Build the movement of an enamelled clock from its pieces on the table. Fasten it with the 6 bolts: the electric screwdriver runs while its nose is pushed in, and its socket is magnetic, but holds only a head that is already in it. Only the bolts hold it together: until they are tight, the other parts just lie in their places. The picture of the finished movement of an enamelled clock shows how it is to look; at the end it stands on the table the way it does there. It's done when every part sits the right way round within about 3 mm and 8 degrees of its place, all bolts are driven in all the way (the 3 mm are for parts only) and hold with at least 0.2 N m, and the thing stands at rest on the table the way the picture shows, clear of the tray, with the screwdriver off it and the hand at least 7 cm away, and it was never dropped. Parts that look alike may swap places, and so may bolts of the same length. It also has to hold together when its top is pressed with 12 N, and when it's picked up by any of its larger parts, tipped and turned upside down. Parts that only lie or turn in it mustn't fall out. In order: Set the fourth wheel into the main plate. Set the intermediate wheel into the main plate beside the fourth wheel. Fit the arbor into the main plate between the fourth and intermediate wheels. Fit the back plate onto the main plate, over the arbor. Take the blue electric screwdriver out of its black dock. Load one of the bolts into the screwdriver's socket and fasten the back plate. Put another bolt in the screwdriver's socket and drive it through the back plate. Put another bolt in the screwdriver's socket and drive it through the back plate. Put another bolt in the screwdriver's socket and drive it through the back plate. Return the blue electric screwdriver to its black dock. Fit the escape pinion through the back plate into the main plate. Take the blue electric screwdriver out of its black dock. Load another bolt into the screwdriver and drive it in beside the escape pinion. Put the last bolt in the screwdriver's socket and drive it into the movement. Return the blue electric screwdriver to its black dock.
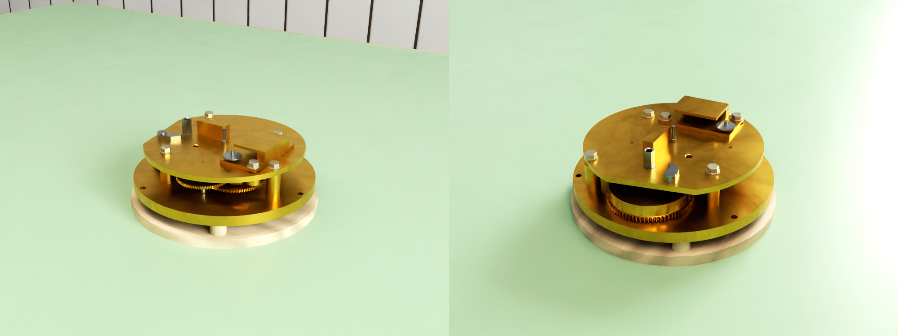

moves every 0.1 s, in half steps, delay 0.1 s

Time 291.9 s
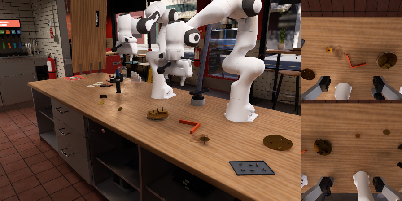C516 R455545649500600500433500574080e524471745 L526562536500600500433500574080e621470597

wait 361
R500504500500498500497 L500498500
R497514500500494500500 L500494500
R493530500500486500492 L501492498
R486550499500474500500 L502502497
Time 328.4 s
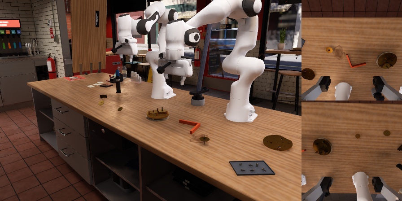C516 R454547649500600500430500572070e524471744 L526561536500600500433500574080e622470597

R483566500500466500490 L502520494
R478578499500462500500 L504548491
R476582495500458500491 L507568490
R478586496500458500500 L507580490
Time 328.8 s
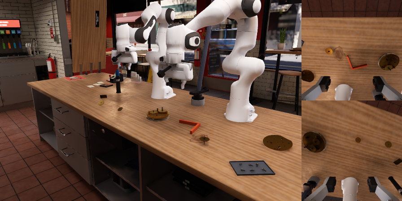C516 R450562648500600501414500551052e518470740 L527568535500600500433500574080e620471596

R481586496499458502490 L504582491
R481586496499458502500 L504578491
R478584496497458500491 L505566494
R478582496497458500500 L504546495
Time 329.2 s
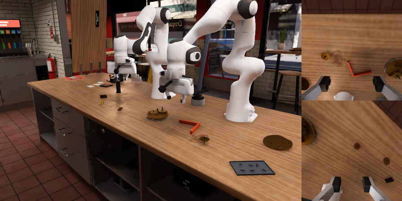C516 R445583647500600501401500516031e506470728 L528586533500600500433500574080e612473589

R478580499499460502492 L502528497
R481576499499462502500
R483568500499466502497
R486550499500476500500
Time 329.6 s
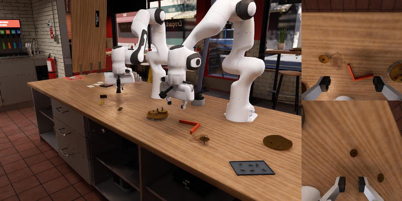C516 R441598647500600500400500490020e498472719 L528590532500600500433500574080e610474587

R490530500500486500500
R494512501499494502500
hold
hold
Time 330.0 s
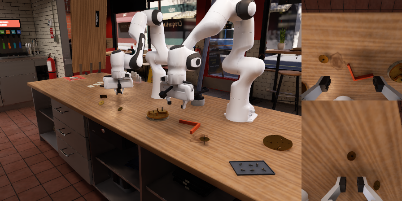C516 R439603647500600500402500480020e494474714 L528590532500600500433500574080e610474587

hold
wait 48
R498502499501502498500
R497506498505506496500
R495514494510512493503
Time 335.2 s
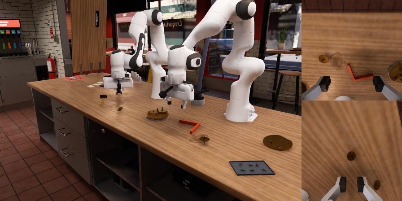C516 R439604647500600501402501482020e493474714 L528590532500600500433500574080e610474587

R490524490518520489500
R485534489526528485500
R483540490532532484495
R486544492535534486500
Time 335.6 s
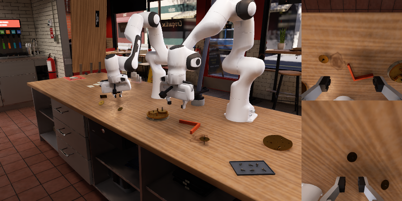C516 R436611645513597518401513504023e485481704 L528590532500600500433500574080e611474587

R491546496537534487500
R494544501533528489500
R500542507525522493500
R504536508518514496500
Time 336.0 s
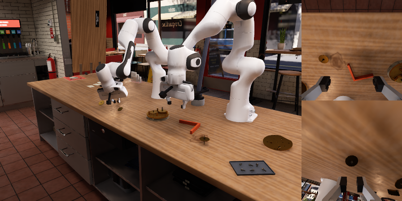C516 R435620645527589536406517529018e477491693 L528590532500600500433500574080e610474587

R505526506
R502514504503502500503
R500504503
hold
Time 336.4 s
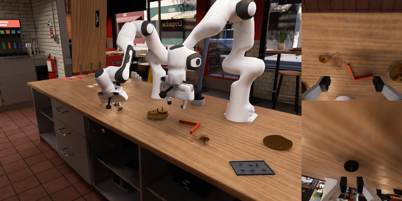C516 R436624646529587540407516533019e475494690 L528590532500600500433500574080e610474587

R500498500500498500496
hold
hold
hold
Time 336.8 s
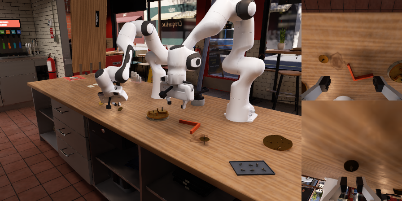C516 R436624646529587540407516532017e476494690 L528590532500600500433500574080e610474587

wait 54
R500502500497502500500
R502506504
R504510508496502499500
R507514510494500498500
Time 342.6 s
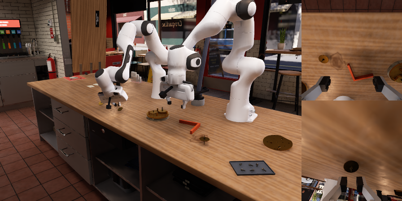C516 R436625647530588538407517533017e475493691 L528590532500600500433500574080e610474587

R506516509494500498500
R507516508
R507516508
R506516505
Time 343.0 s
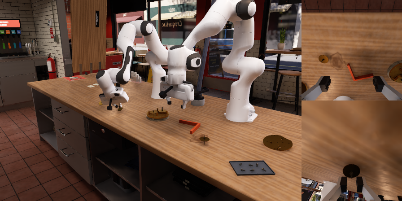C516 R438628649530588535407519532017e475494691 L528590532500600500433500574080e610474587

R505514504
R504510505
R502508504
R502506504
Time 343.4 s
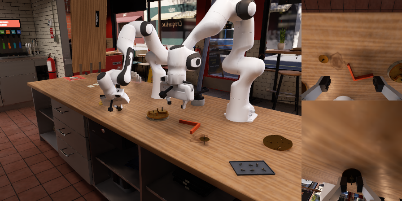C516 R438631649530589535407519532017e474495690 L528590532500600500433500574080e610474587

R502504504
hold
hold
R500500500500500500495
hold
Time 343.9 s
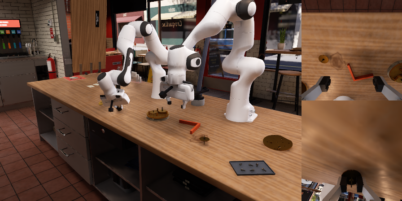C516 R439631650530588535407519532017e474495690 L528590532500600500433500574080e610474587

hold
R500500500500500500497
hold
R500500500500500500497
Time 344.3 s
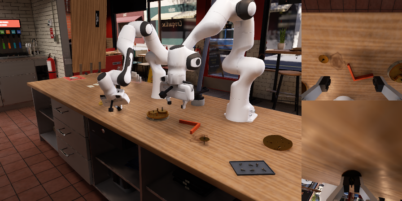C516 R439631650530588535407519532008e474495690 L528590532500600500433500574080e610474587

hold
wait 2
R500494500
R502486501
R500478500
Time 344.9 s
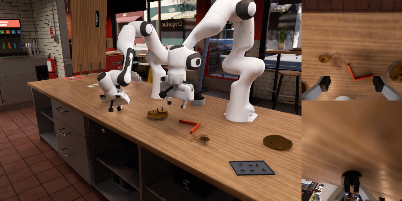C516 R439631650530588535407519532006e474494691 L528590532500600500433500574080e610474587

R500472500
R498472499
R498478499
R500488500
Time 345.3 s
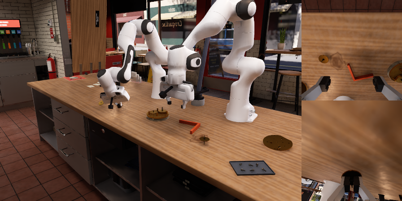C516 R439625650530589535407519532006e476491693 L528590532500600500433500574080e610474587

hold
hold
hold
hold
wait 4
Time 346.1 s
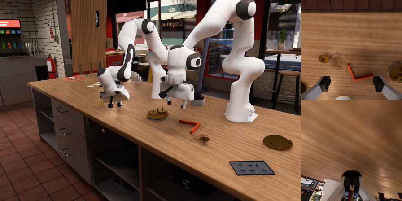C516 R439624650530588535407519532006e477491694 L528590532500600500433500574080e610474587

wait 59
R500492500 L498496499
R500482500498502499500 L497488500502500501495
R505464494490508493500 L492472511507500508500
R512444487483514485500 L483456523517500515486
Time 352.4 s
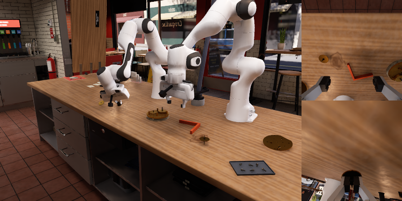C516 R439622650532589534408520533006e477490695 L528588533499600501433498574075e611474588

R519428474473520475500 L473448537527500525500
R524422461465526467500 L462452552535500530491
R531424448461530462500 L450464565538500536500
R538432438461532462500 L444478573542500538491
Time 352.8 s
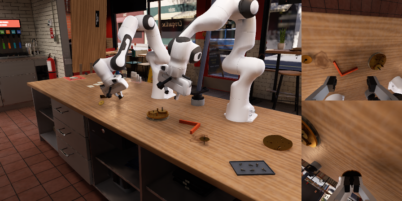C516 R444606643552585508420545540006e479484703 L521578542480596522436471571057e615472592

R543440432460532463500 L442494576543500536500
R545444429458530462500 L440506575543500536491
R546450430460530460500 L438510574543500539500
R545456432460532460500 L438510574543500539491
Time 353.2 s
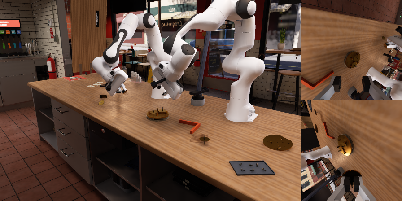C516 R454592627572561468450578536006e480481708 L506577560453572552452430553039e611474590

R545458432460532460500 L439510577542500538500
R545460429461530462500 L440508575542498538491
R546462424463528463500 L442508576543498539500
R547466426464528464500 L442510576543500539493
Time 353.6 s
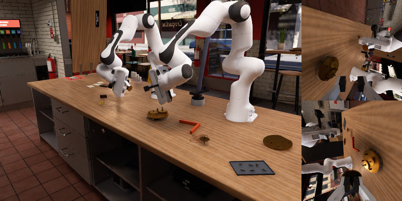C516 R463584613575532442476595521006e478482708 L495579574439542567472409531021e604477585

R539474444470524470500 L444508573540500537500
R525482466480516480500 L446500567536498532500
R510490483488508489500 L450498558526498522500
L456500547515500513500
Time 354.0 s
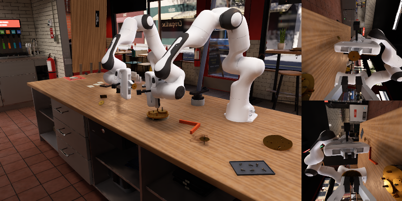C516 R470579603569506428496600505006e476484705 L483579590433506574496400505014e592484578

R500500500 L468500534508500506500
R500498500500502500500 L482502521503500502503
L492500511
hold
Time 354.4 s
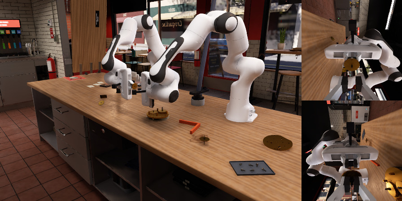C516 R470579602568505427497600504006e476485705 L477579596433500574501400500017e587489577

L500502500500498500495
hold
hold
hold
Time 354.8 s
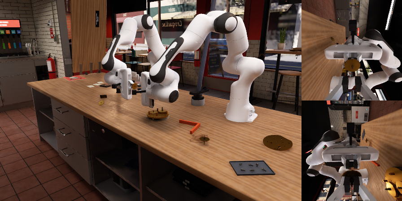C516 R470579602568505427497600504006e476485705 L477579596432500574501400500012e587489577

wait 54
L499500502
L494500505501498498500
L486500512501496498500
L483498517500496500500
L483498517500496500500
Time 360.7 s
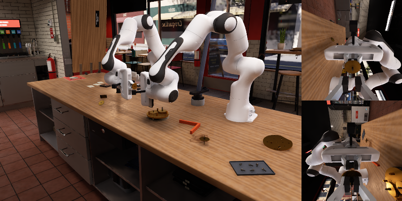C516 R470579602568505427497600504006e476485705 L475580597431500573500400500012e586489577

L484498515
L488500513
L491500508
L494500505
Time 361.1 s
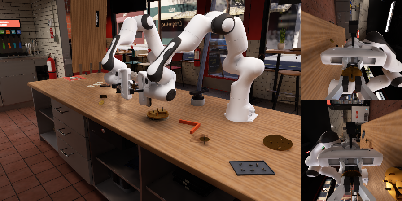C516 R470579602568505427497600504006e476485705 L472579601430500572500400499012e585489578

L495498504
hold
L499500502
hold
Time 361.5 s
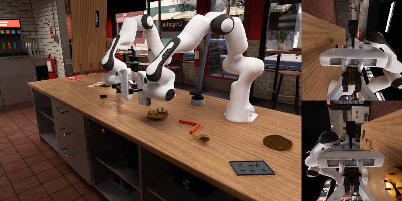C516 R470579602568505427497600504006e476485705 L471579602430500572500400499012e585490579

hold
L500500500500500500497
L500500500500500500497
L500500500500500500505
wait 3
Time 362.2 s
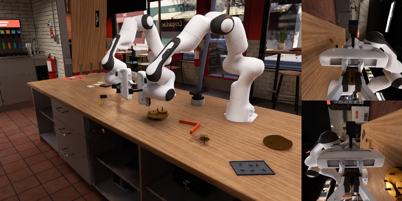C516 R470579602568505427497600504006e476485705 L471579602430500572500400499009e585490579

L500500500500500500497
hold
R500500500
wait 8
R500500500500500500511
hold
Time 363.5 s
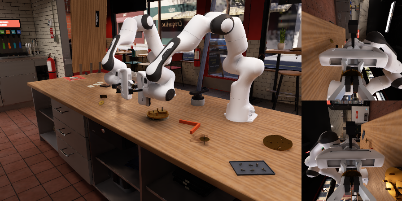C516 R470579602568505427497600504006e476485705 L471579602430500572500400499004e585490579

hold
hold
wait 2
R496500505
R489500512
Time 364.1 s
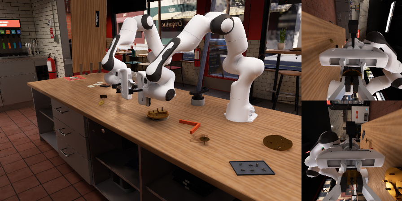C516 R470579603569505427497600504017e476485705 L471579602430500572500400499004e584490579

R479498522
R470498530
R469498532
R477500525
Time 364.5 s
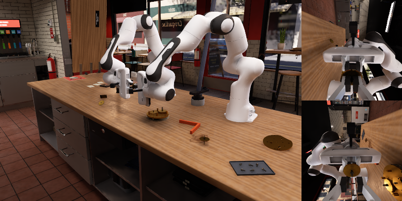C516 R466579607568505427497600504017e475484706 L471579602430500572500400499004e584490579

R485500514
R494500505
hold
hold
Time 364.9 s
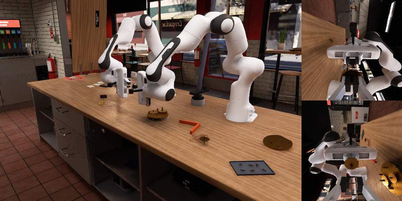C516 R462579610568505427497600504017e474484708 L471579602430500572500400499004e585490579

hold
hold
R500500500
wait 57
R499500502 L501498498
R495498506 L505498496497500500500
R489494512501500506500 L510496493490500503500
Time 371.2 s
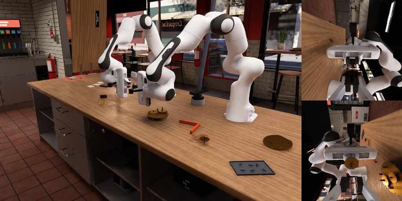C516 R462579611569505427497600504017e474484708 L471579602430500572500400500004e585490579

R480492520503498517500 L520496490478500506500
R474492528503496530500 L526498492466502510500
R469496532504494545500 L529504501455506511500
R469498532506490556500 L528512509448508514500
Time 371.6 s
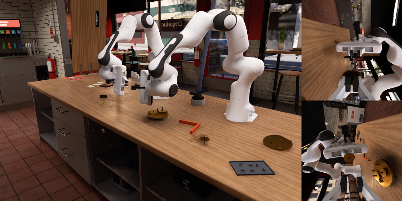C516 R457577617567521429476597505017e480480712 L477579600431513571507403524004e590485583

R469502529508486560500 L525514513445512514500
R468506531509484559500 L524514515443514513500
R465510531510482557500 L525514521443516513500
R465512531512478558500 L523514522446518513500
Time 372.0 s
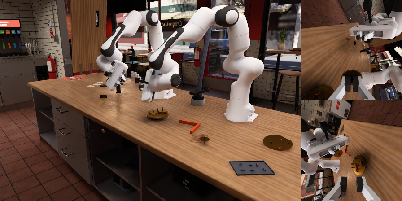C516 R449578624559552438436577505017e488475716 L482582603435535568522423560004e594480589

R468512531513474557500 L519516521446522513500
R468512531515472553500 L520520520446524510500
R466516530517470552500 L520522520446526510500
R466518530518468550500 L519522521448530509500
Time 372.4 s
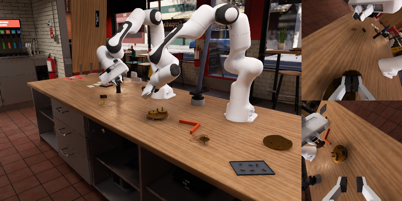C516 R443581630545576453413550497017e492474718 L486586607442553562538451578004e597478593

R466520530519466549500 L518522523450534508500
R464520528521464545500 L516522522451534506500
R465522527525464543500 L515522521452536504500
R467522525526462542500 L513524519453538503500
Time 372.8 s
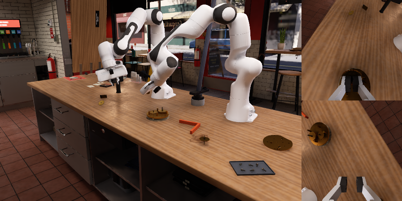C516 R434586637522595478405516475017e494473718 L490591612454573550564488576004e597478598

R469520525527462537500 L513526519456540502500
R471518523525468531500 L513526519458542499500
R480512517519478521500 L514526518461544499500
R489508512512486514500 L514526515462544497500
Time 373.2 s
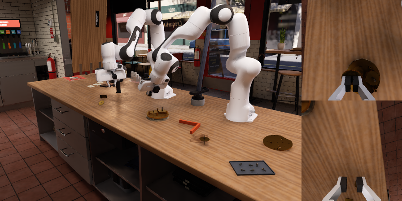C516 R428589642504600496411502455017e493474717 L493596615466586539583508556004e596478600

L513528512464546496500
R500502503503498502500 L513528512466548495500
L512530514468548494500
L511528513470548490500
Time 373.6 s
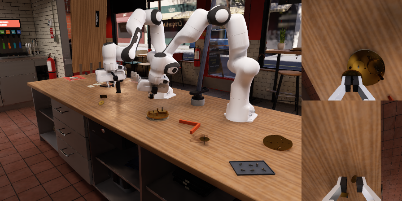C516 R428590643499600500413500451017e493474717 L496602618480595524597515519004e593480603

L508530509471550489500
L508532503477548488500
L506536502481538489500
L503536500486524492500
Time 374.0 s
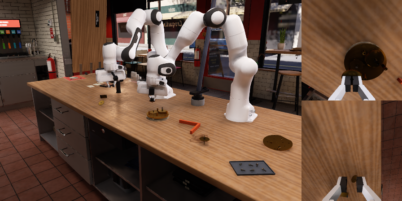C516 R428590643499600501413500451017e493474717 L498610620497600507597505478004e587483605

L500528503492512497500
L500518503
L500508500
hold
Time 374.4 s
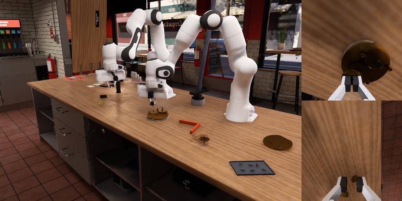C516 R428590643499600501413500451017e493474717 L498614620498600504596503473004e584486606

L500500500500502500500
hold
hold
hold
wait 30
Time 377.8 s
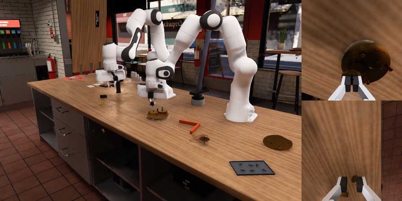C516 R428590643499600501413500451017e493474717 L498614620498600504596503472004e584486606

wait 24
L500504500
L500510500
L503516500499500502500
L503518500
L503520502496500502500e491508513
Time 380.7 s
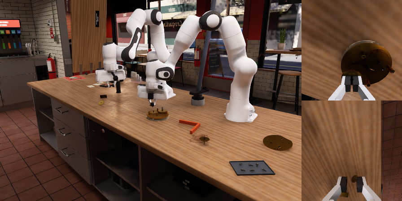C516 R428590643499600501413500451017e493474717 L498616620498600504596503472004e583486606

L500520503
L502520504
L501518498499500502500
L502514501
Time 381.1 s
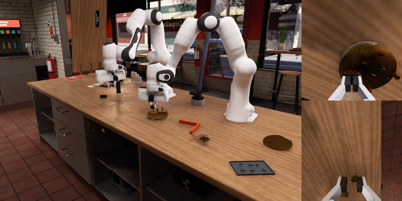C516 R428590643499600501413500451017e493474717 L498621620497600502596503472004e581488608

L500510500
L500508500
L501508498
L503506500
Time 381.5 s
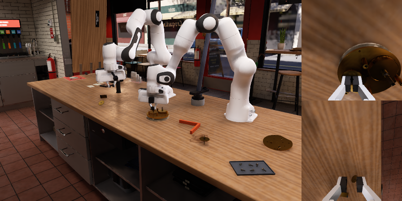C516 R428590643499600501413500451017e493474717 L499623620496600502596504472004e579490608

hold
L502502501500490500500
L502504501498476499500
L502504501498468499500
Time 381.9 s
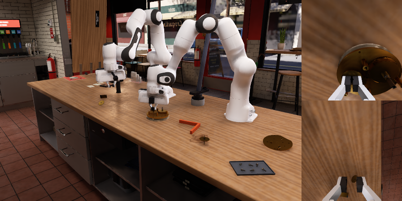C516 R428590643499600501413500451017e493474717 L499624620496600502597504475004e579490608

L502504501500468500500
L503504502500468500500
L503504502500466500500
L502504501500466500500
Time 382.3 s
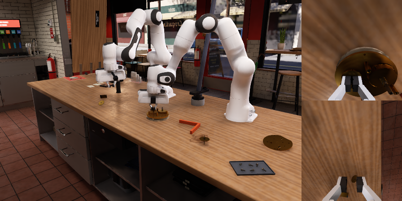C516 R428590643499600501413500451017e493474717 L499624621496600500600504502004e579490612

L503502500500468500500
L503500500500468500500
L502498501500468500500
L500500500498486499500
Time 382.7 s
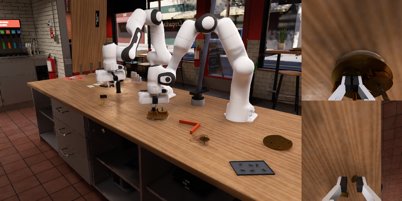C516 R428590643499600501413500451017e493474717 L499624621496600500597504524004e579490613

L501502498498512499500e499502504
L501502498500526500500
L501502498501528498500
L500502497501524498500
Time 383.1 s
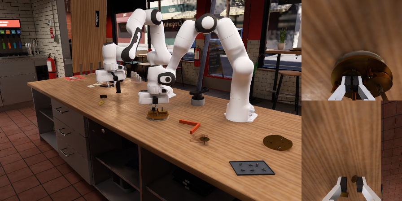C516 R428590643499600501413500451017e493474717 L499624621496600499598504521004e579490614

L498502499500520500500
L498502499500512500500
hold
hold
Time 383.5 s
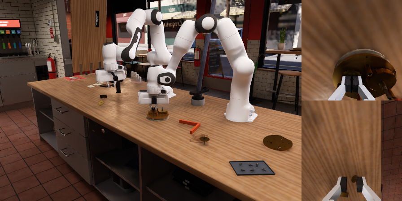C516 R428590643499600501413500451017e493474717 L499625620496600500600504507003e579490612

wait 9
L498502499500500500514
L498502499500500500507
hold
L500500500500500500495
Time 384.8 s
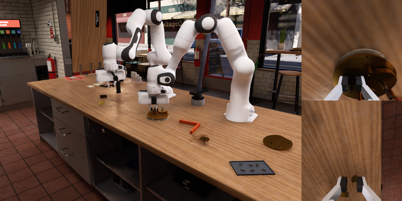C516 R428590643499600501413500451017e493474717 L499625620497600500600503506017e579490612

hold
hold
hold
L502502501500500497500
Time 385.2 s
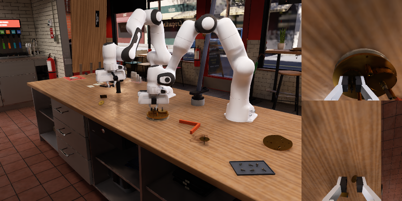C516 R428590643499600501413500451017e493474717 L499625620497600500600503506012e579490612

L502504501500500493500
hold
L502502501500500497503
L503494500
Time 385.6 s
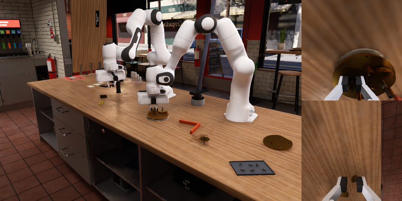C516 R428590643499600501413500451017e493474717 L499625620500600500600500506013e578491612

L503482500
L500464500502500501497
L500454500
L497458500
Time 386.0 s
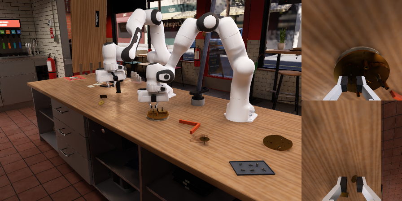C516 R428590643499600501413500451017e493474717 L499620620500600501600500506016e581488611

L497470500
L499484502
L500494500
hold
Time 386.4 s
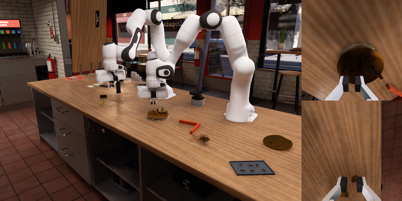C516 R428590643499600501413500451017e493474717 L499614620500600501600500506011e585485610

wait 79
R495502506500504500500 L500494500
R485506517500510500500 L498486499
R472512534498518499500 L502472491
R461518550498526499504 L505458479
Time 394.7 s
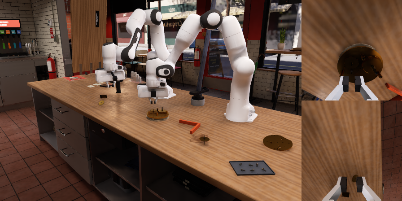C516 R426590645499600500410500456017e492474717 L499612620500600501600500506011e587484610

R451522563500534500500 L513444462
R449522569500536500500 L520440445
R448520571500538500500 L526448430
R446522570500538500500 L532460422
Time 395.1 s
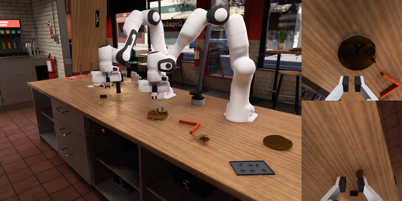C516 R417595657500600500403500476021e489474719 L502602613499600501600501506011e594479607

R446524570500536500500 L533472415
R445522569500536500503 L528476414
R447520563500536500500 L528482411
R452522559502534501500 L525482409
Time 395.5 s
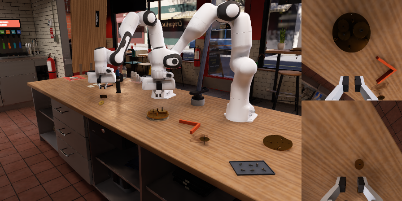C516 R405599672500600500400500505021e484476720 L508595595499600501600500506011e604475602

R463518547502526501496 L525486409498498499500
R476514529500518500500 L527488413
R487506515499510502500 L531492414
L531494414
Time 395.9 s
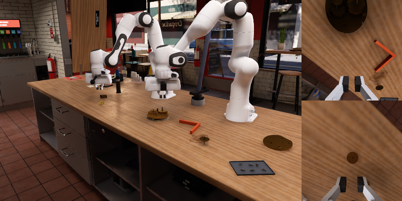C516 R396603682501600500403501526019e478478720 L515591573500600500600500507011e609473597

L530500412
L525502412
L527500413
L530496415
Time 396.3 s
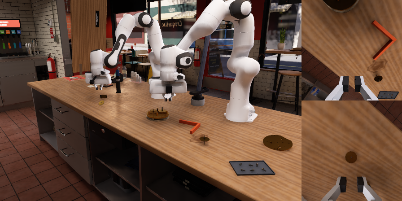C516 R396603683500600500404500526019e478478720 L521591554500600500600500506011e610473593

L530496418
L528500421
L522500437
L514500458
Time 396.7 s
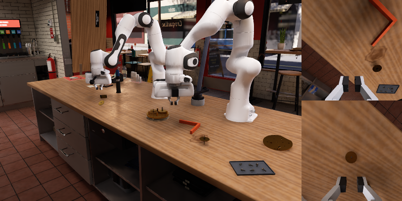C516 R396603683500600500404500526019e478478720 L527591537500600500600500507011e609474590

L505498479
L503500492
hold
hold
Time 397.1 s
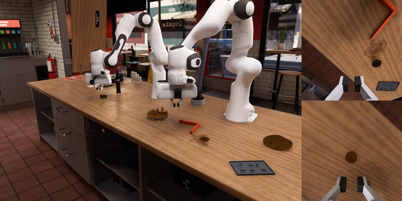C516 R396603683500600500404500526019e478478720 L529590532500600500600500507011e609474589

hold
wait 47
R498502499503500500500
R498506496508500496500
R495514494515498489503
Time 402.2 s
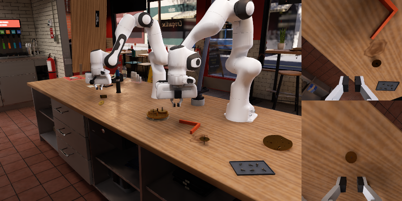C516 R396603683500600500404500526019e478478720 L529590532500600500600500507011e609474589

R489526487526496482500
R486538482538496476495
R487546483545496473500
R493548490545496473500
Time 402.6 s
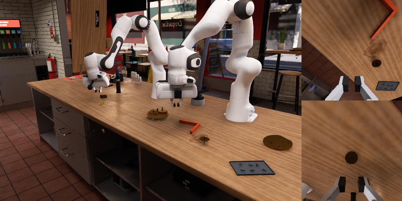C516 R394609680512597519403507525022e470484713 L529590532500600500600500507011e609474589

R500550500538496476496
R506546509530498480500
R506536512519498487500
R505524511509498494500
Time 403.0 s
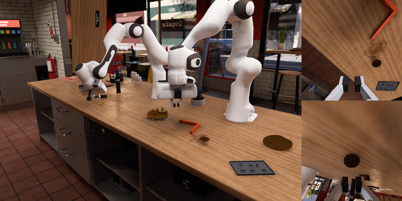C516 R394619680529585545405518526013e460498702 L529590532500600500600500507011e609474589

hold
hold
hold
hold
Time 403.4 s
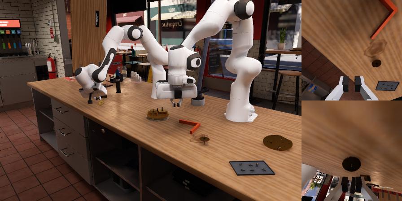C516 R394622681530582548406519526013e458501700 L529590532500600500600500507011e609474589

hold
R500500500
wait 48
R502502501
R503506502
R504510505
R504514508
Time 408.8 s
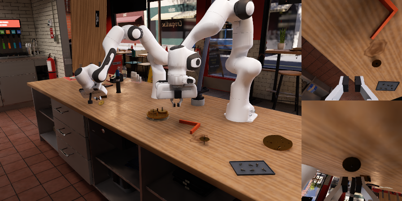C516 R394623681530582548405519526013e458501700 L529590532500600500600500507011e609474589

R505516511
R506516512499502502500
R506514512
R505514511
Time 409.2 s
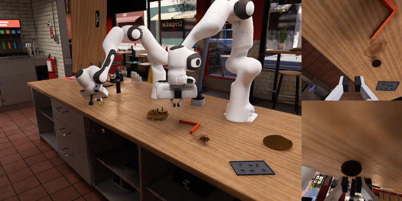C516 R396626684530582548406519527013e458501700 L529590532500600500600500507011e609474589

R506514509
R504514508498500499500
R504510505
R502506504
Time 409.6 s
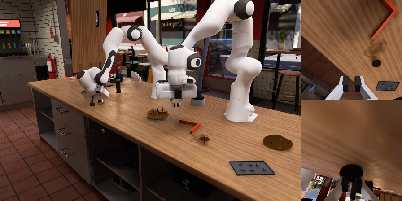C516 R397629686530583547406519527013e457502700 L529590532500600500600500507011e609474589

R502504501
hold
R502502501500500500496
R500502500
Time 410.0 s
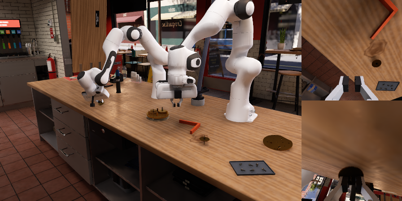C516 R397630686531583547406520527013e457502701 L529590532500600500600500507011e609474589

R500500500500500500496
R500500500500500500497
hold
hold
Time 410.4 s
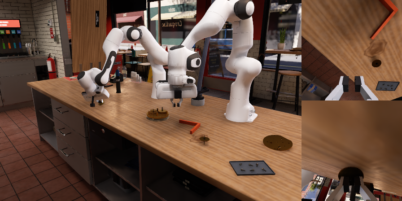C516 R397630686531583547406519527007e457502701 L529590532500600500600500507011e609474589

R500500500500500500497
hold
hold
hold
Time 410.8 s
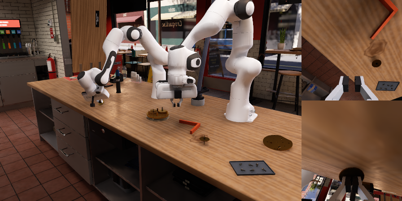C516 R397630686531583547406519527002e457502701 L529590532500600500600500507011e609474589

R500496500
R500490500500500500505
R498482499
R498472499
R501470498
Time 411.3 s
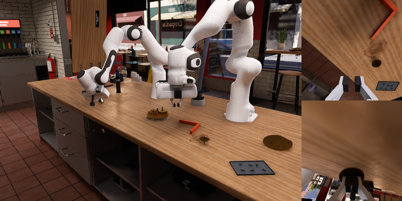C516 R397626686531583547406519527003e458500701 L529590532500600500600500507011e609474589

R501476498
R502488501
hold
R500500500
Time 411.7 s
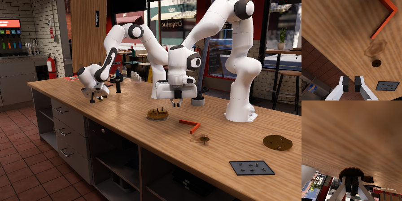C516 R397623686531583547406519527003e459498702 L529590532500600500600500507011e609474589

hold
hold
hold
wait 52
R501494498
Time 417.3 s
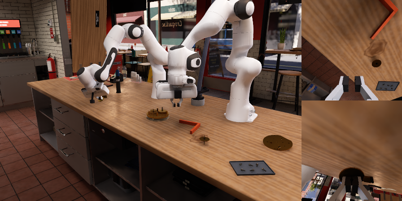C516 R397623686531583547406519527003e459498702 L529590532500600500600500507011e609474589

R504486498
R515472489496498502500
R534458478493496502500
R552450463492496504500
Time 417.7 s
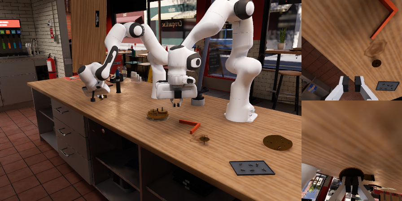C516 R401617683529584545405519525003e464493704 L529590532500600500600500507011e609474589

R566454454492496504500
R574460450490494503500
R577468450489494502500
R578476451489496502500
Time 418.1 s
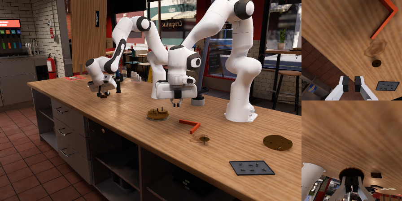C516 R414609675525588541404517521003e472486706 L529590532500600500600500507011e609474589

R579480449489496505500
R579482449489494505500
R578484448488494503500
R576486447488494503500
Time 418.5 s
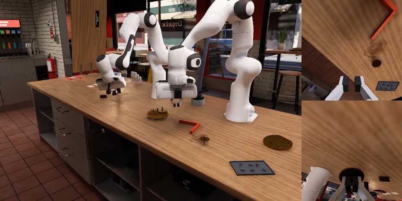C516 R433605662520592534402515515003e485478710 L529590532500600500600500507011e609474589

R576486447489494505500
R580490445489494505500
R581496443489494505500
R582500446489494505500
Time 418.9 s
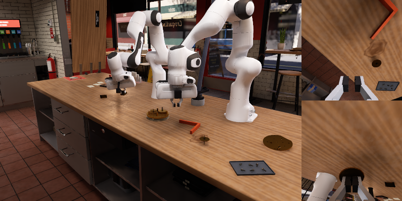C516 R448603652515595528401513510003e491476711 L529590532500600500600500507011e609474589

R585502448489494505500
R587502450489494505500
R588502448489494505500
R586504447489494505500
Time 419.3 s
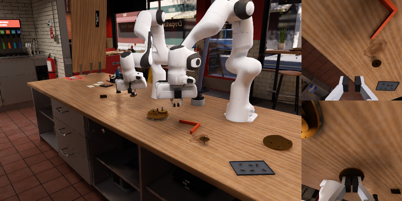C516 R469603639509597520400509504003e498474711 L529590532500600500600500507011e609474589

R585508448489494505500
R583512447489494505500
R583512444489494505500
R583512444489494505500
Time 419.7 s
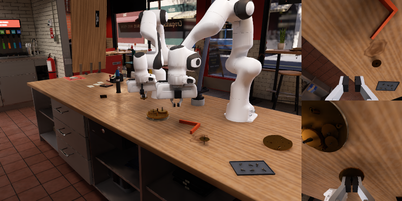C516 R488605627505599513400505500003e501476706 L529590532500600500600500507011e609474589

R580518445489492505500
R578524448490492507500
R577530452490494507500
R567536460489494505500
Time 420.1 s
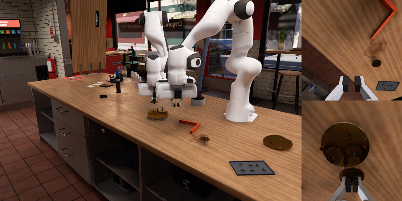C516 R505610616499600506400499495003e503479698 L529590532500600500600500507011e609474589

R551544468492494504500
R531540478
R514530488
R499516494
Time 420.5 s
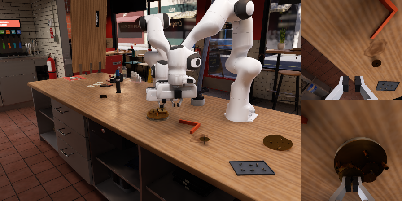C516 R513618611497600503400497492003e503484690 L529590532500600500600500507011e609474589

R498508499
hold
hold
hold
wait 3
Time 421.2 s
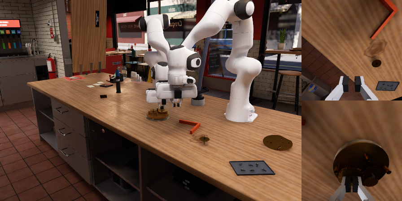C516 R513619610497600503400497492003e503485689 L529590532500600500600500507011e609474589

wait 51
R500502500498500499500
R501508498
R502514497
R502514497
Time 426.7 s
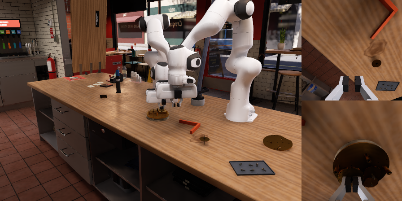C516 R513620610497600502400498492003e503486688 L529590532500600500600500507011e609474589

R498512499
R498514503
R499514504
R498514506
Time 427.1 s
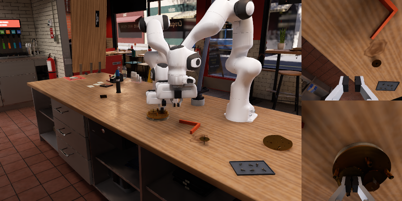C516 R513621609497600501400498492003e502486687 L529590532500600500600500507011e609474589

R498514506502496501500
R498514506502488501500
R498514506503482500500
R497514508501480498500
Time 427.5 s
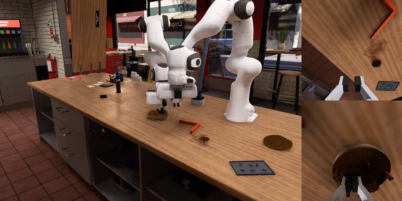C516 R513621609497600501401497488003e502487687 L529590532500600500600500507011e609474589

R497514508500478500500
R497512508502478501500
R497512508502480501500
R497514508503480500500
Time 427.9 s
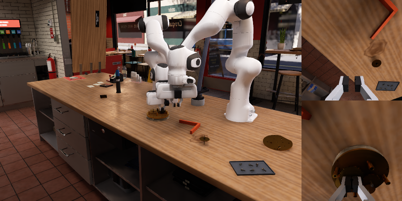C516 R513621609497600500404497473003e501487687 L529590532500600500600500507011e609474589

R497514508503480500500
R495514506502480501500
R495514506502480501500
R495514506502478501500
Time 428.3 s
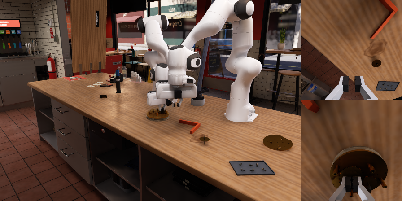C516 R513622609497600500410498456003e500487687 L529590532500600500600500507011e609474589

R495514506502478501500
R496510505500480500500
R499500502500480500500
R499500502500480500500
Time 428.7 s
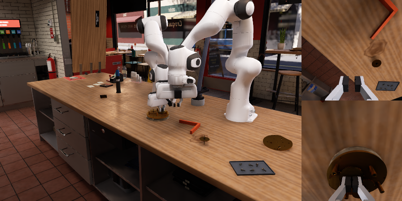C516 R512623609497600500417497444003e499488686 L529590532500600500600500507011e609474589

R502502501500486500500
R502502501500502500500
R500504500500512500500
R500506500500516500500
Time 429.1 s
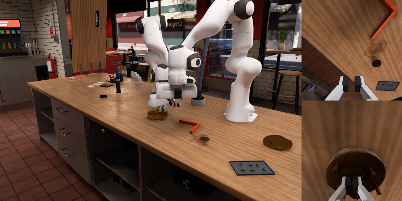C516 R512623610497600500421497439003e498488686 L529590532500600500600500507011e609474589

R500506500502514501500
R500508503502510501500
R500508503501508498500
hold
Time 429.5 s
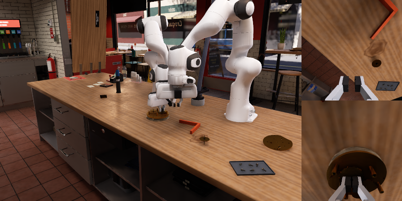C516 R513623609496600500416497445003e499488686 L529590532500600500600500507011e609474589

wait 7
R499506502
R499504502
R499502502
R499498502
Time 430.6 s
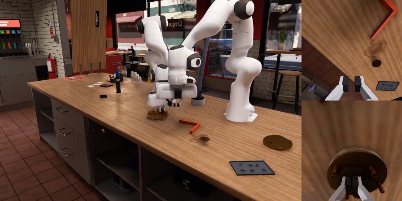C516 R513623609497600501415498447003e499488686 L529590532500600500600500507011e609474589

R499494502
R500488500
R500488500500496500500
R500490500500488500500
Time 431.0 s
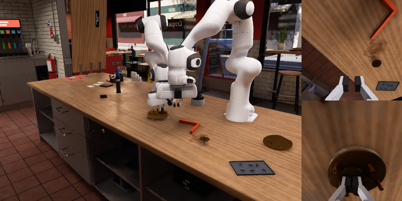C516 R512621610497600501416498446003e499487687 L529590532500600500600500507011e609474589

R500494500500488500500
hold
hold
hold
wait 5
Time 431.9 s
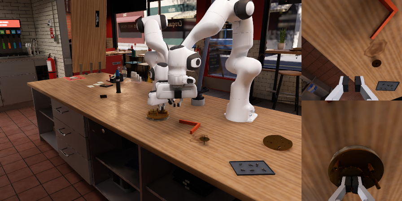C516 R512620610497600500419498442003e499486688 L529590532500600500600500507011e609474589

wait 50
R500502500497498498500
R501504498487498491500
R500506500482500487500
R499508502487500491500
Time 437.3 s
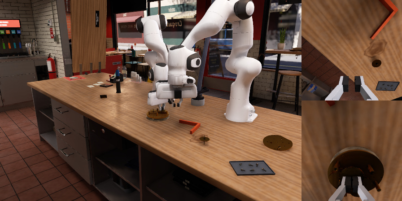C516 R512621609501600495419498441003e498486688 L529590532500600500600500507011e609474589

R500508503
R502508501
R500506500
R500504500
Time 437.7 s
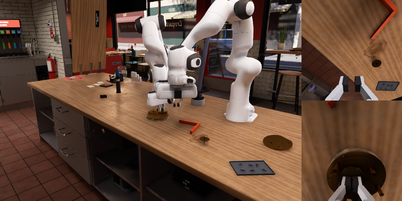C516 R512623610504599491419498441003e496487688 L529590532500600500600500507011e609474589

R500502500499498502500
R500504500499490502500
R500504500500482500500
R500504500501480498500
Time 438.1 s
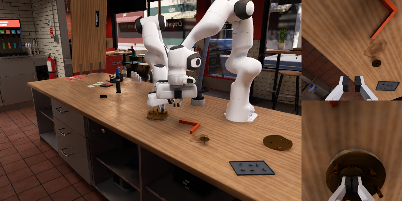C516 R513623610504599490423497437003e496487687 L529590532500600500600500507011e609474589

R500504500501480498500
R499504502500480500500
R499504502500480500500
R499504502500480500500
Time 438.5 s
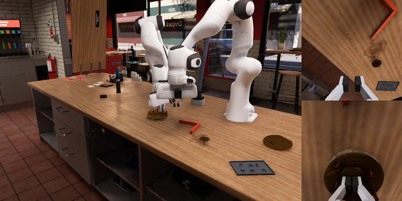C516 R513623609506599491433497426003e494488687 L529590532500600500600500507011e609474589

R500504503500480500500
R500504503502478501500
R500504503502478501500
R499504502501480498500
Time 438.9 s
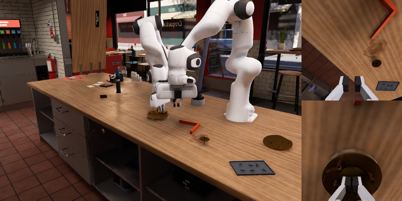C516 R513623610506599492446497416003e492488687 L529590532500600500600500507011e609474589

R499504502501480498500
R499504502500480500500
R500504500500480500500
R500504500500480500500
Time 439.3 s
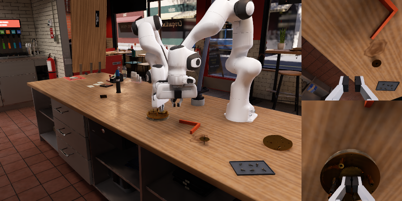C516 R513623610508599493459497409003e489489688 L529590532500600500600500507011e609474589

R499504502500484500500
R500504503500498500500
R500506503500510500500
R500506503502514501500
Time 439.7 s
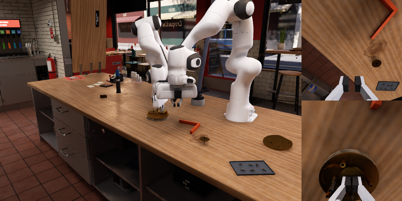C516 R513623610508599493464497407003e488489688 L529590532500600500600500507011e609474589

R500506503503514500500
R500508503501512498500
R499508502500508500500
hold
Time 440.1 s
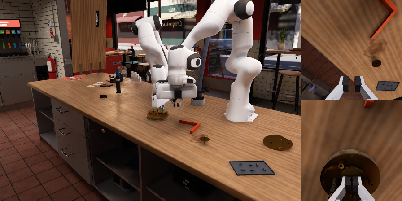C516 R513623610508599493457497410003e489489688 L529590532500600500600500507011e609474589

R499508504
hold
hold
hold
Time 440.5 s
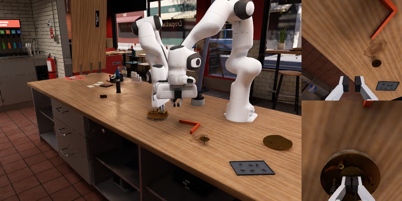C516 R513623610508599492456497410003e490489688 L529590532500600500600500507011e609474589

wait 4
R498504503
R498500503
R499498502
R500494500
R500490500
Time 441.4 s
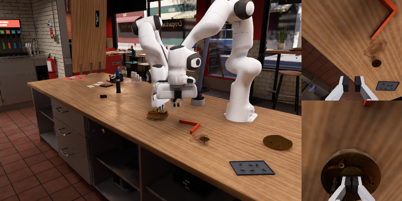C516 R513623610508599493456497410003e489489688 L529590532500600500600500507011e609474589

R498490499
R498490499500492500500
R498492499500486500500
hold
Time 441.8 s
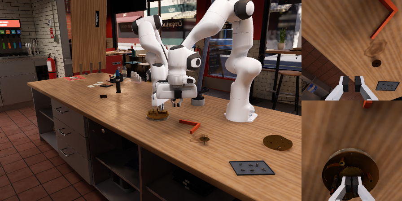C516 R512621610508599493460497409003e489488690 L529590532500600500600500507011e609474589

R500500500501498498500
hold
hold
hold
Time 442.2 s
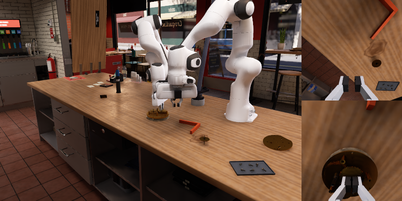C516 R512620610508599494462498408003e488488690 L529590532500600500600500507011e609474589

hold
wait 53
R501500498500500497500
R501504498498500489500
R501508498498500486500
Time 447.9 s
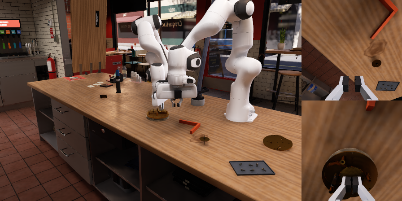C516 R513621609512599493462498408003e487489690 L529590532500600500600500507011e609474589

R502510501
R502508501
R500506500
R500504500
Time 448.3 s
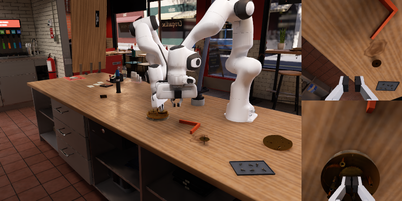C516 R513622610515599493461499408003e484490689 L529590532500600500600500507011e609474589

hold
R500502500500496500500
R500504500500488500500
R500502500501482498500
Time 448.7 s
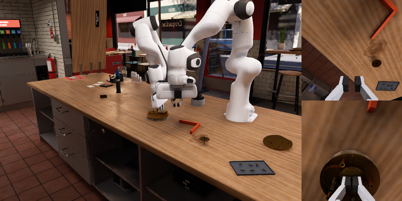C516 R513623610515599493466499406003e484491689 L529590532500600500600500507011e609474589

R500502500501480498500
R499502502500478500500
R499502502500478500500
R500502500500480500500
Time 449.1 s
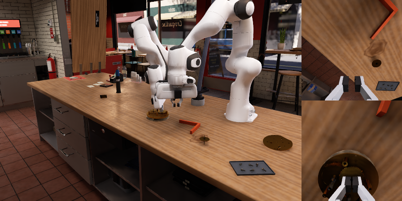C516 R513623610517599496481499402003e481492689 L529590532500600500600500507011e609474589

R500502500500482500500
R500502500500480500500
R500502500500480500500
R500502500500480500500
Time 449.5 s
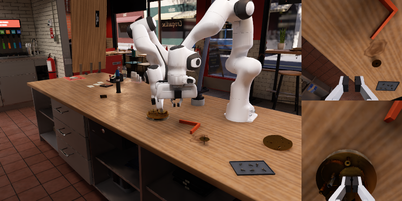C516 R513623610517599499495500400003e479493689 L529590532500600500600500507011e609474589

R500502500500480500500
R500502500500480500500
R499502502500480500500
R499502502500480500500
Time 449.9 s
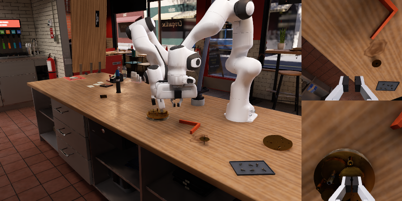C516 R513623610517599501510499401003e478494689 L529590532500600500600500507011e609474589

R499502502500480500500
R500502500500486500500
R500502500500500500500
R500504500500512500500
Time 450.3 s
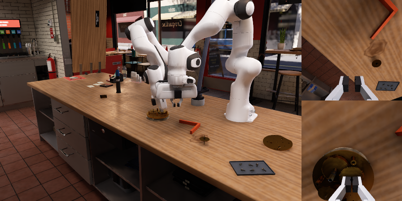C516 R513623610517599503522499402003e476495689 L529590532500600500600500507011e609474589

R500504500500516500500
R500506500500516500500
R502506501500512500500
R500506503500508500500
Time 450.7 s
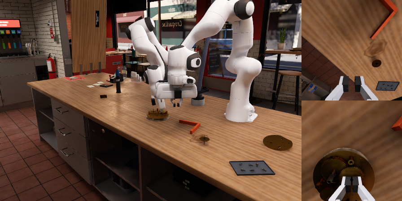C516 R513623609517599501511499401003e477494689 L529590532500600500600500507011e609474589

hold
hold
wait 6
R500504503
R502502501
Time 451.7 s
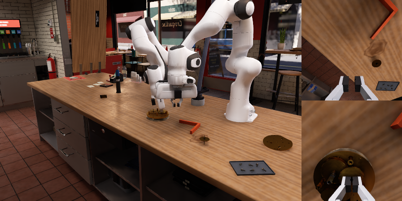C516 R513623610517599501509499400003e477494689 L529590532500600500600500507011e609474589

R502498501
R500494500
R498490499
R500488500
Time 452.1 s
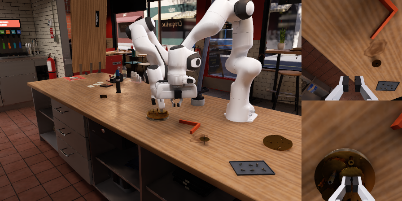C516 R513622610517599501509499400003e478493690 L529590532500600500600500507011e609474589

R501488498500496500500
R500492497500488500500
R500494497501488498500
R500498500501494498500
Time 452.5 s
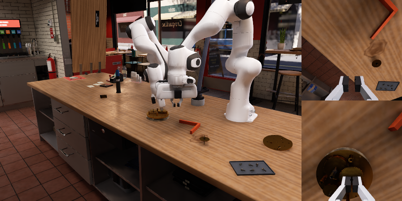C516 R513620609517599502514499401003e477493690 L529590532500600500600500507011e609474589

hold
R500500500
hold
hold
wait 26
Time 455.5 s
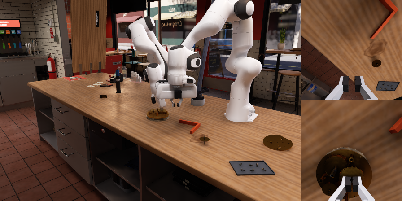C516 R513620609517598502516500401003e477493690 L529590532500600500600500507011e609474589

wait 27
R500500500499500502500
R500504500496500505500
R500508500492500507500
R502510501494500505500
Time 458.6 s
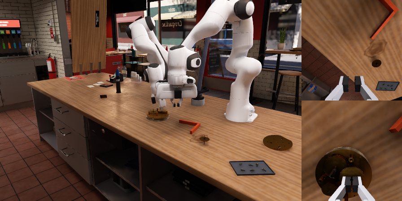C516 R513621609515599500516497401003e478492690 L529590532500600500600500507011e609474589

R500508503
R502508501
R502506501
R502504501
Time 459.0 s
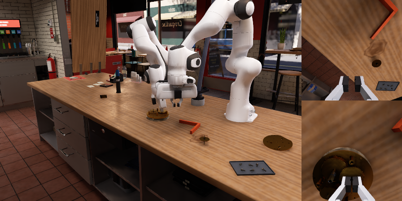C516 R513623610514599498516496401003e479493689 L529590532500600500600500507011e609474589

R502502501
R500502500500492500500
R500502500500484500500
R499502502500480500500
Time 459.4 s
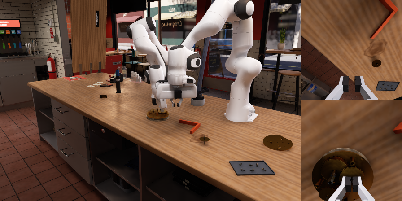C516 R513623610514599499521496402003e478493689 L529590532500600500600500507011e609474589

R499504502500480500500
R499504502500480500500
R500504500502480501500
R500502500502480501500
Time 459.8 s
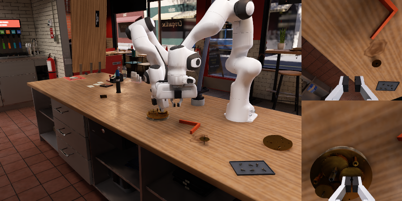C516 R513623610513599501536496407003e477494689 L529590532500600500600500507011e609474589

R500502500500480500500
R500502500500480500500
R500502500500480500500
R500502500500480500500
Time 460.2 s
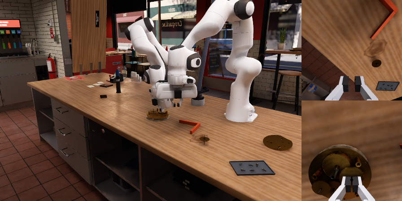C516 R513623610513599504549497413003e476495689 L529590532500600500600500507011e609474589

R500502500500480500500
R500502500500480500500
R500502500501480498500
R500500500501480498500
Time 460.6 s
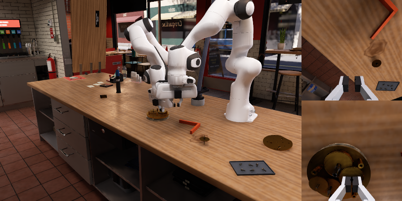C516 R513623610512599506562497421003e474496689 L529590532500600500600500507011e609474589

R500500500500480500500
R500502500498492499500
R500502500498506499500
R500504500500514500500
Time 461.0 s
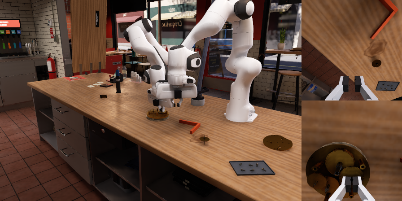C516 R513623610512599507569496427003e473497689 L529590532500600500600500507011e609474589

R500504500500516500500
R499506502500514500500
R500506503500510500500
R500506503500506500500
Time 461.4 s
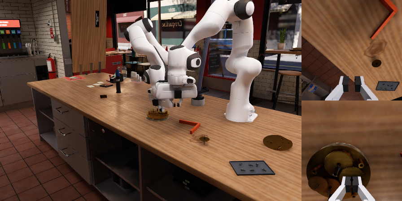C516 R513623610513599505561496421003e474496689 L529590532500600500600500507011e609474589

hold
hold
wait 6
R500504503
R500502503
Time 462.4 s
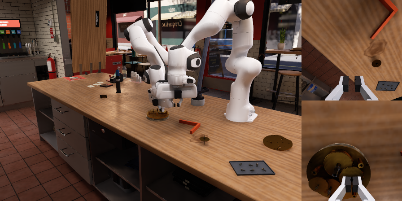C516 R513623610513599505560496420003e474496689 L529590532500600500600500507011e609474589

R500498503
R500494503
R499488502
R498486499
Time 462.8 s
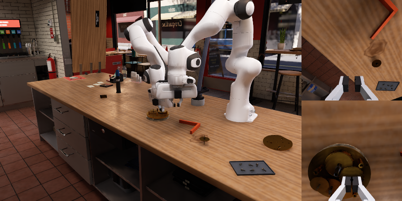C516 R513622610513599505560496420003e474496689 L529590532500600500600500507011e609474589

R501488498500496500500
R501492498500488500500
R501496498500488500500
R500498500
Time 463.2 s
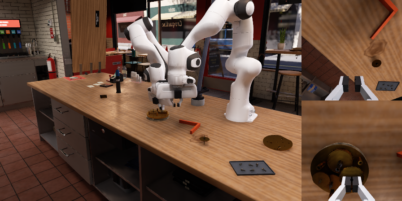C516 R513620610513599506565496424003e474495690 L529590532500600500600500507011e609474589

hold
hold
hold
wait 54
R500502500503500500500
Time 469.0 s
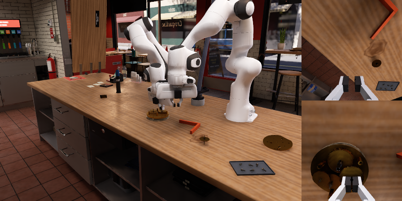C516 R513620610513599506565496424003e474495690 L529590532500600500600500507011e609474589

R498504499507500498500
R497506498508498496500
R498508499
R500510500
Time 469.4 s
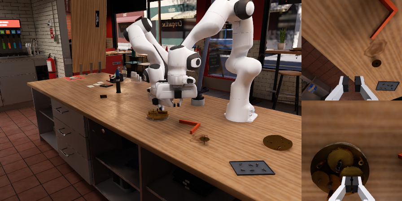C516 R513621610514598510565498424003e473496690 L529590532500600500600500507011e609474589

R500508500
R499506502
R500504500
R500504500500498500500
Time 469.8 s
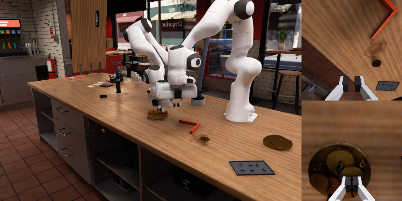C516 R512623610514598510565498424003e472497689 L529590532500600500600500507011e609474589

R500502500500490500500
R500502500500484500500
R500504500500480500500
R500504500500478500500
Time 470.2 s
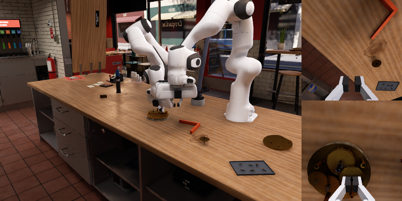C516 R512623610513598511571498430003e472498688 L529590532500600500600500507011e609474589

R500504500500480500500
R500504500500480500500
R500504500500480500500
R500504500500480500500
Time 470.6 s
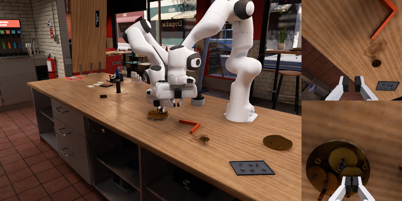C516 R512623610511598513583498444003e471499688 L529590532500600500600500507011e609474589

R500504500500480500500
R500504500500478500500
R502504501500478500500
R502504501500480500500
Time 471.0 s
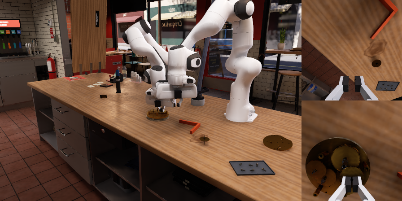C516 R512623609509598515590498456003e470500687 L529590532500600500600500507011e609474589

R502504501500480500500
R502504501500480500500
R502502501500478500500
R502502501500484500500
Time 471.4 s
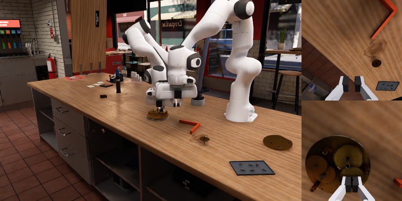C516 R513623610506598516596498472003e470501687 L529590532500600500600500507011e609474589

R500504500500498500500
R499506502500510500500
R499506502500516500500
R498508503500516500500
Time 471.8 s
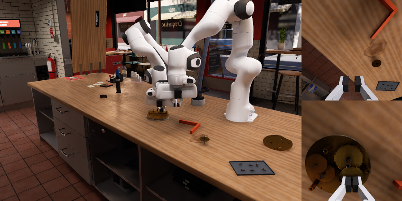C516 R513623609506599516595499470003e470501687 L529590532500600500600500507011e609474589

R499508502500512500500
R499508502500508500500
hold
hold
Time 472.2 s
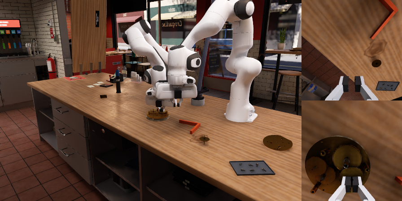C516 R513623609508599515593498463003e470500687 L529590532500600500600500507011e609474589

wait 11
R500504503
R499500504
R499496502
R498492499
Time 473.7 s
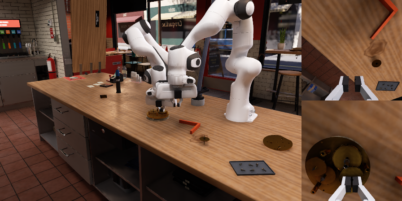C516 R513623610508599515593498463003e470500687 L529590532500600500600500507011e609474589

R501484498
R501480498
R501478498
R502480501501504498500
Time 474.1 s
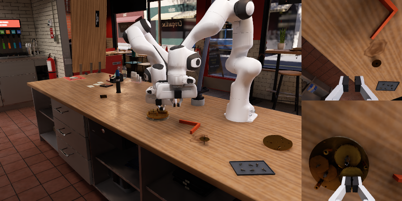C516 R513619609508599515593499463003e471498689 L529590532500600500600500507011e609474589

R499486502501524498500
R499492502500548500500
R500496500500566500500
R500498500500576500500
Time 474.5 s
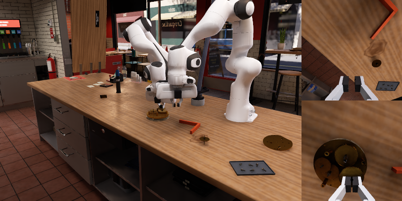C516 R513617610511599513580498440003e473495691 L529590532500600500600500507011e609474589

R499500502500580500500
R499500502500580500500
R499500502500580500500
R500500500500580500500
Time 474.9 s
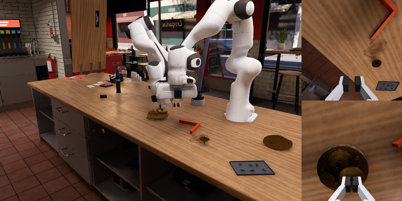C516 R512617610517598504531499405003e477491693 L529590532500600500600500507011e609474589

R500500500499580502500
R500500500499580502500
R500500500500580500500
R499500502500580500500
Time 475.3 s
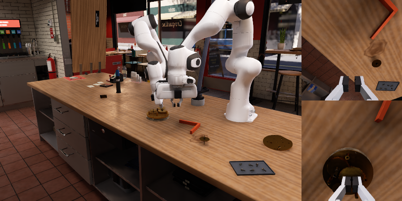C516 R512617610516599495477498403003e483488693 L529590532500600500600500507011e609474589

R502500501500580500500
R502500501499580502500
R502500501500580503500
R502498501502580501500
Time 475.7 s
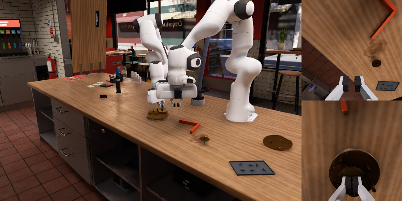C516 R512617610511598486424499435003e493485692 L529590532500600500600500507011e609474589

R501498498500580500500
R500500500499580502500
R500500500500580503500
R501498498502580501500
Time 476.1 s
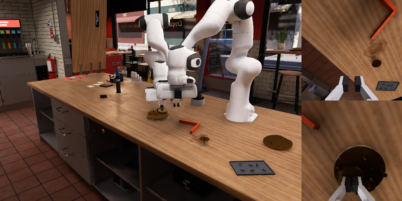C516 R512617610499598483400499499003e507483691 L529590532500600500600500507011e609474589

R502500501502582501500
R502500501502580501500
R503500500499572502500
R502500501499562502500
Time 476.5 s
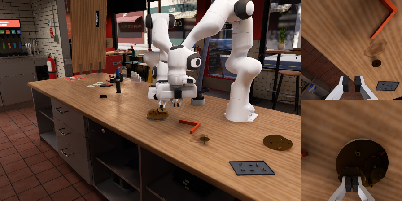C516 R512617609489599487418499557003e515483691 L529590532500600500600500507011e609474589

R500500503502536501500
hold
hold
hold
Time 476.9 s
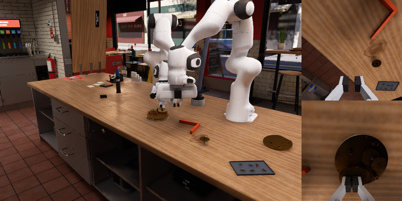C516 R513617610486599490433498574003e517483692 L529590532500600500600500507011e609474589

hold
R500500500500502500500
hold
hold
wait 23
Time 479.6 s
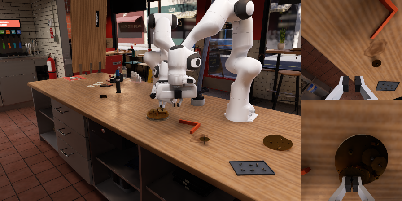C516 R513617610486599490433498574003e517483692 L529590532500600500600500507011e609474589

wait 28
R501502498
R500508497501500498500
R498516499504500498500
R498520499505502496500
R502520501
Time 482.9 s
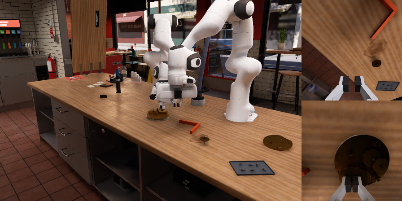C516 R512618609487599492433497574003e517484690 L529590532500600500600500507011e609474589

R499516502501500498500
R499510502
R499506502
R500506503
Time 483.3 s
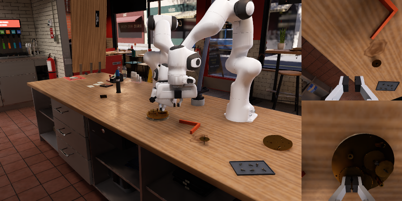C516 R512622610488599493434497575003e516486687 L529590532500600500600500507011e609474589

R502506501
R500504500500496500500
R500504500500488500500
R500504500500482500500
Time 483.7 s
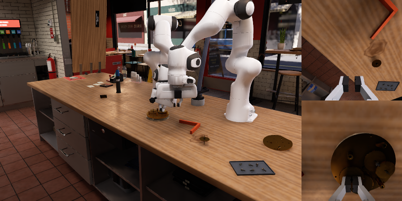C516 R512623610488599493433497574003e517486687 L529590532500600500600500507011e609474589

R500504500502480501500
R500504500500478500500
R499504502500478500500
R500504503500480500500
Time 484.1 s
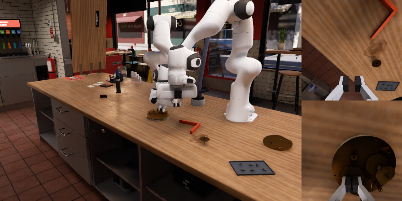C516 R512623609490599491421497561003e515486687 L529590532500600500600500507011e609474589

R499502502503480500500
R499502502503480500500
R499502502500480500500
R500502503500480500500
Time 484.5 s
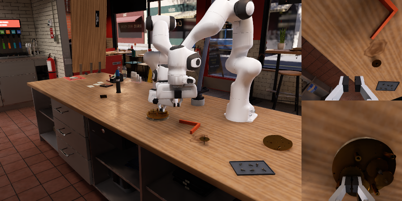C516 R512623609491599491414497550003e513486687 L529590532500600500600500507011e609474589

R500502503500480500500
R499502502500480500500
R499502502500480500500
R499502502501480498500
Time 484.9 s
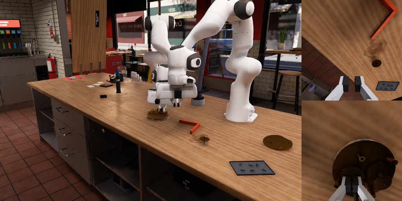C516 R512623610492599488407497536003e511486687 L529590532500600500600500507011e609474589

R499502502500480500500
R499502502500486500500
R499502502500500500500
R499504502503512500500
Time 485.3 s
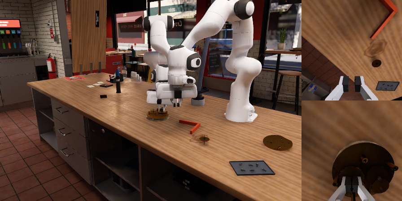C516 R512623610494599487403497523003e509486687 L529590532500600500600500507011e609474589

R500506500502516501500
R500508500500516500500
R500508503500512500500
hold
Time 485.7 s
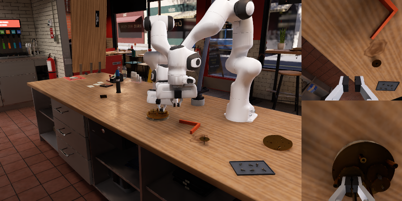C516 R512623609493599488406497533003e511486686 L529590532500600500600500507011e609474589

R502508504502504501500
hold
hold
hold
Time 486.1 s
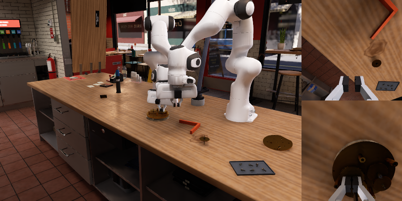C516 R512623609492599488407497536003e511486686 L529590532500600500600500507011e609474589

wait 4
R500506503
R500504503
R500500503
R502496501
R500492500
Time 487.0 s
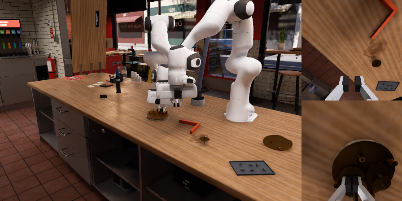C516 R512623610492599489407497536003e511486687 L529590532500600500600500507011e609474589

R501488498
R501488498500496500500
R501490498500490500500
R498492499498488499500
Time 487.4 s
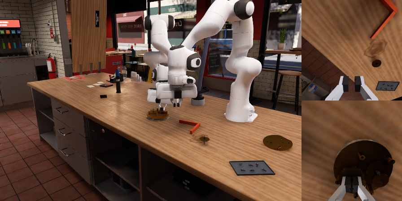C516 R513621610492599489405496532003e511485688 L529590532500600500600500507011e609474589

hold
R500498500500498500500
hold
hold
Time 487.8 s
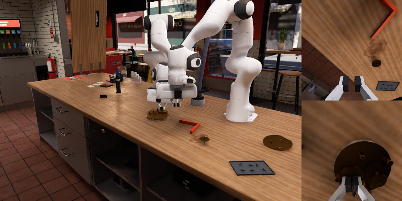C516 R513620610493599488404497529003e510484689 L529590532500600500600500507011e609474589

hold
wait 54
R500502500498500499500
R503506500497498498500
R503508500
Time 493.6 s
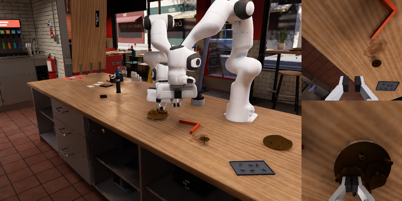C516 R513620609494599487404498529003e510485688 L529590532500600500600500507011e609474589

R502508501
R499508502
R499508502
R500506500
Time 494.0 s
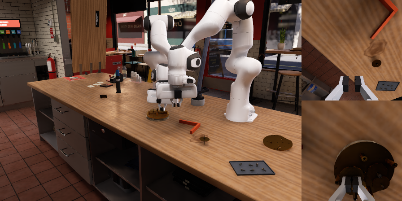C516 R513622610494599487404498528003e510485687 L529590532500600500600500507011e609474589

hold
R500502500500494500500
R500502500500486500500
R500502500500482500500
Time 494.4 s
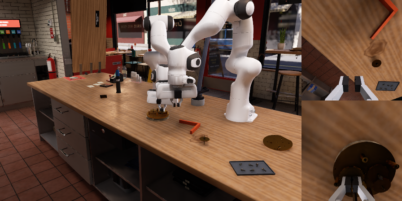C516 R513623610494599487404498527003e510486687 L529590532500600500600500507011e609474589

R499502502500480500500
R499502502500480500500
R498502499500480500500
R498502499500480500500
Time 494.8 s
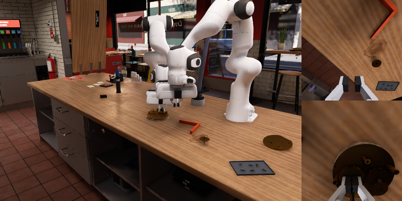C516 R513623610496599486401498510003e507486687 L529590532500600500600500507011e609474589

R498502499500480500500
R499502502501480498500
R500500500501480498500
R500500500498480499500
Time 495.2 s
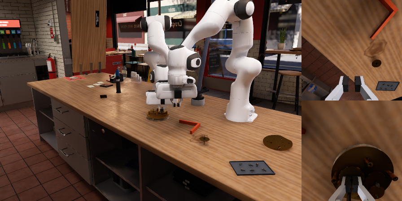C516 R513623610499599486400498496003e505486687 L529590532500600500600500507011e609474589

R500500500498480499500
R500500500500480500500
R500500500502480501500
R498500499500480500500
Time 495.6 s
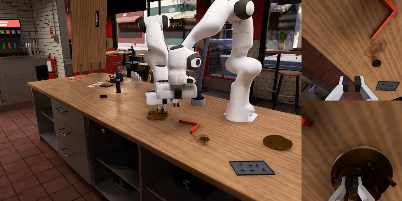C516 R513623610501599485402498481003e502487687 L529590532500600500600500507011e609474589

R498500499500480500500
hold
R498502499500504500500
R498504499498514499500
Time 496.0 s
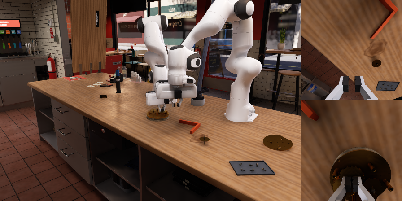C516 R513623609503599486405498469003e500487687 L529590532500600500600500507011e609474589

R500504500500516500500
R499504502500512500500
R499502502500510500500
R499502502
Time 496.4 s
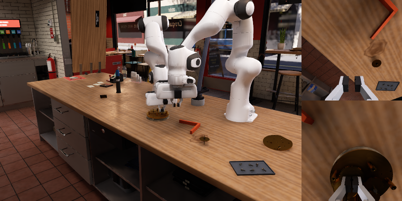C516 R513624609502599485402499478003e501487686 L529590532500600500600500507011e609474589

hold
R500502500
hold
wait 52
R500500500500502500500
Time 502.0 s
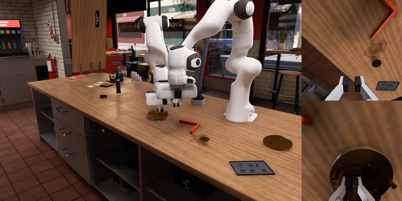C516 R513624610502599485402499481003e501487686 L529590532500600500600500507011e609474589

hold
R500500500500500500514
R500500500500500500508
hold
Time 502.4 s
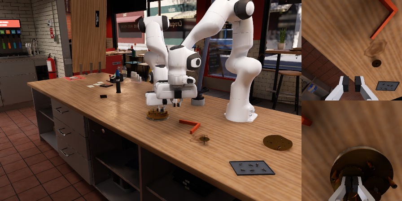C516 R513624610502599485402499481005e501487686 L529590532500600500600500507011e609474589

hold
R500498500
R500490500
R500480503
R502466501
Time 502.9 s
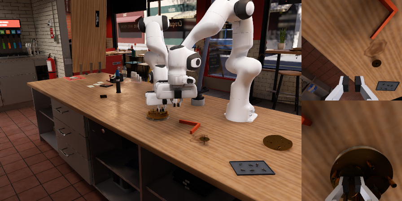C516 R513622610502599485402499482011e502486688 L529590532500600500600500507011e609474589

R502456501
R502460501
R500472500
R500486500502500501500
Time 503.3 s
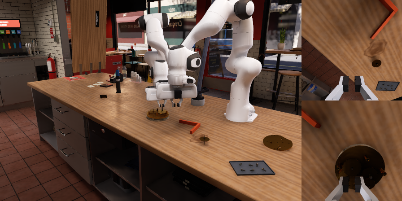C516 R513615610502599485402499482011e502482693 L529590532500600500600500507011e609474589

hold
hold
hold
R500500500
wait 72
R500498500 L501500498500498500500
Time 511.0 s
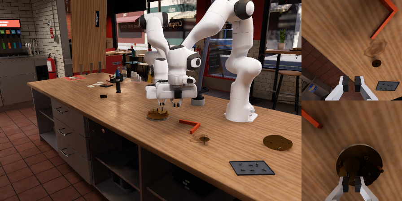C516 R513613610501599486402498482011e502481695 L529590532500600500600500507011e609474589

R499492502 L505502496500492500500
R495480504 L513504489500482500505
R487464508 L523508485500468500500
R475450514503500500500 L531512481500456500500
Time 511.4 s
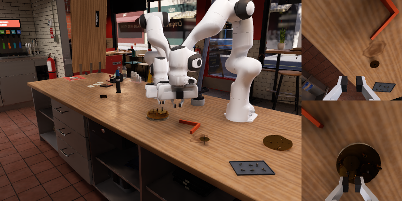C516 R512609611501599485402498482011e503479699 L531591530500600500598500521016e609474589

R456446522 L535514479500450500500
R439448529504500501500 L538516476500448500500
R425452534504500501500 L535516476500448500500
R422460532504500501500 L537518477500448500500
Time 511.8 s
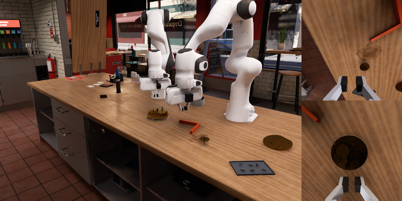C516 R500598617501599488402499481011e506473711 L539595525500600500582500557016e610474588

R419470530504500501500 L537520480500446500500
R419478530506500502500 L540520480500446500505
R415482532506502502500 L540518480498448499500
R412486532504502501500 L539516477498448499503e496502499
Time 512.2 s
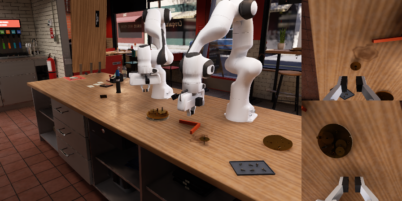C516 R484593623501600491402499481011e507472716 L547598522500600500557500582016e611474587

R412488532506500499500 L537516477500448500500
R411490529 L535516479500450500500
R413492528504502501500 L531516481500452500500
R413498530506502502500 L526512485500460500500
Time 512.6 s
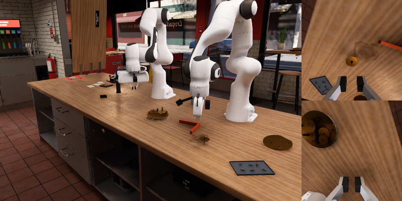C516 R465590629501600493402500481011e505471719 L554602517500600500520500598019e610475586

R411500529 L518508489500472500500
R411500529504500501500 L510504493500484500500
R411502529504500501500 L505502496498494499504
R413502528504500501500 L501500498
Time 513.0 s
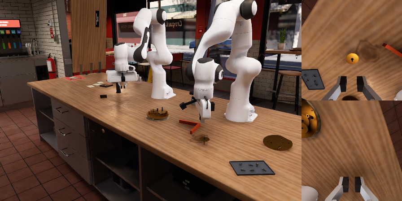C516 R446590636501600497402500481011e500472718 L558604514500600500501500600019e609475585

R418500527504502501500
R429496525503502502500
R450496521 L500500500500500500497
R471498513502500501500
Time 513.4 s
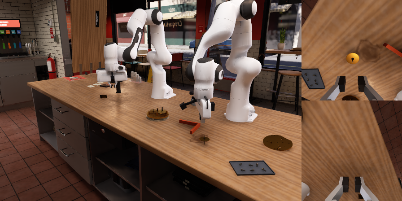C516 R428590642500600499402500481011e493474717 L558603514500600499501501600020e609475585

hold
hold
R500500500
hold
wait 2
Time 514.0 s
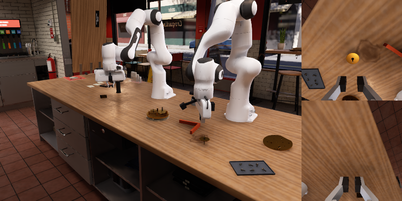C516 R427590643500600500402500481011e492474717 L558603514500600499501501600020e609475585

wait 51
L500502500501502498500
L503506500501508498500
L507514500501516498496
L512526501501528498500
L512538504502536497500
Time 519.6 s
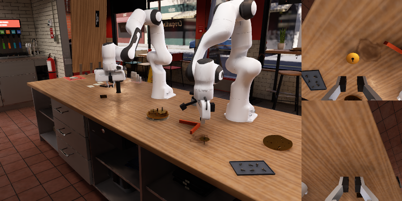C516 R427590643500600500402500481011e492474717 L559606514501600500510500599016e607476584

L511548505501536496500
L508548503500528497500
L506536502501516498500
L503522500500506500503
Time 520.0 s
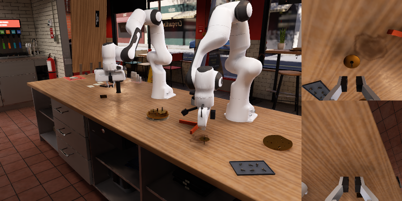C516 R427590642500600500402500481011e492474717 L561614515504600500532498595016e601479581

L500510500500502500500
hold
L500498500500500500495
hold
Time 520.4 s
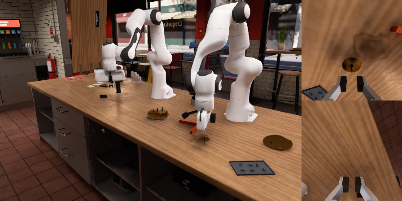C516 R427590643500600500402500481011e492474717 L561617515504600501536498593019e599480580

hold
hold
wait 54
L501504498
L501508498
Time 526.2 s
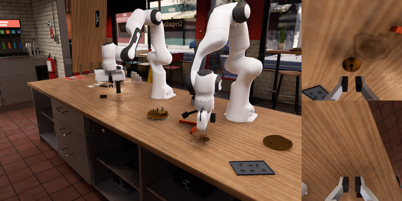C516 R427590643500600500402500481011e492474717 L561617515504600501536498593014e599480580

L501512498499498502500
L501514498
L503518500500500503500
L502520501
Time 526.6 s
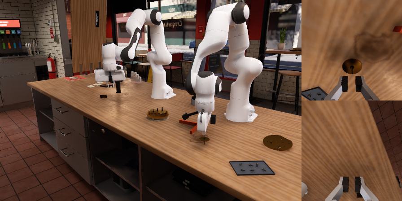C516 R427590643500600500402500481011e492474717 L561619515503600500535499594014e598481579

L502520501499500502500
L499518502498500503500
L502516501
L501512498
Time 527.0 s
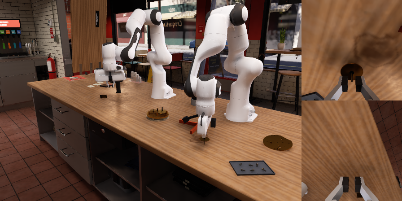C516 R427590642500600500402500481011e492474717 L562624515501600500535500594014e595484576

L500510500
L501508498
hold
L500502500
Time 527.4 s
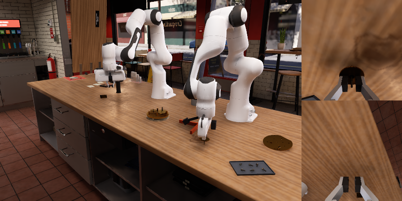C516 R427590642500600500402500481011e492474717 L562626515501600500535500594014e594485575

L500502500500500500496
hold
L500500500500500500496
L499500502500500500497
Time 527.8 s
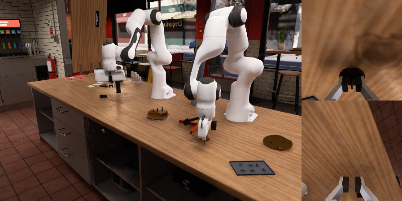C516 R427590643500600500402500481011e492474717 L562627515501600500535500594009e594485575

hold
hold
L501500498500500500497
hold
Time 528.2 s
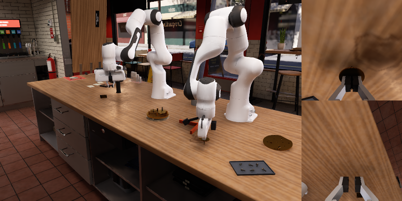C516 R427590642500600500402500481011e492474717 L562627515501600500535500594003e594485575

L500498500
L499494502
L500488500500500500505
L500478500
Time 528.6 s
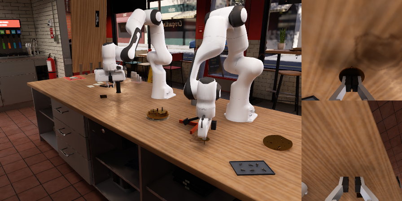C516 R427590642500600500402500481011e492474717 L562626515501600500535500594002e594485575

L500470500
L500470500
L498480499
L498488499
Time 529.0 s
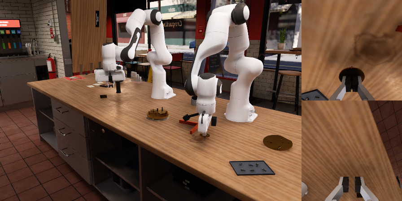C516 R427590643500600500402500481011e492474717 L562620515501600500535500594002e599481578

hold
hold
hold
hold
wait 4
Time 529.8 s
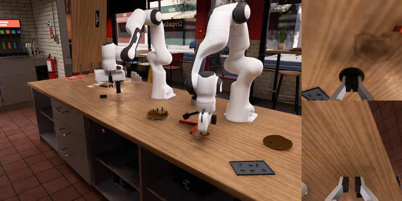C516 R427590642500600500402500481011e492474717 L562619515501600500535500594002e599481578

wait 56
R501500498500500500503
R510498493497498498500 L500494500
R521496481494494495511 L500486500502500501500
R538492466488490489500 L496468505504500505500
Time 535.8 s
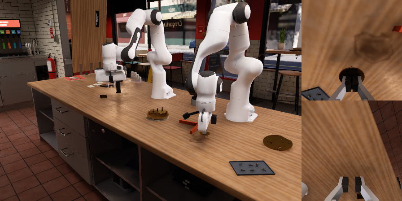C516 R429589641502600498402501479022e493474717 L562618515501600500535500594003e600480579

R552488449482486484510 L491452513507498508500
R564486440477482483500 L477438525515496513500
R572486436476480482509 L462434539523494517500
R573486434473482483500 L446438547526492522500
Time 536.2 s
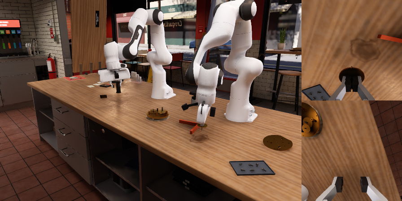C516 R440587630513598486406508468039e495474716 L558607519493599508533495594003e608476582

R570486435471482481509 L438448554528492523500
R570486435472482484500 L435456559529492521500
R574486433472484484509 L435460561529494521500
R578486431471484486500 L437466565529494524500
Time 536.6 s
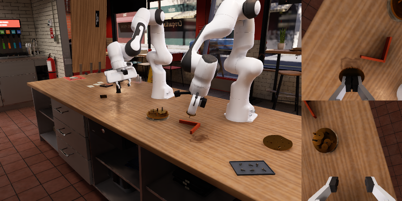C516 R456584616528591469412511453057e496474714 L545597531477594526529481594003e614473587

R576486434471484486510 L436468567529494524500
R575484436468484486500 L433470567531494522500
R573486437468484486508 L433470565532494521500
R571486438469486488500 L434474566532494521500
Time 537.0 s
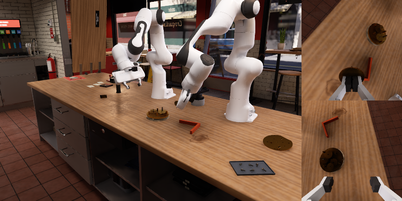C516 R473581601541579454420507441076e497475711 L531590545461581544529466589003e615473589

R563486442471488489503 L433478567531494522500
R546488454477492491500 L432482569531494522500
R529492471485496494500 L430482568532494521500
R513496485492498497500 L431484566532494521500
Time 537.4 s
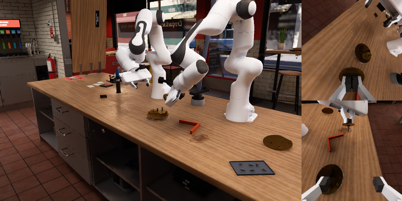C516 R485578590551565444425501433080e495477706 L515584561446560559532449580003e610474589

L433486567532496521500
L435488569533496519500e457516501
R499500502 L435490569533496519500
L435490564530496520500
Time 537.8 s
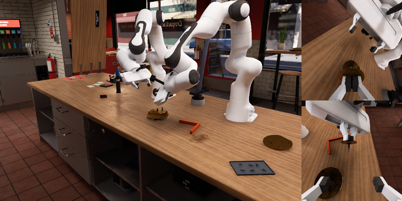C516 R486578589552564443426500433080e495477706 L500581576438536569538437567003e601477588

L439490559529496519500
L454492546522498514500
L471496529514498508500
L486498512508498503500
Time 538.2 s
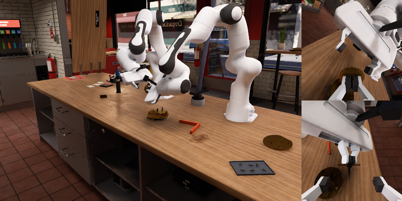C516 R486578589551564443426500433080e495477706 L490579586434519573544431558003e594481588

hold
L500500500
hold
hold
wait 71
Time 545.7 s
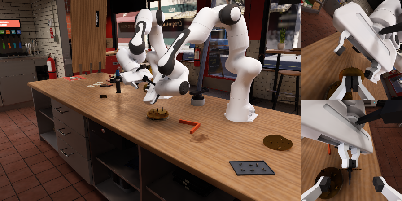C516 R486578589552564443426501433080e495477706 L490579586434518573544430557003e594481588

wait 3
R498500503 L501500498499500502500
R492500507 L504500495
R484500515 L509500494490502503500
R477500525 L517502497478506506500
R467500535502500501497 L520506507466508512500
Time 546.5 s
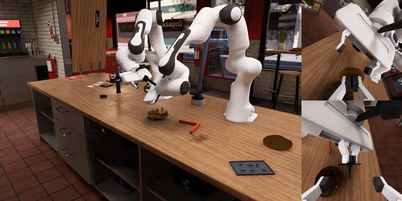C516 R484578591552564443426501433080e495477707 L491579585434519572545433559003e594480588

R458500544505500506500 L518512516455512517500
R449502552512500511495 L515516523448516517500
R441506561520500517495 L514516528448518517500
R437512565525500521495 L513516529448520517500
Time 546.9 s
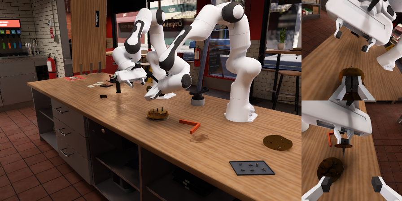C516 R474578602547571447426500433072e497474712 L495582589438536569559464572003e600477592

R433512567528500523495 L511516528448522514500
R430514565527500525495 L511516528449526512500
R428516561527500525495 L510518527451528513500
R427520558527502525495 L509520524451530513500
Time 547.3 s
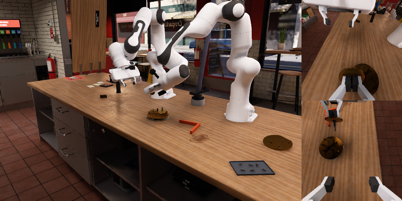C516 R459581616534586462426500433062e498473716 L498586595444555562575500567003e603475597

R429522557527502525495 L508520526452532512500
R430522558527500525495 L508518526453534510500
R429522557528500526495 L509520524454536508500
R429522557527500525495 L512522524455538507500
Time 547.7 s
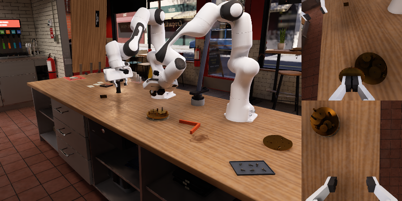C516 R446585628520595478425500434055e497473717 L500589600452569554586525545003e604475599

R429522557525500523495 L513524522456538505500
R439518549522502521495 L512524524458540504500
R457510535517502515495 L509526524459544502500
R477506518508500509495 L507526520463544500500
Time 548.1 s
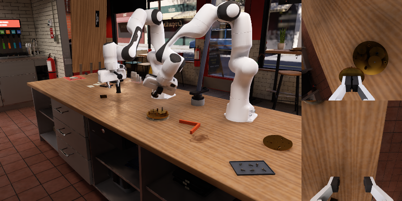C516 R431589640504600496425500434045e493474717 L502594605463583541592538506003e603475602

R490504507504500505495 L507526520464546498500
R499502502502500501495 L507526518467546498500
R500500500500500500495 L507528518468548496500
R501498498500500500495 L506528512469550495500
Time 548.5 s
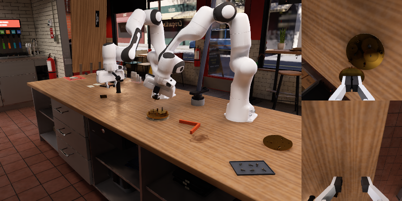C516 R428590642500600500424500435032e492474717 L504601609478594526585532459003e599477605

L506528512470550493500
L506530512472550491500e479512519
L506532512474550488500
L507534508478546489500
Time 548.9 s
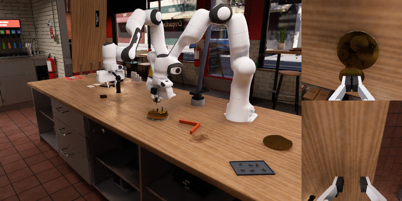C516 R428590642500600500424500434030e492474717 L505607612491599510563514424003e594479608

R500502500 L505536504484536491500
L502532501490522493500
L502526501495510496500
L502516501
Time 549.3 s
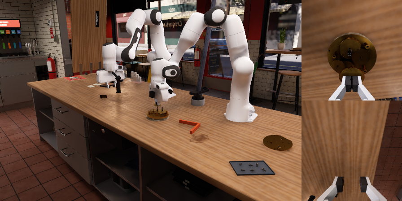C516 R428590642500600500424500434030e492474717 L506615613499600501544501410003e589483610

hold
L500502500500500500500
hold
hold
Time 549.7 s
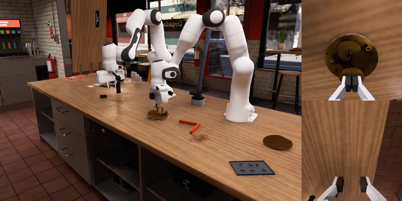C516 R428590642500600500424500435030e492474717 L506616613499600500544501410003e588483610

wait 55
L500506500
L498512499
L501516498498500499500
L500516500
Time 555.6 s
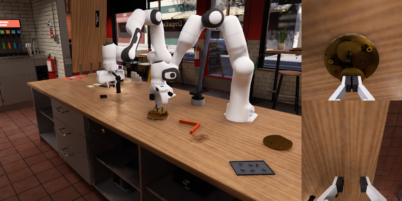C516 R428590642500600500424500435030e492474717 L506618613499600500544501410003e587484611

L502512501
L502508501
L500504500
L500504500
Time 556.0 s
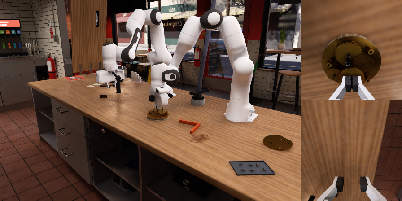C516 R428590642500600500424500434030e492474717 L506620613499600500544500410003e585485611

hold
L500502500
hold
hold
hold
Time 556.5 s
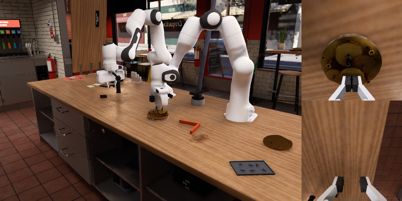C516 R428590642500600500424500435030e492474717 L506621613499600500544500410002e585485611

hold
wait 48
L501500498500506500500
L501504498500524503500
L501506498502532504500
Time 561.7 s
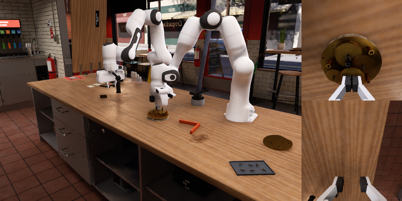C516 R428590642500600500424500435030e492474717 L506621613499600500542500409002e585485611

L501508498503520502500
L501508498
hold
L501510498
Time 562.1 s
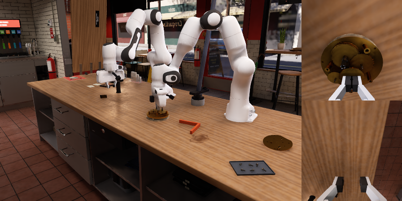C516 R428590642500600500424500434030e492474717 L506621613497600502528503404002e584485609

L501512498
hold
L500512500498500499500
L500514500498500496500
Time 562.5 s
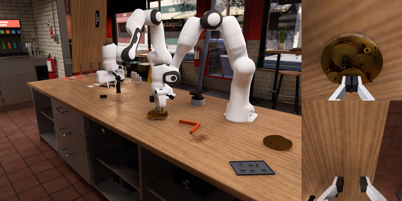C516 R428590642500600500424500435030e492474717 L506621613497600502528503404002e584485609

hold
L501512498
L501504498
L501504498
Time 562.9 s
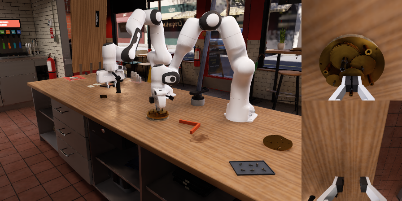C516 R428590642500600500424500435030e492474717 L506623613498600502527502404002e583486609

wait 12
L500502500498498499500
L500498500497498500500
L500496500497498500500
L501494498498498503500
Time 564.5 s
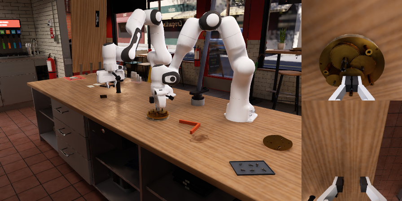C516 R428590642500600500424500435030e492474717 L506623613498600501528501404002e583486610

L501494498
L501494498500498500500
L501496498498484499500e503498512
L500498500498468499500
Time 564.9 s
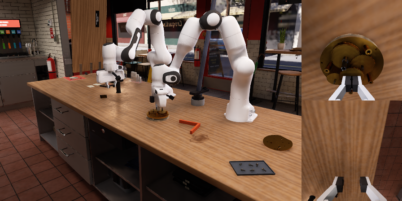C516 R428590642500600500424500435030e492474717 L506622613497600500529501404002e584486610

L500498500498446499500
L501498498500428500500
L501500498500420500500
L501500498500420500500e501502526
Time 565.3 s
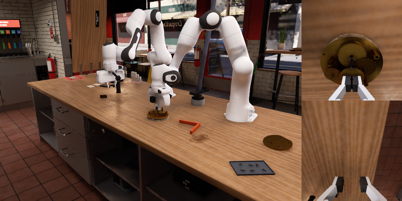C516 R428590642500600500424500434030e492474717 L506621613497600499564501423002e585486613

L501500498500420500500
L501502498500420500500
L503502500501420498500
L503500500501420498500e504504525
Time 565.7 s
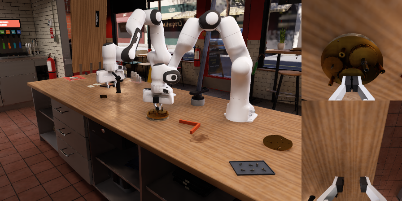C516 R428590642500600500424500435030e492474717 L506621613498600499597502475002e585486618

L503500500498432499500
L503502500498450499500
L501502498498474499500
hold
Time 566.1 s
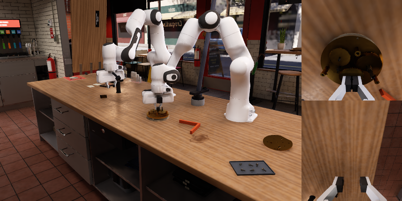C516 R428590642500600500424500435030e492474717 L506621613499600499596502529002e586487622

L502502501500500500500
hold
hold
hold
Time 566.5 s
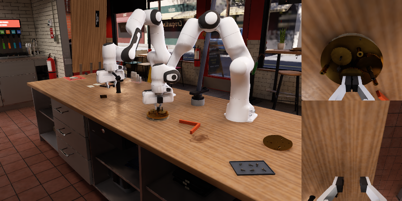C516 R428590642500600500424500434030e492474717 L506621613498600499595502530002e586487622

hold
hold
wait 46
L501502498500488497500
L500504500496462495500
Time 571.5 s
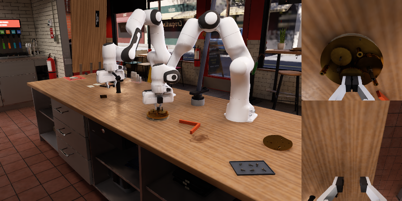C516 R428590642500600500424500435030e492474717 L506622613498600498595502531002e586487623

L500506500495454496500
L500504500497474498500
L500504500
hold
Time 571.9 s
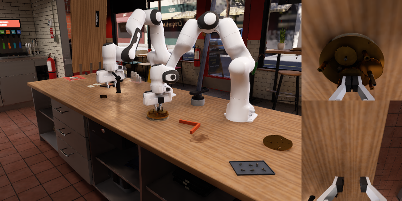C516 R428590642500600500424500435030e492474717 L506622613501600496586501552002e585488625

L500502500
L500502500498500499500
L500502500500500497500
L500502500500500497500
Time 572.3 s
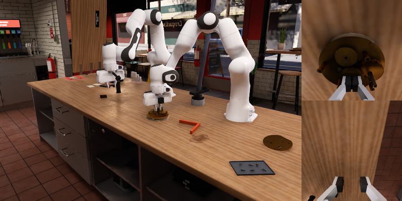C516 R428590642500600500424500435030e492474717 L506623613502600496586501552002e585489626

L500502500500500497500
L500504500
hold
hold
hold
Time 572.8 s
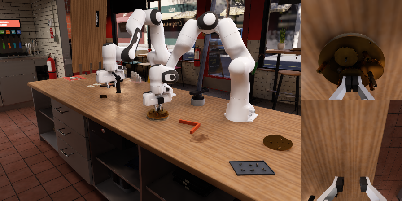C516 R428590642500600500424500435030e492474717 L506623613503600496586500552002e585489626

hold
hold
hold
hold
hold
L500504500
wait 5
L500500500500500500500
L500496500
L500494500499500502500
L500492500
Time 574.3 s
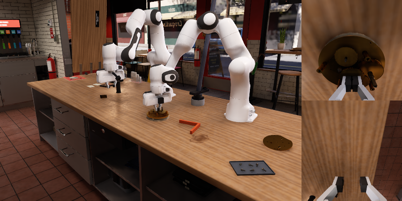C516 R428590642500600500424500435030e492474717 L506623613502600496586500552002e585489626

L500492500
L500494500500492500500
L500498500502474501500
L500500500502454501500e501504516
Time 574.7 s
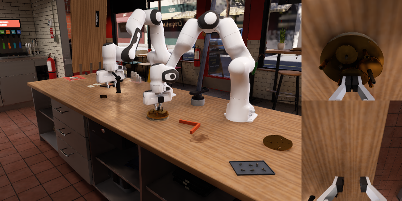C516 R428590642500600500424500435030e492474717 L506621613502600496583501556002e586488626

L500500500501436498500
L500500500501424498500
L500500500500420500500
L500500500500422500500e502508521
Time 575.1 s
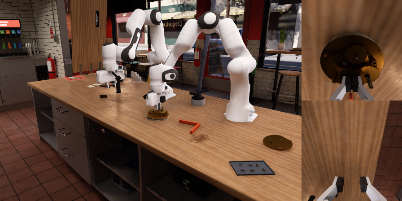C516 R428590642500600500424500435030e492474717 L506621613504600498544500590002e586489629

L500500500500422500500
L500500500500420500500
L500500500501420498500
L497500500501428498500e501508518
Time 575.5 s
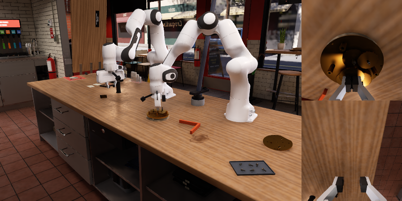C516 R428590642500600500424500435030e492474717 L506621613504600501484499599002e587491633

L497500500500442500500
L498500499499464502500
L500500500500484500500
hold
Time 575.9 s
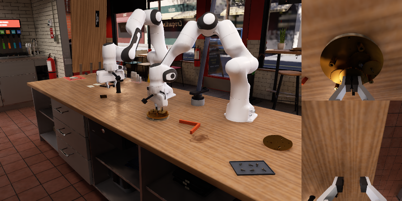C516 R428590642500600500424500435030e492474717 L506621613504600503450499587002e587492635

L500500500
hold
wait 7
L500500500500498500500
hold
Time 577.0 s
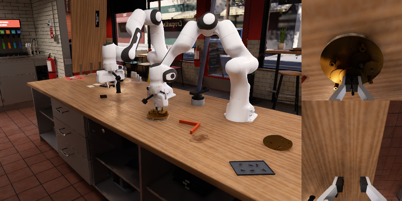C516 R428590642500600500424500434030e492474717 L506621613504600504448499585002e587492635

hold
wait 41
L501504498498498499500
L501506498498496499500
L501506498
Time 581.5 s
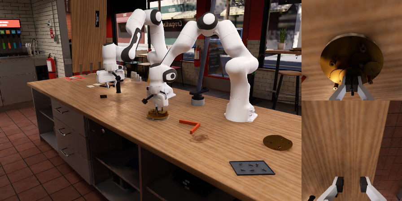C516 R428590642500600500424500435030e492474717 L506622613504600503447499585002e587492636

hold
L501502498
L501502498500500497500
L500504500
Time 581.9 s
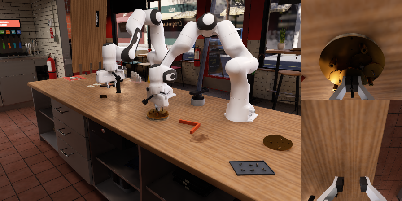C516 R428590642500600500424500435030e492474717 L506622613504600503446499584002e586492636

L500504500500500497500
L500502500500500497500
L500502500
hold
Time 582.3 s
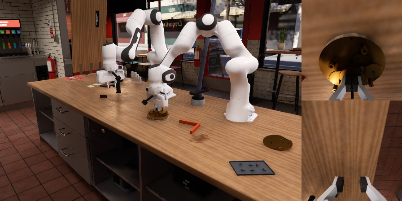C516 R428590642500600500424500435030e492474717 L506623613506600503446500584002e586493636

L501504498
hold
hold
hold
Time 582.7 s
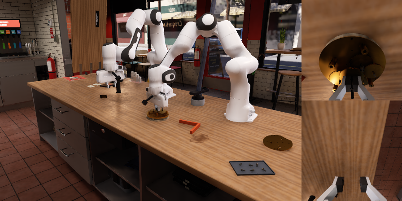C516 R428590642500600500424500435030e492474717 L506623613506600503446500584002e586493636

hold
hold
hold
hold
hold
L501502498
L500500497
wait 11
L500500497498500499515
L500500497498500499508
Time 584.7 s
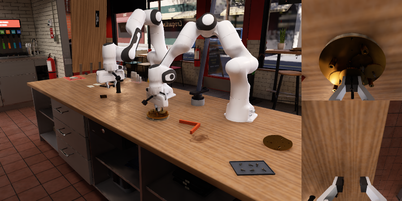C516 R428590642500600500424500435030e492474717 L506623613506600503446501584002e586493636

hold
hold
hold
L499498502500508500500
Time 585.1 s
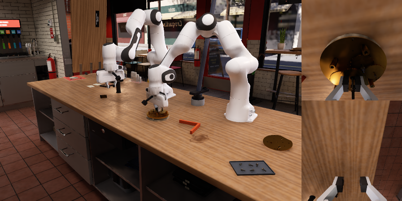C516 R428590642500600500424500435030e492474717 L506623613507600503446501584010e586493636

L499498502500522503500
L500500500501540506500
L502502501500558507500
L502500501500566507500e503492490
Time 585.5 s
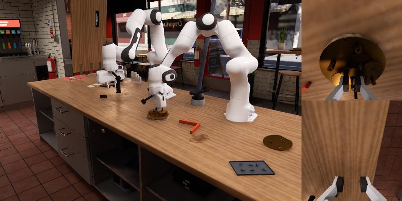C516 R428590642500600500424500435030e492474717 L506623613504600501473500596010e586492634

L502498501500564507500
L501498498498550506500
L501498498499530504500
L500498500500512503500
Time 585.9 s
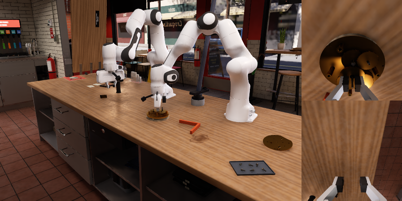C516 R428590642500600500424500435030e492474717 L507623613500600500509500600010e586490632

L498500499
L500504500
L500504500500498500497
hold
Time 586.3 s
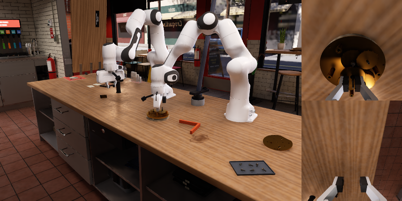C516 R428590642500600500424500435030e492474717 L506623613499600500512500599010e586490631

L500500500500500500497
hold
hold
hold
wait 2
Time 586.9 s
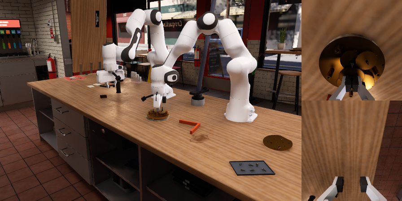C516 R428590642500600500424500435030e492474717 L506623613499600501512499599003e586490631

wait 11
L501498498
L501496498500500503500
L501494498
L500494500
L500494500500492500500
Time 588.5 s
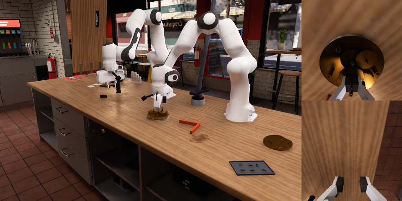C516 R428590642500600500424500435030e492474717 L506622613498600501512499599003e587489630

L500496500500476500500
L500498500500456500500
L499500502500436500500e504508525
L500500500500422500500
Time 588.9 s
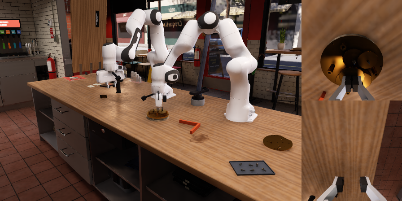C516 R428590642500600500424500435030e492474717 L506621613498600501487499599003e588490633

L500500500500418500500
L500500500503420500500
L500500500503420500500e505512526
L500500500500420500500
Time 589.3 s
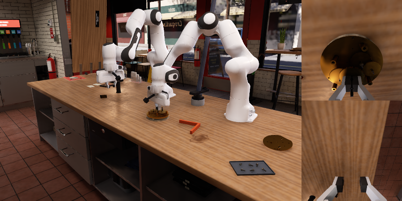C516 R428590642500600500424500435030e492474717 L506621613497600501437498578003e588491636

L500500500500420500500
L498500499501428498500
L500500497501444498500
L500500497500464500500e503510517
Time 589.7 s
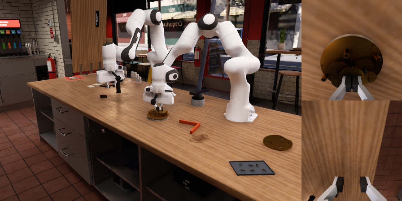C516 R428590642500600500424500435030e492474717 L506621613498600501403498523003e590494643

L500500500500484500500
hold
L500500500500500500500
hold
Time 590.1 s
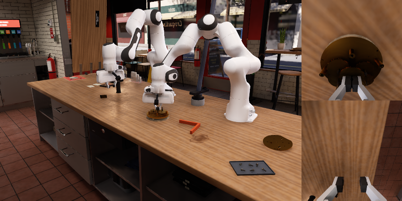C516 R428590642500600500424500435030e492474717 L506621613497600501401497512003e590495644

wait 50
L500502500496494499500
L501504498493488500500
L501506498493490500500
L501504498
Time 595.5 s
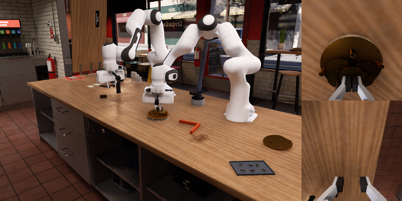C516 R428590642500600500424500435030e492474717 L506622613497600497400498506003e590496646

L501504498
L500504500
hold
L500502500500500497500
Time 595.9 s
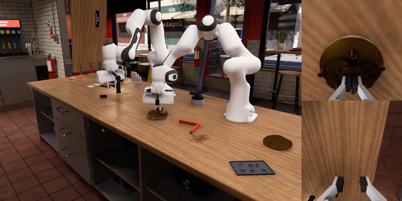C516 R428590642500600500424500435030e492474717 L506623613498600496400498506003e590497647

L500502500
L500502500500500497500
L500504500
hold
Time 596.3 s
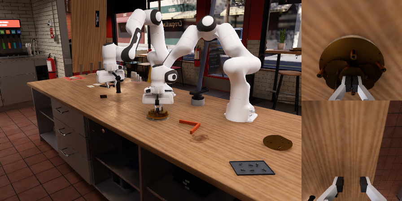C516 R428590642500600500424500435030e492474717 L506623613499600496400499506003e590497647

hold
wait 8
L502500501
L500496503
L502494501502500501500
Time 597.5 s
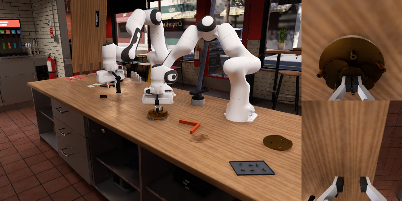C516 R428590642500600500424500435030e492474717 L506623613499600496400500506003e590497647

L502496501500500503500
L502498501
hold
hold
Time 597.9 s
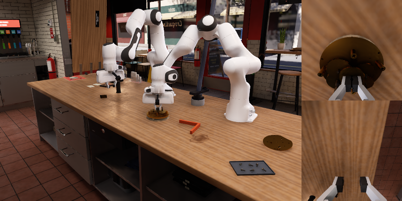C516 R428590642500600500424500435030e492474717 L506622613498600496400498506003e590497647

hold
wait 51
L500500500503516500500
L500500497504542498500
L500500497504546498500
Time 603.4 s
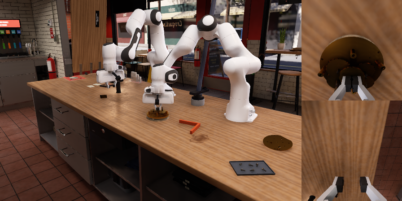C516 R428590642500600500424500435030e492474717 L506622613498600497401498515003e590495645

hold
L500502500500504500500
hold
L500502497
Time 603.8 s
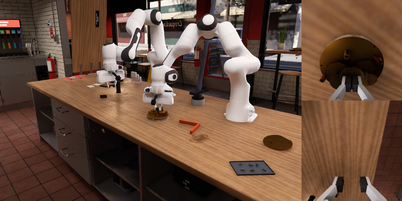C516 R428590642500600500424500434030e492474717 L506623613498600499405499531003e589495643

hold
L500502497500500497500
hold
hold
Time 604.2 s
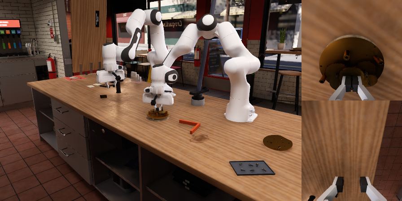C516 R428590642500600500424500435030e492474717 L506623613499600499405499531003e589495643

L501504498498500499500
hold
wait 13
L500502500498498499500
L502500501497498500500
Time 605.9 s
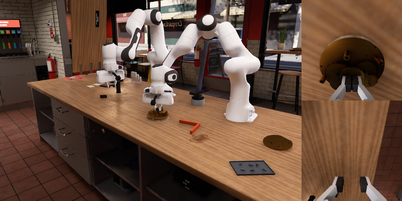C516 R428590642500600500424500435030e492474717 L506623613499600498405500531003e589495643

L502496501499498502500
L503494500499498502500
L501492498
L500494500498502499500
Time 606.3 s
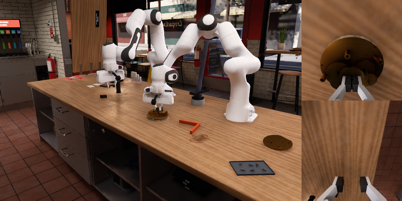C516 R428590642500600500424500435030e492474717 L506622613498600497404498529003e590495643

L500496500498518499500
L500498500497536500500e500496493
L501498498500558500500
L501498498500574500500e495488476
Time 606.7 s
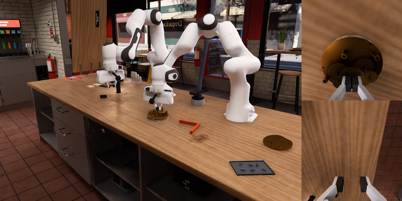C516 R428590642500600500424500435030e492474717 L506621613497600497416499554003e590493641

L500500497498580499500
L501500498497580500500
L501500498497580500500
L501502498498580499500
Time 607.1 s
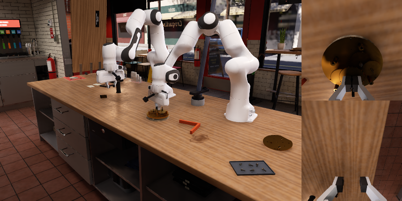C516 R428590642500600500424500435030e492474717 L506621613495600498456500590003e589491637

L501502498498580499500e493492475
L501500498498580499500
L501500498498580499500
L501500498498580499500
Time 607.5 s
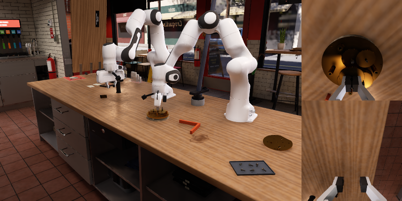C516 R428590642500600500424500434030e492474717 L506621613495600500517501599003e588489630

L500500497497580500500
L500500497497582500500e495496479
L500500497500582500500
L500500497500580500500
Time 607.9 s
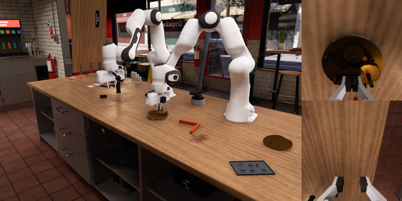C516 R428590642500600500424500434030e492474717 L506621613496600502577502563003e586487623

L500500497498580499500
L501500498497580500500e497498483
L501500498497580500500
L498500499498580499500
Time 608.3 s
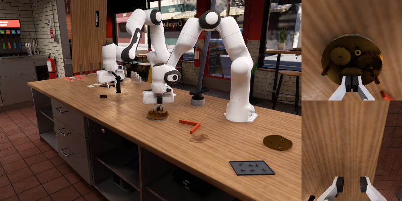C516 R428590642500600500424500434030e492474717 L506621613497600502600503506003e585486618

L498500499498580499500
L500500500500582500500
L500500500500582500500e498500486
L499500502498580499500
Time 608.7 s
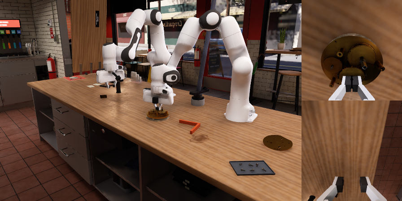C516 R428590642500600500424500434030e492474717 L506621613499600503584502446003e585486614

L499500502498580499500
L498500499498580499500
L498500499500580500500
L500502500500580500500
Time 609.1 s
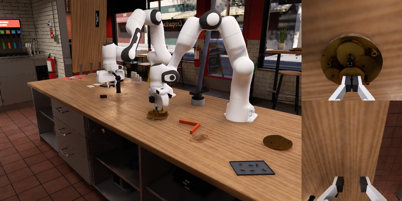C516 R428590642500600500424500434030e492474717 L506621613501600501537501407003e584486610

L500500500498580499500e498500489
L500500500498578499500
L502500501500562500500
L502500501500544500500
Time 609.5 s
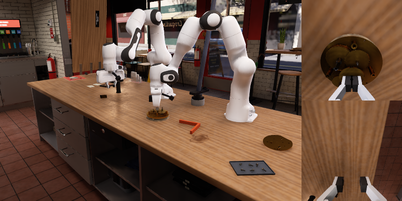C516 R428590642500600500424500434030e492474717 L506621613501600500481501402003e584486607

L502500501498524499500
hold
L500500500500500500500
hold
hold
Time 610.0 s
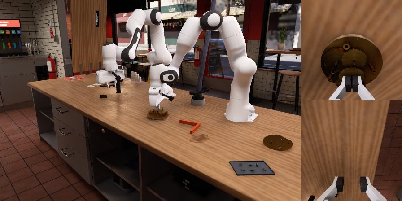C516 R428590642500600500424500435030e492474717 L506621613501600500471500404003e584486606

hold
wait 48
L500502500500502503500
L501506498502502507500
L501506498504502508500
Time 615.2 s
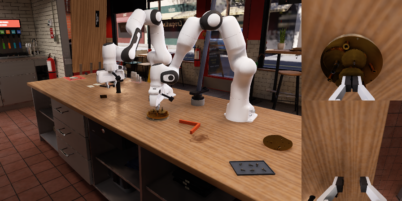C516 R428590642500600500424500435030e492474717 L506622613500600500470500405003e584486606

L501504498
L501502498
L501504498
hold
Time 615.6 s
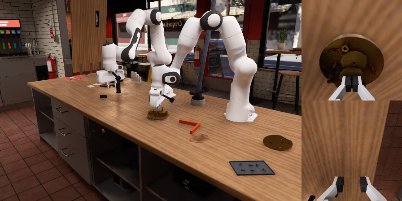C516 R428590642500600500424500435030e492474717 L506623613497600502469501405003e583486606

L500502500500500497500
hold
L498502499500500497500
hold
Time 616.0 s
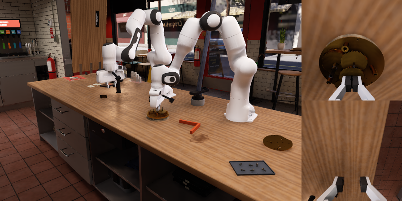C516 R428590642500600500424500434030e492474717 L506623613498600502469501405003e583486606

L498502499
hold
hold
hold
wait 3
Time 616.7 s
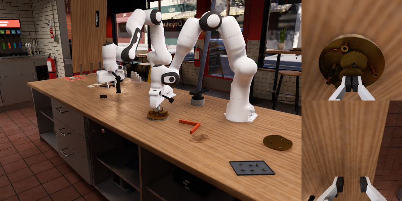C516 R428590642500600500424500435030e492474717 L506623613499600502469501405003e583487605

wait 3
L498500499
L498496499
L498494499
L501494498500500503500
L501494498499500504500
hold
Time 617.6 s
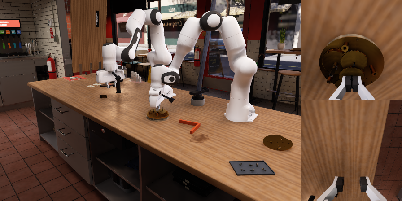C516 R428590642500600500424500435030e492474717 L506622613498600502469501405003e583486605

hold
hold
hold
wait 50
L501500498497498500500
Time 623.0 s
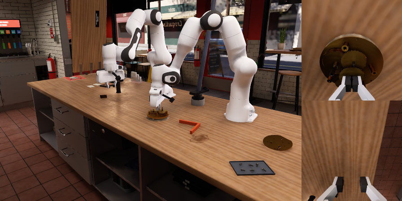C516 R428590642500600500424500435030e492474717 L506622613497600502469501405003e584486605

L501502498497496500500
hold
L500504497
L500504497
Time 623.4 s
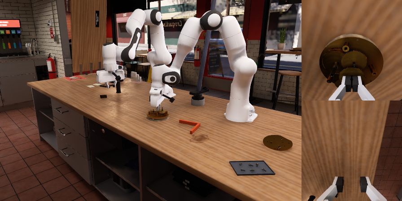C516 R428590642500600500424500435030e492474717 L506622613497600501471500404003e583486606

L500504497
L498504499498500499500
L498504499
L498504499498500499500
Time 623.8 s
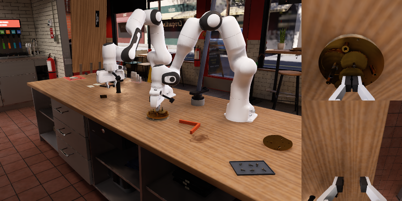C516 R428590642500600500424500435030e492474717 L506623613498600501471500404003e583486606

L500502497500500497500
hold
hold
L501504498497500500500
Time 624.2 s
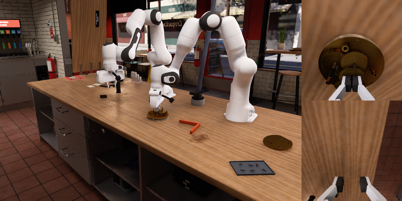C516 R428590642500600500424500435030e492474717 L506623613499600501471501404003e583487606

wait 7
L500502497
L500500497
L500498497
L500494497500500503500
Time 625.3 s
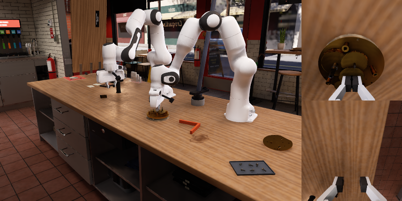C516 R428590642500600500424500435030e492474717 L506623613499600500471500404003e583487606

hold
L500496497
L500498497499500502500
hold
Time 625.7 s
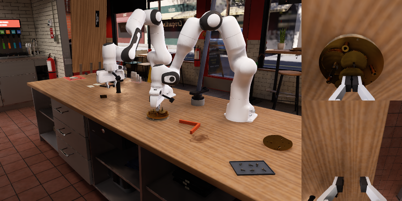C516 R428590642500600500424500435030e492474717 L506622613498600501471500404003e583486606

hold
hold
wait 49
L501498498497498500500
L501498498496496502500
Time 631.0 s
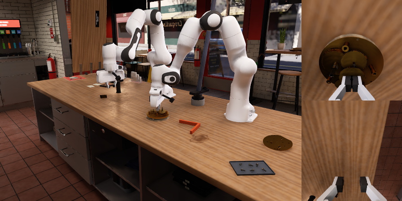C516 R428590642500600500424500434030e492474717 L506622613497600500471499404003e583486606

L501500498
L500502500
L498504499
Le497502510
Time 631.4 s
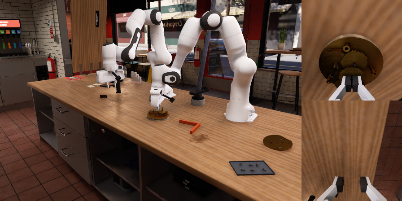C516 R428590642500600500424500435030e492474717 L506623613497600499472498404003e583486607

L498502499498498499500
L498502499
L498502499498500499500
L500502497500502497500
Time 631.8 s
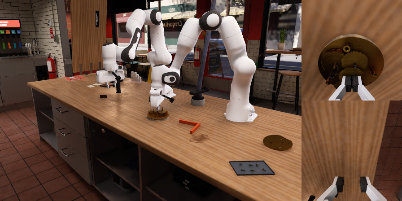C516 R428590642500600500424500435030e492474717 L506623613498600499473498404003e583487608

L501504498
hold
L500504500
hold
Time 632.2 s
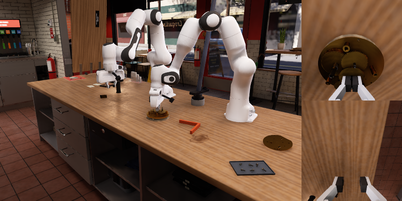C516 R428590642500600500424500435030e492474717 L506623613499600499472499404003e583487608

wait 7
L500502500
L500498500
L501496498500500503500
L501496498499500504500
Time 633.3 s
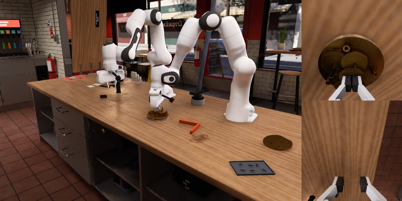C516 R428590642500600500424500435030e492474717 L506623613499600499472499404003e583487608

hold
hold
hold
hold
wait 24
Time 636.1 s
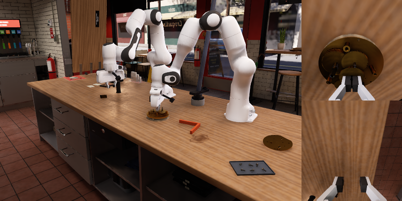C516 R428590642500600500424500435030e492474717 L506623613497600499473498404003e583486608

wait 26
L500498500500498500500
L500498500498496499500
hold
hold
L500502497
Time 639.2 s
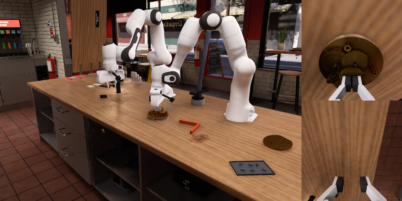C516 R428590642500600500424500435030e492474717 L506622613497600498474498403003e583486608

L501504498
hold
L500504497498498499500
L500504497500498497500
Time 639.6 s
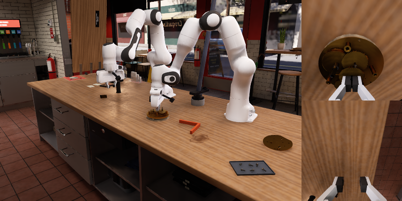C516 R428590642500600500424500435030e492474717 L506623613497600498474498403003e583486608

L500504497500500497500
hold
L501504498
hold
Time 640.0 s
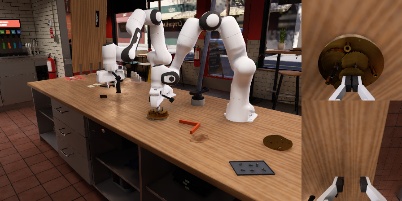C516 R428590642500600500424500434030e492474717 L506623613499600498474498403003e583487608

hold
hold
hold
hold
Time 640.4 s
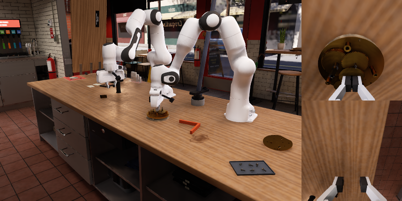C516 R428590642500600500424500435030e492474717 L506623613499600498475498403003e583487608

hold
hold
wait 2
L501502498
L501500498
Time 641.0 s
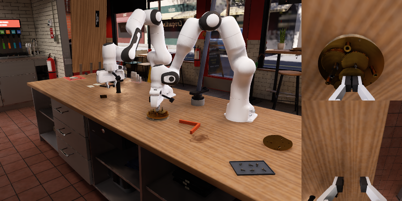C516 R428590642500600500424500434030e492474717 L506623613499600498475498403003e583487608

L503498500497498500500
L502498501493494500500
L502498501492494501500
L500498503492494504500
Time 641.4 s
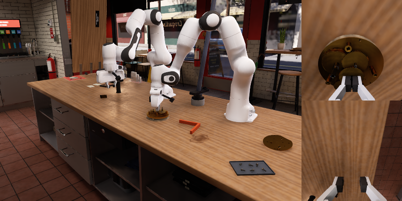C516 R428590642500600500424500435030e492474717 L506623613499600496477496403003e583487609

L500498500493494502500
L500500500
L501500498501500498500
L500502497501502498500
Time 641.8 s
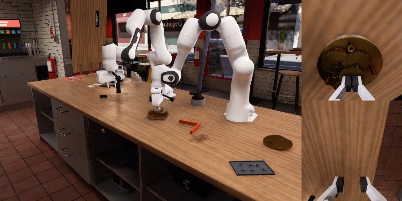C516 R428590642500600500424500435030e492474717 L506623613498600492480492402003e583487611

L500502497501502498500
L500502497501504498500
L500502497503504500500
L500504497506504499500
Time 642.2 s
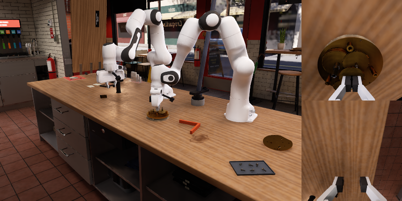C516 R428590642500600500424500435030e492474717 L506623613499600494478494403003e583487610

L500502497506504499500
L498502496506506499500
L498500496506506499500
L501500496506504499500
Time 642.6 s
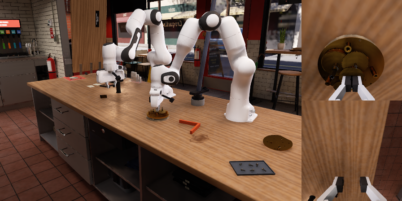C516 R428590642500600500424500435030e492474717 L506623613499600498475498403003e582487608

L500500497502502501500
hold
L501502498497500500500
hold
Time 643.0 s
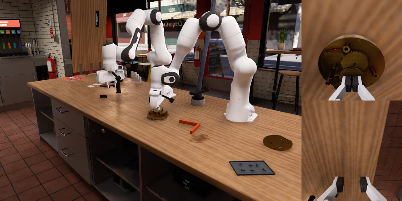C516 R428590642500600500424500435030e492474717 L506623613499600501473501404003e582487607

hold
hold
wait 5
L500500500498498499500
hold
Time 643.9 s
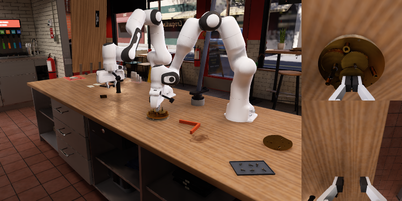C516 R428590642500600500424500434030e492474717 L506623613499600500473500404003e582487607

L501500498497498500500
L501500498499500502515
L501500498500500500512
hold
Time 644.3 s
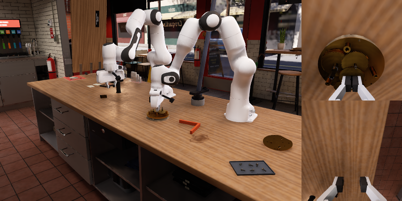C516 R428590642500600500424500435030e492474717 L506623613499600499474499403003e582487607

hold
hold
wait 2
L500502500
L500504500501500498500
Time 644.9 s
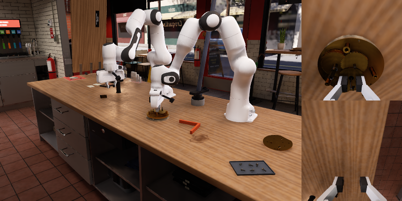C516 R428590642500600500424500435030e492474717 L506624613499600499474499403015e582487607

L498504499
hold
hold
hold
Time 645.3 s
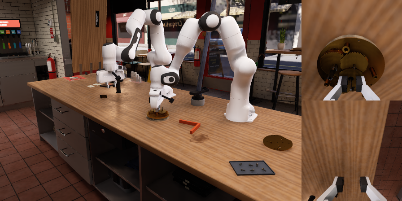C516 R428590642500600500424500435030e492474717 L506624613500600500474500403015e582487607

L500496500
L500486500
L500474500
L500466500
L500464500
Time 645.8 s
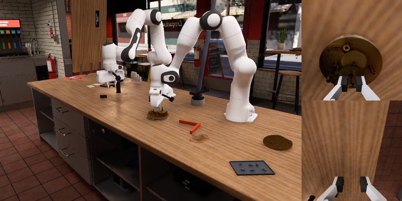C516 R428590642500600500424500434030e492474717 L506621613500600500474500403015e584486607

L499466502
L500474503
L502484501
L500492500
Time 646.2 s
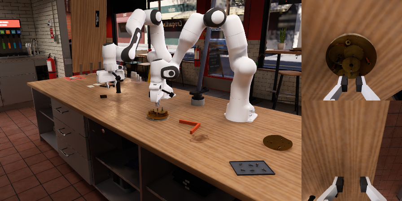C516 R428590642500600500424500435030e492474717 L506614613500600500474500403015e589482606

hold
hold
hold
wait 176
L500498500500494500500
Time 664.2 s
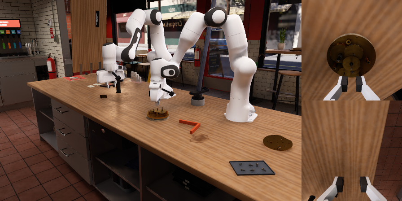C516 R428590642500600500424500434030e492474717 L506613613500600500474500403015e589482606

L500496500500486500500
L500490500500472500500
L499484502500458500500
L497480500500446500500
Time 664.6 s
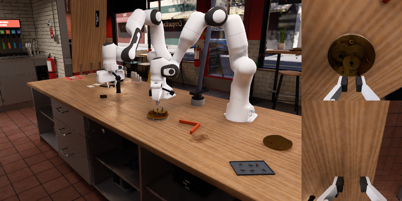C516 R428590642500600500424500435030e492474717 L506612613500600500490500401015e590481606

L496480502500442500503
L495480504500442500500e512494514
L495480504500442500500
L495480506500442500500
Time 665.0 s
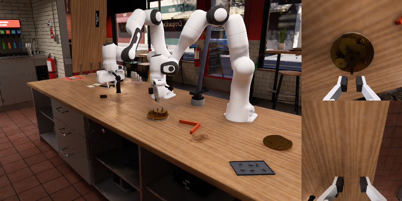C516 R428590642500600500424500435030e492474717 L505607613500600500533500406018e593480608

L495480506500442500495
L493482510500442500500
L490486510500442500500
L487492511498442499505
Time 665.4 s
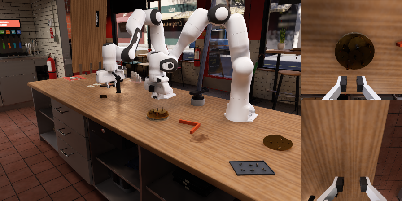C516 R428590642500600500424500435030e492474717 L504603615500600500575500434013e595479610

L486500512500444500500
L491506513500444500500
L493512512500444500500
L493516510500442500500
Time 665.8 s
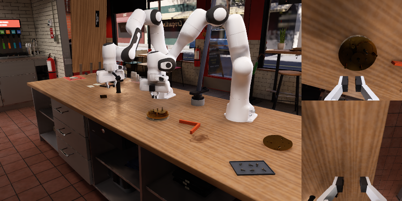C516 R428590642500600500424500434030e492474717 L501604618501600500596500473013e593480612

L492520507500442500503
L492520507499444502500e486512522
L494522505499444502500
L496522505500442500500
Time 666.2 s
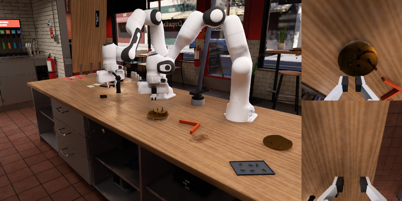C516 R428590642500600500424500435030e492474717 L500608620500600500599500517013e590483616

L499520502500440500503
L499518502499442502495
L499518502499446502500
L499516502500456500500
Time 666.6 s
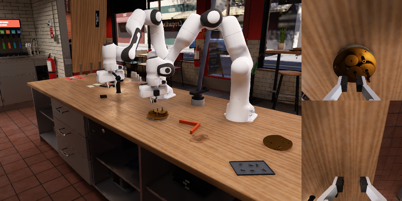C516 R428590642500600500424500435030e492474717 L499612620500600500584500554014e588484618

L499510502500470500500
L499506502500484500500
hold
hold
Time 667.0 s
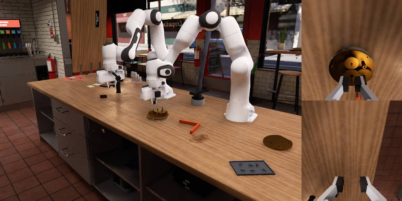C516 R428590642500600500424500434030e492474717 L499614620500600500572500570011e586486620

hold
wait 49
L500508500
L498518499
L500528500
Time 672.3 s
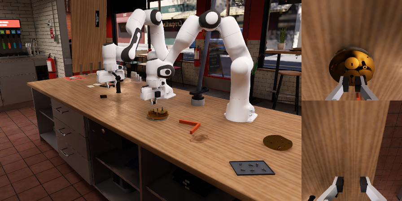C516 R428590642500600500424500435030e492474717 L499615620500600500572500570011e586486620

L500530500
L502528501e486514512
L500522497
L500518500
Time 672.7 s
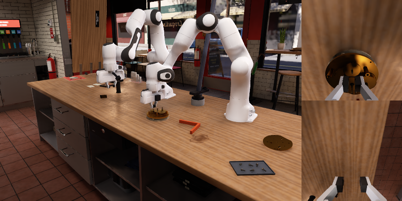C516 R428590642500600500424500434030e492474717 L499621620500600500572500570011e582489622

L500516500
L499512502
L500508500
hold
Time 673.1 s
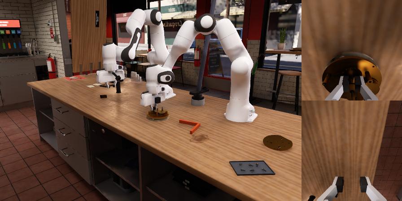C516 R428590642500600500424500435030e492474717 L499624620500600500572500570011e580491622

L499502502
hold
L500502500
L500502500
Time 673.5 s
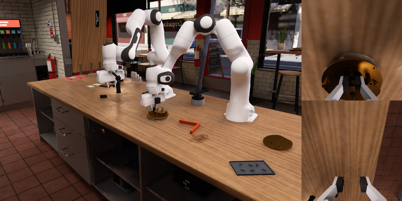C516 R428590642500600500424500435030e492474717 L499625620500600500572500570011e580492623

L500500500
L500494500
L500486500
L500472500
L500464500
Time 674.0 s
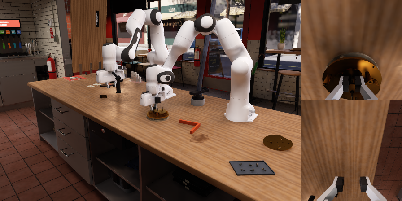C516 R428590642500600500424500435030e492474717 L499623620500600500572500570011e582490622

L499460502
L500464503
L502472501
L501482498
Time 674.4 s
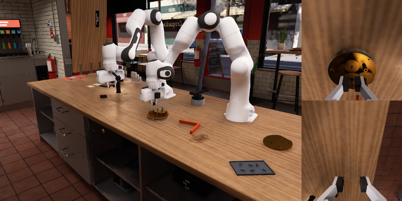C516 R428590642500600500424500435030e492474717 L499615621500600500572500570011e586486620

hold
L500498500
L500500500
hold
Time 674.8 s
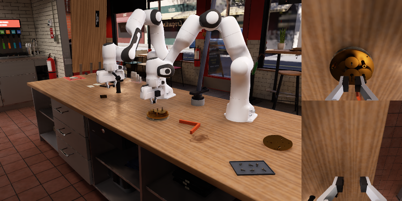C516 R428590642500600500424500434030e492474717 L499613620500600500572500570011e587485620

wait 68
L503500492500498500500
L507498480500494500500
L512492459500490500500
L519486440500486500500
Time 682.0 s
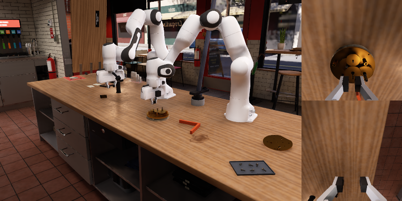C516 R428590642500600500424500434030e492474717 L500613618500600500570500572011e587485619

L525484422500480500504
L530486412500478500500
L533488408500478500500e519484474
L537492406500478500497
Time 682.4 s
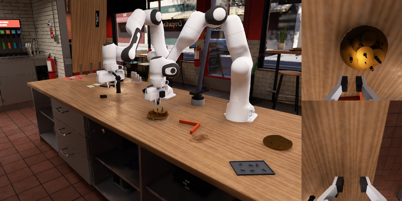C516 R428590642500600500424500435030e492474717 L507609598500600500557500582015e592481612

L537494408500478500500
L539490410500478500500
L542490412500480500500
L545492412500478500500
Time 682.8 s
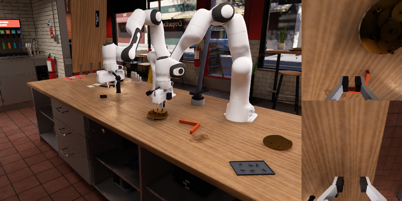C516 R428590642500600500424500434030e492474717 L515607578499600500543500590012e597478605

L548494414500478497500
L549492417498478499500
L550492418500478500505
L553492417500478500500
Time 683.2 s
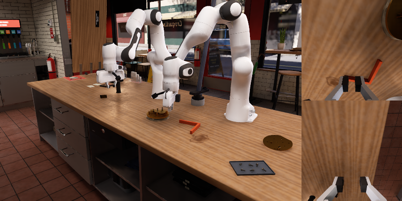C516 R428590642500600500424500434030e492474717 L525606562499600500529500596012e600476601

L559492419498478499500
L561490423498478499497
L566490427500478500500
L569492429500478500500
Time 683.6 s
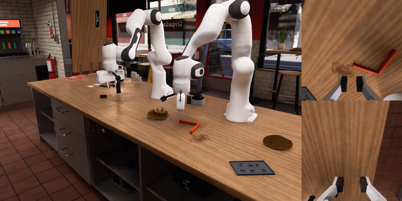C516 R428590642500600500424500435030e492474717 L539604542499600500511500599014e608474593

L571494433500478500500
L569496436500478500500
L571498438501478498500
L575500438500478497500
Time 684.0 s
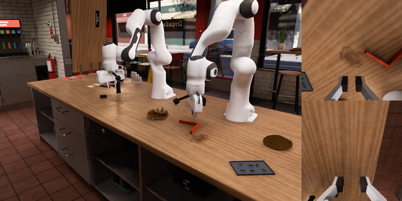C516 R428590642500600500424500435030e492474717 L553603530499600500496500600014e614473590

L577498442498478499504
L582494446500476500500
L587494450500478500500
L590496455498478499500
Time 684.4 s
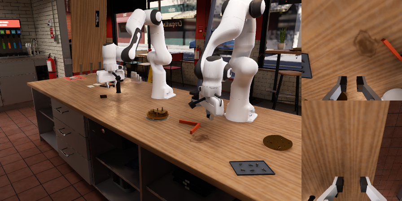C516 R428590642500600500424500435030e492474717 L573602516499600500477500597018e622472586

L591498460498478499500e548498488
L592500469500478500500
L595500475500478500500
L597496477500478500503
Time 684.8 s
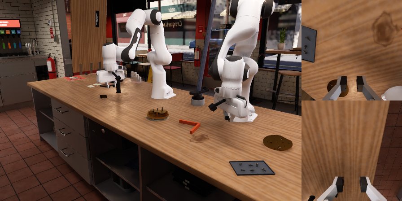C516 R428590642500600500424500434030e492474717 L593602509499600500461500592018e634471584

L596494481500478500500
L594496490501478498500
L595494495501478498496
L598490498498478499500
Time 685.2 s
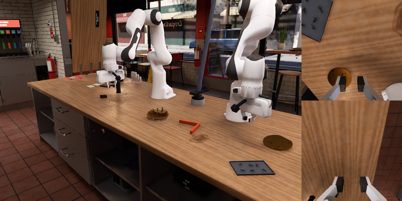C516 R428590642500600500424500434030e492474717 L614600506499600500447499585021e646472587

L598488502498478499497
L595490513501478498500
L592492520501478498500
L586490528500478500500
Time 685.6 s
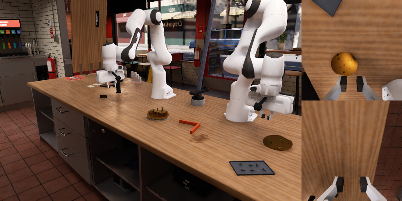C516 R428590642500600500424500435030e492474717 L632598508499600500435500576018e654473594

L570490529500482500500
L551492522501488498500
L528496513
R500500500
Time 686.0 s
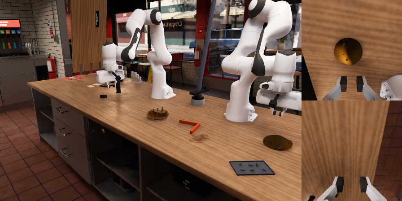C516 R428590642500600500424500435030e492474717 L646596513500600499426500568018e661475605

L502500501
L500500500500500500500
hold
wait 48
L498504499501494498500
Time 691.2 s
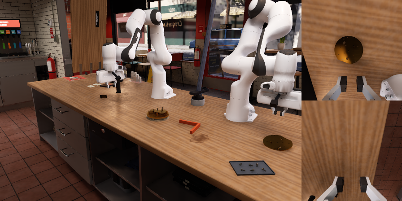C516 R428590642500600500424500434030e492474717 L647596513500600500426500568018e662475606

L498510496501486498500
L492518494502472497500
L488526493505460494500
L484534491506450492500
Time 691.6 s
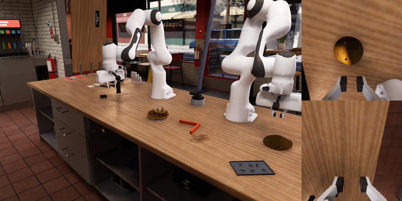C516 R428590642500600500424500435030e492474717 L645600512502600502414501552018e655473599

L484540488504446491500
L485542489503446490500
L487542491503444490500
L490542493503444490500
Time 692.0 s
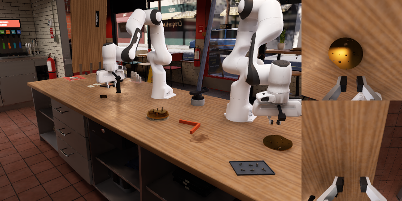C516 R428590642500600500424500434030e492474717 L642608510507600507402506517018e642471587

L492544494502446487500
L495544496501452488500
L497544500500462490500
L499536502500474493500e446526465
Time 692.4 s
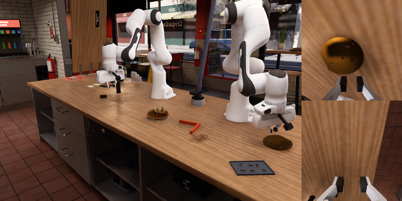C516 R428590642500600500424500434030e492474717 L641617509511599512403514478018e621476574

L499528504501488496500
L502516504
hold
hold
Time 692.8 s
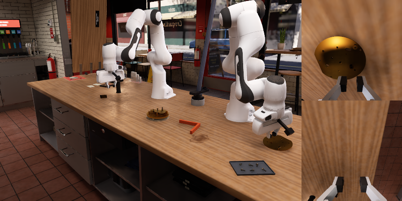C516 R428590642500600500424500435030e492474717 L641623510513598513406517470018e613480568

hold
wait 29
L500504500
L499510502
L500514503
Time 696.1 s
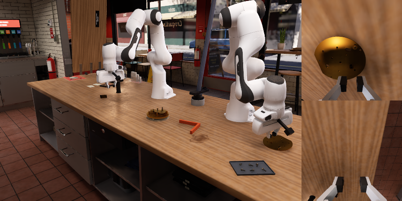C516 R428590642500600500424500435030e492474717 L641623510513598513406517470018e612480567

L502516504499500502500
L505518504
L505520504
L503520502498498499500
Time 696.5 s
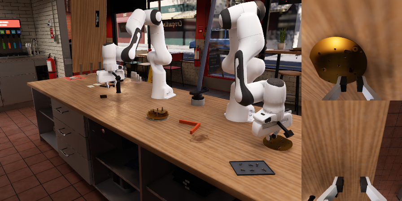C516 R428590642500600500424500435030e492474717 L641626511513598513406516470018e612482565

L503518502
L502512501
L502508501
L502506501
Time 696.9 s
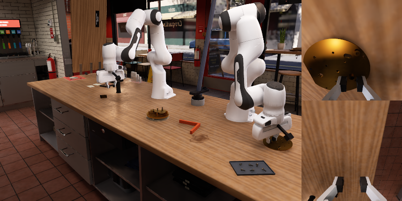C516 R428590642500600500424500434030e492474717 L642630511513598512406516469018e611484561

L502506501
L500504500
hold
L502502501
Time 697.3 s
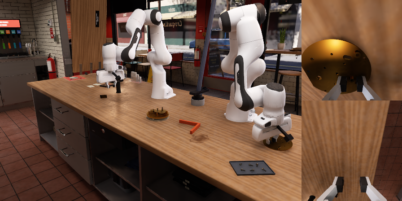C516 R428590642500600500424500435030e492474717 L642631511513598512406516469018e611485560

hold
hold
hold
L500500500500500500482
hold
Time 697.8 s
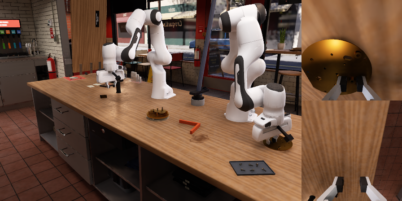C516 R428590642500600500424500435030e492474717 L642631511513598512406516469018e611485560

hold
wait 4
L498498499
L498494499
L498488499
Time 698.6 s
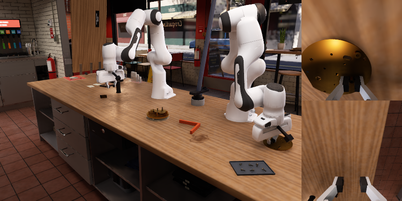C516 R428590642500600500424500435030e492474717 L642631511513598512406516469009e611485560

L500480500
L499470502
L498468499
L500474497
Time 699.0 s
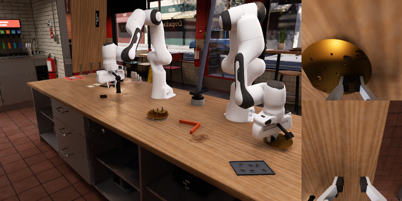C516 R428590642500600500424500435030e492474717 L642628512513598512406516469009e612483564

L501484498
hold
hold
hold
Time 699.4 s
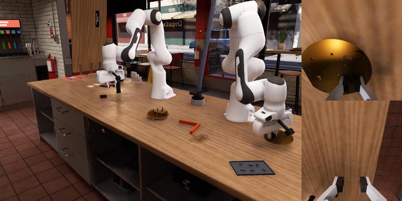C516 R428590642500600500424500434030e492474717 L642624511513598512406516469009e613480567

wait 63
R500498500
R500492500 L500492500
R500484500498500499500 L498484499
R508470493493504492500 L488468493503502502500
R519456484485510484503 L475454489508504506500
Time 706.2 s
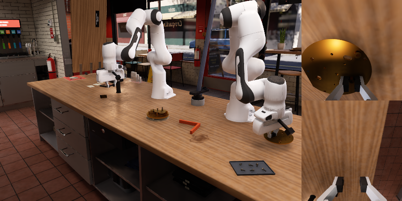C516 R428588642500600499424500435030e493474717 L642623511513598512406516469009e614479568

R535450473476518475500 L457446484512506511500
R550456462470522466495 L441446482515506516500
R563472452467524461500 L428450480517508517500
R570488445466524458500 L418454480517508517500
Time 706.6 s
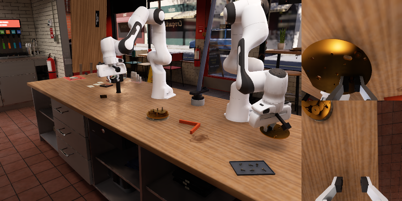C516 R435579637517597482417504444033e498472721 L633613508505598520404510473009e621475576

R574502443467524454497 L410458484517508517500
R575510441468522449496 L408460487517508520500
R577512440469520448500 L404464492517508520500
R575510438470520446500 L402468498517506520500
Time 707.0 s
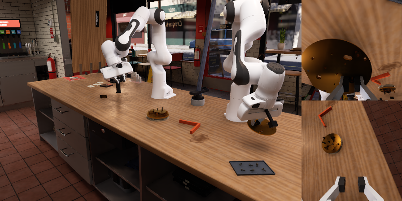C516 R450578624541580455412521456023e498472719 L615604505494595532402500480009e620474577

R573510437471518444500 L401474507516506522500
R569512437474516444496 L405476512516506522500
R572510436474512444500 L404476516515506521500
R572508436475510442500 L403474521515506521500
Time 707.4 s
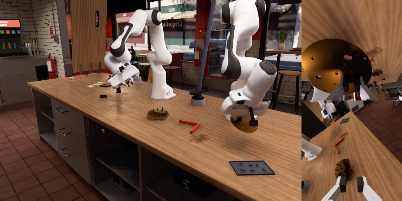C516 R468580609561543434422549461019e489477710 L592598507480587545402486484009e614476576

R568504438476508445500 L405476525515506523500
R563502442478506449500 L410480528515506523500
R552504449486504462500 L414480533513506522500
R545506456492502477503 L413478538513506522500
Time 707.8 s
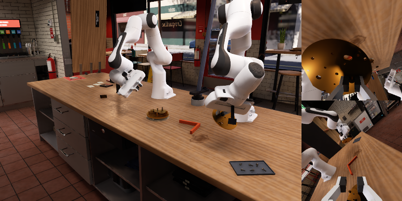C516 R481580597567511427441567455019e481483703 L575594511470579553405473486009e611477575

R534502468495500489500 L412478542512504524500
R521502478498500496500 L411480547514504525500
R508500489498500499496 L415480549514504525500
R502502497 L417480548512504524500
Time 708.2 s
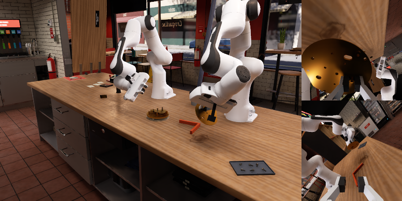C516 R488581589567500426448571453022e478487697 L554589522459566563411457487009e608478576

L421482551512502524500
L423484555512502524500
L423484558512502524500
L423482558511500523500e479504512
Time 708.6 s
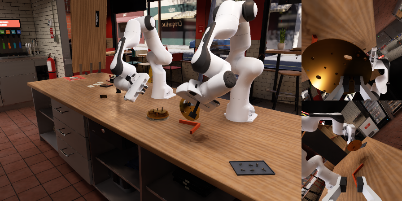C516 R488581589567500426448571453018e478487697 L537586533450552569419443485009e605479577

L425482559509500524500
L425484562511500525500
L427486566511500525500
L431484571511500525500
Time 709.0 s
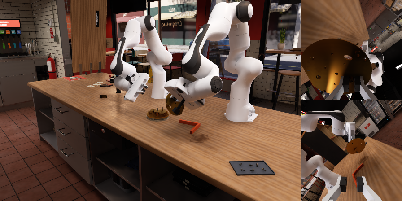C516 R488581589567500426448571453018e478487697 L521582546442537573431431480009e600480579

L434482570509498524500
L435480571511498523500
L437478573509498524500
L440480572509498524500
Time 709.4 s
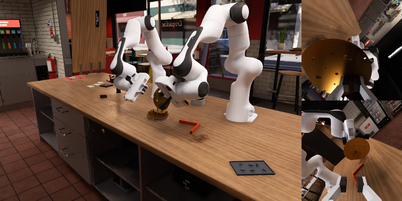C516 R488581589567500426448571453018e478487697 L506579561437521574444421475009e597481582

L444478570509498524500
L444476566511498523500
L456478550507496518500
L474486533505496511500
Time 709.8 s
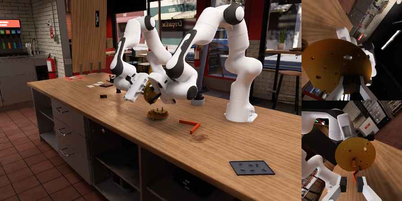C516 R488581589567500426448571453018e478487697 L494574575433505574458415469009e594482584

L487490515502498507500
R500500500
hold
hold
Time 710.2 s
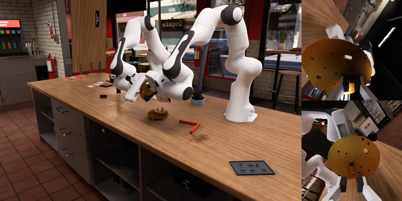C516 R488581589567500426448571453018e478487697 L492573578432502574462413467009e593482585

hold
hold
L500498500502500501500
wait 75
R503500500
R508500493
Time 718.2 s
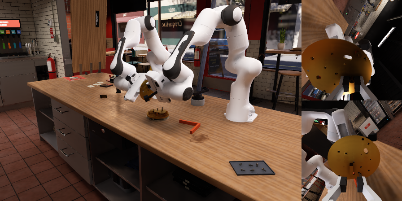C516 R488581589567500426448571453018e478487697 L492573578432501574462413467009e593482584

R514502488
R519502484500502503500
R519502484
R516500485
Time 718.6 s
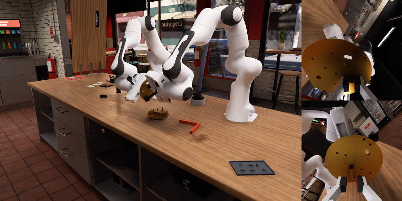C516 R491581587567500426447571453018e479488696 L492573578432501574462413467009e593482584

R509502487
R508500489
R508500493
R505500496
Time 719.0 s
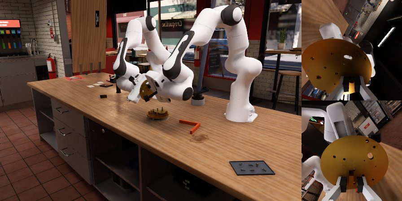C516 R494581583567501426447571453018e479489694 L492573578432501574462413467009e593482584

R504500498
hold
R501498498
hold
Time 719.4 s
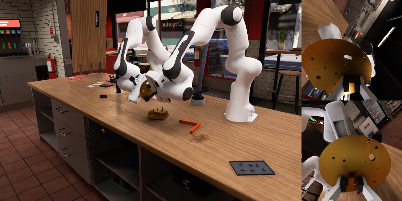C516 R494581583567501426447571453018e480489694 L492573578432501574462413467009e593482584

R501500498500500500482
hold
hold
hold
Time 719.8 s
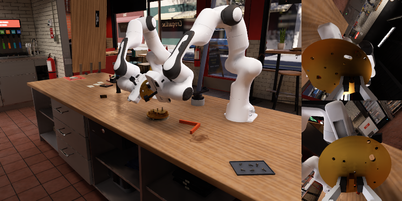C516 R494581583567501426447571453010e480489694 L492573578432501574462413467009e593482584

hold
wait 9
L500500500500500500514
L500500500500500500511
hold
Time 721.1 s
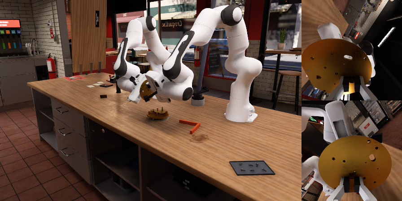C516 R494582583567501425447571453007e480489694 L492573578432501574462413467018e593482584

R500496500
hold
L505500496
L512498487
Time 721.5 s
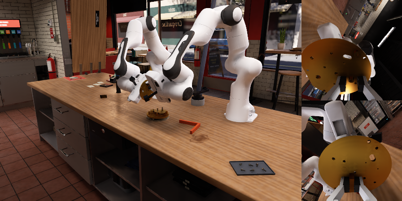C516 R494582583567501426447571454007e480489694 L492573578432501574462413467020e593482584

L521498475
L528502466
L529504467
L525500473
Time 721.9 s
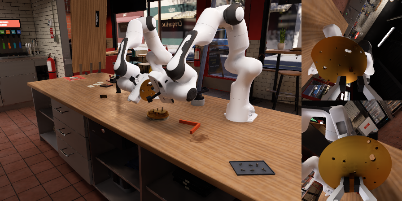C516 R494582583567501425447571454007e480489694 L497573573432501573463413467020e595482583

L515500486
hold
L500500500
hold
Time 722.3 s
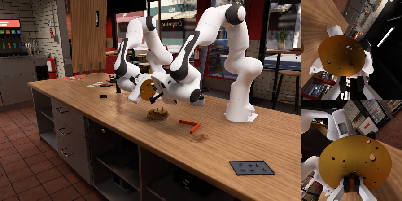C516 R494581583567501426447571453007e480489694 L499573570432501574462413467020e596481582

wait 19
R499498502 L501500498
R495498506502500501500 L505496494
R492496514506500502500 L509494487494500501500
R491496526518502503500 L515492479485502504500
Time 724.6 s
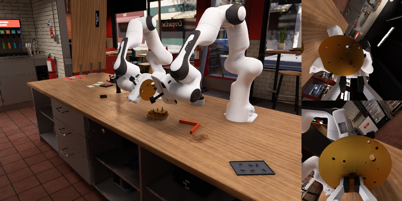C516 R494581584567502425447571455007e480488694 L500572569432501574462413467020e596481582

R494498535531502505500 L522492474472502504500
R502504541543504509500 L525494469456504505500
R511510543552506513500 L525498469445508507500
R521516543557508514500 L524504468441512506500
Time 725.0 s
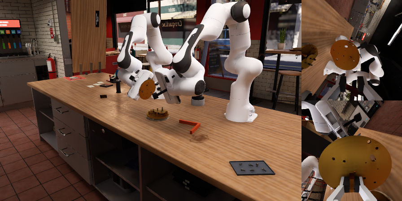C516 R494583593563530428442579481007e490479703 L506571562434521572466406497020e603477584

R526520542555510516500 L521506468441514506500
R527526537553514516500 L521510468441516506500
R527528535553516516500 L522512469442520505500
R527530535553518516500 L524514471443524503500
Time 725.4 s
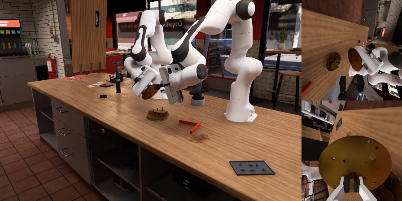C516 R499588602552563442434572520007e501475708 L511573555441548565474413541020e609474587

R529528531550518519500 L524516471446526503500
R527530527545520520500 L523516472450526501500
R526528522540520520500 L522516474454526498500
R523528519536520519500 L518516476460526498500
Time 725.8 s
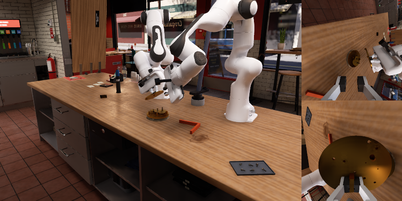C516 R504594607537584460431553550007e505475708 L515576550451568554485432572020e612473589

R519528514530518520500e517504487 L517518477462526497500
R515530513529518519500 L515518479464528496500
R513528512530520520500e520506483 L515518479465530494500
R512530514531522522500 L513518479466532492500
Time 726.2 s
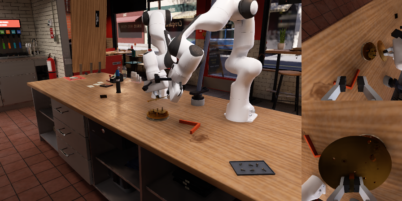C516 R508602611517597482436524573007e509476704 L519580544464584540504458591020e613473590

R511534513528520523500e523512475 L514520478464534491500
R507540510523518519500 L517524477461538489500
R504536508517512515500 L521528475461542486500
R502526504508506509500 L522528474462544484500
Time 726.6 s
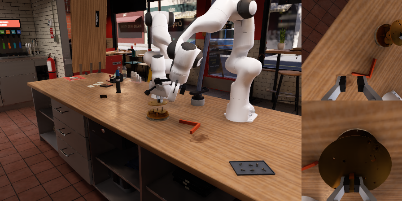C516 R510611614501600499445501583007e513479697 L523584538480595523529483594020e612473590

R502512501 L521524471466544482500
R502504501 L519522474470542480500
L515518479476534482500
L511512485482524487500
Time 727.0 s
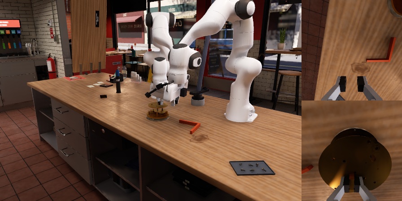C516 R510613614500600500445500584007e513480696 L527589533496600505555498583020e609474589

L506506492490512493500
L501504498497504498500
hold
hold
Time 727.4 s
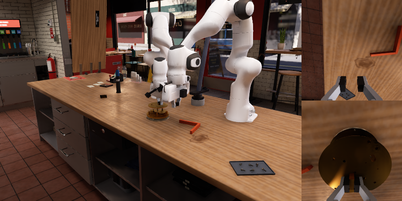C516 R510613614500600500445500584007e513480696 L528590531500600500560500580020e609474589

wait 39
R498500499
R498504499
R497510500
R497514500
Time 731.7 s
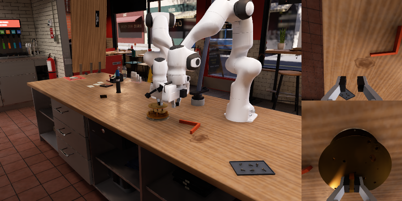C516 R510614614500600500445500584007e513480695 L528590532500600500560500580020e608474589

R497514500500502503500
R500510500
R502506501500500500500
R500504503
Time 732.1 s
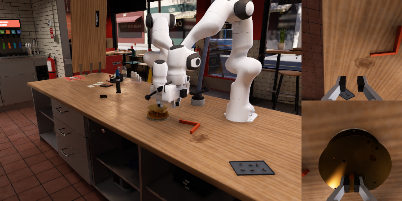C516 R510617614500600501446499584007e513482692 L528590532500600500560500580020e608474589

R500502500
hold
R498500499
R498502499
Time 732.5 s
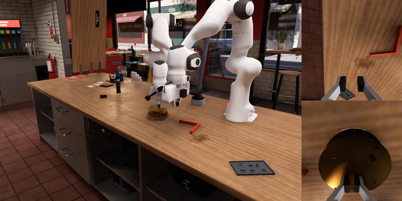C516 R510618614500600501446499584007e513482692 L528590532500600500560500580020e608474589

hold
R500498500
hold
R502498501
hold
R499500502
hold
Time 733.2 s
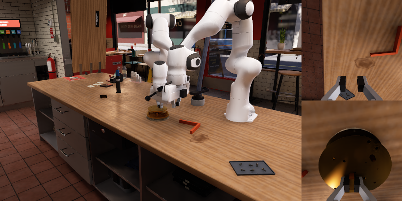C516 R510618614500600501446499584007e513483691 L528590532500600500560500580020e608474589

R496500502
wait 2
R499500502
R499502502
hold
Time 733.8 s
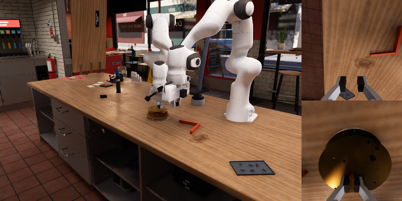C516 R510619614500600501446500584007e513483691 L528590532500600500560500580020e608474589

hold
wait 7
R500502503499500502500
R500506503496500502500
R500506503496500499500
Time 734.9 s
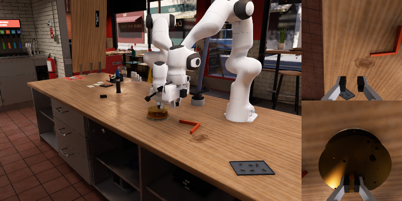C516 R510619614500600499446500584007e514483691 L528590532500600500560500580020e608474589

R499504502496500499500
R499502502
R499502502
R499502502
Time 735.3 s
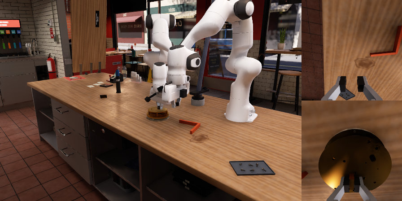C516 R510620614500600497446503584007e513483690 L528590532500600500560500580020e608474589

R499502502500498500500
R500502500500496500500
R500502500500496500500
R500504500
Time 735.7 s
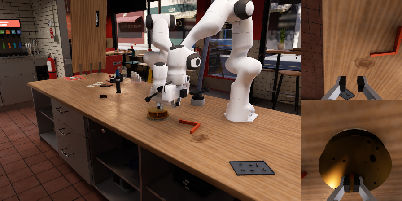C516 R510621614500600497445502584007e513484690 L528590532500600500560500580020e608474589

R499504502500500500500
R499502502500502500500
R499504502503504500500
R499504502504502501500
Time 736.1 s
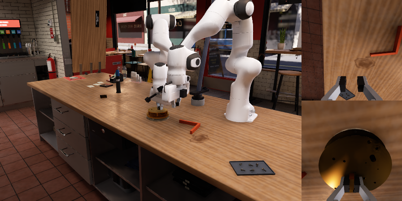C516 R510621614500600497446502584007e513484689 L528590532500600500560500580020e608474589

R499504502504500501500
R499504502
R499504502502500501500
hold
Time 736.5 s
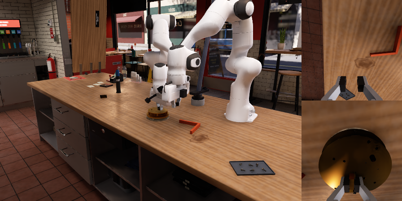C516 R510622614499600500446500584007e514484689 L528590532500600500560500580020e608474589

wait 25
R499502502
R499500502500500500514
R499500502500500500508
hold
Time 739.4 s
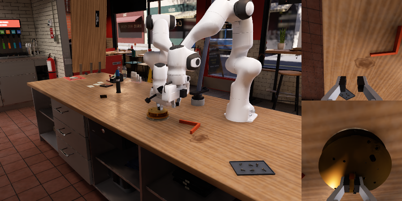C516 R510622614499600500446499584013e514484689 L528590532500600500560500580020e608474589

hold
R501496498
R502490501
R502480501
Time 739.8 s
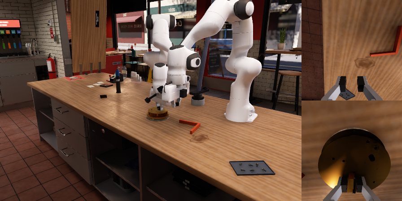C516 R510621614499600500446499584015e514484690 L528590532500600500560500580020e608474589

R500470500
R500462497
R501458498
R500462500
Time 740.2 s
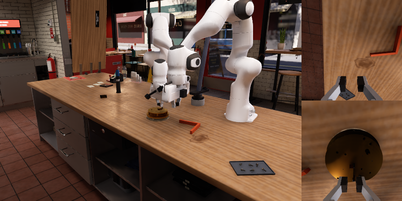C516 R510614614499600500446500584015e513481694 L528590532500600500560500580020e608474589

R500472500
R499484502
hold
hold
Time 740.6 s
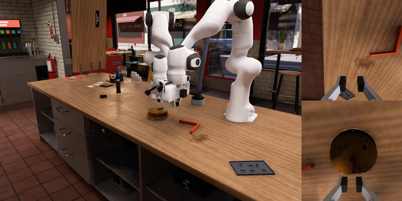C516 R510609614499600500446499584015e513478699 L528590532500600500560500580020e608474589

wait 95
R500496500 L501496498
R500490500 L503490500
R499478502 L508484493498498499500
R495464504 L519484481500492497500
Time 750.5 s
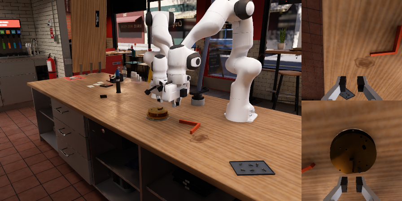C516 R510608614499600500446499584015e513477700 L528589531500600500560500580020e610474589

R484450508501500498504 L533488462502484497503
R467442515 L544496443504478495500
R451438523500502500503 L553506432502474494496
R439440529 L554516430500472493500
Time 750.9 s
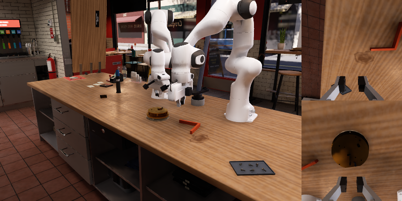C516 R506598616500600500446500584019e511474708 L534587524502600501551498586023e611474588

R430446535 L554524430500472493493
R422460542503502500500 L554528430500472493500e471514479
R418470544503502500504 L558532428500470493500
R415476544 L556534430500472493500
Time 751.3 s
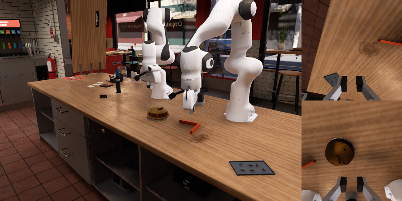C516 R491587624500600500447500585018e508471721 L546591508507600503531495595016e607476583

R415476544500502500506 L559536429500472493497
R417476548 L559536427498472493500
R419478550502502501500 L559534427496470492500
R423482548 L555534431499472492500
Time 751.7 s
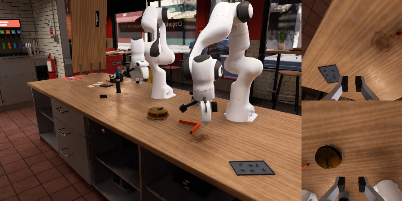C516 R471581635500600500447500585024e505470733 L561600491512599505507494600013e599483574

R426486550502502501504e489500532 L554532433499472492500
R422486552 L557528435496472492500
R424486556500502500500 L556526437496472492496
R430488565 L556528437496472492500
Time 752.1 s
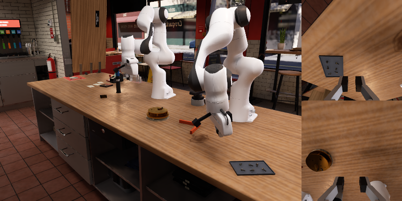C516 R454577646500600500448500586028e504470740 L573606476517598507485495599013e594490565

R436490570502502501503 L552530436496474492500e475544459
R439494569 L547530436496474492500
R439496569500502500500 L537528446498478493500
R441492571500502500500 L530520462498484496500
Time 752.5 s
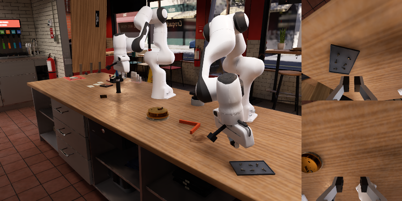C516 R442576659500600500449500586031e504470745 L582612464520597509467498594009e590497558

R444490573502502501504 L515510479497492498500
R448494578502502501500
R450496582e505506534
R453498584500502500500 L500500500
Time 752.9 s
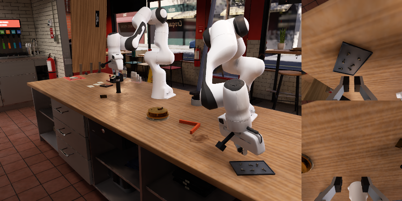C516 R430574676500600500450500586035e506471752 L587615459522597510459500591009e590502554

R453496584500504500504
R454492586
R459490586
R468494588502502501500
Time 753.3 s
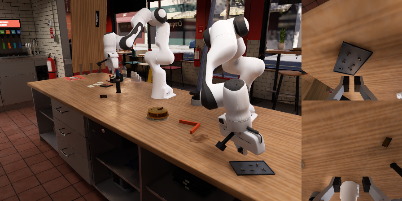C516 R418573696501600500451500587039e508473759 L587615459522597509460500592009e590502554

R474496593502502501504
R478496598e522512534
R482496599502502501500
R488496598
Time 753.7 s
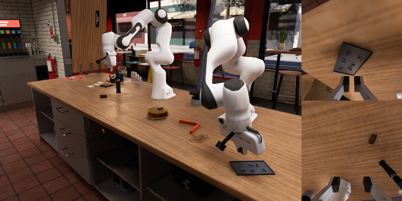C516 R413572714500600500452500587043e512474764 L587615459522597509460500592009e590502554

R493496597500502500504
R497494595
R501492593503502500500
R504490592
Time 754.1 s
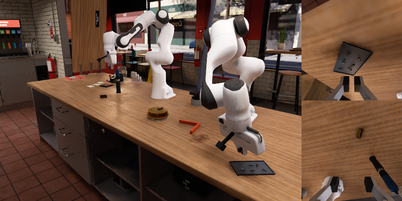C516 R412571736500600500452500588047e518477770 L587615459522597509460500592009e590502554

R509492593500502500503e535516520
R514492592500504500500
R521492593
R527490595
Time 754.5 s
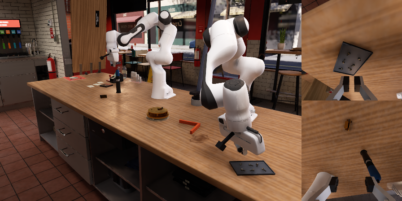C516 R414569756500600500454500589050e526480774 L587615458522597509460500592009e590502554

R529490593500502500504e543520512
R524490585
R518490570
R513490549503502500500
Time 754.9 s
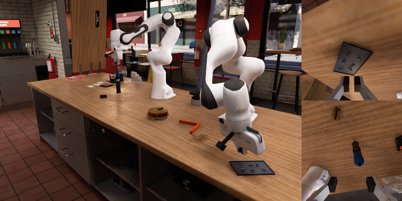C516 R420567777500600499454501589054e536484776 L587615458522597509460500592009e590502554

R510492527
R505496511
hold
hold
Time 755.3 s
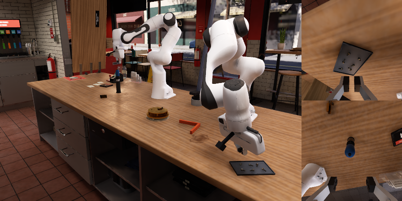C516 R422566783500600500455500589054e538485776 L587615459522597509460500592009e590502554

hold
hold
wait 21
R500502500
R497508498
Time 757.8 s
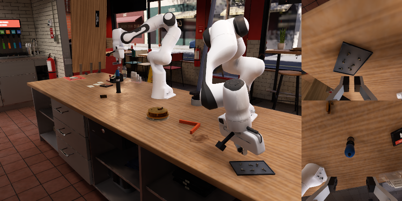C516 R421566783500600501455500589054e538484776 L587615459522597509460500592009e590502554

R495516494
R487530488
R481544486e465490504
R483550490
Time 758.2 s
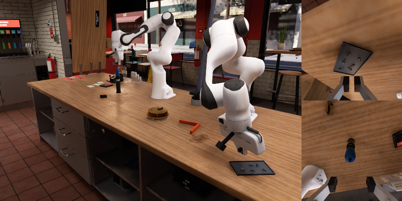C516 R419571781500600501455500589054e535483775 L587615458522597509460500592009e590502554

R489548495
R494544498
R497542500
R498540499
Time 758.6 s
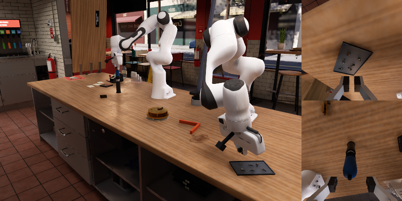C516 R417582780501600501455500589054e525481775 L587615459522597509460500592009e590502554

R500538497
R500528497
R501518498
R501510498
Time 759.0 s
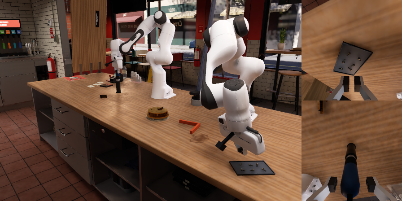C516 R417588779500600501455500589054e520479774 L587615459522597509460500592009e590502554

R501508498
R501504498
R501502498
R500502500
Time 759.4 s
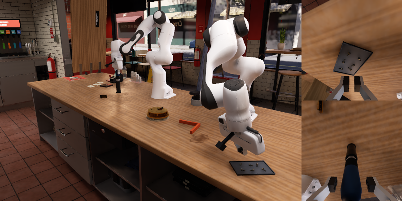C516 R417590779500600501455500589054e520479774 L587615459522597509460500592009e590502554

hold
hold
R500498500500500500460
R500498500500500500460
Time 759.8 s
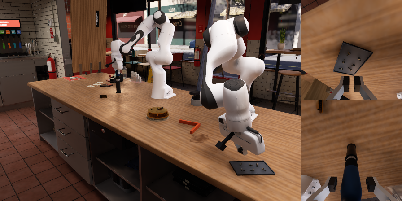C516 R417590779500600501455500589053e520479774 L587615459522597509460500592009e590502554

R500500500500500500460
R500500500500500500461
hold
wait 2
R500494500
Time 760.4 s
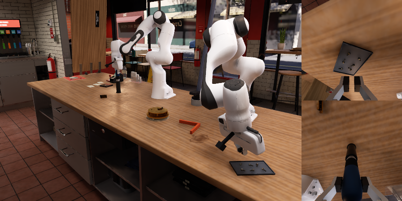C516 R417590779500600501455500589033e520479774 L587615459522597509460500592009e590502554

R500486500e514506508
R497474500
R497464500
R500448500
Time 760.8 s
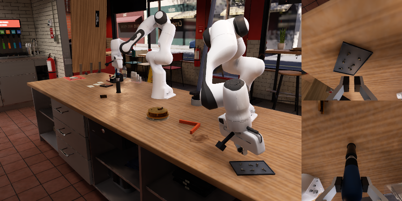C516 R417586779500600501455499589033e522480775 L587615458522597509460500592009e590502554

R500436503
R497428500
R498426496
R498426496e525510506
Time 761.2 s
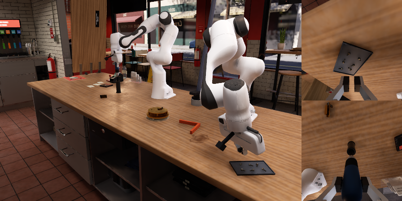C516 R417570779500600501455499589033e531482775 L587615459522597509460500592009e590502554

R498430499
R498446499
R500464500
R500482500
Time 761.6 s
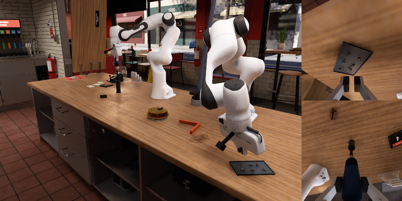C516 R417559779500600501455499589033e535483776 L587615458522597509460500592009e590502554

hold
hold
R500498500
hold
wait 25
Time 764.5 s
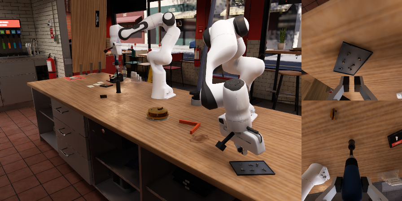C516 R417558779500600501455500589033e535484776 L587615459522597509460500592009e590502554

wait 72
L502500501
L506500502499494502500
L513500502495486504500
L527502507491472506500
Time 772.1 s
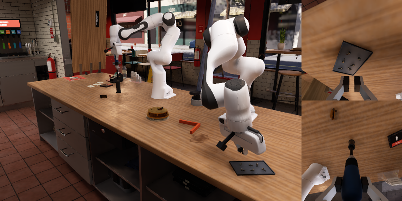C516 R417558779500600501455500589033e535484776 L587615459521597509457501590009e590501554

L536504512487462511500
L542506511486456512500
L543508509486452512500
L540514510488452513500
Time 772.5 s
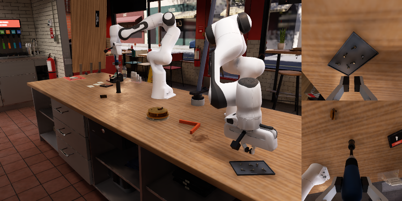C516 R417558779500600501455500589033e535484776 L595616461512599505432505573009e593498556

L538520508489454515500
L531530508491458513500
L524536508492466511500e502510487
L514534505497480508500
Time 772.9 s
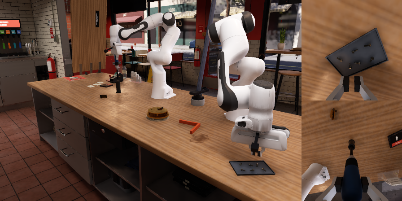C516 R417558779500600501455500589033e535484776 L603621462501600499411501546009e596496554

L507522500498490503500
L498510499
L498504499
hold
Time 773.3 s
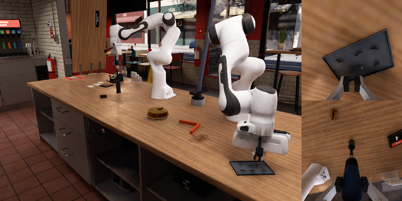C516 R417558779500600501455500589033e535484776 L604625463499600497408500540009e596499552

hold
hold
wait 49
L500506500
L500514500
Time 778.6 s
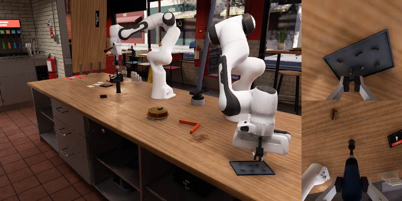C516 R417558779500600501455500589033e535484776 L604626462499600497408500540009e596499552

L503520500
L502520497500502500500
L501518498
L500514500
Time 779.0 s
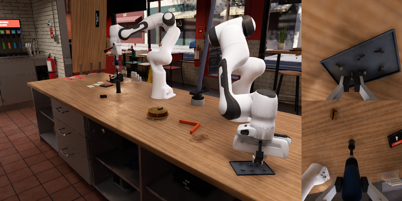C516 R417558779500600501455500589033e535484776 L604630462499600498409500541009e595502550

L501510498
L500510500
L500510503
L500506503
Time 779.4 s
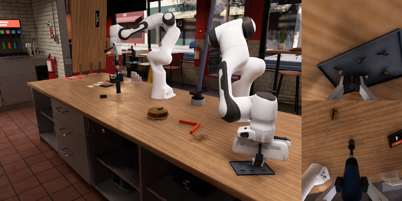C516 R417558779500600501455500589033e535484776 L605632462499600497409500541009e595503549

L500504503
L502502504
L504500508
L504498508
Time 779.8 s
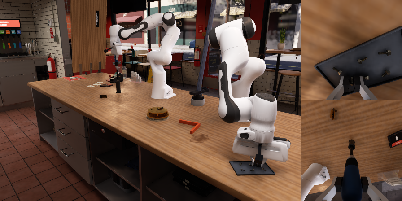C516 R417558779500600501455500589033e535484776 L605632463499600497409500541009e595503549

L502500507
L504502508
L503500510500500500497
L503498510
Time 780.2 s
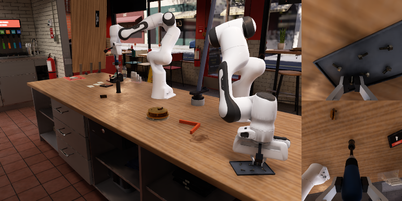C516 R417558779500600501455500589033e535484776 L606633465499600497409500541009e596502549

L501500506
L500502500500500500507
hold
L498502499
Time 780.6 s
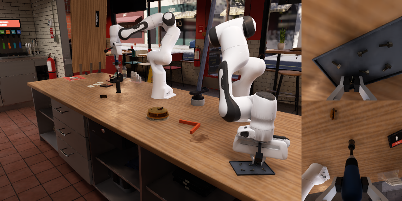C516 R417558779500600501455500589033e535484776 L606632466499600497409500541013e596501550

hold
hold
L501502498
L501504498
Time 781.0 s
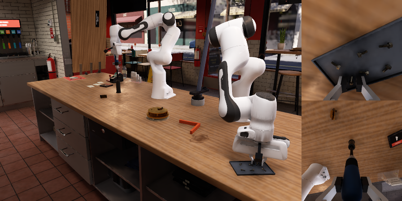C516 R417558779500600501455500589033e535484776 L606633465499600497409500541015e596502549

hold
hold
L502500501
L502502501
L500502500
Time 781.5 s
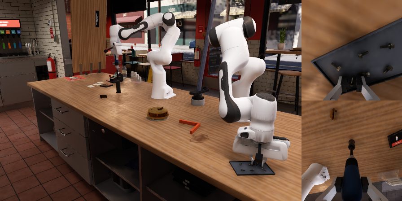C516 R417558779500600501455500589033e535484776 L606633465499600497409500541015e596502549

L498504499
hold
hold
L502502501
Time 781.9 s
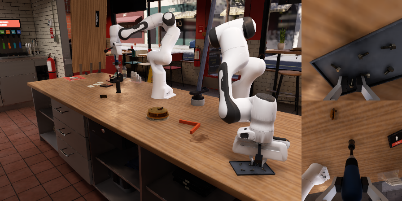C516 R417558779500600501455500589033e535484776 L606634465499600497409500541015e596502549

hold
hold
L500504500
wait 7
L499500502
hold
L500498500
hold
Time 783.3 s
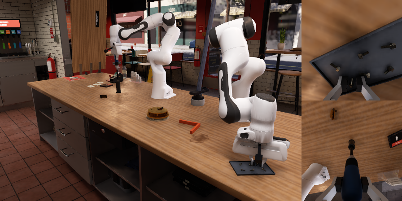C516 R417558779500600501455500589033e535484776 L606634466499600497409500541015e596502549

hold
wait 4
L500500500500500500495
hold
L500500500500500500495
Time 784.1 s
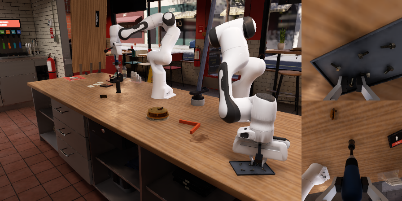C516 R417558779500600501455500589033e535484776 L606634465499600497409500541010e596502549

L500500500500500500497
hold
hold
hold
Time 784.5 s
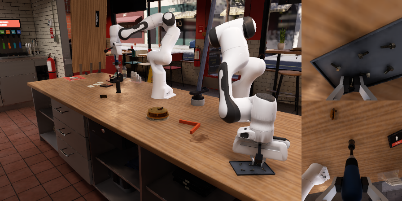C516 R417558779500600501455500589033e535484776 L606634465499600497409500541008e596502549

hold
L500500500500500500497
L500496500
L500488500
L502476501
L502466501
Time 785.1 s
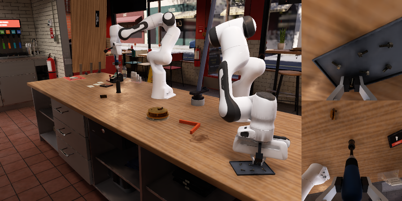C516 R417558779500600501455500589033e535484776 L606632466499600497409500541008e596501550

L500466500
L500472500
L502484501
hold
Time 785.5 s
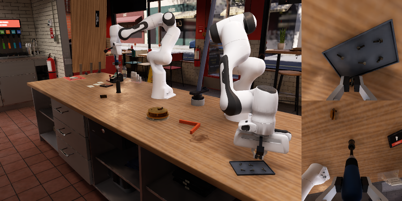C516 R417558779500600501455500589033e535484776 L606625466499600497409500541008e597497553

hold
hold
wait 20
L500504500
L500508497
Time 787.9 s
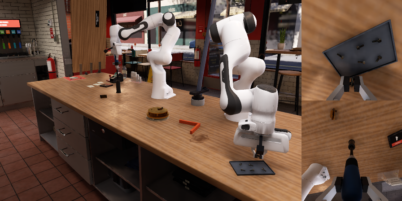C516 R417558779500600501455500589033e535484776 L606625466499600497409500541008e597497553

L500518497
L498524499
L497528500
L500526500
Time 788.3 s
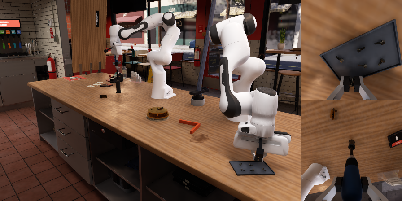C516 R417558779500600501455500589033e535484776 L606628465499600497409500541008e597499551

L499522502e492516491
L497516500499500502505
L497508500
L503502500
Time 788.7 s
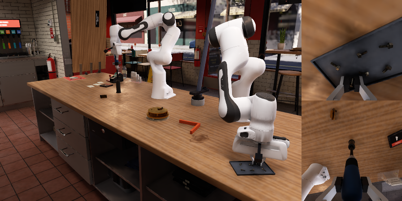C516 R417558779500600501455500589033e535484776 L605633466498600497409500541008e595502549

hold
hold
L500490500
L500474500
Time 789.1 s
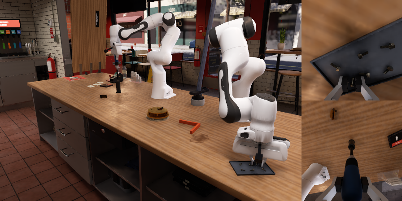C516 R417558779500600501455500589033e535484776 L606633465498600497409499541013e596502549

L498474499
hold
hold
hold
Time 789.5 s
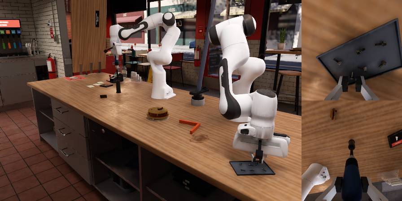C516 R417558779500600501455500589033e535484776 L606630465498600497409499541013e596500551

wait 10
L498498499501498498500
L494492491506492499500
L490484480510486500503
L484470464517474497500
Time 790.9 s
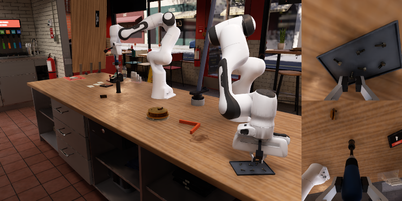C516 R417558779500600501455500589033e535484776 L605628464498600499407499537013e595501551

L477458453524462498496
L476448448526458495494
L481450451526462492500
L483462463519472494500
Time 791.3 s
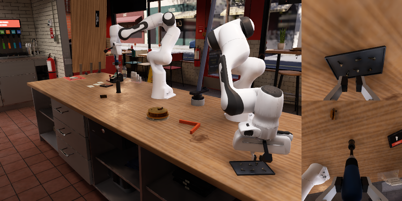C516 R417558779500600501455500589033e535483776 L600619454500599516400498510009e594506547

L491476476512482497500
L497488488506492499500
hold
hold
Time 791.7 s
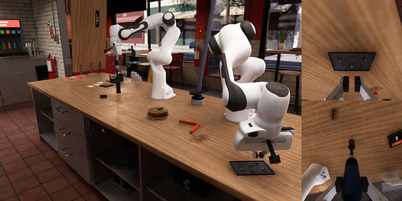C516 R417558779500600501455500589033e535484776 L598615450500597524400501498010e594509544

L499502502502500501503
hold
L500500500500500500500
hold
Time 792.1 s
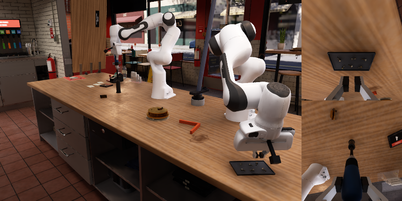C516 R417558779500600501455500589033e535484776 L598615450500597525400500498013e595509544

L500500500500500500496
hold
hold
hold
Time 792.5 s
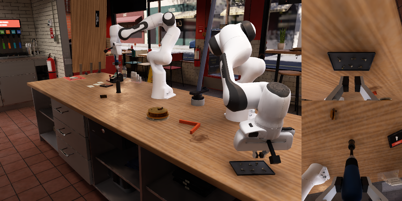C516 R417558779500600501455500589033e535484776 L598615450500597525400500498008e595509544

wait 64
L502500504497504500500
L505504511493510502500
L509506522489522505500
L515506533485536507500
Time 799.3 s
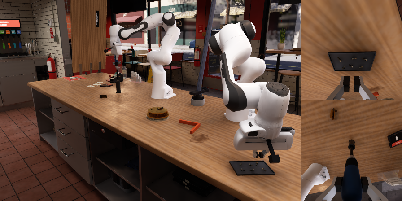C516 R417558779500600501455500589033e535484776 L599615451499598521400499503008e595506546

L516508542480544507500e503454540
L518514546475548507500
L515526543476548505500
L514534535480542503500
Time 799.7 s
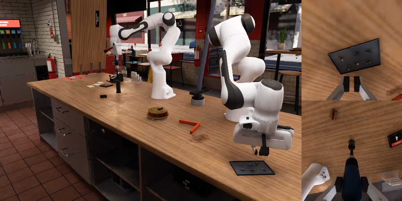C516 R417558779500600501455500589033e535484776 L602617459499600508406496533008e596499552

L508538526486530499500
L506530512491516498500
L504518505497506500500
hold
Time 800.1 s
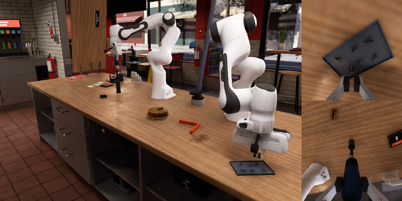C516 R417558779500600501455500589033e535484776 L605624465499600497416501555008e598497553

L500502500500500500500
hold
hold
hold
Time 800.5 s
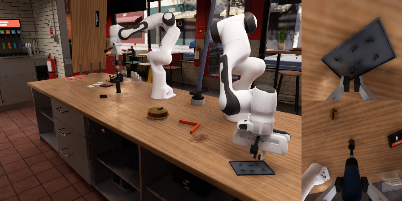C516 R417558779500600501455500589033e535483776 L605625465499600497417501555008e598497553

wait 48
L500502500
L498508499
L498516499500498500500
L500522500
L503522500499498502500
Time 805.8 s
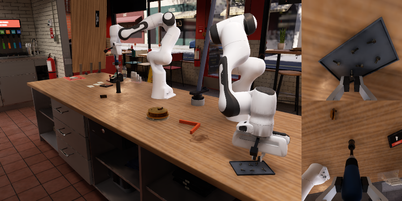C516 R417558779500600501455500589033e535484776 L604627465499600497416501554008e597498552

L502518501
L500510500
L500506500
L502508501
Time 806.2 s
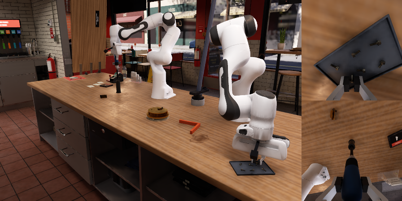C516 R417558779500600501455500589033e535483776 L605631465498600496416500554008e597500550

L500508500
L500508500
L502506504
L504504505
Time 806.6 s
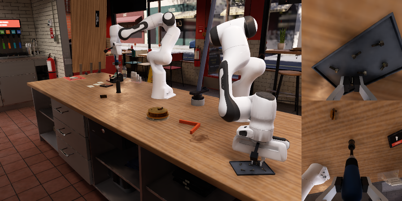C516 R417558779500600501455500589033e535483776 L605632465498600496416500554008e597501549

L504500505
L504498505
L499500502
L497500498500500500507
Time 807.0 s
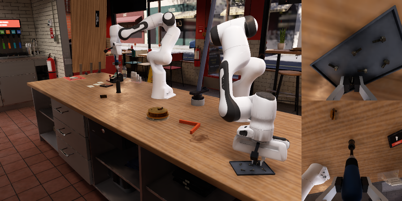C516 R417558779500600501455500589033e535484776 L605633466498600496416500554008e597501549

hold
hold
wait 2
L500502500
L501504498
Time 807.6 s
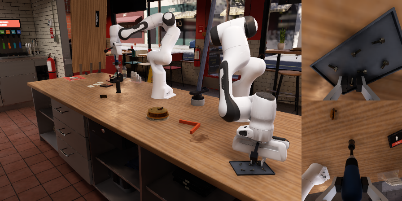C516 R417558779500600501455500589033e535483776 L605633466498600496416500554015e597501549

L500506500
L500504500
hold
hold
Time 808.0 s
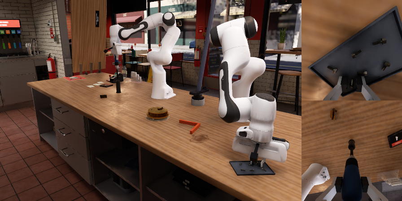C516 R417558779500600501455500589033e535483776 L605634466498600496416500554015e597502549

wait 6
L500500500500500500495
hold
L500500500500500500496
L500500500500500500497
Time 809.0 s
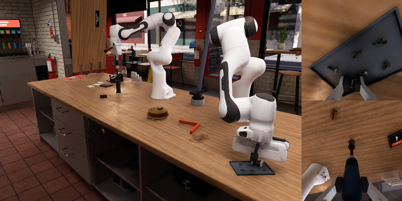C516 R417558779500600501455500589033e535483776 L605633465498600496416500554010e597502549

L500500500500500500497
hold
L500496500
L500490500
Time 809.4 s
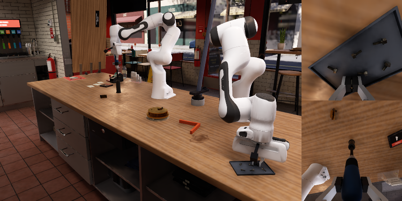C516 R417558779500600501455500589033e535483776 L605633466498600496416500554003e597501549

L498478499500500500497
L500468500
L500464500
L500472500502500501504
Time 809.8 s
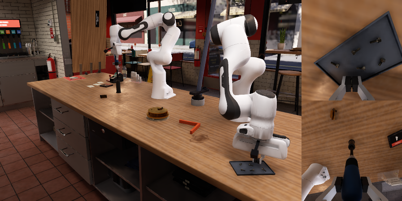C516 R417558779500600501455500589033e535484776 L605629465498600496416500554002e598499551

L500484500
hold
hold
hold
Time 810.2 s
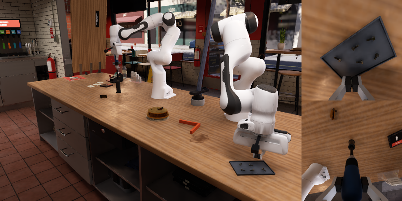C516 R417558779500600501455500589033e535483776 L605625465497600497416499554003e599496553

hold
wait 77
R498498489500496500500 L499492502
R496498472500494500500 L497482508503498500500e494490515
R489494447500488500500 L489466522507494500500
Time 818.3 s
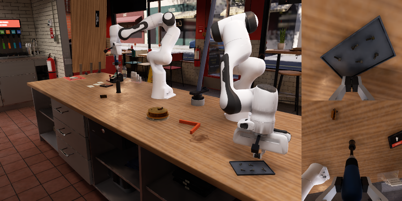C516 R417558776500600501453500588033e535483776 L605623466497600498415499553003e598495554

R484492424500482500500 L479456539513492502500
R485492412500478500500e476496505 L470456555516490505500
R487492409498478499500 L465466568522488504500
R489490407498478499500 L459470576525486503500
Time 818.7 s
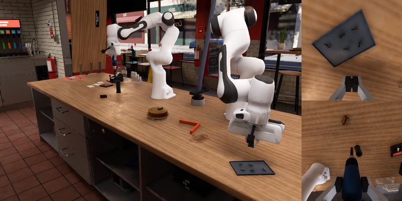C516 R414557761500600501442500582033e532483776 L600616475495600506412492547003e600489561

R490490406500478500500 L454472580526484505500
R494490404500478500500 L451476583526486505500
R498488402500478500500e472494501 L453484587526486505500
R501490401497478500500 L452488589528486503500
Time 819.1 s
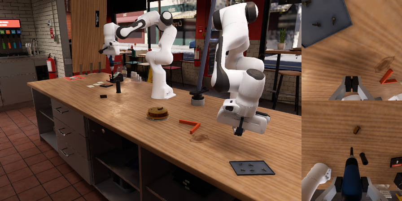C516 R412555740501600501429500571033e525481775 L590610493490597523408482535003e604483569

R504492404497478500500 L450488588526486502500
R512494402500478500500 L449490589526488502500
R519496403500478500500 L451494590526488502500
R524498403500476500500 L452496589527488500500
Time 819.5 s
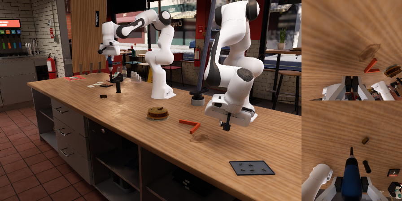C516 R414554718500600501419500558033e519479774 L580608512485591540405476521003e608479575

R527498406499476502500 L451498583527488500500
R529496407497478500500e473494490 L451500583527488500500
R529496407498478499500 L452500586526488499500
R532494409498478499500 L455500588527488497500
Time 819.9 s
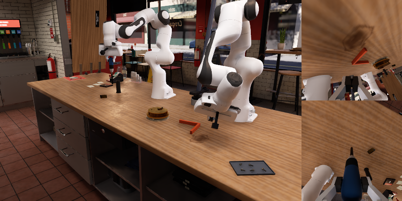C516 R420553698500600500410500543033e514477771 L569608530481582555404473507003e608477578

R537492413500478500500 L459502586527488497500
R546492417500478500500 L458504584528488499500
R556494417500476500500 L458506584528490499500
R558496418497476500500e482496487 L457506585527492497500
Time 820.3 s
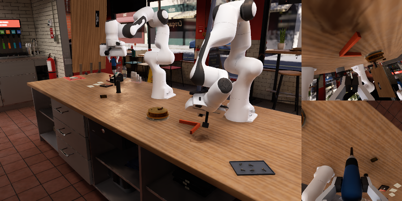C516 R429552679500600501404500527033e509475766 L560608549478570568403475493003e606477580

R554494420497478500500 L457504590526490495500
R557494423498478499500 L457506592526490495500e469510512
R563494425500478500500 L458510591528492496500
R569498426500478500500 L460510588528494496500
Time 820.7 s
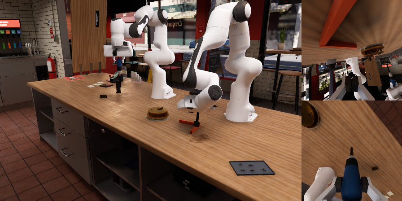C516 R442551662500600500400500510033e505474761 L551609568475557579403482483003e601479582

R572496429500478500500 L460510585528492496500
R573496434500478500500 L460510585526492495500
R575496438498476499500 L462512586528494493500
R577496442498476499500e490496480 L460506585528494493500
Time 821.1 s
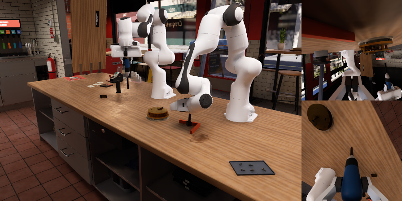C516 R460551645500600500400500490033e504472753 L541612589473539588404492474003e591484583

R579494446500478500500 L461504583526494495500
R582492449500478500500 L467504575521496495500
R587494450498478499500 L474508565514498498500
R592494453498478499500 L483508547508498499500
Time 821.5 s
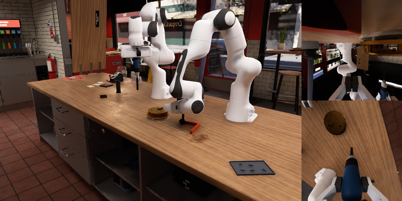C516 R478550634500600500404500474033e503471748 L534613606472526592404499471003e584488585

R592492459500478500500 L491506528
R592492459500476500500 L497504510
R592492459498476499500
R594490460500478500500 L500500500
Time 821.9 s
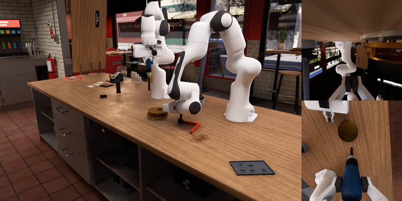C516 R496549625500600500409500459033e504470743 L533614609472525593404500471003e583489586

R593488461499478502500
R593488464498478499500
R590488465498478499500
R586488464500480500500
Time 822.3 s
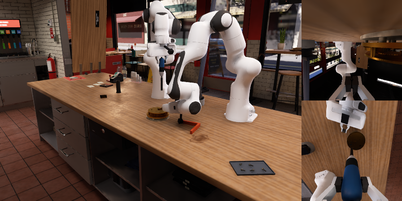C516 R518546616499600499418499443033e508469734 L533614609471525593404500470003e583489586

R580490465500480500500
R560492472500484500500
R539494481498490499500
R517502490498496499500
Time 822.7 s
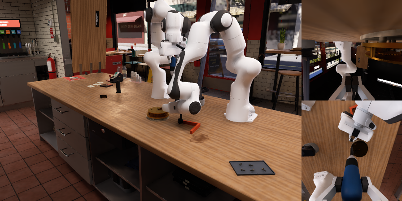C516 R531545611499600500425499434033e511470728 L533614609471525593404500471003e583489586

R505512496
R500524497
R498530499
R500528500
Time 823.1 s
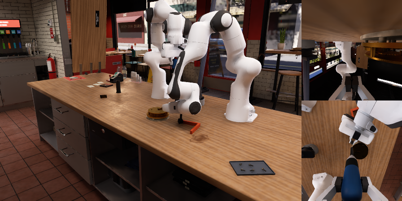C516 R533550610499600500426499433033e512470725 L533614609471525593404500470003e583489586

R500518500
R500508500
R500502500
hold
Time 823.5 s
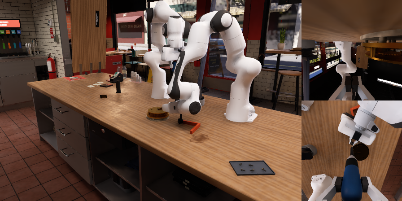C516 R533553610499600499426499433033e512470724 L533614609471525593404500470003e583489586

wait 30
R500502500
R500512500
R500524500
R498536499
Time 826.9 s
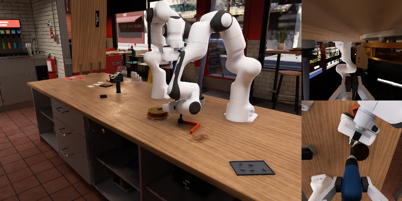C516 R533555610499600499426499433033e513470723 L533614609471525593404500470003e583489586

R497540500
R499532502
R502518501
R502508501
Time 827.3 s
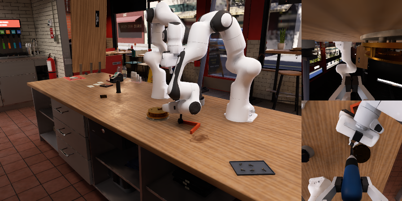C516 R532562610499600499426499433033e513471721 L533614609471525593404500470003e583489586

hold
hold
hold
hold
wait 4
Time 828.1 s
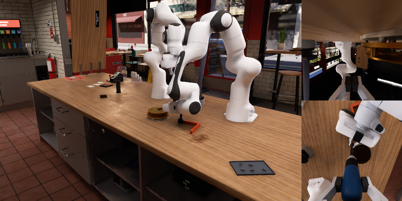C516 R532563610499600499426499433033e513471721 L533614609471525593404500470003e583489586

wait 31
R500500500
R502504497
R505508496501500498500
R504510498
R501510498
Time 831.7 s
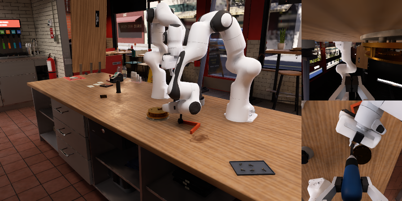C516 R533565609500600500426500433033e514471720 L533614609471525593404500470003e583489586

R500508500
R500506500
R500506500
R500508500
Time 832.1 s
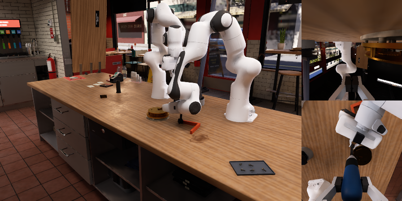C516 R533566609500600500426500433033e514471719 L533614609471525593404500470003e583489586

R500510500
R499512502
R499512502
R499512502500500500500
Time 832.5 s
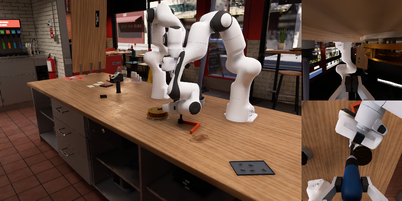C516 R533567609500600500426500433033e514471719 L533614609472525593404500470002e583489586

R500512500
R499512502 L499496502508500503500
L499496502520500507500
R499508502 L498498503530500510500e463540476
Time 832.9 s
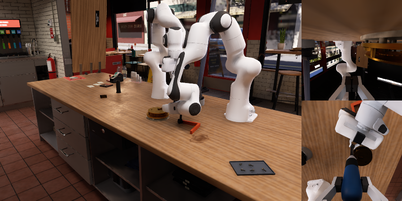C516 R533568609500600500426500433033e514471718 L533614610472521594404500471002e582490585

L498498503533498509500
L498496503527498507500
R500508500 L497496500514498505500
R500506500
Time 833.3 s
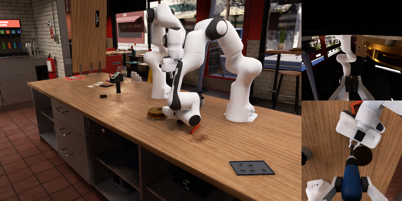C516 R533568609500600500426500433033e514471718 L532614610471501596404500471003e575498580

R500502503
R500498503
R499496502
R500498500
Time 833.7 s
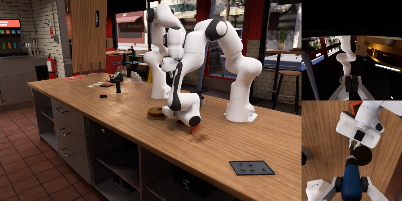C516 R533567609499600500426499433033e514471719 L532614610470500595405500470003e575499579

R500498500
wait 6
L500500500500500500514
L500500500500500500510
hold
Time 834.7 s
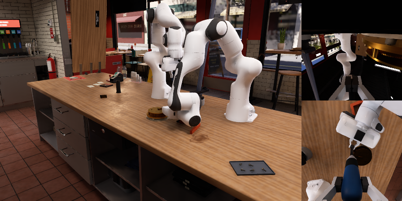C516 R533567609500600500426499433033e514471719 L532614610470500595405500470008e575499579

hold
hold
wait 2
R500492500
R498484499
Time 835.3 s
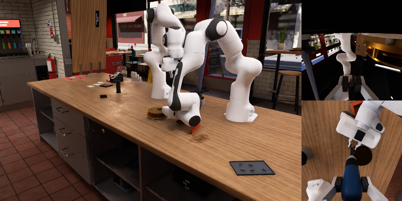C516 R533567609500600500426500433033e514471719 L532614610470500595405500470013e575499579

R498464499
R498446503
R498442503
R496456502
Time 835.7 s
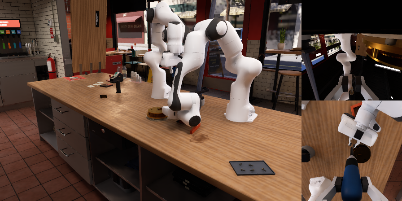C516 R532557610500600500426500433033e513470723 L532614610470500595405500470013e575499579

R497476500
R500490500
hold
hold
hold
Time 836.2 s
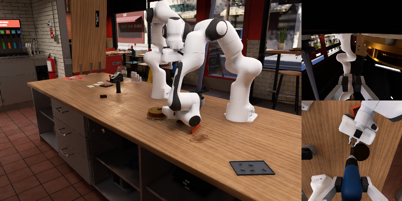C516 R532555610500600500426500433033e513470724 L532614610470500595405500470013e575499579

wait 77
R497498500 L501500498
R486498499 L502498494
R470498500 L504494488
R447498501 L506490475
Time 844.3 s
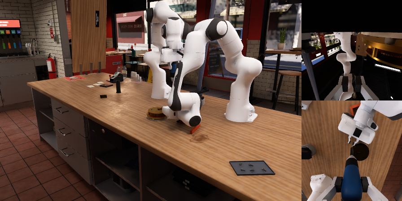C516 R530555610500600500426500433033e512470724 L532613609470500595405500470013e575499579

R427498501 L509486464
R414500502 L515484456497500498500
R412500502 L519484450493500492500
R413506500 L526486435488500486500
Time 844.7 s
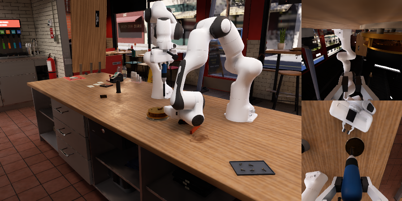C516 R514555610500600500426500433033e510470725 L535610601470502595405501470013e578496577

R417514498 L531488424483500483500
R427532501 L534490416480500480500
R440544503 L536494414479500477503
R459552502 L537494413478498476500
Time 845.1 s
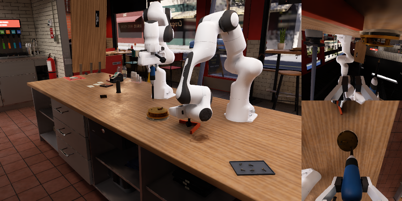C516 R496561610500600500426500433033e508470723 L543608582471521594406512468013e587489576

R476550499 L538494414477498478500
R488536499 L538494414477496478497e528480506
R496522499 L538494414477496478495
L540494415477496478500
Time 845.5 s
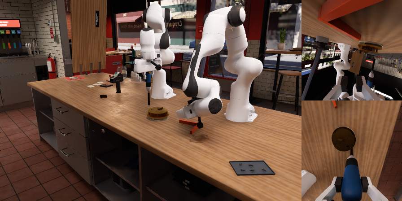C516 R492569610500600500426500433033e508471719 L550607566473538588409521463011e593485576

L543494415477494478500
L542496412477494478500
L542498409475492479500
L543502415474492478500
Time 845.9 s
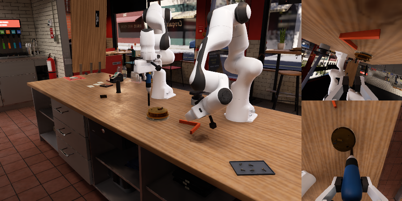C516 R492570610500600500426500433033e508471719 L561605544477559577416529453011e599482576

L543502418474492478500
L542500416475490479500
L544500413474490481503
L544502413474490481500
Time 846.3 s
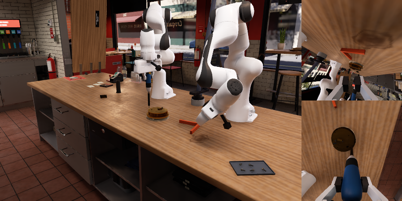C516 R492570610500600500426500433033e508471719 L569606528481573565424531443011e602481575

L541504414474488481496e491506496
L540508412474488481500
L539510412473488483500
L545514412473488483500
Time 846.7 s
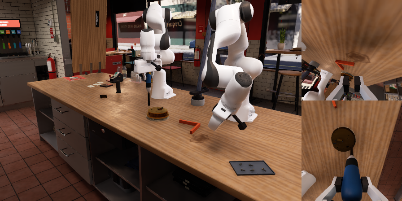C516 R492570610500600500426500433033e508471719 L579607507488587547435529430009e600483573

L548514411472486484500
L545516412473486485500
L542518409473486485500
L539524412472486487500
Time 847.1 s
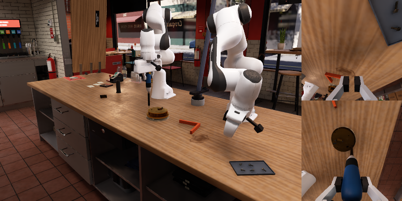C516 R492570610500600500426500433033e508471719 L589610488494596529446521419009e596487568

L542528416471486489500
L538536421471486489500
L532542426474486488500
L527548440477488491500e467548471
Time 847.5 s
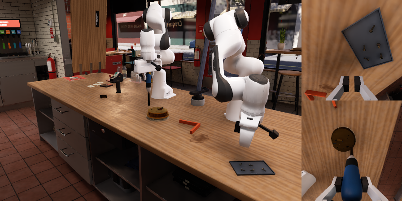C516 R492570610500600500426500433033e508471719 L597616473499599511455510411009e592493563

L524546453480490493500
L515538473486494495500
L507526488491498498500
hold
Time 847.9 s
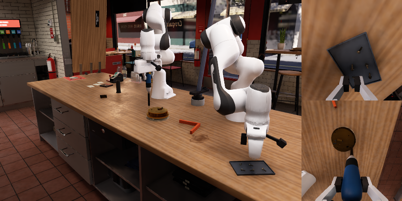C516 R492570610500600500426500433033e508471719 L601624464503600500461501408009e587502557

hold
hold
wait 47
R500500500
R500504497
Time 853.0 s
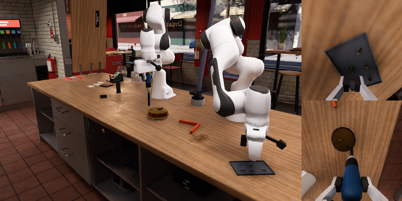C516 R492570610500600500426500433033e508471719 L601625464503600499461500408009e586502557

R498508496
R498510496
R498512499
R500512500
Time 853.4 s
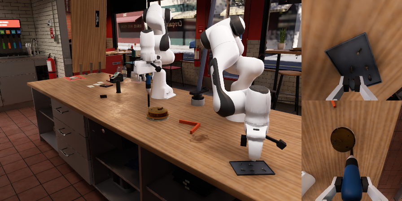C516 R492572609500600500426500433033e508472717 L601625464503600499461500408009e586502557

R500508500
R498506499
R498504499
R500502500
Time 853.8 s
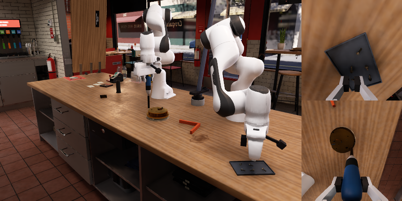C516 R492574609500600500426500433033e508472716 L601625464503600499461500408009e586502557

R503500500
hold
R503500500
R502500501
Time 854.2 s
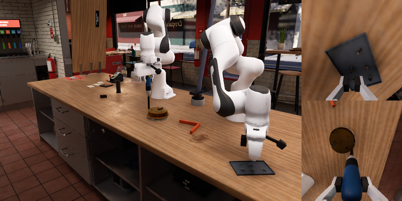C516 R492575609500600500426500433033e508472716 L601625464503600499461500408009e586502557

R500500503
hold
R497500500
hold
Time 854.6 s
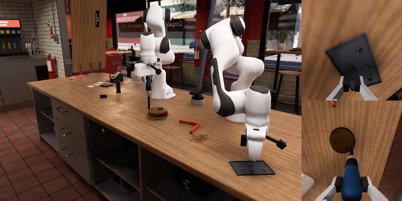C516 R492575609500600500426500433033e508472716 L601625464503600499461500408009e586502557

R497500498
hold
hold
R502500501
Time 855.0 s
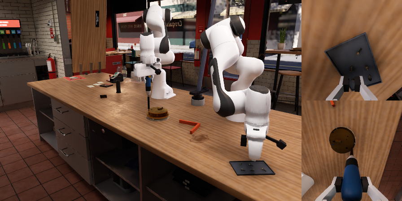C516 R492575609500600500426500433033e508472715 L601625464503600499461500408009e586502557

hold
R502500501
hold
R499500502
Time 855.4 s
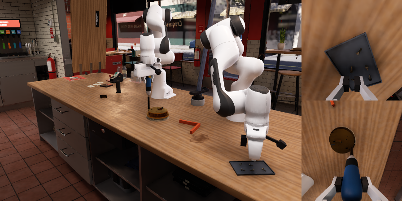C516 R492576609500600500426500433033e508472715 L601625464503600499461500408009e586502557

hold
R499500502
R500502500502500501500
hold
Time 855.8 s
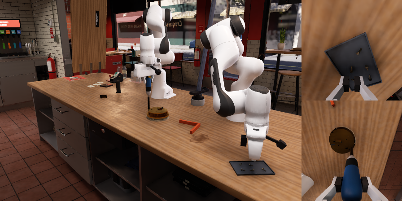C516 R492576609500600500426500433033e508472715 L601625464503600499461500408009e586502557

hold
hold
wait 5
R500500500
R500504500
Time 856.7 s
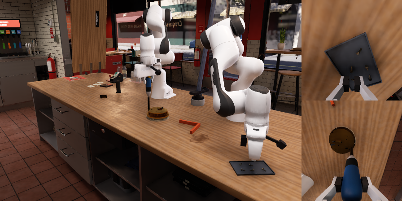C516 R492576609500600500426500433033e508472715 L601625464503600499461500408009e586502557

R500506500
R500508500
R500508500
R499508502
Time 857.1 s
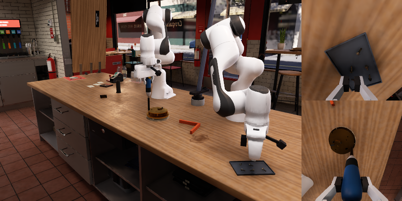C516 R492577609500600500426500433033e508472714 L601625464503600499461500408009e586502557

R499508502
R499508502
hold
R499508502
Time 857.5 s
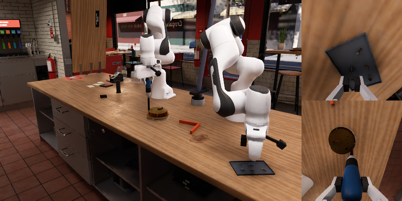C516 R492578609500600500426500433033e508472714 L601625464503600499461500408009e586502557

hold
R499508502
R499508502
hold
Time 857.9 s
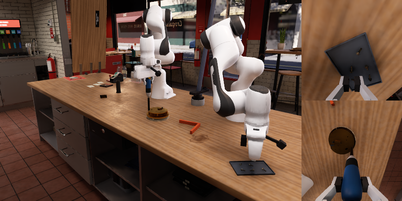C516 R492578609500600500426500433033e508472714 L601625464503600499461500408009e586502557

R500508500
hold
R500508500
R499508502
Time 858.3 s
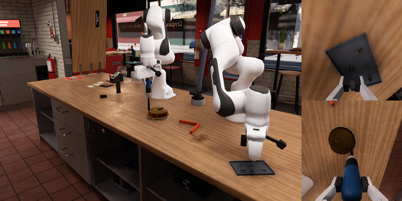C516 R492578609500600500426500433033e509473713 L601625464503600499461500408009e586502557

R498508503
R498508503
R499508502
hold
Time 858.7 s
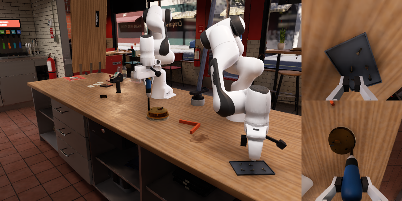C516 R492578609501600500426500433033e508473714 L601625464503600499461500408009e586502557

R499510502
hold
R499510502
R499510502
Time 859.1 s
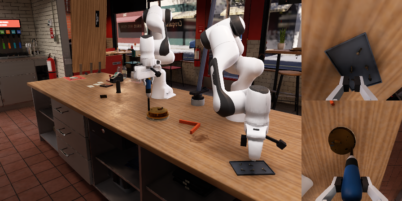C516 R492579609500600500426501433033e508473713 L601625464503600499461500408009e586502557

hold
hold
hold
hold
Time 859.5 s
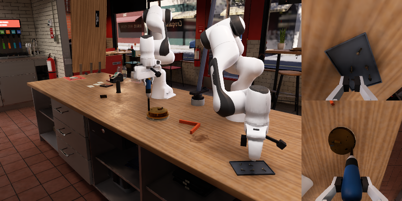C516 R492579609500600500426501433033e509473713 L601625464503600499461500408009e586502557

hold
hold
R500508503
hold
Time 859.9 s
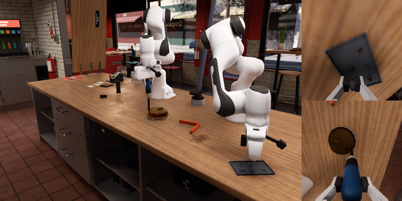C516 R492579609500600500426500433033e509473713 L601625464503600499461500408009e586502557

hold
R499508502
hold
hold
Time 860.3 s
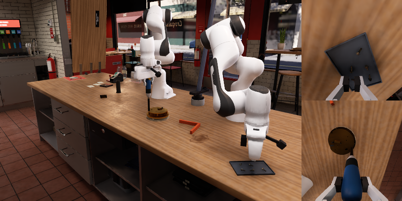C516 R492579609500600500426500433033e509473713 L601625464503600499461500408009e586502557

hold
hold
hold
hold
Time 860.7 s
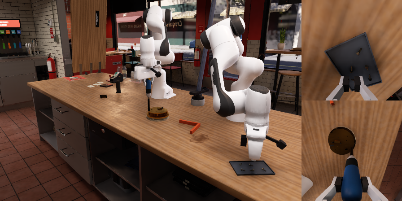C516 R492579609500600500426500433033e509473713 L601625464503600499461500408009e586502557

hold
hold
hold
hold
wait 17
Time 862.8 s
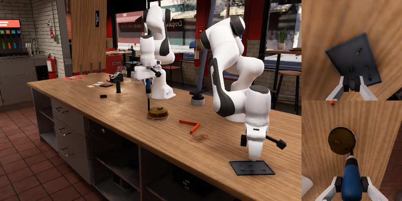C516 R492579609500600500426500433033e509473713 L601625464503600499461500408009e586502557

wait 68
L500502500
R499504502 L500510500500498500500
R499500502 L500522500
R499492502 L501526498500496500500
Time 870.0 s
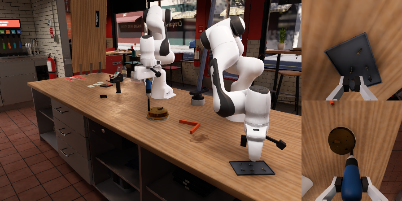C516 R492579609500600500426500433033e509473713 L601626464503600499462500408009e586503556

R499482502 L503526500
R500466500 L501518498500498500500
R500452497 L503514500
R501456498 L501508498
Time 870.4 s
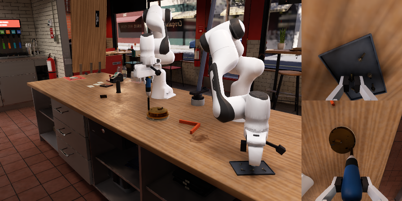C516 R492575609500600500426500433033e508472715 L601631464503600499464500407009e585506554

R498466499 L499508502
R498480499 L499508502
L502508501
L502506501
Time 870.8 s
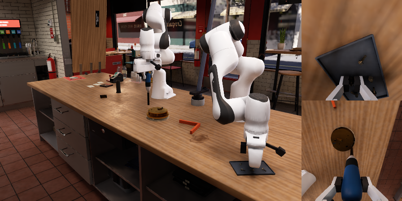C516 R492568609500600500426500433033e508471718 L602633464503600499464500407009e585508553

hold
L500500500
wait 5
L500500500500500500497
hold
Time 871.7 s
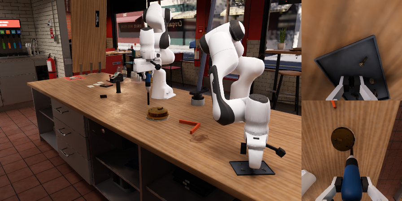C516 R492568609500600500426500433033e508471718 L602634464503600499464500407009e585508553

hold
L500500500500500500497
hold
hold
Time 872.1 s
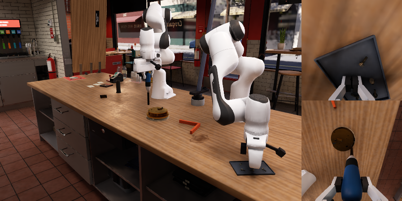C516 R492568609500600500426500433033e508471718 L602634464503600499464500407002e585508553

L500500500500500500504
L500494500
L500486500
L500474500
L500464500
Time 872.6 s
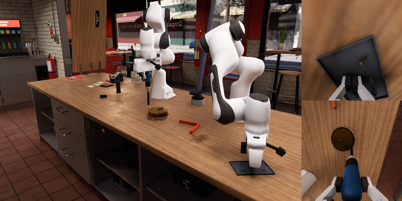C516 R492568609500600500426500433033e508471718 L602632464503600499464500407003e586506554

L500464500
L500474500
L499486502
hold
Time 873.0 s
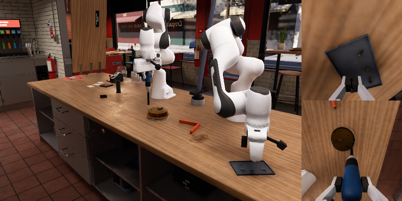C516 R492568609500600500426500433033e508471718 L602626464503600499464500407003e586503556

hold
hold
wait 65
L500496500
L499488502
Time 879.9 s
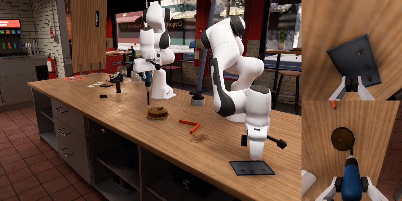C516 R492568609500600500426500433033e508471718 L602625464503600499464500407003e587502557

L495476511504502501500
L486462529509506502500
L476456547514510505500
L468458564520514507500
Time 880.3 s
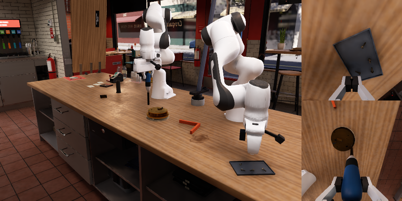C516 R492568609500600500426500433033e508471718 L599619469502600503461503408003e588498560

L464464576521514508500
L458470581523514509500
L457478585525516511500e521466535
L455482588525516511500
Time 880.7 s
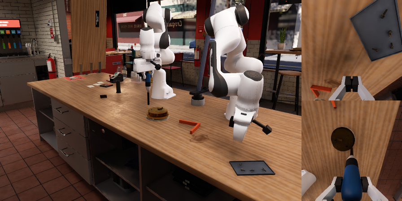C516 R492568609500600500426500433033e508471718 L591611485496598518451514414003e594488568

L454484590525516511500
L453488587523514512500
L454492586522514514500
L457494582522514514500
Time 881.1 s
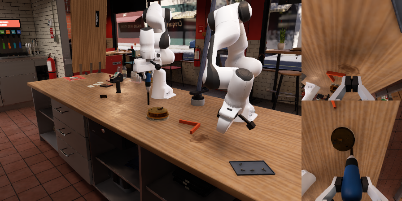C516 R492568609500600500426500433033e508471718 L582609504491593535440523424003e599482575

L458496584522514514500
L455498588524514515500
L454500593523514517500
L453502592521514515500
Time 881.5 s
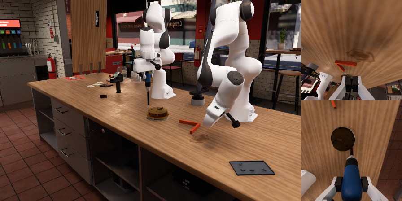C516 R492568609500600500426500433033e508471718 L572608522486585550429527435003e603479578

L453504592520512517500
L454502590521510518500
L456500587521510518500
L457504585521510518500
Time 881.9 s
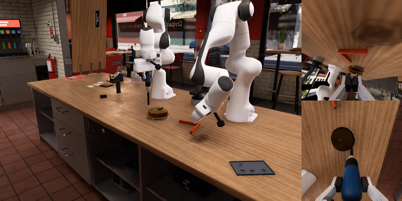C516 R492568609500600500426500433033e508471718 L562608542482575564420527446003e603478580

R504496501 L457506585520510520500
R514494501 L457508585519510519500e473510510
R531488498 L454506586519508519500
R553482499 L456504587520508520500
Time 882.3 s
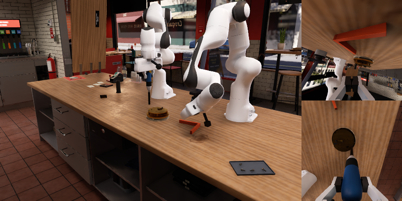C516 R495567609500600500426500433033e509471719 L551610563477560576412521457003e598480583

R570476499 L460504585520508520500
R580472502 L462506586519508521500
R585470503 L462508586519506521500
R589472501 L460510588519504521500
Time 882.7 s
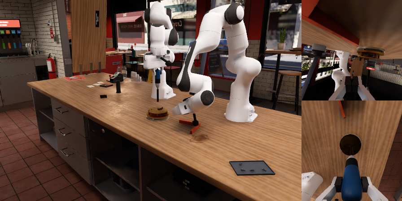C516 R509562609499600500426500433033e510471722 L544611579475547585408514465003e594482584

R586478498 L462510589519504521500
R581478498 L463510587519504521500
R570482499 L468510584517504517500
R548486498 L476508574512502514500
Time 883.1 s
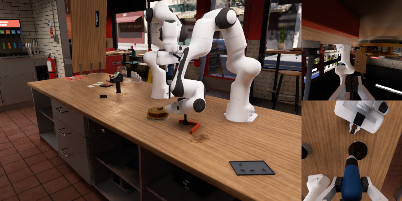C516 R527558609499600500426500433033e512470723 L536613598472531591405504469003e586486585

R527494500 L483506557507500510500e478512516
R510504500 L488506536
R503516500 L493504520
R498526499
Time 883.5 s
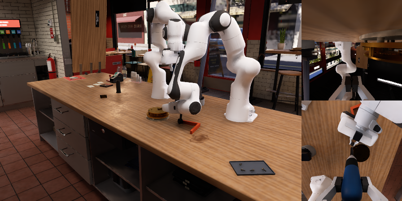C516 R533558609500600500426500433033e514471722 L532614610471525592405500470003e582489588

R497528500
R497522500
R498512499498500499500
hold
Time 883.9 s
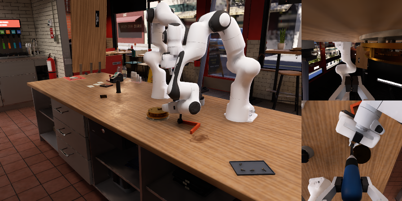C516 R532563609500600500426500433033e514471720 L532614610471525592405500470003e582489588

R499500502
hold
R500498500
hold
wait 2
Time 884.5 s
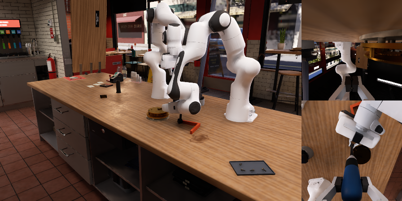C516 R532563609500600500426500433033e514471720 L532614610471525592405500470003e582489588

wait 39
R500500500
R502504501
R503508502
R502510501
R500510500
R500508500
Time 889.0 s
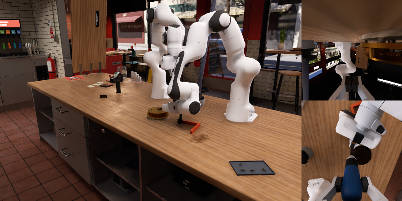C516 R533565609500600500426500433033e514471720 L532614610471525592405500470003e582489588

R500506500
R500506500
R499508502
R499510502
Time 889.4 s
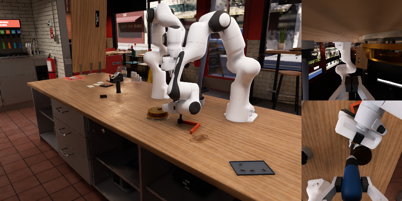C516 R532567609500600500426500433033e514471719 L532614610471525592405500470003e582489588

R499510502
R498512499
R498512499500500500500
R498512499
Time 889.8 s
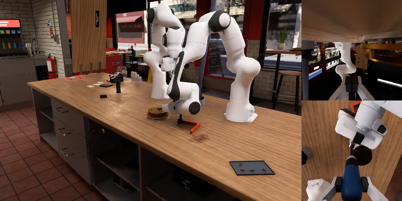C516 R532568609500600501426501433033e514471718 L532614610471525592405500470003e581489588

R500510500 L499496502506500502500
L499496502518500506500
L498494503528500509500
R500508500 L496494505533500509500
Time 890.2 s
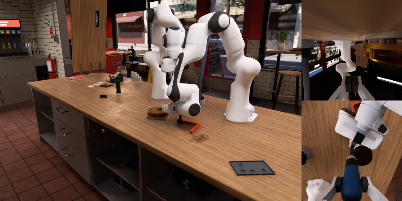C516 R532568609500600501426501433033e514471718 L532614610471520594404500470003e579491587

L498494503528500509500
L500494503518498506500
hold
R499504502
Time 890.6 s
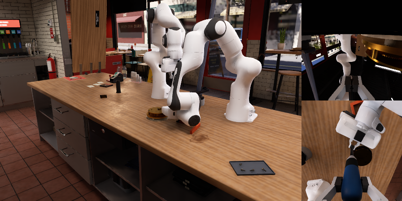C516 R532568609500600500426500433033e514471718 L532614610470500596404500470003e574499581

R500500503
R500498503
R500498503 L500498500
hold
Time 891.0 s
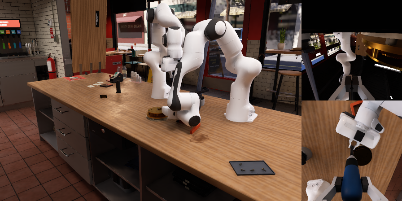C516 R532567609500600500426500433033e514471719 L532613611470500595405500470003e574499581

hold
R500502500
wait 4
L500500500500500500515
L500500500500500500510
hold
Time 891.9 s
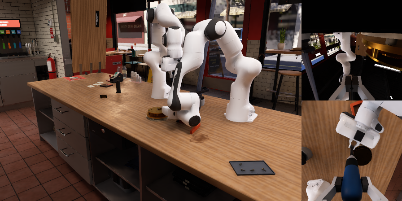C516 R532567609500600500426500433033e514471719 L532614611470500595405500470003e574499581

hold
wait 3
R500494500
R500484500
R500466500
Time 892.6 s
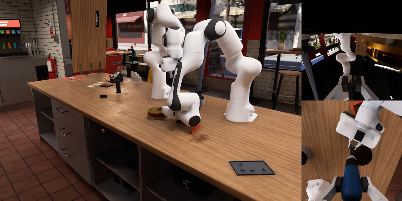C516 R532567609500600500426500433033e514471719 L532614611470500595405500470013e574499581

R501448498
R501446498
R501454498
R500472500
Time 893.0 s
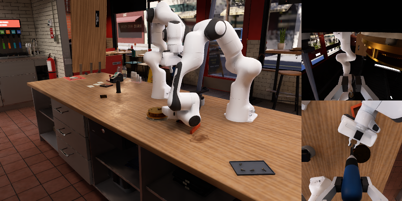C516 R532558609500600500426500433033e514471722 L532613611470500595405500470013e574499581

R500486500
hold
hold
hold
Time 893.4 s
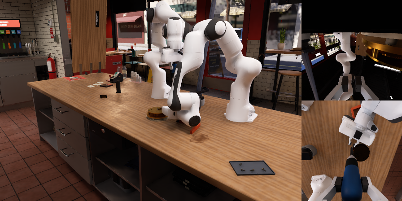C516 R532555609500600500426500433033e513470723 L532614611470500595405500470013e574499581

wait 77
R497500498 L500498497
R486500495 L500496493
R472502491 L503494485
R451506486 L509490474
R434512481 L514486463
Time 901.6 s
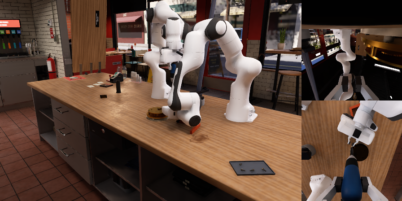C516 R529555608500600500426500433033e513470722 L532613609470500595405500470013e574498580

R424514479 L517484453496500499500
R427518478 L520486445491502496500
R433530480 L524486433486502492500
R447540484 L531490424483500490500
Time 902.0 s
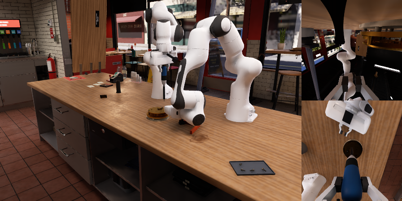C516 R513559603501600500426501433033e511472716 L536609598471505595404501470013e580494578

R464544491 L539488417478500489500e537470500
R480540497 L543488415477500488500
R490530500 L540488415475500487500
R496516502 L541492414475500487503
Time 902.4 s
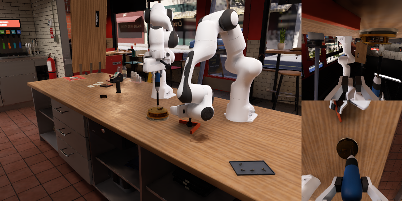C516 R505569601500600500426500433033e511473712 L545607579471523593405504469013e589487577

R500506503 L542490416475500487500
L544492416475500487500
L544492413475498489496
L545494409477498488500
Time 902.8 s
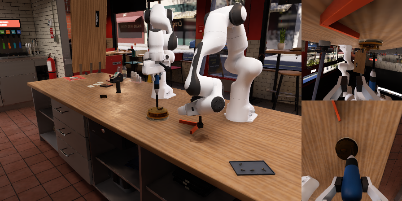C516 R505570602500600500426500433033e511473712 L554605561473542587406508467016e596483576

L543496410475498487500
L541496411474500488500e513494499
L542498412474498488500
L545502412475498487500
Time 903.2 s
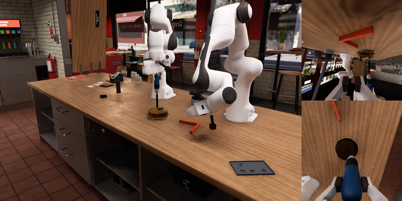C516 R505570602500600500426500433033e511473712 L563604541476559577407509464011e600481575

L548504414475498487500
L548506414474498488500
L548506414474496488503
L547506416474496488500
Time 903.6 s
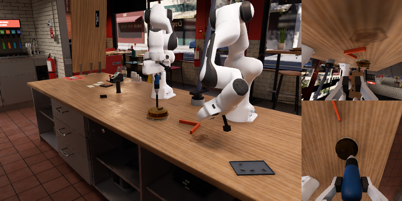C516 R505570602500600500426500433033e511473712 L574604522480574564409511460011e601482573

L547508416474496488500
L546510414474496488496e484514488
L543512415475496489500
L540510415475498489495
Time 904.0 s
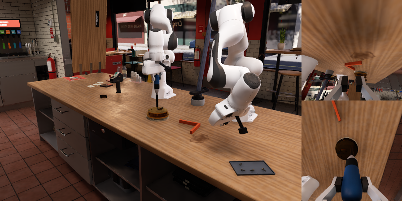C516 R505570602500600500426500433033e511473712 L584606504485586549411510455014e599484570

L542512416474496488500
L542514416474496488500
L546516417473496490500
L549518417473496490500
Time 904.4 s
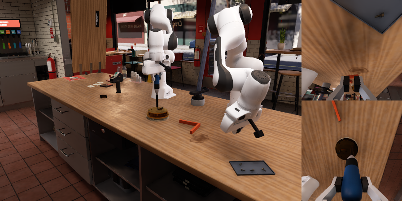C516 R505570602500600500426500433033e511473712 L593608486491594532413509451008e596489565

L547522416473496490500
L546528417474496491500
L544536420474494491500e477544463
L537542426474494491500
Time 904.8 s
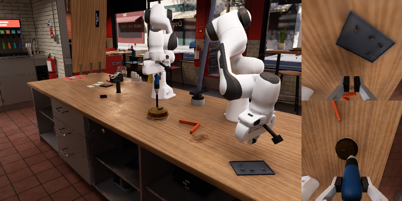C516 R505570602500600500426500433033e511473712 L604613468497599514415505447008e592496557

L530548435476496492500
L526546447479498495500
L514538471488498496500
L505524486494500498500
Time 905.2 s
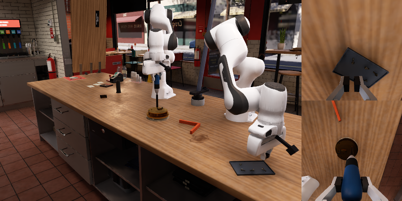C516 R505570602500600500426500433033e511473712 L610623455501600499417501444008e590505551

L499512494496500499500
L498506499
hold
hold
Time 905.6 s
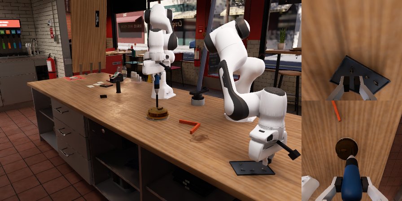C516 R505570602500600500426500433033e511473712 L610625454502600497417500444008e590506550

hold
hold
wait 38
R497504500
R496510502
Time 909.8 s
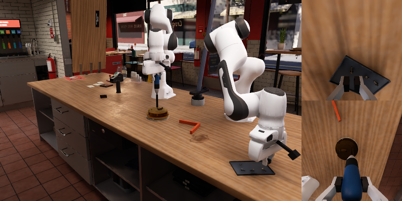C516 R505570602500600500426500433033e511473712 L610625454502600497417500444008e590506550

R496512502
R500512500
R498512499
R498510499
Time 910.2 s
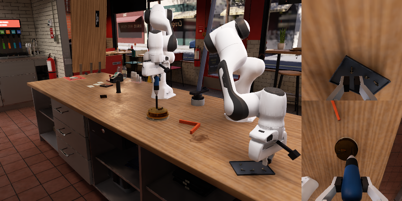C516 R505573602500600500426500433033e511473711 L610625454502600497417500444008e590506550

R498504499
R502504501
R500504503
hold
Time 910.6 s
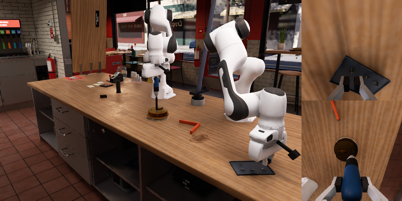C516 R504575602500600500426500433033e511474710 L610625454502600497417500444008e590506550

hold
R500498497
R501498496
R501500498
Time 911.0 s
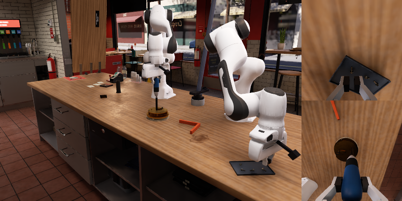C516 R504575602500600500426500433033e511474710 L610625454502600497417500444008e590506550

R502500501
R502500501
R502502501
R500502503
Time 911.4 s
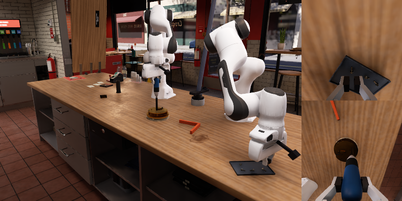C516 R505575602500600500426500433033e511474710 L610625454502600497417500444008e590506550

R498502503
hold
R497504500
R500504500
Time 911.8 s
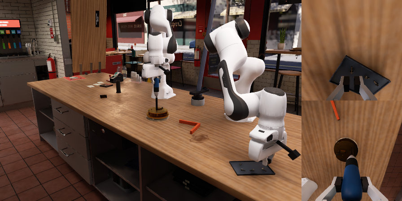C516 R504575602500600500426500433033e511474710 L610625454502600497417500444008e590506550

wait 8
R500502500
R500498500
R502496501
R500494500
hold
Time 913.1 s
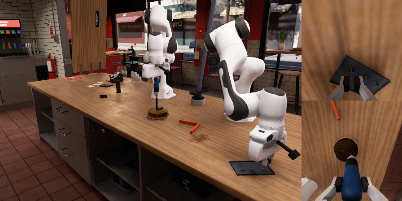C516 R505575602500600500426500433033e511474710 L610625454502600497417500444008e590506550

R500496500
R500500500
R499500502
R497500500
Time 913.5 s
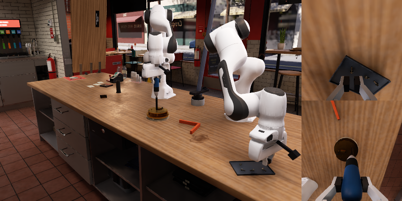C516 R504575602500600500426500433033e511474710 L610625454502600497417500444008e590506550

R497498498
R498500496
R501500498
R503500500
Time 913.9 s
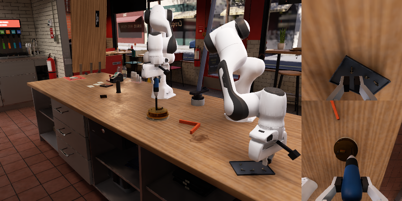C516 R504575602500600500426500433033e511474710 L610625454502600497417500444008e590506550

R503500502
hold
hold
R499502502
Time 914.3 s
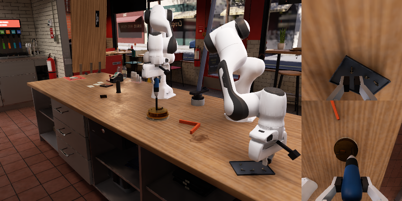C516 R504575602500600500426500433033e511474710 L610625454502600497417500444008e590506550

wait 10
R500500500
R500498500
R500494500
hold
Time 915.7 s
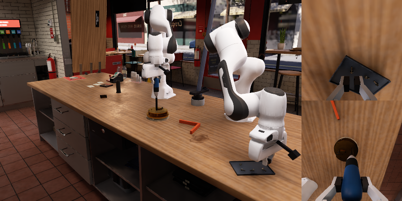C516 R504575602500600500426500433033e511474710 L610625454502600497417500444008e590506550

R501494498
R502498501
hold
R499500502
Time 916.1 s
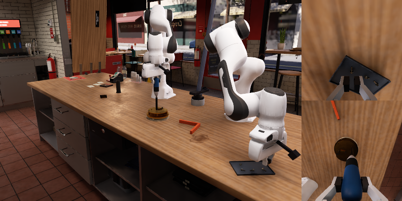C516 R504575602500600500426500433033e511473710 L610625454502600497417500444008e590506550

R497500498
R498500496
R501500496
R502500497
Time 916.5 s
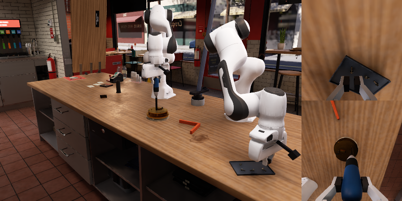C516 R504575602500600500426500433033e511474710 L610625454502600497417500444008e590506550

R503500500
R505500504
R502502507
R499502504
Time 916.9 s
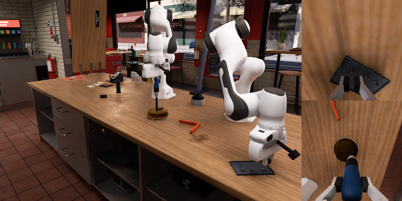C516 R505575602500600500426500433033e511474710 L610625454502600497417500444008e590506550

hold
R497498500
R498498499
hold
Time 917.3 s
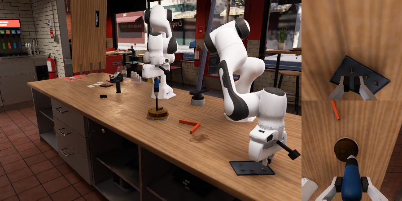C516 R505576602500600500426500433033e511473710 L610625454502600497417500444008e590506550

R500498500502500501500
hold
hold
R500498500502500501500
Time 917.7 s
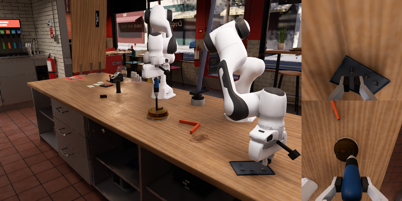C516 R504576602500600500426500433033e511474710 L610625454502600497417500444008e590506550

hold
hold
R499500502
R499502502
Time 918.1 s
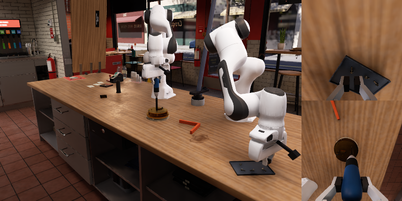C516 R504576602500600500426500433033e511474710 L610625454502600497417500444008e590506550

R500506500
R500508500
R500510500
R499508502
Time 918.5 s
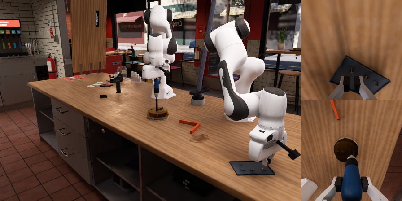C516 R505577602500600500426500433033e511474709 L610625454502600497417500444008e590506550

R499510502
R499510502
hold
hold
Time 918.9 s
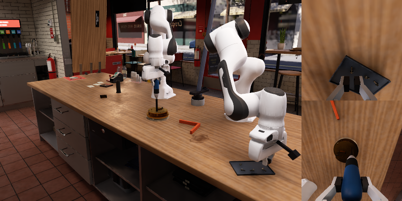C516 R504578602501600500426500433033e511474709 L610625454502600497417500444008e590506550

R500508503
hold
hold
R499508502
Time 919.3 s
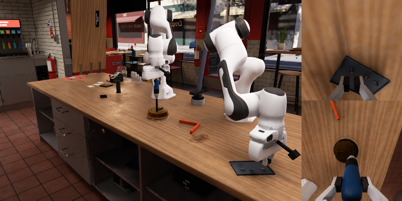C516 R505578602500600500426500433033e511474709 L610625454502600497417500444008e590506550

R499510502
hold
R499510502
hold
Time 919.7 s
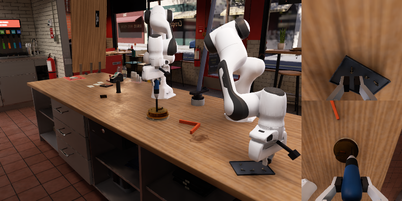C516 R505578602501600500426500433033e511474709 L610625454502600497417500444008e590506550

hold
hold
R499510502
hold
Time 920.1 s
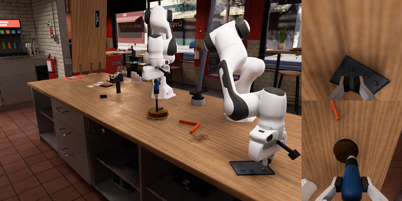C516 R505578602501600500426500433033e511474708 L610625454502600497417500444008e590506550

R500510500
hold
R500510503
hold
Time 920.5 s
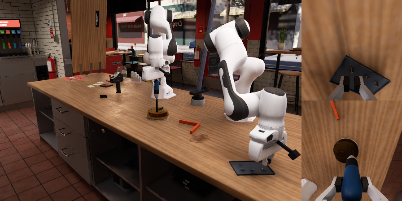C516 R505579602500600501426501433033e511474708 L610625454502600497417500444008e590506550

hold
R499510502
hold
hold
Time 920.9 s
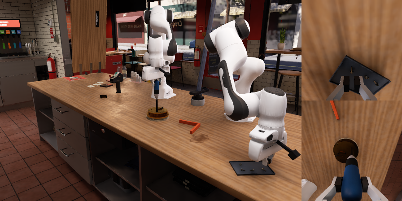C516 R505579602500600500426500433033e511474708 L610625454502600497417500444008e590506550

hold
hold
hold
hold
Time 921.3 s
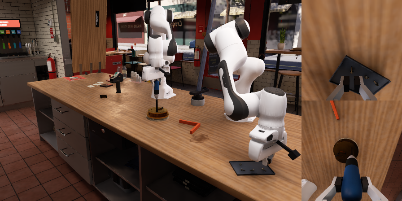C516 R505579602500600500426500433033e511474708 L610625454502600497417500444008e590506550

hold
hold
hold
hold
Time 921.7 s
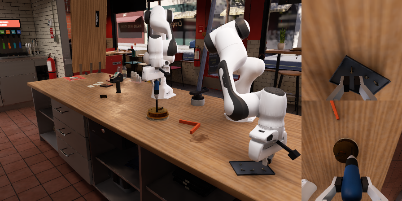C516 R505579602500600500426500433033e511474708 L610625454502600497417500444008e590506550

hold
hold
hold
hold
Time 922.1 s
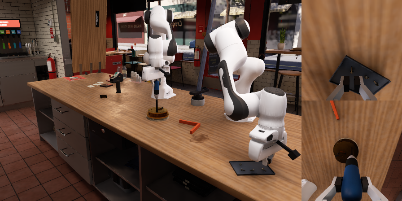C516 R505579602500600500426500433033e511474708 L610625454502600497417500444008e590506550

hold
hold
hold
hold
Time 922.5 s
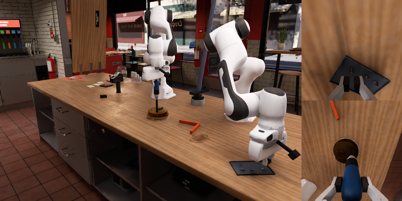C516 R505579602500600500426500433033e511474708 L610625454502600497417500444008e590506550

hold
hold
hold
hold
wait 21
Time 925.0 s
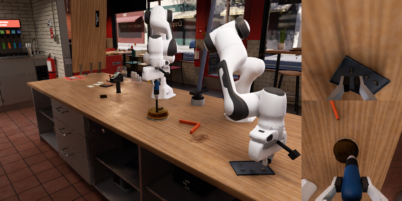C516 R505579602500600500426500433033e511474708 L610625454502600497417500444008e590506550

hold
hold
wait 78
R499504502 L500506500
R499500502 L500516500
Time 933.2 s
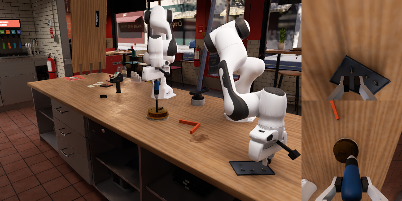C516 R505579602500600500426500433033e511474708 L610625454502600497417500444008e590506550

R499490502 L500522500
R497480500 L500522497
R497464500 L500518497
R499452502 L500512500
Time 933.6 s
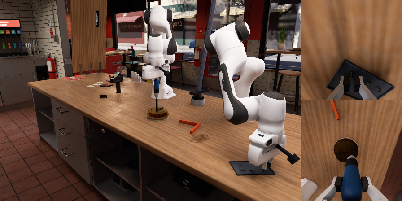C516 R504575602500600501426500433033e511474710 L610630454502600497417500444008e589509548

R499456502 L500508500
R499468502 L502510501500502500500
R500482500 L502510501
L500508500
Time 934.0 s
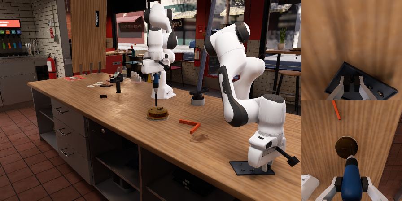C516 R504568602500600500426500433033e510473713 L610632454502600497417500444008e589510547

L499504502
L498502506
L495498506
L495500506
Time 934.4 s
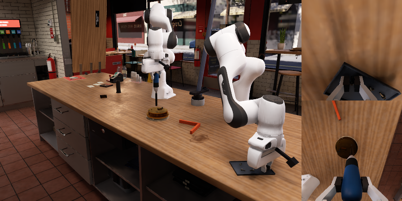C516 R504568602500600501426500433033e510473713 L610632455502600497417500444008e589510547

hold
hold
L501502498
L501504498
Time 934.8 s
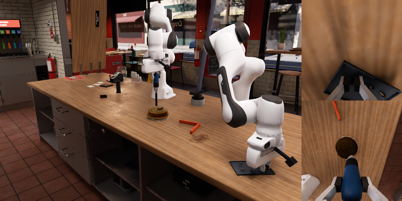C516 R504568602500600501426500433033e510473713 L609633455502600497417500444008e589510547

L501506498
L500504500
L500502500
hold
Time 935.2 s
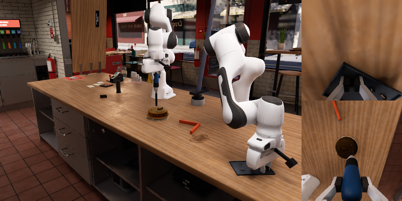C516 R504568602500600501426500433033e510473713 L609634455502600497417500444008e589511547

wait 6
L500500500500500500497
hold
hold
L500500500500500500497
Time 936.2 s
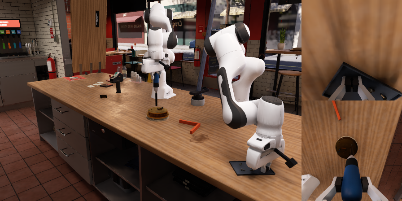C516 R504568602500600501426500433033e510473713 L609634455502600497417500444003e589511547

hold
hold
L500498500500500500504
L500490500
L500480500
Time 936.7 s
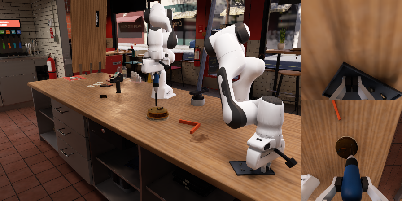C516 R504568602500600501426500433033e510473713 L609633455502600497417500444002e589510547

L500468500
L500466500500500500500
L496470499
L497484500
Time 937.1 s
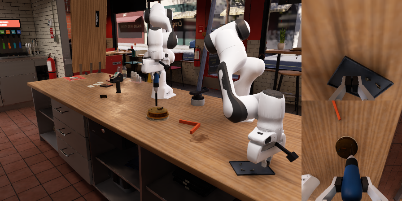C516 R504568602500600501426500433033e510473713 L609626455502600497417500444003e590506550

hold
L500498500
L500500500
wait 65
L500498500
L499490502
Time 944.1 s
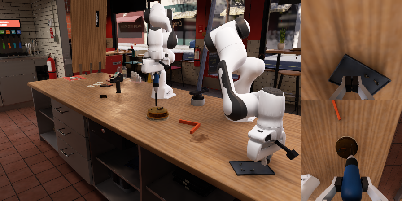C516 R504568602500600501426500433033e510473713 L609625455502600497417500444003e590506550

L498480506502500501500
L491464523506502502500e499474524
L482454539512502504500
L467454555516504505500
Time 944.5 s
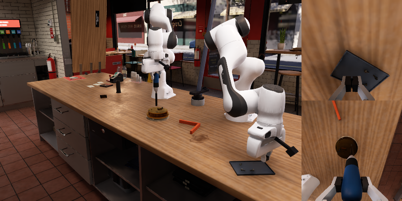C516 R504568602500600501426500433033e510473713 L608620459501600500416500445003e591500555

R500498500 L459464569521504505500
L452470579522504507500
L452474586524504508500
L453478587524506508500
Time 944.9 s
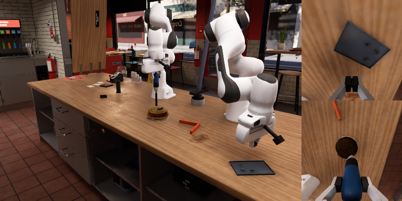C516 R504568602500600501426500433033e510473713 L599612474496599514415504448003e594491564

L456482587522506507500
L457486585521504508500e515474533
L457490585523504509500
L455494588524506508500
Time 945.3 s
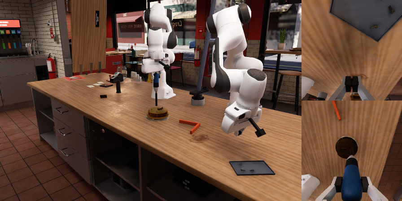C516 R504568602500600501426500433033e510473713 L589609492491595529413507451003e598484572

L452496589523506509500
L449498589523504509500
L450500588523504509500
L453500587521504508500
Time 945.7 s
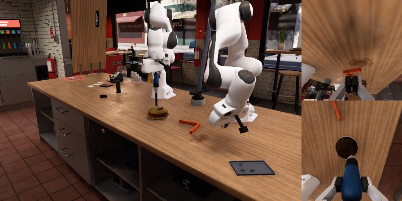C516 R504568602500600501426500433033e510473713 L580608509487589543411509455003e601481575

L454498586522504511500
L454500586522504511500
L453502587522504511500
L453500587520504510500
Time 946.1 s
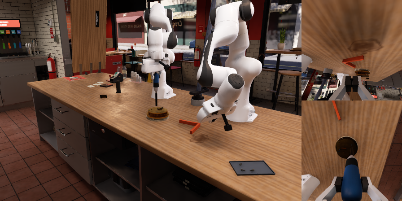C516 R504568602500600501426500433033e510473713 L571608528483581557409509459003e603479578

L454498586520504510500
L456502587522502511500
L458506591522502511500e479506512
L458506591522502511500
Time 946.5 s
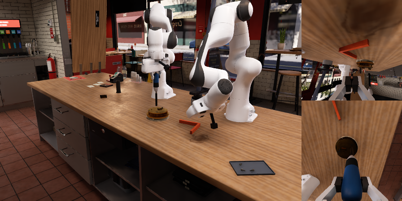C516 R504568602500600501426500433033e510473713 L559609549478568570407508464003e601479582

L457504590522504511500
R509494502 L457502590522502511500
R521488505 L460500592522502511500
R542480511 L461502590522502511500
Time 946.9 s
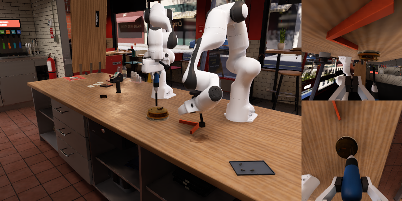C516 R505567603500600501426500433033e511472714 L550609569475554580406506467003e596480584

R559476514 L462506589519502511500
R571470515 L462510586519502511500
R573466516 L460510585520500510500
R570466516 L460512582520500510500
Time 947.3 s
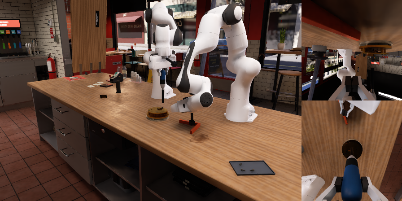C516 R518562606500600500426500433033e512471719 L542611588473540588405503470003e590484586

R568468515 L461510580519500511500
R551476512 L467510572516500509500e464522516
R533486509 L474508563511500505500
R515500506 L482506544
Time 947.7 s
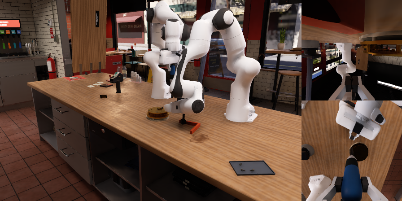C516 R530556608499600500426500433033e514471722 L535612603472528592404501471003e584488588

R506510502 L489506525502498501500
R500522500 L496504509
R500530500
R500528500
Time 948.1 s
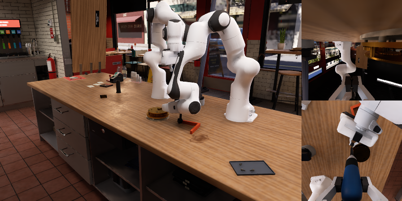C516 R532560609500600501426500433033e514471721 L532613610471525592405500470003e581489590

R500518500
hold
R500500500
hold
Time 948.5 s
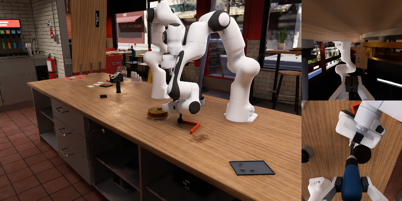C516 R532563609500600501426500433033e514471720 L532613610471525592405500470003e581489590

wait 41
R499502502
R499508502
R499510502
R500508503498500499500
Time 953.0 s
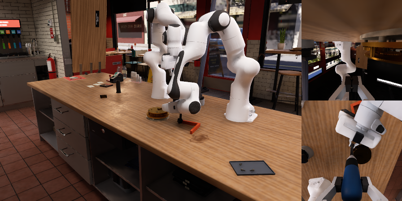C516 R532565609500600501426500433033e514471720 L532613610471525592405500470003e581489590

R500506500
R498504499
R498506499
R500506500
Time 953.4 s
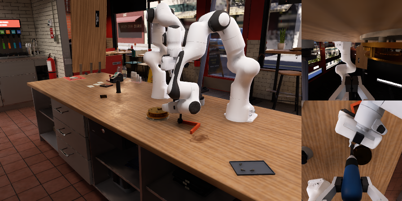C516 R532566609501600500426500433033e514471720 L532614610471525592405500470003e581489590

R500508503
R500510503
R500512500
R500512500
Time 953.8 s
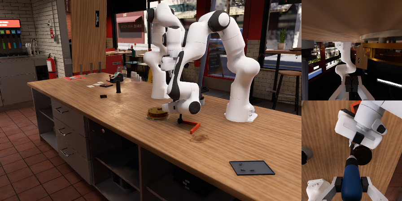C516 R532567609500600500426500433033e514471719 L532614610471525592405500470003e581489590

R500512500
R502512501 L499496502502500501500
L499496502511500505500
R500508500 L499496502524500508500
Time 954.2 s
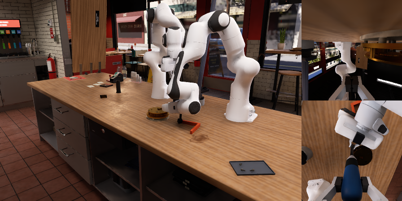C516 R532568610500600500426500433033e514471719 L532614610471522593405500470003e580490589

R500508500 L498496503532500511500
L498496503532500511500
R500508500 L498496503524498508500
L499496502
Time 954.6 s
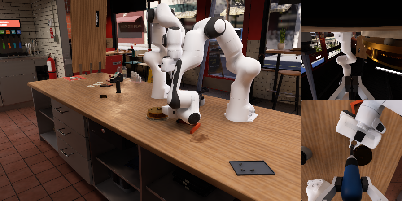C516 R532568609500600500426500433033e514471719 L532614611470501596404500470003e573499583

R500504500 L500496500
R500500500
R499498502
R499498502
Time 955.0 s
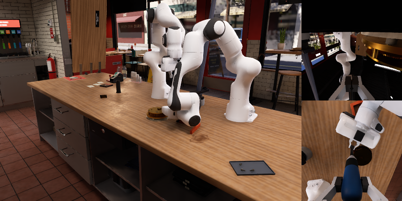C516 R532567609500600500426500433033e514471719 L532613611470500595405500470003e573499583

R499498502
hold
hold
hold
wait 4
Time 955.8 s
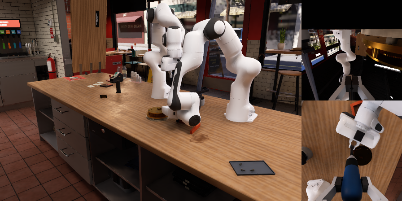C516 R532567609501600500426500433033e514471719 L532613611470500595405500470003e573499583

L500500500500500500514
L500500500500500500510
hold
hold
hold
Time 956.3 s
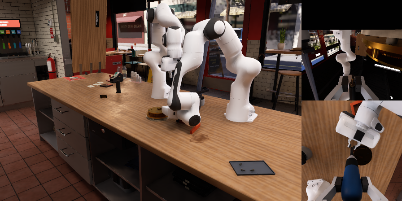C516 R532567610500600500426500433033e514471719 L532613611470500595405500470013e573499583

hold
R500496500
R502490501
R502478501
R502458501
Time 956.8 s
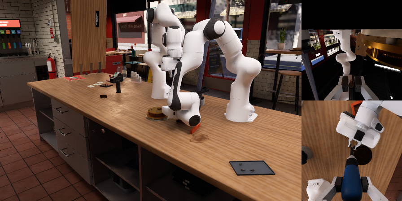C516 R532566610500600500426500433033e514471720 L532613611470500595405500470013e573499583

R500444500
R500446497
R498462499
R498480499
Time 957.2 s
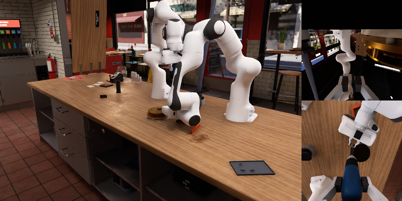C516 R532555610500600500426500433033e514470724 L532613611470500595405500470013e573499583

hold
hold
R500498500
hold
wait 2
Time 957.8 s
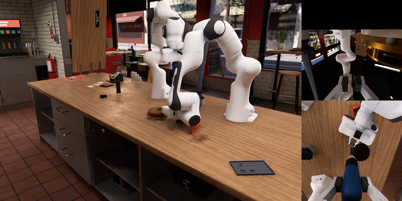C516 R532555610500600500426500433033e514470724 L532613611470500595405500470013e573499583

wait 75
R493498502 L501498496
R483500510 L503496490
R465502521 L507492478
R446504533e482496531 L509486467
R434506539 L513484455498500496500
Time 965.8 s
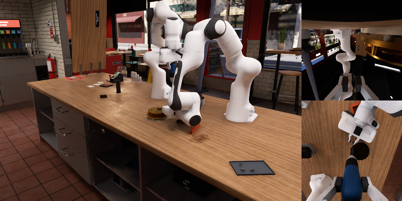C516 R527555613500600500426500433033e512470729 L533612607470500595405500470013e575498581

R432510542 L515484449497502490500
R434522539502500501500 L521484438491500481500
R438536537 L526486427487500471500e532470501
R453548530 L532486416484498464500
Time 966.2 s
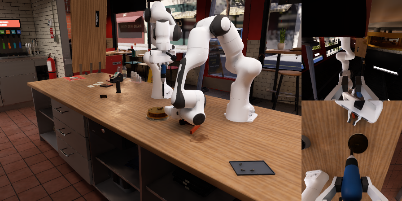C516 R512559621500600500426500433033e509469736 L537608595470508595405509469013e581493580

R467550518 L535488412484496461503
R482542507 L537490408481494461500
R493528502 L538492411480494460500
R500512500 L536494414480490460500
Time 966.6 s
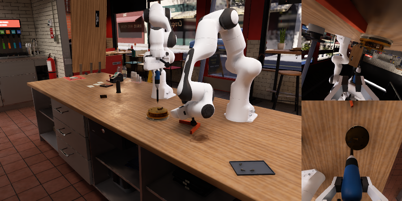C516 R506569625500600500426500433033e509469734 L544606576472528592413531463013e589486579

L536498417481488461503
L536498414480488463503e519486504
R500498500 L533494410480488463503
L535492409479486465495
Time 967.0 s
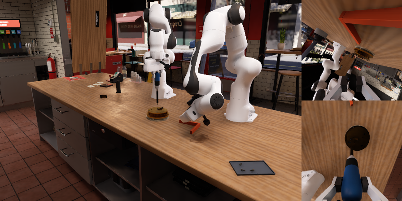C516 R506570625500600500426500433033e509469733 L552606560474546585426547452016e593484579

L537496408479482465500
L537498408478480466500
L540498408478480466500
L541502411478480466500
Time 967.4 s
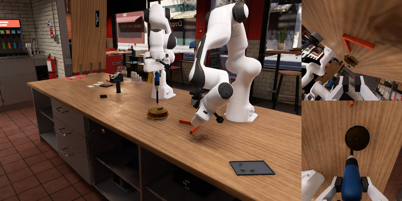C516 R506570625500600500426500433033e509469733 L560604540478564573448556435011e597482579

L540508415476478468500e488506499
L540512415475476469500
L542512409476474472503
L540510408475474474500
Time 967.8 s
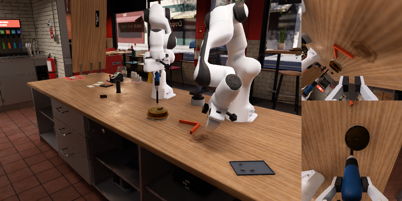C516 R506570625500600500426500433033e509469733 L569605521484580558474553419011e596483578

L540512408475474474500
L537514408473472475500
L536518407474470478495
L537522406473470480500e459538482
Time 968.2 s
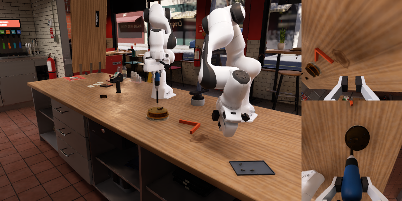C516 R506570625500600500426500433033e509469733 L578608498491592537505538408014e589488574

L540526408473470480500
L537532416473470483500
L536540420471468486500
L530550432472470487500
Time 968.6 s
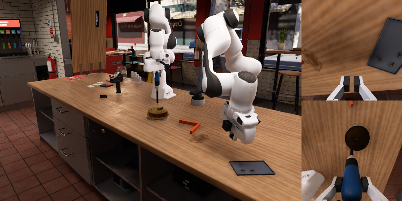C516 R506570625500600500426500433033e509469733 L587614479498598518531517406007e581498568

L523556442475474489500
L512550459482484494500
L508534479490492497500
L503516490
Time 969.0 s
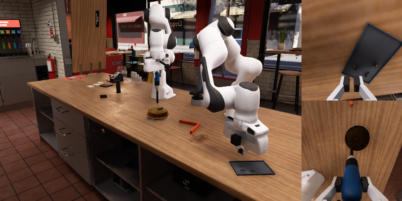C516 R506570625500600500426500433033e509469733 L591624468503600503546501411007e577507563

hold
L500502500498500499500
hold
hold
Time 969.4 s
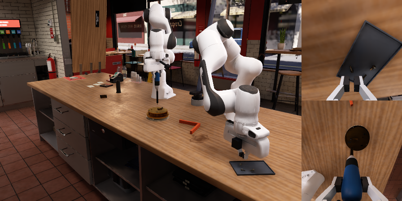C516 R506570625500600500426500433033e509469733 L592625467503600502547500412007e576508563

hold
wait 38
R500502500
R498508499
R498512499
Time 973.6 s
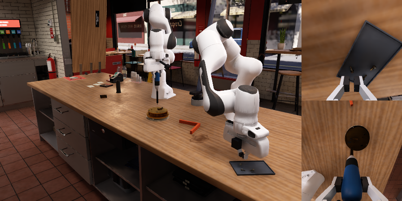C516 R506571625500600500426500433033e509469733 L591625467503600501547500412007e576508563

R499514502
R500510500
R500508500
R500504500
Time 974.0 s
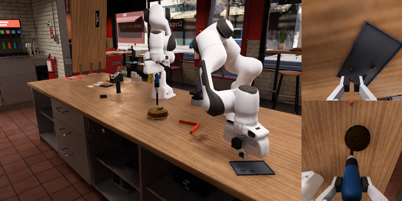C516 R506574625500600500426500433033e509469732 L591625467503600501547500412007e576508563

R502504501
R500502500
R500502500
hold
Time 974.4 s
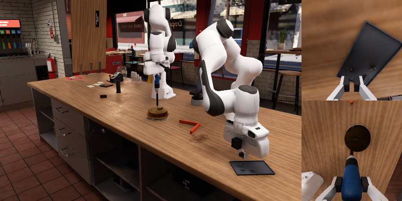C516 R506575625500600500426500433033e509470731 L591625467503600502547500412007e576508563

R499500502
R500500500
hold
R501500498
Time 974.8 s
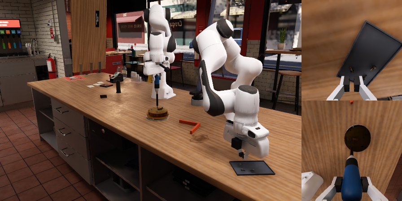C516 R506575625500600500426500433033e509470731 L591625467503600501547500412007e576508563

R503500500
hold
R503502502
hold
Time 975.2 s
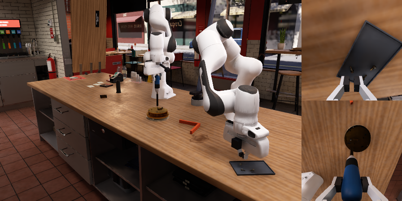C516 R506575625500600500426500433033e509470731 L591625467503600501547500412007e576508563

R500502503
R497500500
hold
R498500499
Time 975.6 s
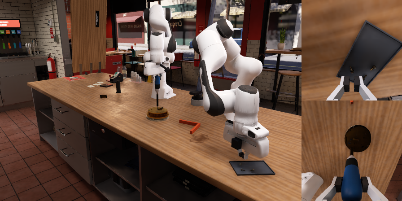C516 R506576625500600500426500433033e509470731 L591625467503600501547500412007e576508563

hold
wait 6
R500500500
R500504500
R500508500
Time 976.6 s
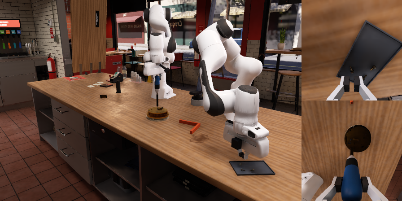C516 R506576625500600500426500433033e509470730 L591625467503600501547500412007e576508563

R500508500
R498508499
R499510502
R499510502
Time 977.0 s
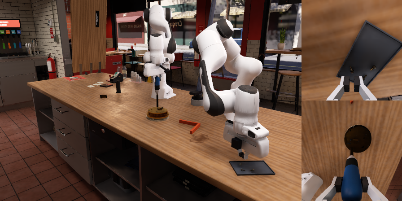C516 R506577625500600500426500433033e509470729 L591625467503600501547500412007e576508563

R499510502
R500510500
hold
hold
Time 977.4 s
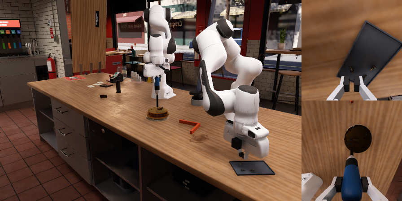C516 R506578625501600500426501433033e509470729 L591625467503600501547500412007e576508563

hold
R499510502
hold
hold
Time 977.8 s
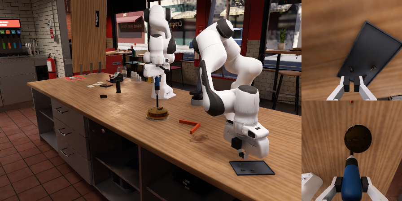C516 R506578625500600501426501433033e509470729 L591625467503600501547500412007e576508563

hold
hold
hold
R500510500
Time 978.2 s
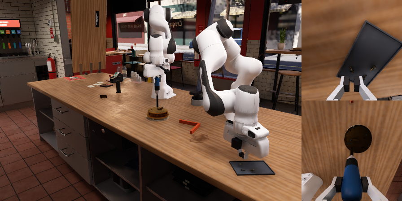C516 R506578625501600501426501433033e509470729 L591625467503600501547500412007e576508563

hold
hold
hold
hold
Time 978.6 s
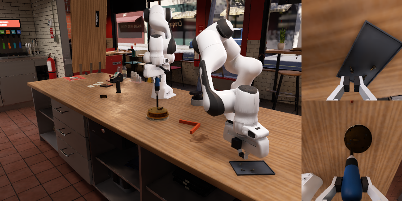C516 R506579625500600501426501433033e509470728 L591625467503600501547500412007e576508563

R499510502
hold
hold
hold
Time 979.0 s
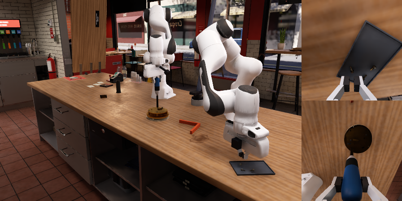C516 R506579625501600501426501433033e509470728 L591625467503600501547500412007e576508563

hold
hold
hold
hold
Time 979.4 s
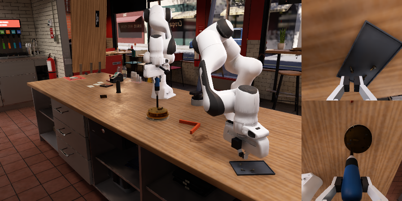C516 R506579625501600501426501433033e509470728 L591625467503600501547500412007e576508563

hold
hold
hold
hold
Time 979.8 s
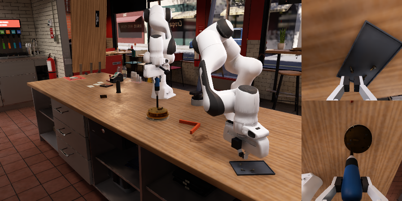C516 R506579625501600501426501433033e509470728 L591625467503600501547500412007e576508563

hold
hold
hold
hold
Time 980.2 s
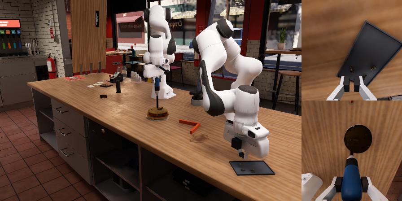C516 R506579625501600501426501433033e509470728 L591625467503600501547500412007e576508563

hold
hold
hold
hold
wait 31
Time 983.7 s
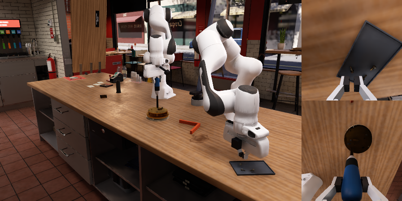C516 R506579625501600501426501433033e509470728 L591625467503600501547500412007e576508563

hold
hold
hold
hold
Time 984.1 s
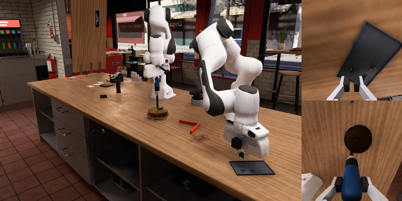C516 R506579625501600501426501433033e509470728 L591625467503600501547500412007e576508563

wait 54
R500504500 L500504500
R500498500 L502512501
R502492501 L503520500
R500484503 L503522500
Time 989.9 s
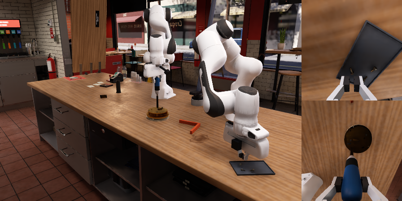C516 R506578625500600501426501433033e509470728 L592627468503600502547500412007e576508563

R500468500 L500518500
R498454499 L500512500
R500456500 L500510500
R500464500 L499508502
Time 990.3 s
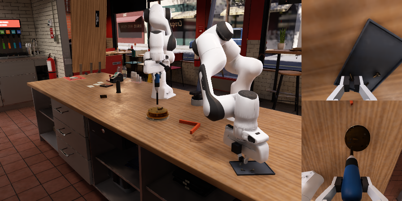C516 R506571625500600500426500433033e509469733 L592631468503600502547500412007e575511561

R501478498 L499508502
R500490500 L502508501
R500498500 L500506500
hold
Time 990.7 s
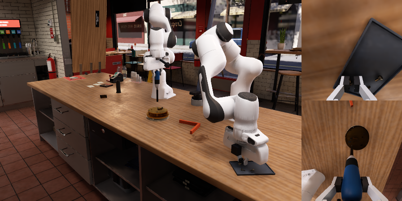C516 R506568625500600500426500433033e509469735 L592632468503600502547500412007e575511561

L495500496
L492500494
L491500496
L492500497
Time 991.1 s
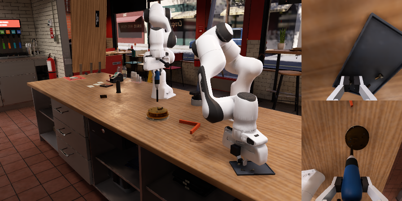C516 R506568625500600500426500433033e509469735 L591632467503600501547500412007e575512560

L495500496
L500502497
L503502500500502500508
hold
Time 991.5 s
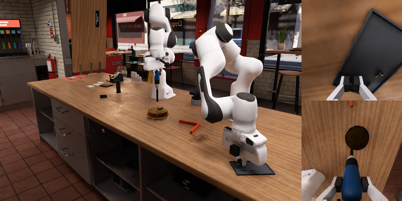C516 R506568625500600500426500433033e509469735 L590632466503600502547500412007e575512560

L500502500500500500500
hold
L502502501
L502504501
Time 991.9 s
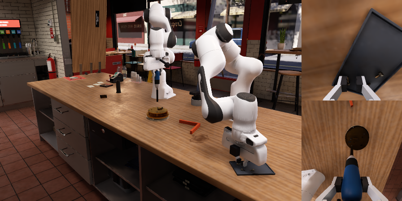C516 R506568625500600500426500433033e509469735 L590632466503600502547500412015e575512560

L502506501
L500508503
L500510503
hold
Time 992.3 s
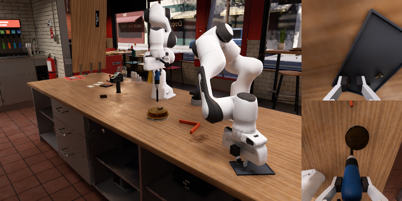C516 R506568625500600500426500433033e509469735 L590632466503600501547500412016e575512560

hold
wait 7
L502508504
hold
hold
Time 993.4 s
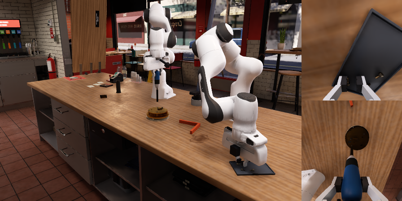C516 R506568625500600500426500433033e509469735 L590632467503600501547500412015e575512560

hold
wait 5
L500504503
L500494503
L500484500
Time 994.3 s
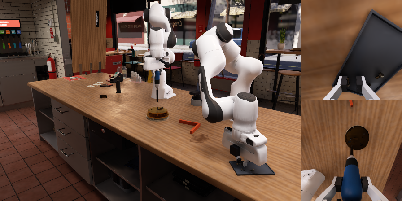C516 R506568625500600500426500433033e509469735 L590632467503600502547500412015e575512560

L500474497e499490512
L501474498
L500478500
L500484500
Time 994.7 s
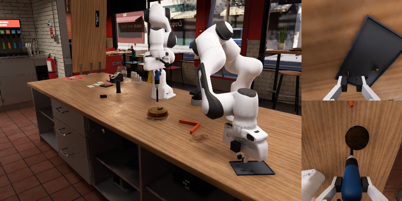C516 R506568625500600500426500433033e509469735 L591627467503600501547500412015e575509562

hold
hold
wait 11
L500500500500502500500
L500498497502508501500
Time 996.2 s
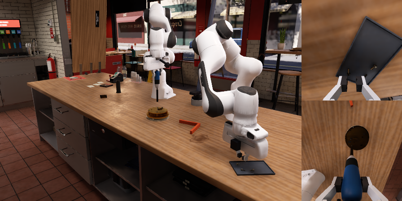C516 R506568625500600500426500433033e509469735 L590626467503600502546500411015e575509563

L502494494503518502503
L505492489504532501500
L507492488506546502500
L508492486508552503495
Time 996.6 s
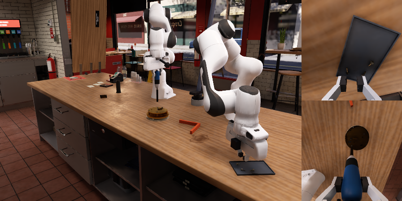C516 R506568625500600500426500433033e509469735 L591625465503600504524504403018e578508560

L510488483506554505494
L507490483508556506500
L509490482508554506500
L510490483508554506500
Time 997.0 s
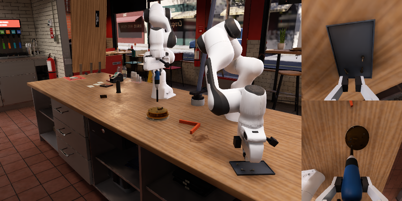C516 R506568625500600500426500433033e509469735 L593623461502600509487509401012e582507557

L510490483507554508500e517500483
L510488483506556509500
L509490484506556509503
L512488484506554509500
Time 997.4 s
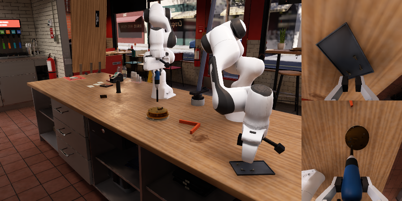C516 R506568625500600500426500433033e509469735 L595621458501599513446512417012e587506553

L511490485506554509497
L512488484507554510500
L512488484507554510500
L509488484506554512500
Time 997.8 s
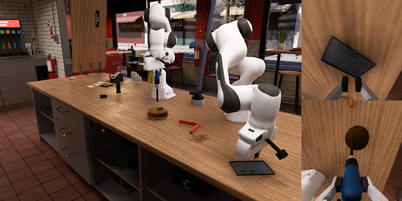C516 R506568625500600500426500433033e509469735 L597618454501598518416510447009e592506548

L509488484506552512500
L509488484506550512500
L509490487506546512500
L504494491503532510500
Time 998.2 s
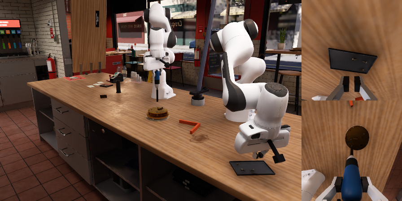C516 R506568625500600500426500433033e509469735 L599616451500597523401504485009e597507545

L503498492501518506500
L500498497500508503500
hold
L499500502500500500500
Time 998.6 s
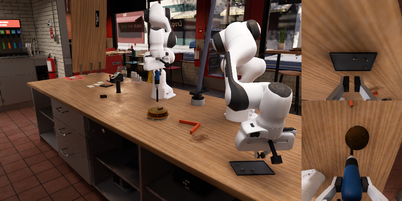C516 R506568625500600500426500433033e509469735 L600615450499597524400500498009e599507543

hold
L500500500
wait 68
L498500503500492497500
L495502506498482496500
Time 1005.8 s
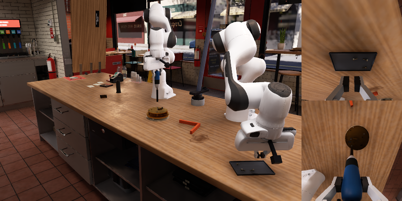C516 R506568625500600500426500433033e509469735 L600615450500597524400500497009e599507543

L491502513496468492500e481494516
L490502517494454488500
L485500521494448488500
L490500520492444487500
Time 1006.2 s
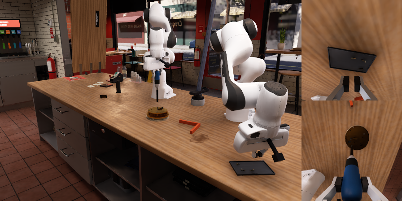C516 R506568625500600500426500433033e509469734 L597615453500598521405506470009e595505547

L487500521491444488500
L485502524493444490500
L488502523493444490500
L486504522493444490500
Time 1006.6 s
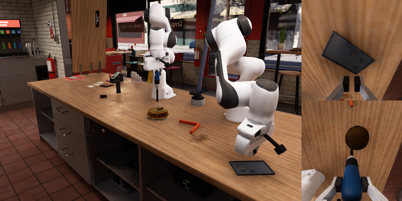C516 R506568625500600500426500433033e509469735 L595615457500599515424510436009e592503552

L485504521492444491500e473498527
L487506521493444492500
L486508522493444492500
L487512521492442494500
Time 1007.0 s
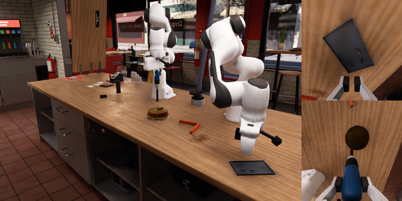C516 R506568625500600500426500433033e509469735 L592617462501600509465509407009e585502559

L485516521491444496500
L490520520492444494500
L491524516494450495500
L495528511494458498500
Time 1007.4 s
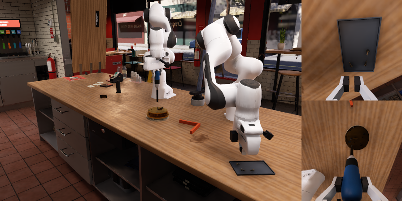C516 R506568625500600500426500433033e509469735 L590619466502600504503504400009e581502562

L500524507496472499500
L501520506498486499500
L500510500
L498504499
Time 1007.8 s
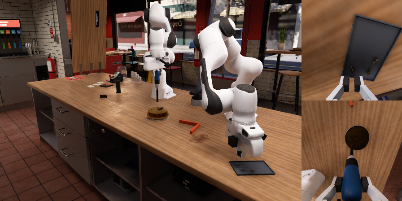C516 R506568625500600500426500433033e509469735 L589625468503600501527500404009e578506563

hold
L499500502500500500500
hold
L500500500
hold
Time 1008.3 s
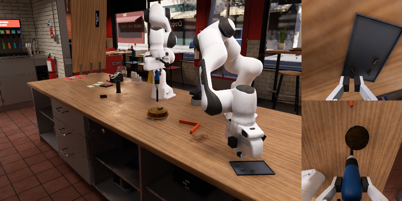C516 R506568625500600500426500433033e509469735 L589625468503600501526500404009e578506563

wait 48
L500504500
L503514500e492512497
L503524500
L500528500
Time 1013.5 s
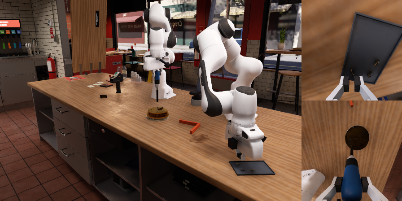C516 R506568625500600500426500433033e509469735 L590628468503600501526500404009e577508562

L498524499
L500516500
L500508500
L498506499
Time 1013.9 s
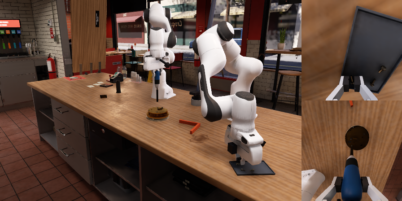C516 R506568625500600500426500433033e509469735 L589632468503600501526500404009e576510561

L500508500
L500508500
L502506501
L502504501
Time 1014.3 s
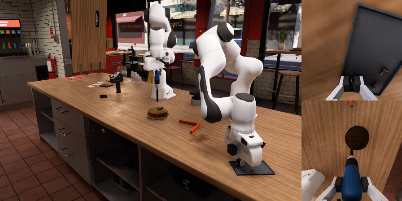C516 R506568625500600500426500433033e509469735 L589633468503600501526500404009e576511560

hold
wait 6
L500500500500500500497
hold
hold
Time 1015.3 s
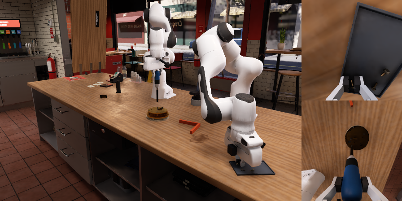C516 R506568625500600500426500433033e509469735 L589634468503600501526500404004e576511560

L500500500500500500497
hold
hold
L500496500500500500504
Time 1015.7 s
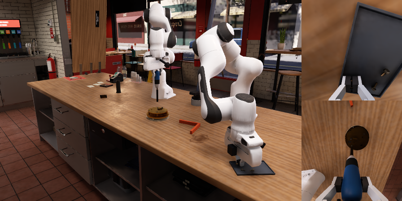C516 R506568625500600500426500433033e509469735 L589634468503600501526500404002e576511560

L500488500
L498476499
L497466500
L497464500
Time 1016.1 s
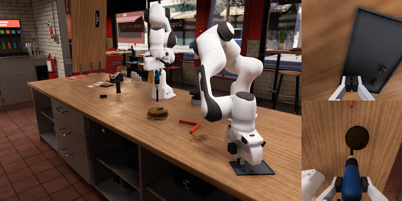C516 R506568625500600500426500433033e509469735 L589630468503600501526500404003e577508562

L498472499
L501484498
hold
hold
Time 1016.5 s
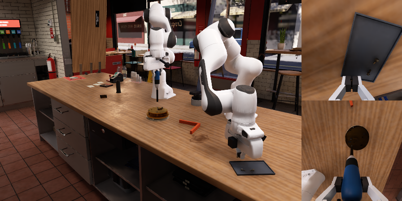C516 R506568625500600500426500433033e509469735 L589625468503600501527500404003e577506563

hold
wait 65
L499496502
L498486503
L493474512504504501500
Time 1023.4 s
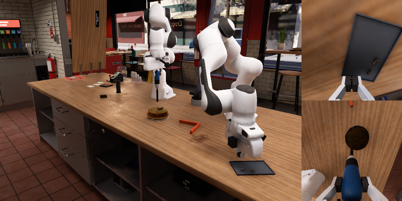C516 R506568625500600500426500433033e509469735 L589624468503600501526500404003e578505564

L486460529510512503500
L478454551515520506500
L472456569520524510500
L470464582525526511500
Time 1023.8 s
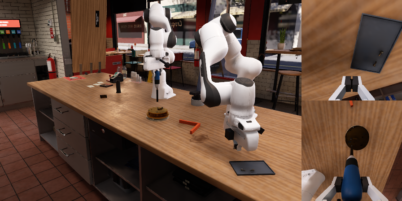C516 R506568625500600500426500433033e509469734 L585616476500600509516509402003e583496570

L465470591525528511500e530454537
L462476596525528513500
L460482595524526515500
L459486594523526517500
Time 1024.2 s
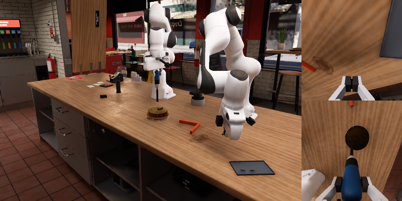C516 R506568625500600500426500433033e509469734 L578610496494596526494526404003e590486577

L457490592523528517500
L459492589523526519500
L459496589523524519500
L459496586522524521500
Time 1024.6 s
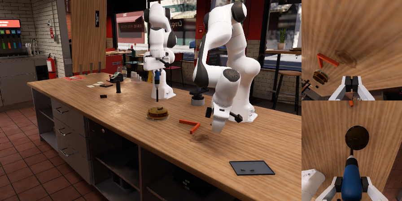C516 R506568625500600500426500433033e509469735 L569608515489590543471538412003e597481580

L462496586521524523500
L466496587519522524500
L467500590521522525500
L465502591521522525500e495500511
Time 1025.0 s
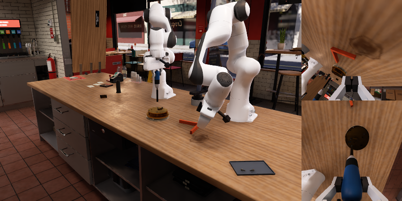C516 R506568625500600500426500433033e509469735 L562607532484581556452543424003e600479582

L463504592520520527500
L463506592519520529500
L464508590519518529500
R504496498 L464508593519516529500
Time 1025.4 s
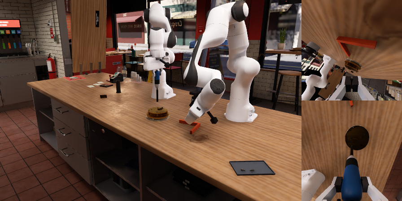C516 R506568625500600500426500433033e509469735 L554608552480569570432541440003e598479584

R512494491 L465506596518516530500
R529488481 L465508596518516530500
R546478472 L463510592518514530500
R560468465 L461512590518512533500
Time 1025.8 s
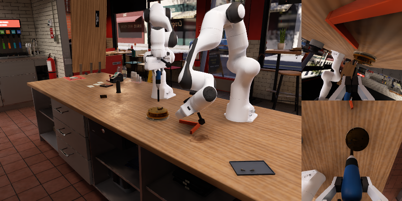C516 R510566622500600500426500433033e510469732 L545610575476552582415529456003e593482586

R568464461 L463510592517510535500
R570466459 L465508591516510532500e462522514
R567468460500500500500 L465508591516508532500
R555474466 L467510585514506528500
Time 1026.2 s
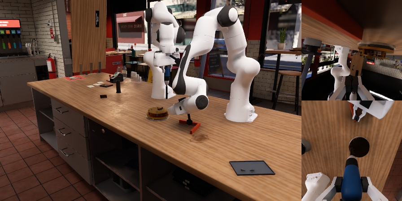C516 R523560615500600500426500433033e512470727 L538612592473537589407514466003e587485588

R537482477 L472510571511504523500
R519492487 L479508552507502515500
R509502494 L489506532
R504514498 L494506515
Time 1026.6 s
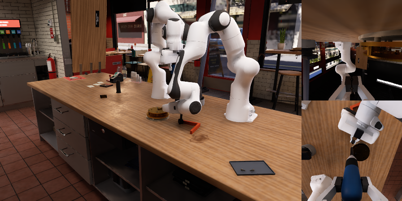C516 R532556609500600501426500433033e514470722 L532614608471525592405500470003e581489590

R500526500 L498504506500500500500
R500530500
R501522498
R503512500
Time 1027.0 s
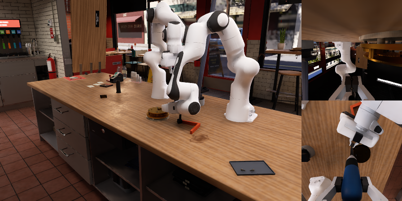C516 R532562609500600501426500433033e514471720 L532614610471525592405500470003e580490590

R500504500
hold
hold
hold
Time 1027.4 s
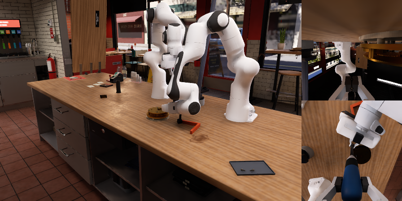C516 R532563609500600500426500433033e514471720 L532614610471525592405500470003e580490590

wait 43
R500500500
R500506500
R497510500
R497512500 L500498500
R497510500
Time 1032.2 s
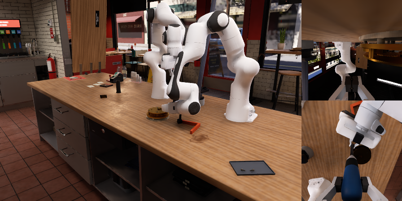C516 R532565609500600500426500433033e514471719 L532614610471525592405500470003e580490590

R498508499
R498506499
R498510499
R499512502
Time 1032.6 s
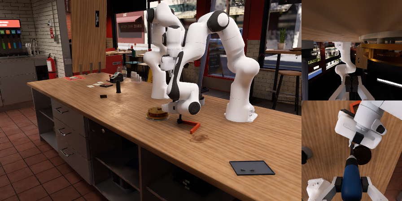C516 R532566609500600500426500433033e514471719 L532614610471525592405500470003e580490590

R499512502
R499512502
R500512500
R502512501
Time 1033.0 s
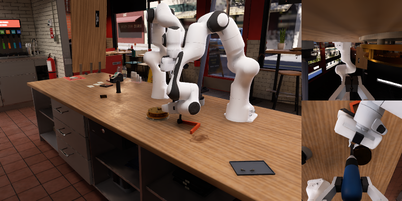C516 R531568609500600501426500433033e514471718 L532615610471525592405500470003e580490591

R500514503
R500514503 L499496502508500503500
L499496502522500507500
L499494504530500510500
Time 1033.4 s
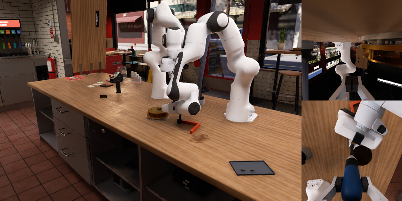C516 R532568609500600501426501433033e514471718 L532615610471524593405500470002e579490590

R502512501 L499494504533500509500
L499492504527500507500
hold
R500506500
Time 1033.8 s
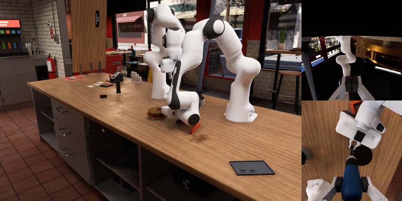C516 R532569609500600501426501433033e514471718 L531614611471502596404500471002e573499584

R499502502 L499498502502500501500
R499500502
R499498502
R499498502
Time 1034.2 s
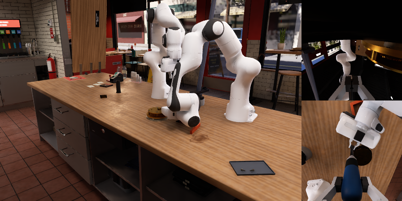C516 R532568609500600500426500433033e514471718 L531614611471500596404500471002e572500583

hold
hold
hold
hold
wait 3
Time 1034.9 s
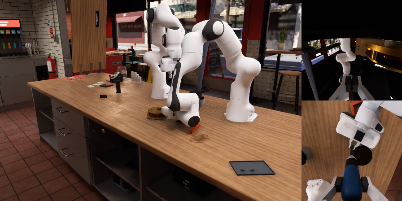C516 R532568609500600500426500433033e514471719 L531614611470500596404500470002e572500584

L500498500500500500515
L500498500500500500511
hold
hold
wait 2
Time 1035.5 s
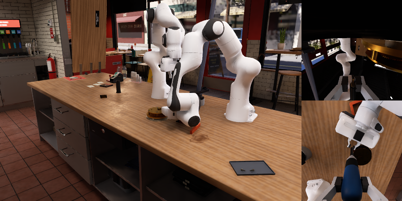C516 R532568609500600500426500433033e514471719 L531614611470500596404500470013e572500584

R502500501
R502494501
R500484500
R500462500
R500444500
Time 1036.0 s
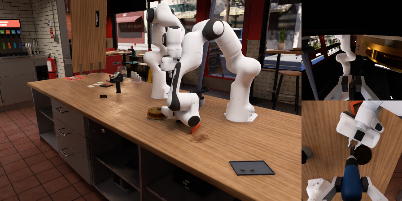C516 R532564609500600501426500433033e514471720 L531614611470500596404500470013e572500584

R503444500
R500458500
R500476500
R500490500
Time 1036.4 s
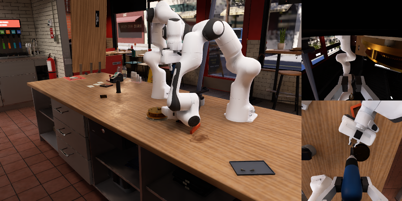C516 R532555610500600500426500433033e514470723 L531614611470500596404500470013e572500584

hold
hold
hold
hold
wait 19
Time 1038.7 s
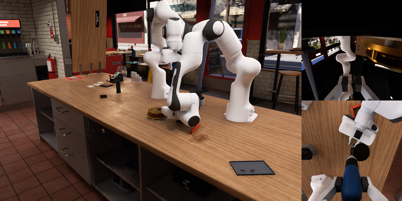C516 R532555609500600500426500433033e514470723 L531614611470500596404500470013e572500584

hold
hold
hold
hold
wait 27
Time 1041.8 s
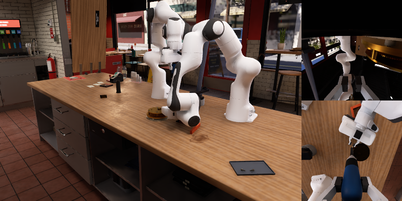C516 R532555609500600500426500433033e514470723 L531614611470500596404500470013e572500584

hold
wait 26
L502500497
L504498491
R496500499 L506492482
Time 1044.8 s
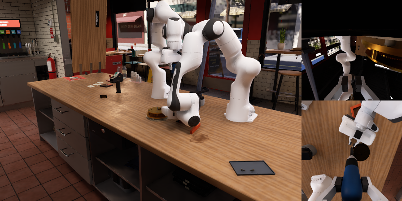C516 R532555609500600500426500433033e514470723 L532614610470500596404500470013e572500583

R487506501 L509486472
R472518501 L512484459496500502500e512490494
R455534504498500499500 L516484447494500505500
R451548506 L522484437487500511500
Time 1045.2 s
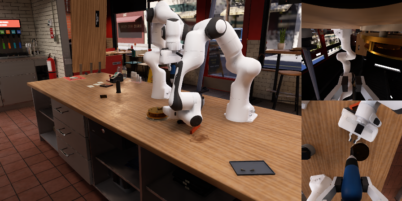C516 R528558610500600500426500433033e513470723 L534611603470501595405499470013e575497581

R463554503 L528484424475502517500
R480548500 L532484416467504521503
R489534502 L531488414465504524500
R496516502 L532492412465506524500
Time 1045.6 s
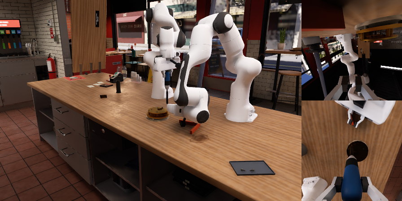C516 R521569610500600500426500433033e512471720 L540608586470515594406481473014e584490579

R499506502 L533494410462508524496
L535494409462510524495e530480497
L536494407463512523500
L535496409465514521500
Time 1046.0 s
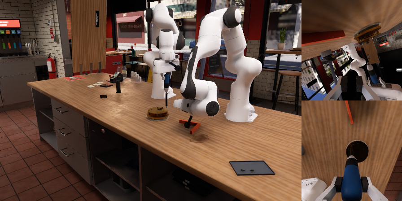C516 R520571610500600500426500433033e512471720 L548606567471535589410458487011e591486577

L536498410465514521500
L535498412463516520500
L536500407463518520500
L539500407463520520500
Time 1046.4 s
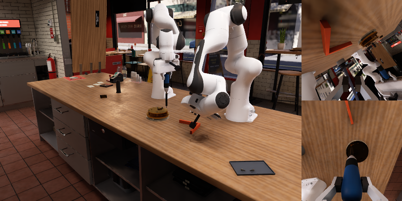C516 R520571610500600500426500433033e512471720 L554605550473551582417444507011e595484576

L540500408464520518500e509498494
L539498407464522516503
L537500406465524514500
L537500406465524514500
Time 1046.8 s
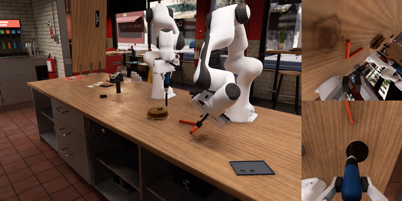C516 R520571610500600500426500433033e512471720 L564605527477569568431439539011e598484573

L537502413465526514496
L538502414465528511500
L537506413466528510500
L535508412467528508500
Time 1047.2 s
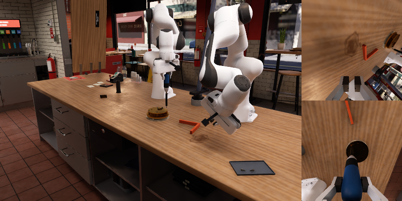C516 R520571610500600500426500433033e512471720 L571605510481581555445445563010e598484571

L538512411467530508500e486516482
L539514410468530506500
L539520410468530504500
L539524410469530502503
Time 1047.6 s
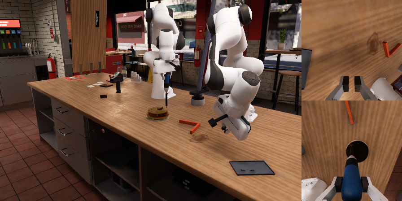C516 R520571610500600500426500433033e512471720 L581608488486592536468462587010e596489565

L537528413469532502500
L537530416468534499496
L538534418468534496500
L534542426471530496500e485538467
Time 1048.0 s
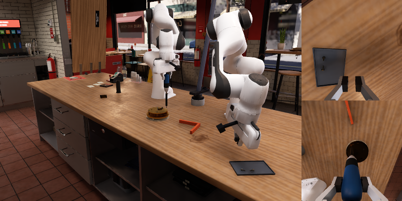C516 R520571610500600500426500433033e512471720 L588613471492598519488480597013e595494559

L527550436475526497500
L518550451481522499500
L510538473488512499500
L503524490493504500500
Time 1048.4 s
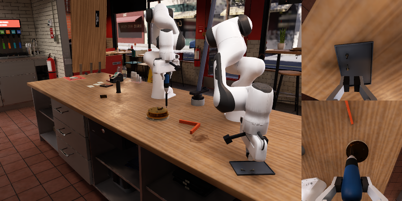C516 R520571610500600500426500433033e512471720 L595623457496600502510498599008e593503550

hold
hold
hold
hold
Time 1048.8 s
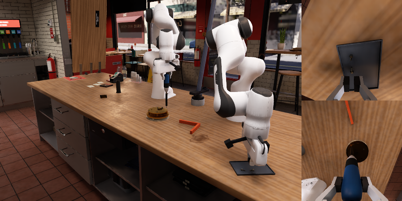C516 R520571610500600500426500433033e512471720 L595625456496600500511500599008e592504550

hold
hold
hold
hold
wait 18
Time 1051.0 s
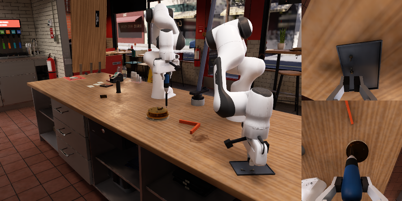C516 R520571610500600500426500433033e512471720 L595625456496600500511500599008e592504550

hold
hold
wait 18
R501502498
R502506501
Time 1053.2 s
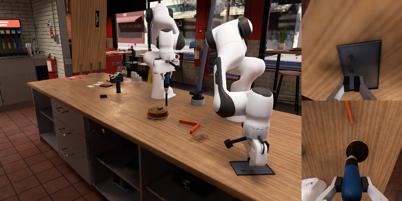C516 R520571610500600500426500433033e512471720 L595625456496600500511500599008e592504550

R502510501
R503510500
R501510498
R500508500
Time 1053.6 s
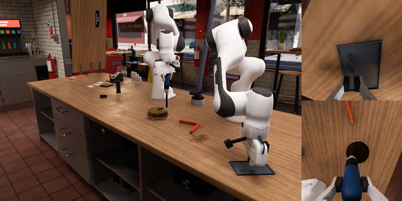C516 R521574610500600500426500433033e513471718 L595625456496600500511500599008e592504550

R500506500
R502504501
R502502501
hold
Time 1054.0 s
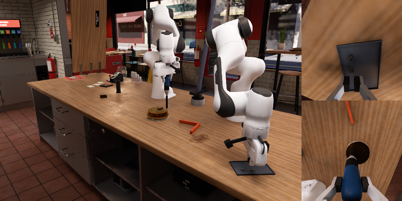C516 R521575610500600500426500433033e513471718 L595625456496600500511500599008e592504550

R500500500
R499498502
R498498503
R497498500
R498500499
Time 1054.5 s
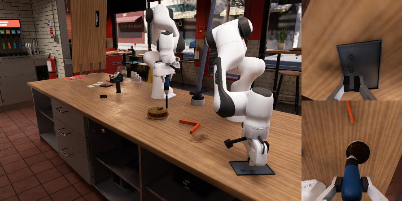C516 R521575611500600500426500433033e513471718 L595625456496600500511500599008e592504550

R498500499
R500500497
R502500497
R503500500
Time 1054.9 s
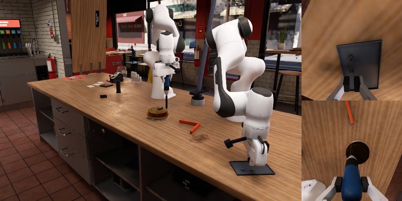C516 R521575610500600500426500433033e513472717 L595625456496600500511500599008e592504550

hold
R502502501
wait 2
R499502502
hold
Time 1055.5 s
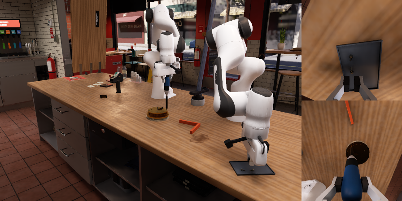C516 R521575610500600500426500433033e513471717 L595625456496600500511500599008e592504550

hold
hold
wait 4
R500498503
R500496503
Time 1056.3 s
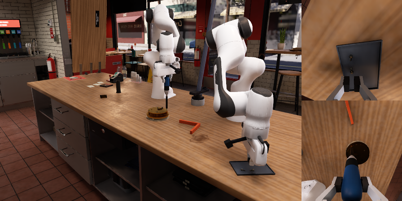C516 R521575611500600500426500433033e513471718 L595625456496600500511500599008e592504550

R500492500
hold
R500498500
R500502500
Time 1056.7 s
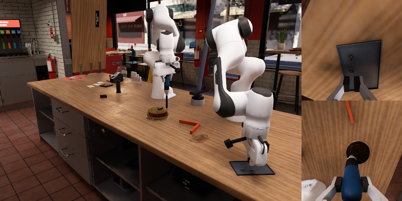C516 R521575611500600500426500433033e513471718 L595625456496600500511500599008e592504550

R498500499
R497498498
R498500499
hold
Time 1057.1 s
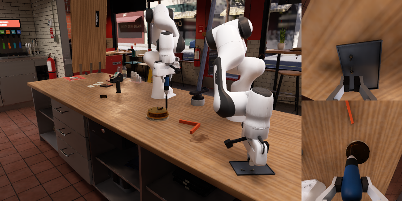C516 R520575611500600500426500433033e513471718 L595625456496600500511500599008e592504550

R501500498
R503500500
hold
R502502501
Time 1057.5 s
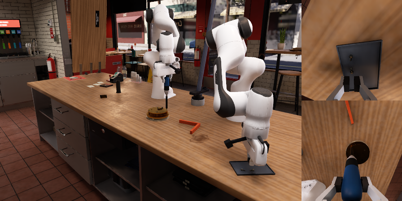C516 R521575611500600500426500433033e513471717 L595625456496600500511500599008e592504550

R499500502
hold
R499498502
R498500499
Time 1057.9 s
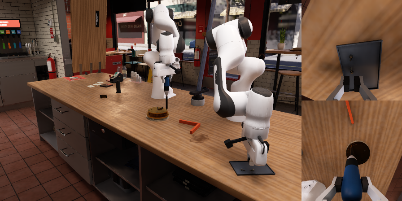C516 R521576611501600499426500433033e513471718 L595625456496600500511500599008e592504550

hold
hold
hold
hold
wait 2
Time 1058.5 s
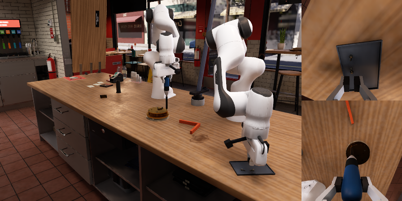C516 R521576611501600500426500433033e513471717 L595625456496600500511500599008e592504550

hold
hold
R500502500
R500506500
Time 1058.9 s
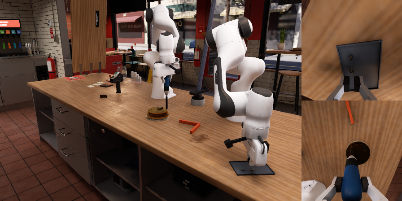C516 R521576611501600499426500433033e513471717 L595625456496600500511500599008e592504550

R500508500
R500508500
R500508500
R500510500
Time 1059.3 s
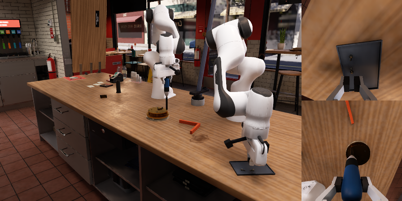C516 R521577610501600500426500433033e513472716 L595625456496600500511500599008e592504550

hold
hold
R499508502
hold
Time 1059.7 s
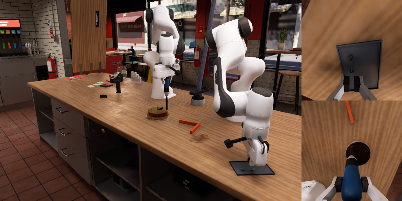C516 R521578610501600500426501433033e513472716 L595625456496600500511500599008e592504550

hold
R500508503
R500510503
hold
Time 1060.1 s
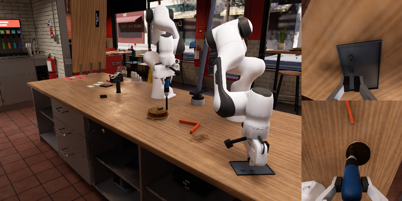C516 R521578611501600499426500433033e513472716 L595625456496600500511500599008e592504550

hold
hold
R502510501
R500510500
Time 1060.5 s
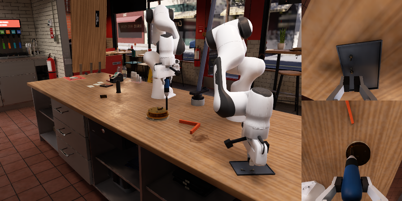C516 R521578611501600500426500433033e513472716 L595625456496600500511500599008e592504550

hold
hold
hold
hold
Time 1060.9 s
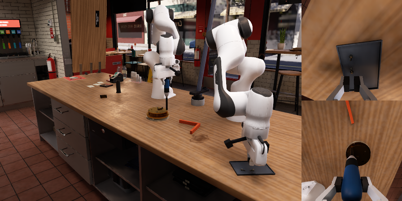C516 R521579610501600500426500433033e513472716 L595625456496600500511500599008e592504550

hold
R499508502
hold
R499508502
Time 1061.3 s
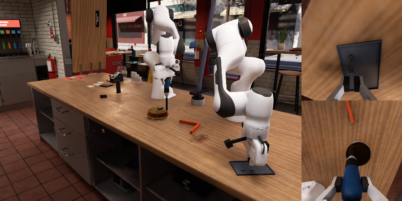C516 R521579610501600500426500433033e513472716 L595625456496600500511500599008e592504550

R500508503
hold
hold
hold
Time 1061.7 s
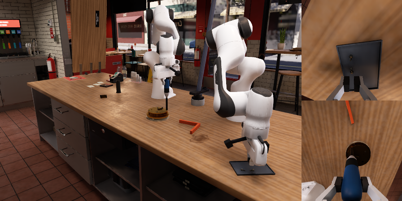C516 R521579611501600499426500433033e513472716 L595625456496600500511500599008e592504550

hold
hold
hold
hold
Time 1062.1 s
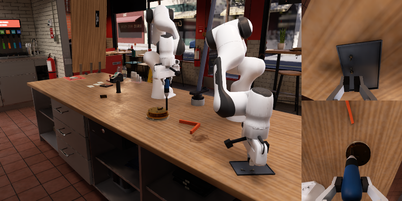C516 R521579611501600499426500433033e513472716 L595625456496600500511500599008e592504550

hold
hold
hold
hold
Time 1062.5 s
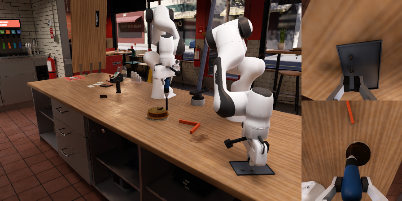C516 R521579611500600499426500432033e513472716 L595625456496600500511500599008e592504550

hold
hold
hold
hold
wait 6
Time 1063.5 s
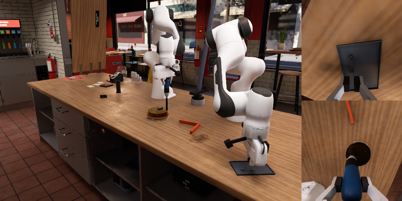C516 R521579611501600499426500433033e513472716 L595625456496600500511500599008e592504550

hold
hold
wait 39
R499504502
R500498500
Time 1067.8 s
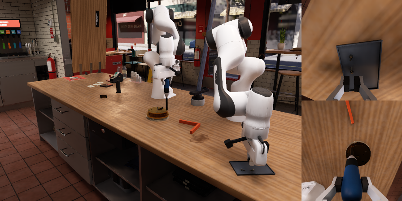C516 R521579611501600499426500433033e513472716 L595625456496600500511500599008e592504550

R498490499
R498482499
R498464499
R501452498
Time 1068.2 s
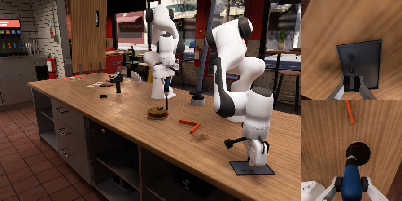C516 R520577611501600500426500433033e513472717 L595625456496600500511500599008e592504550

R503460500
R502470501
R491482506502504501500
R476486509500506500500
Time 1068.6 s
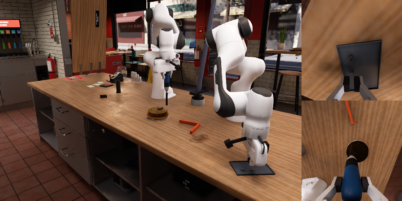C516 R521569611500600500426500433033e512471721 L595625456496600500511500599008e592504550

R455488521500512500500
R436484533500518500500
R422482539500520500500e480496545
R416482540501522498500
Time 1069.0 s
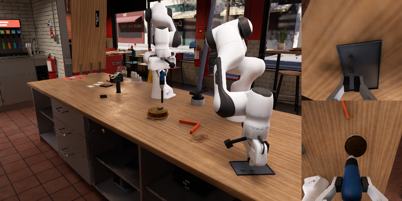C516 R510566616500600499419500441033e510470729 L595625456496600500511500599008e592504550

R415482542501522498500
R414480543502522501500
R414482546502524501500
R413486548500524500500
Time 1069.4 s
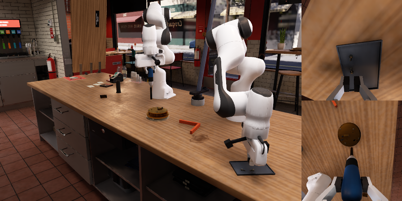C516 R493563624501600500411500454033e507469736 L595625456496600500511500599008e592504550

R414488546500522500500
R416488547502522501500
R419486550502524501500
R419486552499524502500
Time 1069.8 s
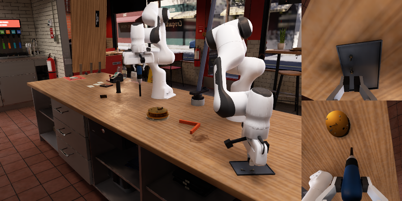C516 R472560636501600500404501472033e507470745 L595625456496600500511500599008e592504550

R424488556500522500500
R427490558502522501500
R431492561502524501500e500506530
R432496562502524501500
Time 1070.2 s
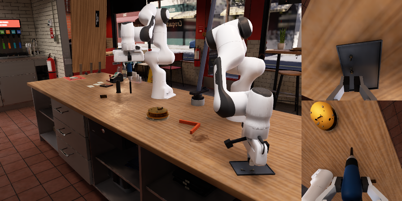C516 R458558647501600500401500487033e507471750 L595625456496600500511500599008e592504550

R434494563500522500500
R435492564500522500500
R439492569500522500500
R444494576502522501500
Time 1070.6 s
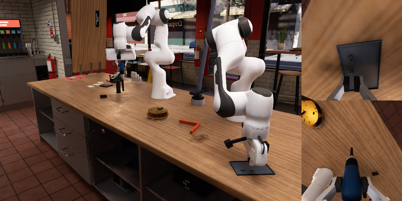C516 R442557662501600499400501507033e509472757 L595625456496600500511500599008e592504550

R446494580502524501500
R448492581500524500500
R447492583500522500500
R447488583502522501500
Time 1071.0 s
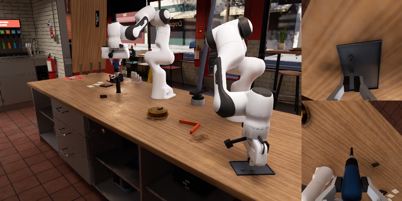C516 R431556677501600499403501522033e512473761 L595625456496600500511500599008e592504550

R451488583502524501500e514506518
R456488587502524501500
R464490590500522500500
R468492591500522500500
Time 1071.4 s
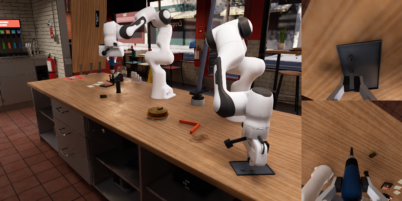C516 R420554698500600500409500541033e517475766 L595625456496600500511500599008e592504550

R470494592502524501500
R471496593502524501500
R477496592500522500500
R486494594500522500500
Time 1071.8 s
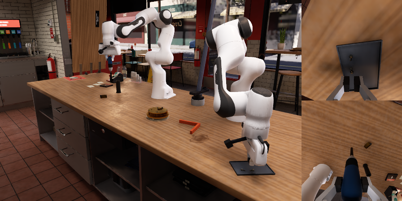C516 R414553716500600500416500555033e520476767 L595625456496600500511500599008e592504550

R490492595502524501500e524510515
R493492597502524501500
R499494596500522500500
R502492596500522500500
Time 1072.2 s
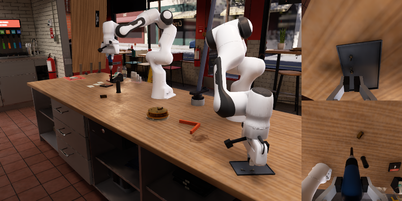C516 R412552737500600500427500569033e525478770 L595625456496600500511500599008e592504550

R506494596500524500500
R511496597501524498500
R515500598501522498500
R515504595502522501500
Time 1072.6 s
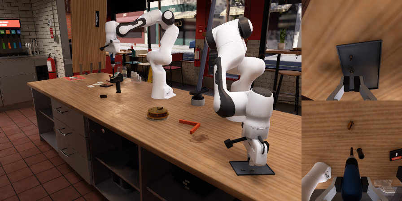C516 R413551758500600499440501580033e531479770 L595625456496600500511500599008e592504550

R517516585502520501500
R517526572500518500500
R511528545500512500500
R506520522e499502504
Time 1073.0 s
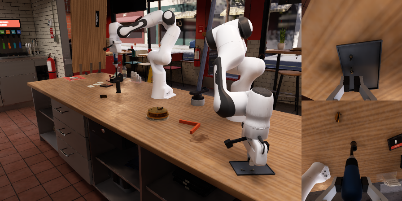C516 R416555777500600499453501588033e534480769 L595625456496600500511500599008e592504550

R502510507503502500500
L500500500
hold
hold
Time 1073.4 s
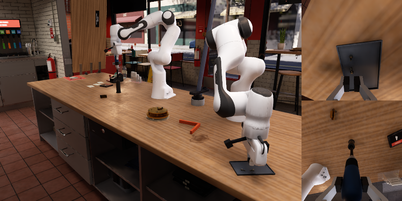C516 R417558780500600500456500590033e534480770 L595625456496600500511500599008e592504550

hold
R500498500
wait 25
R500504500
R501514498
R500528497
R500542497
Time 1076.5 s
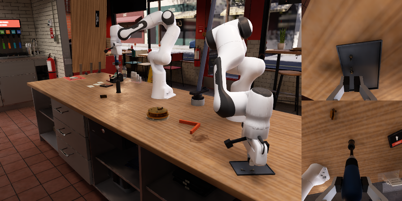C516 R417559779500600500456500590033e534480770 L595625456496600500511500599008e592504550

R503554500499498502500
R504562501
R501568498
R498570496e458488496
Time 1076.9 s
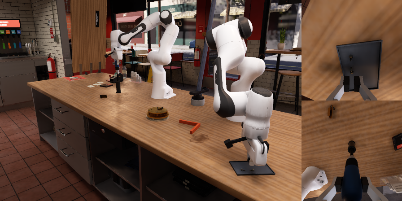C516 R417571779499600499455500589033e530479769 L595625456496600500511500599008e592504550

R498562499
R500550500
R500536500
R500522500
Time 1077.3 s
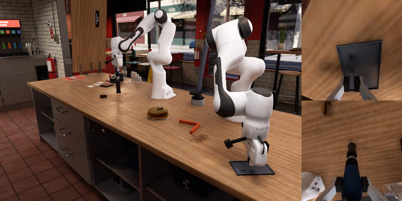C516 R417585779499600499455500589033e520476767 L595625456496600500511500599008e592504550

R500512500
R500506500
hold
hold
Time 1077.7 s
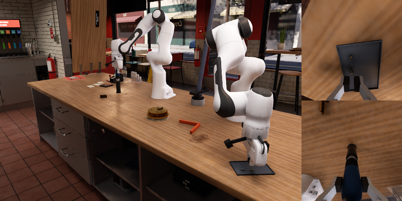C516 R417588779499600499455500589033e518476767 L595625456496600500511500599008e592504550

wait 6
R498502499
R498504499
R498508499500500500519
hold
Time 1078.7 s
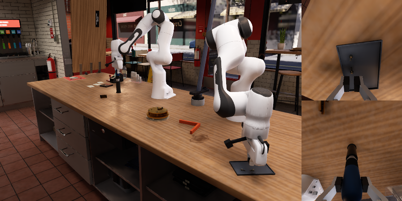C516 R417589779500600500455500589033e517475766 L595625456496600500511500599008e592504550

hold
hold
R500496500
R500486500
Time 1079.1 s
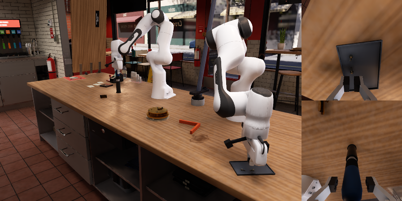C516 R417589779499600499455500589052e516475766 L595625456496600500511500599008e592504550

R500470503
R502454504
R502446501
R502446501
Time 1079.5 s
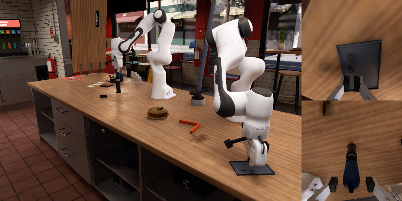C516 R417583779499600499455500589052e522476767 L595625456496600500511500599008e592504550

R502452501e530510510
R500462500
R500476500
hold
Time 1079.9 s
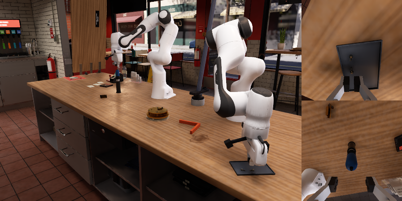C516 R417573779499600499455500589052e529478769 L595625456496600500511500599008e592504550

hold
hold
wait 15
R498498499
R495494489500498500500
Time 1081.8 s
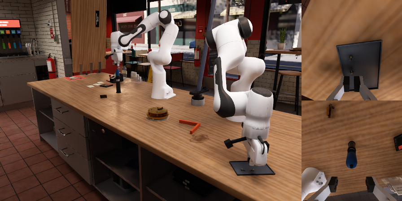C516 R417572779499600499455500589052e529479769 L595625456496600500511500599008e592504550

R489492477500496500503
R478490459500492500500
R467494444500488500495
R459506435501484498500
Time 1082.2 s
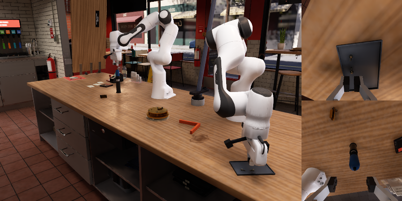C516 R414570773499600499451500587055e526477769 L595625456496600500511500599008e592504550

R454520431501484498500
R455530430500484500500e433486480
R459536430499484502500
R464542434499484502500
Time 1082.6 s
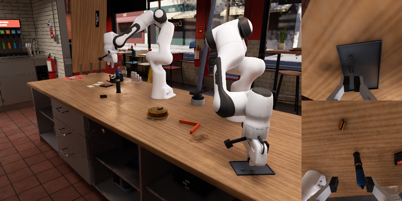C516 R406574760500600500442500582050e515475765 L595625456496600500511500599008e592504550

R465548437500484500503
R465552440500484500500
R467552444500484500500
R469550450500486503500
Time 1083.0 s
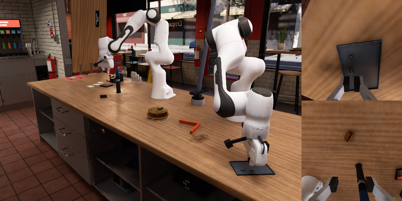C516 R398584746501600500432501574050e499472753 L595625456496600500511500599008e592504550

R472548457500486503495e444512350
R474550464500488503500
R475558467502488501500
R482554474500490500500
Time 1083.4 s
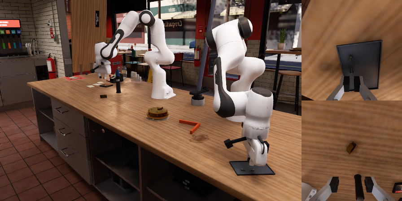C516 R392594736500600500425500566048e486474724 L594625456496600500511500599008e592504550

R489540482500492500500
R495520494
R498508496 L500500500
R500500500499500502500
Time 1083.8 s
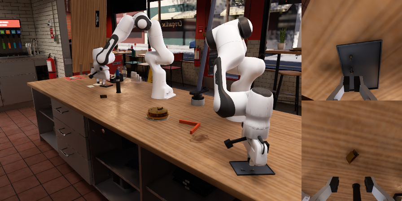C516 R389603731501600500421500561048e479480714 L595625456496600500511500599008e592504550

hold
hold
hold
hold
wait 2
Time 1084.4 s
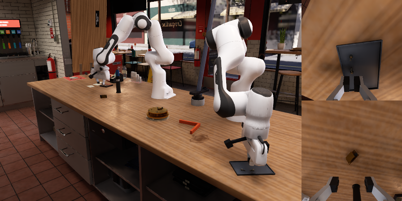C516 R389603731500600500421500561048e479479714 L595625456496600500511500599008e592504550

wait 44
R501504498504496501500
R502506494509490502500
R507514488518480503500
R512520484528470503500
R514526478534464500500
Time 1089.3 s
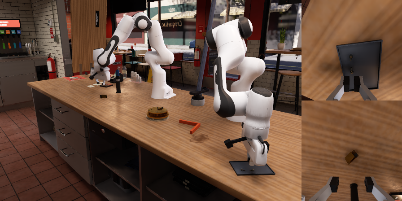C516 R390605729498600509415493552048e480481709 L595625456496600500511500599008e592504550

R512526477537462500500
R512530477538460498500
R511530481540460497500e518548411
R512532484540462492500
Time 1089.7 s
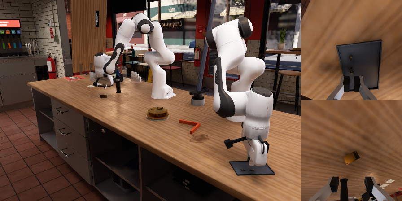C516 R392611725492593535404484521048e482488692 L595625456496600500511500599008e592504550

R513534485540464490500
R510536490540466490500
R508534496539468487500
R505534506534474488500
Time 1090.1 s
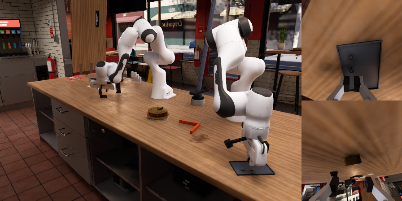C516 R395617722487582556401488494048e486498679 L595625456496600500511500599008e592504550

R501532513527482490500
R499526514518488493500
R498516513
R498508509
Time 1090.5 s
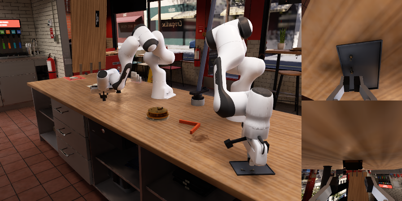C516 R395625725483570570403499477048e486511670 L595625456496600500511500599008e592504550

R500504503500500500500
R500500500
hold
hold
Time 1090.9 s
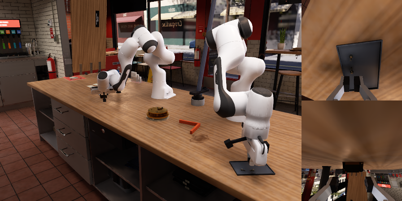C516 R395625726483569570403500477048e485511670 L595625456496600500511500599008e592504550

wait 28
R500502500
R498504503
R497506508
R497510510
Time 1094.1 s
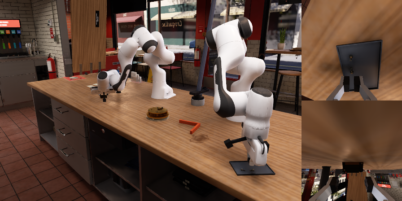C516 R395626726483570570403499477048e485512670 L595625456496600500511500599008e592504550

R496514512
R497514515
R497512515
R496512512
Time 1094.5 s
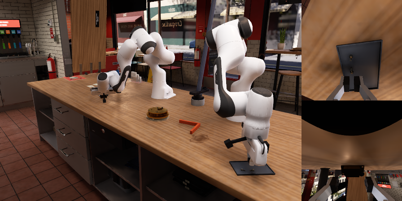C516 R394628729483569570403500477048e482514670 L595625456496600500511500599008e592504550

R497512510
R497510510
R497506508
R498504506
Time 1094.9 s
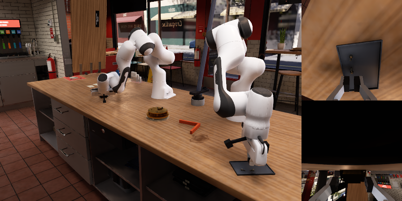C516 R393631731483569570403500477048e480516670 L595625456496600500511500599008e592504550

R499504504
hold
hold
R500500500500500500460
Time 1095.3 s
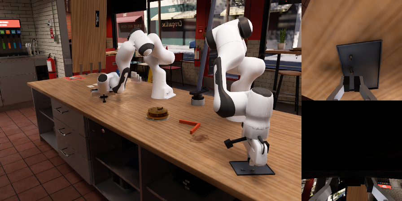C516 R393631732483570570403499477048e479516670 L595625456496600500511500599008e592504550

R500500500500500500460
R499500502500500500460
R500500500500500500460
hold
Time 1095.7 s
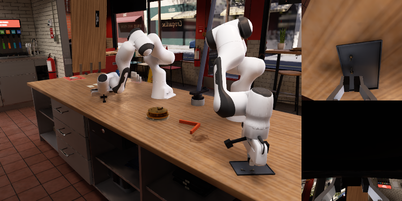C516 R393631732483570570403499477035e479516670 L595625456496600500511500599008e592504550

R500494500
R500488503
R500476503
R500468500
R500470497e517484500
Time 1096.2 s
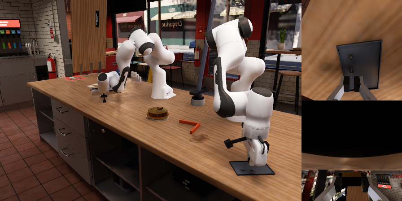C516 R393629732483570570403500477035e480514670 L595625456496600500511500599008e592504550

R500478500
R502488501
hold
hold
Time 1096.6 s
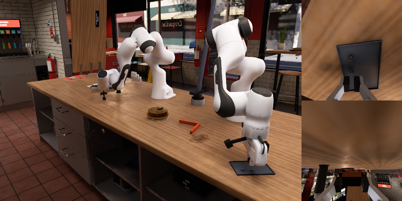C516 R393624732483570570403500477035e483511671 L595625456496600500511500599008e592504550

hold
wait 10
R501494498
R501486496
R510472483495504504500
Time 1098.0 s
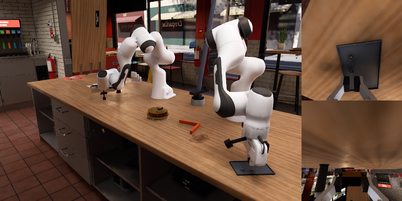C516 R393623732483570570403499477035e483510671 L595625456496600500511500599008e592504550

R525460466491508506500
R539454450487512508500
R551454438486514509500
R558460431486516509500
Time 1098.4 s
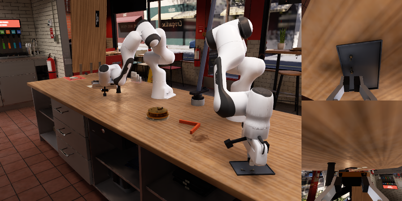C516 R401613722484575564402491485035e495499675 L595625456496600500511500599008e592504550

R564470430486516509500e578458525
R565476429485518507500
R562478426485518507500
R557478425485518507500e563474529
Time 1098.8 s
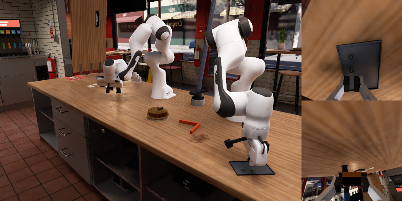C516 R414607706486581556401484499035e511490682 L595625456496600500511500599008e592504550

R558480424485516507500
R561480423485516507500
R561482423485518507500
R563486425484520505500
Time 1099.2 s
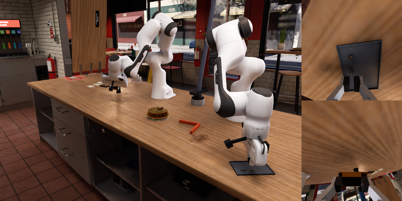C516 R426604692488586549403479512035e521486687 L595625456496600500511500599008e592504550

R566490424484520505500
R568490424484518505500e548496526
R567490423486518505500
R565492421485518504500
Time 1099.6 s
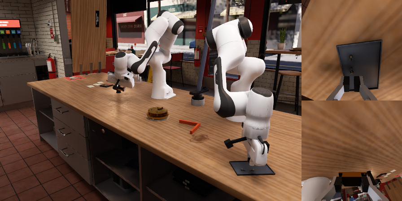C516 R442601674490591539408477531035e534484695 L595625456496600500511500599008e592504550

R562496422485520504500
R562498422486520502500
R561496423486518502500
R562498422483518503500
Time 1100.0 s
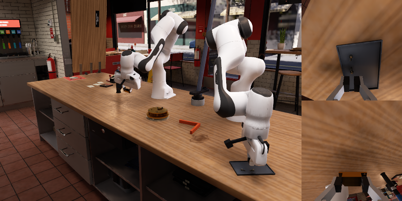C516 R455600657493595530414479547035e539484698 L595625456496600500511500599008e592504550

R562500419483520503500
R564500420484520501500
R561500423486520499500e517508500
R563504425486520499500
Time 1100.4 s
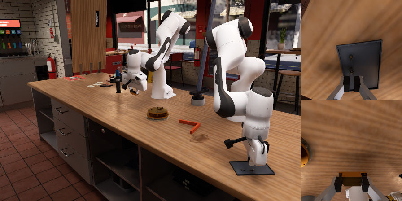C516 R467600642495598521422483560035e542485699 L595625456496600500511500599008e592504550

R564508426486520499500
R566510424484520501500
R564514423483520500500e519518487
R563518425484520498500
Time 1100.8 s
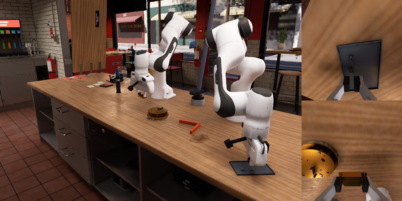C516 R483603624497599510434491575035e547489697 L595625456496600500511500599008e592504550

R560518428485520497500
R553524435487518498500
R543532448490514497500e516530475
R528532466494508498500
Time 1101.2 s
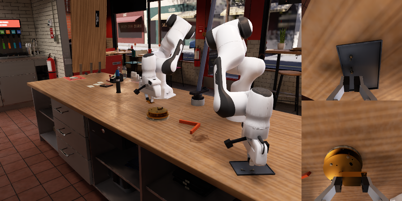C516 R495608610500600502445499583035e551494693 L595625456496600500511500599008e592504550

R513526482
R502516494497502500500
hold
hold
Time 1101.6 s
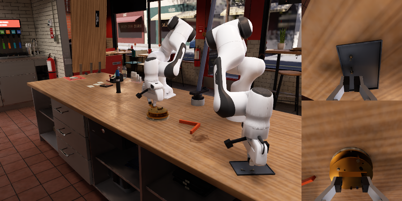C516 R497612608500600500446500584035e552497690 L595625456496600500511500599008e592504550

R498500499
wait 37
R500500500
R500504500
R497508500501498498500
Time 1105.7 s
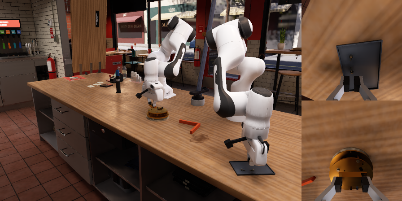C516 R497612608500600500446500584035e552497690 L595625456496600500511500599008e592504550

R496510502
R496508502
R500508500
R500508500
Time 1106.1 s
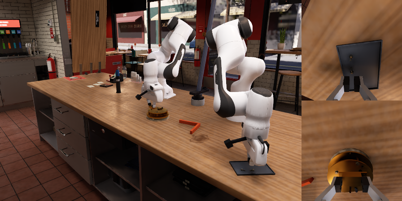C516 R496614608501600501445500584035e551498689 L595625456496600500511500599008e592504550

R500506500
R498506499
R498504499
R498504499
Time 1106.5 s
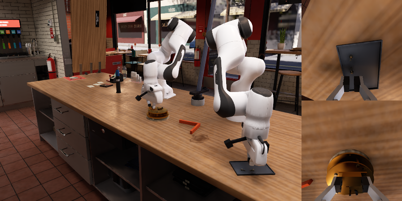C516 R496616608501600501446500584035e551499688 L595625456496600500511500599008e592504550

hold
R500502500
hold
hold
R500500500
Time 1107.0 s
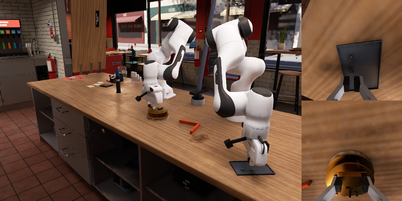C516 R496616608501600500446500584035e551499687 L595625456496600500511500599008e592504550

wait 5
R500502500496500502500
R500506500489500505500
R500508500490500507500
R500508500494500505500
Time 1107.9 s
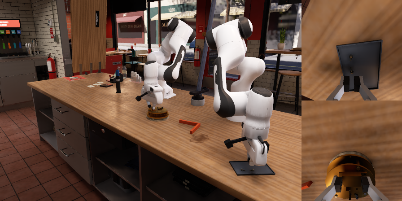C516 R496617608499600496446503584035e552499688 L595625456496600500511500599008e592504550

R500510500
R500510500501500498500
R508510493504500495500
R509512494508500496500
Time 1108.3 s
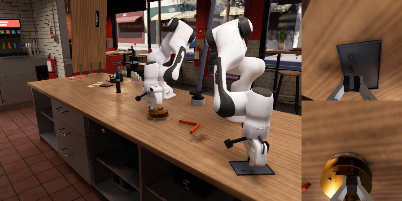C516 R495619608498600496445503584000e552499687 L595625456496600500511500599008e592504550

R496496502496500502500
R495496504493500502500
hold
hold
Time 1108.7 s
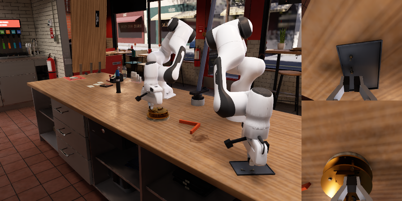C516 R495618608498600494445504584000e551499688 L595625456496600500511500599008e592504550

R500500500
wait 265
R500496500
R500492500500500500514
R503484500503500500500
R503476500504500498534
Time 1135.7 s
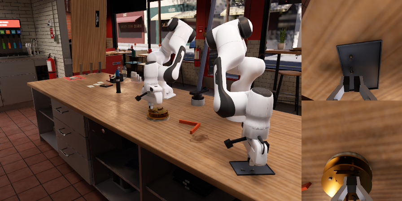C516 R495617608498600495446503584000e551498689 L595625456496600500511500599008e592504550

R501468498506500499500
R497466500507500498525
R500472500507500498500
R497482500504500498500
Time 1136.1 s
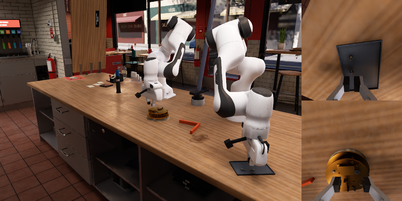C516 R495611608499600498446501584043e550495691 L595625456496600500511500599008e592504550

R500490500
hold
hold
hold
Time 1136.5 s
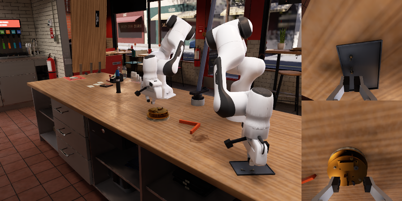C516 R495608608500600500446500584043e550494692 L595625456496600500511500599008e592504550

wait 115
R501506498e506508495
R502514497503498500505
R504520495504494498500
R506526492505494496500
R507528490504494498497
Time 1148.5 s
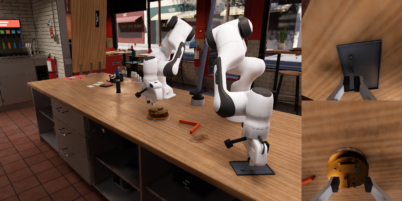C516 R495612607501600502443499582048e550497688 L595625456496600500511500599008e592504550

R506526492504494498500
R504522495
R502516497
R501514498
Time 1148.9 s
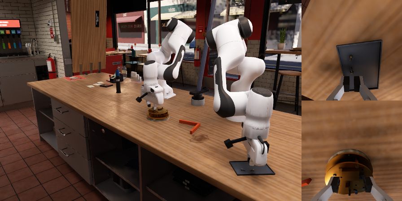C516 R497617606502600505441497581045e550500685 L595625456496600500511500599008e592504550

R498510499
R500508500
R502506501
hold
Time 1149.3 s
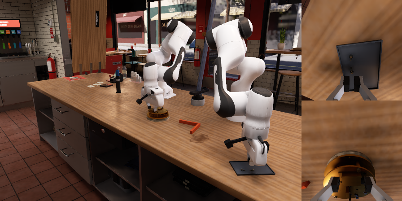C516 R497619606502600505441498581045e550501684 L595625456496600500511500599008e592504550

R500502500
R500502500
hold
hold
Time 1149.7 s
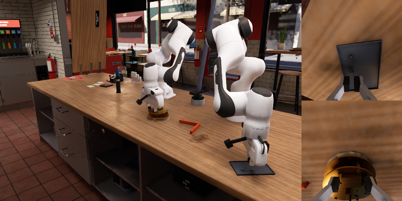C516 R497620606502600505441498581045e550501684 L595625456496600500511500599008e592504550

R500500500500500500460
R500500500500500500460
R500500500500500500460
R500500500500500500460
hold
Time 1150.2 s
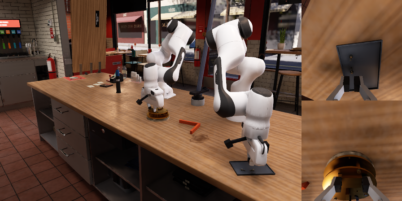C516 R497620606502600505441498581035e550501684 L595625456496600500511500599008e592504550

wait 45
R500498500496500502500
R502496501494500505500
R502494501490500507500e515498513
R500496500487500508500
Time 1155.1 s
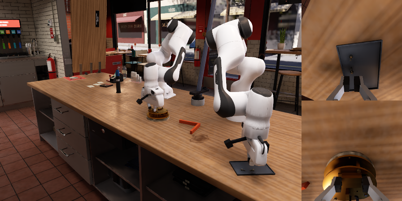C516 R497619606500600501441499581035e552501686 L595625456496600500511500599008e592504550

R500498500488500506500
R500500500492500504500
R500502500
R500504500500500500500
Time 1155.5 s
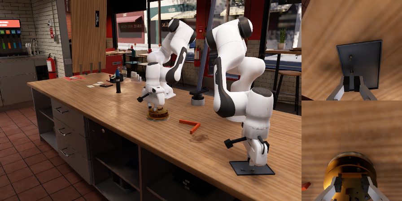C516 R497619606496600494441503581035e553500687 L595625456496600500511500599008e592504550

R500506500504500498500
R500504500508500496500
R500504500508500496500
R500504500507500498500
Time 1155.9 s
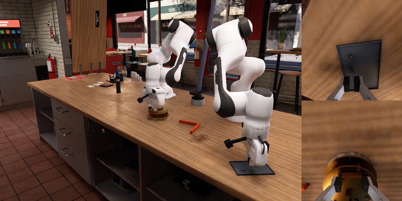C516 R497620606497600497441501581035e552501686 L595625456496600500511500599008e592504550

R500502500504500498500
hold
hold
hold
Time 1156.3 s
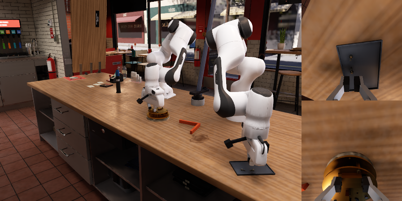C516 R497620606499600500441499581035e552501685 L595625456496600500511500599008e592504550

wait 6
R500500500500500500514
R500500500500500500506
hold
hold
hold
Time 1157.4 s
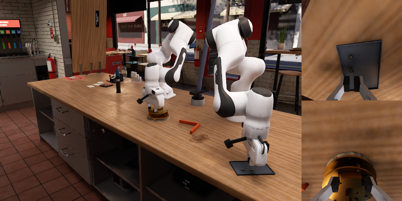C516 R497620606499600500441499581041e552501685 L595625456496600500511500599008e592504550

hold
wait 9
R500492500
R499480502
R499466502
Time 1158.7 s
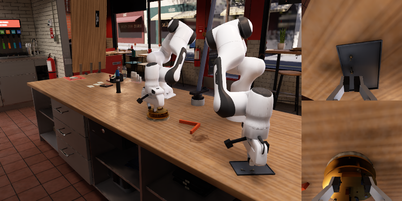C516 R497619606499600500441499581041e552501686 L595625456496600500511500599008e592504550

R499456502
R498458499e500482520
R498470499
R500484500
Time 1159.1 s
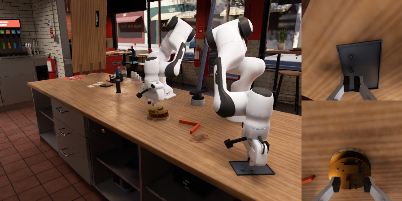C516 R497610606499600500441499581041e551496690 L595625456496600500511500599008e592504550

hold
hold
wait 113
R500498500
R500492500
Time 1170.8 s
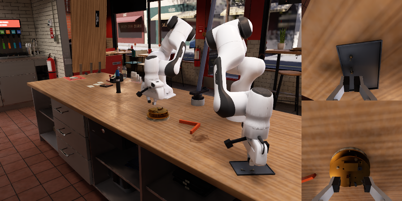C516 R496609606499600500441499581041e551495691 L595625456496600500511500599008e592504550

R500482500500498500500
R495464504500492500500
R484448508500486500500
R469436515501480498500e476464532
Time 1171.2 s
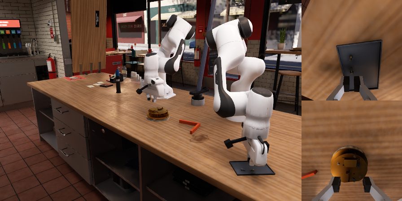C516 R496603607499600500438499578041e550493693 L595625456496600500511500599008e592504550

R460430520501474498500
R452430524502470501500
R448436524502470501500
R443442523503470500500
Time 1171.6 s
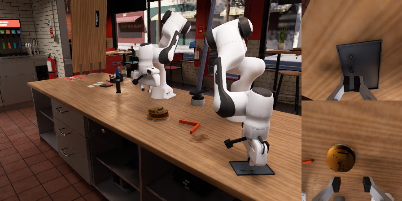C516 R485587612499600500421499562041e541482703 L595625456496600500511500599008e592504550

R438448527501470498500e467476525
R432450532500470500500
R428452534502470501500
R428454531502470501500
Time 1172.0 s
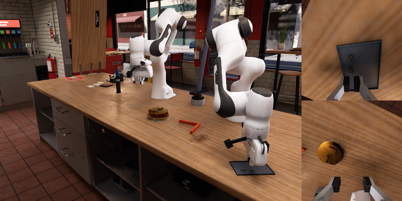C516 R471576618499600500409499542041e534477709 L595625456496600500511500599008e592504550

R430456531503470500500
R429458532503470500500
R424460533500470500500
R422460535500470500500
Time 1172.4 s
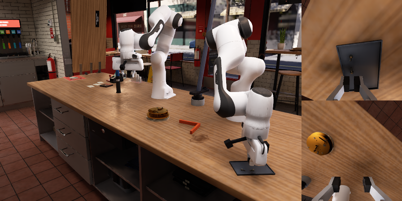C516 R455567625500600500402500519041e527475712 L595625456496600500511500599008e592504550

R423460538500470500500
R426460537502470501500
R428462537502472501500
R431464536501474498500
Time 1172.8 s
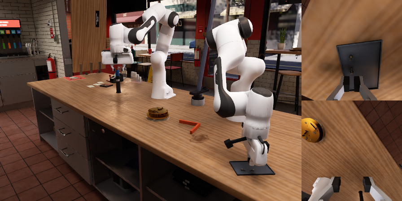C516 R439558633500600500400500496041e522473714 L595625456496600500511500599008e592504550

R436466533500476500500e463492513
R452474524502482501500
R471486513502488501500
R488494503
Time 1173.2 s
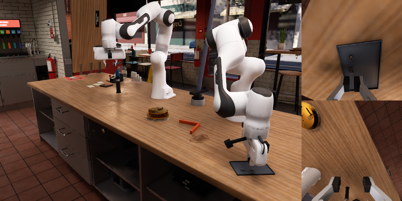C516 R428552638500600500402500481041e516472716 L595625456496600500511500599008e592504550

hold
hold
R500500500
hold
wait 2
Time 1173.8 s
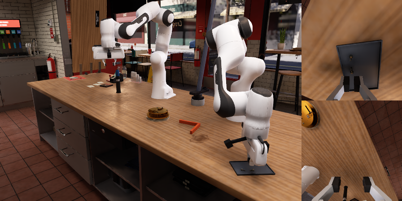C516 R428552639500600500402500481041e515472716 L595625456496600500511500599008e592504550

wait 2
R499500502
R496502505501500498500
R493504510502498497500
R490508510502498497500e495502494
R491512508502496497500
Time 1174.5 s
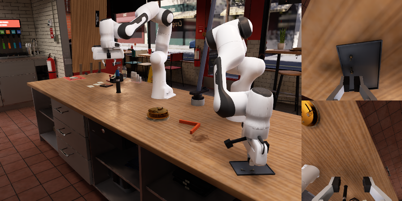C516 R427553640501600502402502480041e514472716 L595625456496600500511500599008e592504550

R494518505502494494500e487502491
R500524500502494491500e483502490
R508528493502492491500e480502493
R509530492499492492500e478502496
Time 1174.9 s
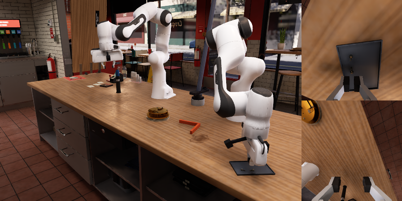C516 R426557641506600503403507476041e511472714 L595625456496600500511500599008e592504550

R510528490497490490500e477502498
R511526488497488488500e473502500
R512522487495488489500
R513516485493488490500
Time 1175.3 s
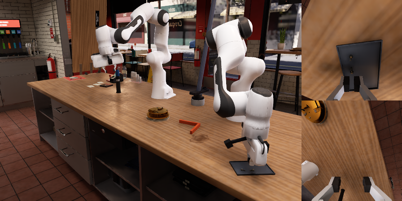C516 R429564638514599502407514467041e504473714 L595625456496600500511500599008e592504550

R517508483491488488500e477500511
R515502483490488490500e477498515
R509500492e479498519
R504500498498502499500
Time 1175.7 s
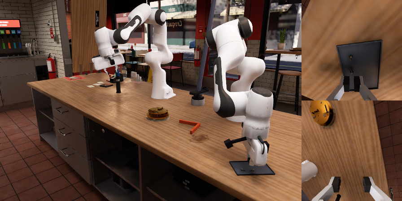C516 R432565635521598498411518458041e501473716 L595625456496600500511500599008e592504550

R500498500500508500500e488498516
R498494503502508501500
R495488506502508504500
R496488505502508507500
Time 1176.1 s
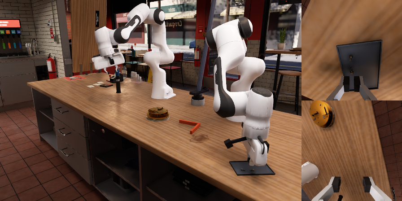C516 R432564635520598497409517463041e498472719 L595625456496600500511500599008e592504550

R495486504502510507500e501498516
R495484504502508507500
R494480505501508508500
R494478505501508508500e511496513
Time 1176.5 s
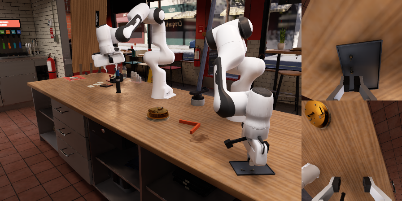C516 R431561636514599498406513469041e498472723 L595625456496600500511500599008e592504550

R495480504501508508500
R495482504503508510500
R495482504501506508500e512498507
R495486504502506507500
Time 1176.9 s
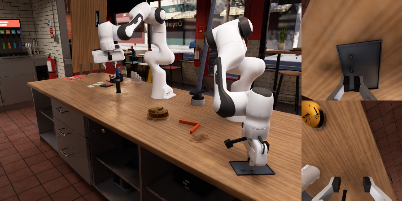C516 R429556637508600498403507475041e500471726 L595625456496600500511500599008e592504550

R495486504502506507500
R498488503502504507500e510498503
R498490503501504506500
R499492502501502506500
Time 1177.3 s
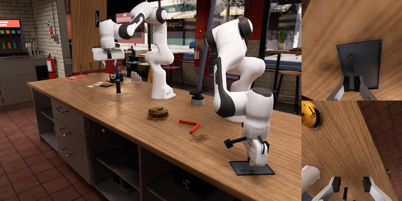C516 R429554638503600500402502479041e502470727 L595625456496600500511500599008e592504550

R496494502
R500496500500502503500
hold
hold
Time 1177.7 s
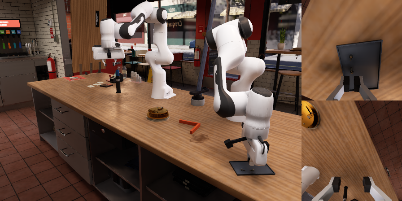C516 R428552638500600500402500481041e503470727 L595625456496600500511500599008e592504550

hold
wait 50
R498500509500502500500
R497502520500506500505
R494502545500512500500e520496520
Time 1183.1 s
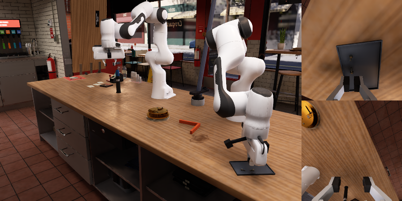C516 R428553640500600500402500482041e503470728 L595625456496600500511500599008e592504550

R494504572500518500503
R497502589500522500500
R500504594500524500500
R499506596500524500500
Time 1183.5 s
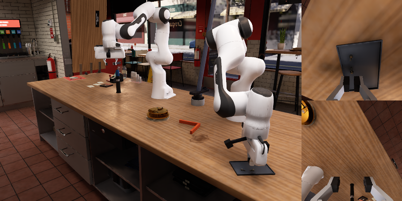C516 R427553655500600500400500496044e509469735 L595625456496600500511500599008e592504550

R498512598501524498500
R496514596501526498500
R496510596500526500500
R495508598500524500505
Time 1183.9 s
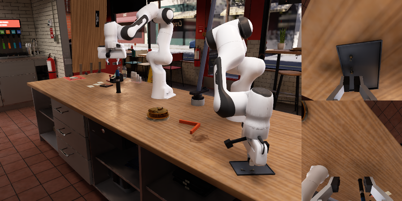C516 R427556679500600499402500518044e520470747 L595625456496600500511500599008e592504550

R495512598503524500503
R495512598503526500500
R497508599500526500500
R498506598500526500500
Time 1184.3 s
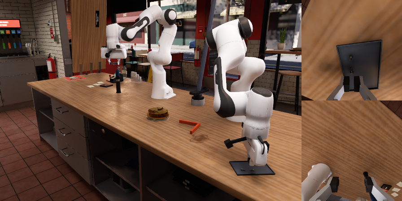C516 R426558701500600499407500536047e529473752 L595625456496600500511500599008e592504550

R499508596503524500500
R496510596503524500500
R492512598502526501503
R492510598500526500500
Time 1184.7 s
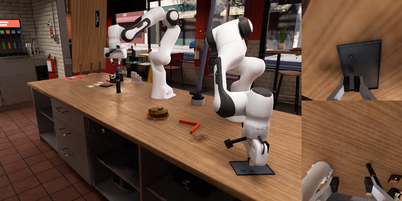C516 R425560719500600500414500551047e534475754 L595625456496600500511500599008e592504550

R496508596501526498504
R496508596503526500500
R493508597502524501500
R492508596502524501500
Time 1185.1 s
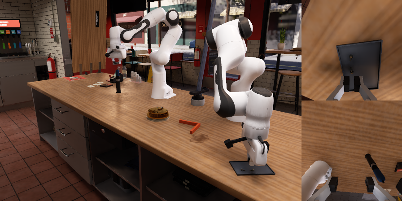C516 R424562743500600499427500568051e538476753 L595625456496600500511500599008e592504550

R493506594503526500500
R496508596503526500500
R497508599502524501503
R495510598500524500500
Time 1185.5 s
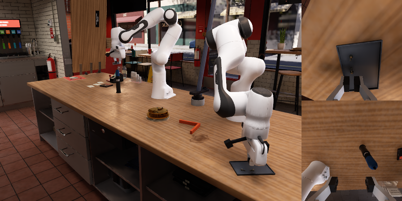C516 R423564764500600500441500581051e536474751 L595625456496600500511500599008e592504550

R496510594501524498500
R497508575503520500500
R498504550502512501500
R497502528502506501500
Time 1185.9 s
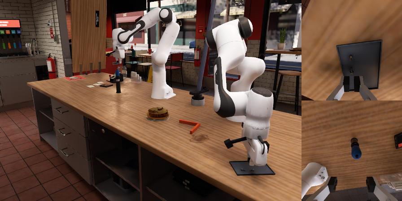C516 R422566779500600500453501588054e531473750 L595625456496600500511500599008e592504550

hold
hold
hold
R500500500
hold
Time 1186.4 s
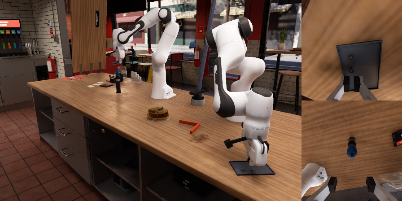C516 R422566781500600500454500589054e530473750 L595625456496600500511500599008e592504550

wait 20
R498502499
R495508496
R492520494
R485534489
R481544489
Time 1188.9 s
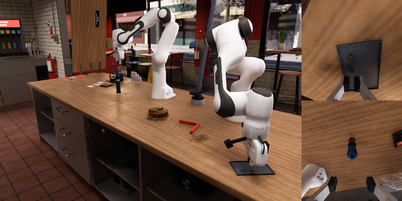C516 R421569780500600500454500589054e526472750 L595625456496600500511500599008e592504550

R482550491
R486550495
R492550497
R497546498
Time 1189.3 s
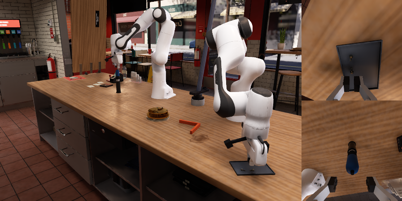C516 R417578779500600500454500589054e518471749 L595625456496600500511500599008e592504550

R500540500
R500532503
R500522503
R500514500
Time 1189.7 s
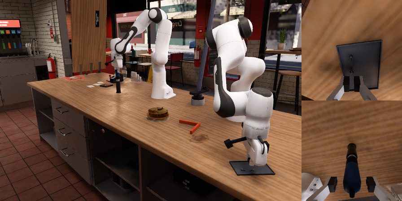C516 R417587779500600500454500589054e510470749 L595625456496600500511500599008e592504550

R499508502
R500508500
hold
R500502500
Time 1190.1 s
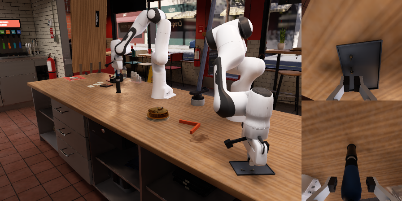C516 R417590779500600500454500589054e508470748 L595625456496600500511500599008e592504550

R500500500500500500460
R500500500500500500460
R500500500500500500460
R500500500500500500460
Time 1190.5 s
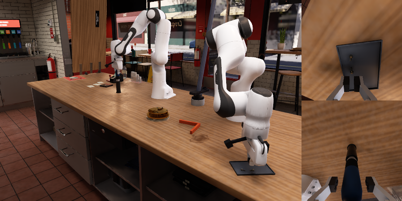C516 R417590779500600500454500589037e508470748 L595625456496600500511500599008e592504550

R500500500500500500490
R500500500500500500490
R500500500500500500490
R500494500
R500488500
R499476502
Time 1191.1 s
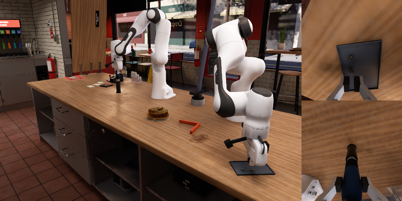C516 R417589779500600500454500589033e509470749 L595625456496600500511500599008e592504550

R500466503
R500452503
R500442500
R500434500
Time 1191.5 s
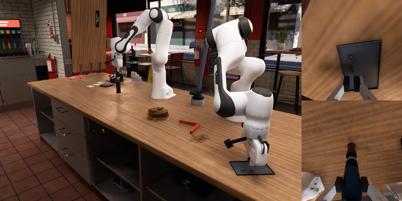C516 R417583779500600500454500589033e514470749 L595625456496600500511500599008e592504550

R500430500
R500428500
R498428499
R498442499
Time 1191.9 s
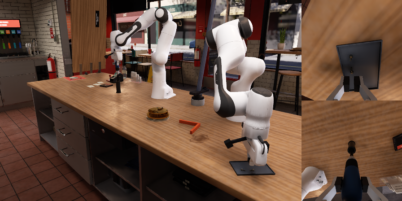C516 R417568779500600500454500589033e524471750 L595625456496600500511500599008e592504550

R497458498
R497478498
R498490499
R500498500
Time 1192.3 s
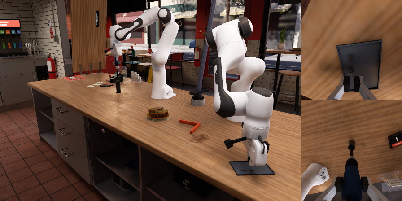C516 R417559779500600500454500589033e528472750 L595625456496600500511500599008e592504550

hold
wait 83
L500502500
L500512500500496500500
L500522497500492500500
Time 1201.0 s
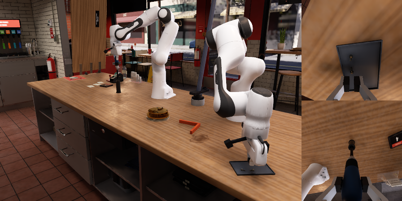C516 R417559779500600500454500589033e528472750 L595625456496600500510500599008e592504550

L500528497500490500500
L500526500500490500500
L500520500500492500500
L500514500
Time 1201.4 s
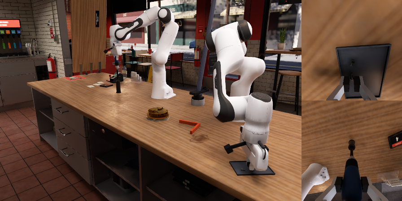C516 R417559779500600500454500589033e528472750 L594631456496600500503500600008e591508548

L500508500
L500506500
L499506502
L500506503
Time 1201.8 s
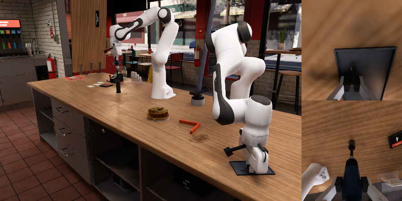C516 R417559779500600500454500589033e528472750 L594633456496600500502500600008e591509547

hold
hold
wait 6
L500500500500500500497
hold
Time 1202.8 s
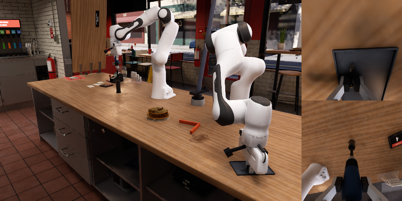C516 R417559779500600500454500589033e528472750 L595633456496600500502500600008e591509547

L500500500500500500497
hold
L500496500
L500488500500500500504
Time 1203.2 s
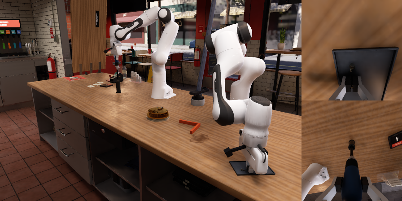C516 R417559779500600500454500589033e528472750 L595633456496600500502500600002e591509547

L498478499
L498468499
L497464500
L500472500
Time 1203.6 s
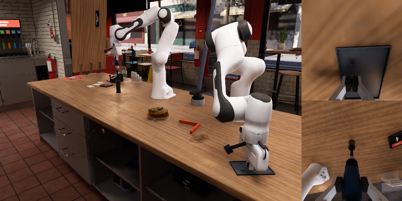C516 R417559779500600500454500589033e528472750 L594629456496600500502500600003e592506549

L500484500
L500494500
hold
hold
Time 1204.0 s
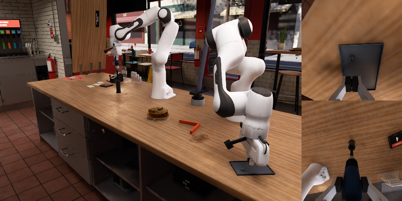C516 R417559779500600500454500589033e528472750 L594625456496600500502500600003e592504550

hold
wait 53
R500496497 L500496500
R498490489500498500500 L500488503
R496482472500492500500 L497478510504496501500
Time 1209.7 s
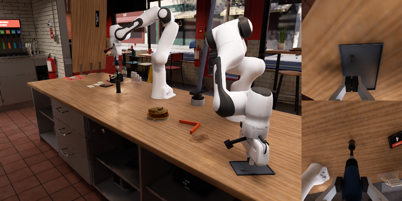C516 R417558778500600500454500589033e528472750 L594624456496600500502500600003e592504550

R489472450500486500500 L489464529509488502500e498474526
R485468432500482500500 L480454547513480502500
R482472420500480500500 L470454568520474503500
R484480411500480500500 L467464582526470502500
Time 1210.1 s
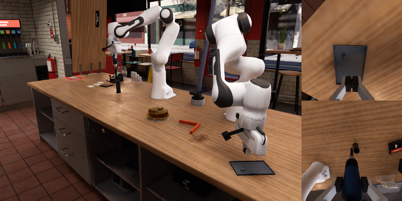C516 R414552764500600500443500582033e530473750 L590615466493599509488490599003e593495558

R487484406498480499500 L463470587526470502500
R493486405498478499500 L466472587526470499500
R499490407500478500500 L467478590527470497500e509470539
R503494408500478500500 L465484591527468497500
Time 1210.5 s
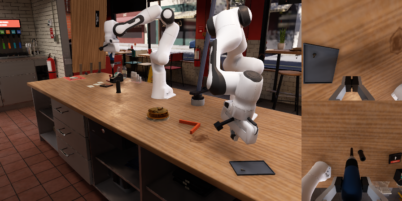C516 R412550744500600500431500572033e529473750 L583609485489596525466473590003e596487567

R501494407500478500500 L463490592527470497500
R503492405498478499500 L463492592528470496500
R508492404498480499500 L461492593529472494500
R515492405499480502500 L461492593529472494500
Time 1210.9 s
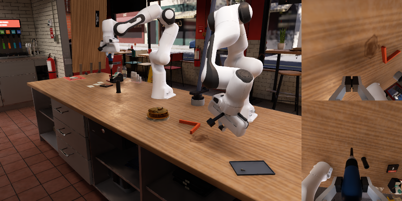C516 R413549726501600500421500561033e528472750 L576608502485591538447460575003e599484572

R523492405499478502500 L460494592530472492500
R529490407498478499500 L458496591530474490500e500492520
R530492408498478499500 L458500588528474489500
R529494410500478500500 L457502590528474489500
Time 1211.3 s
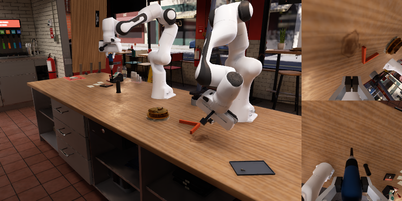C516 R419547703500600500411500546033e527472750 L566606524481582555429450550003e601480578

R529494410500480500500 L458504591531476488500
R532492412498480499500 L459506594529476487500
R542494416498478499500 L460504595531476485500
R549494419498478499500 L463502594531478485500
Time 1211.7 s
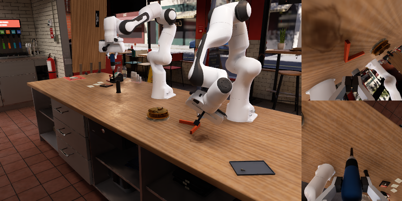C516 R425546686500600500406500533033e525472749 L558607542478572566418450527003e600480580

R555496421500478500500 L466504594531480485500
R558496424500478500500 L464504593530480482500e481506516
R558500424500478500500 L465506596531480481500
R558500424498478499500 L465508596531482481500
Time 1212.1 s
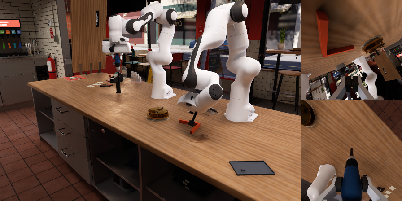C516 R439546667500600501401500515033e524471748 L549608565475557579408460499003e596480584

R564500426498478499500 L466512594531484481500
R568498431497480500500 L466512594533486479500
R569498436499480502500 L463510594531486478500
R570500442500478500500 L463508592531486478500
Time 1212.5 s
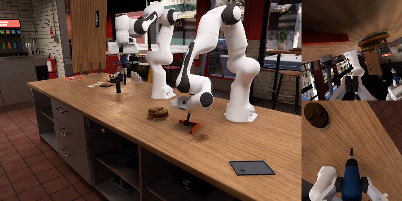C516 R453546651500600500400500499033e523471747 L541611586473541587404478481003e590484586

R571500443498478499500 L465508591531488478500
R573498444498478499500 L469510589529490481500e460524520
R576500444498478499500 L474512580521492485500
R580504445500478500500 L479512562515496489500
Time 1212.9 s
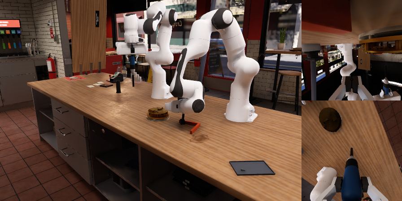C516 R467546641500600500401500484033e522471746 L535612602472528592404495472003e584487589

R582502449500478500500 L486508539
R584496453498478499500 L492506521
R586496457498480499500 L495504506
R587498460500480500500 L499502502500498500500
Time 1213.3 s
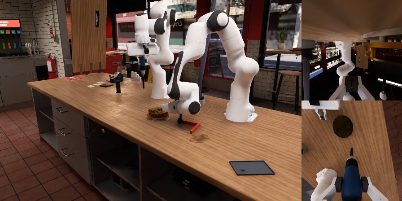C516 R486547630500600499405500468033e521470743 L532614610472525593404500471003e580489592

R584502460500478500500
R584506463498478499500
R586504467498478499500
R588506468500480500500
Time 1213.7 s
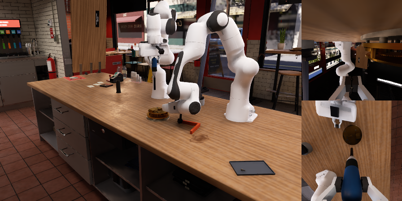C516 R507548621500600499413500451033e520470738 L532614610471525592405500470003e580489592

R586510464500480500500
R583518464498480499500
R578526465498480499500
R570528469500482500500
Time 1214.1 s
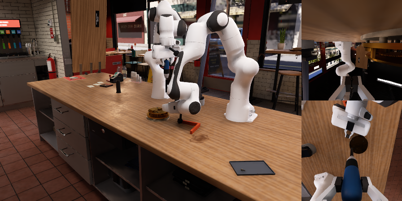C516 R525551613500600499421500439033e519470730 L532614610471525592405500470003e580489592

R549524477500486500500
R528518486498492499500
R512516494
R504518498
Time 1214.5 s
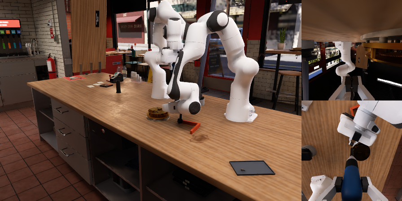C516 R533556609500600499425500433033e518470724 L532614610471525593405500470003e580489592

R500526500
R497530500
R498524499
R498514499
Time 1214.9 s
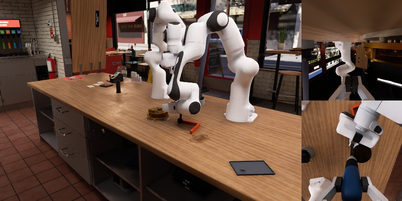C516 R532562609500600499425500433033e517471722 L532614610471525593405500470003e580489592

hold
hold
hold
hold
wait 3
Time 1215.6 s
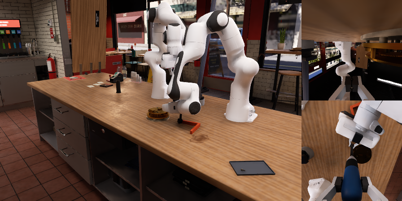C516 R532563609500600499425500433033e517471722 L532614610471525593405500470003e580489592

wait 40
R500502500
R502506501500498500500
R503508502
R503508502502500501500
R502508501
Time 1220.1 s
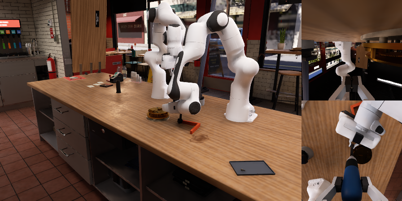C516 R533565610500600499426500433033e517471721 L532614610471525593405500470003e580489592

R500506500
R500504500
R500504500
R500506500
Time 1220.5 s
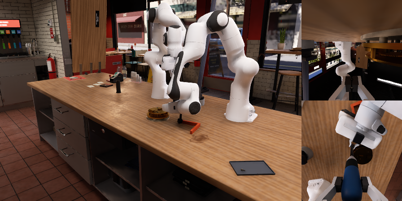C516 R533566610500600500426500433033e516471720 L532614610471525592405500470003e580489592

R500508500
R500510500
R500512500 L500496500
R500514500
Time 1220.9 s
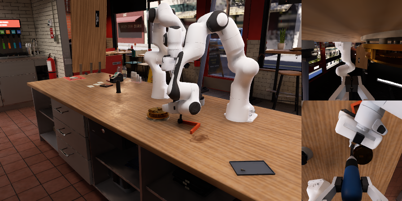C516 R533567609500600500426500433033e516471719 L532614610471525592405500470003e580490592

R500514500
R500514500 L499496502508500503500
L499496502522500507500
R500510503 L499496502530500510500
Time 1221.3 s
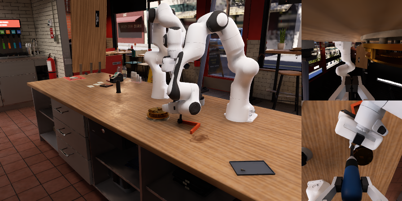C516 R533568609500600500426500433033e516471719 L532614610471521593404500470003e577492590

L499494502535500510500
L499496502526500509500
hold
R498506503 L498496499
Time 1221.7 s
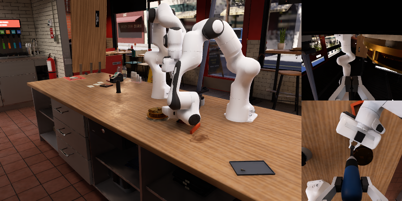C516 R533568609500600499426499433033e516471719 L532614611471501596404500471003e572499585

R498500503
R498498503
R500496503
R500498503
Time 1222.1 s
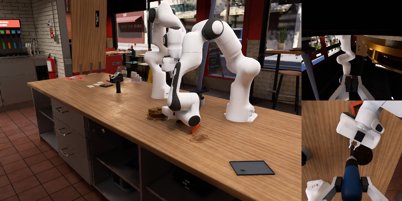C516 R533567609500600499426499433033e516471720 L532614611471500596404499471002e572499585

hold
hold
hold
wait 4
L501500498501500498514
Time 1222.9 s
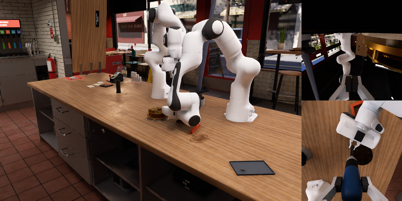C516 R533567610500600499426499433033e516471720 L532614611470500596404499470002e572499585

L501500498501500498511
hold
hold
hold
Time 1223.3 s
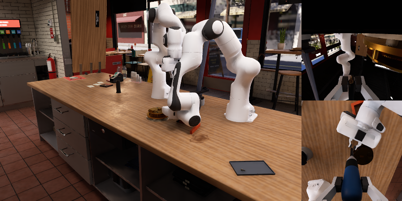C516 R533568610500600500426500433033e516471720 L532614610470500596404500470013e572499585

hold
R500496500
R500490500
R500482500
R500464500
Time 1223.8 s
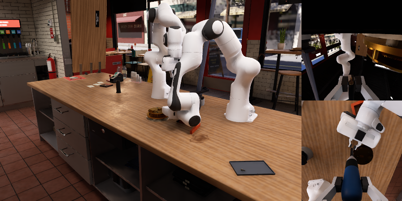C516 R533566610500600500426500433033e516471720 L532614611470500596404500470013e572499585

R500448500
R500444497
R498456499
R498474499
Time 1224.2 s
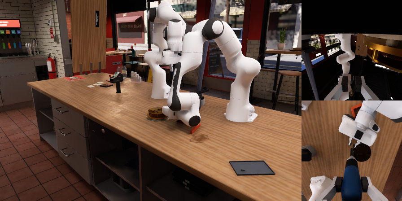C516 R533556610500600500426500433033e518470724 L532614611470500596404500470013e572499585

hold
hold
hold
hold
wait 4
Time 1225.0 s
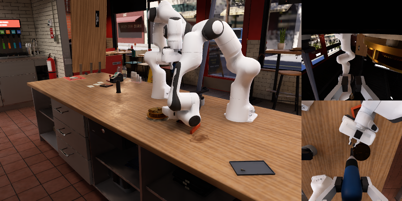C516 R533555610500600500426500433033e518470724 L532614611470500596404500470013e572499585

hold
hold
hold
hold
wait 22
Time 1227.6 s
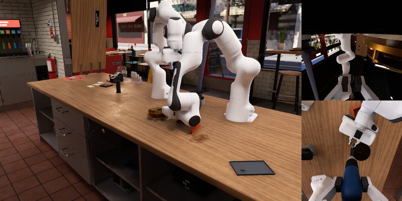C516 R533555610500600500426500433033e518470724 L532614611470500596404500470013e572499585

hold
hold
hold
hold
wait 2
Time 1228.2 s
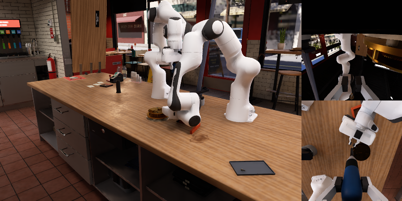C516 R533555610500600500426500433033e518470724 L532614611470500596404500470013e572499585

hold
hold
hold
hold
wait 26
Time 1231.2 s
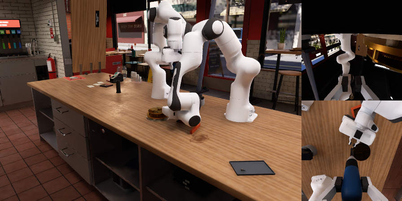C516 R533555610500600500426500433033e518470724 L532614611470500596404500470013e572499585

hold
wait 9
R494498498 L501498498
R484500495 L503496492
R465502494 L505492479
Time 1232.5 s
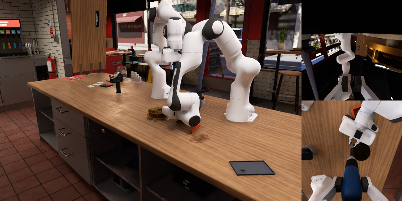C516 R532555609500600500426500433033e517470724 L532613610470500596404500470013e572499585

R445502490 L508486466
R429504488 L512484454498500499500
R421508486 L515484446495500496500
R423518486498500499500 L519484440491500488500e521478495
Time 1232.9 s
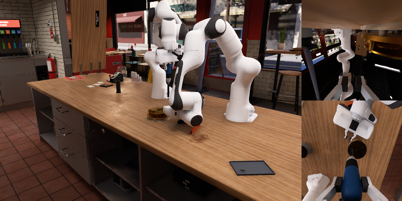C516 R522556608500600500426500433033e516470723 L534611604470501595405501470013e574498582

R432532485 L525482432486500482503
R447544488 L531484424482500477500
R463548493 L534486413479498475500
R480542497 L536490410477498473500
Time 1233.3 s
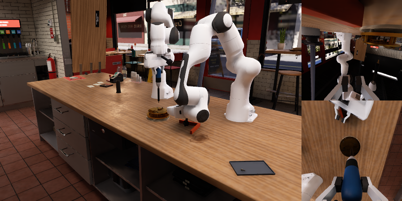C516 R506564604501600499426500433033e511472717 L540607586471516594406511469016e583490581

R493528500 L536490407477498473495
R500514500 L537492408479496475500
L535496409479494475500e521486498
L535498409478494476500
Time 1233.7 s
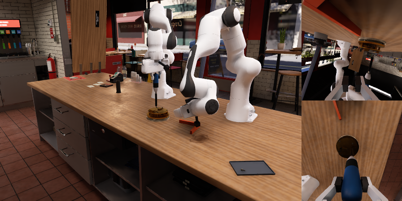C516 R504569604501600499426500433033e510472715 L548605566473536589410524463011e590486580

L532498409476494475500
R500498500 L530500408476492475500
L531500411478492476500
L532504409478490476503e497504498
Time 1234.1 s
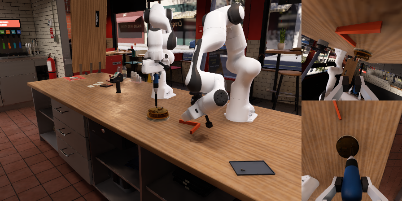C516 R504569604501600499426500433033e510472715 L554605549476553581417532454011e592484579

L530506408477490478500
L535506409477490478500
R500498500 L540504408477488478496
L540504408475488479500
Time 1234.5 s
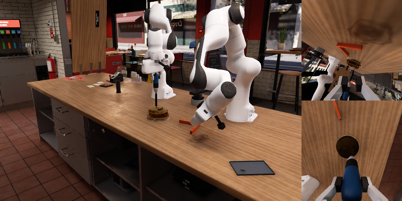C516 R504569604501600499426500433033e510472715 L563606527481571568428537441014e591486576

L536504407474488481500
L535506409474486481500e480516493
L536506410474484481500
L535508409474484481500
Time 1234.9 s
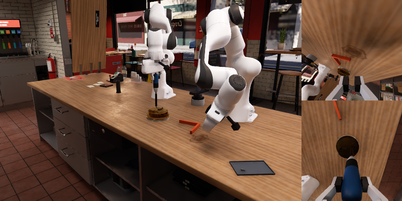C516 R504569604501600499426500433033e510472715 L571606507486584552440535428010e588489574

L534510406474484481500
L533514410475484484500
L534518413473484485503
L533520410473484485500e471538479
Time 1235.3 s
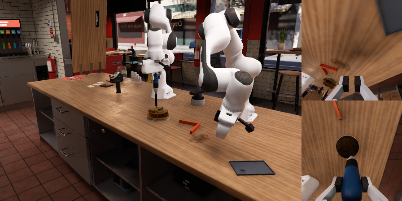C516 R504569604501600499426500433033e510472715 L578608489492593536453528417010e585493571

L532522409472484487500
L532528412472482487496
R500498500 L530536418471482489500
L525546432474484491500
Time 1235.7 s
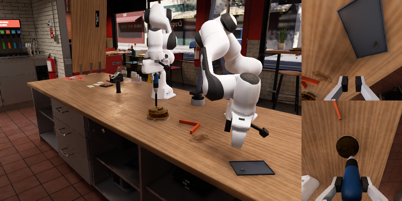C516 R504569604501600499426500433033e510472715 L585612470498599517466515407013e580502565

L523552442476486492500
L515548459482490494500
L508536479490494497500
L504520491
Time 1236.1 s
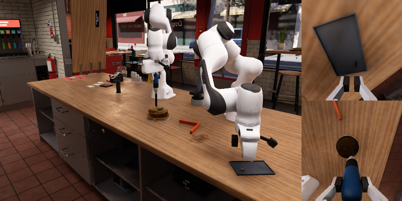C516 R504569604501600499426500433033e510472715 L590623457503600501478501403008e576513558

hold
L500502500
hold
hold
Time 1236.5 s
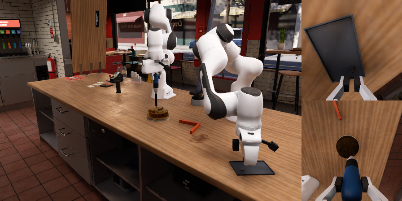C516 R504569604501600499426500433033e510472715 L590625456503600500478500402008e576514558

hold
hold
hold
hold
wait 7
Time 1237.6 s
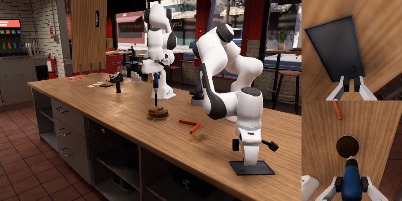C516 R504569604501600499426500433033e510472715 L590625456503600499478500402008e576514558

hold
hold
hold
hold
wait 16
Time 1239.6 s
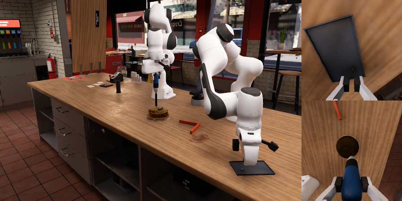C516 R504569604501600499426500433033e510472715 L590625456503600499478500402008e576514558

hold
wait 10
R500500500
R501506498
R503512500
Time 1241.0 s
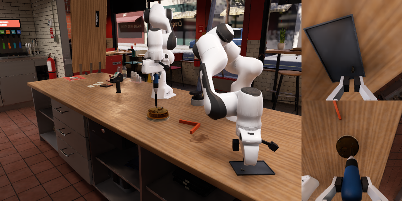C516 R504570604501600499426500433033e510472714 L590625456503600499478500402008e576514558

R503514500
R501512498
R500510500
R500508500
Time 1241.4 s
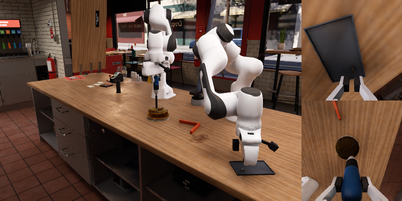C516 R505573604501600499426500433033e509473713 L590625456503600499478500402008e576514558

R500506500
R500504500
hold
R500500500
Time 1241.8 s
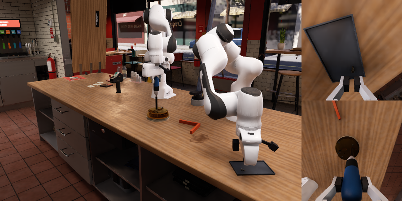C516 R505574604501600499426500433033e509473712 L590625456503600499478500402008e576514558

R499502502
hold
R498498499
hold
R500500497
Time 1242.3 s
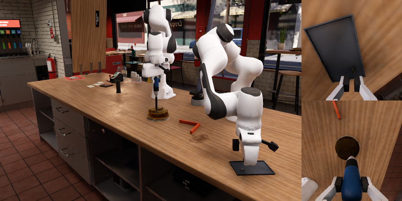C516 R504574604501600499426500433033e509473712 L590625456503600499478500402008e576514558

R501500498
R502500501
R503500502
hold
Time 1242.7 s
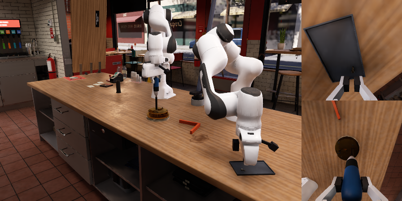C516 R505575604501600499426500433033e509473712 L590625456503600499478500402008e576514558

hold
R499500502
hold
hold
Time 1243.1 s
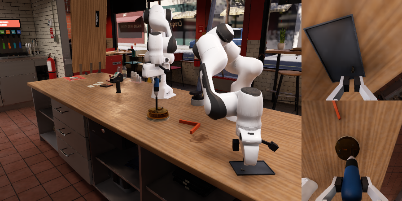C516 R505575604501600499426500433033e509473712 L590625456503600499478500402008e576514558

hold
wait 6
R500502500
R500506500
R500508500
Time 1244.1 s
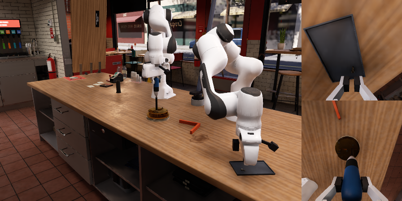C516 R505575604501600499426500433033e509473712 L590625456503600499478500402008e576514558

R500506500
R498506499
R498508499
R500510500
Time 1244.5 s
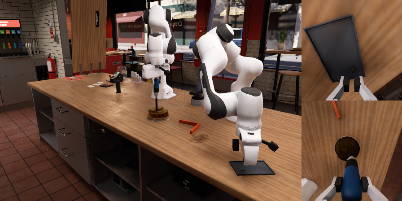C516 R505577604501600499426500433033e508473711 L590625456503600499478500402008e576514558

hold
hold
R499508502
hold
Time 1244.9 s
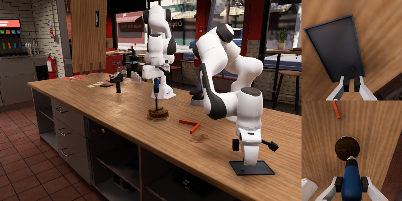C516 R505577604501600500426500433033e508473711 L590625456503600499478500402008e576514558

R500510500
R502508501
hold
R499506502
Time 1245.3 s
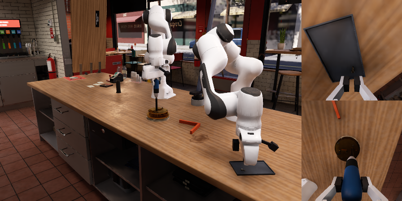C516 R505578604501600500426500433033e508473711 L590625456503600499478500402008e576514558

hold
hold
R500508500
hold
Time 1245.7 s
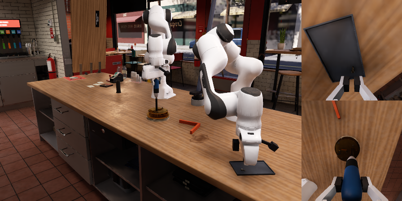C516 R505577604501600499426500433033e508473711 L590625456503600499478500402008e576514558

R500508500
hold
R502508501
hold
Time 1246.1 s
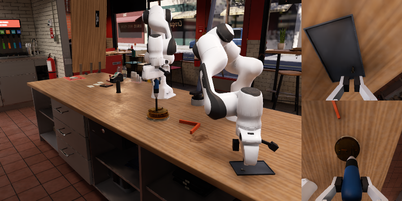C516 R505578604501600500426500433033e508473711 L590625456503600499478500402008e576514558

R502508501
R499510502
hold
hold
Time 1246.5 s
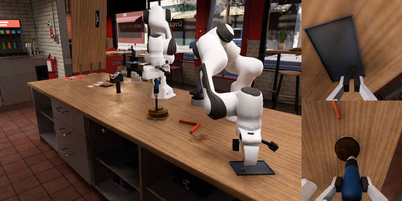C516 R505578604501600499426500433033e508473710 L590625456503600499478500402008e576514558

hold
hold
hold
hold
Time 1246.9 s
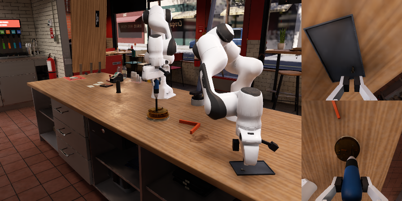C516 R505578604501600499426500433033e508473710 L590625456503600499478500402008e576514558

hold
hold
hold
hold
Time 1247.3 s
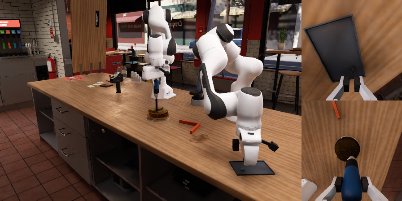C516 R505578604501600499426500433033e508474710 L590625456503600499478500402008e576514558

hold
hold
hold
hold
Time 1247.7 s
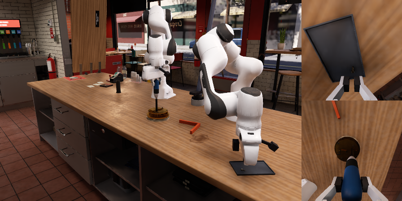C516 R505578604501600499426500433033e508474710 L590625456503600499478500402008e576514558

hold
hold
hold
hold
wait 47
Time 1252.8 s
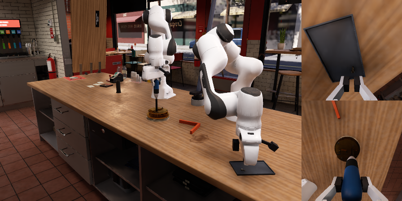C516 R505578604501600499426500433033e508474710 L590625456503600499478500402008e576514558

hold
hold
hold
hold
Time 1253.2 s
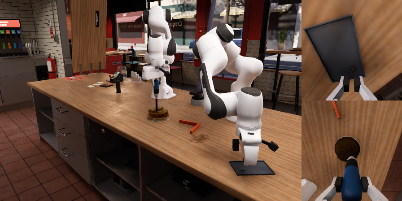C516 R505578604501600499426500433033e508474710 L590625456503600499478500402008e576514558

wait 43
L500502500
R500502500 L501512498
R500498500 L501522498500498500500
R502488501 L500528497500496500500
R502478501 L497526498498496499500e489524495
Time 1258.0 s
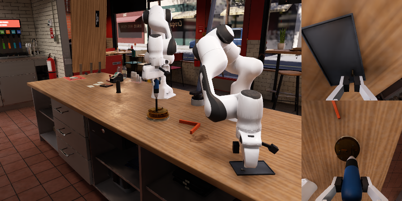C516 R505578604501600499426500433033e508473711 L591628456503600500479500402008e576515557

R500460500 L500518497
R498452499 L500512497
R500460500 L502508497
R499470502 L500510500
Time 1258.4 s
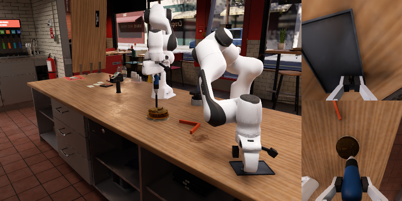C516 R505570604501600499426500433033e510472714 L590632455504600499480500402008e574519556

R499484502 L501508498
R500492500 L500508500
hold
L500502500
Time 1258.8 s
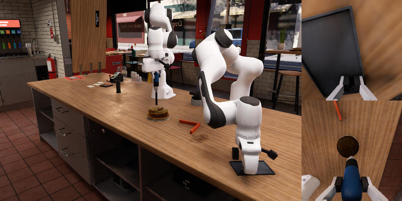C516 R505567604501600499426500433033e510472716 L590634455504600499480500402008e574520555

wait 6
L500500500500500500497
hold
hold
L500500500500500500497
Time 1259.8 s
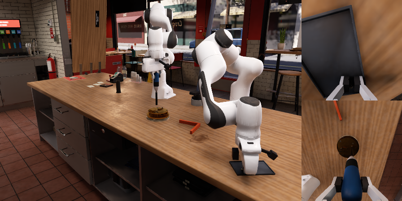C516 R505567604501600499426500433033e510472716 L590634455504600499480500402003e574520555

hold
hold
L500498500500500500504
L500490500
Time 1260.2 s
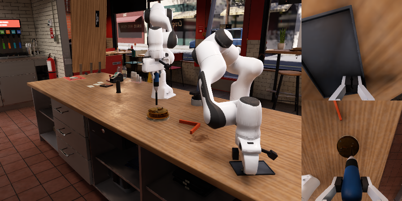C516 R505567604501600499426500433033e510472716 L590634455504600499480500402002e574520555

L498480499
L501468498
L503464500
L501468498
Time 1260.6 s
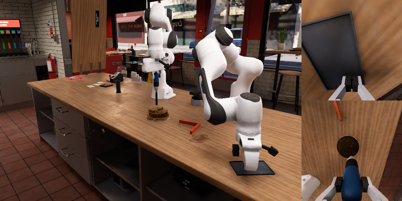C516 R505567604501600499426500433033e510472716 L591628455504600499480499402003e575516557

L497482500
L500492500
hold
hold
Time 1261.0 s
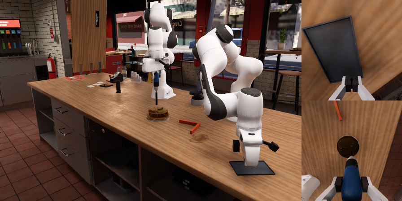C516 R505567604501600499426500433033e510472716 L591625455504600499480500402003e575515558

L500500500
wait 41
L500498500
L500492503502500501500
L498482506
L492468521506504502500
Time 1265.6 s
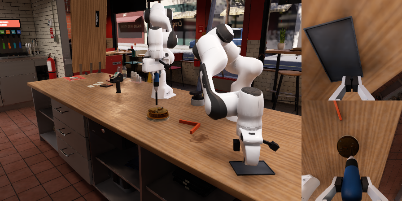C516 R505567604501600499426500433033e510472716 L591623456503600500480500402003e576513558

L485458541512510504500
L476456559518514506500
L473462574522516507500e512454538
L466470584523518509500
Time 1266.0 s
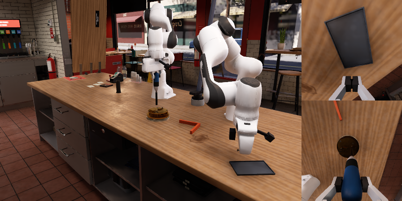C516 R505567604501600499426500433033e510472716 L587615465500600509473508404003e578506563

L462476589523518509500
L464482590523518509500
L465486591525518511500
L464490593523518512500e520468527
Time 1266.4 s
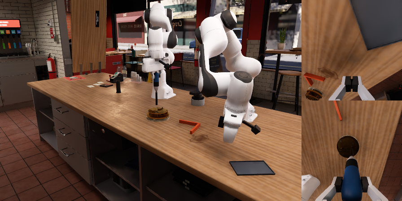C516 R505567604501600499426500433033e510472716 L579611484495597525459521411003e581496571

L459492594522518514500
L459494596522518514500
L463492597522518514500
L463494597523516517500
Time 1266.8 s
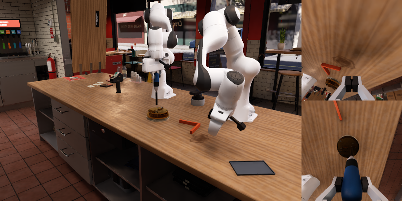C516 R505567604501600499426500433033e510472716 L571609505490591541445529422003e586489577

L465496596521516518500e521480518
L466498594521516518500
L466500594520516517500
L467500595521514518500
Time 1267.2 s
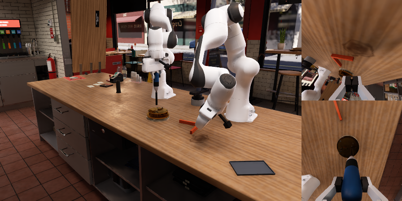C516 R505567604501600499426500433033e510472716 L564608525485582555432532434003e592484581

L466500597521514518500
L466498594520514520500
L464498590519512521500
L463502592519512521500
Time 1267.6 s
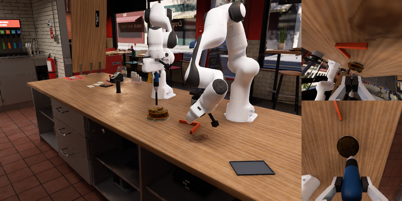C516 R505567604501600499426500433033e510472716 L555608548480569570420530448003e595481584

L463506594519512521500e485506514
R509494502 L461506593519510521500
R521490505 L462506589519510521500
R542482511 L462506586518508523500
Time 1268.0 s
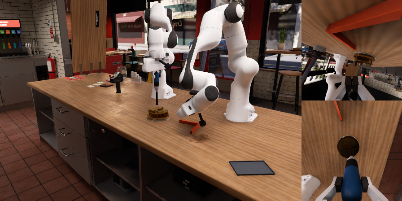C516 R507566605501600499426500433033e511472717 L547609568477555580412523459003e592482587

R558476513 L463504587519508524500
R572470510 L465506588519508524500
R573468509 L467510592518506523500
R573470509 L467512592518504523500
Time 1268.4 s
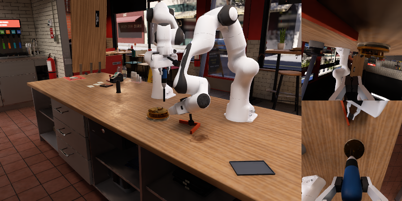C516 R519562607500600499426500433033e514471720 L540611585474541588407513466003e588484588

R569472511 L469512589516504522500e464524518
R553480509 L474512580513504519500
R534486505 L478510571509502514500
R515498503 L487508548505500506500
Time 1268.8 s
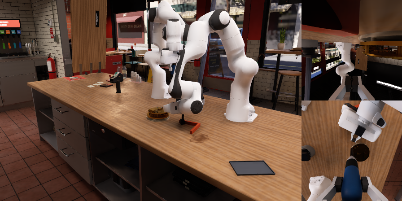C516 R533556609500600499426500433033e517471723 L533613606472526592404501471003e580489592

R503508502 L494504528
R497522500 L497502510
R498530499
R498528499
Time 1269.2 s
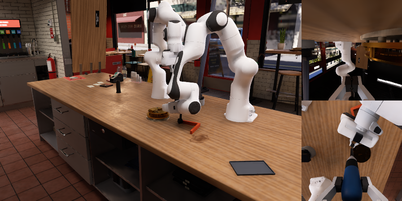C516 R533560609501600499426500433033e517471723 L532614609472525593404500470003e580490593

R498520499
R500510500
hold
hold
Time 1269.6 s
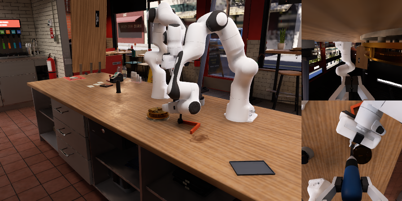C516 R533564609501600499426500433033e516471721 L532614609471525592404500470003e580490593

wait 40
R500500500
R501504498
R501506498
R501508498
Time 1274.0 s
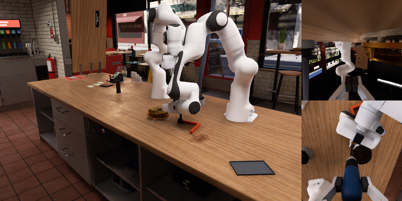C516 R533564609501600499426500433033e516471720 L532614609471525592404500470003e580490593

R500508500
R500508500
R500506500
R500506500
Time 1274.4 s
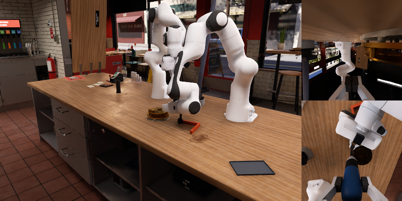C516 R533566608501600499426500433033e516471719 L532614609471525592404500470003e580490593

R500506500
R500506500
R498510499
R499510502
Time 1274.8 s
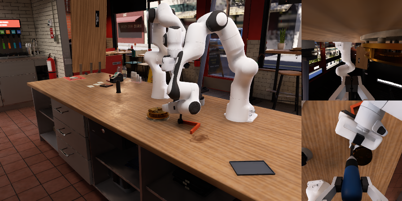C516 R533567608501600499426500433033e516471718 L532614609471525592404501470003e580490593

R499510502
R499510502
R500510500 L499496502508500503500
L499496502521500508500
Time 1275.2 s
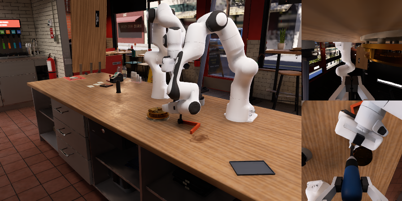C516 R533568608501600499426500433033e516471718 L532614609472525592404500471002e579490593

R502508501 L498496503530500510500
R500510503 L498496503535498510500
L498496503527498510500
hold
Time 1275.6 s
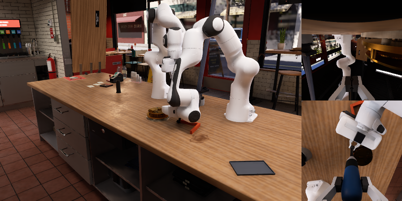C516 R533568608500600499426500433033e516471718 L532614610471506595404500471003e573498588

R500506500
R500502500 L500496500501500498500
R499498502
R499494502
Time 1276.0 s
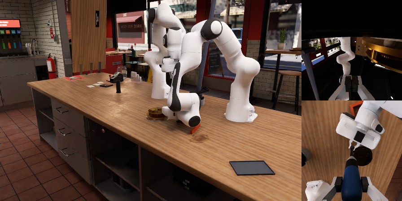C516 R533568608500600499426500433033e516471718 L532614610471500596404500471003e571500586

R497496500
hold
hold
R500498500
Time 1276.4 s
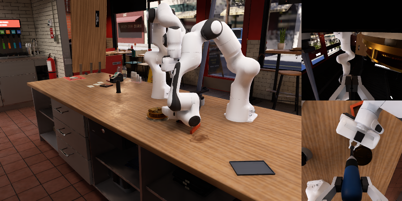C516 R533567608501600499426500433033e516471719 L532613610470500595405500470002e571500587

hold
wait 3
L500502500500500500515
L500502500500500500511
hold
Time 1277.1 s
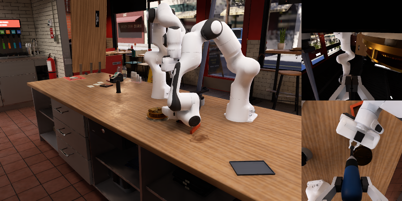C516 R533567608501600499426500433033e516471719 L532614610470500595405500470002e571500587

R500498500
hold
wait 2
R500492500
R500482500
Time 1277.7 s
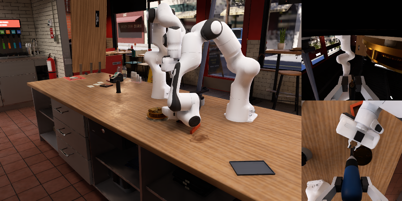C516 R533567608501600499426500433033e516471719 L532614610470500595405500470013e571500586

R500462497
R500446497
R500446500
R499458502
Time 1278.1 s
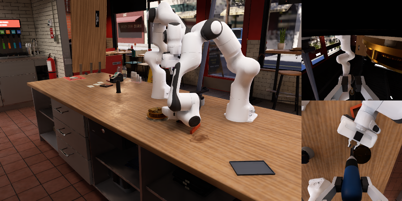C516 R533559608501600499426500433033e517471722 L532614610470500595405500470013e571500586

R498480503
R499492502
hold
R501498498
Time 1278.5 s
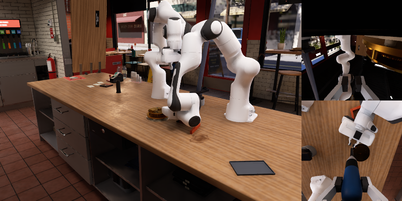C516 R532555609501600499426500433033e517470724 L532614610470500595405500470013e571500586

hold
hold
hold
hold
hold
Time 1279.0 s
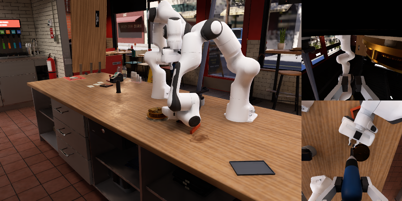C516 R532555608501600499426500433033e517470723 L532614610470500595405500470013e571500586

hold
hold
hold
hold
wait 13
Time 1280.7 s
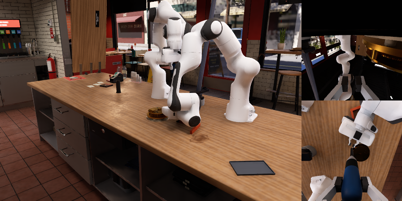C516 R532555608501600499426500433033e517470723 L532614610470500595405500470013e571500586

hold
hold
hold
hold
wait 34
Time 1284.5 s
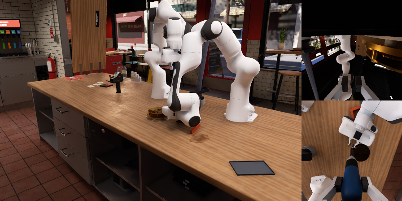C516 R532555608501600499426500433033e517470723 L532614610470500595405500470013e571500586

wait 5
R492498501 L501498496
R482496501 L503494490
R460494500 L505490479
R440494501 L510486470e508492496
R423498503 L511482461495500504500
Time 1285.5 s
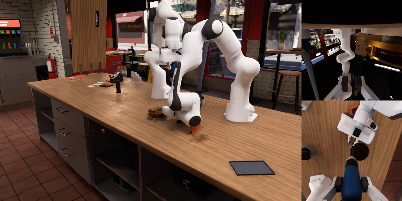C516 R526554609500600499426500433033e517470725 L533612607470500595405500470013e572499585

R418500504 L511480458489502512504
R414504506500502500500 L512480454479504522500
R415510507 L510484453468504531503
R421524506 L507484453459506539500
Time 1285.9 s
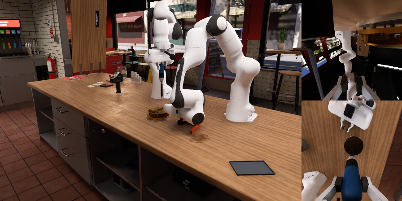C516 R508555610501600499426500433033e515470725 L535608597471508595405485472017e578493585

R428540504 L503486455455510541500
R444552501 L503486455455514541500
R463554500 L503486455455516541500
R481542499 L503488455456518540505
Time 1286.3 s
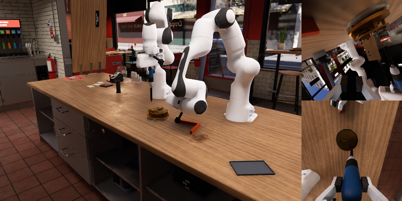C516 R494564610501600499425500433033e511471721 L536605587472530591414450490016e588484586

R493526500 L499490457454522538503
R500510500 L498490456456526537500
R502504501 L499486454457528535500
L497486453455530534500
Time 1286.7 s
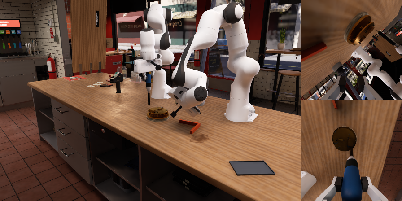C516 R493570610501600499425500433033e510471719 L536603577476551583434429524019e597479588

L497488453456532532503
L496488452458536531500
L494488451459538529504
L493486452458540526500
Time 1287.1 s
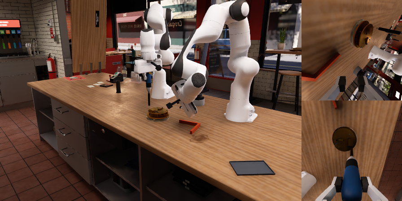C516 R493570610501600499425500433033e510471719 L536600567480570569463429561023e604476589

L494488454459542525500
L493488452461544523500
L491488451461544519503
L490486453461546516500
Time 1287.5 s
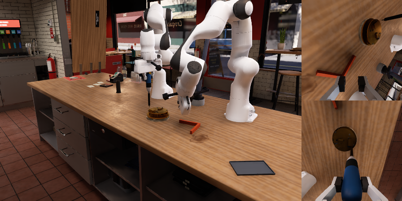C516 R493570610501600499425500433033e510471719 L535597557484583554495445583023e608474590

L489486455462548514500
L489488455465550511500
L489490455467550508500
L488490456466552505500
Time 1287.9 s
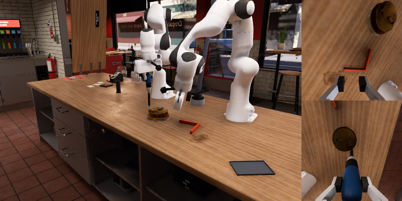C516 R493570610501600499425500433033e510471719 L533594547490594534533471590026e610474591

L488490456466552502503
L488490456467552501500
L489490457471550499503
L492492464478540496500
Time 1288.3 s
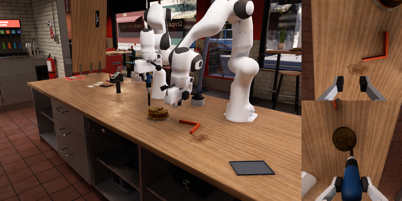C516 R493570610501600499425500433033e510471719 L530592536497599510570495571030e608474591

L496494475484526495500
L498496486490514497500
hold
hold
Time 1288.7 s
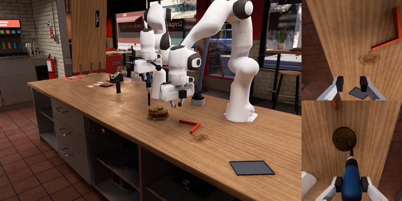C516 R493570610501600499425500433033e510471719 L529590531500600500582500557030e608474591

hold
hold
hold
hold
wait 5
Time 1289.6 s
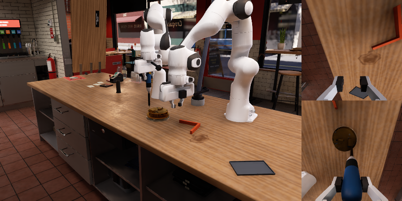C516 R493570610501600499425500433033e510471719 L529590531500600500582500558030e608474591

hold
hold
hold
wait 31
R498502499
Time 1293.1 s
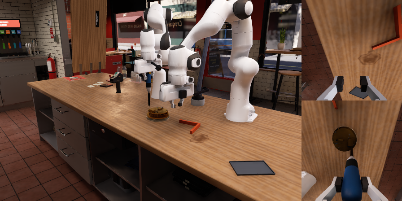C516 R493570610501600499425500433033e510471719 L529590531500600500582500558030e608474591

R498506499
R499510502
R500510500
R500510500
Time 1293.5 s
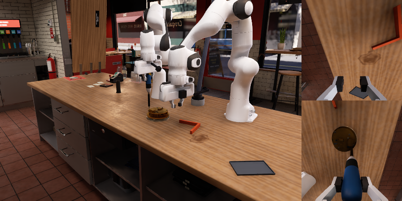C516 R493572610501600499425500433033e509471718 L529590531500600500582500558030e608474591

R501508498
R501506498
R500504500
R502502501
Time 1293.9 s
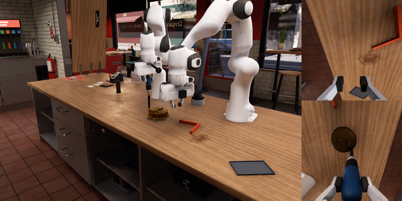C516 R493574610501600499425500433033e509472717 L529590531500600500582500558030e608474591

R502502501
hold
hold
R499498502
R499500502
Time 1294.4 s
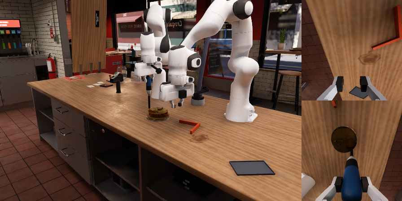C516 R493574610501600499425500433033e509472717 L529590531500600500582500558030e608474591

R498500499
R500500497
hold
hold
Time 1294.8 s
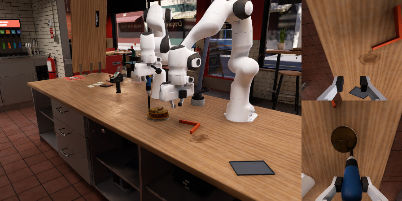C516 R493575610501600499425500433033e509472717 L529590531500600500582500558030e608474591

hold
hold
R499500502
hold
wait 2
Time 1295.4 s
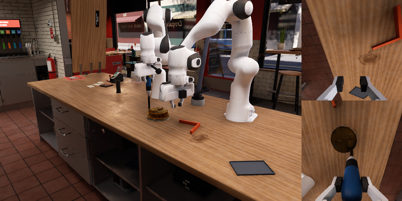C516 R493575610501600499425500433033e509472717 L529590531500600500582500558030e608474591

hold
hold
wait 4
R500500500
R500504500
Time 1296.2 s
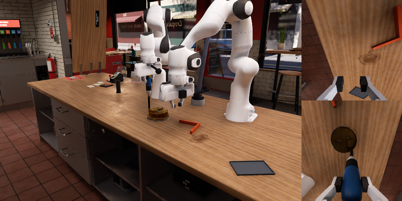C516 R493575610501600499425500433033e509472717 L529590531500600500582500558030e608474591

R502506501
R499508502
R499508502
R499508502502500501500
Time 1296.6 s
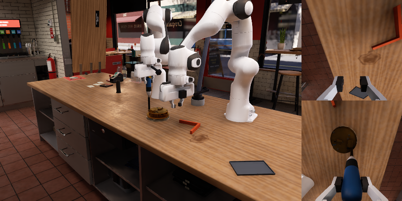C516 R493576610501600499425500433033e508472716 L529590531500600500582500558030e608474591

R502508501
R502508501
hold
R499508502
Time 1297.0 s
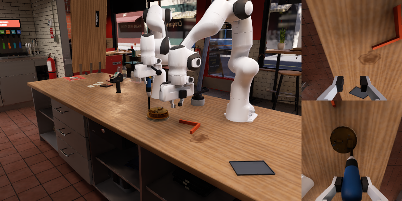C516 R493577610501600499425500433033e508472716 L529590531500600500582500558030e608474591

hold
R499508502
R499508502
hold
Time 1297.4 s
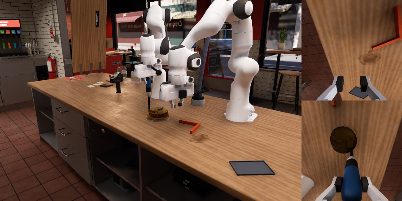C516 R493577610501600499425500433033e508472715 L529590531500600500582500558030e608474591

R500510503
hold
hold
hold
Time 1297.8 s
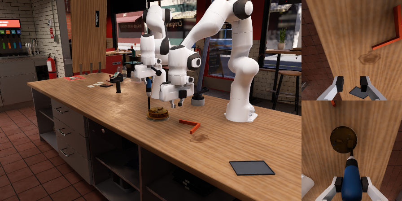C516 R493577610501600499425500433033e508472715 L529590531500600500582500558030e608474591

R499510502
hold
R499510502
hold
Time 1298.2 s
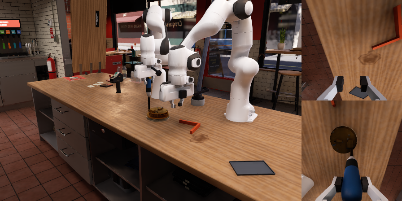C516 R493577610501600500426501433033e508472715 L529590531500600500582500558030e608474591

R500510503
hold
hold
hold
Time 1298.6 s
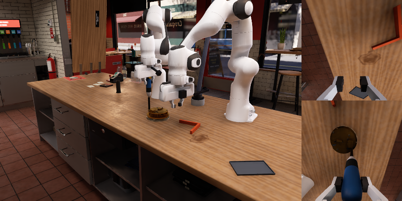C516 R493577610501600500425500433033e508472715 L529590531500600500582500558030e608474591

R499512502
hold
hold
R502510501
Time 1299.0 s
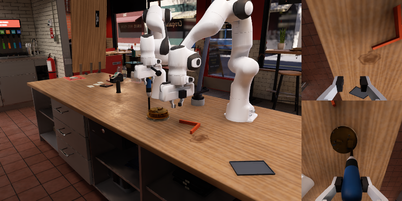C516 R493578610501600500426501433033e508472715 L529590531500600500582500558030e608474591

hold
hold
R499510502
hold
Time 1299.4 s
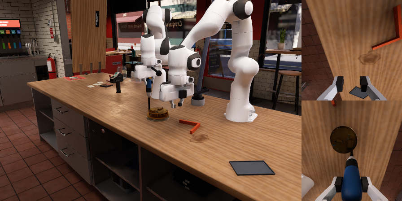C516 R493578610501600500426500433033e508472715 L529590531500600500582500558030e608474591

hold
hold
hold
hold
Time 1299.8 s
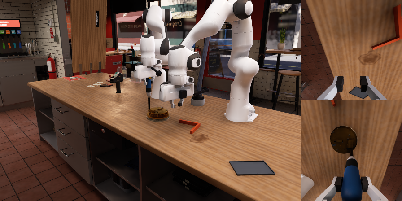C516 R493578610501600500426501433033e508472715 L529590531500600500582500558030e608474591

hold
hold
hold
hold
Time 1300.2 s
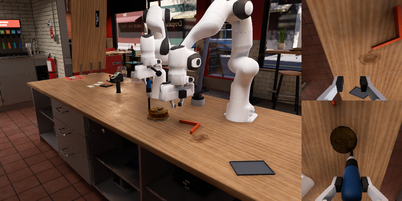C516 R493578610501600500426501433033e508472715 L529590531500600500582500558030e608474591

hold
hold
hold
hold
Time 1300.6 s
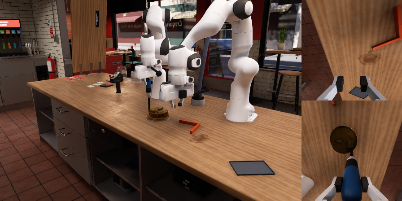C516 R493578610501600500426501433033e508472715 L529590531500600500582500558030e608474591

hold
hold
hold
hold
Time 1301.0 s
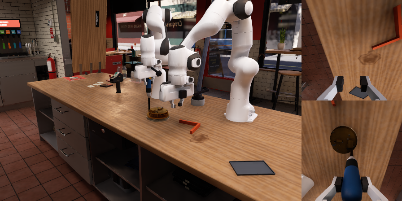C516 R493578610501600500426501433033e508472715 L529590531500600500582500558030e608474591

hold
hold
hold
hold
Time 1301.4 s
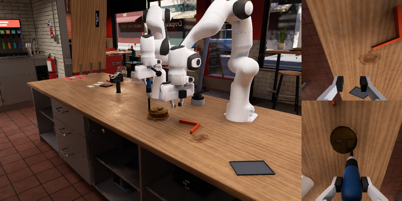C516 R493578610501600500426500433033e508472715 L529590531500600500582500558030e608474591

hold
hold
hold
hold
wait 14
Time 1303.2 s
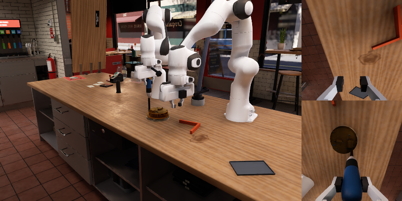C516 R493578610501600500426501433033e508472715 L529590531500600500582500558030e608474591

hold
hold
hold
hold
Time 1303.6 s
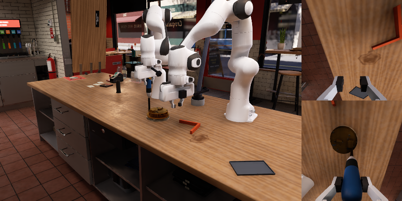C516 R493578610501600500426501433033e508472715 L529590531500600500582500558030e608474591

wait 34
R500502500
R500498500
R500490500
R500480500
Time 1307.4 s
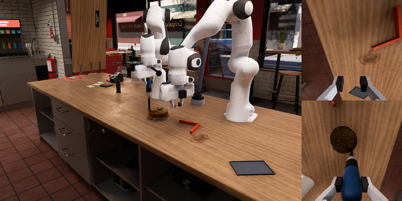C516 R493578610501600500425500433033e508472715 L529590531500600500582500558030e608474591

R501462498
R500450500
R502458501
R500472503
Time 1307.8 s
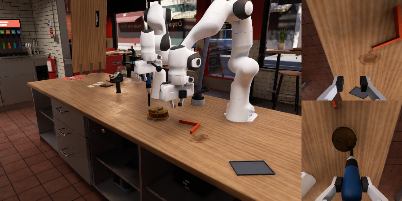C516 R493569610500600499425500433033e510471719 L529590531500600500582500558030e608474591

R500486500
R500492500
hold
R500498500
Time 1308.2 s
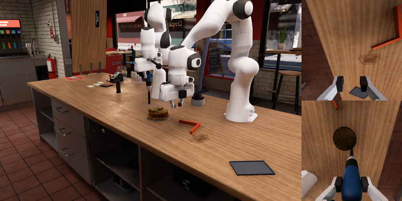C516 R493567610500600499425500433033e511471720 L529590531500600500582500558030e608474591

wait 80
R490494507500502500500
R477492518500506500500
R459488532498514499500
R444486546500520500500
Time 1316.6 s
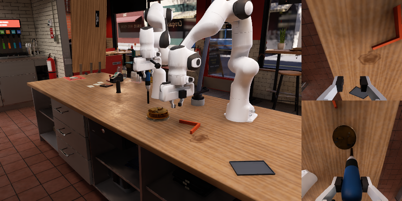C516 R490566613501600499423500436033e511470723 L529590531500600500582500558030e608474591

R431484554500524500500
R427486558502524501500
R426484560502524501500
R427482563500524500500
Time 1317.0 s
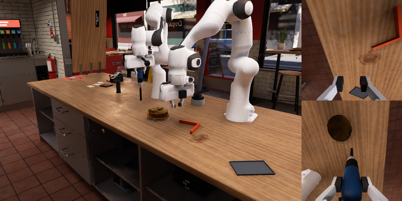C516 R477564623500600499414500448033e513470729 L529590531500600500582500558030e608474591

R428482564501526498500
R432484562502526501500
R431486561502524501500
R428486564502524501500
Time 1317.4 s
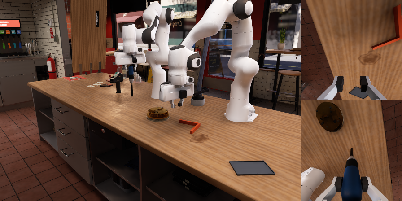C516 R461561637500600499406500466033e515469736 L529590531500600500582500558030e608474591

R431488571500526500500
R434488576500526500500e519502519
R439488577502526501500
R443488575502524501500
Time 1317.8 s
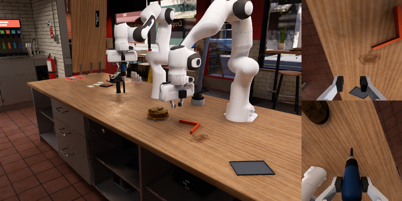C516 R445558654501600499401500487033e519470742 L529590531500600500582500558030e608474591

R444486576502524501500
R445486579500526500500
R445488581500526500500
R447492583502524501500
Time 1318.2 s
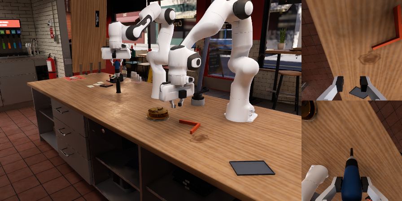C516 R433556671500600498400500506033e522470745 L529590531500600500582500558030e608474591

R454492583502524501500
R460494582502526501500
R462492586500526500500
R462494589500524500500
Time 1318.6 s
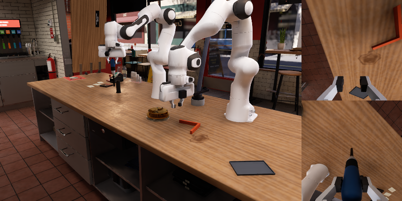C516 R423554689500600499403500525033e524471747 L529590531500600500582500558030e608474591

R467492590502526501500
R474490590503526500500
R480490592500524500500
R482494596500524500500
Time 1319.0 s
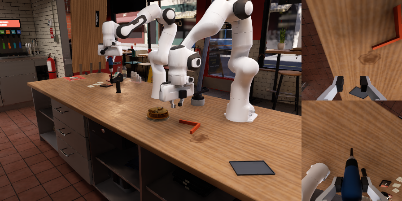C516 R417553706500600499409500541033e526471748 L529590531500600500582500558030e608474591

R482496596502526501500
R486496594502526501500
R490496592500524500500
R494498592500524500500
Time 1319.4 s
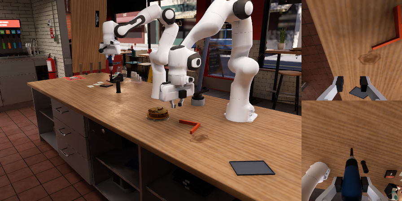C516 R413552730499600499419500559033e529472749 L529590531500600500582500558030e608474591

R500496594502526501500
R503496594502526501500
R505496595501524498500
R509498596501524498500
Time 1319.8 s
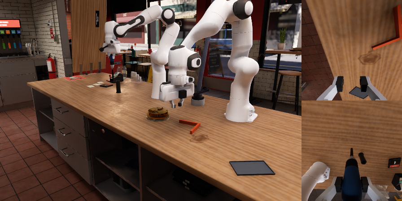C516 R413552750499600499432500573033e530472749 L529590531500600500582500558030e608474591

R513500594500526500500
R513504591502526501500
R511512583502522501500
R509520569500518500500
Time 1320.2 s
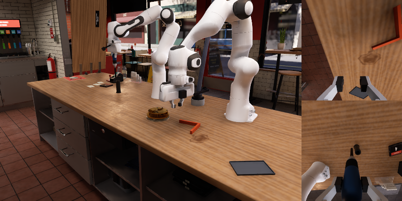C516 R415552768499600499445500584033e531473748 L529590531500600500582500558030e608474591

R507522545500512500500
R505518521501506498500
R502508507503502500500
hold
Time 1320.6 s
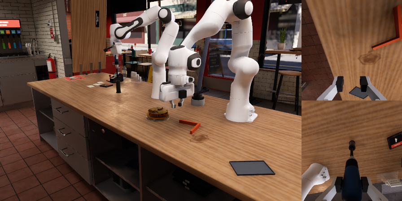C516 R417557779499600499454500589033e528472748 L529590531500600500582500558030e608474591

hold
hold
hold
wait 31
R500502500
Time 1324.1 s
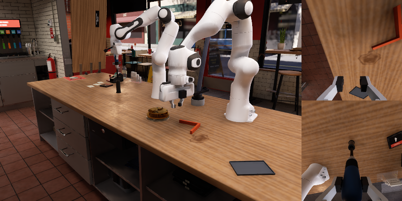C516 R417557779499600500454500589033e528472748 L529590531500600500582500558030e608474591

R500508500
R500518500
R502534501
R503548500
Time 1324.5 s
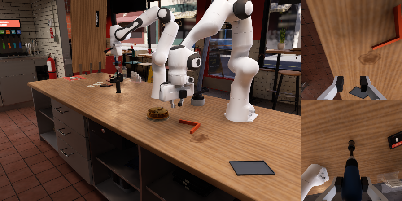C516 R417560779499600500454499589033e527472748 L529590531500600500582500558030e608474591

R501558498497502500500
R500564500
R499570502500500500500
R499568502
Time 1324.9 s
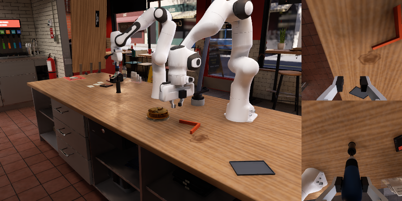C516 R417574779499600499455501589033e521471748 L529590531500600500582500558030e608474591

R499558502
R500546503
R502530501
R503520500
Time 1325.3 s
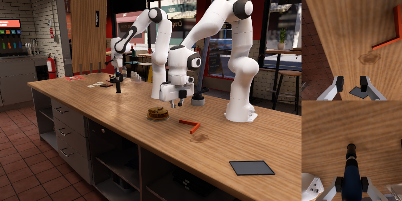C516 R417586780499600499455500589033e511470748 L529590531500600500582500558030e608474591

R500512497
R500510497
hold
hold
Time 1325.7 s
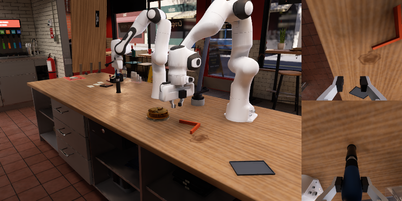C516 R417589779499600499455500589033e508470748 L529590531500600500582500558030e608474591

hold
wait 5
R500500500
R500504500
R500506500500500500519
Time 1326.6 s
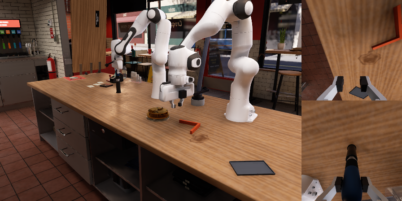C516 R417589779499600499455500589033e508470748 L529590531500600500582500558030e608474591

hold
hold
hold
hold
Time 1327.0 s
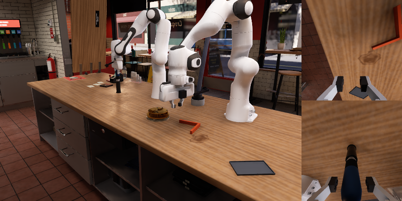C516 R417590779499600499455500589052e508470748 L529590531500600500582500558030e608474591

hold
R500496500
R499484502
R500468500
R501452498
R501444498
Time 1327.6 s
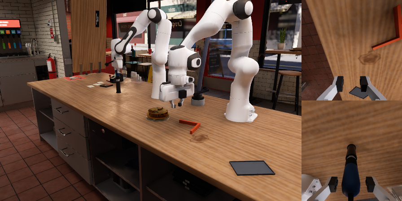C516 R417585779499600499455500589052e513470748 L529590531500600500582500558030e608474591

R500444500
R500452500
R500464500
R502480501
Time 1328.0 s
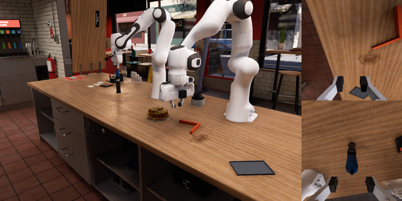C516 R417574779499600499455500589052e521471749 L529590531500600500582500558030e608474591

R500492500
hold
hold
hold
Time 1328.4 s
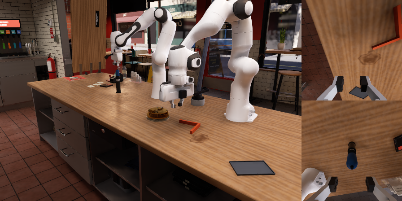C516 R417572779499600499455500589052e522471749 L529590531500600500582500558030e608474591

R500500500
hold
hold
hold
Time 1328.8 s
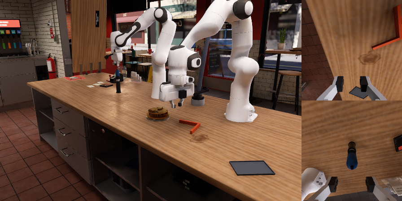C516 R417572779499600499454500589052e522471749 L529590531500600500582500558030e608474591

hold
hold
hold
hold
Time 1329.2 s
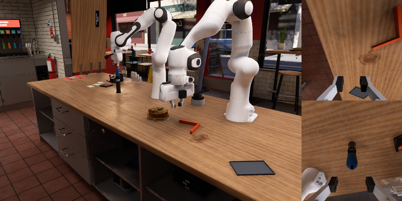C516 R417572779499600499455500589052e522471749 L529590531500600500582500558030e608474591

done
